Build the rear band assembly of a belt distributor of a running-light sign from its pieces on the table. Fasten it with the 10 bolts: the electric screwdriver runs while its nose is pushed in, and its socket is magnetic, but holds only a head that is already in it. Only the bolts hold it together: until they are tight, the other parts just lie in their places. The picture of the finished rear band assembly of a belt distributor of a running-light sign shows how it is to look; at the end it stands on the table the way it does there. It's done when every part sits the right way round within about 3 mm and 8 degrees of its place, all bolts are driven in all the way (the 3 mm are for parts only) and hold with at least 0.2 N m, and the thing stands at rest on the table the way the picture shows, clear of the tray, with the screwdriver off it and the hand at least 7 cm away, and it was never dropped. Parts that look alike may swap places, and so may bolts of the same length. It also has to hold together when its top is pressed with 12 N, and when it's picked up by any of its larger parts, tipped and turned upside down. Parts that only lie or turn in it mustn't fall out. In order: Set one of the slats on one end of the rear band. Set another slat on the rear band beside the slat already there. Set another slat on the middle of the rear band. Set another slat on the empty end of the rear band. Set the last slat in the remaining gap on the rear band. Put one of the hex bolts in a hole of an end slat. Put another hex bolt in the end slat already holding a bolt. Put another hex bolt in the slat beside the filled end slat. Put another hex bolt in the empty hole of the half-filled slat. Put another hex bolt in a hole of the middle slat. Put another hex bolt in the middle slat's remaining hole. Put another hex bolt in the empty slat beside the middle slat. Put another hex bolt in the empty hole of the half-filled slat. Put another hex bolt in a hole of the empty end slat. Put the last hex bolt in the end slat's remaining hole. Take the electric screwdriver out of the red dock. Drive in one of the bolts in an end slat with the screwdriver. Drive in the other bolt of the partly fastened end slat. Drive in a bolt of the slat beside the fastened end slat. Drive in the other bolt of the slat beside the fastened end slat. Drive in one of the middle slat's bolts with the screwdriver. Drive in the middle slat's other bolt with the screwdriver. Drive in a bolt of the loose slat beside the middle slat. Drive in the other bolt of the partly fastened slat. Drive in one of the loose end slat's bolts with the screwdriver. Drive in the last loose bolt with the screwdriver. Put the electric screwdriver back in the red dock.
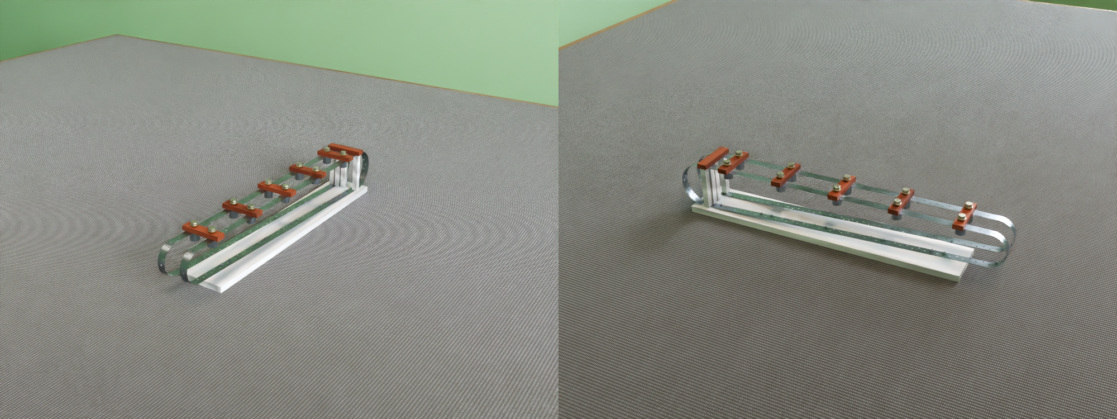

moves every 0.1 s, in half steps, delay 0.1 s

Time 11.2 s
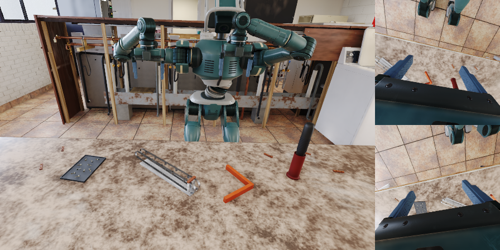C527 R458559481498600502600502499110e417537532 L557550472499600501600501502110e627520476

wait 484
B501499500
B504495500
B510490500
B516483500
B522477500
B526472500
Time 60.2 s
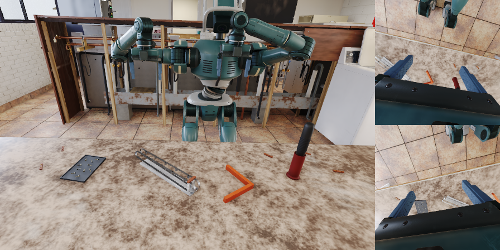C527 R455559478498600502600502499110e414537529 L554550469498600501600502502110e623520472

B530468499
B533465499
B534463500
B535463500
B534464500
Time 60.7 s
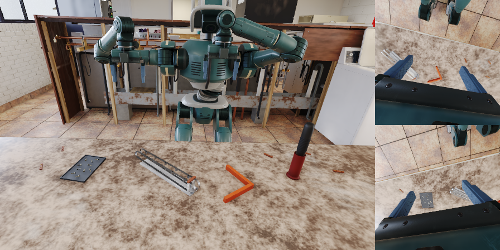C527 R438559462498600502600502499110e397537513 L536550453499600501600501502110e607520457

B532466499
B528469500
B525473500
B520479500
B515485499
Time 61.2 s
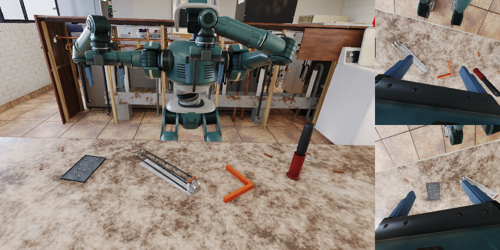C527 R420559446498600502600502499110e380537497 L519550437499600501600501502110e589520441

B509490500
hold
hold
hold
hold
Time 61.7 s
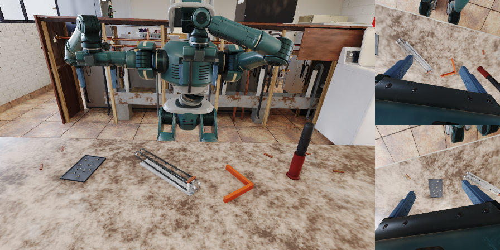C527 R416559442498600502600502499110e375537493 L514550433499600501600501502110e585520436

hold
hold
hold
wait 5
R500504500 L500504500
R500512500e500512500 L500512500
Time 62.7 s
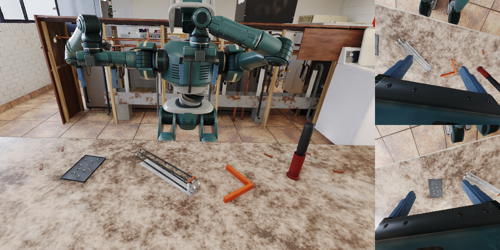C527 R416559442498600502600502499110e375537493 L515550433499600501600501502110e585520437

R500522500e500522500 L500522500
R500520500 L500520500
R500510500 L500508500
L500502500
hold
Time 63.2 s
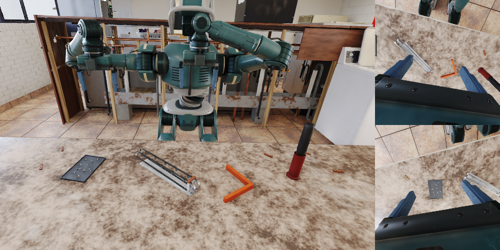C527 R416563442498600502600502499110e375540494 L515554433499600501600501502110e585523436

hold
hold
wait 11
L500500500500500500460
L512502500498492501460e514492507
L529504501498478501460e538480519
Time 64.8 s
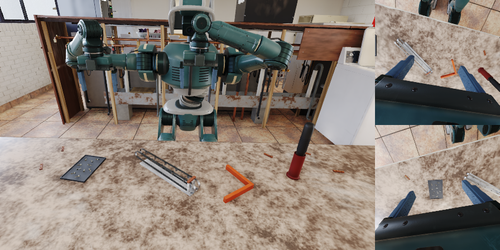C527 R416563442498600502600502499110e375540494 L515554433499600501600501502105e585523436

L557506499495458503464e571464537
L584506498492436505500e598468554
L605506497491422508500
L611510496494418509500
L610514494493418512500
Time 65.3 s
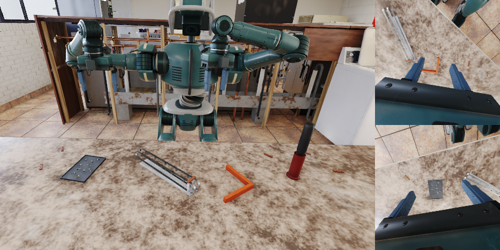C527 R416563442498600502600502499110e375540494 L534556433495600493586507550060e604518447

L609514497494416513500e600526583
L612512500494416513500
L609510499495418515500
L609510499496418517500
L609512499497418518500
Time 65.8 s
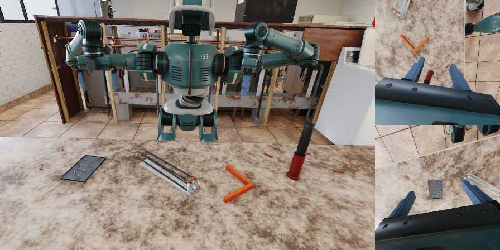C527 R416563442498600502600502499110e375540494 L562559433491598483528519594060e629526468

L609514497497420518500
L610516494497422518500
L608522490500426519500
L605530485504434517500
L600538479508442512500
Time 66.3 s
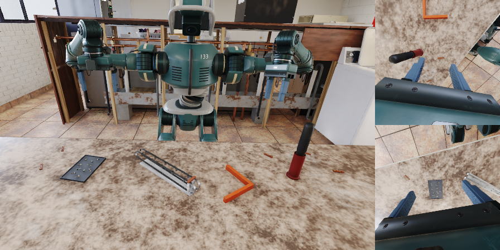C527 R416563442498600502600502499110e375540494 L589564432489596475457518589060e641539494

L597544474510450508500
L595552470510458505500
L594556469511464502500
L591558468513468501500
L590560466513468499500
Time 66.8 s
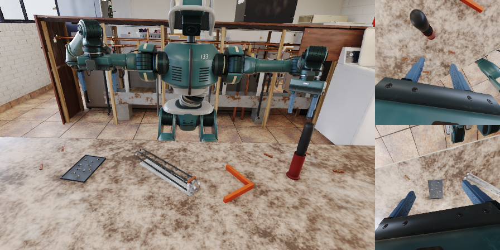C527 R416563442498600502600502499110e375540494 L612575425491597479427508567060e643544502

L589558465513468499500
L590558462512466500500
L590558462511466498500
L589560465512468497500
L587562466511468495500
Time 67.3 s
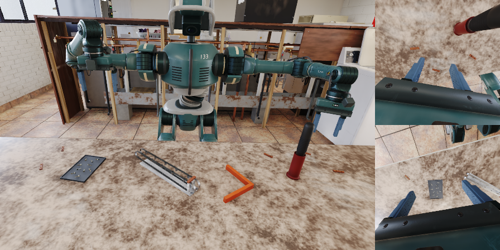C527 R416563442498600502600502499110e375540494 L638592415496599490408501540060e642544496

L586562464510468496500e485498439
Re501502497 L578562467510472496500
R500500500 L561560473507478496500e480504442
Re501506497 L540562484504484495500
L522560490501492497500e490510473
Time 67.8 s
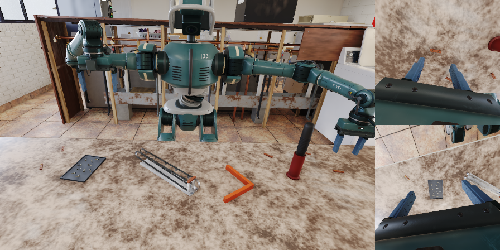C527 R416563442498600502600502499110e375540494 L657608408500600499401501516060e638546481

L507558496
L500536493
L498524497
L499510498
hold
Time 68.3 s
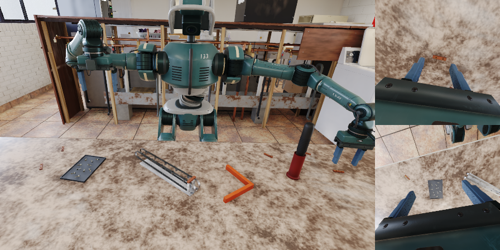C527 R416563442498600502600502499110e375540494 L659619407501600499401501514060e636548476

hold
hold
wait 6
L500502500500500500488
L497516499
L496530500
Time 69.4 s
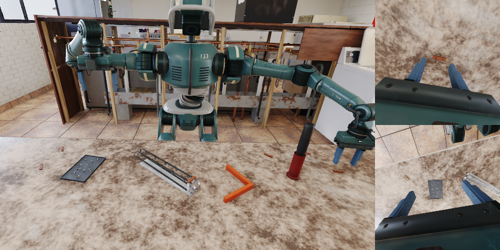C527 R416563442498600502600502499110e375540494 L659619407501600499401501514054e636548476

L494538502500498500500
L496536500
L496532500
L498524501
L501514502
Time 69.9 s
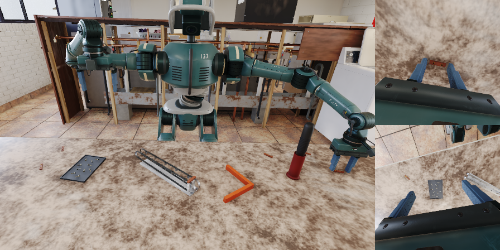C527 R416563442498600502600502499110e375540494 L658627407501600499401501513048e635551475

L500504500
hold
L500500500500500500460
L500500500500500500460
L500500500500500500460
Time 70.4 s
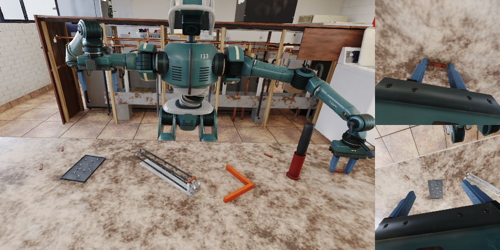C527 R416563442498600502600502499110e375540494 L658629407501600499401501513043e635552475

L500500500500500500461
hold
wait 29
L500494500
L500478500
L494456502500502500500
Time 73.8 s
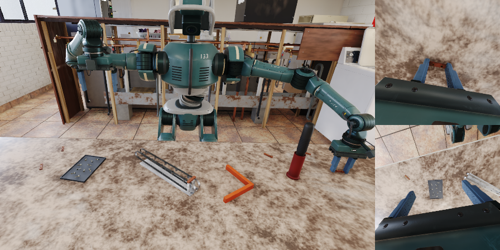C527 R416563442498600502600502499110e375540494 L658628407501600499401501513039e635552475

L479428504499504503500
L460414511500506507500
L438414518499510510500
L421424522499514513500
L415428523499514513500
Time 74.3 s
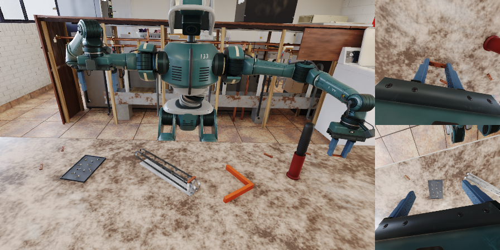C527 R416563442498600502600502499110e375540494 L648609410496600498402497519039e639546483

L414430524499514513500
L412428525499514513500
L409426525497514514500
L409426525497514514500
L410428522497516514500
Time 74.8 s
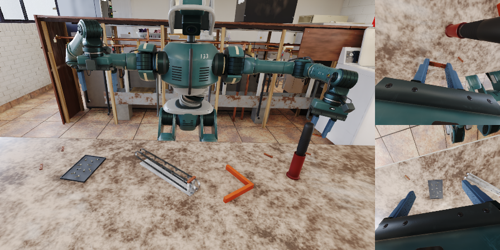C527 R416563442498600502600502499110e375540494 L626590416486599496406488531039e641544492

L406432517496520512500
L402440510495524510500
L396458500494532506500e491482468
L392478486494540502500
L393500473491546496500
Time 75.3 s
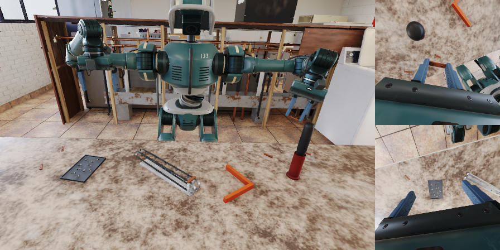C527 R416563442498600502600502499110e375539494 L601575419478597496416483552039e641541490

L395516465490548495500e473486427
Re501508497 L399524460488550493500
L402528458490550492500e457488418
L402532458492552491500
L402528458491552494500
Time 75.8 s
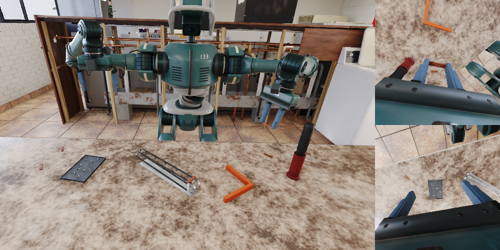C527 R416563442498600502600502499110e375540494 L574580410482598497446493584039e633538470

L400534459493552493500
L402530458493550493500
L401530461493550493500e420498427
L399528460493550493500
L398526463495552492500
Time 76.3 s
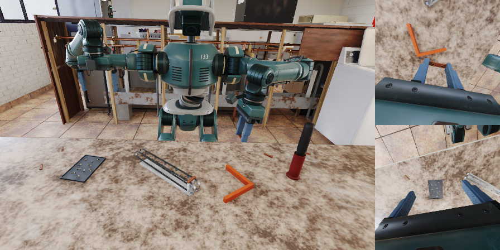C527 R416563442498600502600502499110e375540494 L549589400488599498490501599039e615537449

L398526463495552492500
L399530460496552493500
L400530459497550492500
L400530459497552492500
L407534462498550494500
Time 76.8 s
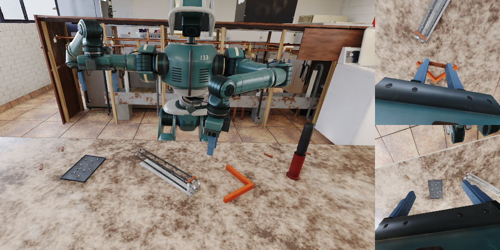C527 R416563442498600502600502499110e375541493 L526595390494600499531503595039e588540434

L419538466500544496500
L438546473498532497500
L461554484498520497500
L483558492
L495548496500502500500
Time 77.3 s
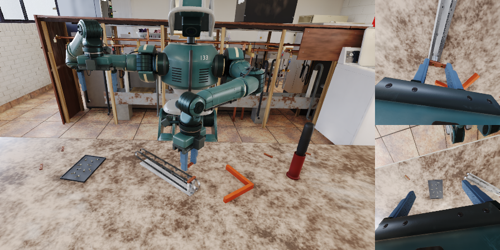C527 R416563442498600502600502499110e375541493 L507607383499600500562501578039e563546431

L500532500
L502514499
hold
L500500500
hold
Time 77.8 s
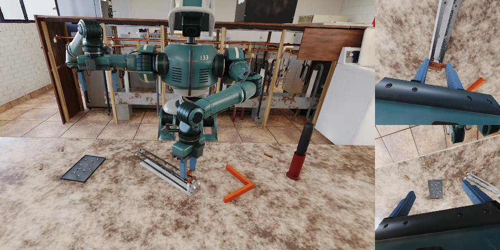C527 R416563442498600502600502499110e375541493 L507613382499600500562501578039e562550431

hold
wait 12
L500502500
L497506499
L493512497497500499500
L492512498
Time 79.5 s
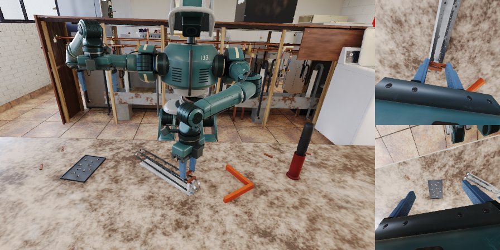C527 R416563442498600502600502499110e375541493 L506614382499600500562501578039e562550431

L494512499
L497510499
L500510500
hold
L500502500
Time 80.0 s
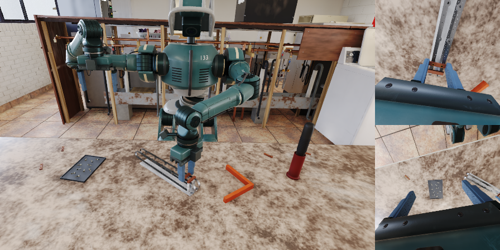C527 R416563442498600502600502499110e375541493 L505617382499600499562502578039e560551431

hold
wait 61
L500500500499500498515
L500500500499500498509
hold
hold
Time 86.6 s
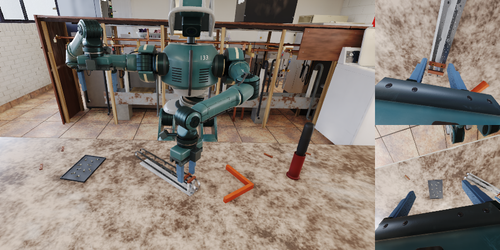C527 R416563442498600502600502499110e375541493 L505617382500600498562502578048e560551431

L500498500
L500484500
L504466502500500500513
L521448515
L545438533499496498500
L572454546499492498500
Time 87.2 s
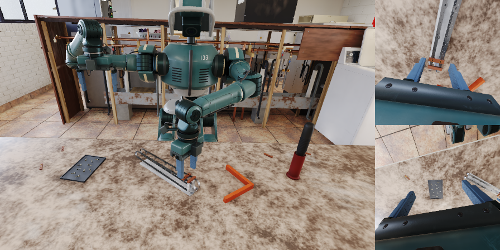C527 R416563442498600502600502499110e375541493 L507611383500600498562502578060e563548431

L589478557498492497500
L595494560500492496500e609478523
Re499494503 L594494561500492496500
L591494561500490496500
L591496561498490497500
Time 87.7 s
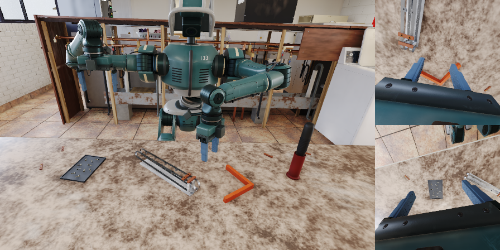C527 R416563442498600502600502499110e375541493 L528604397502600496557502582061e590541435

L593500560498490497500
L593498560500492496500
L594496561500492496500
L595498560497490495500
L598498556498488497500
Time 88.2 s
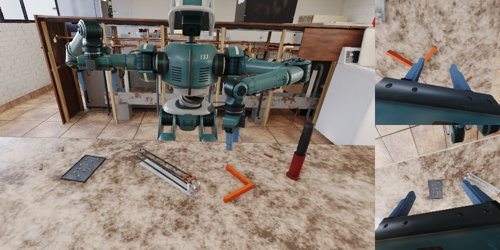C527 R416563442498600502600502499110e375540494 L551603413506600494550503586061e614539448

L595496553499484498500
L596494550499474498500
L597498545498466501500
L599502536498456504500
L603504531499448506500
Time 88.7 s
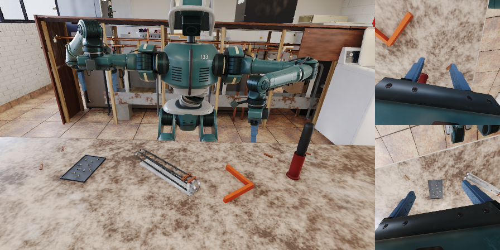C527 R416563442498600502600502499110e375540494 L576602426508599492533505594061e633541471

L606506525499442506500
L608508521500438507500
L606508518500436507500
L602506515500436507500
L603506517500434504500
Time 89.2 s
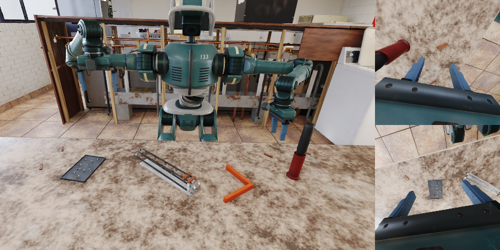C527 R416563442498600502600502499110e375540494 L603603433505600495481506598061e642545496

L606508520500434504500
L607508522500436504500
L607508522502436506500
L595516518502442503500e498510530
L580528513502452503500
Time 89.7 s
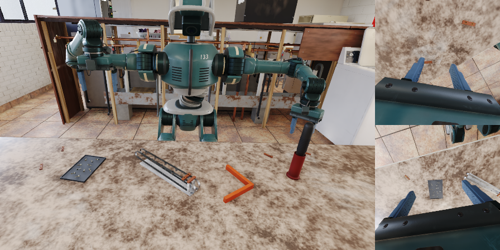C527 R416563442498600502600502499110e375540494 L630605438501600497430503571061e643547512

L549542507501472502500
L527552504500486500500
L508548502
L502536499
L499520498
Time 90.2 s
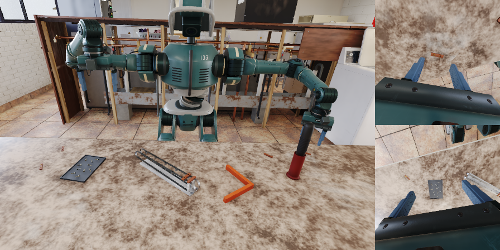C527 R416563442498600502600502499110e375541493 L642615440500600499414501552061e643548513

hold
hold
hold
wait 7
L500506500502500499488
L500520500
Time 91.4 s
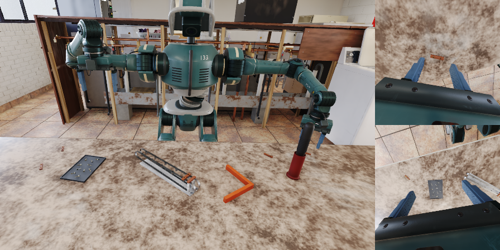C527 R416563442498600502600502499110e375541493 L642618440501600498415501552061e643548513

L502534499500498500500
L502542499
L502538499
L500532500
L500522500
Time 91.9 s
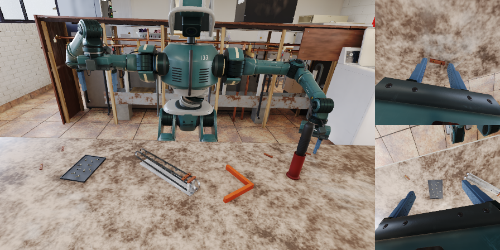C527 R416563442498600502600502499110e375541493 L642626439501600499414501551049e643548510

hold
L501504502
L500500500
L500500500500500500460
L500500500500500500460
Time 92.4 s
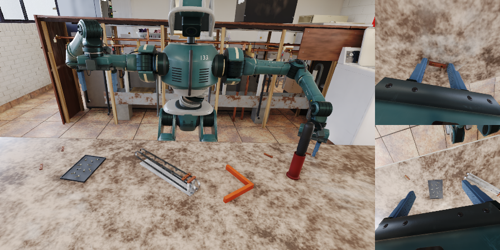C527 R416563442498600502600502499110e375541493 L642629439501600499414501551049e643548509

L500500500500500500460
L500500500500500500490
L500500500500500500490
L500500500500500500490
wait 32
L500494500
L500478500
L489456498500506500500
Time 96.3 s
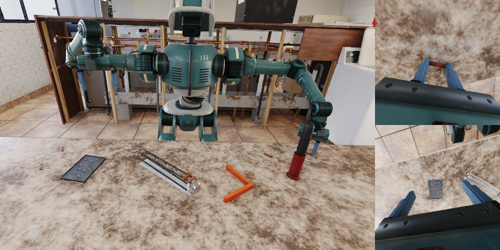C527 R416563442498600502600502499110e375541493 L642629439501600499414501551039e643548509

L465438494498520501500
L436436489497536502500
L411454483495548503500
L397472480495556503500
L389478478495560503500
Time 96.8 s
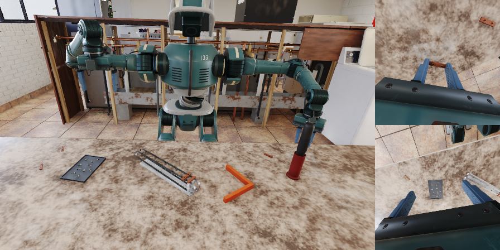C527 R416563442498600502600502499110e375541493 L630615437499600496428502569039e643547511

L386476478493562504500
L388474477492562503500
L391476477491560501500
L392478479491560501500
L392480479491560501500e488492429
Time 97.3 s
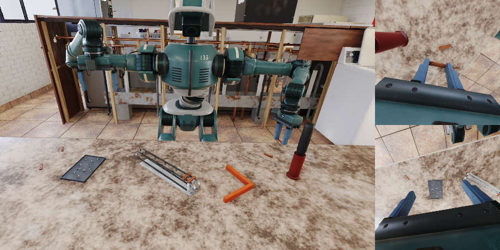C527 R416563442498600502600502499110e375541493 L602609432495599492475507597039e643547499

L391480477490560499500
L391480475490558499500
L391484475492550498500e467492407
Re501508497 L391484470494544499500
L390484466496536498500e442484395
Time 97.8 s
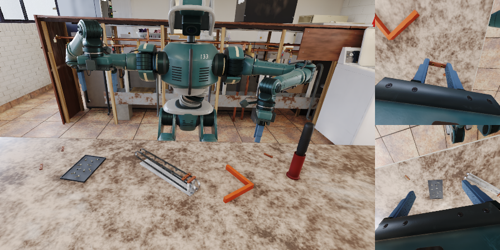C527 R416563442498600502600502499110e375539494 L574604426490599488526514595039e637546478

Re501508497 L398488463500526496500
L399488458500518496500e422480400
Re501506497 L397498457504514495500
L396496452504510495500e405488414
L399504453504510495500
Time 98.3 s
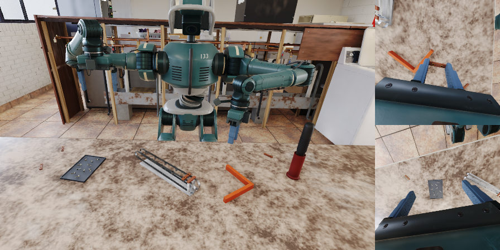C527 R416562442498600502600502499110e375539494 L547601415491599490548513587039e618543451

L397498450502510496500
L399504453505510497500
L400502455505508497500
L400500455505508497500
L398498451502510496500
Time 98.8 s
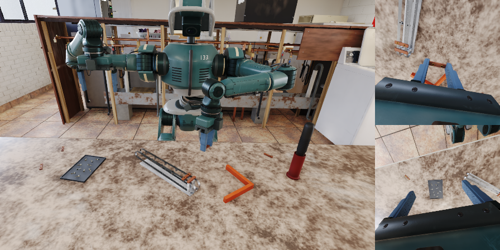C527 R416563442498600502600502499110e375540493 L521602403495600496556506583039e591543435

L402502451502510496500
L413512456502508496500
L434526467503506498500
L461544480
L485552488
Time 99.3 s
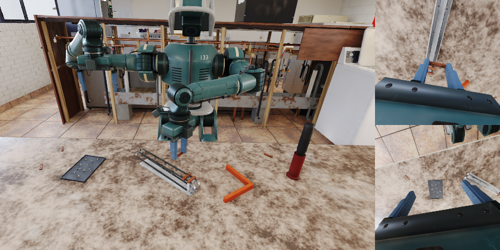C527 R416563442498600502600502499110e375540493 L497604392499600500562501578039e560545431

L498546494
L501530497
L503516501
hold
hold
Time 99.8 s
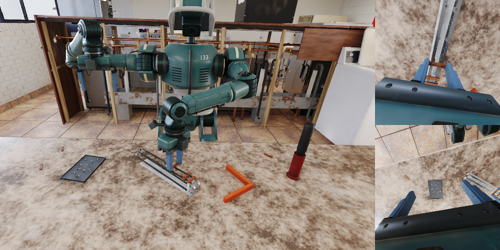C527 R416563442498600502600502499110e375540493 L495613391498600500562501578039e557550431

hold
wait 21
L498508501499500498500
L497514499498500497500
L499516498
L499514498
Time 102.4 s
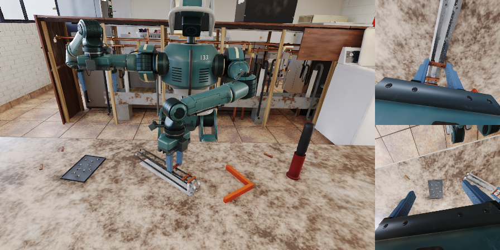C527 R416563442498600502600502499110e375540493 L495614391499600499562501578039e556551431

L500512500
L498510501
hold
hold
hold
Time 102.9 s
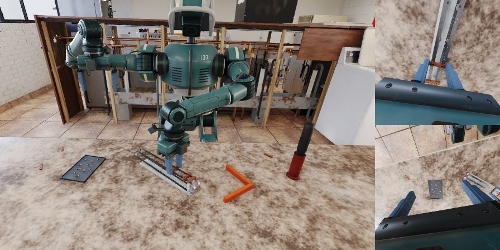C527 R416563442498600502600502499110e375540493 L495617391500600499562501578039e556552431

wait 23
L500502500500502500514
L500502500500502500509
hold
hold
L500496500
L501484502
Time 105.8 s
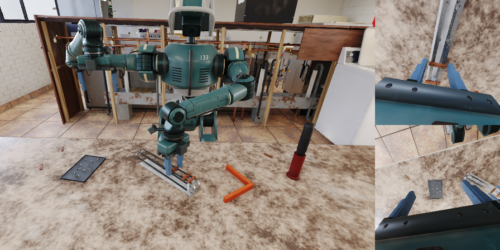C527 R416563442498600502600502499110e375540493 L495617391500600499563501578048e556552431

L504466502498498501513
L525448510498488501500
L553442520498476501500
L579456528498464501500
L596478531498456504500
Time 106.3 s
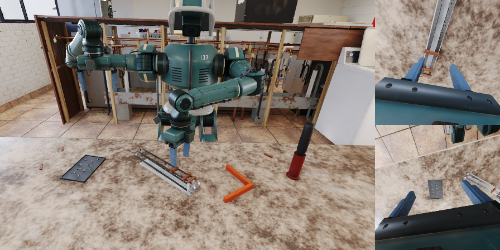C527 R416563442498600502600502499110e375540493 L502606394499600497554503584061e564547431

L603496534498452504500e618486517
Re500502500 L607500538498452504500
L607500541499452503500e614492537
L607500541500452504500
L603494539500454504500
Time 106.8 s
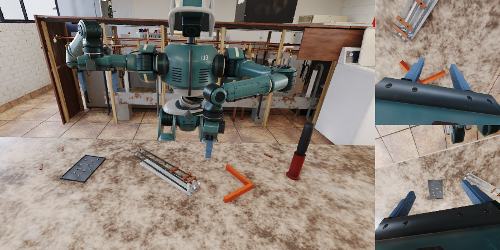C527 R416563442498600502600502499110e375541494 L528605404497600494514506599061e594544436

L607500541500456504500
L605498542501458502500
L606500544503458501500
L606502546504460500500
L603504546504462500500
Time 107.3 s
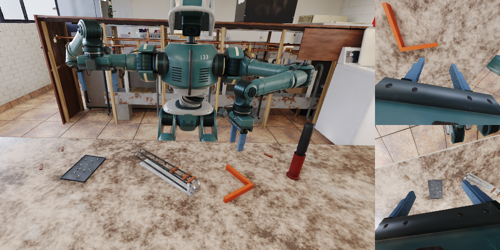C527 R416563442498600502600502499110e375540494 L555604415497600493475506597061e619543452

L603506546506464498500e565500587
L602508544506464498500
L603508546506464498500
L602506549504464500500
L595514544503468498500
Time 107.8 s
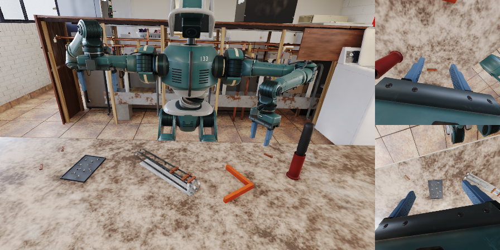C527 R416563442498600502600502499110e375541493 L581606427499600497445502584061e636545475

L579522535503472498500e523504573
L550540523503482498500
L525554513502490499500
L508552505
L503536501
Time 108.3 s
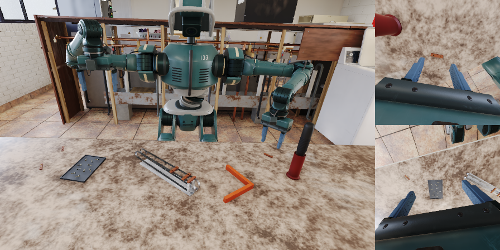C527 R416563442498600502600502499110e375540493 L595614433500600499431501573061e641547491

L501518497
hold
hold
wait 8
L500504500500500500488
L498518501
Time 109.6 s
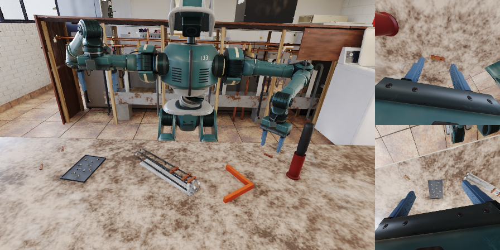C527 R416563442498600502600502499110e375540493 L596619433500600499431501572061e641548491

L498532501
L501538502
L501536502
L500530500
L500524500
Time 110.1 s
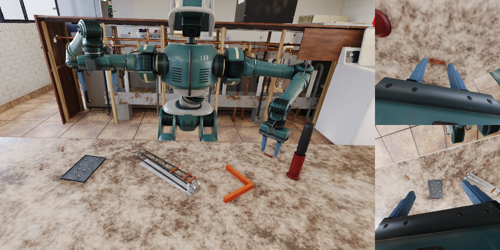C527 R416563442498600502600502499110e375540493 L596626433500600499431501572049e641549489

hold
hold
hold
L500500500500500500460
L500500500500500500460
L500500500500500500460
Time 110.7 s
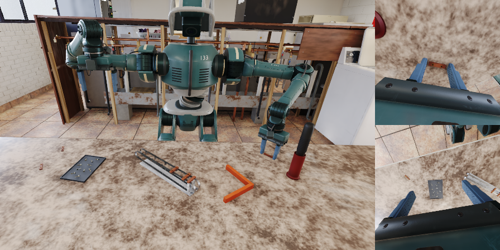C527 R416563442498600502600502499110e375541493 L596629433500600499431501572049e640550488

L500500500500500500460
hold
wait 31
L500492500
L500474500
L486454497500504500500
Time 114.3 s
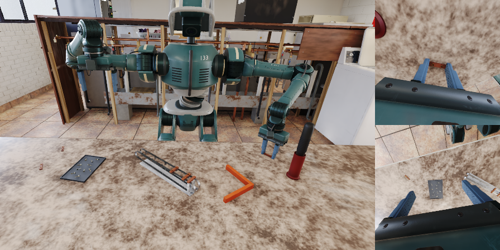C527 R416563442498600502600502499110e375541493 L596628433500600499431501572039e640550489

L463438490500514500500
L436440482500524500500
L413458475500532500500e473486425
Re500500500 L399474472502536499500
L394480471501536502500e452488403
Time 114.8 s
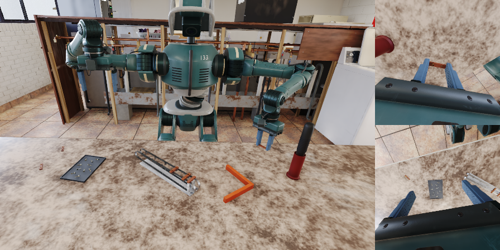C527 R416563442498600502600502499110e375540494 L587616431500600498440502580039e638547480

Re501508497 L394480471501538502500
L394474468498538501500e437482409
L396478471500538500500
L396476467500538500500
L398484470500538500500
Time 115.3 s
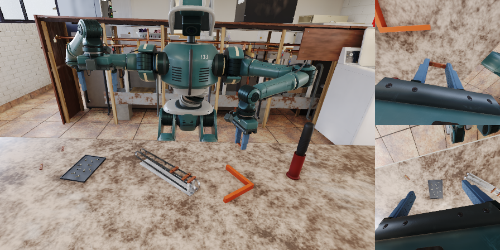C527 R416563442498600502600502499110e375540494 L560610423500600499470501595039e623544456

L398486470499538503500
L398486470499538503500e416490442
Re501506497 L401488471500538500500
L399488472498538501500e407494455
L396490471498538501500
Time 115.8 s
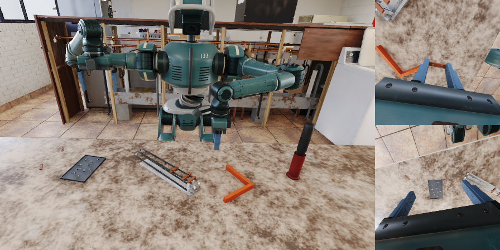C527 R416563442498600502600502499110e375539494 L531606414499600499508501600039e601543439

L394482468498538501500
L396484467500538500500
L395486465500538500500
L393490466498538501500
L400498469498536501500
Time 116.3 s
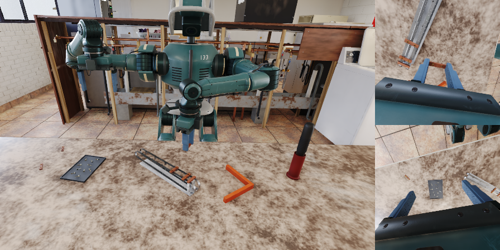C527 R416563442498600502600502499110e375540493 L504602406499600500541500591039e573542431

L412508473498532501500
L439528482499522503500
L467548490499512503500
L488554493498506501500
L498542497
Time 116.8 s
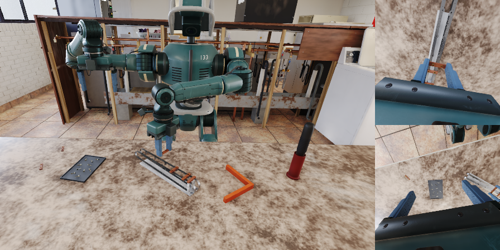C527 R416563442498600502600502499110e375540493 L485607401498600500562501579039e552546432

L500524500
L500512500
hold
hold
hold
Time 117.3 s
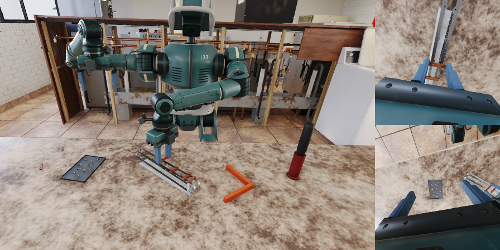C527 R416563442498600502600502499110e375540493 L484613400498600500563501578039e551550432

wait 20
L500504500
L500510500499500498500
L500514500
L499514498499500498500
L499514498
L500512500
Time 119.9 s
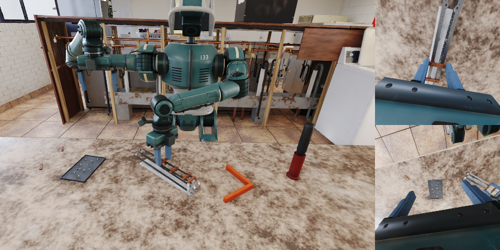C527 R416563442498600502600502499110e375540493 L484615400499600499563501578039e550551432

L500508500
hold
L500500500
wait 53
L500500500500500500515
L500500500500500500509
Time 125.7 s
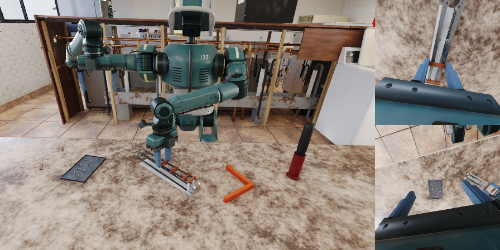C527 R416563442498600502600502499110e375540493 L484617400499600499563501578039e550552432

hold
hold
R499502498500502500460 L500498500
R489510498499510498460 L500482500
R476524496498520494460 L503462501
R456544495498536489461 L525442510502500503500
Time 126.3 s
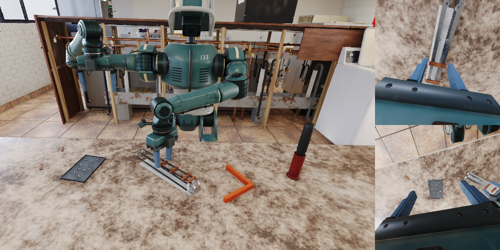C527 R415564442498600502600502496100e375541494 L484616400499600499563501578048e550551432

R438564492498552485500 L552428519508502509500
R426572492499562484500 L579438528513502513500
R426570492501562487500 L594456535517504515500
R425572494504558491500 L601468540519504519500
R423572495504554495500 L601470540519504519500
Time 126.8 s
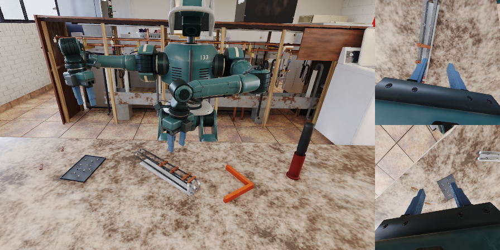C527 R402577441510600499590491458061e373545510 L496602404493600505564501577048e571545431

R416572494506552501500 L601472542521502518500
R411570495507548507500 L599474544521504518500
R411570495508544512500 L603476546519504519500
R416570494507542515500 L606476546519504519500e607508560
R430566495506534513500e499508487 L604478548519504519500
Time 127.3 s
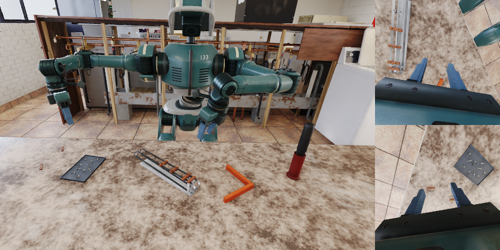C527 R379598440509600500558495419061e373546515 L524594416475594522566500575048e602548440

R446566494505526511500 L603478546520504520500e590508571
R469564496503514508500 L598482542519504519500
R482558497500508504500 L592478536515504516500
R494550502 L568490528512502511500
R498536501 L542494518510502508500
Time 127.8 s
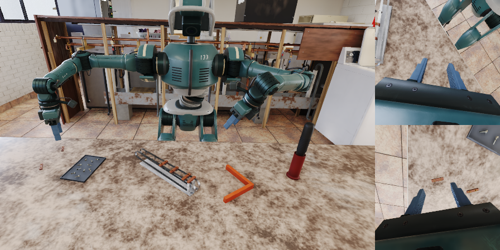C527 R368613440501600503541502409061e373546511 L548588426462585535568500573048e624550457

R500518500 L520498509
hold
hold
hold
hold
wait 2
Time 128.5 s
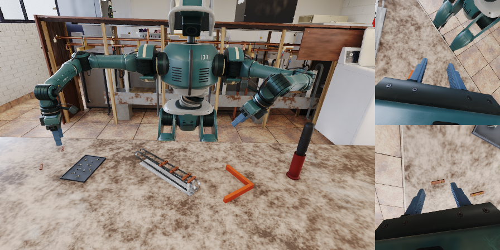C527 R367619440501600503541502409061e373546510 L556587429458581540569500572048e627550462

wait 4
R500504500500500500488
R502518499
R503532501500502500500
R503538501
R503536501
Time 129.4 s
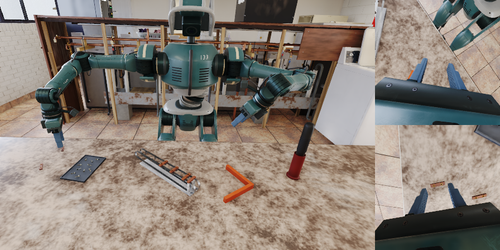C527 R367624440501600503540502408049e373546509 L556587429458581540569500572048e627550462

R502530499
R499524498
hold
R500504500
hold
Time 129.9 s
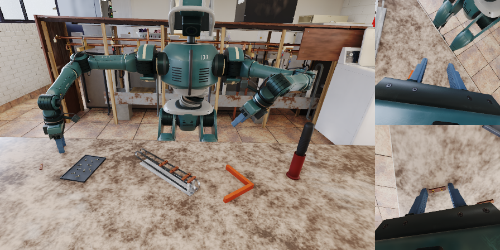C527 R367630440501600503540502408049e373547507 L556587429458581540569500572048e627550462

R502500499500500500460
R502500499500500500460
R500500500500500500460
R500500500500500500461
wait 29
R500490500
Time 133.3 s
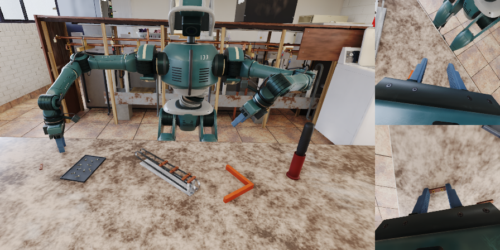C527 R368630440501600503540502408039e373547507 L556587429458581540569500572048e627550462

R501472502
R517452496500504500500
R541436490499510498500
R572442483501516497500
R596464479501522497500
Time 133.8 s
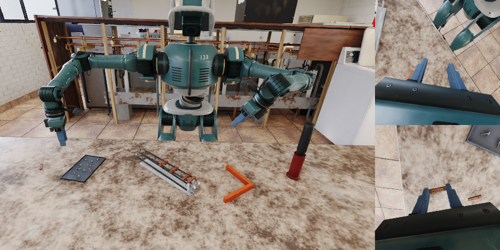C527 R373619438502600502535501406039e373546509 L556587429458581540569500572048e627550462

R606480477501526497500
R608482476501526494500
R609482473501526494500
R610480472501528494500
R610478472501530497500e510500437
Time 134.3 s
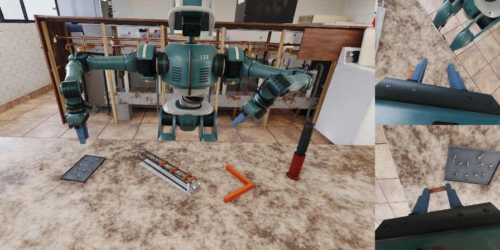C527 R401613432505600502513501401039e374547501 L556587429458581540569500572048e627550462

R607478474502532499500
R605480475502536499500e518494424
R606482477502540499500
R606478477501542502500
R607480479502544503500e540494410
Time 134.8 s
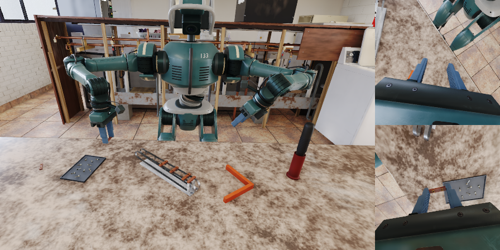C527 R430608425506600501482503402039e378547483 L556587429458581540569500572048e627549462

R608480476500548504500 Le500506500
R608482476500548504500e557488407
R602488478502546503500
R590492478499540503500
R563520488500530500500
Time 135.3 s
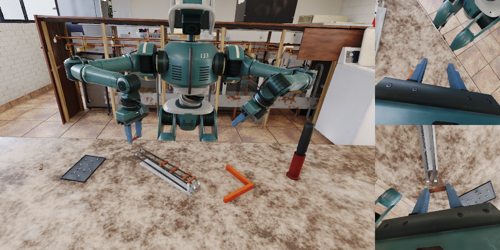C527 R458603419502600501444502417039e391545459 L556587429458582540569500572048e627549462

R535544492500516500500
R512550497500506500500
R503542501e502510496
R501524502 Le500504500
Re498502501
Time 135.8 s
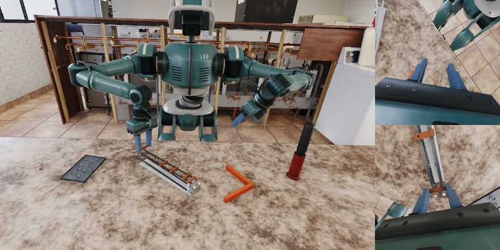C527 R465613417502600500436501423039e398549452 L556588429458582540569500572048e627550462

hold
R498504501
hold
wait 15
R500502500
R498508501
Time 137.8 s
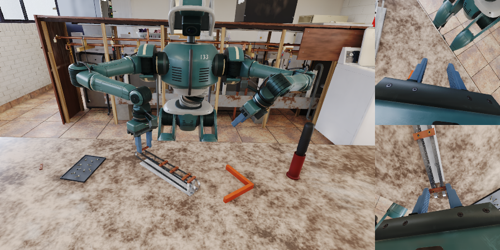C527 R465613417502600500436502423039e398549452 L556587429458581540569500572048e627550462

R495516503
R495518503
R498514504
R501510502
R500508500
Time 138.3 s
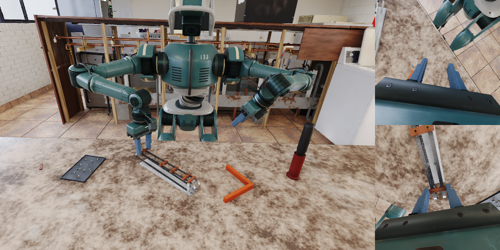C527 R464616418502600500436502423039e397551452 L556587429458581540569500572048e627550462

hold
R500502500
hold
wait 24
R500500500500502500514
R500500500500502500509
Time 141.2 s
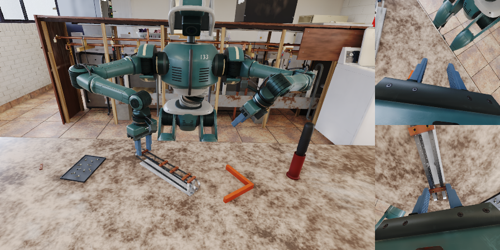C527 R464618418502600500436502423039e398551452 L556587429458581540569500572048e627550462

hold
hold
R500494500
R499478498
R489458498500506500513
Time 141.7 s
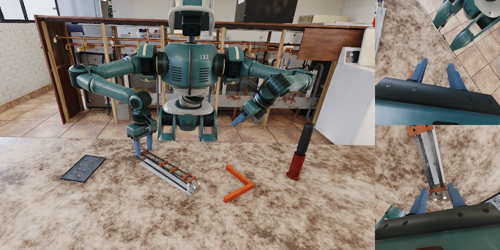C527 R464617418502600500435502424048e398551452 L556587429458581540569500572048e627551462

R462444496500520500500
R432446494500538500500
R406468491500552500500
R393486488500560500500
R388494488500562500500
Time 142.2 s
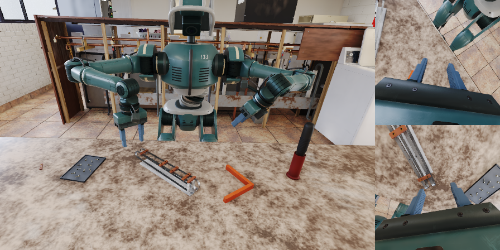C527 R452606416502600500419501442061e390547460 L556587429458581540569500572048e627550462

R388494488500564500500
R389496490499564503500
R388498488499564503500
R387498487500564500500
R390500487500562500500
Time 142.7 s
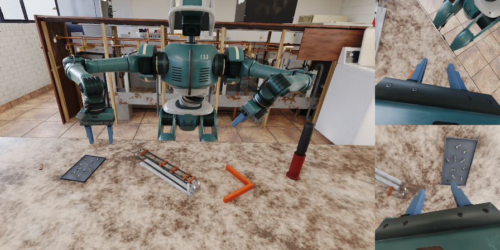C527 R426605412501600498401501489061e381547476 L556587429458581540569500572048e627551462

R388500488500562500500
R389502490498562501500
R388506488498564501500
R390510487501562502500e498496504
R389508486501562502500
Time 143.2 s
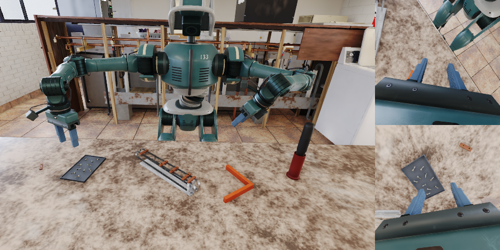C527 R393605408501600497413502550061e378547483 L556587429458581540569500572048e627551462

R394510487498560501500
R406518491498554501500
R429530493500542500500
R459546495501524502500
R483554496499510503500
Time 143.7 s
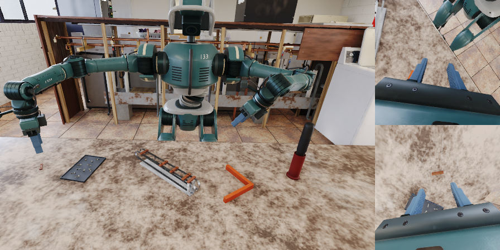C527 R367609404500600498448502586061e379548480 L556587429458581540569500572048e627550462

R496546498
R500530500
R502514499
hold
hold
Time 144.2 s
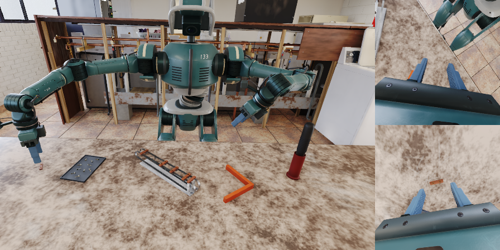C527 R365619404499600498452501588061e379551479 L556587429458581540569500572048e627550462

hold
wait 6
R500500500500500500488
R500510500
R499526498
R499540498
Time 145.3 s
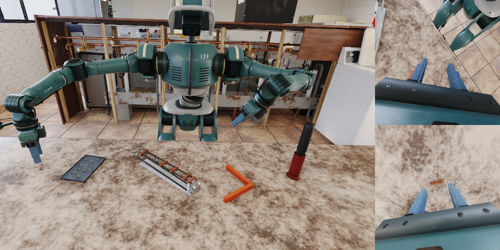C527 R365620404499600498452501588050e379551479 L556587429458581540569500572048e627550462

R499544498502502499500
R499536498
R499528498
R500516500
R500508500
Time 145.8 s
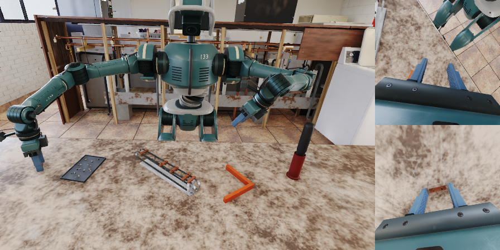C527 R364629403499600498453501588049e381554476 L556587429458581540569500572048e627550462

hold
hold
R500502500500500500460
R500502500500500500460
R498502501500500500460
R498502501500500500461
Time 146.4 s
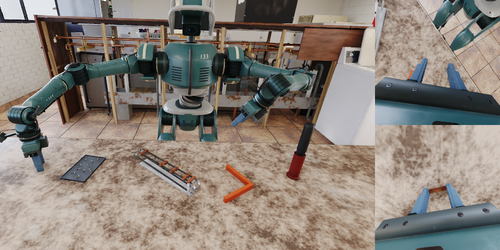C527 R365630403499600498453502588039e381554476 L556587429458581540569500572048e627550462

hold
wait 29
R498498501
R499482503
R507462503500496500500
R532442501499482498500
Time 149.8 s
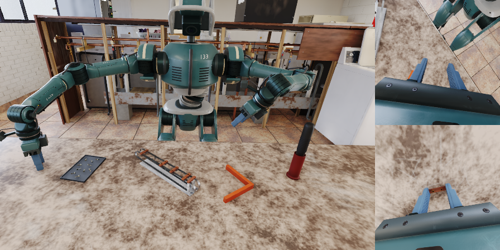C527 R364627404499600498453502588038e381554476 L556587429458581540569500572048e627550462

R559436500499466498500
R584452498501450497500
R600474498501442497500
R611486496500436496500
R612486497500436496500
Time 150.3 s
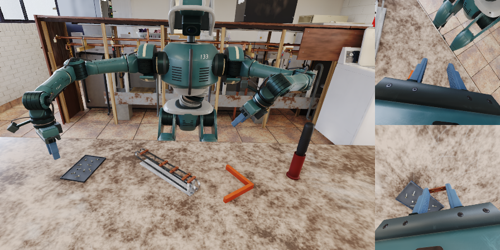C527 R384616404501600497423503564038e379550480 L556587429458581540569500572048e627550462

R614484501500436496500
R613484502498436497500e509494480
R610484501498438497500
R610484501498440497500
R613482502499442498500
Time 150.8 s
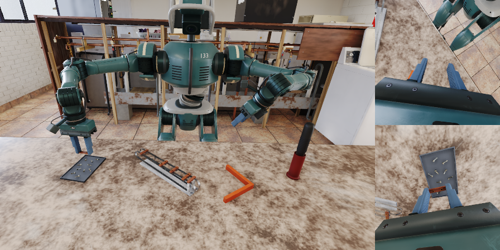C527 R414612405505600498401505512038e381549476 L556587429458581540569500572048e627549462

R613480502497444499500
R611480503498448501500e529492448
R608480502498450501500
R608480505499450503500
R611480507499450503500
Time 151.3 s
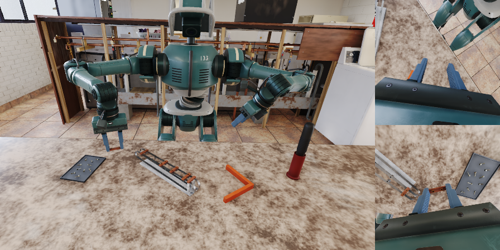C527 R443607407505600499407504464038e388549464 L556587429458581540569500572048e627551462

R612484509499452503500
R610484506499452503500
R600494505499456503500
R582508502501464502500
R550534501500478500500
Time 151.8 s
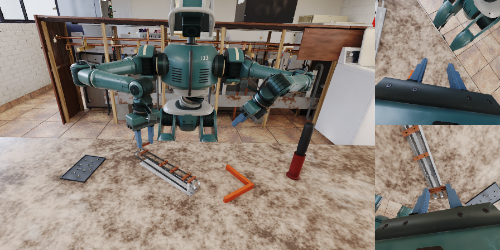C527 R468603409502600500427502431038e402548448 L556587429458582540569500572048e627551462

R523550499500490500500
R507550500500496500500
R502534499
R500518500
hold
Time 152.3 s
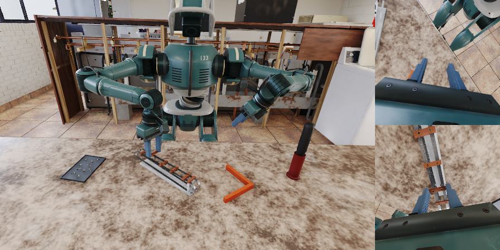C527 R475614409502600501436502423038e408552444 L556587429458581540569500572048e627551462

hold
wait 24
R497506499
R497512499
R497516499501500502500
R499514498
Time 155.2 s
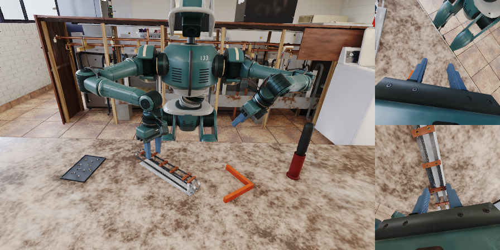C527 R475615409502600501436502424038e408553444 L556587429458581540569500572048e627551462

R499512498
R499510498
hold
hold
hold
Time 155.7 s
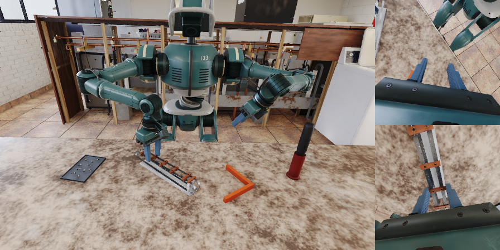C527 R475618409501600501436502424038e408554444 L556587429458581540569500572048e627551462

hold
hold
hold
hold
hold
hold
hold
hold
hold
hold
hold
hold
hold
hold
hold
hold
hold
hold
hold
hold
hold
hold
hold
R500502500
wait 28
R500502500500500500514
R500502500500500500509
hold
hold
R500492500 L502500506
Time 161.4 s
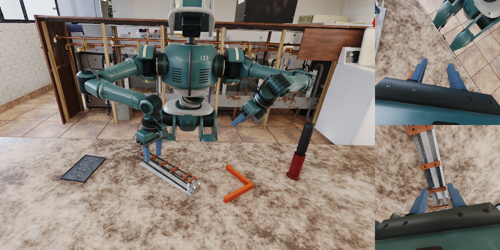C527 R475618409501600501436502424047e408555444 L556587429458581540569500572048e627551462

R500474500 L503500519501500497500
R500448500 L504502536
R499420503501500502500 L503502550
R499404503 L504502554
R500402500 L503500541499500503500
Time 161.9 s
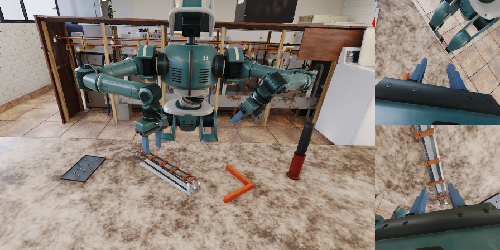C527 R475605409501600501436501424047e408550444 L556588437459582540569499572048e630551465

R498420497 L502500522
R500444496500500500500 L501500509
R500470500
hold
R500498500
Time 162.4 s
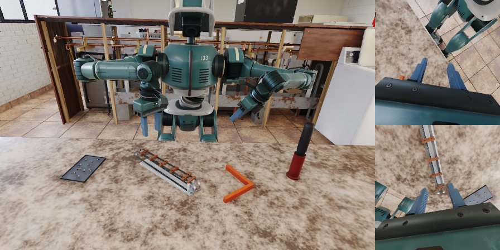C527 R475590409501600501436501424047e408542444 L557588442458582540569500572048e633551470

hold
hold
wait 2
B501500503
B503500514
B507500530
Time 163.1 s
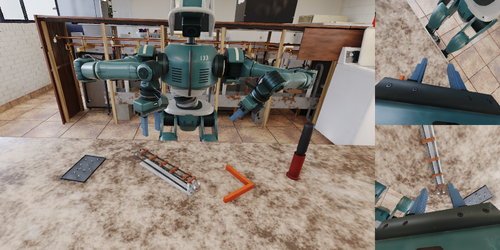C527 R475590409501600501436501423047e409542443 L557587442458582540569500573048e633551470

B511499546
B515499559
B517500568
B517500572
B517500571
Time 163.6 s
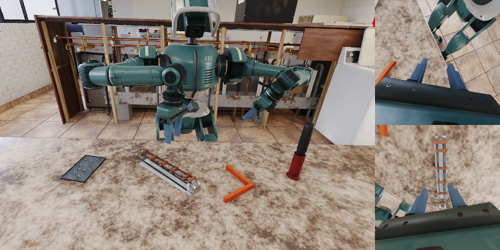C527 R494590399501600501450501414047e423542422 L569587445452582532556500583048e640551486

B515500565
B513500555
B510499542
B506499526
hold
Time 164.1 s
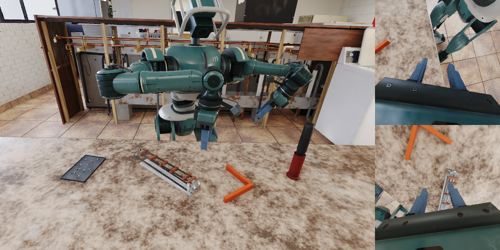C527 R522590391500600501470501404047e447542398 L585588453446582521535500594048e644551508

hold
hold
hold
hold
hold
hold
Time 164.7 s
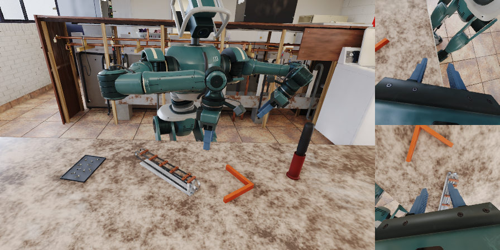C527 R523590391500600501471501404047e449542397 L586588454446582520535500594048e644551510

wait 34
R498500501500500500477
R484502501501498502500
R465506501500496504500
R436512500503492508500
R413516501503488512500
R394516501504486514500
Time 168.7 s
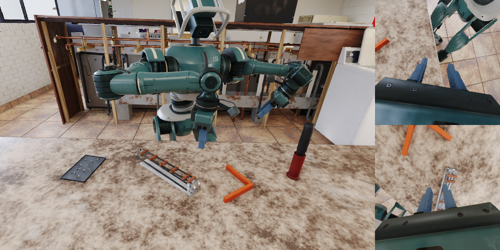C527 R516591391497600502474501403024e443543398 L586588454446582520535500594048e644551510

R388514503504486514500
R386516504506486513500
R388518507506486513500
R390520506506486513500
R391518501506486513500
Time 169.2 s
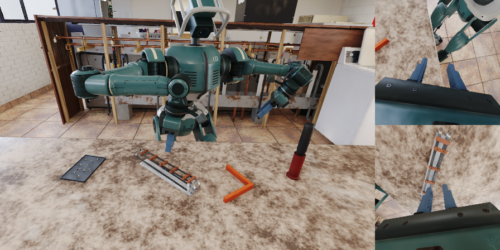C527 R488595392486599505486503401024e423545406 L586588454446582520535500594048e644551510

R393518500504486510500
R394520501503486505500
R396522505504486500500
R397524506504486495500
R398524508501486490500
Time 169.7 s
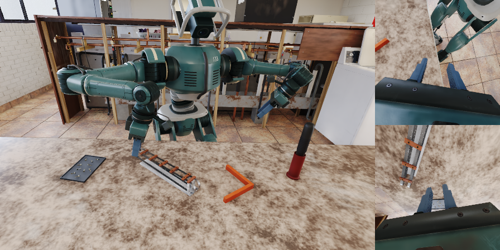C527 R459601393479598506499506400024e404547422 L586588454446582520535500594048e644551510

R396526507500484488500
R397528506499484487500
R401530504500484486500
R400528502498484485500e469500589
R397526499498484485500
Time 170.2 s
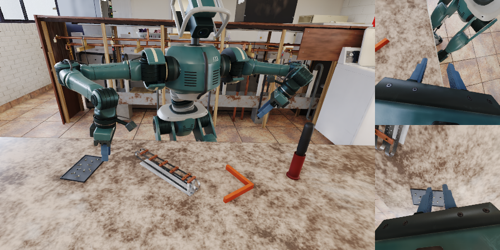C527 R432608395489599505513506401024e389546447 L586588454446582520535500594048e644551510

R403528500499484487500
R416532502498486489500e491500549
R444542502497490492500 Le500494500
R471550499e499504506
R489546498499498498500
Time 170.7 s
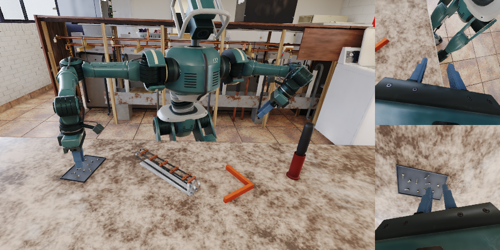C527 R410616395500600502526502403024e385546462 L586588454446582520535500594048e644552510

R497536499
R500518500
hold
hold
hold
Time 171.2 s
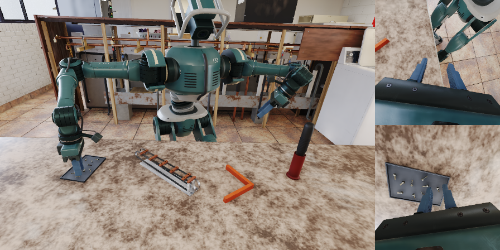C527 R408624395501600502527502404024e385547461 L586588454446582520535500594048e644552510

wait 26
R500502500500500500486
R500508500
R501514502500498500500
R499518503
R498518501500498500500
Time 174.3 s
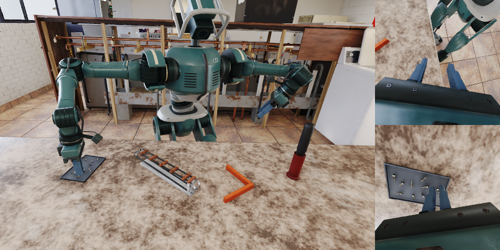C527 R409625395501600502527502404010e385547460 L586588454446582520535500594048e644552510

R500516500
R501514502
R501508502
hold
hold
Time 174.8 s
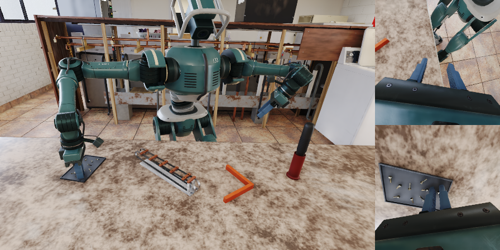C527 R408629395501600502528502404010e386546459 L586588454446582520535500594048e644552510

R500500500500500500490
hold
hold
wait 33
R500498500
R502484499
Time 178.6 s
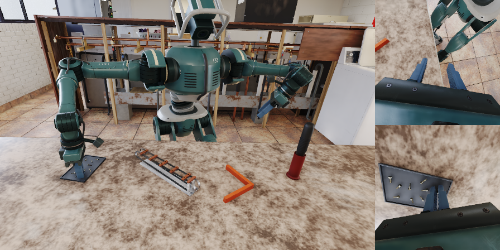C527 R408629395501600502528502404006e386546459 L586588454446582520535500594048e644552510

R503468498501498497500
R533454496508494490500
R568450492514486481500
R598456490521480473500
R610466489523478466500
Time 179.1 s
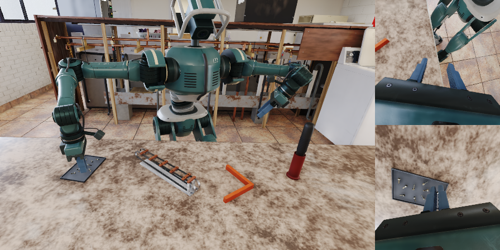C527 R415620394507600507533504406006e386547457 L586588454446582520535500594048e644552510

R617472490523478462500
R621476489520478461500
R622474491522478460500
R621472492525478461500
R621474492526480459500
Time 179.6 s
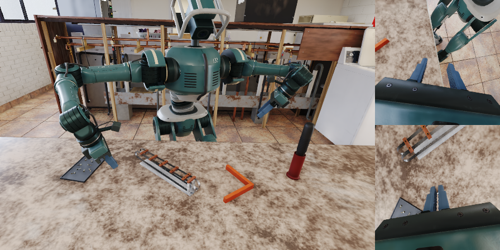C527 R445612392535589530553508416006e392549439 L586588454446582520535500594048e644552510

R621476492529482460500e556510417
R618476491532484461500
R616474492534486460500
R616476492534486460500e579530426
R613476492535488461500
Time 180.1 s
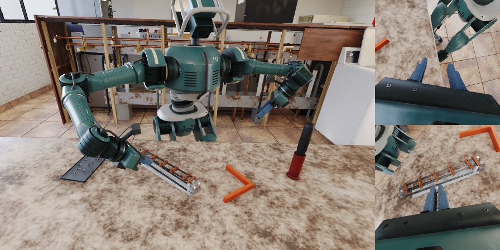C527 R476605390555560558569507428006e407553418 L586588454446582520535500594048e644551510

R614474489536488460500
R607478489534490460500
R586498490524494468500
R555526493518496479500
R526538496
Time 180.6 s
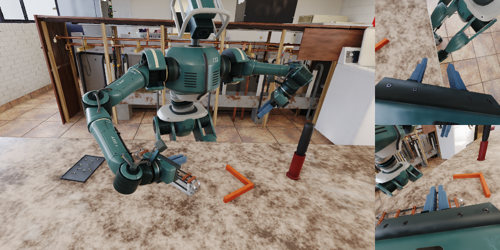C527 R501600387561523576577503437006e431565404 L586588454446582520535500594048e644551510

R508536497502500496500
R501522497
hold
R500502500
hold
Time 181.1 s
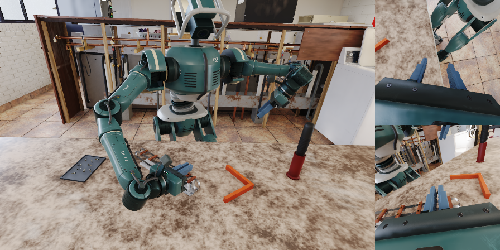C527 R506607386562514577578501437006e438570403 L586588454446582520535500594048e644551510

hold
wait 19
R500504500
R498510501
R498514501
R500512500
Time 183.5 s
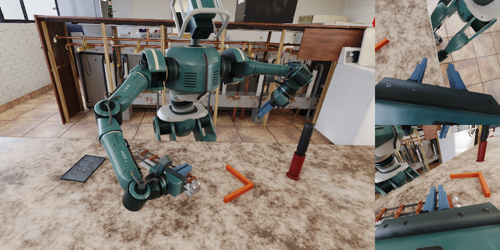C527 R505608386562515577578501437006e438571403 L586588454446582520535500594048e644551510

R500510500
R498508501
R498506501
hold
hold
hold
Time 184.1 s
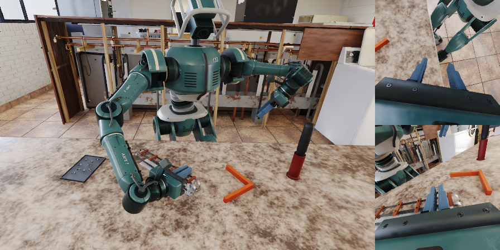C527 R505610386562514577578501437006e439572403 L586588454446582520535500594048e644551510

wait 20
R503502501
hold
R503502498
hold
R500502500
R498504501
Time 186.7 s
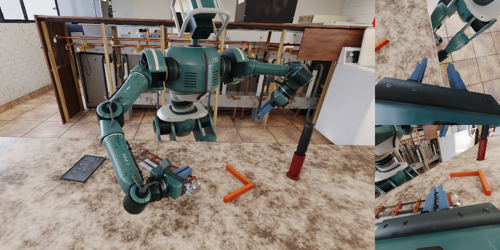C527 R506610386562514577578501438006e440572403 L586588454446582520535500594048e644551510

R498506501
hold
hold
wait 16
R498504501e496492498
R497504502
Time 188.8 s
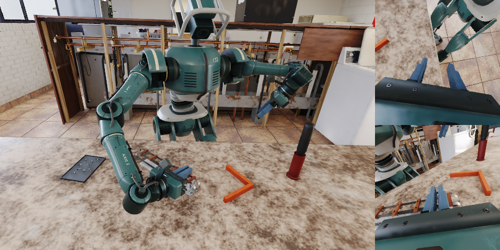C527 R506610386562514577578500437006e440572403 L586588454446582520535500594048e644551510

R497504502498500501500
hold
R501502502
hold
R503498501
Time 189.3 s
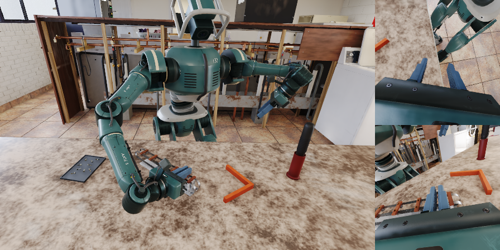C527 R505611386562515577578501437006e439571403 L586587454446582520535500594048e644552510

R502500499
R501500497
R500500496
hold
R499498498
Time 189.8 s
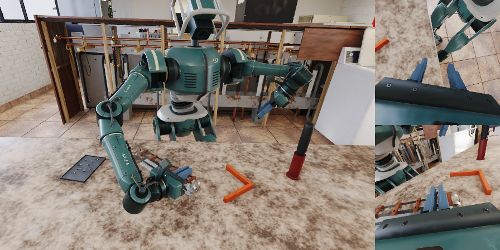C527 R506611386562515577578500437006e439571402 L586588454446582520535500594048e644552510

R498500501
hold
R499502503
hold
hold
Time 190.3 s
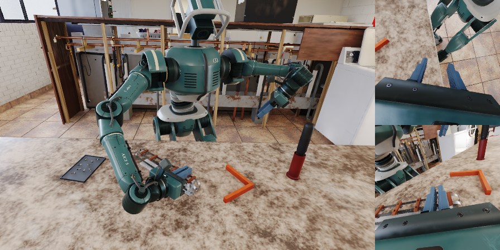C527 R505611386562515577578500437006e439571403 L586588454446582520535500594048e644552510

hold
hold
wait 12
R502504499
R503508501
R501510502
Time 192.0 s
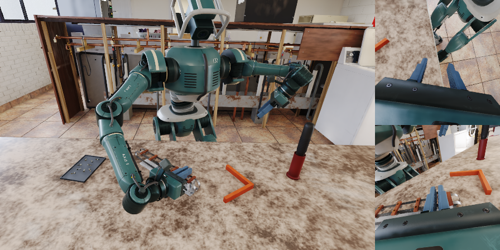C527 R506611386562515577578500437006e439572403 L586588454446582520535500594048e644552510

R500508500
hold
hold
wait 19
R497502499
hold
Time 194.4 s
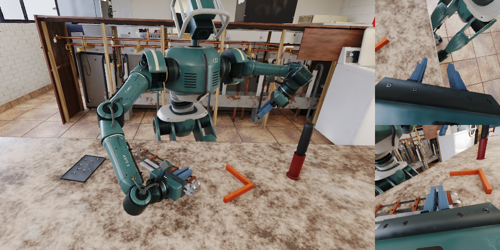C527 R506612386562514577578500437006e440572403 L586588454446582520535500594048e644552510

hold
hold
hold
R500502500
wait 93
R500502500500500500514
R500502500500500500507
hold
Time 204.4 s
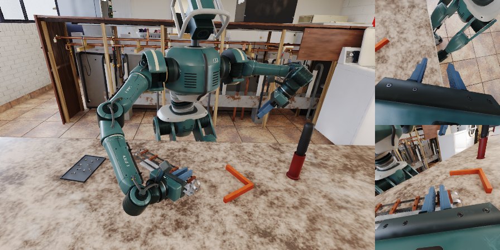C527 R506612386562515577578500437014e440572403 L586588454446582520535500594048e644552510

hold
R500496500
R498482501
R493466500499500503511
R462462500495500518500
R427466504490500533500
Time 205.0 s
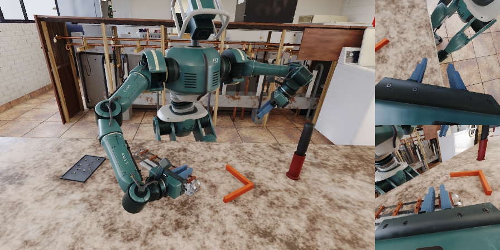C527 R505609386562515577578501437017e438571403 L586588454446582520535500594048e644552510

R399474505486502542500
R389482504486504545500
R386488504485506547500e428444536
R385486502484506548500
R386488504482508547500
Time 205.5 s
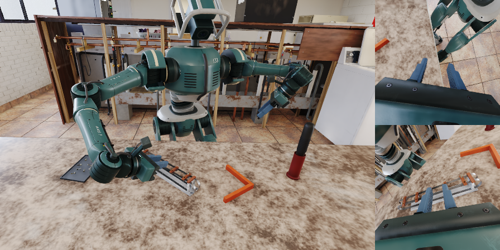C527 R481603387553545572572521434024e418556410 L586587454446582520535500594048e644552510

R384492508480510546500
R385498509479512545500
R388504510476514544500
R392514512474518541500
R390522518472520537500
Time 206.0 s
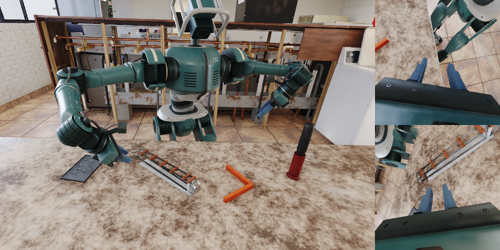C527 R452601389535575556553533422024e401549425 L586588454446582520535500594048e644551510

R393526521469520534500
R390526521468522532500e453510597
R390526521468522532500
R393524521467524530500e469512600
R397524521467522526500 Le500496500
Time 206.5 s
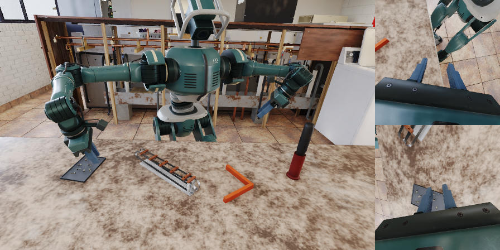C527 R424608394517595526527521406024e388550448 L586588454446582520535500594048e644552510

R406526520469520522500e484508591
R432540513479514516500 Le500494500
R462552508488508510500
R487548501
R497538502e500506500
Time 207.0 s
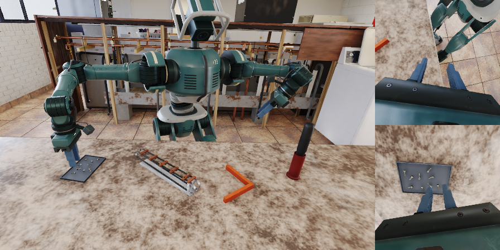C527 R405616398503600503510503401024e385550467 L586587454446582520535500594048e644552510

R500520500
hold
hold
hold
hold
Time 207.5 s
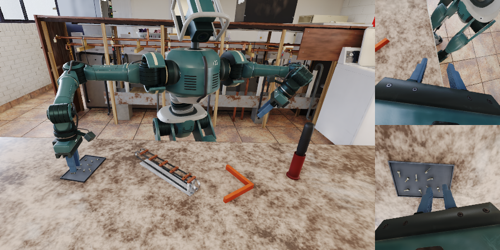C527 R404623398501600502510502401024e385551467 L586587454446582520535500594048e644552509

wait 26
R500500500500500500487
R500506500
R500516500500498500500
R498522501500496500500
R498522501500496500500
R500520500
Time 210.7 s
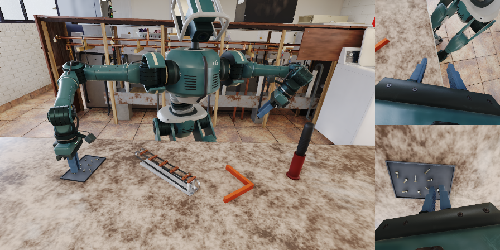C527 R403625398501600502511502401011e385551466 L586588454446582520535500594048e644552509

R502516499
R502512499
hold
hold
R500500500499500498489
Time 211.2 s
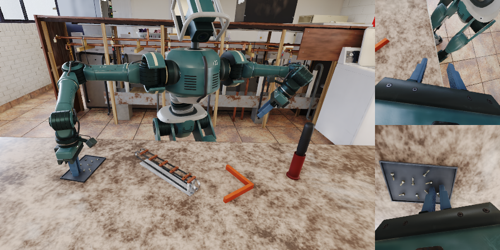C527 R403629398501600502512502401011e385551465 L586588454446582520535500594048e644552509

hold
R500500500500500500500
hold
hold
hold
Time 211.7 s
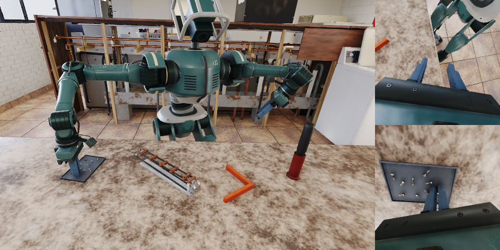C527 R404629398502600502512502401006e385551465 L586588454446582520535500594048e644552509

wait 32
R500496500
R500478500
R512462500503498498500
R543450494518494491500
R577450487531488485500
R601460483540486481500
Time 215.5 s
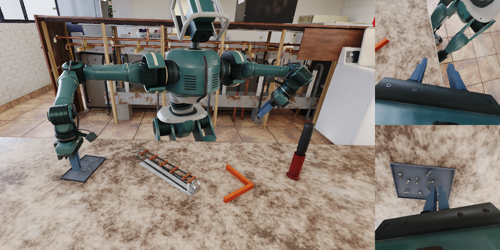C527 R407622398504600506514506401006e385550464 L586587454446582520535500594048e644552509

R611470484544486476500
R612476486545486474500
R613476487541486471500
R616476488538486466500
R616474488532488461500
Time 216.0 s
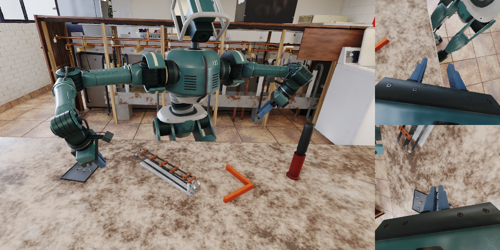C527 R434613394521588544531536412006e394552436 L586588454446582520535500594048e644552509

R618472488525490453500e548506434
R620472487519494448500
R620474487514498444500
R622478486511500439500
R620476487508502438500e537522465
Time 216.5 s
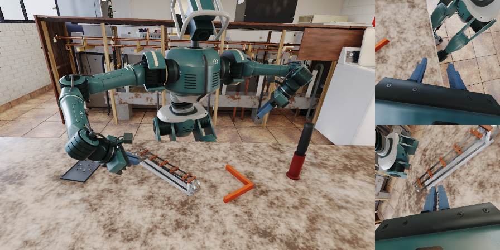C527 R465605391548561563554536424006e406555420 L586588454446582520535500594048e644551510

R622474486507504436500
R616472485503508438500
R601482488505508445500
R572510490503506460500
R542534492501504476500
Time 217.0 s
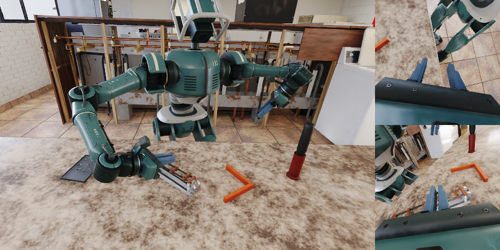C527 R494599387573523564564508424006e416563411 L586587454446582520535500594048e644553509

R518538495
R506530498
R501516502
R500506500500500500500
hold
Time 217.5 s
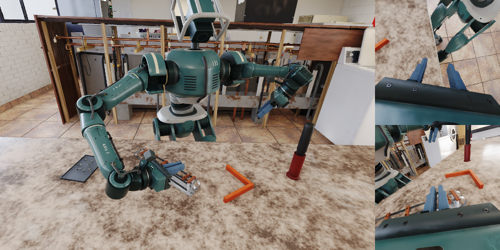C527 R500607386577515563563501422006e421569409 L586588454446582520535500594048e644553509

hold
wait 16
R503502498
R510504489
R514508481
R515512479
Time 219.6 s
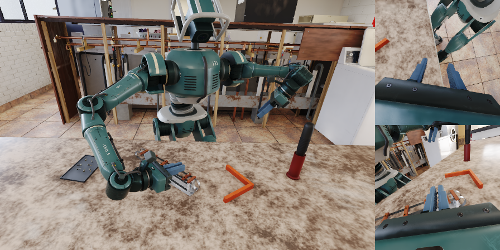C527 R501607386577515563563501422006e423570409 L586588454446582520535500594048e644553509

R512512485497500499500
R507510493
R502510496
R499510498
hold
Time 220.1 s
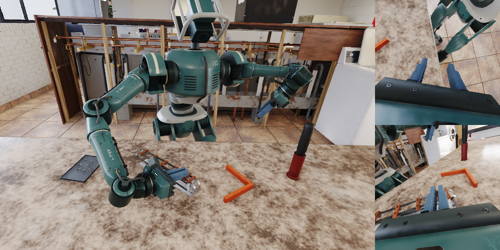C527 R503610382577515562563500422006e427572407 L586588454446582520535500594048e644553509

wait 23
R498504501
R497504502
R498504504
hold
R502500499
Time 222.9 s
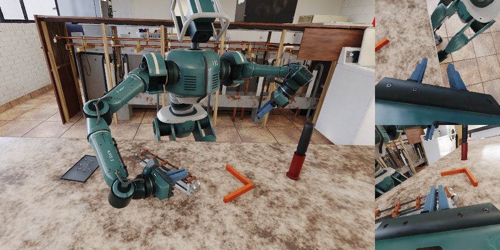C527 R503611382577515562563500422006e427572407 L586588454446582520535500594048e644553509

hold
hold
R500502500
hold
hold
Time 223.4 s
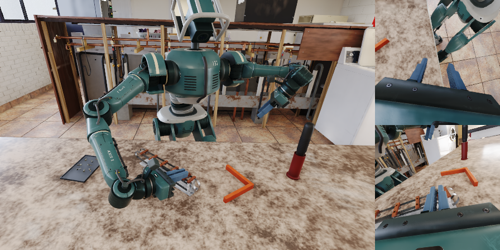C527 R503611382577515563563500423006e427572407 L586588454446582520535500594048e644553509

hold
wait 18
R502504499502500499500
R502506499e508498497
R500508500
R500506500
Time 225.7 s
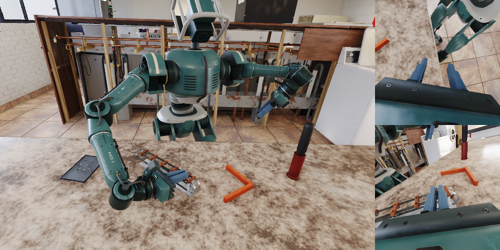C527 R503612382577514563563501422006e428573407 L586587454446582520535500594048e644553509

hold
hold
hold
hold
hold
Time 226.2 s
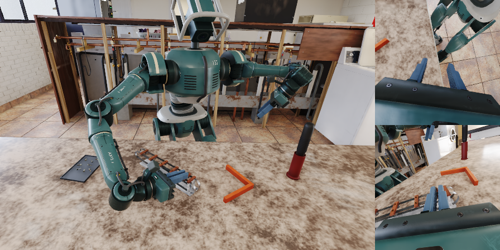C527 R503612382577514563563500423006e429573406 L586588454446582520535500594048e644552509

hold
hold
hold
hold
hold
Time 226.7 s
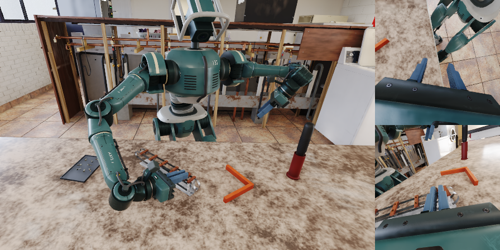C527 R503612382577514563563500423006e429573406 L586588454446582520535500594048e644552509

hold
hold
hold
hold
hold
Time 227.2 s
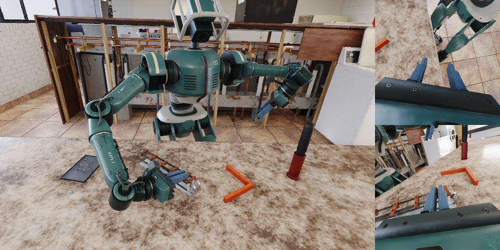C527 R503612382577514563563500423006e429573406 L586588454446582520535500594048e644552509

hold
hold
hold
hold
hold
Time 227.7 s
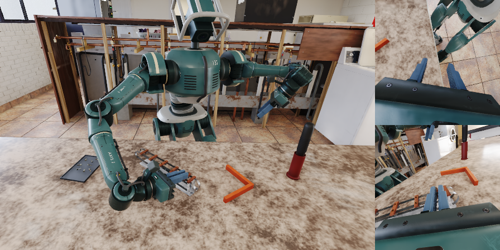C527 R503612382577514563563500423006e429573406 L586588454446582520535500594048e644552509

hold
hold
hold
hold
hold
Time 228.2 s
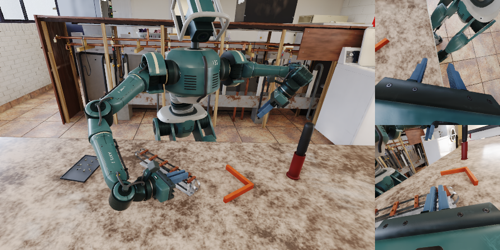C527 R503612382577514563563500423006e429573406 L586588454446582520535500594048e644552509

hold
hold
hold
hold
hold
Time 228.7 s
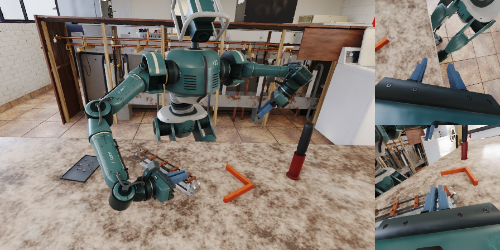C527 R503612382577514563563500423006e429573406 L586588454446582520535500594048e644552509

hold
hold
hold
hold
hold
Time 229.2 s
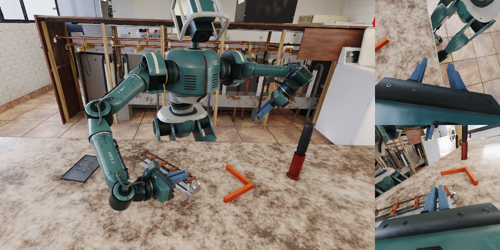C527 R503612382577514563563500423006e429573406 L586588454446582520535500594048e644552509

hold
hold
hold
hold
hold
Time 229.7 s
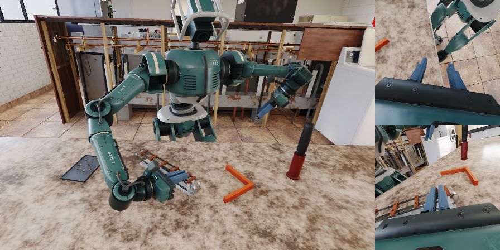C527 R503612382577514563563500423006e429573406 L586588454446582520535500594048e644552509

hold
hold
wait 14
R500502500498500501515
R500502500498500501507
hold
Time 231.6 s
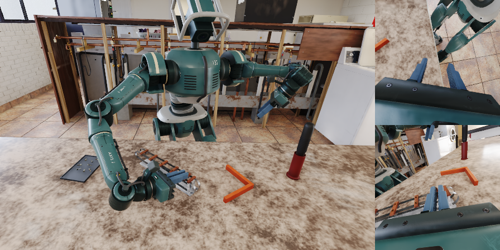C527 R503612382577514563563500423007e429573406 L586588454446582520535500594048e644552509

hold
R500498500
R500484500
R502462499501500502500
R502430499502500503500
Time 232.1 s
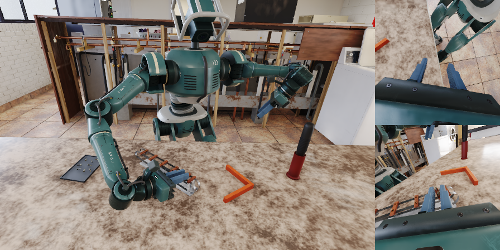C527 R503611382577515563563500423013e428572406 L586588454446582520535500594048e644552509

R501406502503502505500
R498396501
R497400499499500498500e477458505
R497424499500498496500
R498454501500498496500
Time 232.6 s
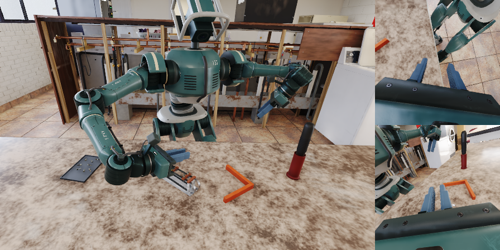C527 R503589382577516562562502422013e421562408 L586588454446582520535500594048e644552509

R498480501
R500492500
hold
hold
hold
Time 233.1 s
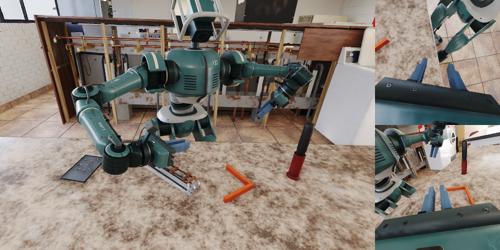C527 R503582382577514563563501423013e421560408 L586588454446582520535500594048e644552509

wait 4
R500494500 L500494500
R500484500e498482501 L500484500e500484500
R500476500 L500476500
R500480500e500476500 L500480500e500478500
hold
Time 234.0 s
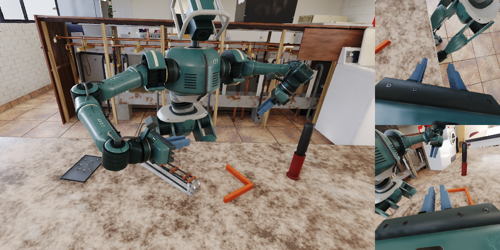C527 R503579382577514563563501423013e420558408 L586584454446582520535500594048e644550509

hold
hold
hold
hold
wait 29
R494502502498500504511
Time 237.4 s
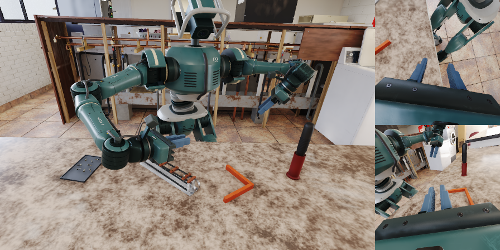C527 R503578382577514563563501422013e421556408 L586584454446582520535500594048e644548509

R478510507495500510500
R455518512489500524500
R429532519483498540500
R410540522477498553500
R396546523474500559500
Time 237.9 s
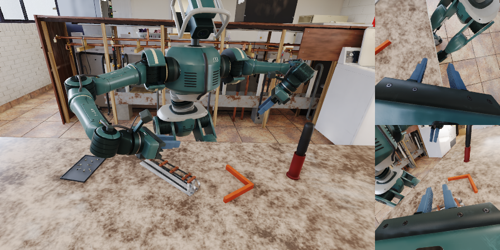C527 R495582385573531561563505422024e415553412 L586584454446582520535500594048e644548509

R392544524474502559500
R387542524473502558500
R389540523473502555500
R390538525475504554500
R394536527476508548500
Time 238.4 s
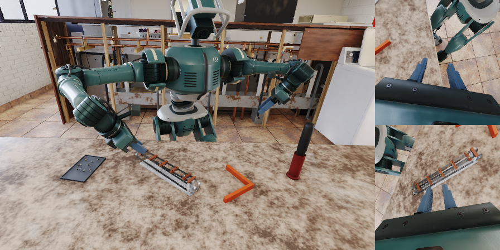C527 R464595392542579545554518418024e400548426 L586584454446582520535500594048e644549509

R395534529478512543500
R395532532480514536500
R399532531483518530500
R399530531483520525500
R402528532484522520500
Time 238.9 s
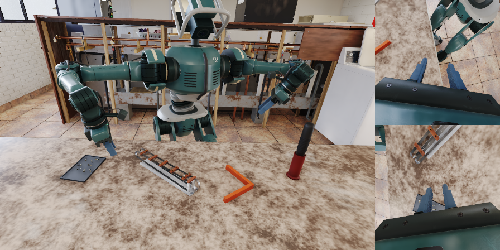C527 R437604399517595525536517408024e389548446 L586584454446582520535500594048e644549509

R402526532485522517500e479504594
R402524532484522515500
R403526531482522516500
R411528531483520514500e498500587
R427536527488516510500 Le500492500
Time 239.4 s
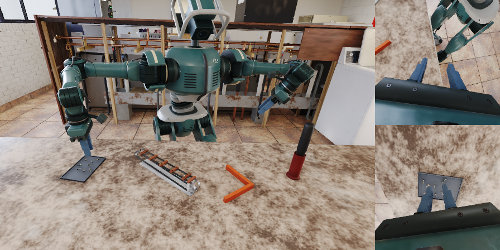C527 R412611408505600507515506401024e384548470 L586583454446582520535500594048e644549509

R451546517493510507500e501504539
R475548509495506503500 Le501490502
R490544504e499512503
R498526501
hold
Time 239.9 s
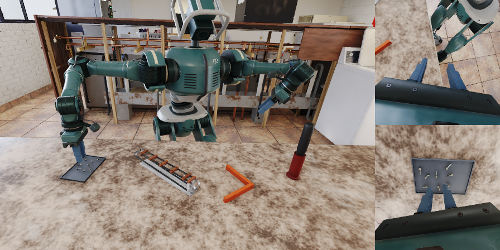C527 R404622411502600502508502400024e385547479 L586583454446582520535500594048e644548509

R500504500
hold
R500500500
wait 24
R500502500500500500487
R499510498
R497518499501498502500
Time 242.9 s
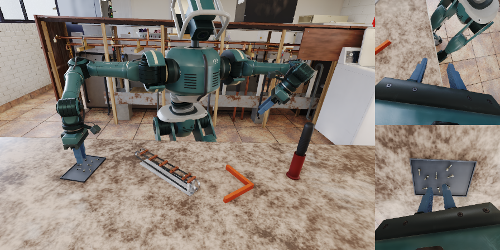C527 R404623411502600502508501400023e385548479 L586584454446582520535500594048e644549509

R497522499
R500522500
R500518500
R500514500
R499508498
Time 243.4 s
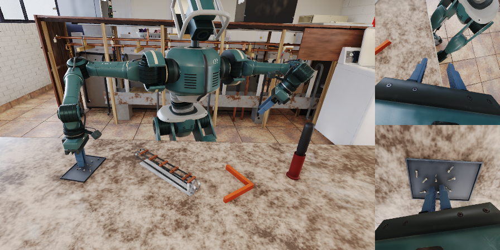C527 R403628411501600502509502400011e384548477 L586584454446582520535500594048e644549509

hold
hold
R500500500499500498489
hold
R500500500500500500500
hold
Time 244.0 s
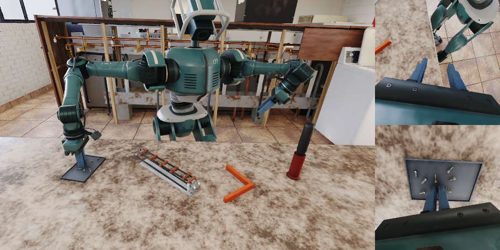C527 R403629411502600502509502400007e384548477 L586584454446582520535500594048e644549509

hold
hold
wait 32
R500488500
R503472501
R521456496510494496500
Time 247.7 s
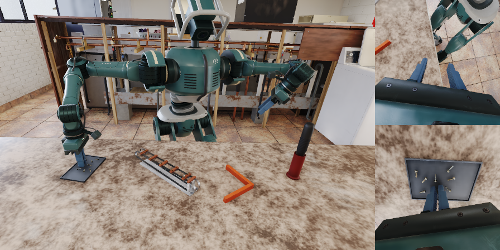C527 R403627411502600502509502400006e384548477 L586584454446582520535500594048e644549509

R553448490525488491500e499506446
R582452483538482485500
R600460481546478480500
R607468482550476478500
R606472477549476476500
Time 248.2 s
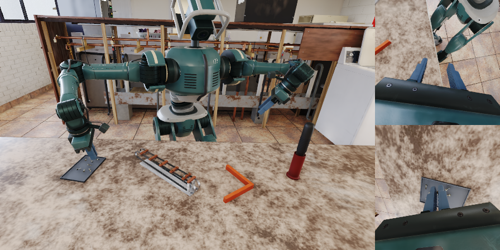C527 R421615408511595530524527407006e385549461 L586584454446582520535500594048e644548509

R608472476546478471500
R608472476543480468500
R609472478540482463500
R612474478536484456500
R613478480529488448500
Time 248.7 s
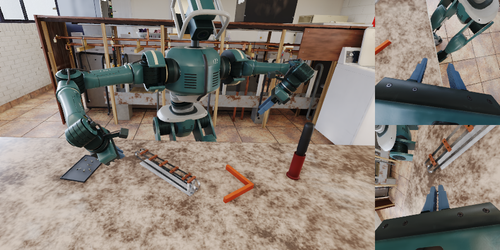C527 R448607401525570567551549430006e398551430 L586584454446582520535500594048e644548509

R615480483523492443500e553518442
R618482484515498438500
R620482483511502436500
R617484482508504435500
R611486484508506435500
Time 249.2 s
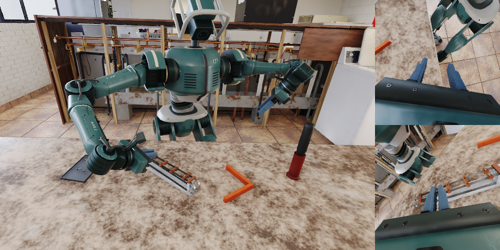C527 R478602397550537578576525440006e412557414 L586584454446582520535500594048e644548509

R591502490507506448500e546538475
R561526495505506466500
R531538497501504483500
R510538501
R501524502
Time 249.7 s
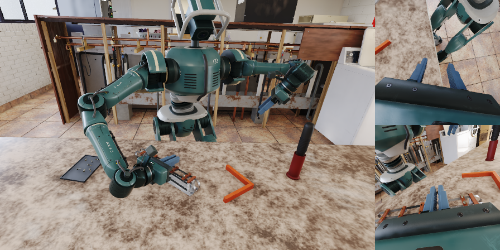C527 R495606395562514577578501438006e423567408 L586584454446582520535500594048e644549509

hold
hold
hold
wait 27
R500504500
R502508499
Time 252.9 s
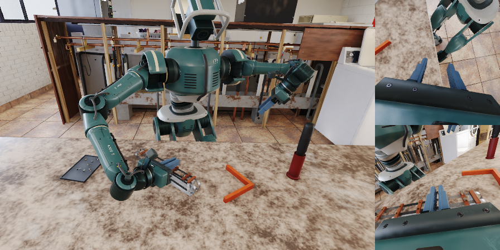C527 R495608395562515577578501437006e424569408 L586584454446582520535500594048e644548509

R502510499499500498500
R502508499
R502508499
R502506499
R500504500
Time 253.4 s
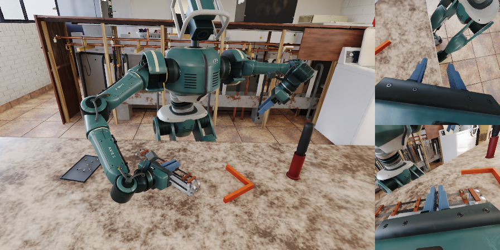C527 R495611395562515577578500437006e425570408 L586584454446582520535500594048e644548509

hold
R500502500
hold
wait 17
R501504502
R503508501
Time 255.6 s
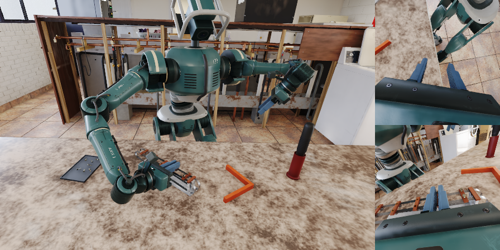C527 R495611395562515577578500437006e425570408 L586584454446582520535500594048e644548509

R500508500
R500506500
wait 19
R498504501
hold
R498502504
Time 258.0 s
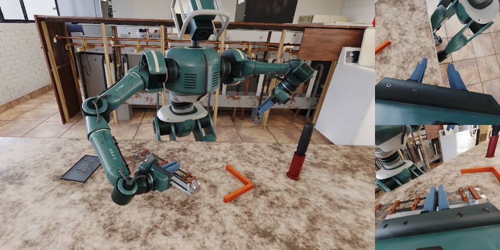C527 R495612395562514577578500437006e426571408 L586584454446582520535500594048e644548509

hold
hold
R500500500
hold
hold
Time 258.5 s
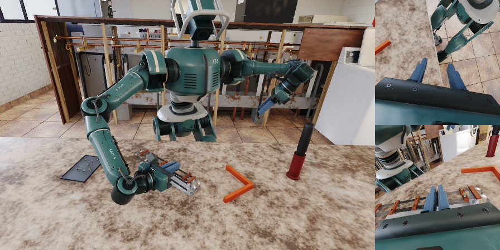C527 R495612395562515577578500437006e425571408 L586584454446582520535500594048e644548509

hold
hold
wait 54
R500500500500500500515
R500500500500500500507
hold
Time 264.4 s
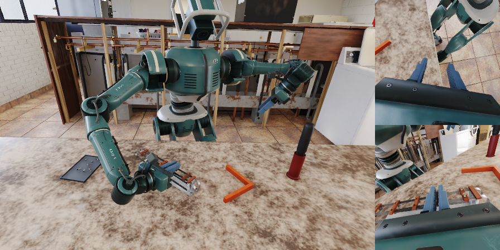C527 R495612395562515577578500437011e425571408 L586584454446582520535500594048e644548509

hold
hold
R500488500501502502500
R498472501500502504511
R477460501508506523500
R446458501518510550500
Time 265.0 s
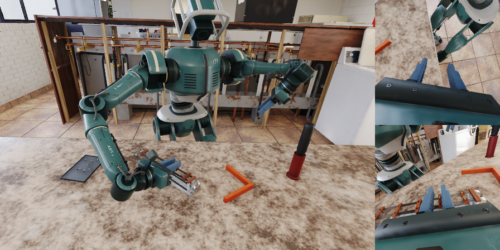C527 R495609395562516577577503437022e424569408 L586584454446582520535500594048e644548509

R421464498525518572500
R411474498527524580500
R410480496527530580500
R410482496527534580500
R411484498525540579500
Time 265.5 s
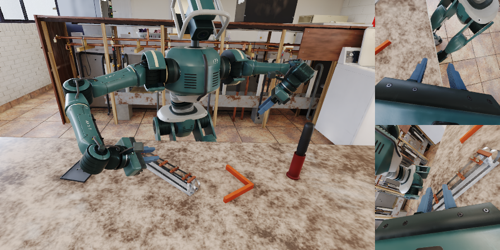C527 R475600394560540570542559431024e410557416 L586584454446582520535500594048e644548509

R413486498523544578500
R412490499522548576500
R413496501520552573500
R415504504516556570500
R417510508514560570500
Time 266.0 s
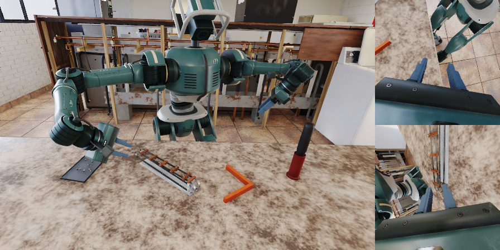C527 R454598394551566556465575444024e398551429 L586584454446582520535500594048e644548509

R418518512510564567500
R419522514505566563500
R419526514503570560500e471508566
R420526516501572557500
R420524513497576552500
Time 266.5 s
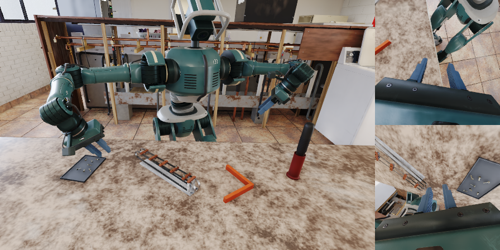C527 R433604395533588535409539488024e390550445 L586584454446582520535500594048e644549509

R419522511492578548500e482504568
R417522511490580544500 Le500494500
R415522512486582542500e488508570
R420524513484578534500 Le501492502
R428528513481574529500e494512565
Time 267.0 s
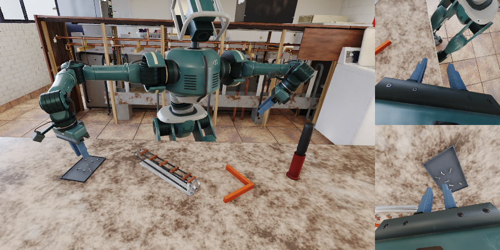C527 R411611397511599510416504553024e385550462 L586584454446582520535500594048e644549509

R446536508484556520500 Le501492502
R468552506490534511500e501514523
R487548501496514505500 Le500490500
R494540502e500512500
R499518498498500501500 Le501490502
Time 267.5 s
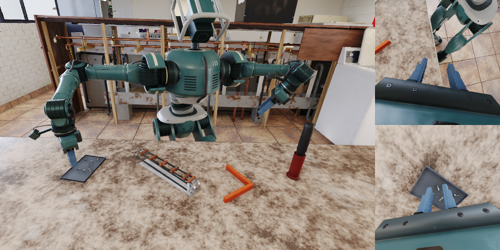C527 R400621398500600498439501579024e384551472 L586583454446582520535500594048e644550509

R500510500e501512502
Le500492500
Re499512503
hold
hold
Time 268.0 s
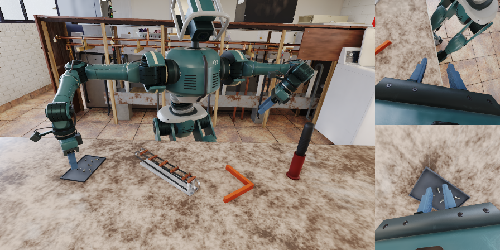C527 R400624398499600498439501579024e384551472 L586584454446582520535500594048e644549509

hold
hold
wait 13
R500502500500500500486
R502508499500496500500
R502518499500492500500
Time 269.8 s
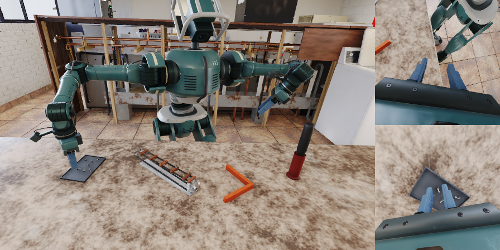C527 R400623398499600498439501579018e384552472 L586584454446582520535500594048e644549509

R502522499500492500500
R501520502
R501516502500498500500
R500512500
R500508500
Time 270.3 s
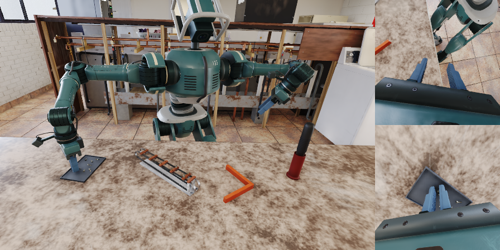C527 R401628398499600498435501576010e384552471 L586584454446582520535500594048e644549509

hold
hold
R500500500500500500490
hold
hold
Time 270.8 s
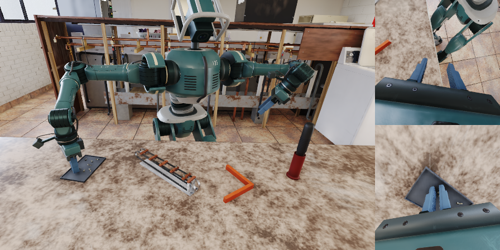C527 R401629398499600498435501576010e384552470 L586584454446582520535500594048e644549509

hold
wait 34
R500494500
R500478500
R511462498504488500500
R538452492514464496500
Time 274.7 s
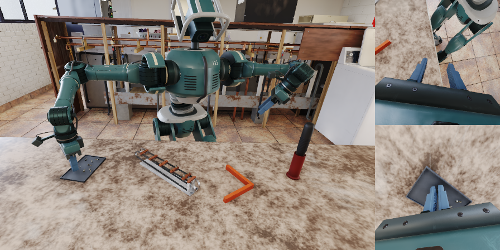C527 R401626398499600498435501576006e384551471 L586584454446582520535500594048e644549509

R569452485523440492500
R587462480530424488500
R596472476534418483500
R599478477534416476500
R599478480531418471500
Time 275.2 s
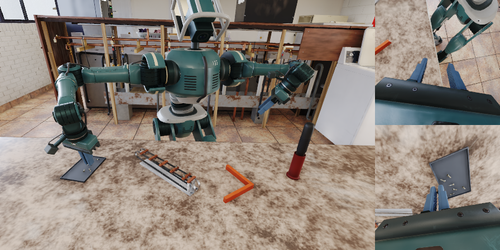C527 R421616395504597523403498526006e387551453 L586584454446582520535500594048e644549509

R600476481530420465500
R597476481528424458500
R592478481524428449500e551502420
R586478486519434440500
R583480492511440431500
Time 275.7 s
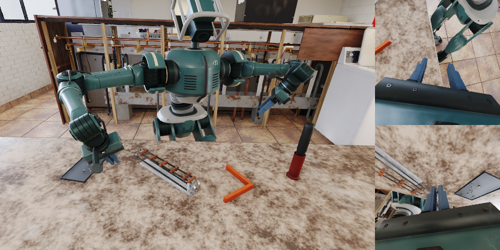C527 R447609392513585551415536462006e399553428 L586583454446582520535500594048e644549509

R579484497505446426500
R573484503497452421500
R567486505492458417500e507506493
R564486504488464415500 Le500506500
R564488504483468414500e502512499
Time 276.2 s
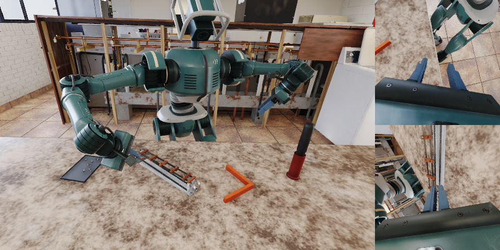C527 R465604393539567563480573435006e405555420 L586583454446582520535500594048e644549509

R564488507480472413500
R562482508476476414500
R562486508471480414500
R562482503468484413500
R559484503467488414500
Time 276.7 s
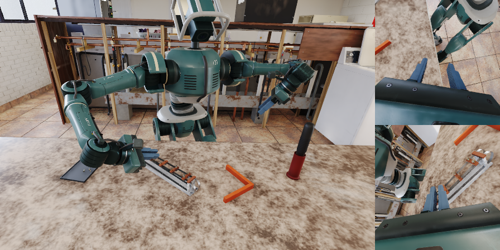C527 R479600394564541565541552425006e406559420 L586584454446582520535500594048e644549509

R552494503470492427500
R537518502476496447500
R523536502484498468500
R508538502492500484500e512516492
R501526502
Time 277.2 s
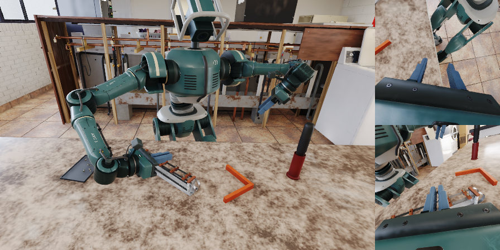C527 R490604395576515563563502423006e409567418 L586584454446582520535500594048e644549509

R500512500
hold
hold
hold
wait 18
R503504493
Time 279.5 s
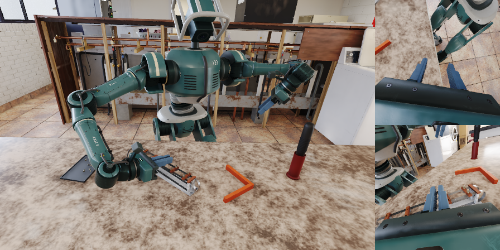C527 R490606396577515562563501422006e410568418 L586584454446582520535500594048e644549509

R509510485
R513514480
R513514482
R509512487
R503510493
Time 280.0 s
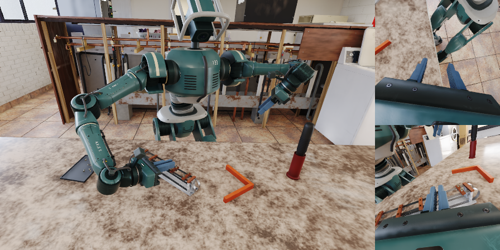C527 R492609392576515563563501423006e414570415 L586584454446582520535500594048e644549509

R501508497
R500508500
hold
hold
hold
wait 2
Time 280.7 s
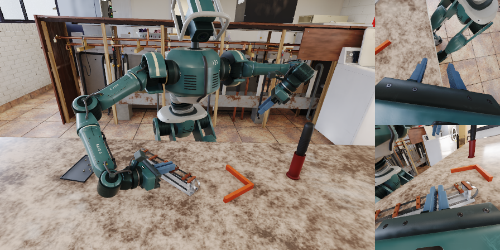C527 R492610391577514562563501422006e415571415 L586584454446582520535500594048e644549509

hold
hold
hold
hold
hold
hold
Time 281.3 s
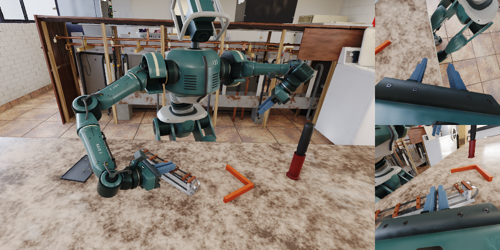C527 R492610391577514562563501422006e415571415 L586584454446582520535500594048e644549509

hold
hold
hold
hold
hold
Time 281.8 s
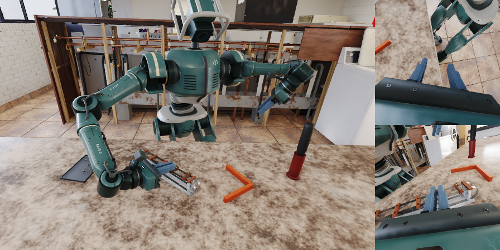C527 R492610391577514562563501422006e415571415 L586584454446582520535500594048e644549509

hold
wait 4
R501502502
R503504501
hold
hold
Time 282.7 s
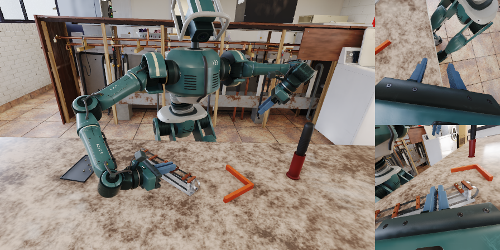C527 R493611391577515563563501422006e415571414 L586584454446582520535500594048e644549509

hold
hold
R500500500
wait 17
R500502500
R500504500
R500506500
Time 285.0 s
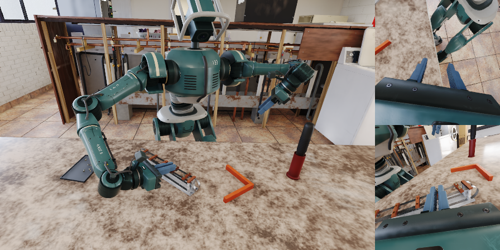C527 R493611391577515562563501422006e416572414 L586584454446582520535500594048e644549509

R499506498
R499506498
R500506500
hold
hold
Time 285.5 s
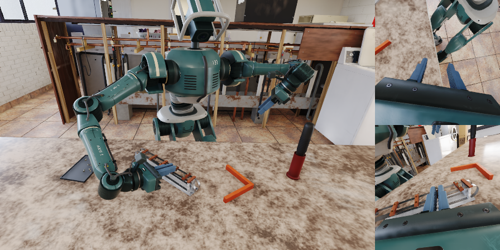C527 R493612391577515563563501422006e416572414 L586583454446582520535500594048e644549509

R498504501500500500500
hold
hold
hold
hold
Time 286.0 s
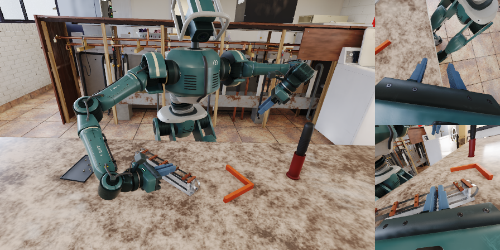C527 R493612391577514562563500422006e416572414 L586584454446582520535500594048e644549509

hold
hold
hold
hold
hold
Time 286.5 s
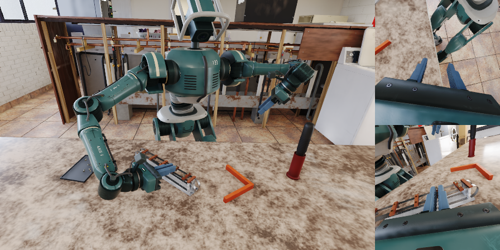C527 R493612391577514562563500422006e416572414 L586584454446582520535500594048e644549509

hold
hold
hold
hold
hold
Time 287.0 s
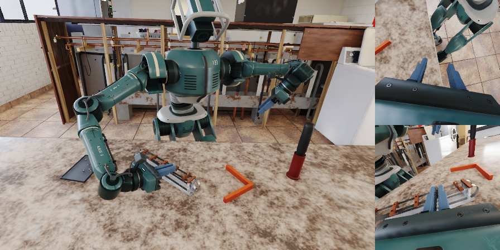C527 R493612391577514562563500422006e416572414 L586584454446582520535500594048e644549509

hold
hold
hold
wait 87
R500504500500500500515
R500504500500500500507
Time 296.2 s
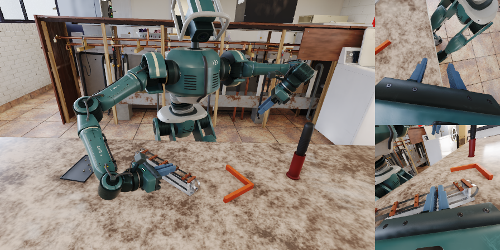C527 R492612391577514562563500422006e416572414 L586584454446582520535500594048e644549509

hold
hold
R497490499499500503500
R496474500
R474468504507498522511
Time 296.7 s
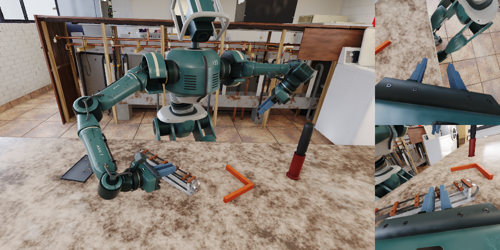C527 R492612391577515562563501422013e416572414 L586584454446582520535500594048e644549509

R439476513517496553500
R405490515523498578500
R389504516524500589500
R387512516521504593500
R384514515521508596500
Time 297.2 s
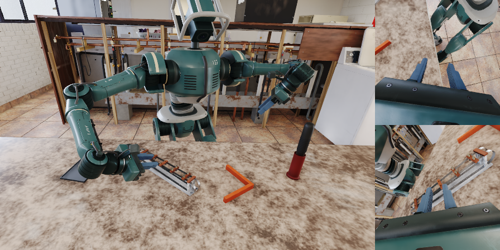C527 R473608394559544568549547427024e408562418 L586583454446582520535500594048e644549509

R386512518515514595500
R385510521508522594500
R387508527499530591500
R387508534488540586500
R390508539479552575500
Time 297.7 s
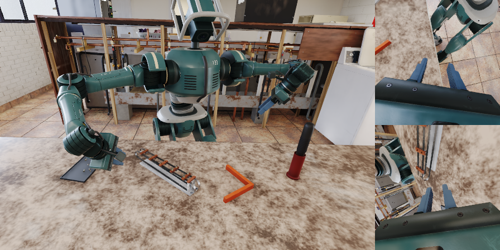C527 R445610400523574564483567428024e400555427 L586584454446582520535500594048e644549509

R394506542467560564500e441482619
R395504543460568552500e445488640
R401502542455572541500
R405502541452574533500e474490659
R412504540454572525500
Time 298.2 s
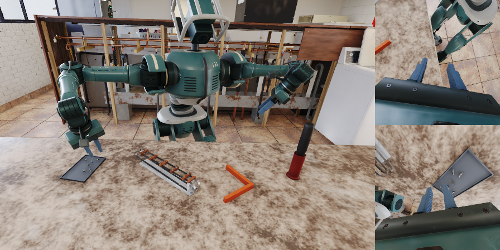C527 R419613409508596526419521445024e386550459 L586583454446582520535500594048e644550509

R428518532460560516500
R451538520475540509500e507502578
R475548509488520503500 Le500496500
R490540504e501506509
R498524504 Le501492502
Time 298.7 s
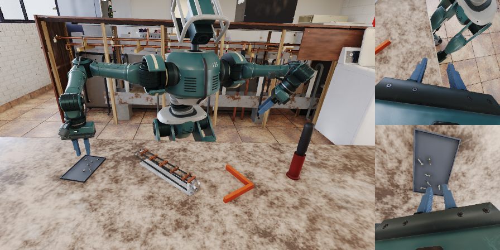C527 R405621414502600499403502478024e385549485 L586583454446582520535500594048e644550509

R501514502e500510500
Le500494500
Re499512503
hold
hold
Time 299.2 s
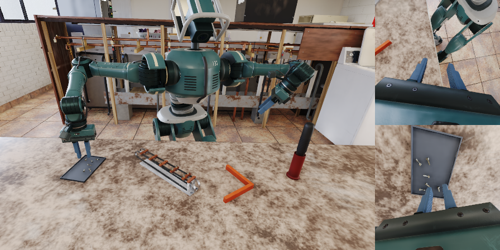C527 R405623414502600499403502478024e385549485 L586583454446582520535500594048e644549509

hold
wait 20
R500500500500500500486
R500506500
R497516499
R499520498
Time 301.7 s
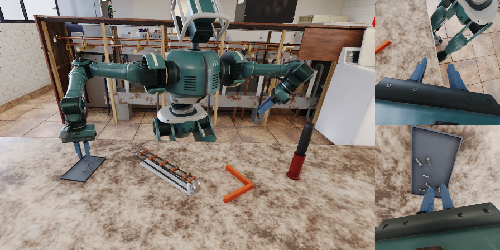C527 R405624414502600499403502478013e385550485 L586584454446582520535500594048e644550509

R499520498498502501500
R501518497
R502514499500500500500
R502508499
R500504500
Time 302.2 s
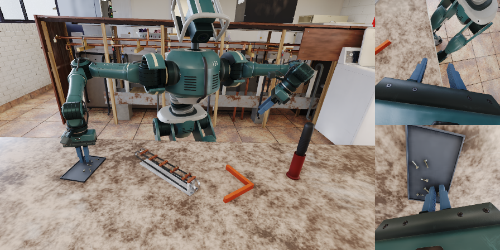C527 R405628414502600498402501478010e385550483 L586584454446582520535500594048e644550509

hold
hold
R500500500500500500490
hold
hold
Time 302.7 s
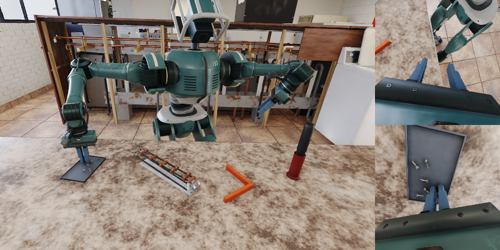C527 R405629414502600499402502478007e385550483 L586584454446582520535500594048e644550509

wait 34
R500494500
R500478500
R511462498504492500500
R534448490516470499500e496500464
R558444480527448497500 Le500498500
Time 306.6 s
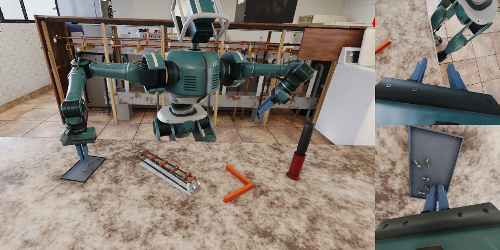C527 R406625414502600499403502476006e385549484 L586583454446582520535500594048e644550509

R577452472535432492500e499506387
R589462469538424485500 Le500492500
R593470471541422479500e520518364
R592466472539424472500
R591470475537430462500
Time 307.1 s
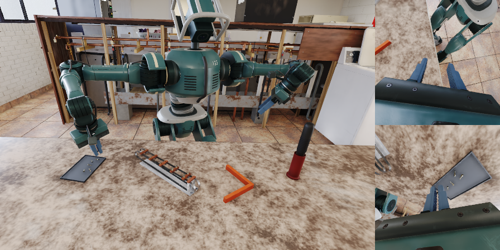C527 R425612409503595530433524430006e386550456 L586583454446582520535500594048e644549509

R595470477535434451500
R594476483531442440500
R591482490525450432500e539502435
R590484492520458423500
R592488496515466419500
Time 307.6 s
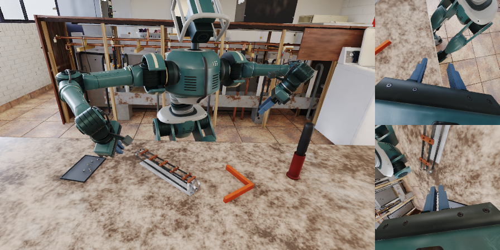C527 R448604405517577561499562422006e397553431 L586583454446582520535500594048e644550509

R590492500511472417500
R587490502506478413500
R587488502504484410500e522518474
R584488501501488412500
R582488498498492416500
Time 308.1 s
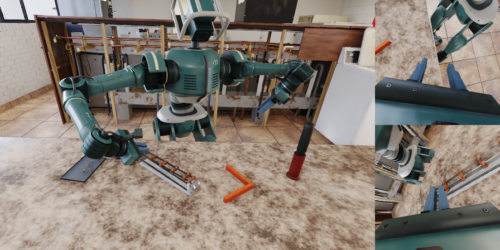C527 R467602404545549575557548434006e404557422 L586584454446582520535500594048e644550509

R569498496498496426500
R547520496499500446500
R525536498499500469500
R512536500499500487500
R503526501
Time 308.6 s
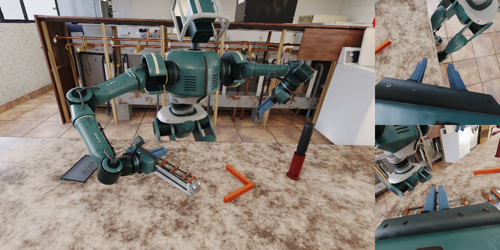C527 R484604404562515577578503437006e411566416 L586583454446582520535500594048e644550509

R500514500
hold
hold
hold
hold
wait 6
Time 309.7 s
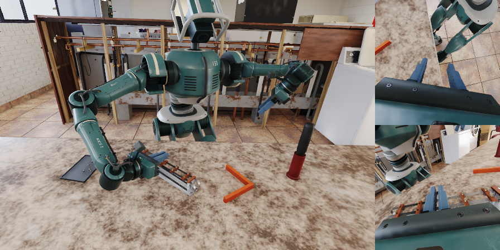C527 R484608404562514577578501437006e412567416 L586584454446582520535500594048e644550509

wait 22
R500502500
R500506500
R501508502499500498500
R501508502
R501508502
R500508500
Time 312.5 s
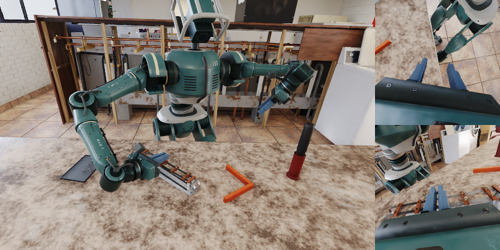C527 R484610404562514577578500437006e412568416 L586584454446582520535500594048e644550509

R500508500
hold
hold
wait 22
R502502499
R502506499
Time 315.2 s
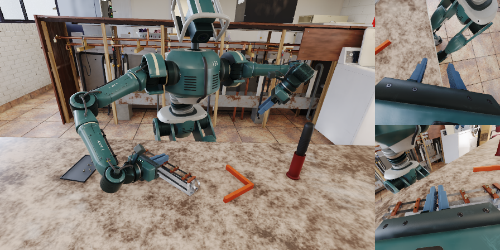C527 R485611404562514577578500437006e413569415 L586584454446582520535500594048e644550509

R500508500
R500506500
R500506500498500501500
hold
R500504500
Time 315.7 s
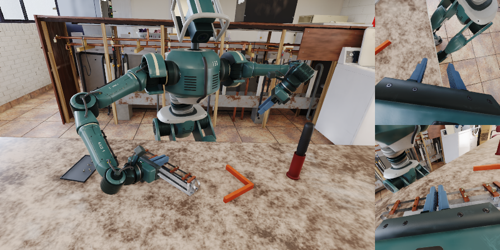C527 R485612404562515577578500437006e413569415 L586583454446582520535500594048e644550509

hold
hold
hold
hold
hold
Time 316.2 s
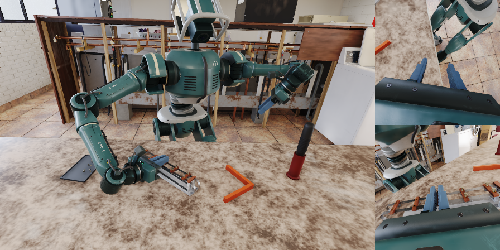C527 R485612404562514577578500437006e413569415 L586584454446582520535500594048e644550509

hold
hold
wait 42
R500504500500500500514
R500504500500500500507
hold
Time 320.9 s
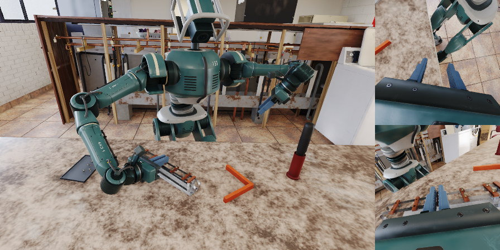C527 R485612404562514577578500437011e413569415 L586584454446582520535500594048e644550509

hold
R500494500
R498480497499500503500
R487466494500502512511
R461466487504506540500
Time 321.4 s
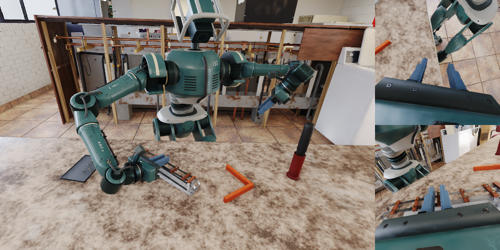C527 R485611404562515577578501437013e413569415 L586583454446582520535500594048e644550509

R435474480507512567500
R420484475508520580500
R413492472507526586500e468454528
R412498473505532587500
R412500478503538583500
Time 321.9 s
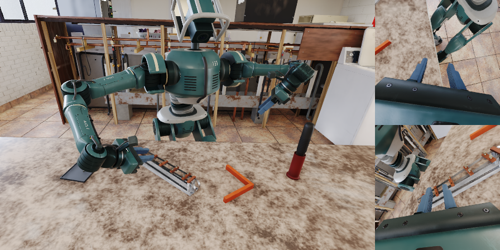C527 R469604399555545571556543429024e405558421 L586583454446582520535500594048e644550509

R409504484500546578500
R406504491496550576500
R406508498491556572500
R405512504488562567500
R403516508485566562500
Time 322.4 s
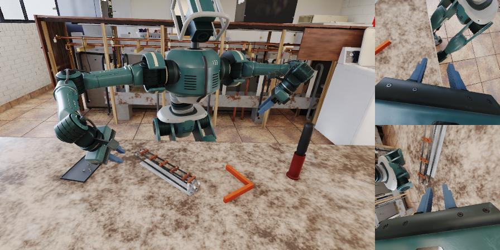C527 R447605395537579550485558420024e395552433 L586584454446582520535500594048e644549509

R402520510481570555500e464498585
R403520512477572550500
R406520513474572545500
R410520512472570537500e482494587
R423526509473562529500 Le500496500
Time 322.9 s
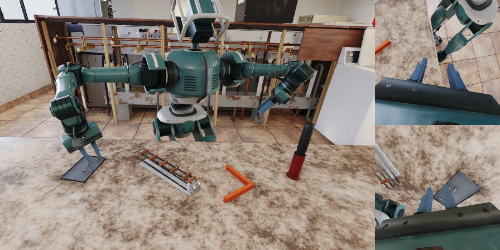C527 R423611396514598516419521445024e386550456 L586583454446582520535500594048e644550509

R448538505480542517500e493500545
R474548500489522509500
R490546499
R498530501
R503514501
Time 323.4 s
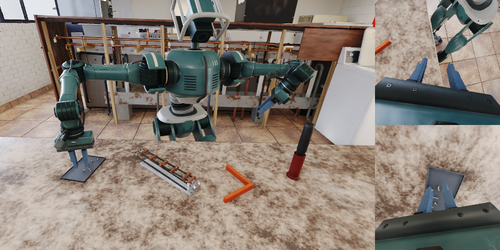C527 R411621396502600499404501474024e385550466 L586584454446582520535500594048e644549509

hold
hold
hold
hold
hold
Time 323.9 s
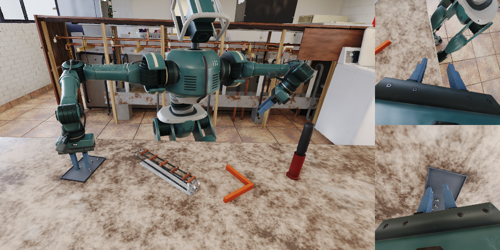C527 R411623397502600499404501473024e385550465 L586584454446582520535500594048e644549509

hold
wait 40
R498500501500508500500
R498498504497522499500
R498494511496542500500
R498490515494566499500e498504530
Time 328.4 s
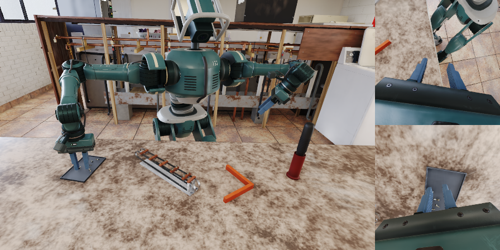C527 R411623397502600498401501483024e385549466 L586584454446582520535500594048e644549509

R497488518493582497500
R496490519493590497500
R496492519495590496500e501502531
R497496518497592495500
R497500518500592496500
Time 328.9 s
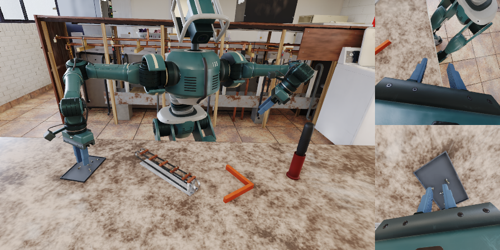C527 R410621400500600492412504548024e384549474 L586584454446582520535500594048e644550509

R497502518502592496500e500502514
R496506519504592495500
R496510519504590495500
R497512518505586497500e500502507
R498510515506578498500
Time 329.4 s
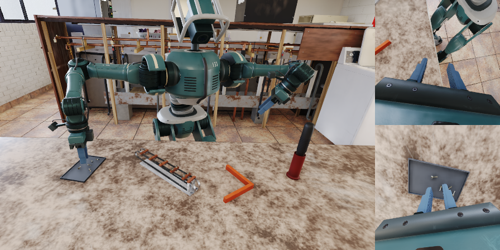C527 R407622404498600495483505598024e385549478 L586584454446582520535500594048e644550509

R497506514506562498500
R496504509503544498500
R498502504502524499500
hold
hold
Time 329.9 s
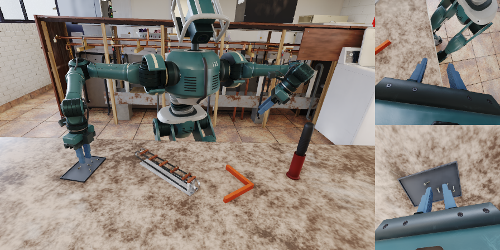C527 R405623407498600499524502597024e385550479 L586584454446582520535500594048e644550509

hold
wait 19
R498506501500498500486
R496516500500492500500
R496522500500488500500
R497522499
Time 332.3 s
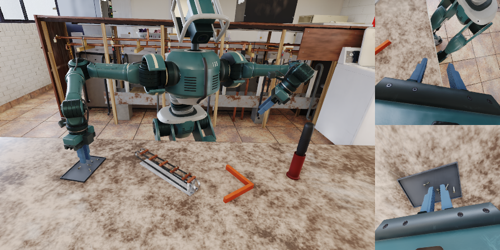C527 R405624407498600499524502597015e385549478 L586584454446582520535500594048e644550509

R499518498500496500500
R504514500
R507508500
hold
hold
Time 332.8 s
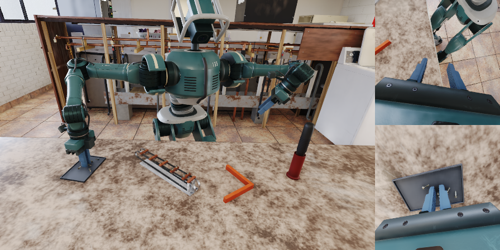C527 R405629407498600499518501598010e384549477 L586584454446582520535500594048e644550509

hold
R500500500500500500490
hold
hold
hold
hold
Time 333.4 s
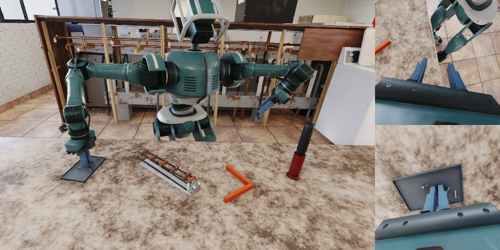C527 R406629407498600499518501598006e384549477 L586584454446582520535500594048e644550509

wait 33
R500488500
R503472501500498500500
R515460498506478498500
R529454493517452496500e498504463
R542464488525430491500 Le500500500
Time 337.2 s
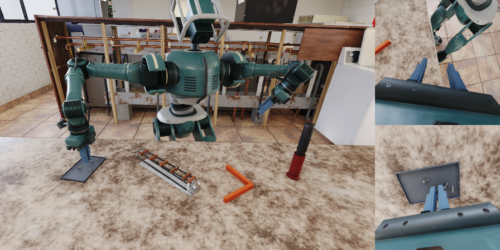C527 R408623407498600502508498600006e385549477 L586583454446582520535500594048e644550509

R549480483527420487500
R553492483529416482500
R553490483528416477500
R553492483528416473500
R554490480526418469500e524516416
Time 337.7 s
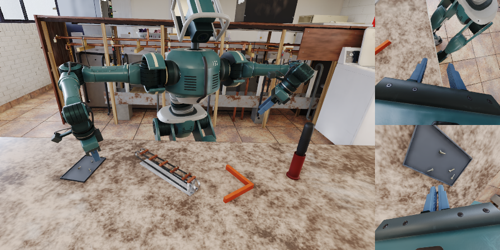C527 R422618403503596527439480577006e386551457 L586584454446582520535500594048e644550509

R554490480526420462500
R549488483525422458500
R549486488522426453500
R550486489518430446500
R551486491516434440500
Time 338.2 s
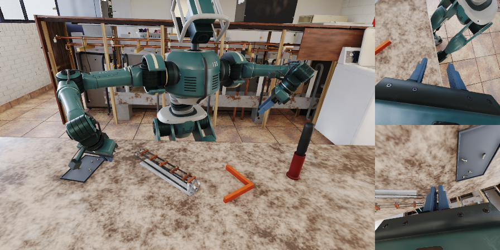C527 R437615400509585552401501514006e393554437 L586583454446582520535500594048e644551509

R551486494511438436500
R550484497507440429500
R547484499502446425500
R546484501498452423500
R547484503494454421500
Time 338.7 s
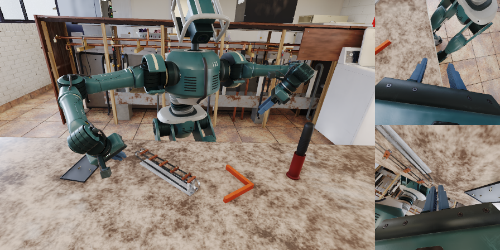C527 R450610400525570567426558467006e399556427 L586584454446582520535500594048e644551509

R550484504492456420500
R550484504488460418500
R550482504485464417500
R547482503482466416500
R547482503479468416500e511506488
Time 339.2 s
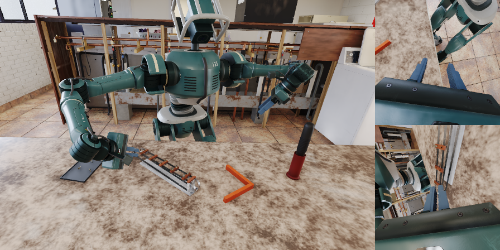C527 R461604402544551574498583444006e402559425 L586583454446582520535500594048e644551509

R544482503478472417500
R544480503474474415500
R544482503474478415500
R544482503472482416500
R543484501472488418500
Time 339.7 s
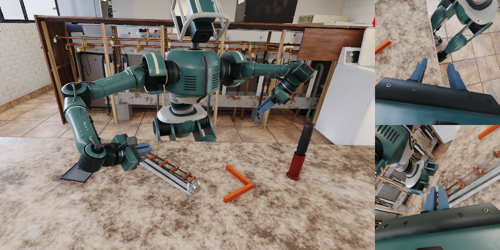C527 R471600403557528577564544437006e405562422 L586584454446582520535500594048e644550509

R534502502474492433500
R523528502483496454500
R511540502491498475500e514518489
R504536502
R501520502
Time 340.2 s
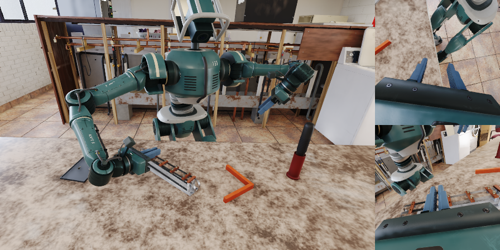C527 R477605404562514577578501437006e408568420 L586584454446582520535500594048e644550509

R500508500498500501500
hold
hold
hold
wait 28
R507504496
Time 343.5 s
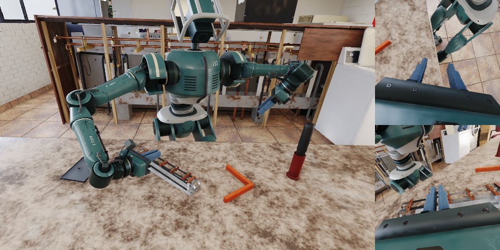C527 R477606404562515577578501437006e408568419 L586584454446582520535500594048e644550509

R514508489
R518512484499498498500
R516514485
R512514490
R506512494
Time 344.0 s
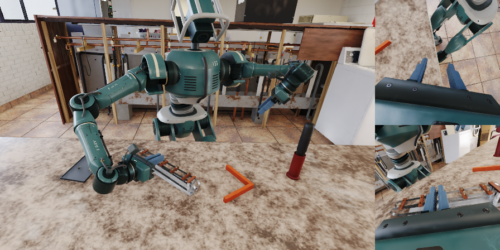C527 R481609401562514577578500438006e412571417 L586584454446582520535500594048e644550509

R501508497
R500508500
hold
hold
hold
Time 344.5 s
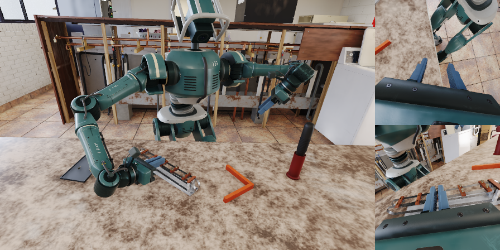C527 R481611400562514577578500438006e414572416 L586584454446582520535500594048e644550509

hold
hold
hold
hold
hold
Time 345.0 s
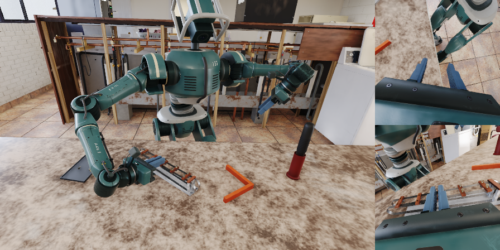C527 R481611400562515577578500438006e414572416 L586584454446582520535500594048e644550509

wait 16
R500502500
R502504499
R502506499
R502506499
R501506497
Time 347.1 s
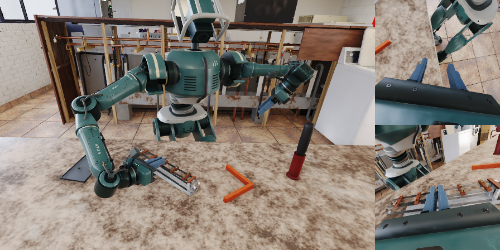C527 R482612400562514577578500438006e414572416 L586584454446582520535500594048e644550509

R499506498
hold
R502504499
hold
hold
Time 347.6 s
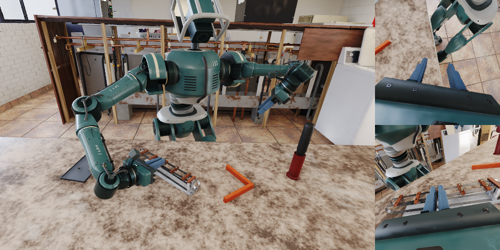C527 R481612400561514578578500438006e415573415 L586583454446582520535500594048e644550509

hold
hold
hold
hold
hold
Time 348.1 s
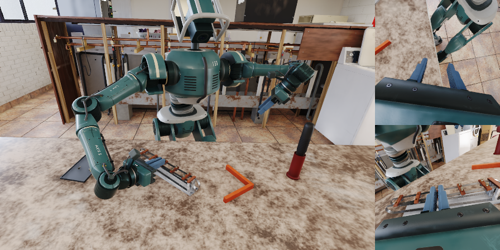C527 R481612400561514578578500438006e415573415 L586584454446582520535500594048e644550509

hold
hold
hold
hold
hold
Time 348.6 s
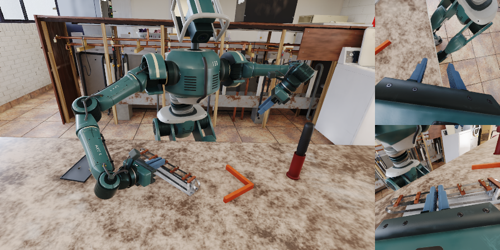C527 R481612400561514578578500438006e415573415 L586583454446582520535500594048e644550509

hold
hold
hold
hold
hold
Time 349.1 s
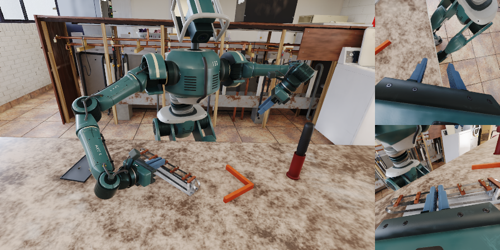C527 R481612400561514578578500438006e415573415 L586583454446582520535500594048e644550509

hold
hold
hold
hold
hold
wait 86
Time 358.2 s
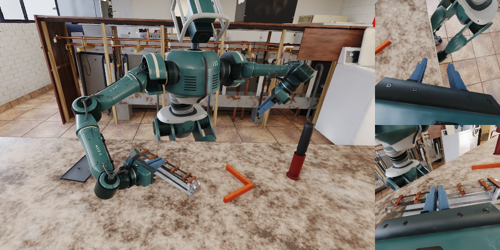C527 R482612400561514578578500438006e415573415 L586583454446582520535500594048e644550509

hold
hold
hold
hold
hold
hold
hold
hold
hold
hold
hold
hold
hold
hold
hold
R500504500
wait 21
R500504500501502502514
R500504500501502502507
R500502500500500500500
hold
R500492500
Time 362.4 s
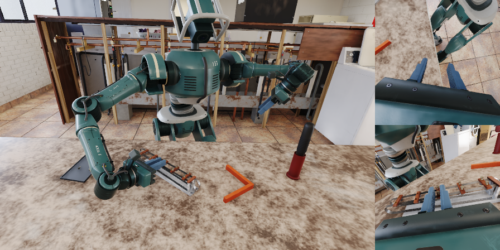C527 R482613400562514577578501437013e414573415 L586584454446582520535500594048e644550509

R497476499499500503500
R487466499500500519511
R465472497505502552500
R445486495509506577500
R435500494508510590500
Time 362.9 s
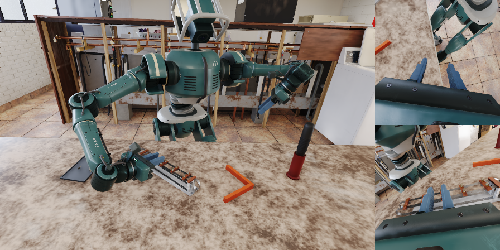C527 R479607400559523577577514437023e411568417 L586583454446582520535500594048e644550509

R434508493505512589500
R432506491502518592500
R432506491499522591500
R430506490493528590500
R428506491490534585500
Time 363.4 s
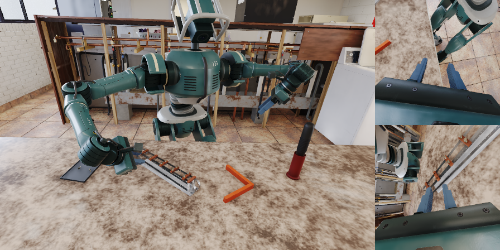C527 R462607398535560572533564430024e406559420 L586583454446582520535500594048e644550509

R420506494483544582500
R415506497479552575500
R410506503474560567500
R404506509469566555500
R398508515464570544500e445488599
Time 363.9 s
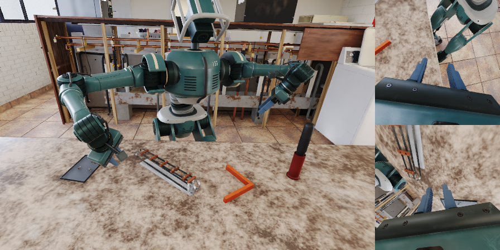C527 R445609396511583554465554423024e398554430 L586584454446582520535500594048e644550509

R392508517462576536500 Le500498500
R392506517462578526500e457496622
R394506516461580520500 Le500494500
R401512516464576514500e480506617
R418520512469564510500 Le501490502
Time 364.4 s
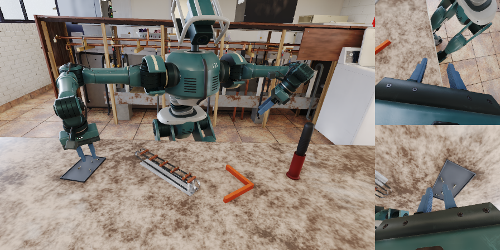C527 R417613399504599515407509463024e386551459 L586584454446581520535499594048e644551509

R447542510482540505500e495514555
R476546503489518502500
R491546501496506500500
R498526501
R498512501
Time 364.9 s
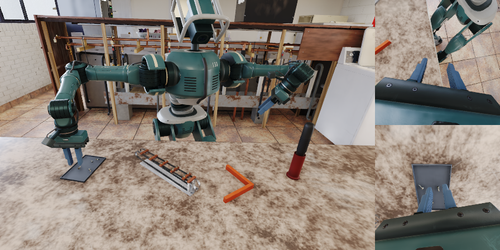C527 R404622400502600498400502495024e384552472 L586584454446582520535500594048e644550509

hold
R500500500
hold
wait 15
R500504500500502500486
R503514501500504500500
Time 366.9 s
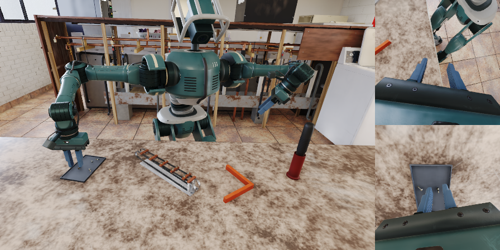C527 R404623400502600498400501495024e384552472 L586584454446582520535500594048e644550509

R504520502500506500500
R502520503
R501518502
R500516500
R502512499
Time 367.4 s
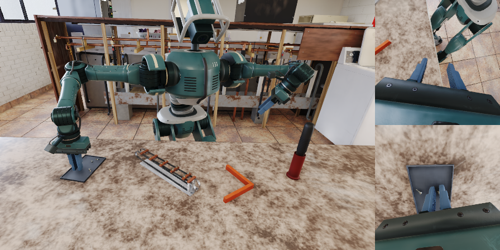C527 R404628400501600498400501498010e384551471 L586584454446582520535500594048e644550509

R500506500500502500500
hold
R500500500
R500500500500500500490
hold
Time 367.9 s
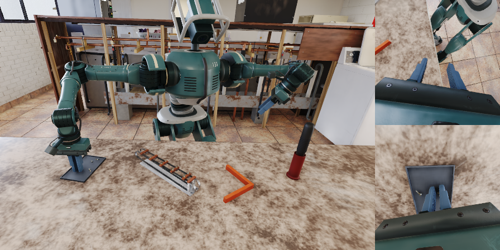C527 R404629400502600498400501499010e384551471 L586584454446582520535500594048e644550509

hold
hold
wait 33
R500490500
R502472499502498499500
R518458503510482496500
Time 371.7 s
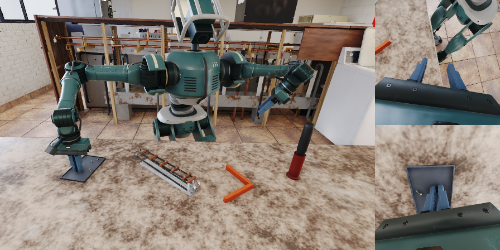C527 R404628400502600498400501498006e384551471 L586584454446582520535500594048e644550509

R545454507523458492500e501506461
R568462509536438486500
R579476512542426480500
R582490514544424472500
R581492512542424466500
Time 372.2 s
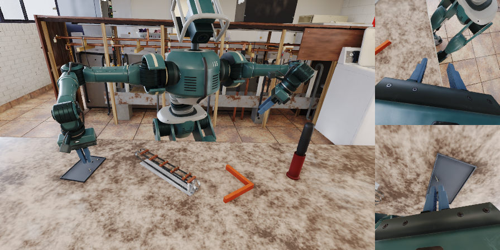C527 R417619403507597522409515462006e386552459 L586584454446582520535500594048e644550509

R581490512540428458500
R582486514537430450500
R581482512532436442500
R582480509525444432500
R579478509518452424500
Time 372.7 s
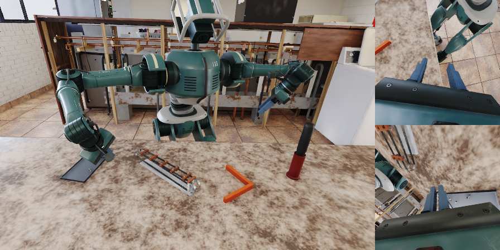C527 R437614408515578560463561430006e393554437 L586584454446582520535500594048e644550509

R576474508512458419500
R575472509506466416500
R575472509499474413500
R572470509495480411500
R569472511492484410500
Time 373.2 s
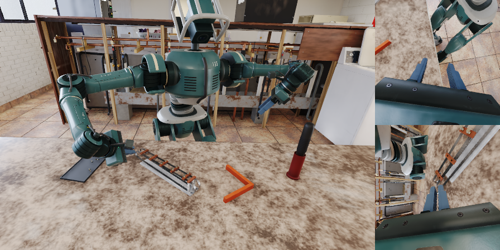C527 R456607410539552576538566435006e398556429 L586584454446582520535500594048e644550509

R566472510490488409500e509506487
R565472508486492412500
R554488503487496428500
R538518504490498447500
R522534500495500470500
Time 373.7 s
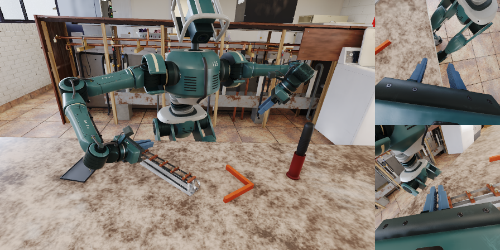C527 R471601413559521578577514438006e401559425 L586583454446582520535500594048e644550509

R509534499497500488500
R504522500
R500510500
hold
hold
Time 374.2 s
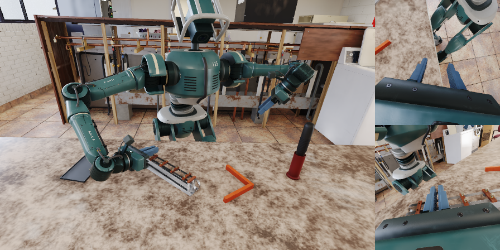C527 R474608413561514578578501438006e404563423 L586584454446582520535500594048e644550509

R500500500
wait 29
R500504500
R498508501500502500500
R498510501
R498510501
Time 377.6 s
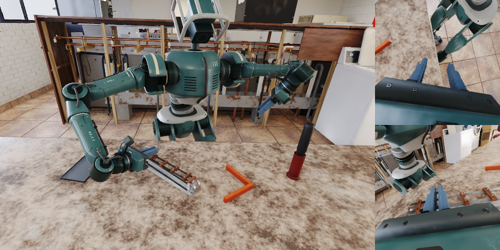C527 R474609413562515577578501437006e404563423 L586584454446582520535500594048e644550509

R500508500
R500508500
R500506500
hold
hold
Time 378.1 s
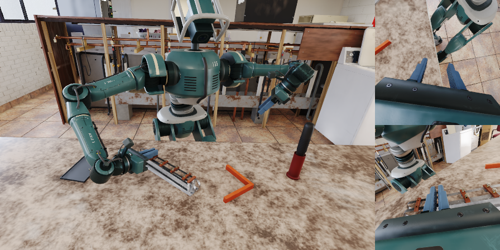C527 R474611413562515577578501437006e404564422 L586584454446582520535500594048e644550509

hold
hold
hold
hold
hold
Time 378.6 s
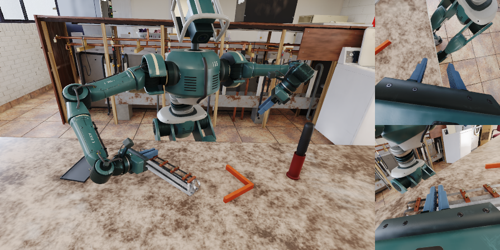C527 R474611413562515577578501437006e404564422 L586584454446582520535500594048e644550509

hold
hold
hold
hold
hold
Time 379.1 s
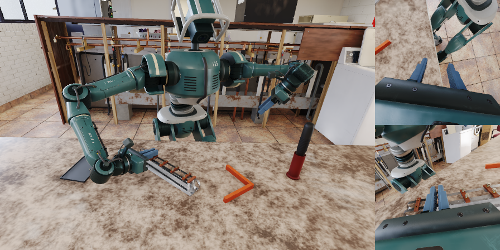C527 R474611413562515577578501437006e404564422 L586584454446582520535500594048e644550509

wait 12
R500504500
R501506502
R503506501
R503506501
R500506500
hold
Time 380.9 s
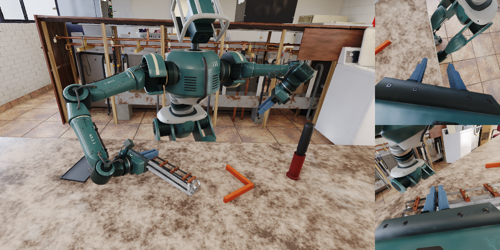C527 R474612413562514577578501437006e405564422 L586584454446582520535500594048e644550509

hold
hold
hold
hold
hold
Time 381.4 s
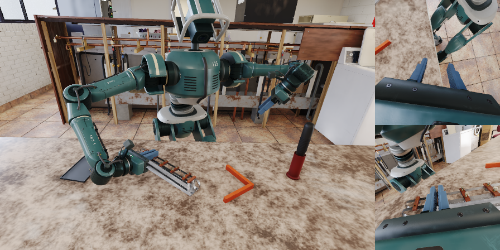C527 R474612413562514577578501437006e405564422 L586584454446582520535500594048e644550509

hold
hold
hold
hold
hold
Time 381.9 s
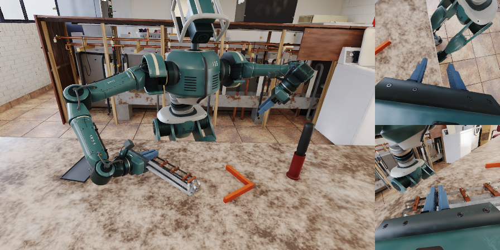C527 R474612413562514577578501437006e405564422 L586584454446582520535500594048e644550509

hold
hold
hold
hold
hold
hold
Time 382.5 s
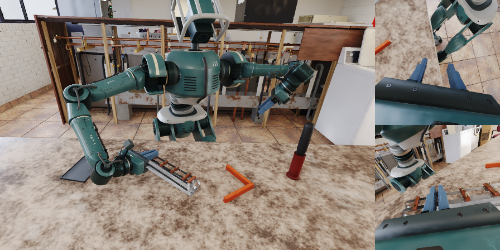C527 R474612413562514577578501437006e405564422 L586584454446582520535500594048e644550509

hold
hold
hold
hold
hold
hold
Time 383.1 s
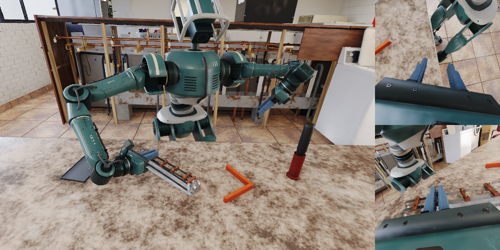C527 R474612413562514577578501437006e405564422 L586584454446582520535500594048e644550509

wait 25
R500504500500500500515
R500504500500500500507
hold
hold
R500496500
R498482501498500501500
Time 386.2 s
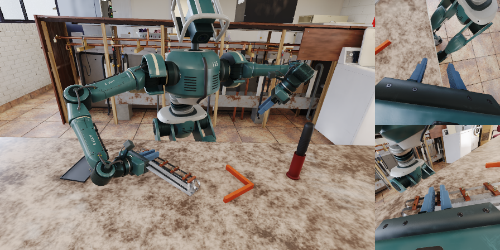C527 R474613413562514577578501437013e405565422 L586584454446582520535500594048e644550509

R492466498498500508511
R466462491499500536500
R436470482501504565500
R419482478501510583500
R412490478499514591500
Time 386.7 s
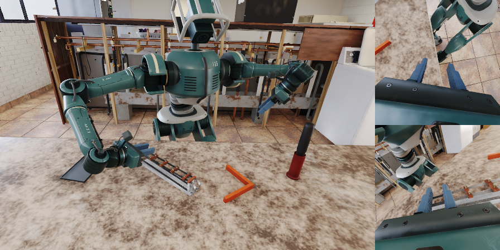C527 R468605411558529576575519436024e400559426 L586584454446582520535500594048e644550509

R411498479494522591500
R408502483490528589500
R409506492486536582500
R410508500480546579500
R411512509474554571500e463494583
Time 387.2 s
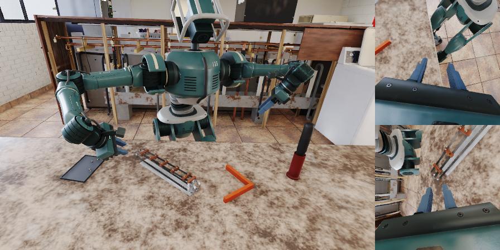C527 R446604407533570563526557422024e394553436 L586584454446582520535500594048e644550509

R413516515469560563500
R413520520462566553500e466498614
R415520523460568545500
R417524527459570536500e486496630
R425528524461564528500 Le500494500
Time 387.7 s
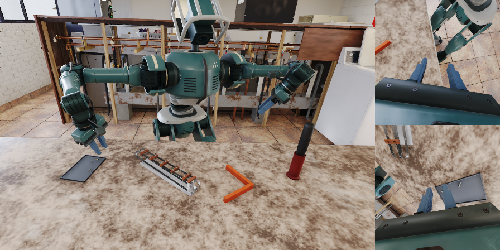C527 R427609409514595529460532414024e385552463 L586583454446582520535500594048e644551509

R447538517470544517500e503500586
R470548512484524508500 Le501492502
R487550506493510504500e500512514
R497534502
R502522499
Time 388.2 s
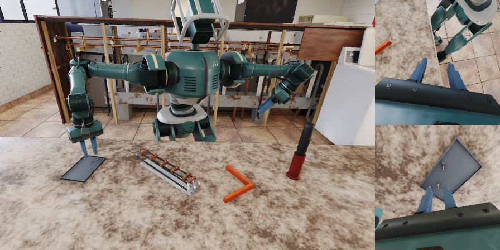C527 R413620414502600500424502435024e385550481 L586583454446582520535500594048e644550509

hold
hold
hold
hold
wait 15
R500506500500502500486
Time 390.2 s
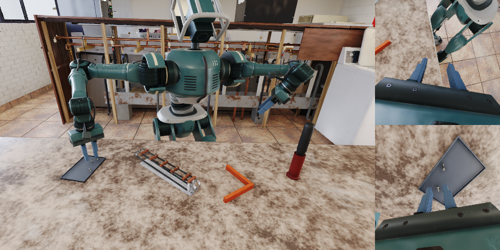C527 R413623413502600500425501434024e385551481 L586584454446582520535500594048e644550509

R502514499500504500500
R502522499500506500500
R502522499
R499520498500504500500
R500516500
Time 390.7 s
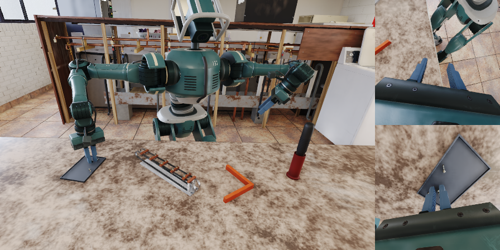C527 R413627413502600500422502437010e385551479 L586584454446582520535500594048e644550509

R500512500
hold
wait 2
R500502500500500500490
hold
hold
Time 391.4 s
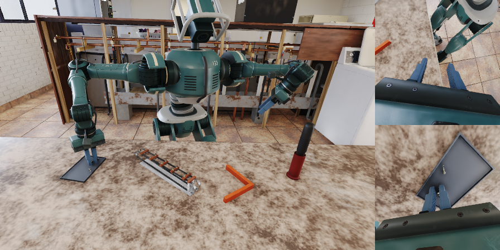C527 R413629413502600500422502438007e385551478 L586584454446582520535500594048e644550509

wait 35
R500500500
R500488500
R502472499502498499500
R522458498509482492500e500504488
R546452497523460483500
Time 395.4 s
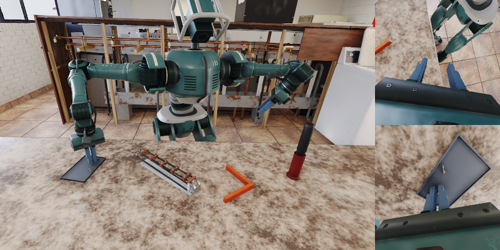C527 R413627413502600500422502438006e385551479 L586584454446582520535500594048e644550509

R566460496530442473500
R577474498535434466500
R582480498531432456500e508510412
R582478498526436448500
R583474497522440438500
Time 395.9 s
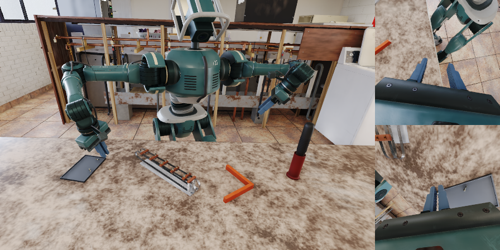C527 R429617413520593530465535413006e385552462 L586584454446582520535500594048e644550509

R586472497518448432500
R586470497511456424500
R581468500506466420500
R579464502501474416500
R577462501497480414500
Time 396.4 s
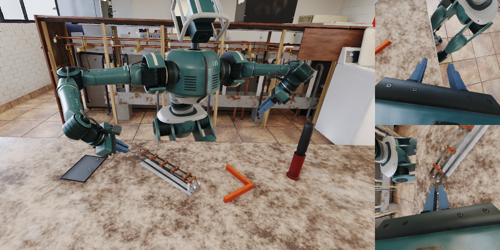C527 R450608413551565557532547418006e390553445 L586583454446582520535500594048e644550509

R574460500496486415500
R568464499495492418500
R554490499495496437500
R535520499495500458500
R516534499496500479500
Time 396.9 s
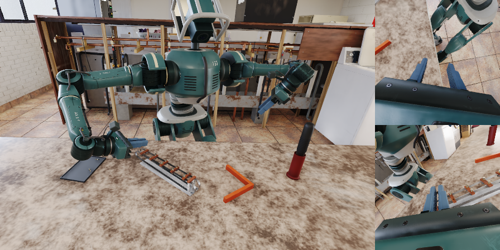C527 R466601413575521563563509423006e394554436 L586584454446582520535500594048e644550509

R504532500
R500518500499500498500
R500508500
hold
hold
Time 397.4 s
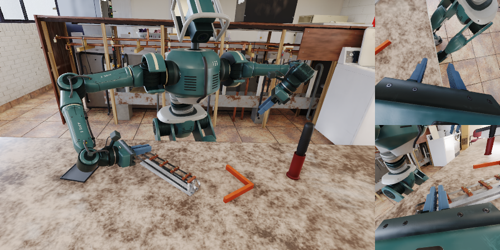C527 R469607413577514563563501423006e397556432 L586584454446582520535500594048e644550509

hold
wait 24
R503502493e507496488
R511508484
R515510479
R514512481
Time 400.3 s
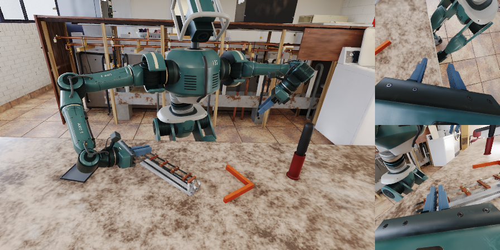C527 R469607412576514563563501423006e398556429 L586583454446582520535500594048e644549509

R510510486
R505510492
R502508499
R500508500
hold
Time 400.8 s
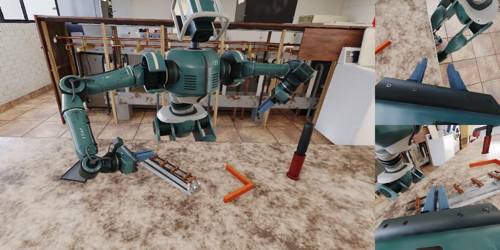C527 R472610409576514563563501423006e401557426 L586584454446582520535500594048e644549509

hold
hold
hold
hold
hold
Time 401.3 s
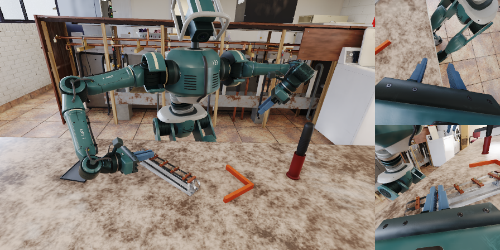C527 R472610409576514563563501423006e401558426 L586584454446582520535500594048e644549509

hold
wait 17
R498504501
R497502502
R498502504
R500502504
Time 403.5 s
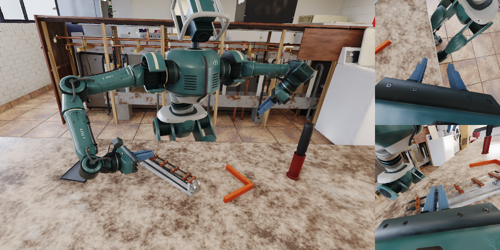C527 R472610409577514563563501423006e401558426 L586584454446582520535500594048e644549509

R501500502
R501500497
hold
R500502500
hold
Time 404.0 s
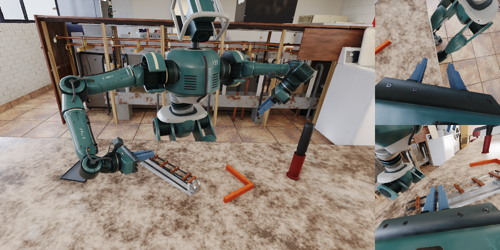C527 R472610409576514563563501423006e401558426 L586583454446582520535500594048e644549509

hold
hold
hold
hold
hold
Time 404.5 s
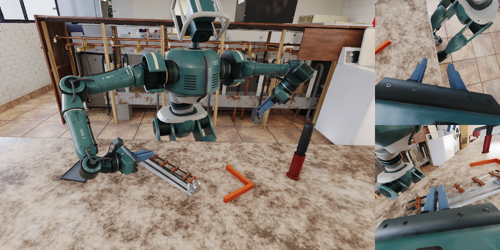C527 R471611409576514563563501423006e401558426 L586583454446582520535500594048e644549509

hold
hold
hold
hold
hold
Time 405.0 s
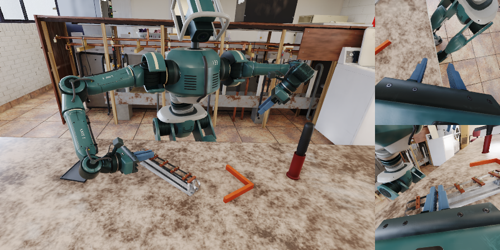C527 R471611409576514563563501423006e401558426 L586584454446582520535500594048e644549509

hold
hold
hold
hold
hold
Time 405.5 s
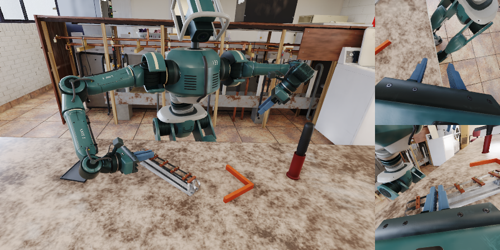C527 R471611409576514563563501423006e401558426 L586584454446582520535500594048e644549509

hold
hold
hold
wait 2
R500502500
R502504499
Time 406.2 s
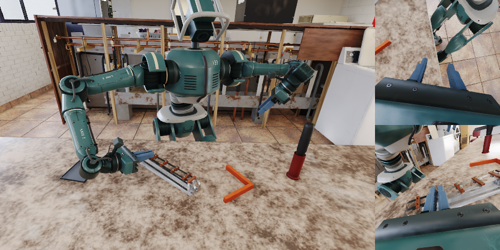C527 R471611409576514563563501423006e401558426 L586584454446582520535500594048e644549509

R502506499
R500506500
R500506500
R500506500
R500506500
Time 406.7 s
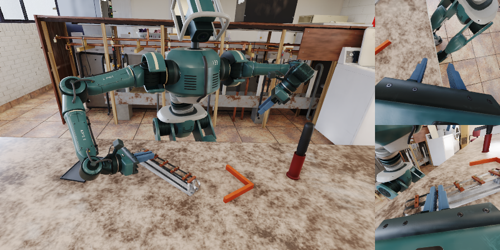C527 R472612409577514563563501423006e401558425 L586584454446582520535500594048e644549509

hold
hold
R500504500498500501500
hold
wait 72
R500504500498500501515
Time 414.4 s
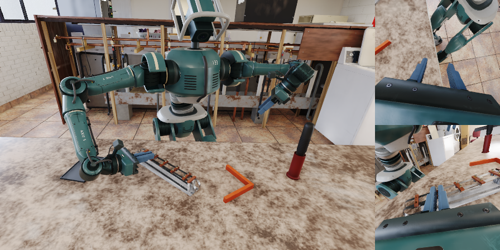C527 R472612409577514563563500423006e401558425 L586584454446582520535500594048e644549509

R500504500498500501507
hold
hold
R500494500
R498482501501500502500
R489470505502500511511
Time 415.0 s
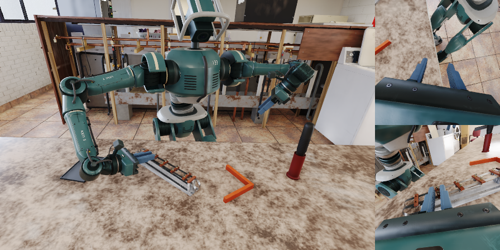C527 R472612409576515563563500423013e401558425 L586583454446582520535500594048e644549509

R466468510505500537500
R440472514508502561500
R426486514509506577500
R419498514506510584500
R414504514500516585500e471502566
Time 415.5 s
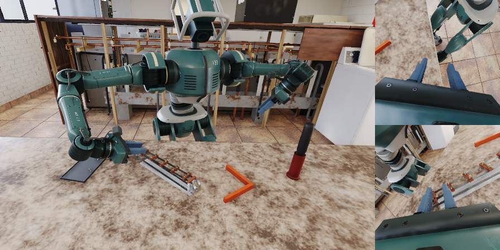C527 R461605412567540563556527422024e393553437 L586583454446582520535500594048e644549509

R409506518492522584500
R405512518481528578500e471510585
R402518517471534573500 Le500494500
R396522516459538566500e479510613
R396520516452538559500 Le500496500
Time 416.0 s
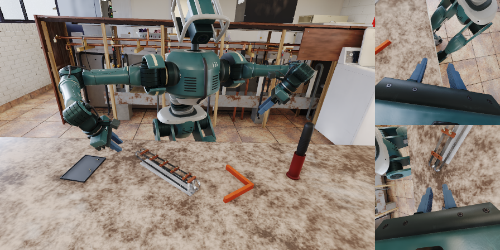C527 R439608416534584543509543410024e386553457 L586583454446582520535500594048e644550509

R405524515453536549500e496516621
R422528512460528537500 Le501492502
R449544506475518523500e507512562
R477548501486508511500 Le501490502
R493546500e502514506
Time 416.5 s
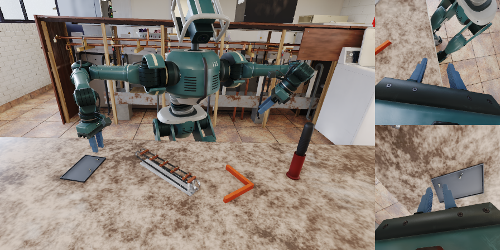C527 R418616419504600503472504404024e385554484 L586583454446582520535500594048e644550509

R498528501
R500516500
hold
hold
hold
hold
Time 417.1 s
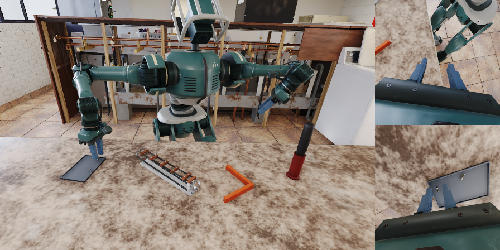C527 R417624419502600501471502404024e385555484 L586583454446582520535500594048e644551509

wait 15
R500502500500500500486
R504510500
R507518500
R507520500500502500500
R503518501
R499516503
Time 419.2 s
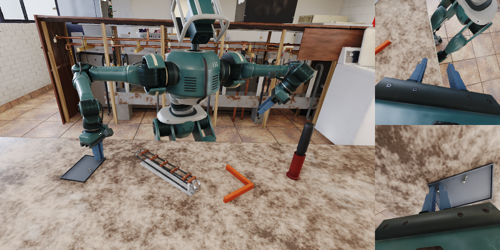C527 R418626419502600501470502404010e385555483 L586584454446582520535500594048e644551509

R497512502
R498506501
hold
hold
R500500500500500500490
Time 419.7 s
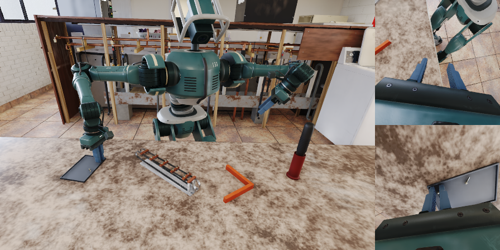C527 R418629419502600501470502405010e385555483 L586584454446582520535500594048e644551509

hold
hold
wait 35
R500498500
R500484500
R506464501505496497500
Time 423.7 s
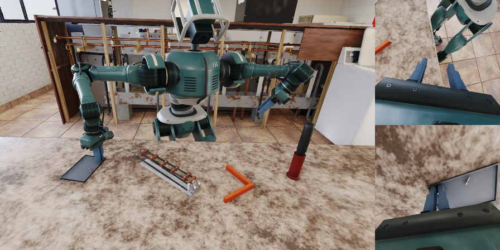C527 R418629419502600501470502405006e385555483 L586584454446582520535500594048e644551509

R530448502520484480500e497506476
R556440502535470461500
R579444504543460444500
R590452507545456433500
R595458508539456423500
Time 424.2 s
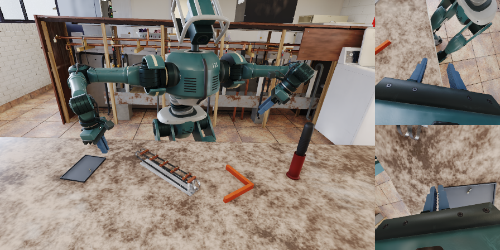C527 R427616420523594523491526404006e384556474 L586583454446582520535500594048e644551509

R596458505530460417500
R595458504519466414500
R592460503511472413500
R589462502502480411500
R584470501499486413500
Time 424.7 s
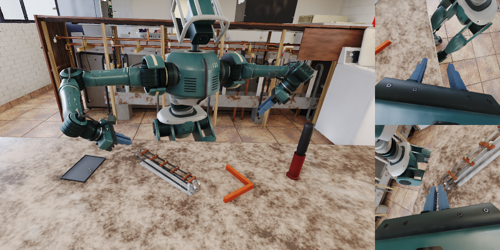C527 R451604421563551558548532419006e387556454 L586584454446582520535500594048e644551509

R565498499496492431500
R542526499498498456500
R520536502498500478500
R506532501
R501518502
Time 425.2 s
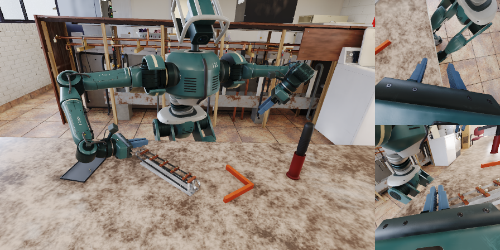C527 R464606422577514563563502422006e392556441 L586584454446582520535500594048e644551509

hold
hold
hold
hold
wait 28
R498504501
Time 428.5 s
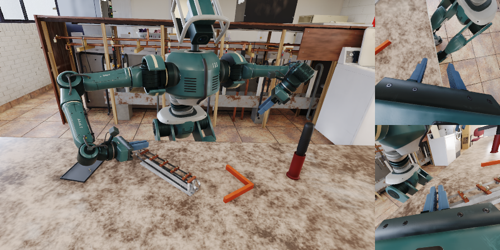C527 R465608422577515563563501423006e392556439 L586584454446582520535500594048e644551509

R497508499
R497510499
R498510501
R498508501
R500508500
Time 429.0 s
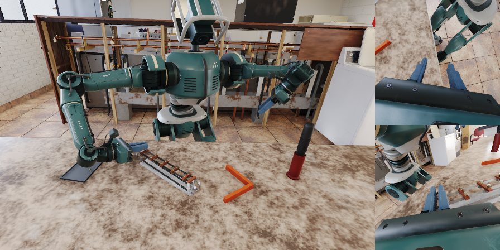C527 R464610422577515563563501423006e392557439 L586584454446582520535500594048e644551509

hold
R500502500
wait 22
R500502500
R502504499
R503506498
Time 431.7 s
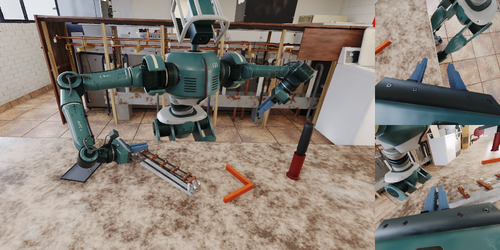C527 R464611422577515563563501423006e393557438 L586584454446582520535500594048e644551509

R502506499
R500506500499500498500
R500506500
hold
hold
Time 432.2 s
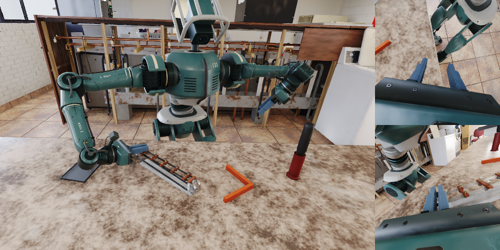C527 R464612422577514563563500423006e393557437 L586583454446582520535500594048e644551509

hold
hold
hold
hold
hold
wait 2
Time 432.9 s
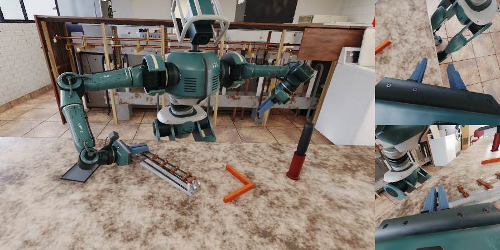C527 R464612422577514563563500423006e393557437 L586584454446582520535500594048e644551509

hold
hold
hold
hold
hold
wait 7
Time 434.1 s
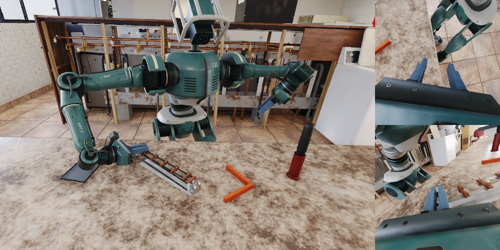C527 R464612422577514563563500423006e393557437 L586584454446582520535500594048e644551509

hold
hold
hold
hold
hold
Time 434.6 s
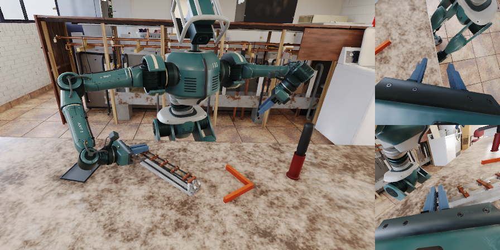C527 R464612422577514563563500423006e393557437 L586584454446582520535500594048e644551509

hold
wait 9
R500504500499500503514
R500504500499500503507
hold
R500500500
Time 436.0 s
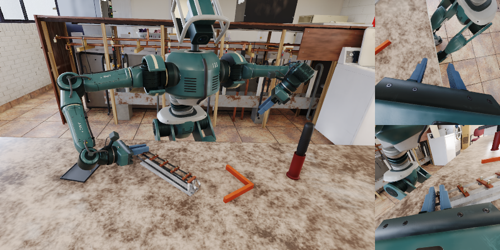C527 R464612422577515563563501423013e393557437 L586584454446582520535500594048e644551509

hold
R500486500
R499470498502500503511
R492464495517502523500
R485468491537504547500
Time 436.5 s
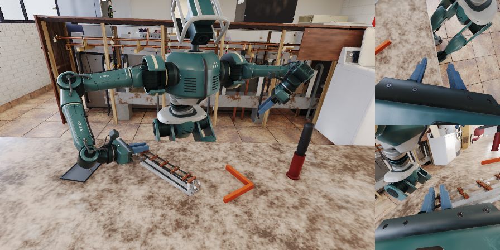C527 R464609421576515563563502423017e393557438 L586583454446582520535500594048e644551509

R481478489549506566500
R477488486553508573500
R476492485554512577500
R476494485551514576500
R476494485548518579500
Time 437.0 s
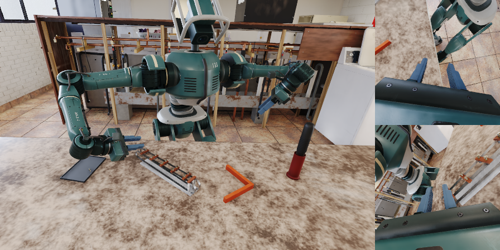C527 R460603418568530567540562432024e392556440 L586584454446582520535500594048e644551509

R474494486546520580500
R476494485544522581500
R476494485543524582500
R476494485538526582500
R474492486535528584500e511490481
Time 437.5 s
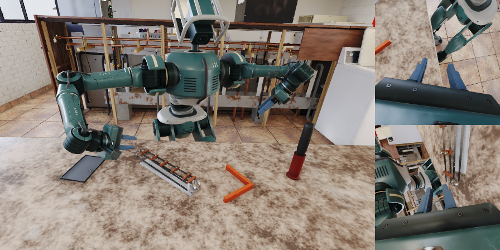C527 R455601413553545571472589464024e393555437 L586584454446582520535500594048e644551509

R477492486532530584500
R476492485529532583500
R474494486528532584500
R474492486525534584500
R477494486519532578500
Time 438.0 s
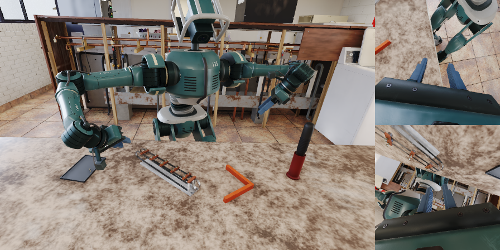C527 R450601409536557574416555498024e396553432 L586584454446582520535500594048e644550509

R478496488514530570500e511486484
R477496491510530567500e510476486 Le500502500
R473498491505536571500
R470502491499542577500e499480503
R464506492492550576500 Le500500500
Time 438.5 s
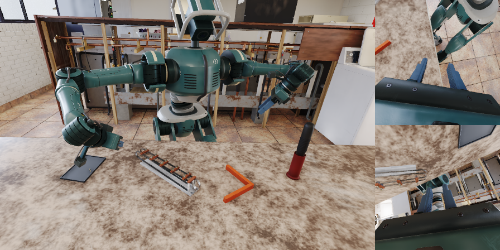C527 R443601404515565574407484533024e399550428 L586583454446581520535500594048e644551509

R462510493482554573500e481504529
R459516495475562566500e471528547
R458518498469564560500e468536558 Le500498500
R456520502466570555500e467540566
R459522503464572547500e470536572 Le501490502
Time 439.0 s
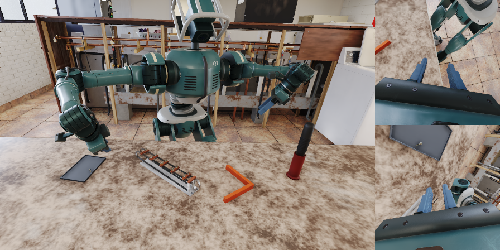C527 R432604402504580560452449571024e393553437 L586584454446582520535500594048e644552509

R460522500464576540500
R458524498463578535500
R456524497464580530500
R457522499463582524500
R458520498464578518500
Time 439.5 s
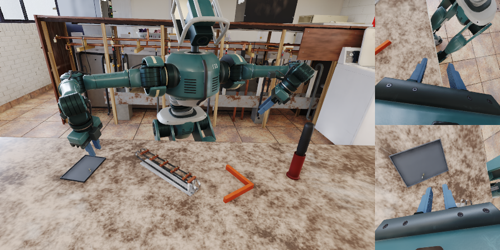C527 R418610402500597526534476591024e386560457 L586583454446582520535500594048e644551509

R463526498465572513500e496522576
R473540498475554506500 Le500500500
R485554498485530502500e501512535
R493552500494512502500 Le502506499
R498534501e500492504
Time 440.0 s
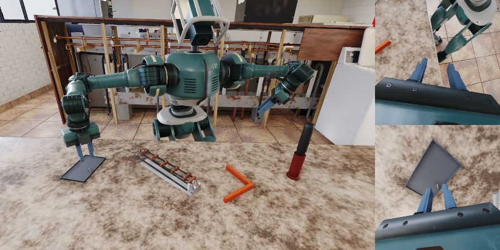C527 R409619402497600501578501562024e385565473 L586584454446582520535500594048e644550509

R499520503 Le500506500
hold
R500498500500500500500
R500500500
hold
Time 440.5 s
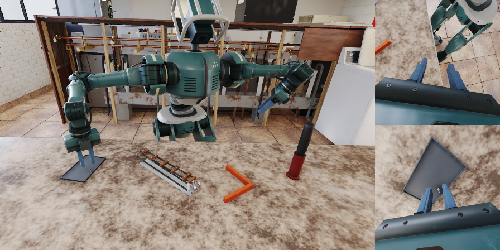C527 R409623402497600500579502561024e385563474 L586584454446582520535500594048e644551509

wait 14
R500502500500500500486
R502510499500502500500
R502516499
R502520499499502498500
R500520500
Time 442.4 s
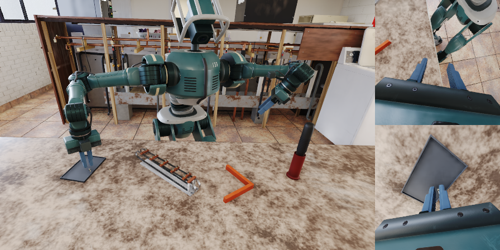C527 R409625402497600500580502560010e385563473 L586584454446582520535500594048e644551509

R500516500
R502512499
hold
hold
hold
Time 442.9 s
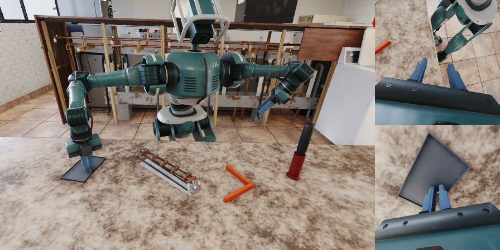C527 R409629402498600500580502560010e385563473 L586584454446582520535500594048e644551509

R500500500500500500490
hold
hold
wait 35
R500496500
R501478502e502508503
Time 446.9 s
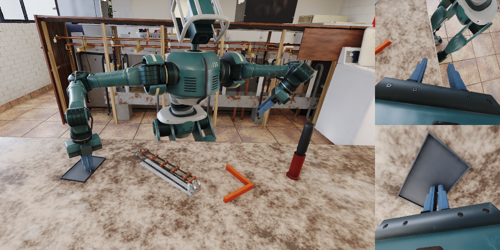C527 R409629402498600500580502560006e385563473 L586584454446582520535500594048e644551509

R504462502504492500500
R514454500511464498500
R524458501518434495500
R532470498522416490500e502486444
R534482497525408487500
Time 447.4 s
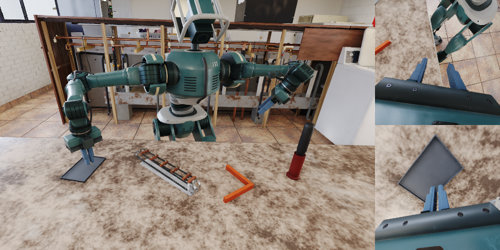C527 R412620402498600506563496577006e385562469 L586584454446582520535500594048e644550509

R535488499524408482500
R534490502522410479500
R536490501521410473500e512490445
R535488499520410468500
R535486499521412465500
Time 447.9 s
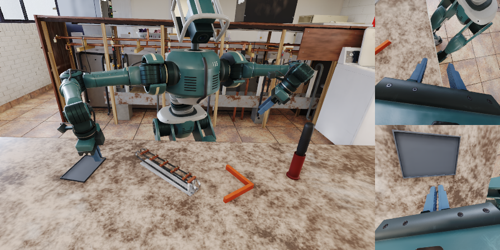C527 R422617401501597525494475597006e387558453 L586584454446582520535500594048e644550509

R535486499521414463500
R535488499521416458500
R534488502520418454500
R534488502519422448500
R534488502516424443500
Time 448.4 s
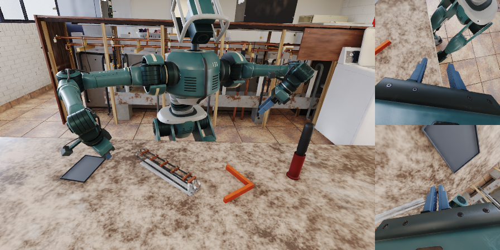C527 R434614402505588548416478550006e392554439 L586584454446582520535500594048e644551509

R534488505511430436500
R531486508508434431500
R531486511502440425500
R529486515496444419500
R526488519489452417500
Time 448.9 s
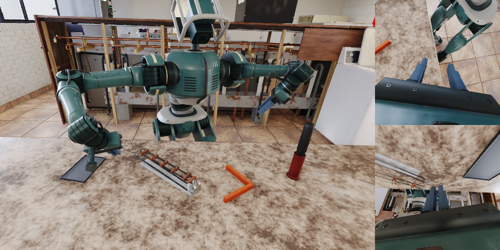C527 R444609405518576563405531490006e395553433 L586584454446582520535500594048e644551509

R525488520487456416500
R526488522481460415500
R524488523477462415500
R523486521473466413500
R523486521471468414500
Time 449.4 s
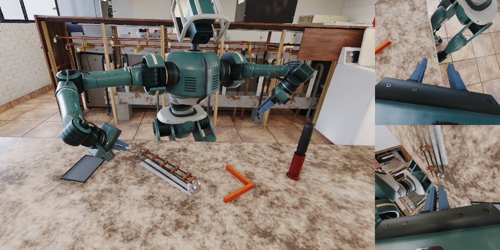C527 R449605410542562566454578456006e392554439 L586584454446582520535500594048e644551509

R525486520467470414500
R526486522462474415500e491510523
R523484521458478415500
R521484522455482415500
R520482520454484418500
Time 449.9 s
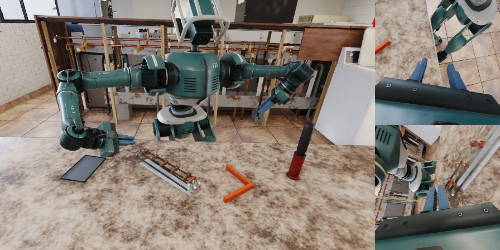C527 R454601417566537565536561429006e390556445 L586584454446582520535500594048e644551509

R521490518456488424500
R515512512464494440500
R509534506477498460500
R504540502490498480500
R503532501496498493500
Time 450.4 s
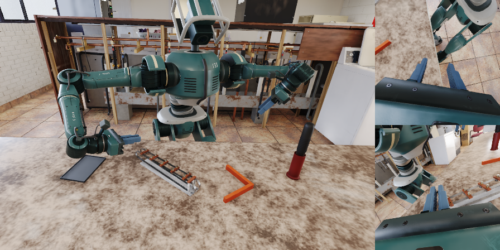C527 R457602422577515562562505422006e389556446 L586583454446582520535500594048e644551509

hold
hold
hold
R500502500
hold
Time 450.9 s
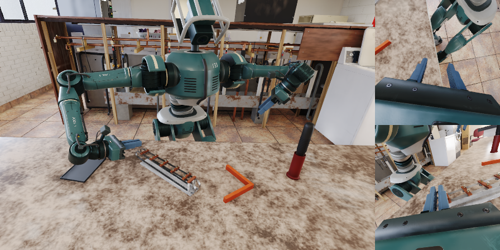C527 R458607422577514562563501422006e391556443 L586584454446582520535500594048e644551509

hold
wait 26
R503500498
R508506490
R514510484498500501500e512496474
R514512481
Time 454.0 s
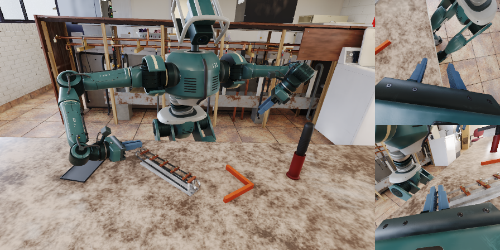C527 R459607420577514563563501422006e391556442 L586583454446582520535500594048e644551509

R512512485497500499500
R506512491
R502510496
R502508499
R500506500
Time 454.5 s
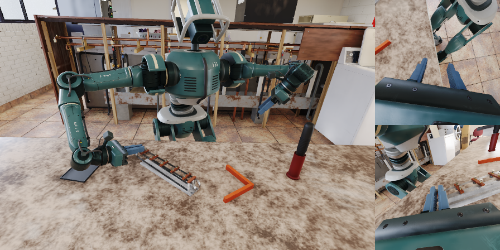C527 R461610418577515562563500422006e394556436 L586584454446582520535500594048e644551509

hold
hold
R500500500
hold
hold
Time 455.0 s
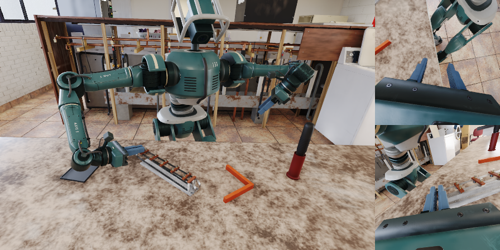C527 R461611418577515562563500422006e394556436 L586584454446582520535500594048e644551509

hold
hold
hold
hold
hold
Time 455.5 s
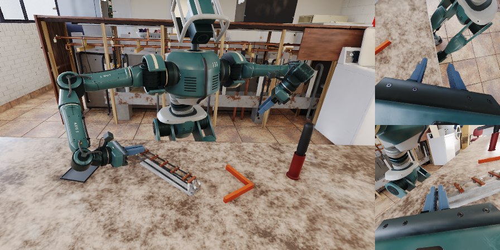C527 R461611418577515562563500422006e394556436 L586584454446582520535500594048e644551509

hold
hold
hold
hold
hold
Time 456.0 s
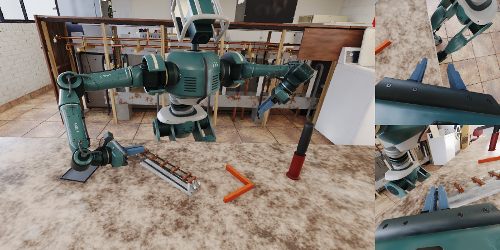C527 R461611418577515562563500422006e394556436 L586584454446582520535500594048e644551509

hold
hold
hold
hold
hold
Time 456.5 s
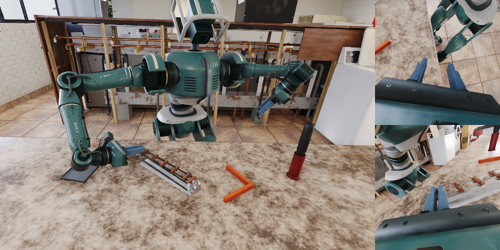C527 R461611418577515562563500422006e394556436 L586584454446582520535500594048e644551509

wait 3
R502502499
R502506499
R500508500
R500508500
R500506500
R500504500
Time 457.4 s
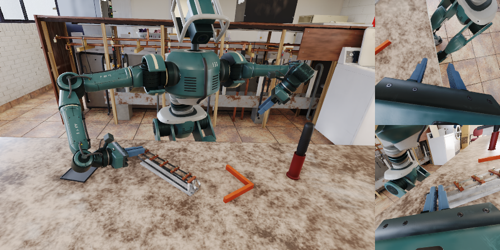C527 R461612418577515562563500422006e394557435 L586584454446582520535500594048e644551509

hold
hold
hold
hold
hold
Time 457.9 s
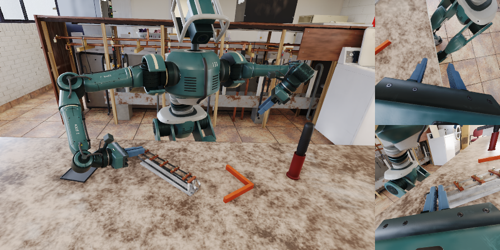C527 R461612418577515562563500422006e395557435 L586584454446582520535500594048e644551509

hold
hold
hold
hold
hold
hold
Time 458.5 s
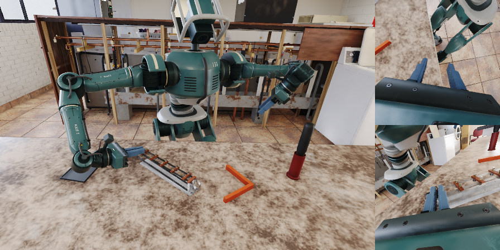C527 R461612418577515562563500422006e395557435 L586584454446582520535500594048e644551509

hold
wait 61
R500504500501500502514
R500504500501500502507
hold
hold
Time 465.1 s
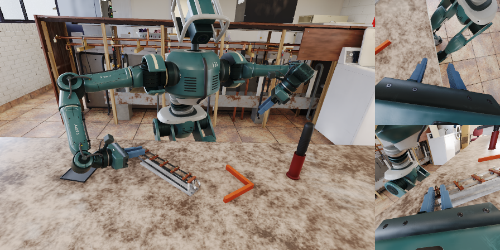C527 R461613418577515562563501422013e395557435 L586584454446582520535500594048e644551509

R500490500
R500474500
R511464488496498505500
R533462467488494515500
R554464447480492525500
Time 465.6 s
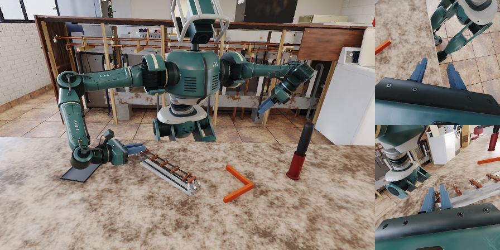C527 R463608416576518563564501423013e394556437 L586583454446582520535500594048e644551509

R564470433476490529500
R567476426474490531500
R568476424473492532500e551476432
R566474422469494534500 Le500500500
R564470421466496536500e558462439
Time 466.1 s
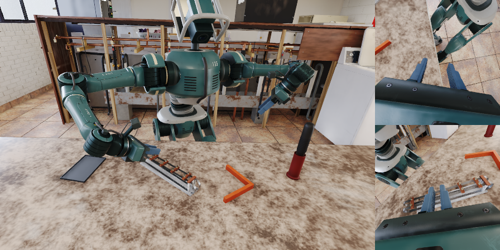C527 R479600398561551561570502428013e402553424 L586583454446582520535500594048e644550509

R556472424467498533500
R549472431469498529500
R537480446475498523500e549466466
R524484463482498516500
R513490480489500509500
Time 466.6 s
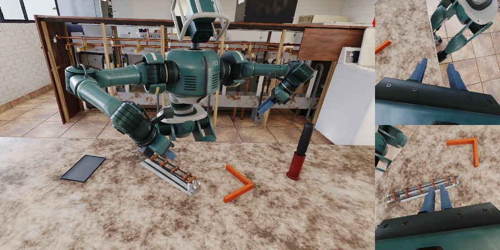C527 R492594381542579545571502430013e417544410 L586584454446582520535500594048e644550509

R505496492
hold
hold
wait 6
B499497500
B496491500
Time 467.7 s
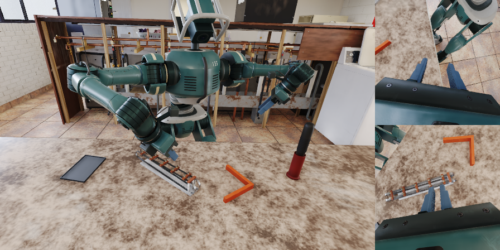C527 R493593379540581543571502429013e420542409 L586584454446582520535500594048e644551509

B492483500
B489475500
B487470500
B486468500
B486469499
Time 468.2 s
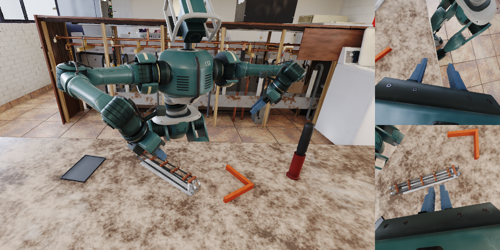C527 R482593379540581543571502430013e409542409 L575584454446582520535500594048e634551509

B488472499
B490477500
B494484500
hold
hold
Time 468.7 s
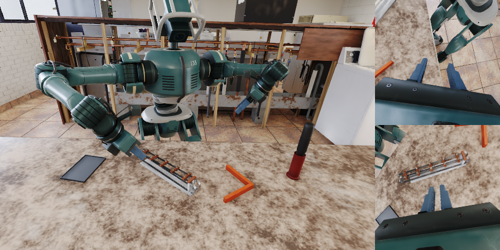C527 R467593379541581543571502429013e394542409 L560583454446582520535500594048e619551509

hold
hold
hold
hold
hold
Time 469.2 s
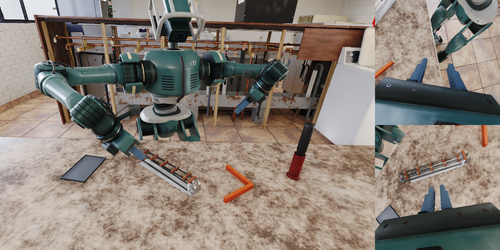C527 R467593379540581543571502429013e394542409 L561584454446582520535500594048e619551509

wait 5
R500504500 L500504500
R500514500e500514500 L500514500e500514500
R500530500e500530500 L500530500e500530500
R500540500e500542500 L500540500e500542500
R500536500e500538500 L500536500e500538500
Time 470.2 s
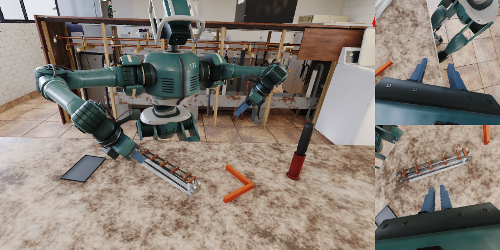C527 R467598379540581543571502429013e394545409 L560588454446582520535500594048e619553509

R500522500 L500522500
hold
hold
hold
hold
hold
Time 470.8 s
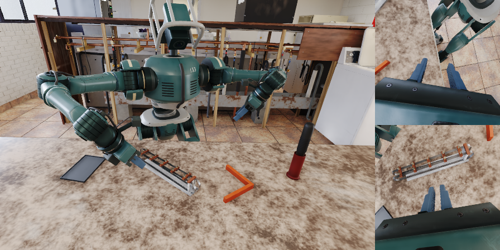C527 R467602379540581543571502429013e394550409 L560592454446582520535500594048e619558509

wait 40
R499500503502500499505 L502498499499500498513
R498500515506500494500 L512492490495500492500
R497500533514498489500 L528484477488500481500
R494504561525496479500 L549472457478498469500
R490506585534494469500 L567462441469498456500
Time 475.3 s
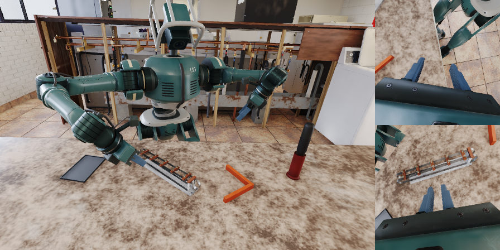C527 R467601384544575548571503430018e392551410 L564590451453587515535502594061e619557508

R489508597540494463500 L579452431465500449500
R490506599542494461500 L581448427464500447500
R488506600542494461500 L583448426464504452500
R486508597538494464500 L580450425469510456500
R487518577531494471500 L576452423475520461500e487472473
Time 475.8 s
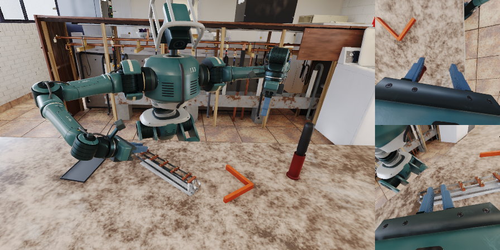C527 R464603409560537571576502435018e381560419 L585577433494599486540515591061e618550503

R490526551522496479500e494516506 L572454419480528465500
R495530525 L567456415488538470500
R498522508 L560458412494544475500
R498516501 L557462411499550477500
R500506500 L553468416502550480500
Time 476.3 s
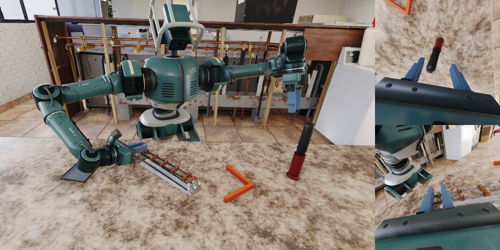C527 R462609418562519576577501437018e379564421 L602566411513595473568511572061e614543493

R500502500 L544490432501540483500
L531516452500528488500
L517530475500516493500
L506528491
hold
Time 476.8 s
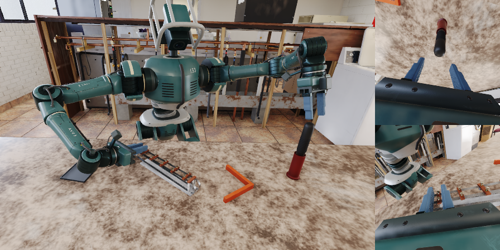C527 R462609418562520576578501437018e379565421 L611566398515594470586502551061e609542483

R500500500502500499500 L500506500
hold
hold
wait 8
L500500500500500500492
L500510500
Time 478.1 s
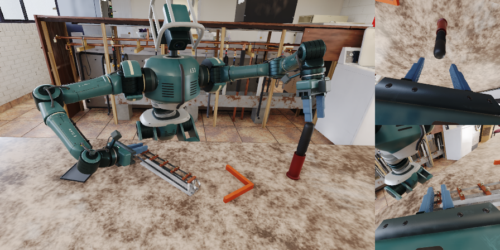C527 R462609418562519576578501437018e379565421 L611568398516594470586502551061e609543483

L500524500
L503542501
L503558501500500500494
L502562499
L499554498
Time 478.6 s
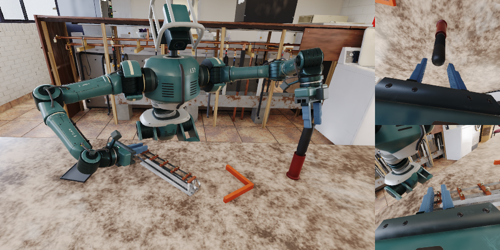C527 R462609418562519576578501437018e379565421 L611575398516594470586502551047e611547485

L499540498
L498532501
L500520500
hold
hold
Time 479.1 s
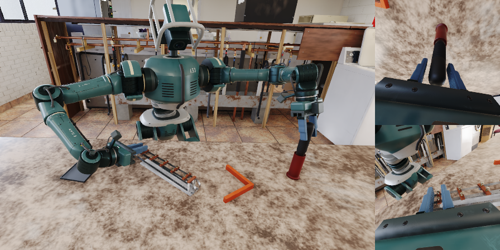C527 R462609418562519576578501437018e379565421 L611586398516594470586502551047e612551486

L500500500500500500460
L500500500500500500460
L500500500500500500460
L500500500500500500465
hold
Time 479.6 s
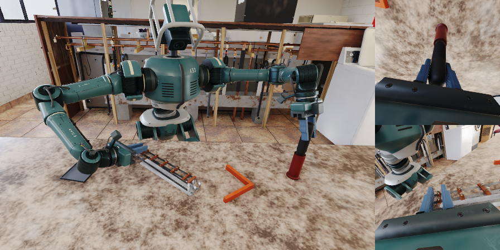C527 R462609418562519576578501437018e379565421 L611586398516594470586502551033e612551486

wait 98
L500496500
R498508501 L500482500
R497518502 L498462501
R497522502 L498428501
R498522501 L497400499
R500518500 L497386499
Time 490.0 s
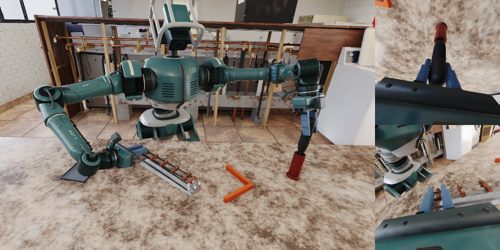C527 R462612418562519576577501437018e380566421 L611579398516594470586502551032e611548485

R498514501 L494390499500502500500
R500512500 L479394497500506500500
R500512500 L457404492497512499500
L427430482494520499500
R498512501499500503482 L408458478496526498500
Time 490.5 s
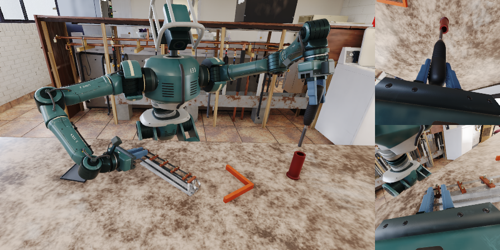C527 R462615419562518576578501437018e381567420 L606551397514594469588503547032e605536479

L395476477496530498500
L392482479494530499500
L390486480494530499500
L388484481494530499500e472484475
L391482482493530497500
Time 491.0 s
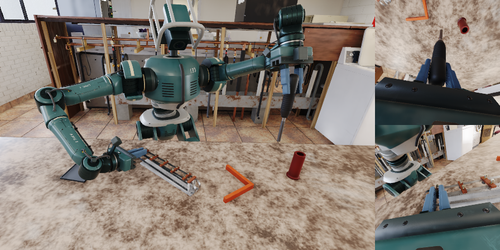C527 R462615419562517577578501437008e381567420 L580544392507592462597503524032e598532473

L394482482491530496500
L393486481492530495500
L390486480492530495500
L388488484492528495500
L390490492492526495500
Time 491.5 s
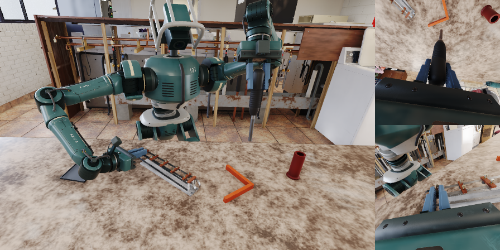C527 R462615419562517577578501437008e381566420 L552540387499589455600500497032e589528465

L389498504495522496500
L391508519501518497500
L395516532504514500500
L396522538507512500500
R499512498 L399526543507510500500
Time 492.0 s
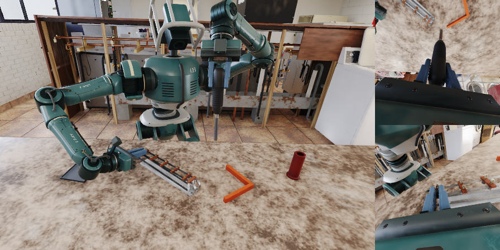C527 R462615419562517577578501437008e381566420 L524541389493589454598497478032e578526458

L403526545507510500500
L403526545507510500500
L401526542508510502500
L401526542508510502500
L402524544507510500500
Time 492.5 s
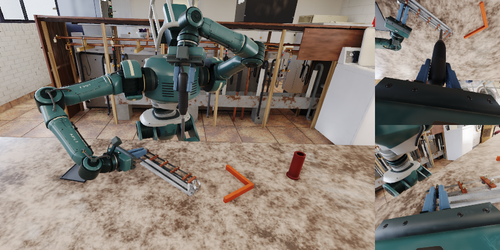C527 R462615419562517577578501437008e381566419 L498548401489591461595499470032e566525453

L402526544507510500500
L400528545507510500500
L410530541507510500500
L421532536506508501500
L447542524504506502500
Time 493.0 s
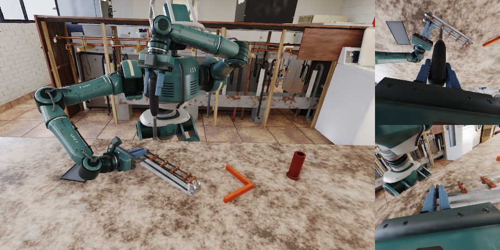C527 R462615419562517577578501437008e381566419 L473555412486594468592501461032e549525449

L473550513
L489546505
L497532502
L500516500
hold
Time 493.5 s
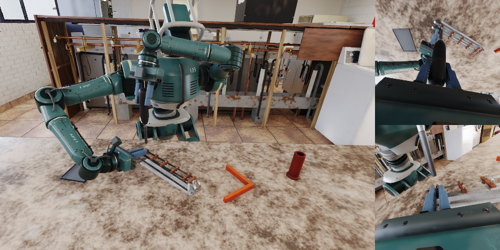C527 R462615419562517577578501437008e381566419 L465566416484594470591502459032e545529447

hold
hold
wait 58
L499502498
L500508496
L500514496
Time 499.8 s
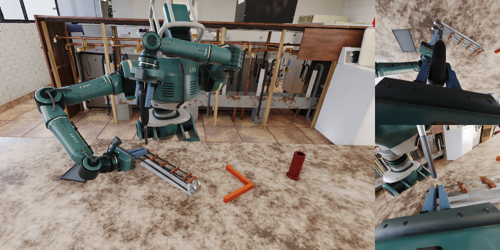C527 R462615419562517577578501437008e381566419 L465567416484594470591502459032e545530447

L498514497
L499508498
hold
L500500500
hold
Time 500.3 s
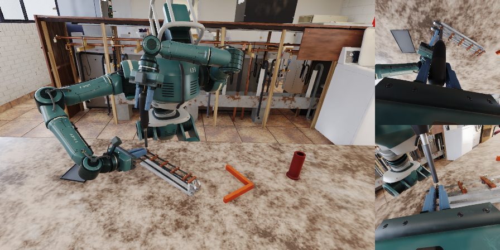C527 R462615419562517577578501437008e381566419 L465570415484594470591502459032e545531446

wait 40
L499500498
L499506498
L500512500
L502512499
L502508499
hold
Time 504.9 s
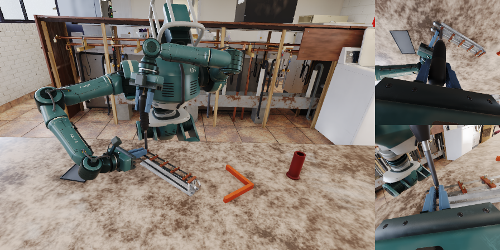C527 R462615419562518577578501437008e381566419 L465572415484594470591502459032e545532446

L500502500502500499500
hold
hold
hold
hold
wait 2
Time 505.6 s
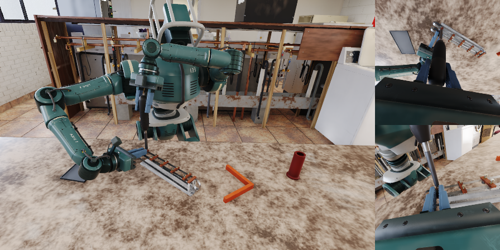C527 R462615419562518577578501437008e381566419 L465572415484594470591502459032e545532446

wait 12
L500504500
L500508500
L500510500
hold
L501508497
L501510497
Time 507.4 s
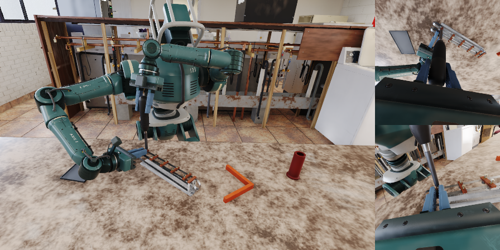C527 R462615419562518577578501437008e381566419 L465573416484594470591502459032e545532446

hold
L500508500
L500510500
hold
hold
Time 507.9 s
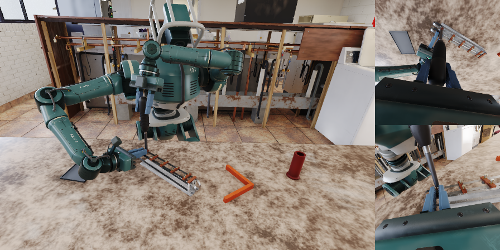C527 R462615419562518577578501437008e381566419 L465573415484594470591503459032e546532446

L500510500
hold
L501510497
L501510497
hold
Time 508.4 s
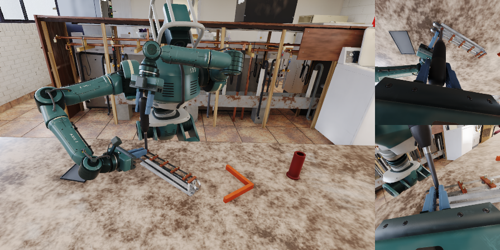C527 R462615419562518577578501437008e381566419 L465574415484594470591503459032e546533445

L500512500
hold
hold
hold
hold
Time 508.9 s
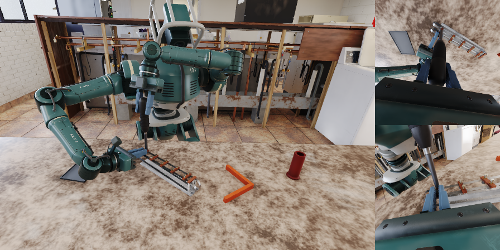C527 R462615419562518577578501437008e381566419 L465574416484594470591503459032e546533445

hold
hold
L499512498
hold
hold
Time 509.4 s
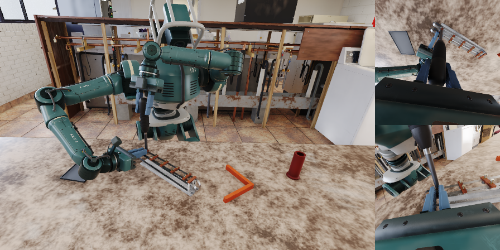C527 R462615419562518577578501437008e381566419 L465574415484594470591503459032e546533445

hold
hold
hold
hold
hold
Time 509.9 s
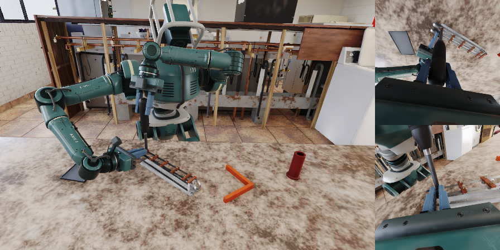C527 R462615419562518577578501437008e381566419 L465574415484594470591503459032e545533445

L502512499
hold
hold
L499510498
hold
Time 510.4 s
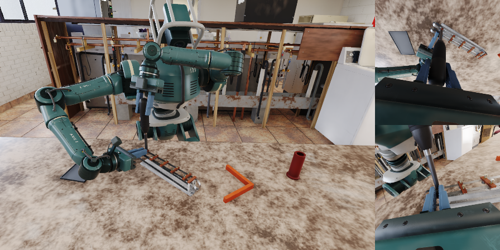C527 R462615419562518577578501437008e381566419 L465575415483594470591503459032e546533445

hold
L500510500
L500512500
hold
hold
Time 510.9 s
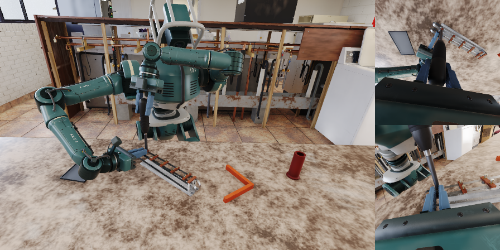C527 R462615419562518577578501437008e381566419 L465575416484594470591503459032e546533445

hold
hold
hold
hold
hold
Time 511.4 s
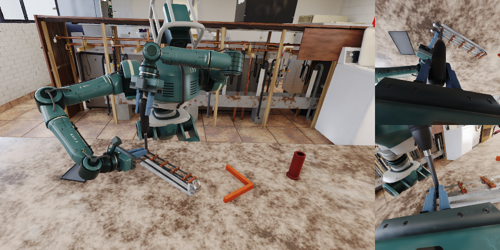C527 R462615419562518577578501437008e381566419 L465575416484594470591503459032e546533445

hold
hold
hold
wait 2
Le499494503
hold
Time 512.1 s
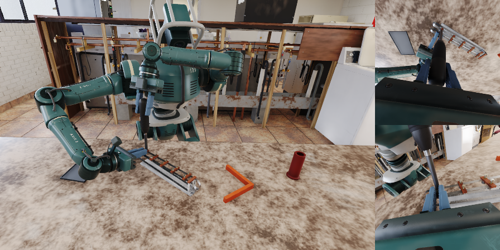C527 R462615419562518577578501437008e381566419 L465575416484594470591503459032e546533445

hold
hold
hold
hold
hold
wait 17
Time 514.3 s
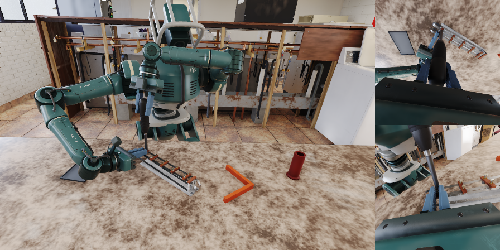C527 R462615419562518577578501437008e381567420 L465575416484594470591503459032e546532446

hold
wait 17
R497512499497500502514 L501508497
R497512499497500502510 L499498498
L499486498
L500472500
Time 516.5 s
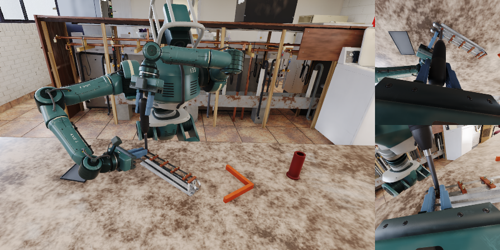C527 R462615419562518576578500437013e381567420 L465575415484594470591503459032e546532446

L500460500
L501464502
R497506499 L501480502
R497492499 L502490499
R500476496
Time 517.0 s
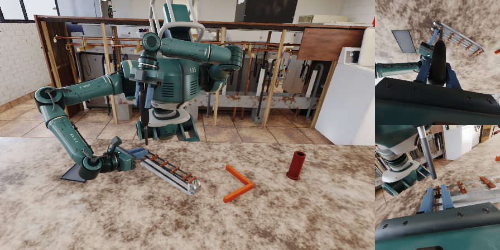C527 R462615419562518576578500437018e381567420 L465567416484594471591502459032e545529447

R509462487 L500498500
R524464478
R541482467
R547500463
R539506468
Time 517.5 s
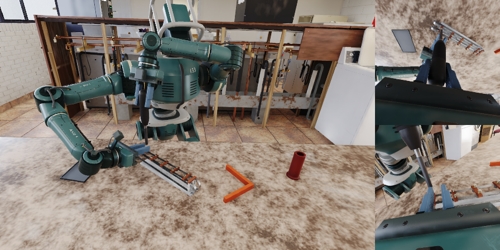C527 R466608414562520576578500437018e383565418 L465567416484594471591502459032e545528447

R525506479
R512504490e514496489
hold
R500500500
hold
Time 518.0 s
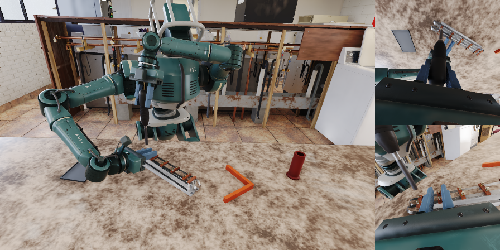C527 R472609409562519576578500437018e389566412 L465567416484594471591502459032e545528447

hold
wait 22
R500502500
R501510502 L496500498
R499518503 L492500491
R499522503 L488502484
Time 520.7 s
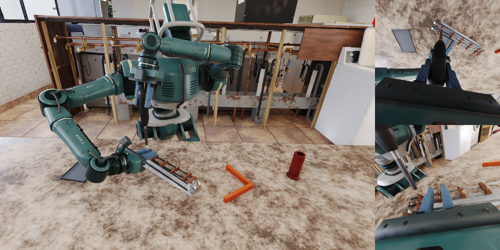C527 R472610410562519576578500437018e389566412 L464567415484594471591502459032e545528447

R500522500 L484504482
R500518500 L485508484
R500514500 L490508488
R500510500 L497508495
R500510500501500502500 L500504500
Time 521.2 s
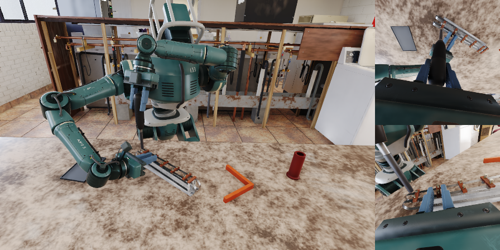C527 R472614410562519576578500437018e390568412 L461569411484594471591502459032e540530447

L500502500
R500512500
R500510500498500501482
hold
hold
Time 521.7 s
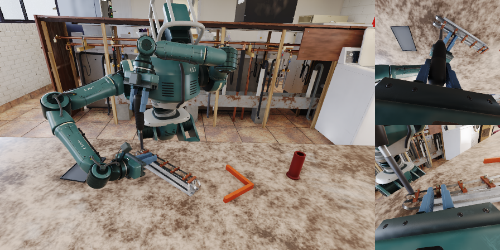C527 R472615410562518577578500437018e391568411 L461570411484594471591502459032e540530446

R501512497
hold
hold
hold
R499512498498502504500
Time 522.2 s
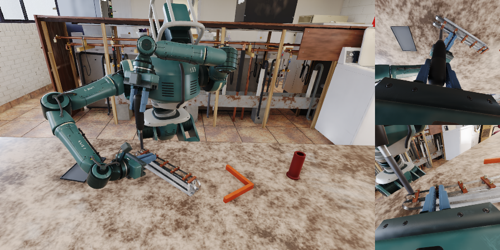C527 R472615410561518577578500438009e391569411 L461570411484594471591502459032e540530446

hold
hold
hold
hold
hold
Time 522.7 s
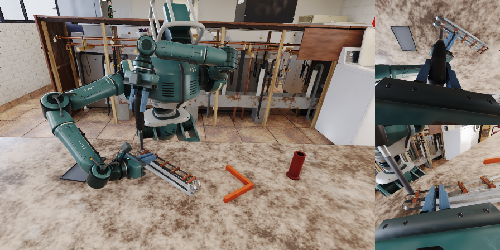C527 R472615410562518577578500437009e391569411 L461570411484594471591502459032e540530446

hold
hold
hold
hold
hold
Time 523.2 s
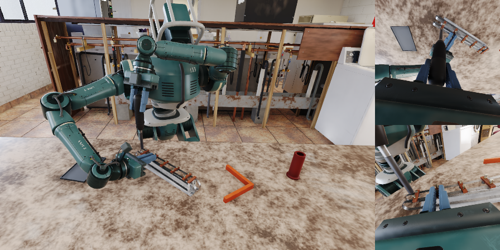C527 R472615410562518577578500437009e391569411 L461570411484594471591502459032e540530446

hold
hold
hold
hold
hold
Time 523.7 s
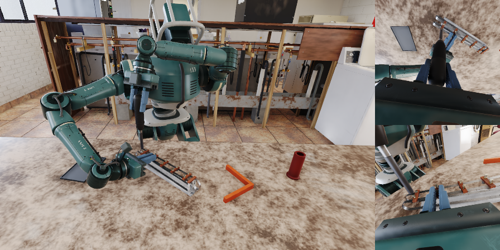C527 R472615410562518577578500437009e391569411 L461570411484594471591502459032e540530446

hold
hold
hold
hold
hold
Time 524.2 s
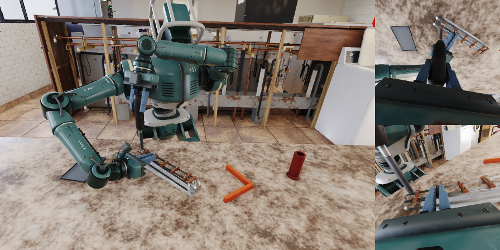C527 R472615410562518577578500437009e391569411 L461570411484594471591502459032e540530446

hold
hold
hold
hold
hold
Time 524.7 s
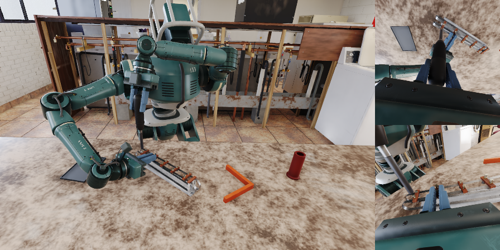C527 R472615410562518577578500437009e391569411 L461570411484594471591502459032e540530446

hold
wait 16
L502504499
L503510501
L501512502
L500510500
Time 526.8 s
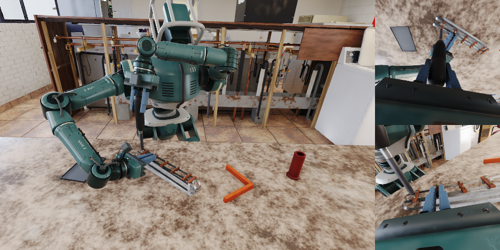C527 R472615410562518577578500437009e391569411 L461571412484594471591502459032e541530446

hold
hold
hold
hold
hold
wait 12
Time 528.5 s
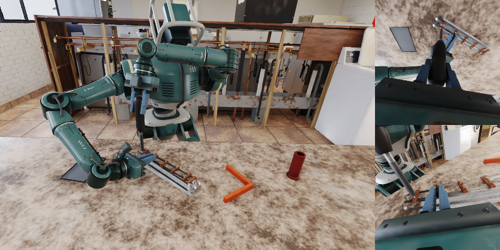C527 R472615410562518577578500437009e391569411 L461572412484594470591502459032e541531446

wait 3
L499504498
L499508498
hold
L500508500
L500510500
hold
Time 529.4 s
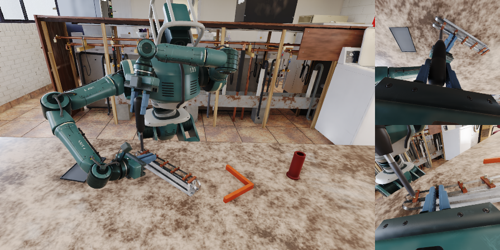C527 R472615410562518577578500437009e391569411 L461572412484594470591502459032e541531446

L501508497
L502508499
L500510500
L500510500
L499510498
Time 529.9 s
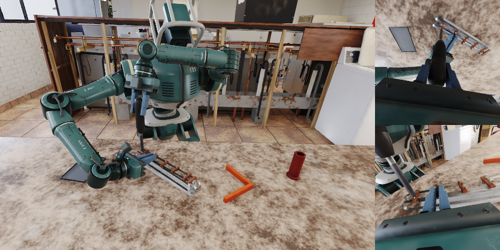C527 R472615410562518577578500437009e391569411 L461573412484594470591502459032e541531446

L499510498
L500510500
L500510500
L500512500
hold
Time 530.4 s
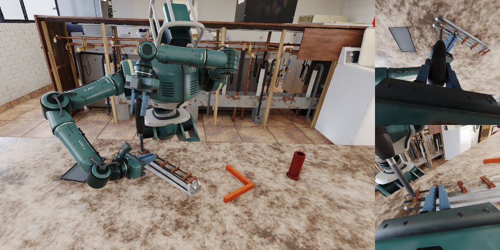C527 R472615410562518576578500437009e391569411 L461574412484594470591502459032e541531446

hold
hold
L499512498
hold
hold
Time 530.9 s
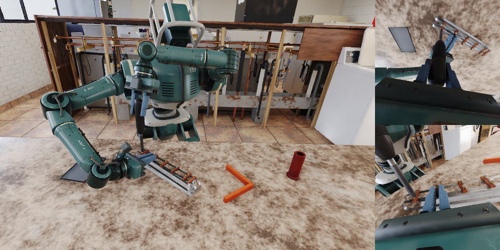C527 R472615410562518576578500437009e391569411 L461574412484594470591502459032e541532446

hold
L500512500
hold
hold
hold
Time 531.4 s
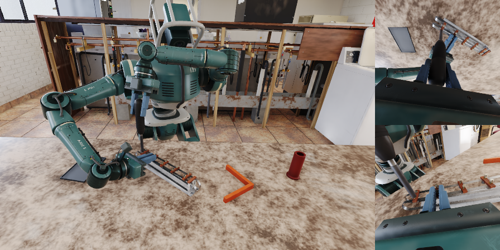C527 R472615410562518576578500437009e391569411 L461574412484594470591502459032e541532446

hold
hold
hold
L500512500
hold
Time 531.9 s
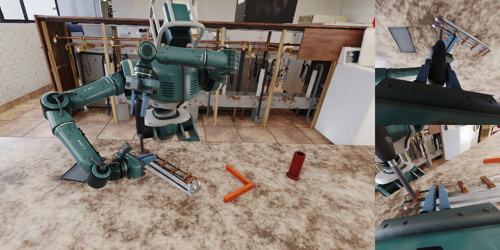C527 R472615410562518576578500437009e391569411 L461574412484594470591502459032e541532446

hold
hold
hold
hold
L499512498
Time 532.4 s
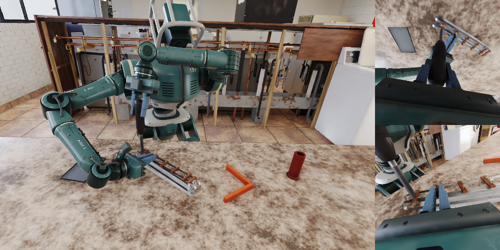C527 R472615410562518576578500437009e391569411 L461574412484594470591502459032e542532446

hold
hold
L500512500
hold
hold
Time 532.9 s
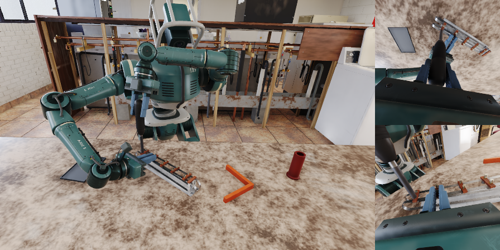C527 R472615410562518576578500437009e391568411 L461575412484594470591502459032e541532445

hold
hold
hold
hold
L500512500
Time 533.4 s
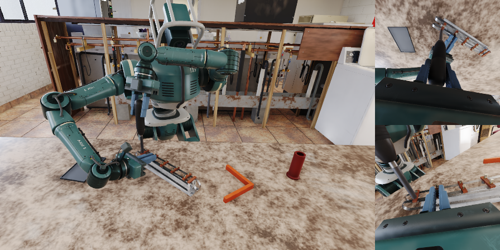C527 R472615410562518576578500437009e391568411 L461575412484594470591502459032e542532446

hold
hold
hold
hold
hold
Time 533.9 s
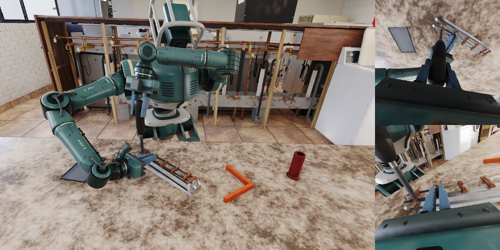C527 R472615410562518576578500437009e391568411 L461575412484594470591502459032e542532445

hold
L499510498
L499498498
L502482496
L521468489
L548456482
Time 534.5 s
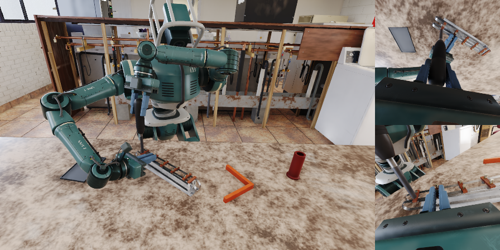C527 R472615410562518576578500437009e391569411 L461573411484594470591502459032e541532446

L560468476
L559488477
L540506484
L522512490
hold
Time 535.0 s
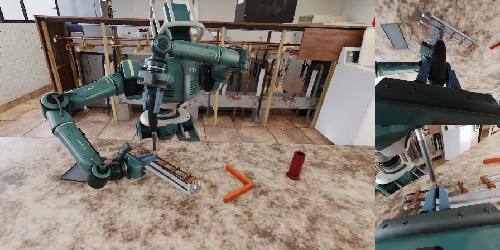C527 R472615410562518576578500437009e391568411 L474569406484594471591502459032e551531447

hold
hold
L500500500
hold
hold
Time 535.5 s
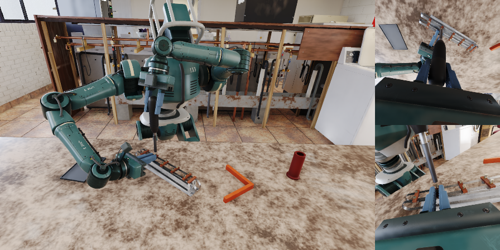C527 R472615410562518576578500437009e391568411 L475569406484594471591502459032e552531446

hold
hold
hold
hold
hold
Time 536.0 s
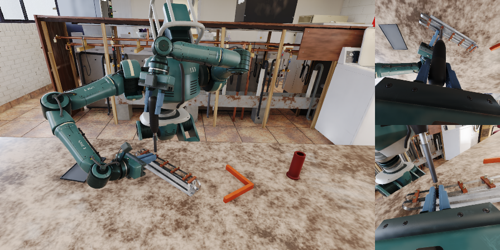C527 R472615410562518576578500437009e391568411 L475569406484594471591502459032e552531446

hold
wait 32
L500504500
L501510502
L501510502
L502508499
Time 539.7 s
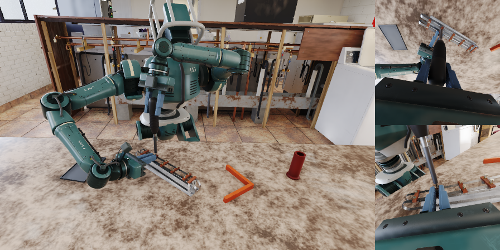C527 R472615410562518576578500437009e391568411 L475571407484594471591502459032e553532446

L501506497
L502506499
hold
hold
hold
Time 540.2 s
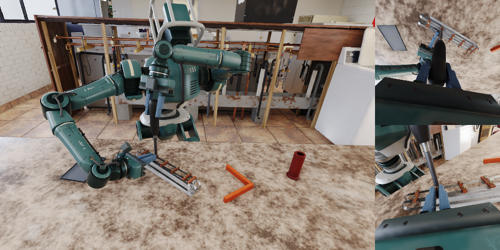C527 R472615410562518576578500437009e391568411 L475572407484594470591502459032e553533446

hold
hold
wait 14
L499500498
hold
L500500496
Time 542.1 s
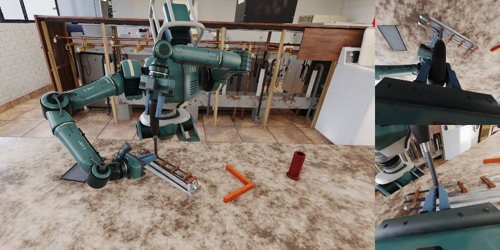C527 R472615410562518576578500437009e391568411 L475572407484594471591502459032e553533446

hold
L500500496
L501500497
hold
hold
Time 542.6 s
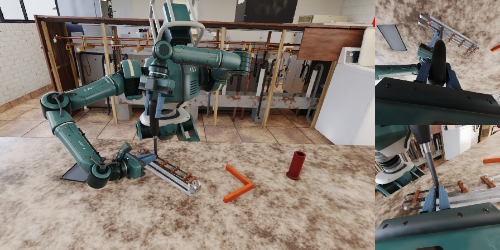C527 R472615410562518576578500437009e391568411 L475572406484594471591503459032e553533446

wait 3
L500504500
L500508500
L500510500
L502510499
L501510497
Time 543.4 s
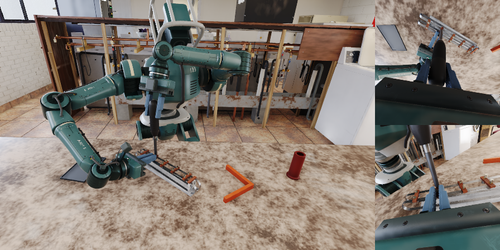C527 R472615410562518576578500437009e391568411 L475573406484594470591502459032e553533446

L499510498
L499510498
L500512500
hold
hold
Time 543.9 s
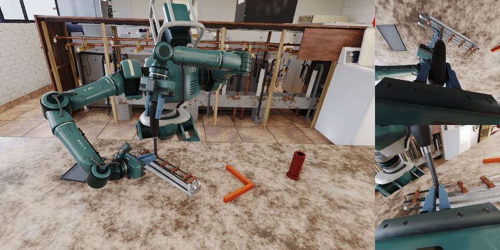C527 R472615409562518576578500437009e391568411 L475574406484594470591503459032e553533446

L499510498
hold
L499512498
hold
hold
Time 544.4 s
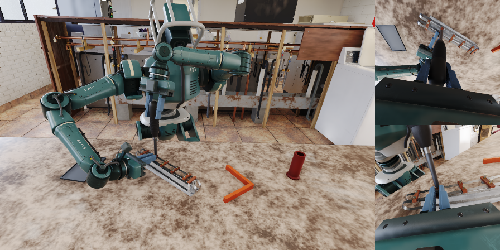C527 R472615409562518576578500437009e391568411 L475574406484594470591503459032e553534446

hold
L500512500
hold
hold
L499512498
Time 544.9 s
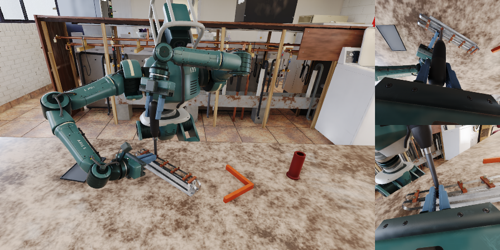C527 R472615409562518576578500437009e391568411 L475574406484594470591503459032e553534446

hold
hold
hold
L499512498
hold
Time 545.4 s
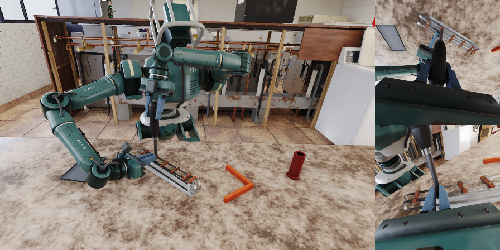C527 R472615409562518576578500437009e391568411 L475574406484594470591503459032e553534446

hold
L500512500
hold
hold
L499512498
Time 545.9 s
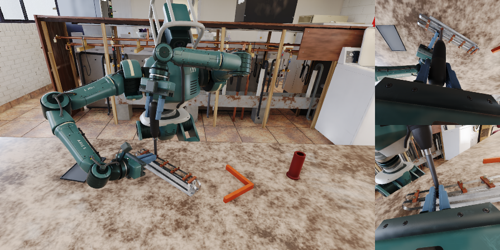C527 R472615409562518576578500437009e391568411 L475574406484594470591503459032e553534446

hold
L499512498
hold
hold
L500512500
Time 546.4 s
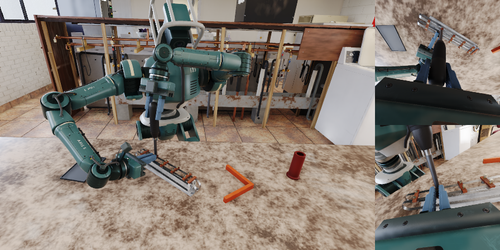C527 R472615409562518576578500437009e391568411 L475575406484594470591503459032e553534446

hold
L499512498
hold
L499512498
hold
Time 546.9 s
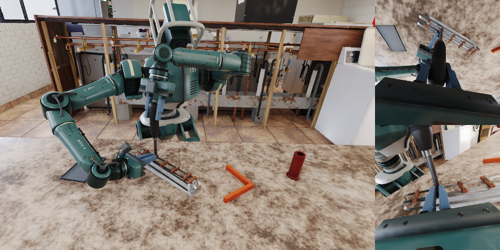C527 R472615409562518576578500437009e391568411 L475575406484594470591502459032e553534446

hold
hold
hold
hold
hold
L501514497
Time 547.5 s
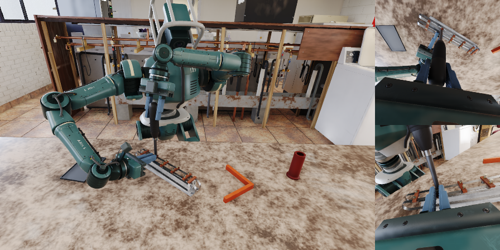C527 R472615409562518576578500437009e391568411 L475575406484594470591502459032e553534446

hold
hold
hold
hold
hold
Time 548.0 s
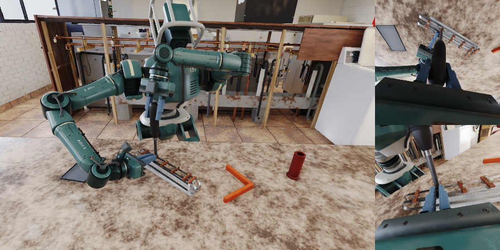C527 R472615409562518576578500437009e391568411 L475575406484594470591503459032e554534446

hold
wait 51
R498510501499500503514 L499508498
R498510501499500503509 L499498498
L499482498
L500468500
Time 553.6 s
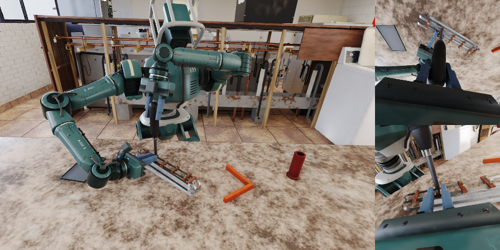C527 R472615410562518576578500437018e391569411 L475574406484594471591503459032e553534446

L500458500
L501468502
R497502499 L500482500
R498486501
R504470495 L500498500
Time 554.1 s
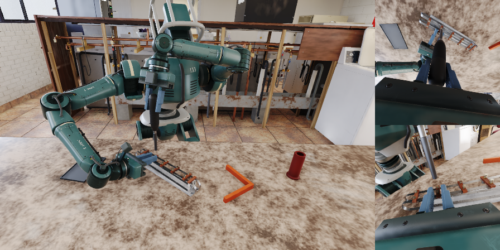C527 R472615410562518576578501437018e390568412 L475567406484594471591502459032e552530447

R516462488
R530474476
R543492463e544498469
R544504460
R536506470
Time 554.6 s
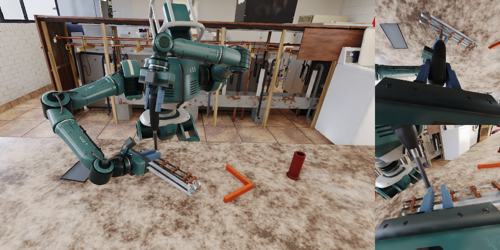C527 R476608406562519576577501437018e394567409 L475567406484594471591502459032e552530447

R521504484
R510502494
hold
hold
hold
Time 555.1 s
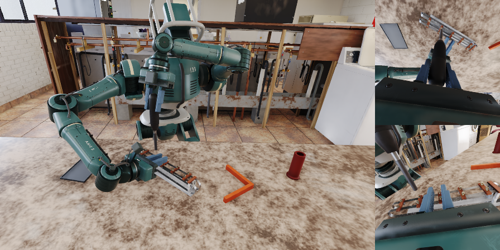C527 R483609401562519576578501437018e400568405 L475567406484594471591502459032e552530447

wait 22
R500504500 L499498498
R499512498 L495500496
R499518498 L490502492498500501500
R500522500 L485502488
R501520502 L484504486497500499500
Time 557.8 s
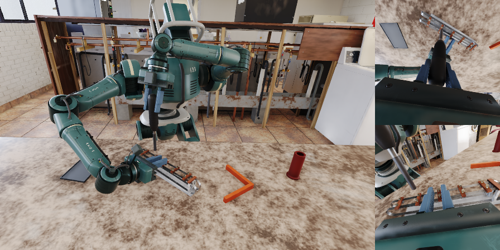C527 R483611400562519576577501437018e401569405 L474567405484594470591502459032e551530447

R501516502 L487508487
R500512500 L493508493
R500510500 L498506497
R500510500 L500504500
hold
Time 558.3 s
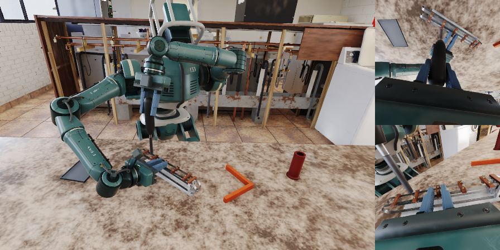C527 R483615401562519576578501437018e402570405 L472569403484594469591502459032e548531446

hold
hold
R500510500498500501482
hold
hold
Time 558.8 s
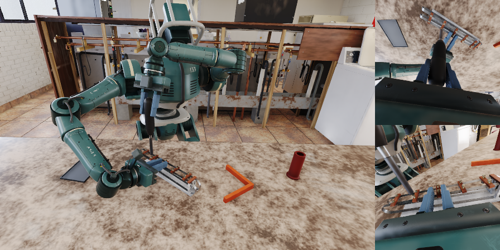C527 R483615401562518576578500437017e402571405 L472570403484594469591502459032e549532446

hold
hold
hold
hold
hold
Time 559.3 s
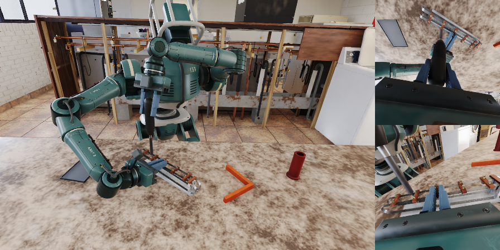C527 R483614401562518577578500437009e402571405 L472570403484594469591502459032e549532446

hold
hold
hold
hold
hold
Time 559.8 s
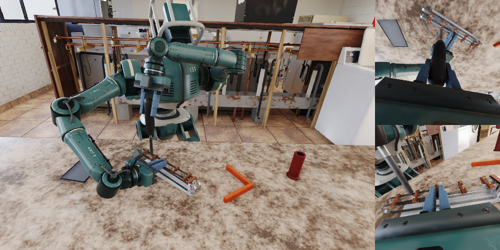C527 R483614401562518577578500437009e402571405 L472570403484594469591502459032e549532446

hold
hold
hold
hold
hold
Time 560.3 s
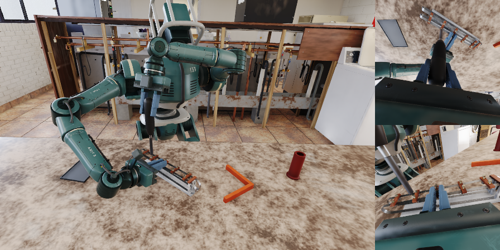C527 R483614401562518577578500437009e402571405 L472570403484594469591502459032e549532446

hold
hold
hold
hold
hold
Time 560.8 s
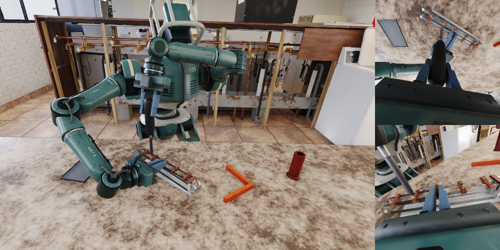C527 R483614401562518577578500437009e402571405 L472570403484594469591502459032e549532446

hold
hold
hold
hold
hold
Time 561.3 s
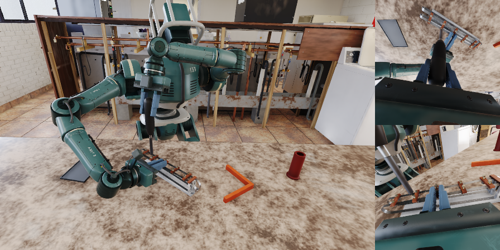C527 R483614401562518577578500437009e402571405 L472570403484594469591502459032e549532446

hold
hold
hold
hold
hold
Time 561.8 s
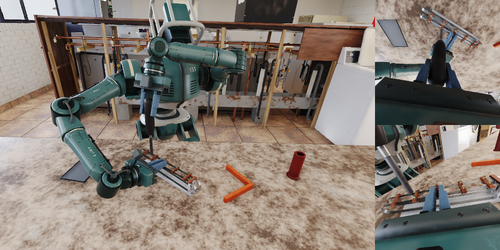C527 R483615401562518577578500437009e402571405 L472570403484594469591502459032e549532446

hold
hold
hold
hold
hold
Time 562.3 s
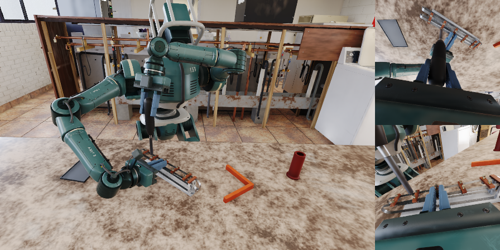C527 R483615401562518577578500437009e402571405 L472570403484594469591502459032e549532446

hold
hold
hold
hold
hold
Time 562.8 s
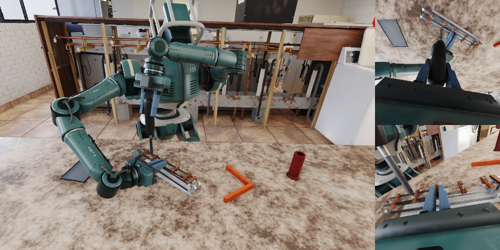C527 R483615401562518577578500437009e402571405 L472570403484594469591502459032e549532446

hold
hold
hold
hold
hold
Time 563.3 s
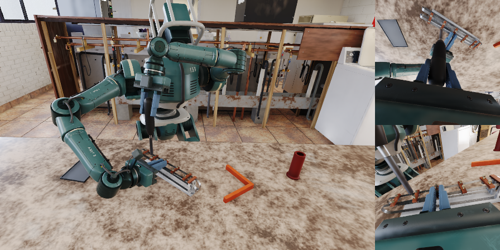C527 R483615401562518577578500437009e402571405 L472570403484594469591502459032e549532446

hold
L500502500
L500508500
L502512499
L502510499
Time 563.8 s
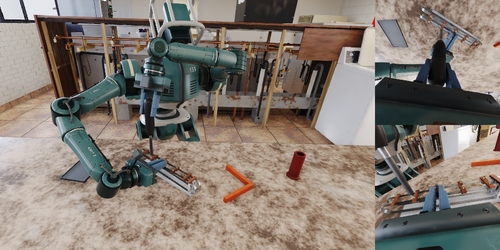C527 R483615401562518577578500437009e402571405 L471571403484594469591502459032e549532446

L502506499
hold
hold
L500500500
hold
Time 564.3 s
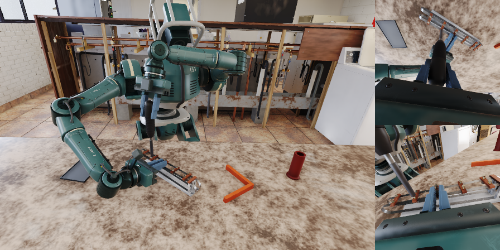C527 R483615401562518577578500437009e402571405 L472572403484594469591502459032e549533445

hold
hold
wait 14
L500504500
L500510500
L502514499
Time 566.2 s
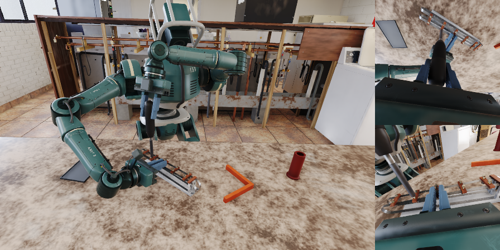C527 R483615401562518577578500437009e402571405 L472573403484594469591502459032e549533445

L502516499
hold
L499510498
L499510498
L499512498
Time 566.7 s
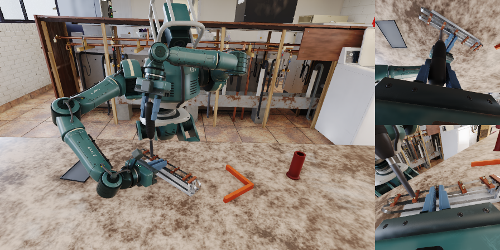C527 R483615401562518577578500437009e402571405 L472573403484594469591502459032e550533445

hold
hold
L502512499
hold
L501512497
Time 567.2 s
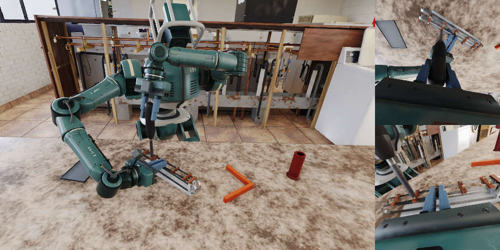C527 R483615401562518577578500437009e402571405 L472574403484594469591502459032e550533445

L499512498
hold
hold
L501514497
hold
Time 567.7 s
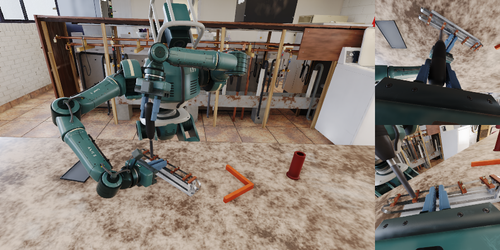C527 R483615401562518577578500437009e402571405 L472574403484594469591502459032e550533445

hold
hold
hold
hold
hold
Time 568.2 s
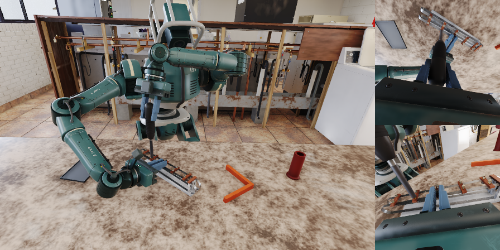C527 R483615401562518576578500437009e402571405 L472574403484594469591502459032e550534445

hold
hold
L500512500
hold
L499514498
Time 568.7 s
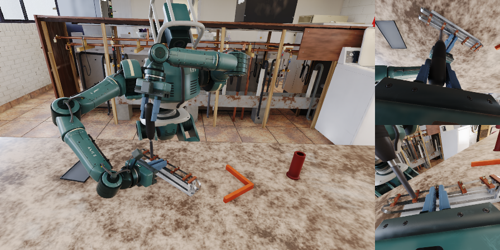C527 R483615401562518577578500437009e402571405 L472574403484594469591502459032e550534445

hold
hold
hold
hold
hold
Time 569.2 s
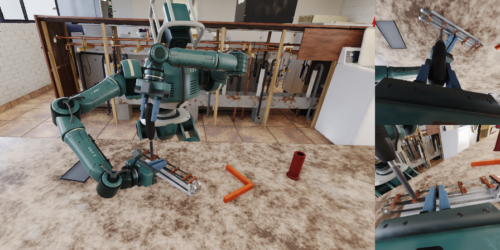C527 R483615401562518576578500437009e402571405 L472575403484594469591502459032e549534445

hold
hold
L502512499
hold
hold
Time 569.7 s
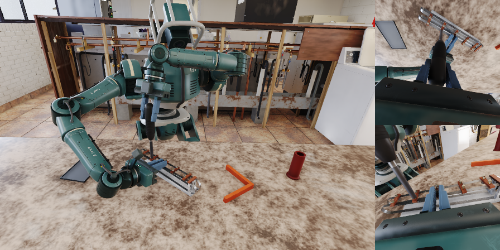C527 R483615401562518576578500437009e402571405 L472575403484594469591502459032e550534445

L499514498
hold
hold
hold
hold
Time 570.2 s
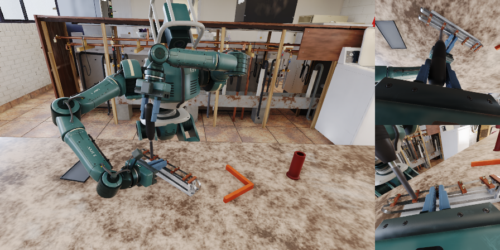C527 R483615401562518576578500437009e402571405 L472575403484594469591502459032e550534445

hold
L502512499
hold
hold
L499512498
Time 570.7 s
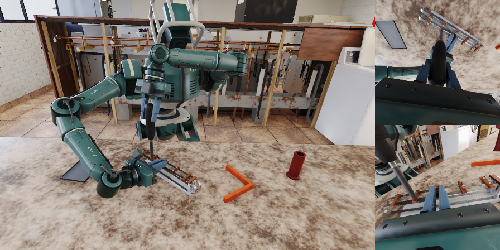C527 R483615401562518576578500437009e402571405 L472575403484594469591502459032e550534445

hold
hold
hold
hold
L501504497
L501490497
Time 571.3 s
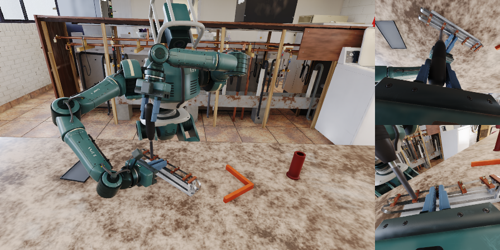C527 R483615401562518576578500437009e402571405 L472575403484594469591502459032e550534445

L512476492
L535466485
L557464478
L562482475
L551500479
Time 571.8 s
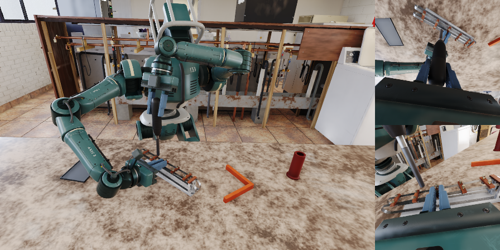C527 R483615401562518577578500437009e402571405 L480568400484594469591502459032e554532446

L532512487
L513512494
L503506498
hold
hold
hold
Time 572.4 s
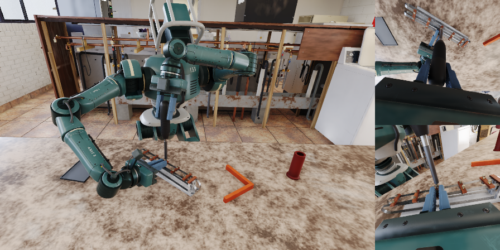C527 R483615401562518577578500437009e402571405 L485570397484594469591502459032e559534447

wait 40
L501502502
L502506503
L502510503
L501508502
hold
L502502499
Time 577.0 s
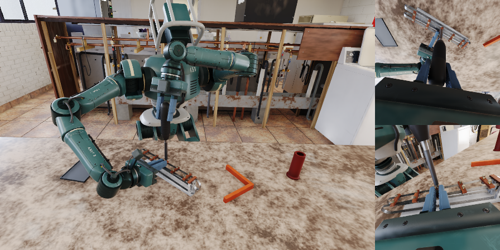C527 R483615401562518577578500437009e402571405 L486572398484594469591502459032e560534447

hold
hold
hold
hold
hold
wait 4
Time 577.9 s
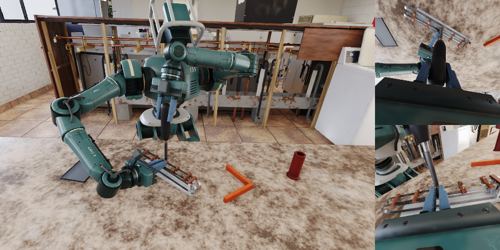C527 R483615401562518577578500437009e402571405 L486572398484594469591502459032e561535447

hold
hold
hold
hold
hold
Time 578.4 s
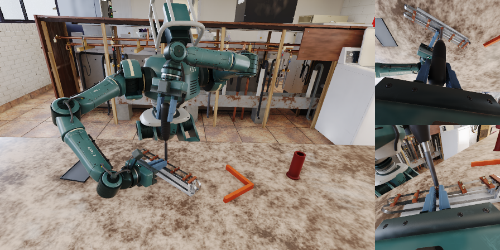C527 R483615401562518577578500437009e402571405 L486572398484594469591502459032e561535447

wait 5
L499498498
hold
L498498497
hold
hold
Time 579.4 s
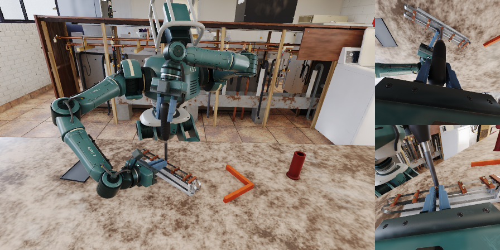C527 R483615401562518577578500437009e402571405 L486572398484594469591502459032e560534447

L501500497
hold
hold
L500500500
hold
L500506500
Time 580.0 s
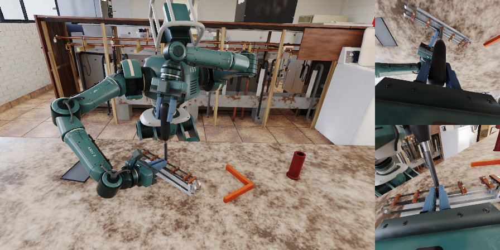C527 R483615401562518577578500437009e402571405 L486572398484594469591502459032e560535447

L500508500
L500510500
L502510499
L501512497
hold
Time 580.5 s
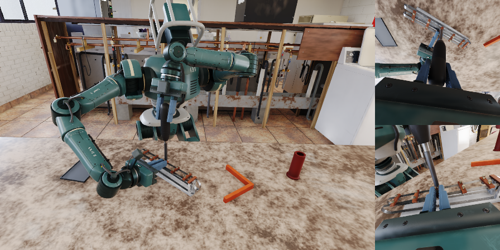C527 R483615401562518576578500437009e402571405 L486572398484594469591502459032e560535447

L499510498
L499510498
L499512498
hold
L500512500500500500500
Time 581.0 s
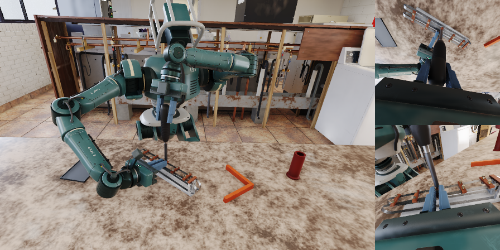C527 R483614400562518576578500437009e402571405 L486573398484594469591502459032e560535447

hold
hold
L501512497
hold
hold
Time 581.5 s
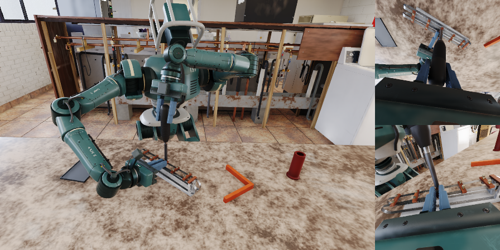C527 R483615401562518576578500437009e402571405 L486574398484594468591502459032e561535447

L499512498
hold
hold
L501512497
hold
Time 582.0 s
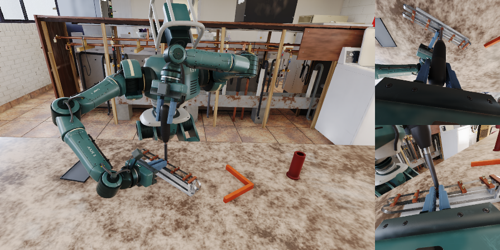C527 R483615401562518576578500437009e402571405 L486574398484594468591502459032e560535447

L501512497
hold
L499514498
hold
L499512498
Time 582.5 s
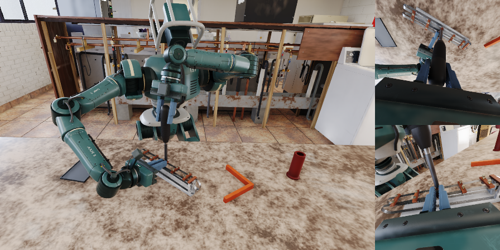C527 R483615401562518576578500437009e402571405 L486574398484594469591502459032e561536446

hold
hold
L501512497
L501514497
hold
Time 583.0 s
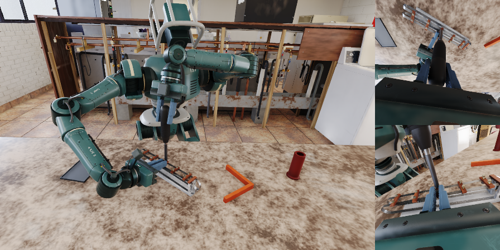C527 R483615401562518576578500437009e402571405 L486574398484594469591502459032e561536446

L499512498
hold
L499512498
hold
L501514497
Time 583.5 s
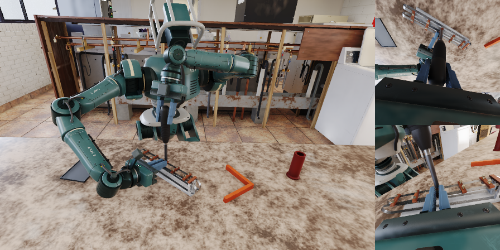C527 R483615401562518576578500437009e402571405 L486574398484594469591502459032e561536446

hold
hold
L499512498
hold
L499512498
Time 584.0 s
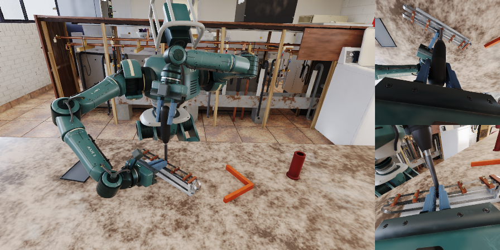C527 R483615401562518576578500437009e402571405 L486575398484594469591502459032e561536446

hold
hold
L501514497
R498510501499500503500
hold
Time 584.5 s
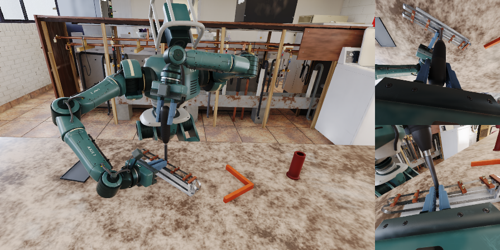C527 R483615401562518576578500437009e402571405 L486575398484594468592502460032e561536446

L499512498
hold
hold
hold
Le498516497
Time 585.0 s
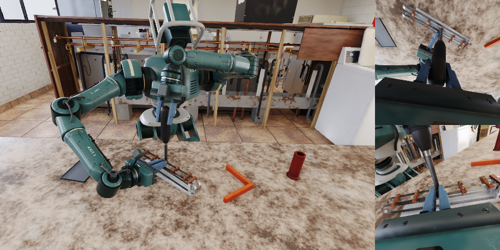C527 R483614401562518576578500437009e402571405 L486575398484594469591502459032e561536446

R498510501499500503514e501496497
R498510501499500503510 L499506498
L499496498
R497510499 L499482498
L500470500
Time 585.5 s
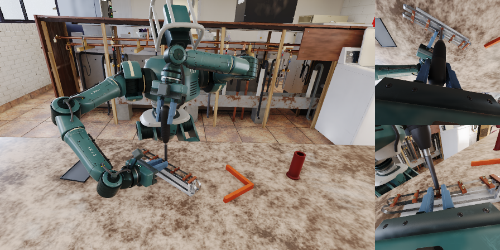C527 R483615401562518576578500437018e402570404 L486574398484594469591502459032e560537446

L501460502
L501472502
R497500499 L501486502
R497484499 L500494500
R505470492
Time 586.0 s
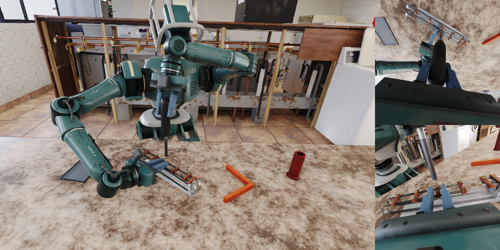C527 R483615401562518576578501437018e402570404 L486568398484594469591502459032e559534447

R516462485 L500498500
R532474475
R544490465
R544502465
R533506474
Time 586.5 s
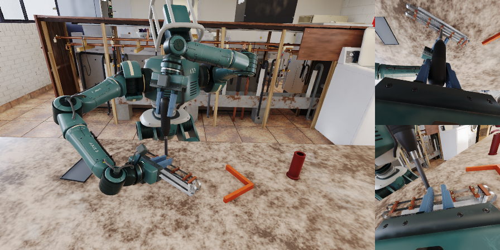C527 R488608395562519576578501437019e407569402 L486568398484594469591502459032e559534447

R519504485
R507502493
hold
hold
hold
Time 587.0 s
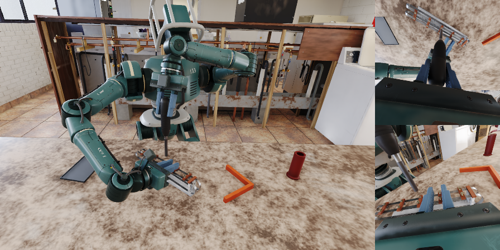C527 R493609392562519576578501437019e413570400 L486568398484594469591502459032e559534447

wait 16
R500502500 L500498500
R500510500 L498498497
R500518500 L492498491
R500522500e511504498 L486500485
R500522500 L485502484
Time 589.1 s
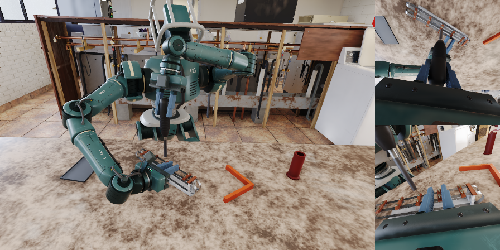C527 R493611391562519576578501437019e413571400 L485568397484594469591502459032e558534447

R501518502 L488504484
R501514502 L491508489
R500508500 L497506495
R500508500 L500504500
hold
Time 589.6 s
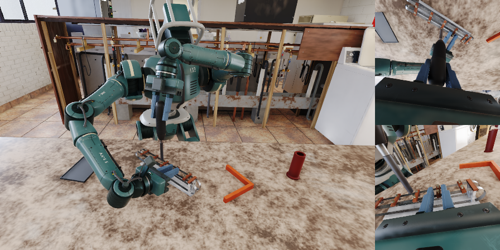C527 R493614392562519576578501437019e415572400 L482569394484594469591502459032e555534446

hold
R500508500499500503482
hold
hold
R497508499
hold
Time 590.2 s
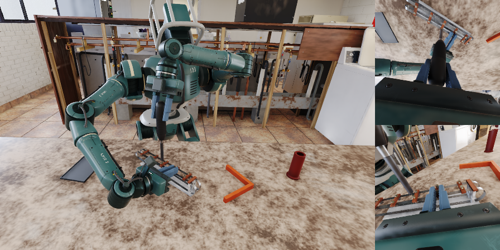C527 R494614392562519577578501437009e415572400 L482570394484594469591502459032e555535446

hold
R497508499498500501500
hold
hold
hold
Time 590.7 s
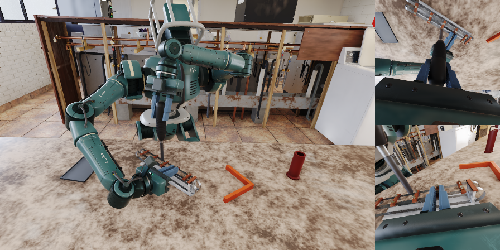C527 R494614392562518577578500437009e415573400 L482570394484594469591502459032e555535446

hold
hold
hold
hold
hold
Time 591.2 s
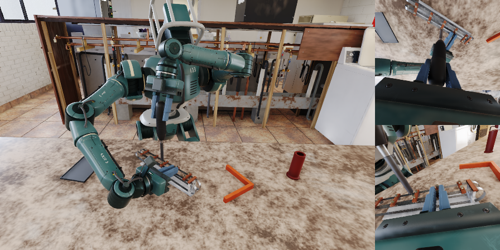C527 R494614392562518577578500437009e415573400 L482570394484594469591502459032e555535446

hold
hold
hold
hold
hold
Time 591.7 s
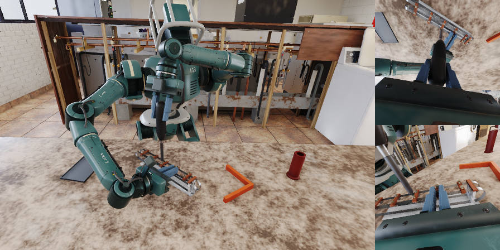C527 R494614392562518577578500437009e415573400 L482570394484594469591502459032e555535446

hold
hold
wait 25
L500500500
L499506498
L499512498
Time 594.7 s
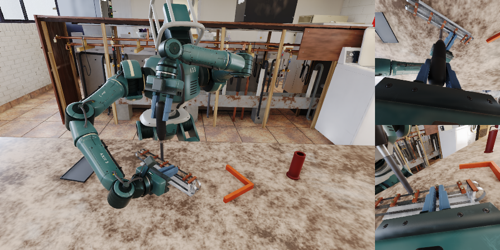C527 R493614392562518577578500437009e415573400 L482570394484594469591502459032e555535446

L499514498
L500510500
hold
hold
hold
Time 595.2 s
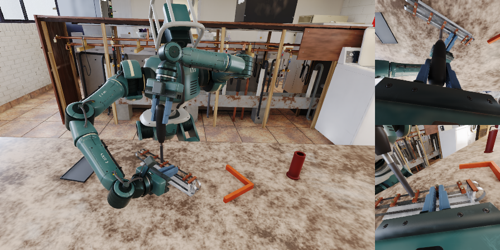C527 R493615392562519577578500437009e415573400 L482572394484594469591502459032e555536445

hold
hold
hold
hold
hold
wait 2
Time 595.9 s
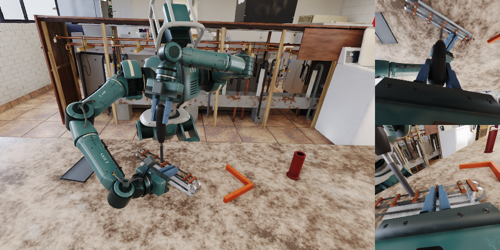C527 R493615392562518577578500437009e415573400 L482572394484594468591502459032e555536445

hold
hold
hold
hold
hold
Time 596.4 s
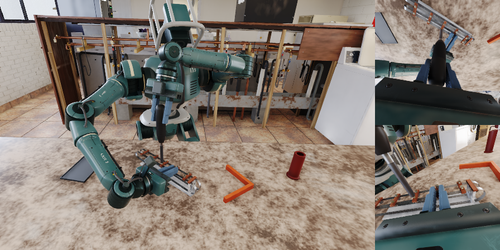C527 R493615392562518577578500437009e415573400 L482572394484594468591502459032e555536445

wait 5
L500506500
L500508500
L502510499
hold
L502508499
L501510497
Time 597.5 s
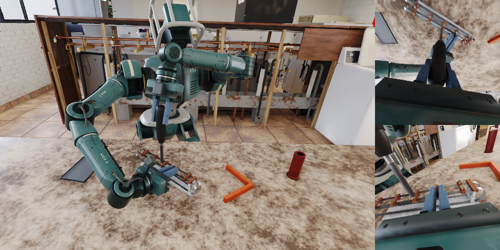C527 R493615392562519576578500437009e415573400 L482573394484594469591502459032e556536445

L499508498
L499508498
L499508498
L499510498
L499510498
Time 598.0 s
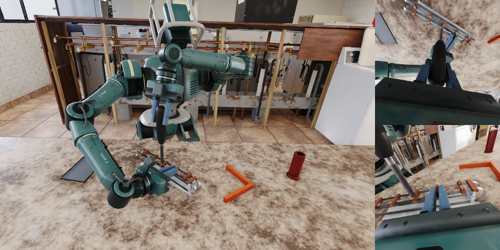C527 R493615392562518576578500437009e415573400 L482573394484594468591502459032e556536445

hold
L501510497
hold
L500510500
L500510500
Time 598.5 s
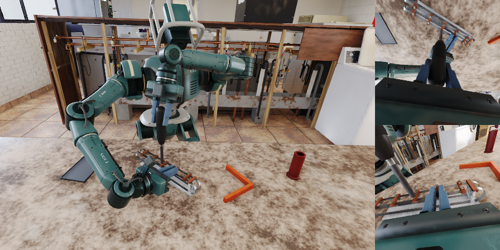C527 R493615392562519576578500437009e415573400 L482574394484594469591502459032e556537445

hold
L501510497
L501512497
hold
hold
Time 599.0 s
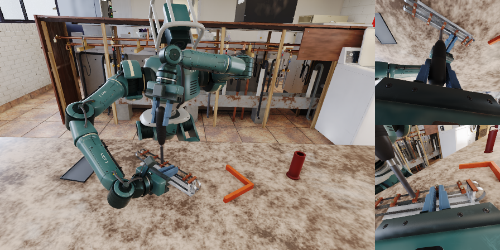C527 R493615392562519576578500437009e415573400 L482574394484593468591502459032e556537445

hold
L499512498
hold
hold
hold
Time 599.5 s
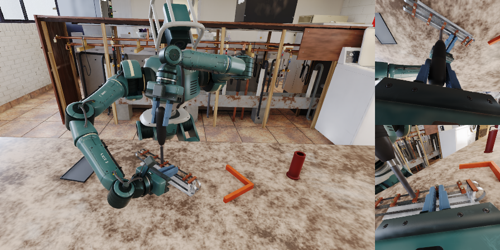C527 R493615392562519576578500437009e415573400 L482574394484593468591502459032e556537445

hold
L499512498
hold
hold
L501512497
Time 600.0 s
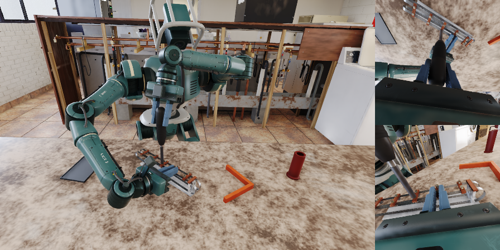C527 R493615392562519576578500437009e415573400 L482574394484594468591502459032e556537445

hold
hold
L499512498
hold
L499512498
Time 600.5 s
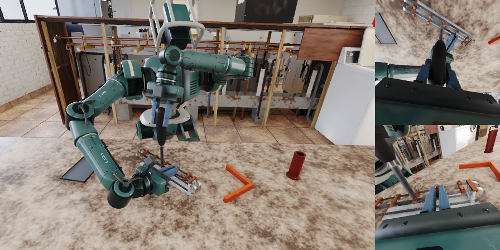C527 R493615392562519576578500437009e415573400 L482575394484594468591502459032e556537445

hold
hold
hold
L499512498
hold
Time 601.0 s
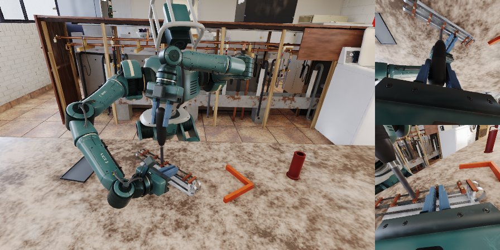C527 R493615392562519576578500437009e415573400 L482575394484594468591502459032e556537445

L499512498
hold
hold
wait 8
L499506498
L501490497
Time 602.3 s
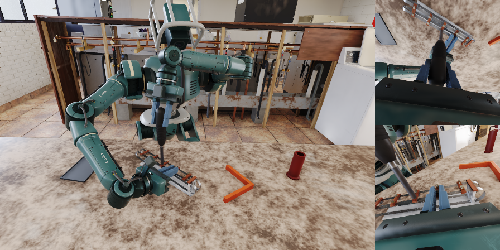C527 R493615392562519576578500437009e415573400 L482575394484594468591502459032e556537445

L513474494
L534464486
L555462479
L563478476
L554496480
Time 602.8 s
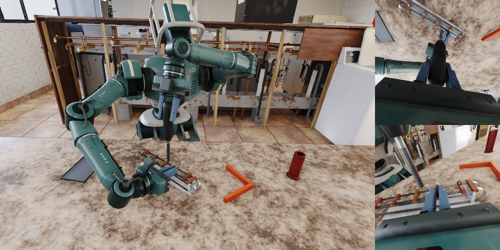C527 R493615392562519577578500437009e415573400 L490568391484594469591502459032e559535446

L532510487
L513512494
hold
hold
L500500500
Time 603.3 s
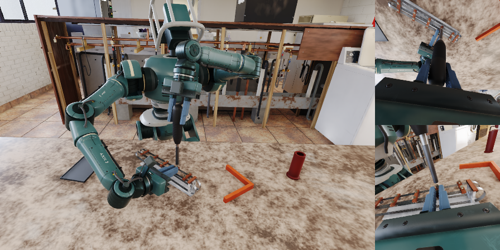C527 R493615392562518577578500437009e415573400 L496570389484594469591502459032e564537447

hold
hold
hold
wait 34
L500504500
L502510499
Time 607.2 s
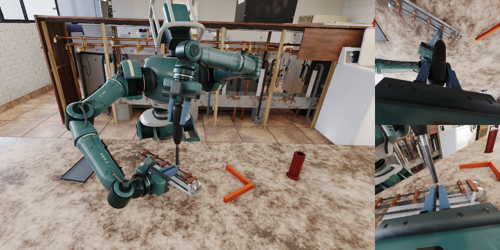C527 R493615392562518577578500437009e415573400 L496570389484594469591502459032e564537447

L502510499
L500508500
hold
hold
hold
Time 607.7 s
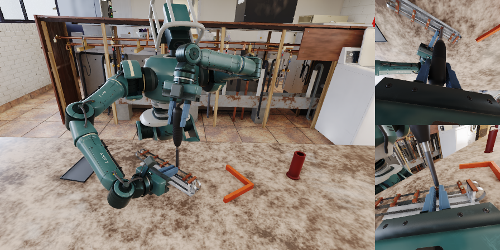C527 R493615392562518577578500437009e415573400 L496572389484594469591502459032e565538447

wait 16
L500500500
L500506500
L500510500
L500512500
hold
L501512497
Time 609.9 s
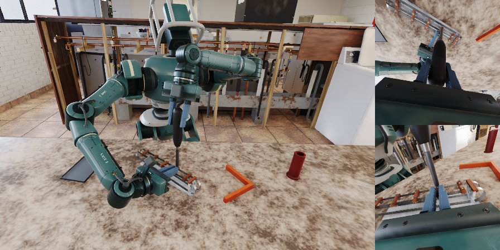C527 R493615392562519577578500437009e415573400 L496572389484593468591501459032e565538447

hold
L502512499
hold
L502512499
L501512497
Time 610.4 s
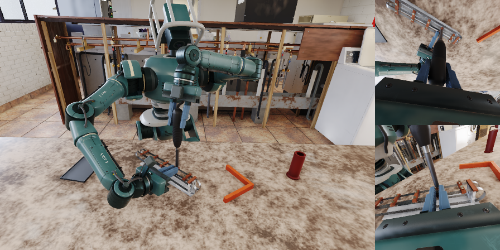C527 R493615392562519577578500437009e415573400 L496573389484593468591502459032e565538447

L501512497
L501512497
hold
L502512499
L502514499
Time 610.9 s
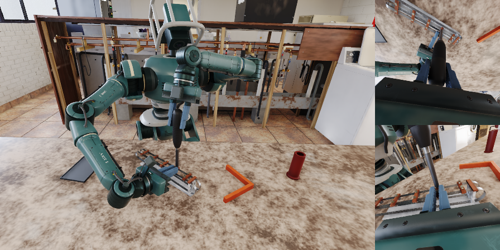C527 R493615392562519577578500437009e415573400 L496574389484594468591502459032e565539447

hold
L501512497
hold
L501514497
hold
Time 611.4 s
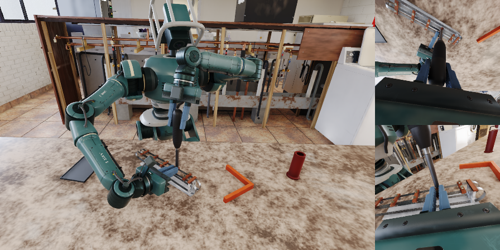C527 R493615392562519576578500437009e415573400 L496574389484593468591502459032e565539447

hold
hold
hold
hold
L501514497
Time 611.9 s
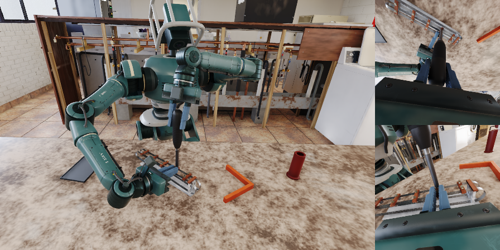C527 R493615392562519576578500437009e415573400 L496574389484593468591502459032e565539447

hold
hold
hold
L502514499
hold
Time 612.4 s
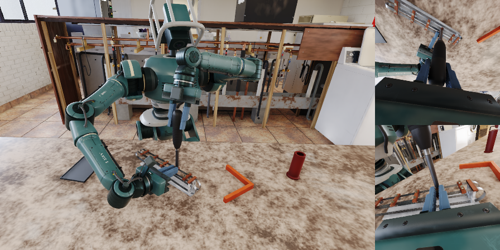C527 R493615392562519576578500437009e415573400 L496574389484594468591502459032e565539447

hold
L501514497
hold
hold
hold
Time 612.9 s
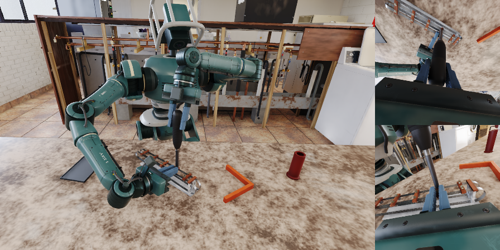C527 R493615392562519576578500437009e415573400 L496574389484593468591502459032e566539447

L501514497
hold
hold
L502514499
hold
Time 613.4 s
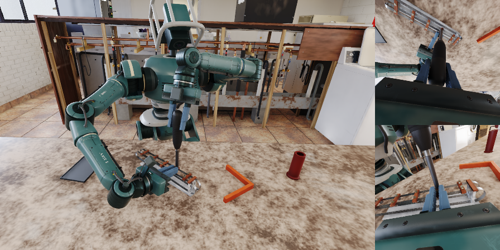C527 R493615392562519576578500437009e415573400 L496575389484593468591502459032e566539447

hold
L501514497
hold
hold
hold
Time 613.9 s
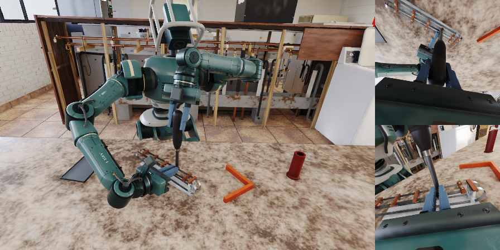C527 R493615392562519576578500437009e415573400 L496575389484593468591502459032e566539447

hold
hold
hold
hold
hold
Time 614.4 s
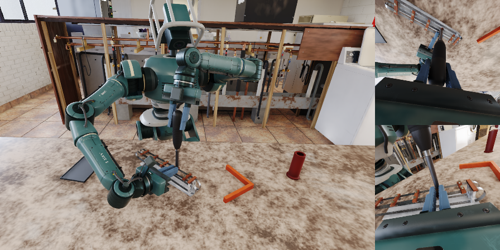C527 R493615392562519576578500437009e415573400 L496575389484593468591502459032e566539447

hold
hold
hold
hold
hold
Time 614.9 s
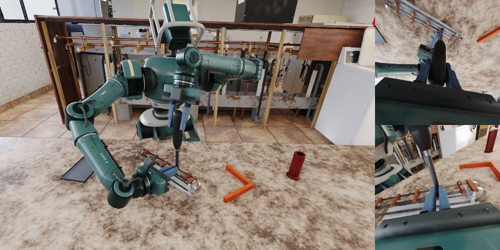C527 R493615392562519576578500437009e415573400 L496575389484593468591502459032e566539447

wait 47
R497508499499500503514
R497508499499500503510 L501506497
L500494500
L500478500
L500468500
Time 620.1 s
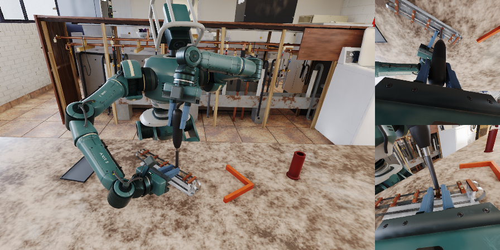C527 R494615392562519576578501437018e415572400 L496574389484593468591502459032e565539447

L501462502
R497504499 L499476503
R498492501
R500476500 L500496500
R511466491
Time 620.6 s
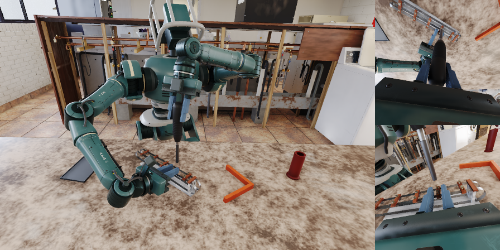C527 R493614392562519576578501437019e415572400 L496568389484594469591502459032e564536448

R523468480
R539482468
R545496462
R541504467
R528506477
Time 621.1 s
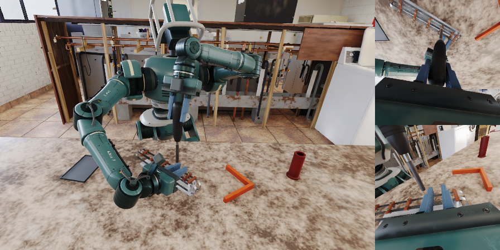C527 R501608385561520577578501437019e423571398 L496568389484594469591502459032e564536448

R514504489
hold
hold
R500500500
hold
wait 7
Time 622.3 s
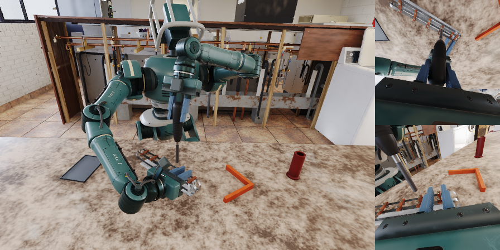C527 R504609383561520576578501437019e430573397 L496568389484594469591502459032e564536448

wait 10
R500502500
R498508501 L499498498
R497514502 L496498493
R496516500 L491498489
R497514499500500500494 L489498486
L489500486
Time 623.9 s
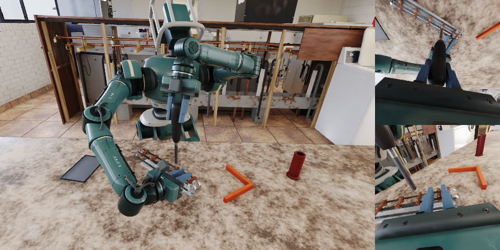C527 R503612383561520576578501437019e430574397 L495568388484594469591502459032e563536447

L489502486
L492506491
L497506495
R500504500 L501504497
R500506500 L500502500
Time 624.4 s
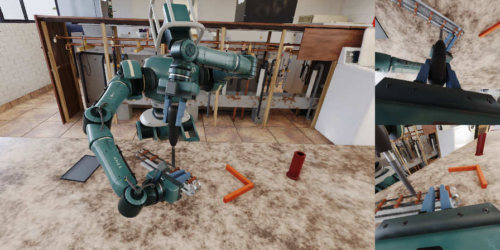C527 R503612383561520576578501437013e430575397 L493569385484594469591502459032e559536446

R501510502 L500500500
R501510502
R501510502
R500508500
R500510500
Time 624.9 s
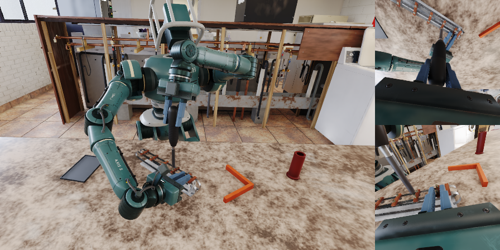C527 R504614383561519576578501437013e431576397 L493570385484594469591502459032e559537446

R500512500
hold
R500512500501502502488
hold
hold
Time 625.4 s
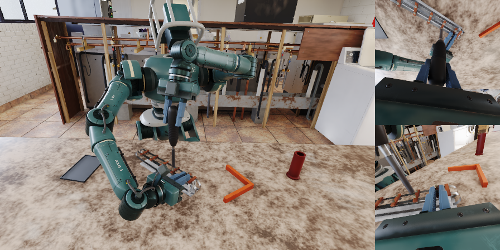C527 R504614383562518576578500437009e432577398 L493570385484594469591502459032e559537446

hold
hold
hold
hold
hold
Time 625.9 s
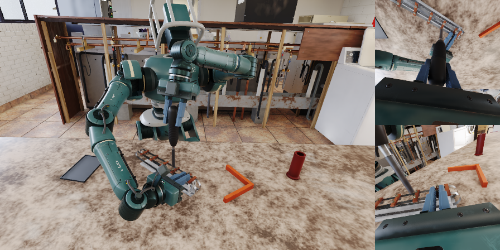C527 R504614383562518576578501437008e432577398 L493570385484594469591502459032e559537446

hold
hold
hold
hold
hold
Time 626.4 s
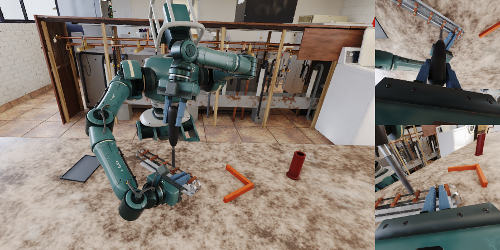C527 R504614383562518576577501437008e432577398 L493569385484594469591502459032e559537446

hold
hold
hold
hold
hold
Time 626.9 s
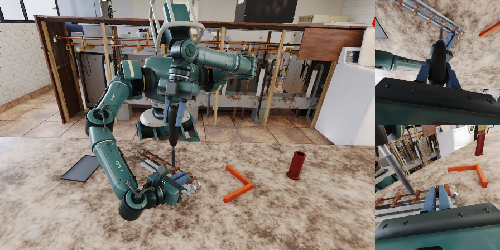C527 R504614383562518576577501437008e432577398 L493569385484594469591502459032e559537446

hold
hold
hold
hold
hold
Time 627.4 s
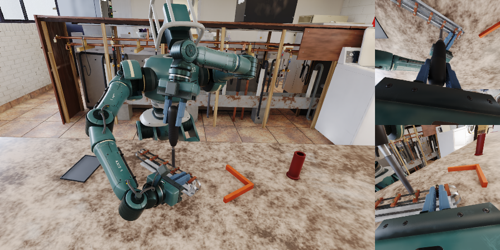C527 R504614383562518576577501437008e432577398 L493569385484594469591502459032e559537446

hold
hold
hold
hold
hold
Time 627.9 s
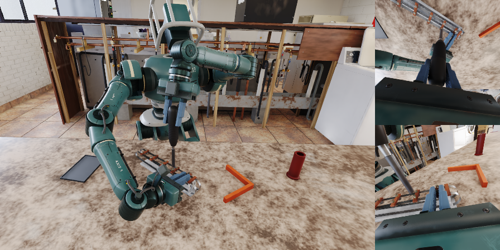C527 R504614383562518576577501437008e432577398 L493569385484594469591502459032e559537446

hold
hold
hold
hold
hold
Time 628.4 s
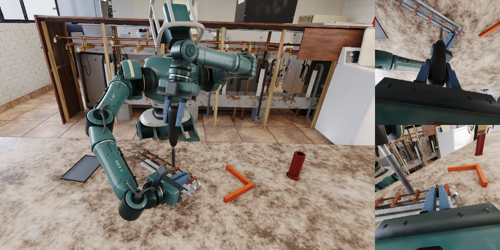C527 R504614383562518576577501437008e432577398 L493569385484594469591502459032e559537446

hold
hold
hold
hold
hold
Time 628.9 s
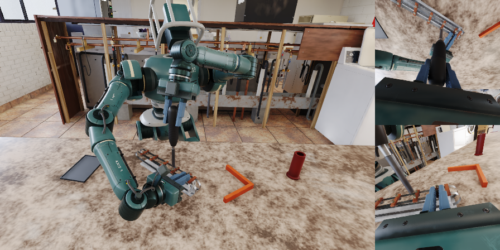C527 R504614383562518576577501437008e432577398 L493569385484594469591502459032e559537446

hold
hold
hold
hold
hold
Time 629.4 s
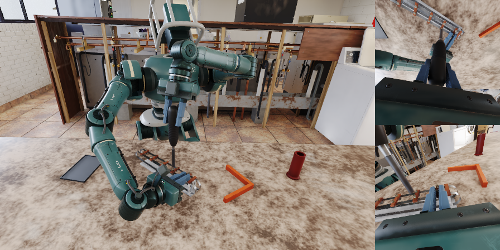C527 R504614383562518576577501437008e432577398 L493569385484594469591502459032e559537446

hold
L500504500
L500508500
L500510500
L500508500
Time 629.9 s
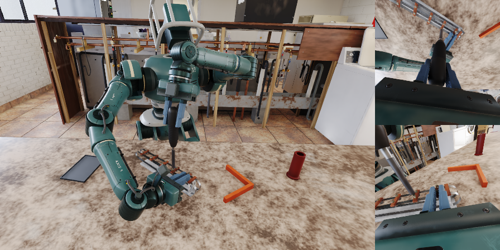C527 R504614383562518576577501437008e432577398 L493571385484594469591502459032e560537446

L500508500
L501506497
hold
hold
L500500500
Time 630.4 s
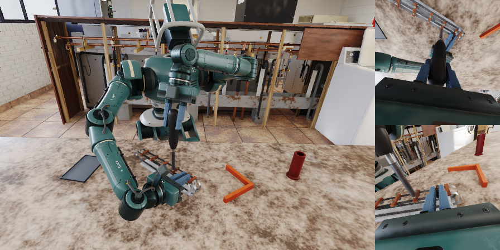C527 R504614383562518576577501437008e432577398 L493572385484594469591502459032e560538446

hold
hold
hold
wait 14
L500504500
L500508500
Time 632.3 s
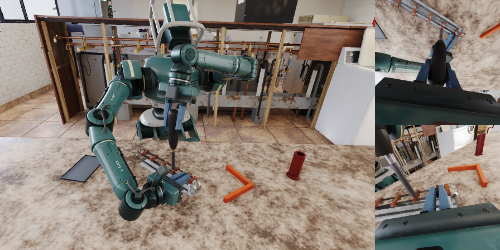C527 R504614383562518576577501437008e432577398 L493572385484594469591502459032e560538446

L502512499
L501516497
hold
hold
hold
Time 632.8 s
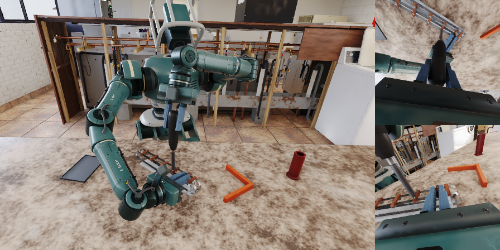C527 R504614383562518576577500437008e432577398 L493573385484594468591502459032e560539446

L499512498
hold
L499512498
L501512497
hold
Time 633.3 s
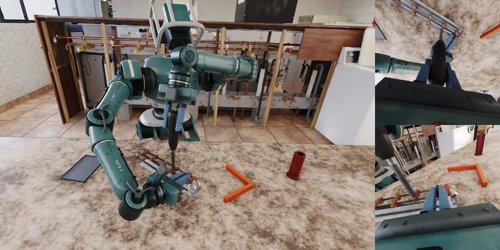C527 R504614383562518576577500437008e432577398 L493574385484594468591502459032e560539446

L502514499
hold
hold
hold
hold
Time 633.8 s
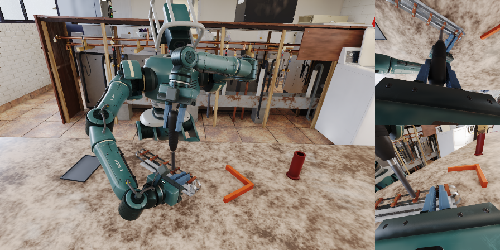C527 R504614383562518576577500437008e432577398 L493574385484593468591502459032e561539446

L501514497
hold
hold
hold
L499514498
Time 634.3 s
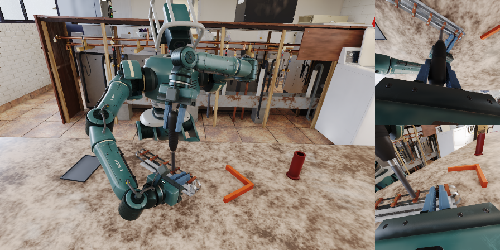C527 R504614383562518576577500437008e432577398 L493574385484593468591502459032e561539446

hold
hold
L501514497
hold
L501514497
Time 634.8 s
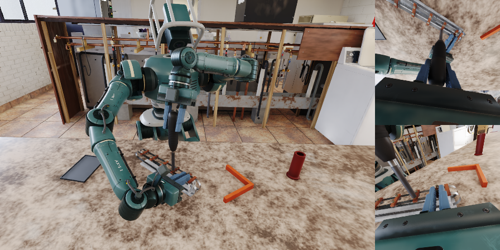C527 R504614383562518576577500437008e432577398 L493574385484593468591502459032e561539446

hold
hold
hold
L501514497
hold
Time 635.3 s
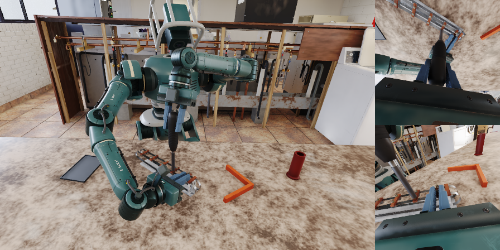C527 R504614383562518576577500437008e432577398 L493574385484594468591502459032e561539446

L499514498
hold
L499514498
hold
L501514497
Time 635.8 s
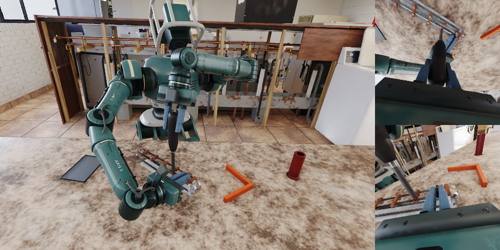C527 R504614383562518576577500437008e432577398 L493575385484594468591502459032e560539446

hold
hold
L500516500
L500516500
hold
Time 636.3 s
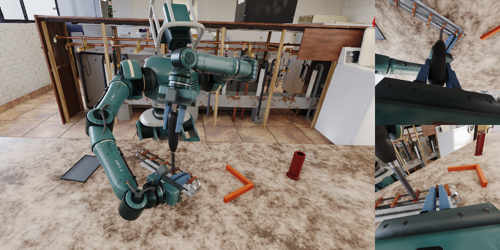C527 R504614383562518576577500437008e432577398 L493575385484593468591502460032e561539446

L501514497
hold
hold
hold
hold
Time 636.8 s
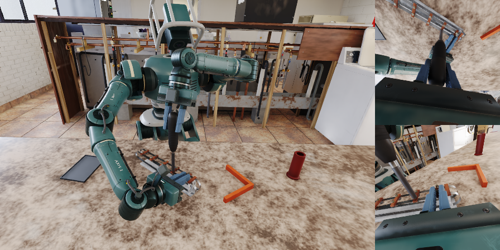C527 R504614383562518576577500437008e432577398 L493575385484593468591502459032e561539446

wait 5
L501510497
L499496498
L506480494
L526468488
L551460479
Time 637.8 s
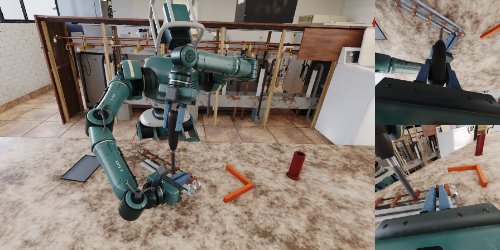C527 R504614383562517576577500437008e432577398 L494572384484594469591502459032e560539446

L561474477
L559494477
L540508484
L519514493
hold
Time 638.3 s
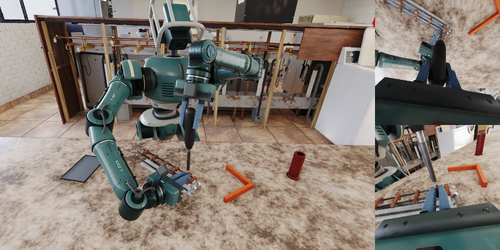C527 R504614383562518576577501437008e432577398 L506569380484594469591502459032e566538448

hold
hold
L499500498
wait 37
L500500500
L501506502
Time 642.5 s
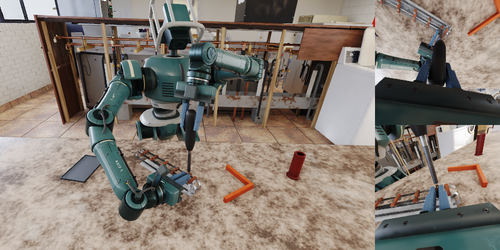C527 R504614383562518576577500437008e432577398 L506570380484594469591502459032e567538448

L501510502
L503510501
L502506499
hold
L500502500
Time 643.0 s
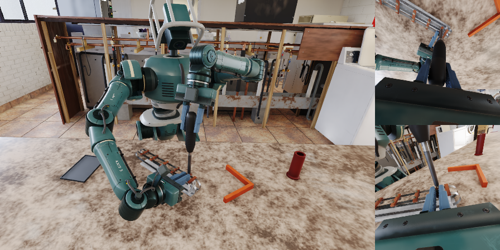C527 R504614383562518576577501437008e432577398 L507572380484594469591502459032e568539448

L500500500
hold
hold
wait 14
L500502500
L500506500
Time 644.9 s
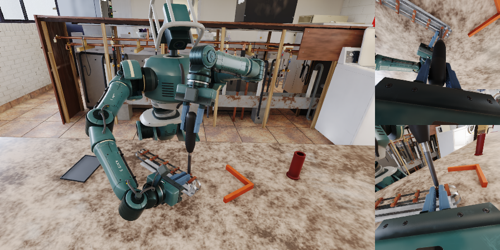C527 R504614383562518576577500437008e432577398 L507572380484594469591502459032e568540448

L500510500
L501512497
L501512497
L501512497
L500510500
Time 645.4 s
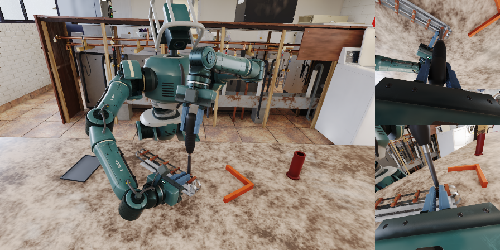C527 R504614383562518576577500437008e432577398 L507573380484593468591501459032e568540448

L500512500
hold
L501512497
L501512497
hold
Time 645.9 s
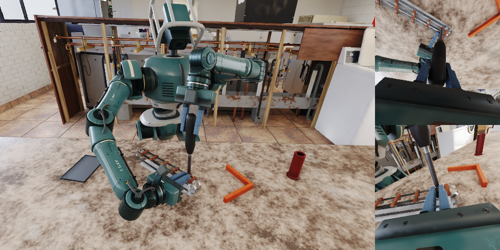C527 R504614383562518576577500437008e432577398 L507573380484593468591501459032e568540448

L501512497
L501514497
hold
hold
hold
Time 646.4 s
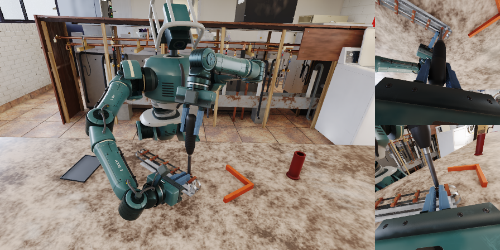C527 R504614383562518576577500437008e432577398 L507574380484593468591501459032e568540448

L499514498
hold
hold
L501514497
hold
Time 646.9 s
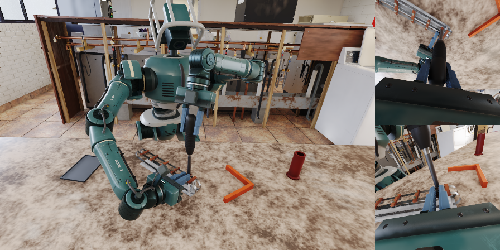C527 R504614383562518576577500437008e432577398 L507574380484593468591501459032e568541448

hold
hold
hold
L501514497
hold
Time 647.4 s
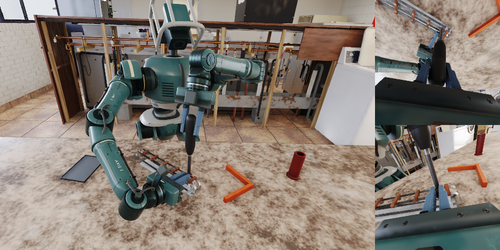C527 R504614383562518576577500437008e432577398 L507574380484593468591501459032e568541448

hold
hold
L502514499
hold
L501514497
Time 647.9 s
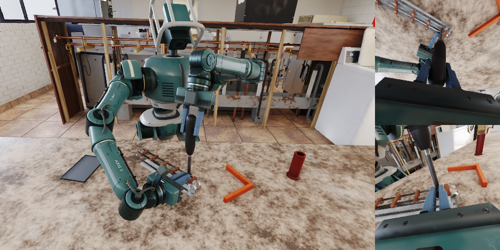C527 R504614383562518576577500437008e432577398 L507574380484593468591501459032e568541448

hold
L499514498
hold
hold
L501514497
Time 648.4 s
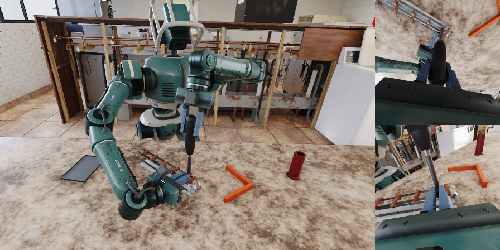C527 R504614383562518576577500437008e432577398 L507575380484593468591501459032e568541448

hold
hold
hold
L501514497
hold
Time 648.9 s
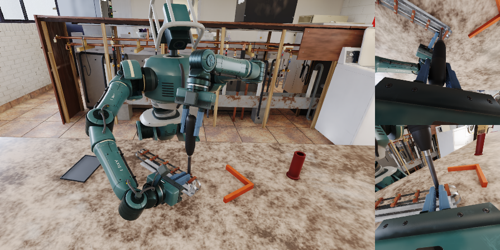C527 R504614383562518576577500437008e432577398 L507575380484593468592502460032e568541448

hold
hold
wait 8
R497512499498498504514
R497512499498498504510 L500506500
R497512499499500503500 L500496500
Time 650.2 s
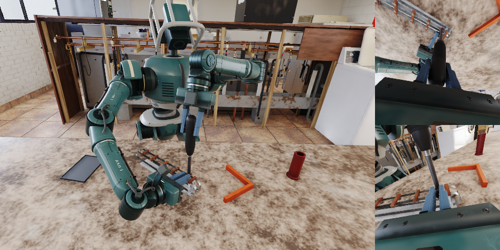C527 R504614383562518577578500437014e432577398 L507575380484593468591501459032e568541447

L500478500
L499466498
L502462499
R499510498 L502476499
R499498498
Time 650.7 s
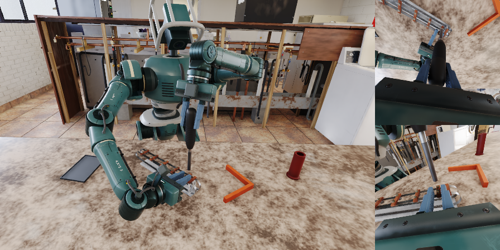C527 R504615383562518577578500437018e432577398 L507569380484594469591502459032e567538448

R499482498e488478496 L500496500
R492468505498500501500
R481464519
R464480533
R454498536
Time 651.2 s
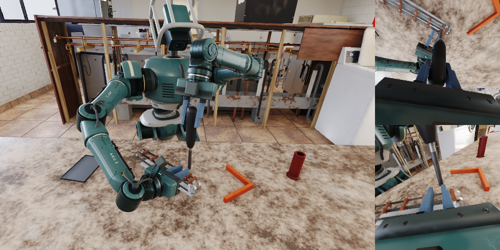C527 R501609385562519576578501437018e426572397 L507568380484594469591502459032e567538448

R457506532
R470504524
R485502514
hold
hold
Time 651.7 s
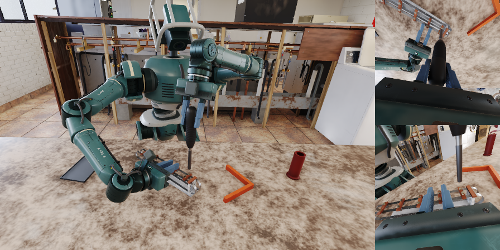C527 R493609392562519576578501437018e413570400 L507568380484594469591502459032e567538448

hold
L500498500
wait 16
R500502500
R499510498 L498498497
R499518498 L493498493
R499522498 L487500487
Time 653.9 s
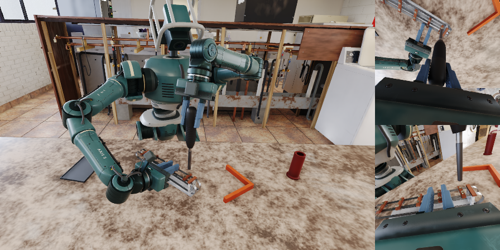C527 R493611391562519576578501437018e414571400 L506568380484594469591502459032e566538448

R500520500 L485502484
R500516500 L488504484
R500512500e506498498 L492506488
R500510500 L497506495
R500510500 L499506498
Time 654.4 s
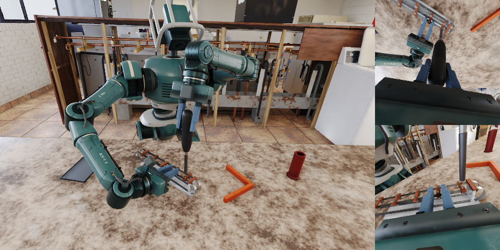C527 R493614391562519577578501437018e415573400 L503569376484594469591502459032e561538446

hold
hold
R498512501499502503482
hold
hold
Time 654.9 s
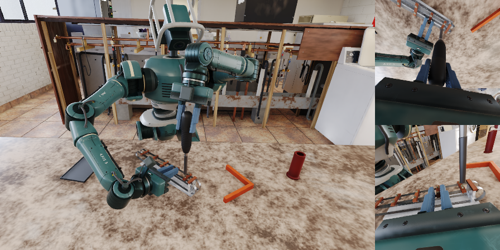C527 R493614391562518576578500437010e416573400 L503570376484594469591502459032e561539446

R497512499
hold
hold
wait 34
L500502500
L500506500
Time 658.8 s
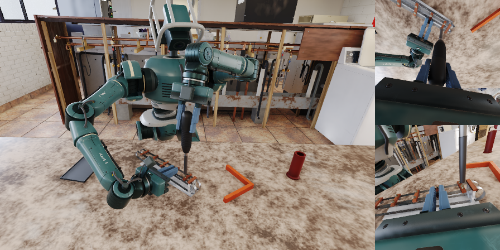C527 R493614391562518576577500437009e415573400 L503570376484594469591502459032e561539446

L500510500
L499510498
L499508498
L500504500
hold
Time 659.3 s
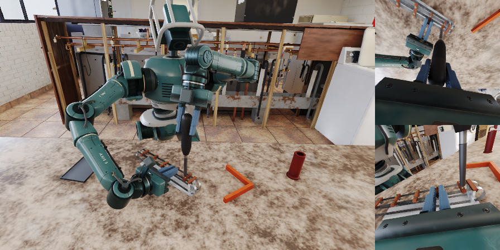C527 R493614391562518576578500437009e415573400 L503572376484594469591502459032e562540446

hold
hold
hold
hold
hold
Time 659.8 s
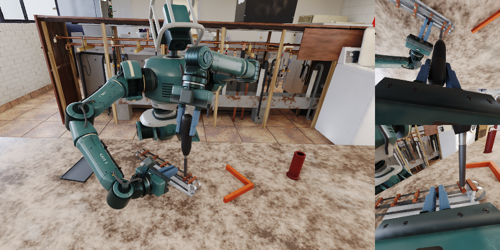C527 R493614391562518576578500437009e415573400 L503572376484594469591502459032e562540446

hold
hold
hold
hold
hold
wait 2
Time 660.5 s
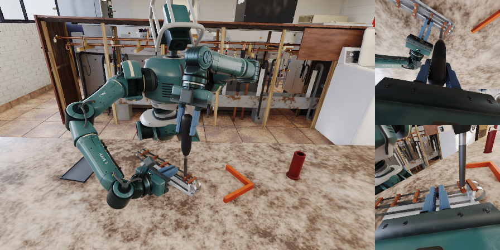C527 R493614391562518576578500437009e415573400 L503572376484594469591502459032e562540446

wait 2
L499504498
L499510498
L500514500
L500516500
L502514499
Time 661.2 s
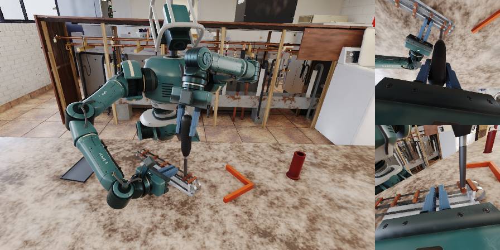C527 R493614391562518576577500437009e415573400 L503573376484593468591501459032e562540446

hold
L499514498
L499514498
hold
hold
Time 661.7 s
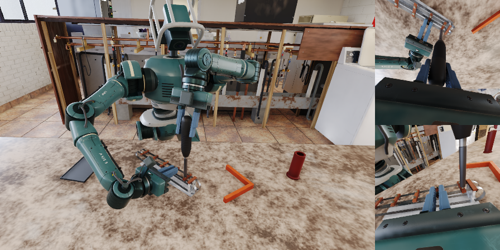C527 R493614391562518576577500437009e415573400 L503574376484593468591501459032e563541446

L499514498
hold
hold
L500514500
L500514500
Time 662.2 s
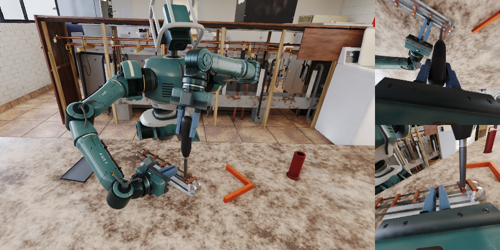C527 R493614391562518576577500437009e415573400 L503574376484593468591501459032e563541446

L501514497
hold
L499514498
L500516500
hold
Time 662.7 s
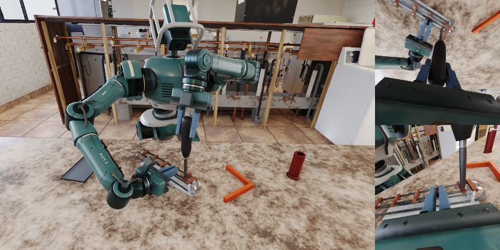C527 R493614391562518576577500437009e415573400 L503574376484593468591501459032e563541446

hold
L501514497
hold
hold
L499516498
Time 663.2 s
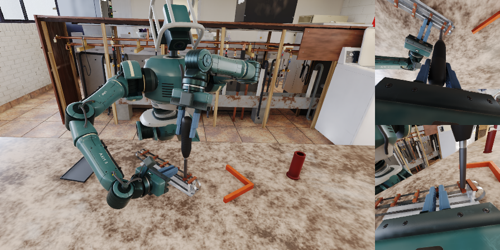C527 R493614391562518576577500437009e415573400 L503574376484593468591501459032e563541446

hold
hold
hold
hold
hold
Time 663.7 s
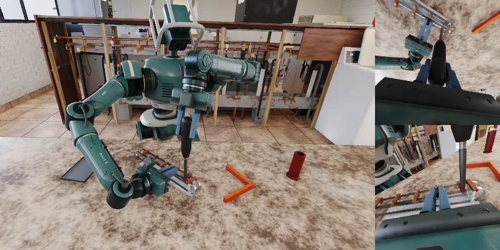C527 R493614391562518576577500437009e415573400 L503574376484593468591501459032e563541446

hold
hold
L502516499
hold
hold
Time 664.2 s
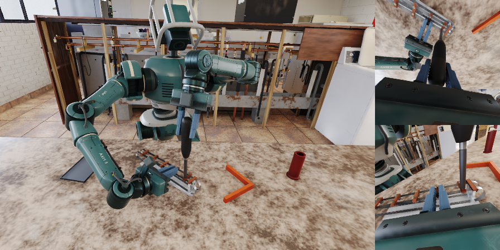C527 R493614391562518576577500437009e415573400 L503575376484593468591501459032e563541446

hold
hold
hold
hold
L499514498
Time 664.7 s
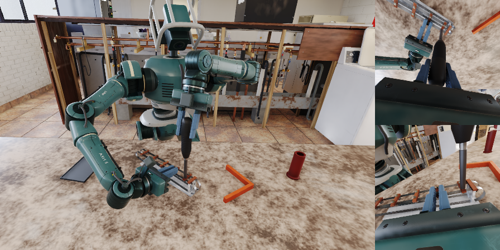C527 R493614391562518576577500437009e415573400 L503575376484593468591501459032e563541446

hold
L499516498
hold
hold
L500514500
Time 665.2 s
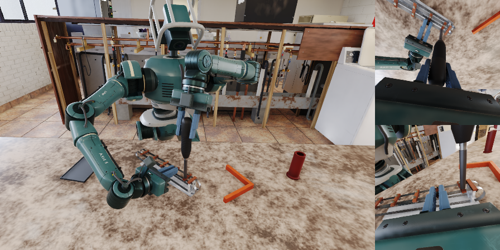C527 R493614391562518576577500437009e415573400 L503575376484593468591501459032e563541446

hold
hold
hold
hold
hold
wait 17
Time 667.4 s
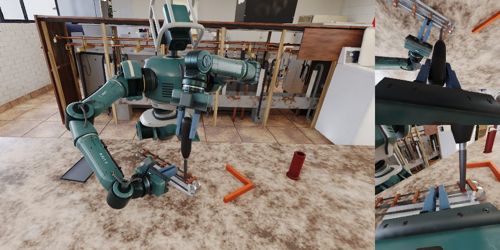C527 R493614391562518576577500437009e415573400 L503575376484593468591501459032e563541446

hold
hold
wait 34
R497512499499500503514 L501504497
R497512499499500503510 L500488496
L508458497503498501500
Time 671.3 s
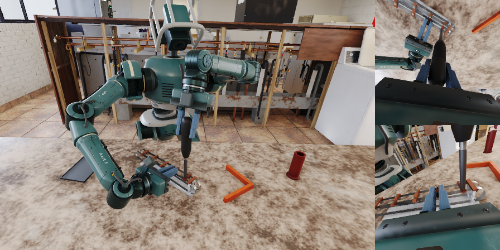C527 R493614391562518576577500437013e415573400 L503574376484593468591502459032e563541446

R497512499 L523422502502494499500
L550410511502488499500
L581432515502480499500
L604460519503474501500
L613474521504470500500
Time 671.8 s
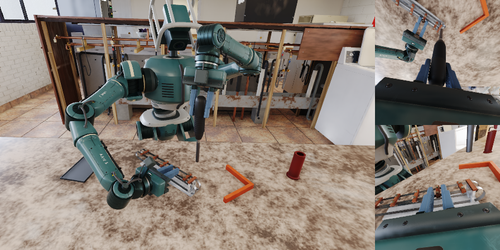C527 R493615391562518576577501437018e415573400 L516558378488594468595502469032e565533449

L613480521504470500500
L613480518503470498500
R497502499 L614478519502470499500
R498490501 L612478519502472499500
R494464499496500505500 L613480521500470500500
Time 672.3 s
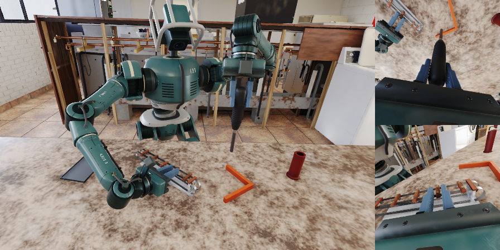C527 R493614391562518576577501437019e415573400 L545552384497595469600502496032e582531458

R490434495493498507500 L614482522500470500500
R476420489487498513500 L615484524500470500500
R459422484480496525500 L614488522499472498500
R446428478473496532500e468420513 L614490522499470498500
R441430474468498535500 L615490524499470498500
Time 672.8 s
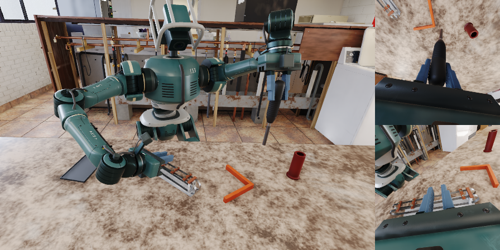C527 R487598389557535574578504438019e409562401 L575549390505595468598502521032e594531469

R440432472465500534500 L615486524497470499500
R440436472462504534500 L614484522497470499500
R442438473462508529500 L607490522497472499500
R448444478463510524500 L589506521496476498500
R458456482471508518500 L565526516496484498500
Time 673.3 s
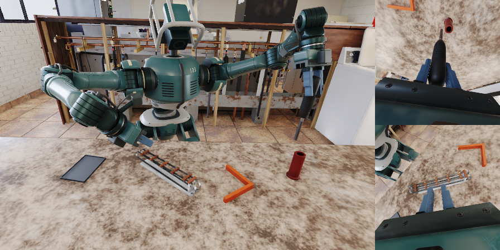C527 R472581382544571554574505433019e400544407 L604546396514594469589502546032e602531477

R473468487480506513500 L536548508499490498500
R486484493490504506500e493484512 L513554501500496500500
L503546498
L502526499
R500500500 L500510500
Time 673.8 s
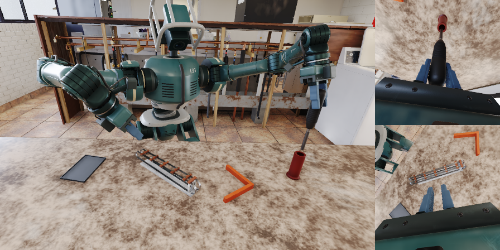C527 R467575379540581543571502429019e396538411 L611558397517594469586502552032e607537482

hold
hold
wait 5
L498502501
L498514501
L499530503
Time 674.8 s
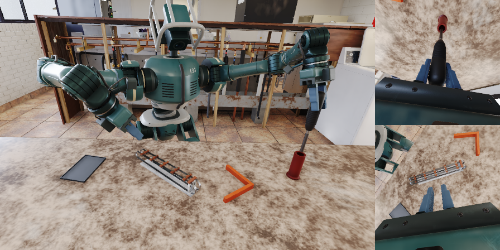C527 R467575379540581543571502429019e396538411 L611559397517594469586502552032e607538482

L498544504
L496552505
L495560503e514522515
L498564501
L502562499
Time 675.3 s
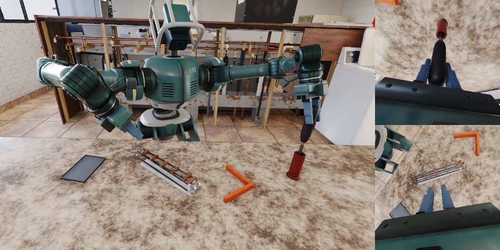C527 R467575379540581543571502429019e396538411 L610572398517593469586502552032e610544485

L502554499
L500536500
L500522500
L501516502
L499516503
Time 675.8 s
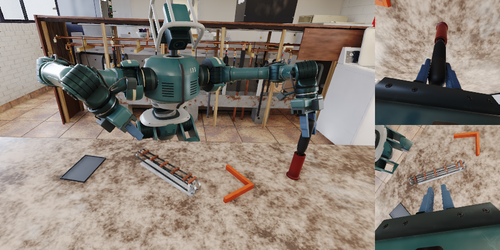C527 R467575379540581543571502429019e396538411 L611583398517594469586502552032e612549487

L499514503
L498510501
hold
hold
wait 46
L498502501501500502526
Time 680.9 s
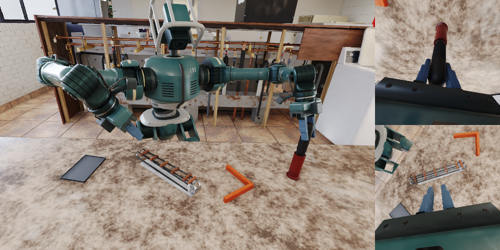C527 R467575379540581543571502429019e396538411 L611586398517593468586502552032e613550487

hold
hold
hold
hold
hold
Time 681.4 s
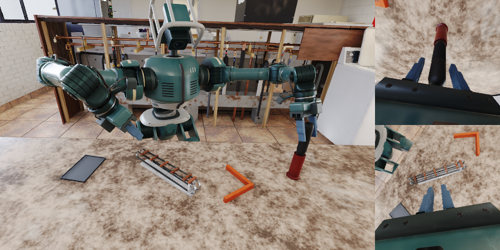C527 R467575379540581543571502429019e396538411 L611586398517593468586502552058e613550487

hold
L498490501
L498474501
L500448500
L502426499
L502420499
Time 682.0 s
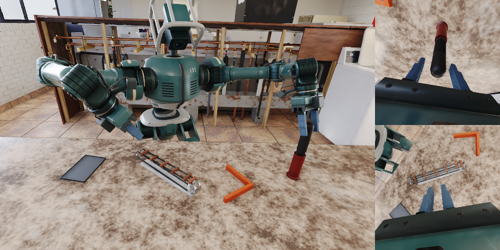C527 R467575379540581543571502429019e396538411 L611579398516593468586502552058e612548487

L499428498
L502446499
L502464499
L503482501
hold
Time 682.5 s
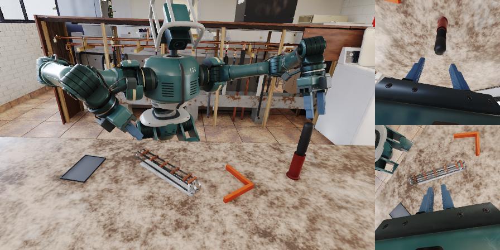C527 R467575379540581543571502429019e396538411 L611564398516593468586502552058e609541484

L500500500
hold
hold
hold
hold
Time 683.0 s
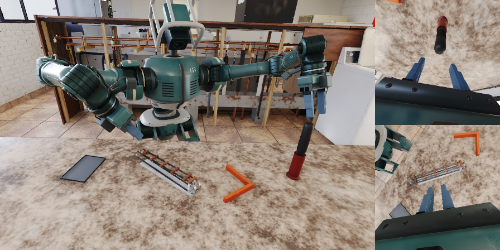C527 R467575379540581543571502429019e396538411 L611564398517593468586502552058e609541484

hold
hold
hold
hold
hold
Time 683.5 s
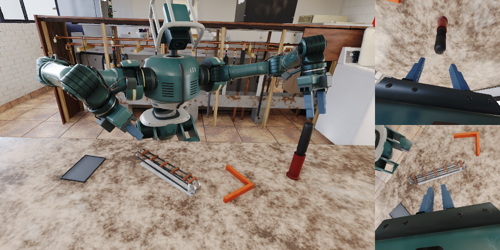C527 R467575379540581543571502429019e396538411 L611564398517593468586502552058e609541484

done
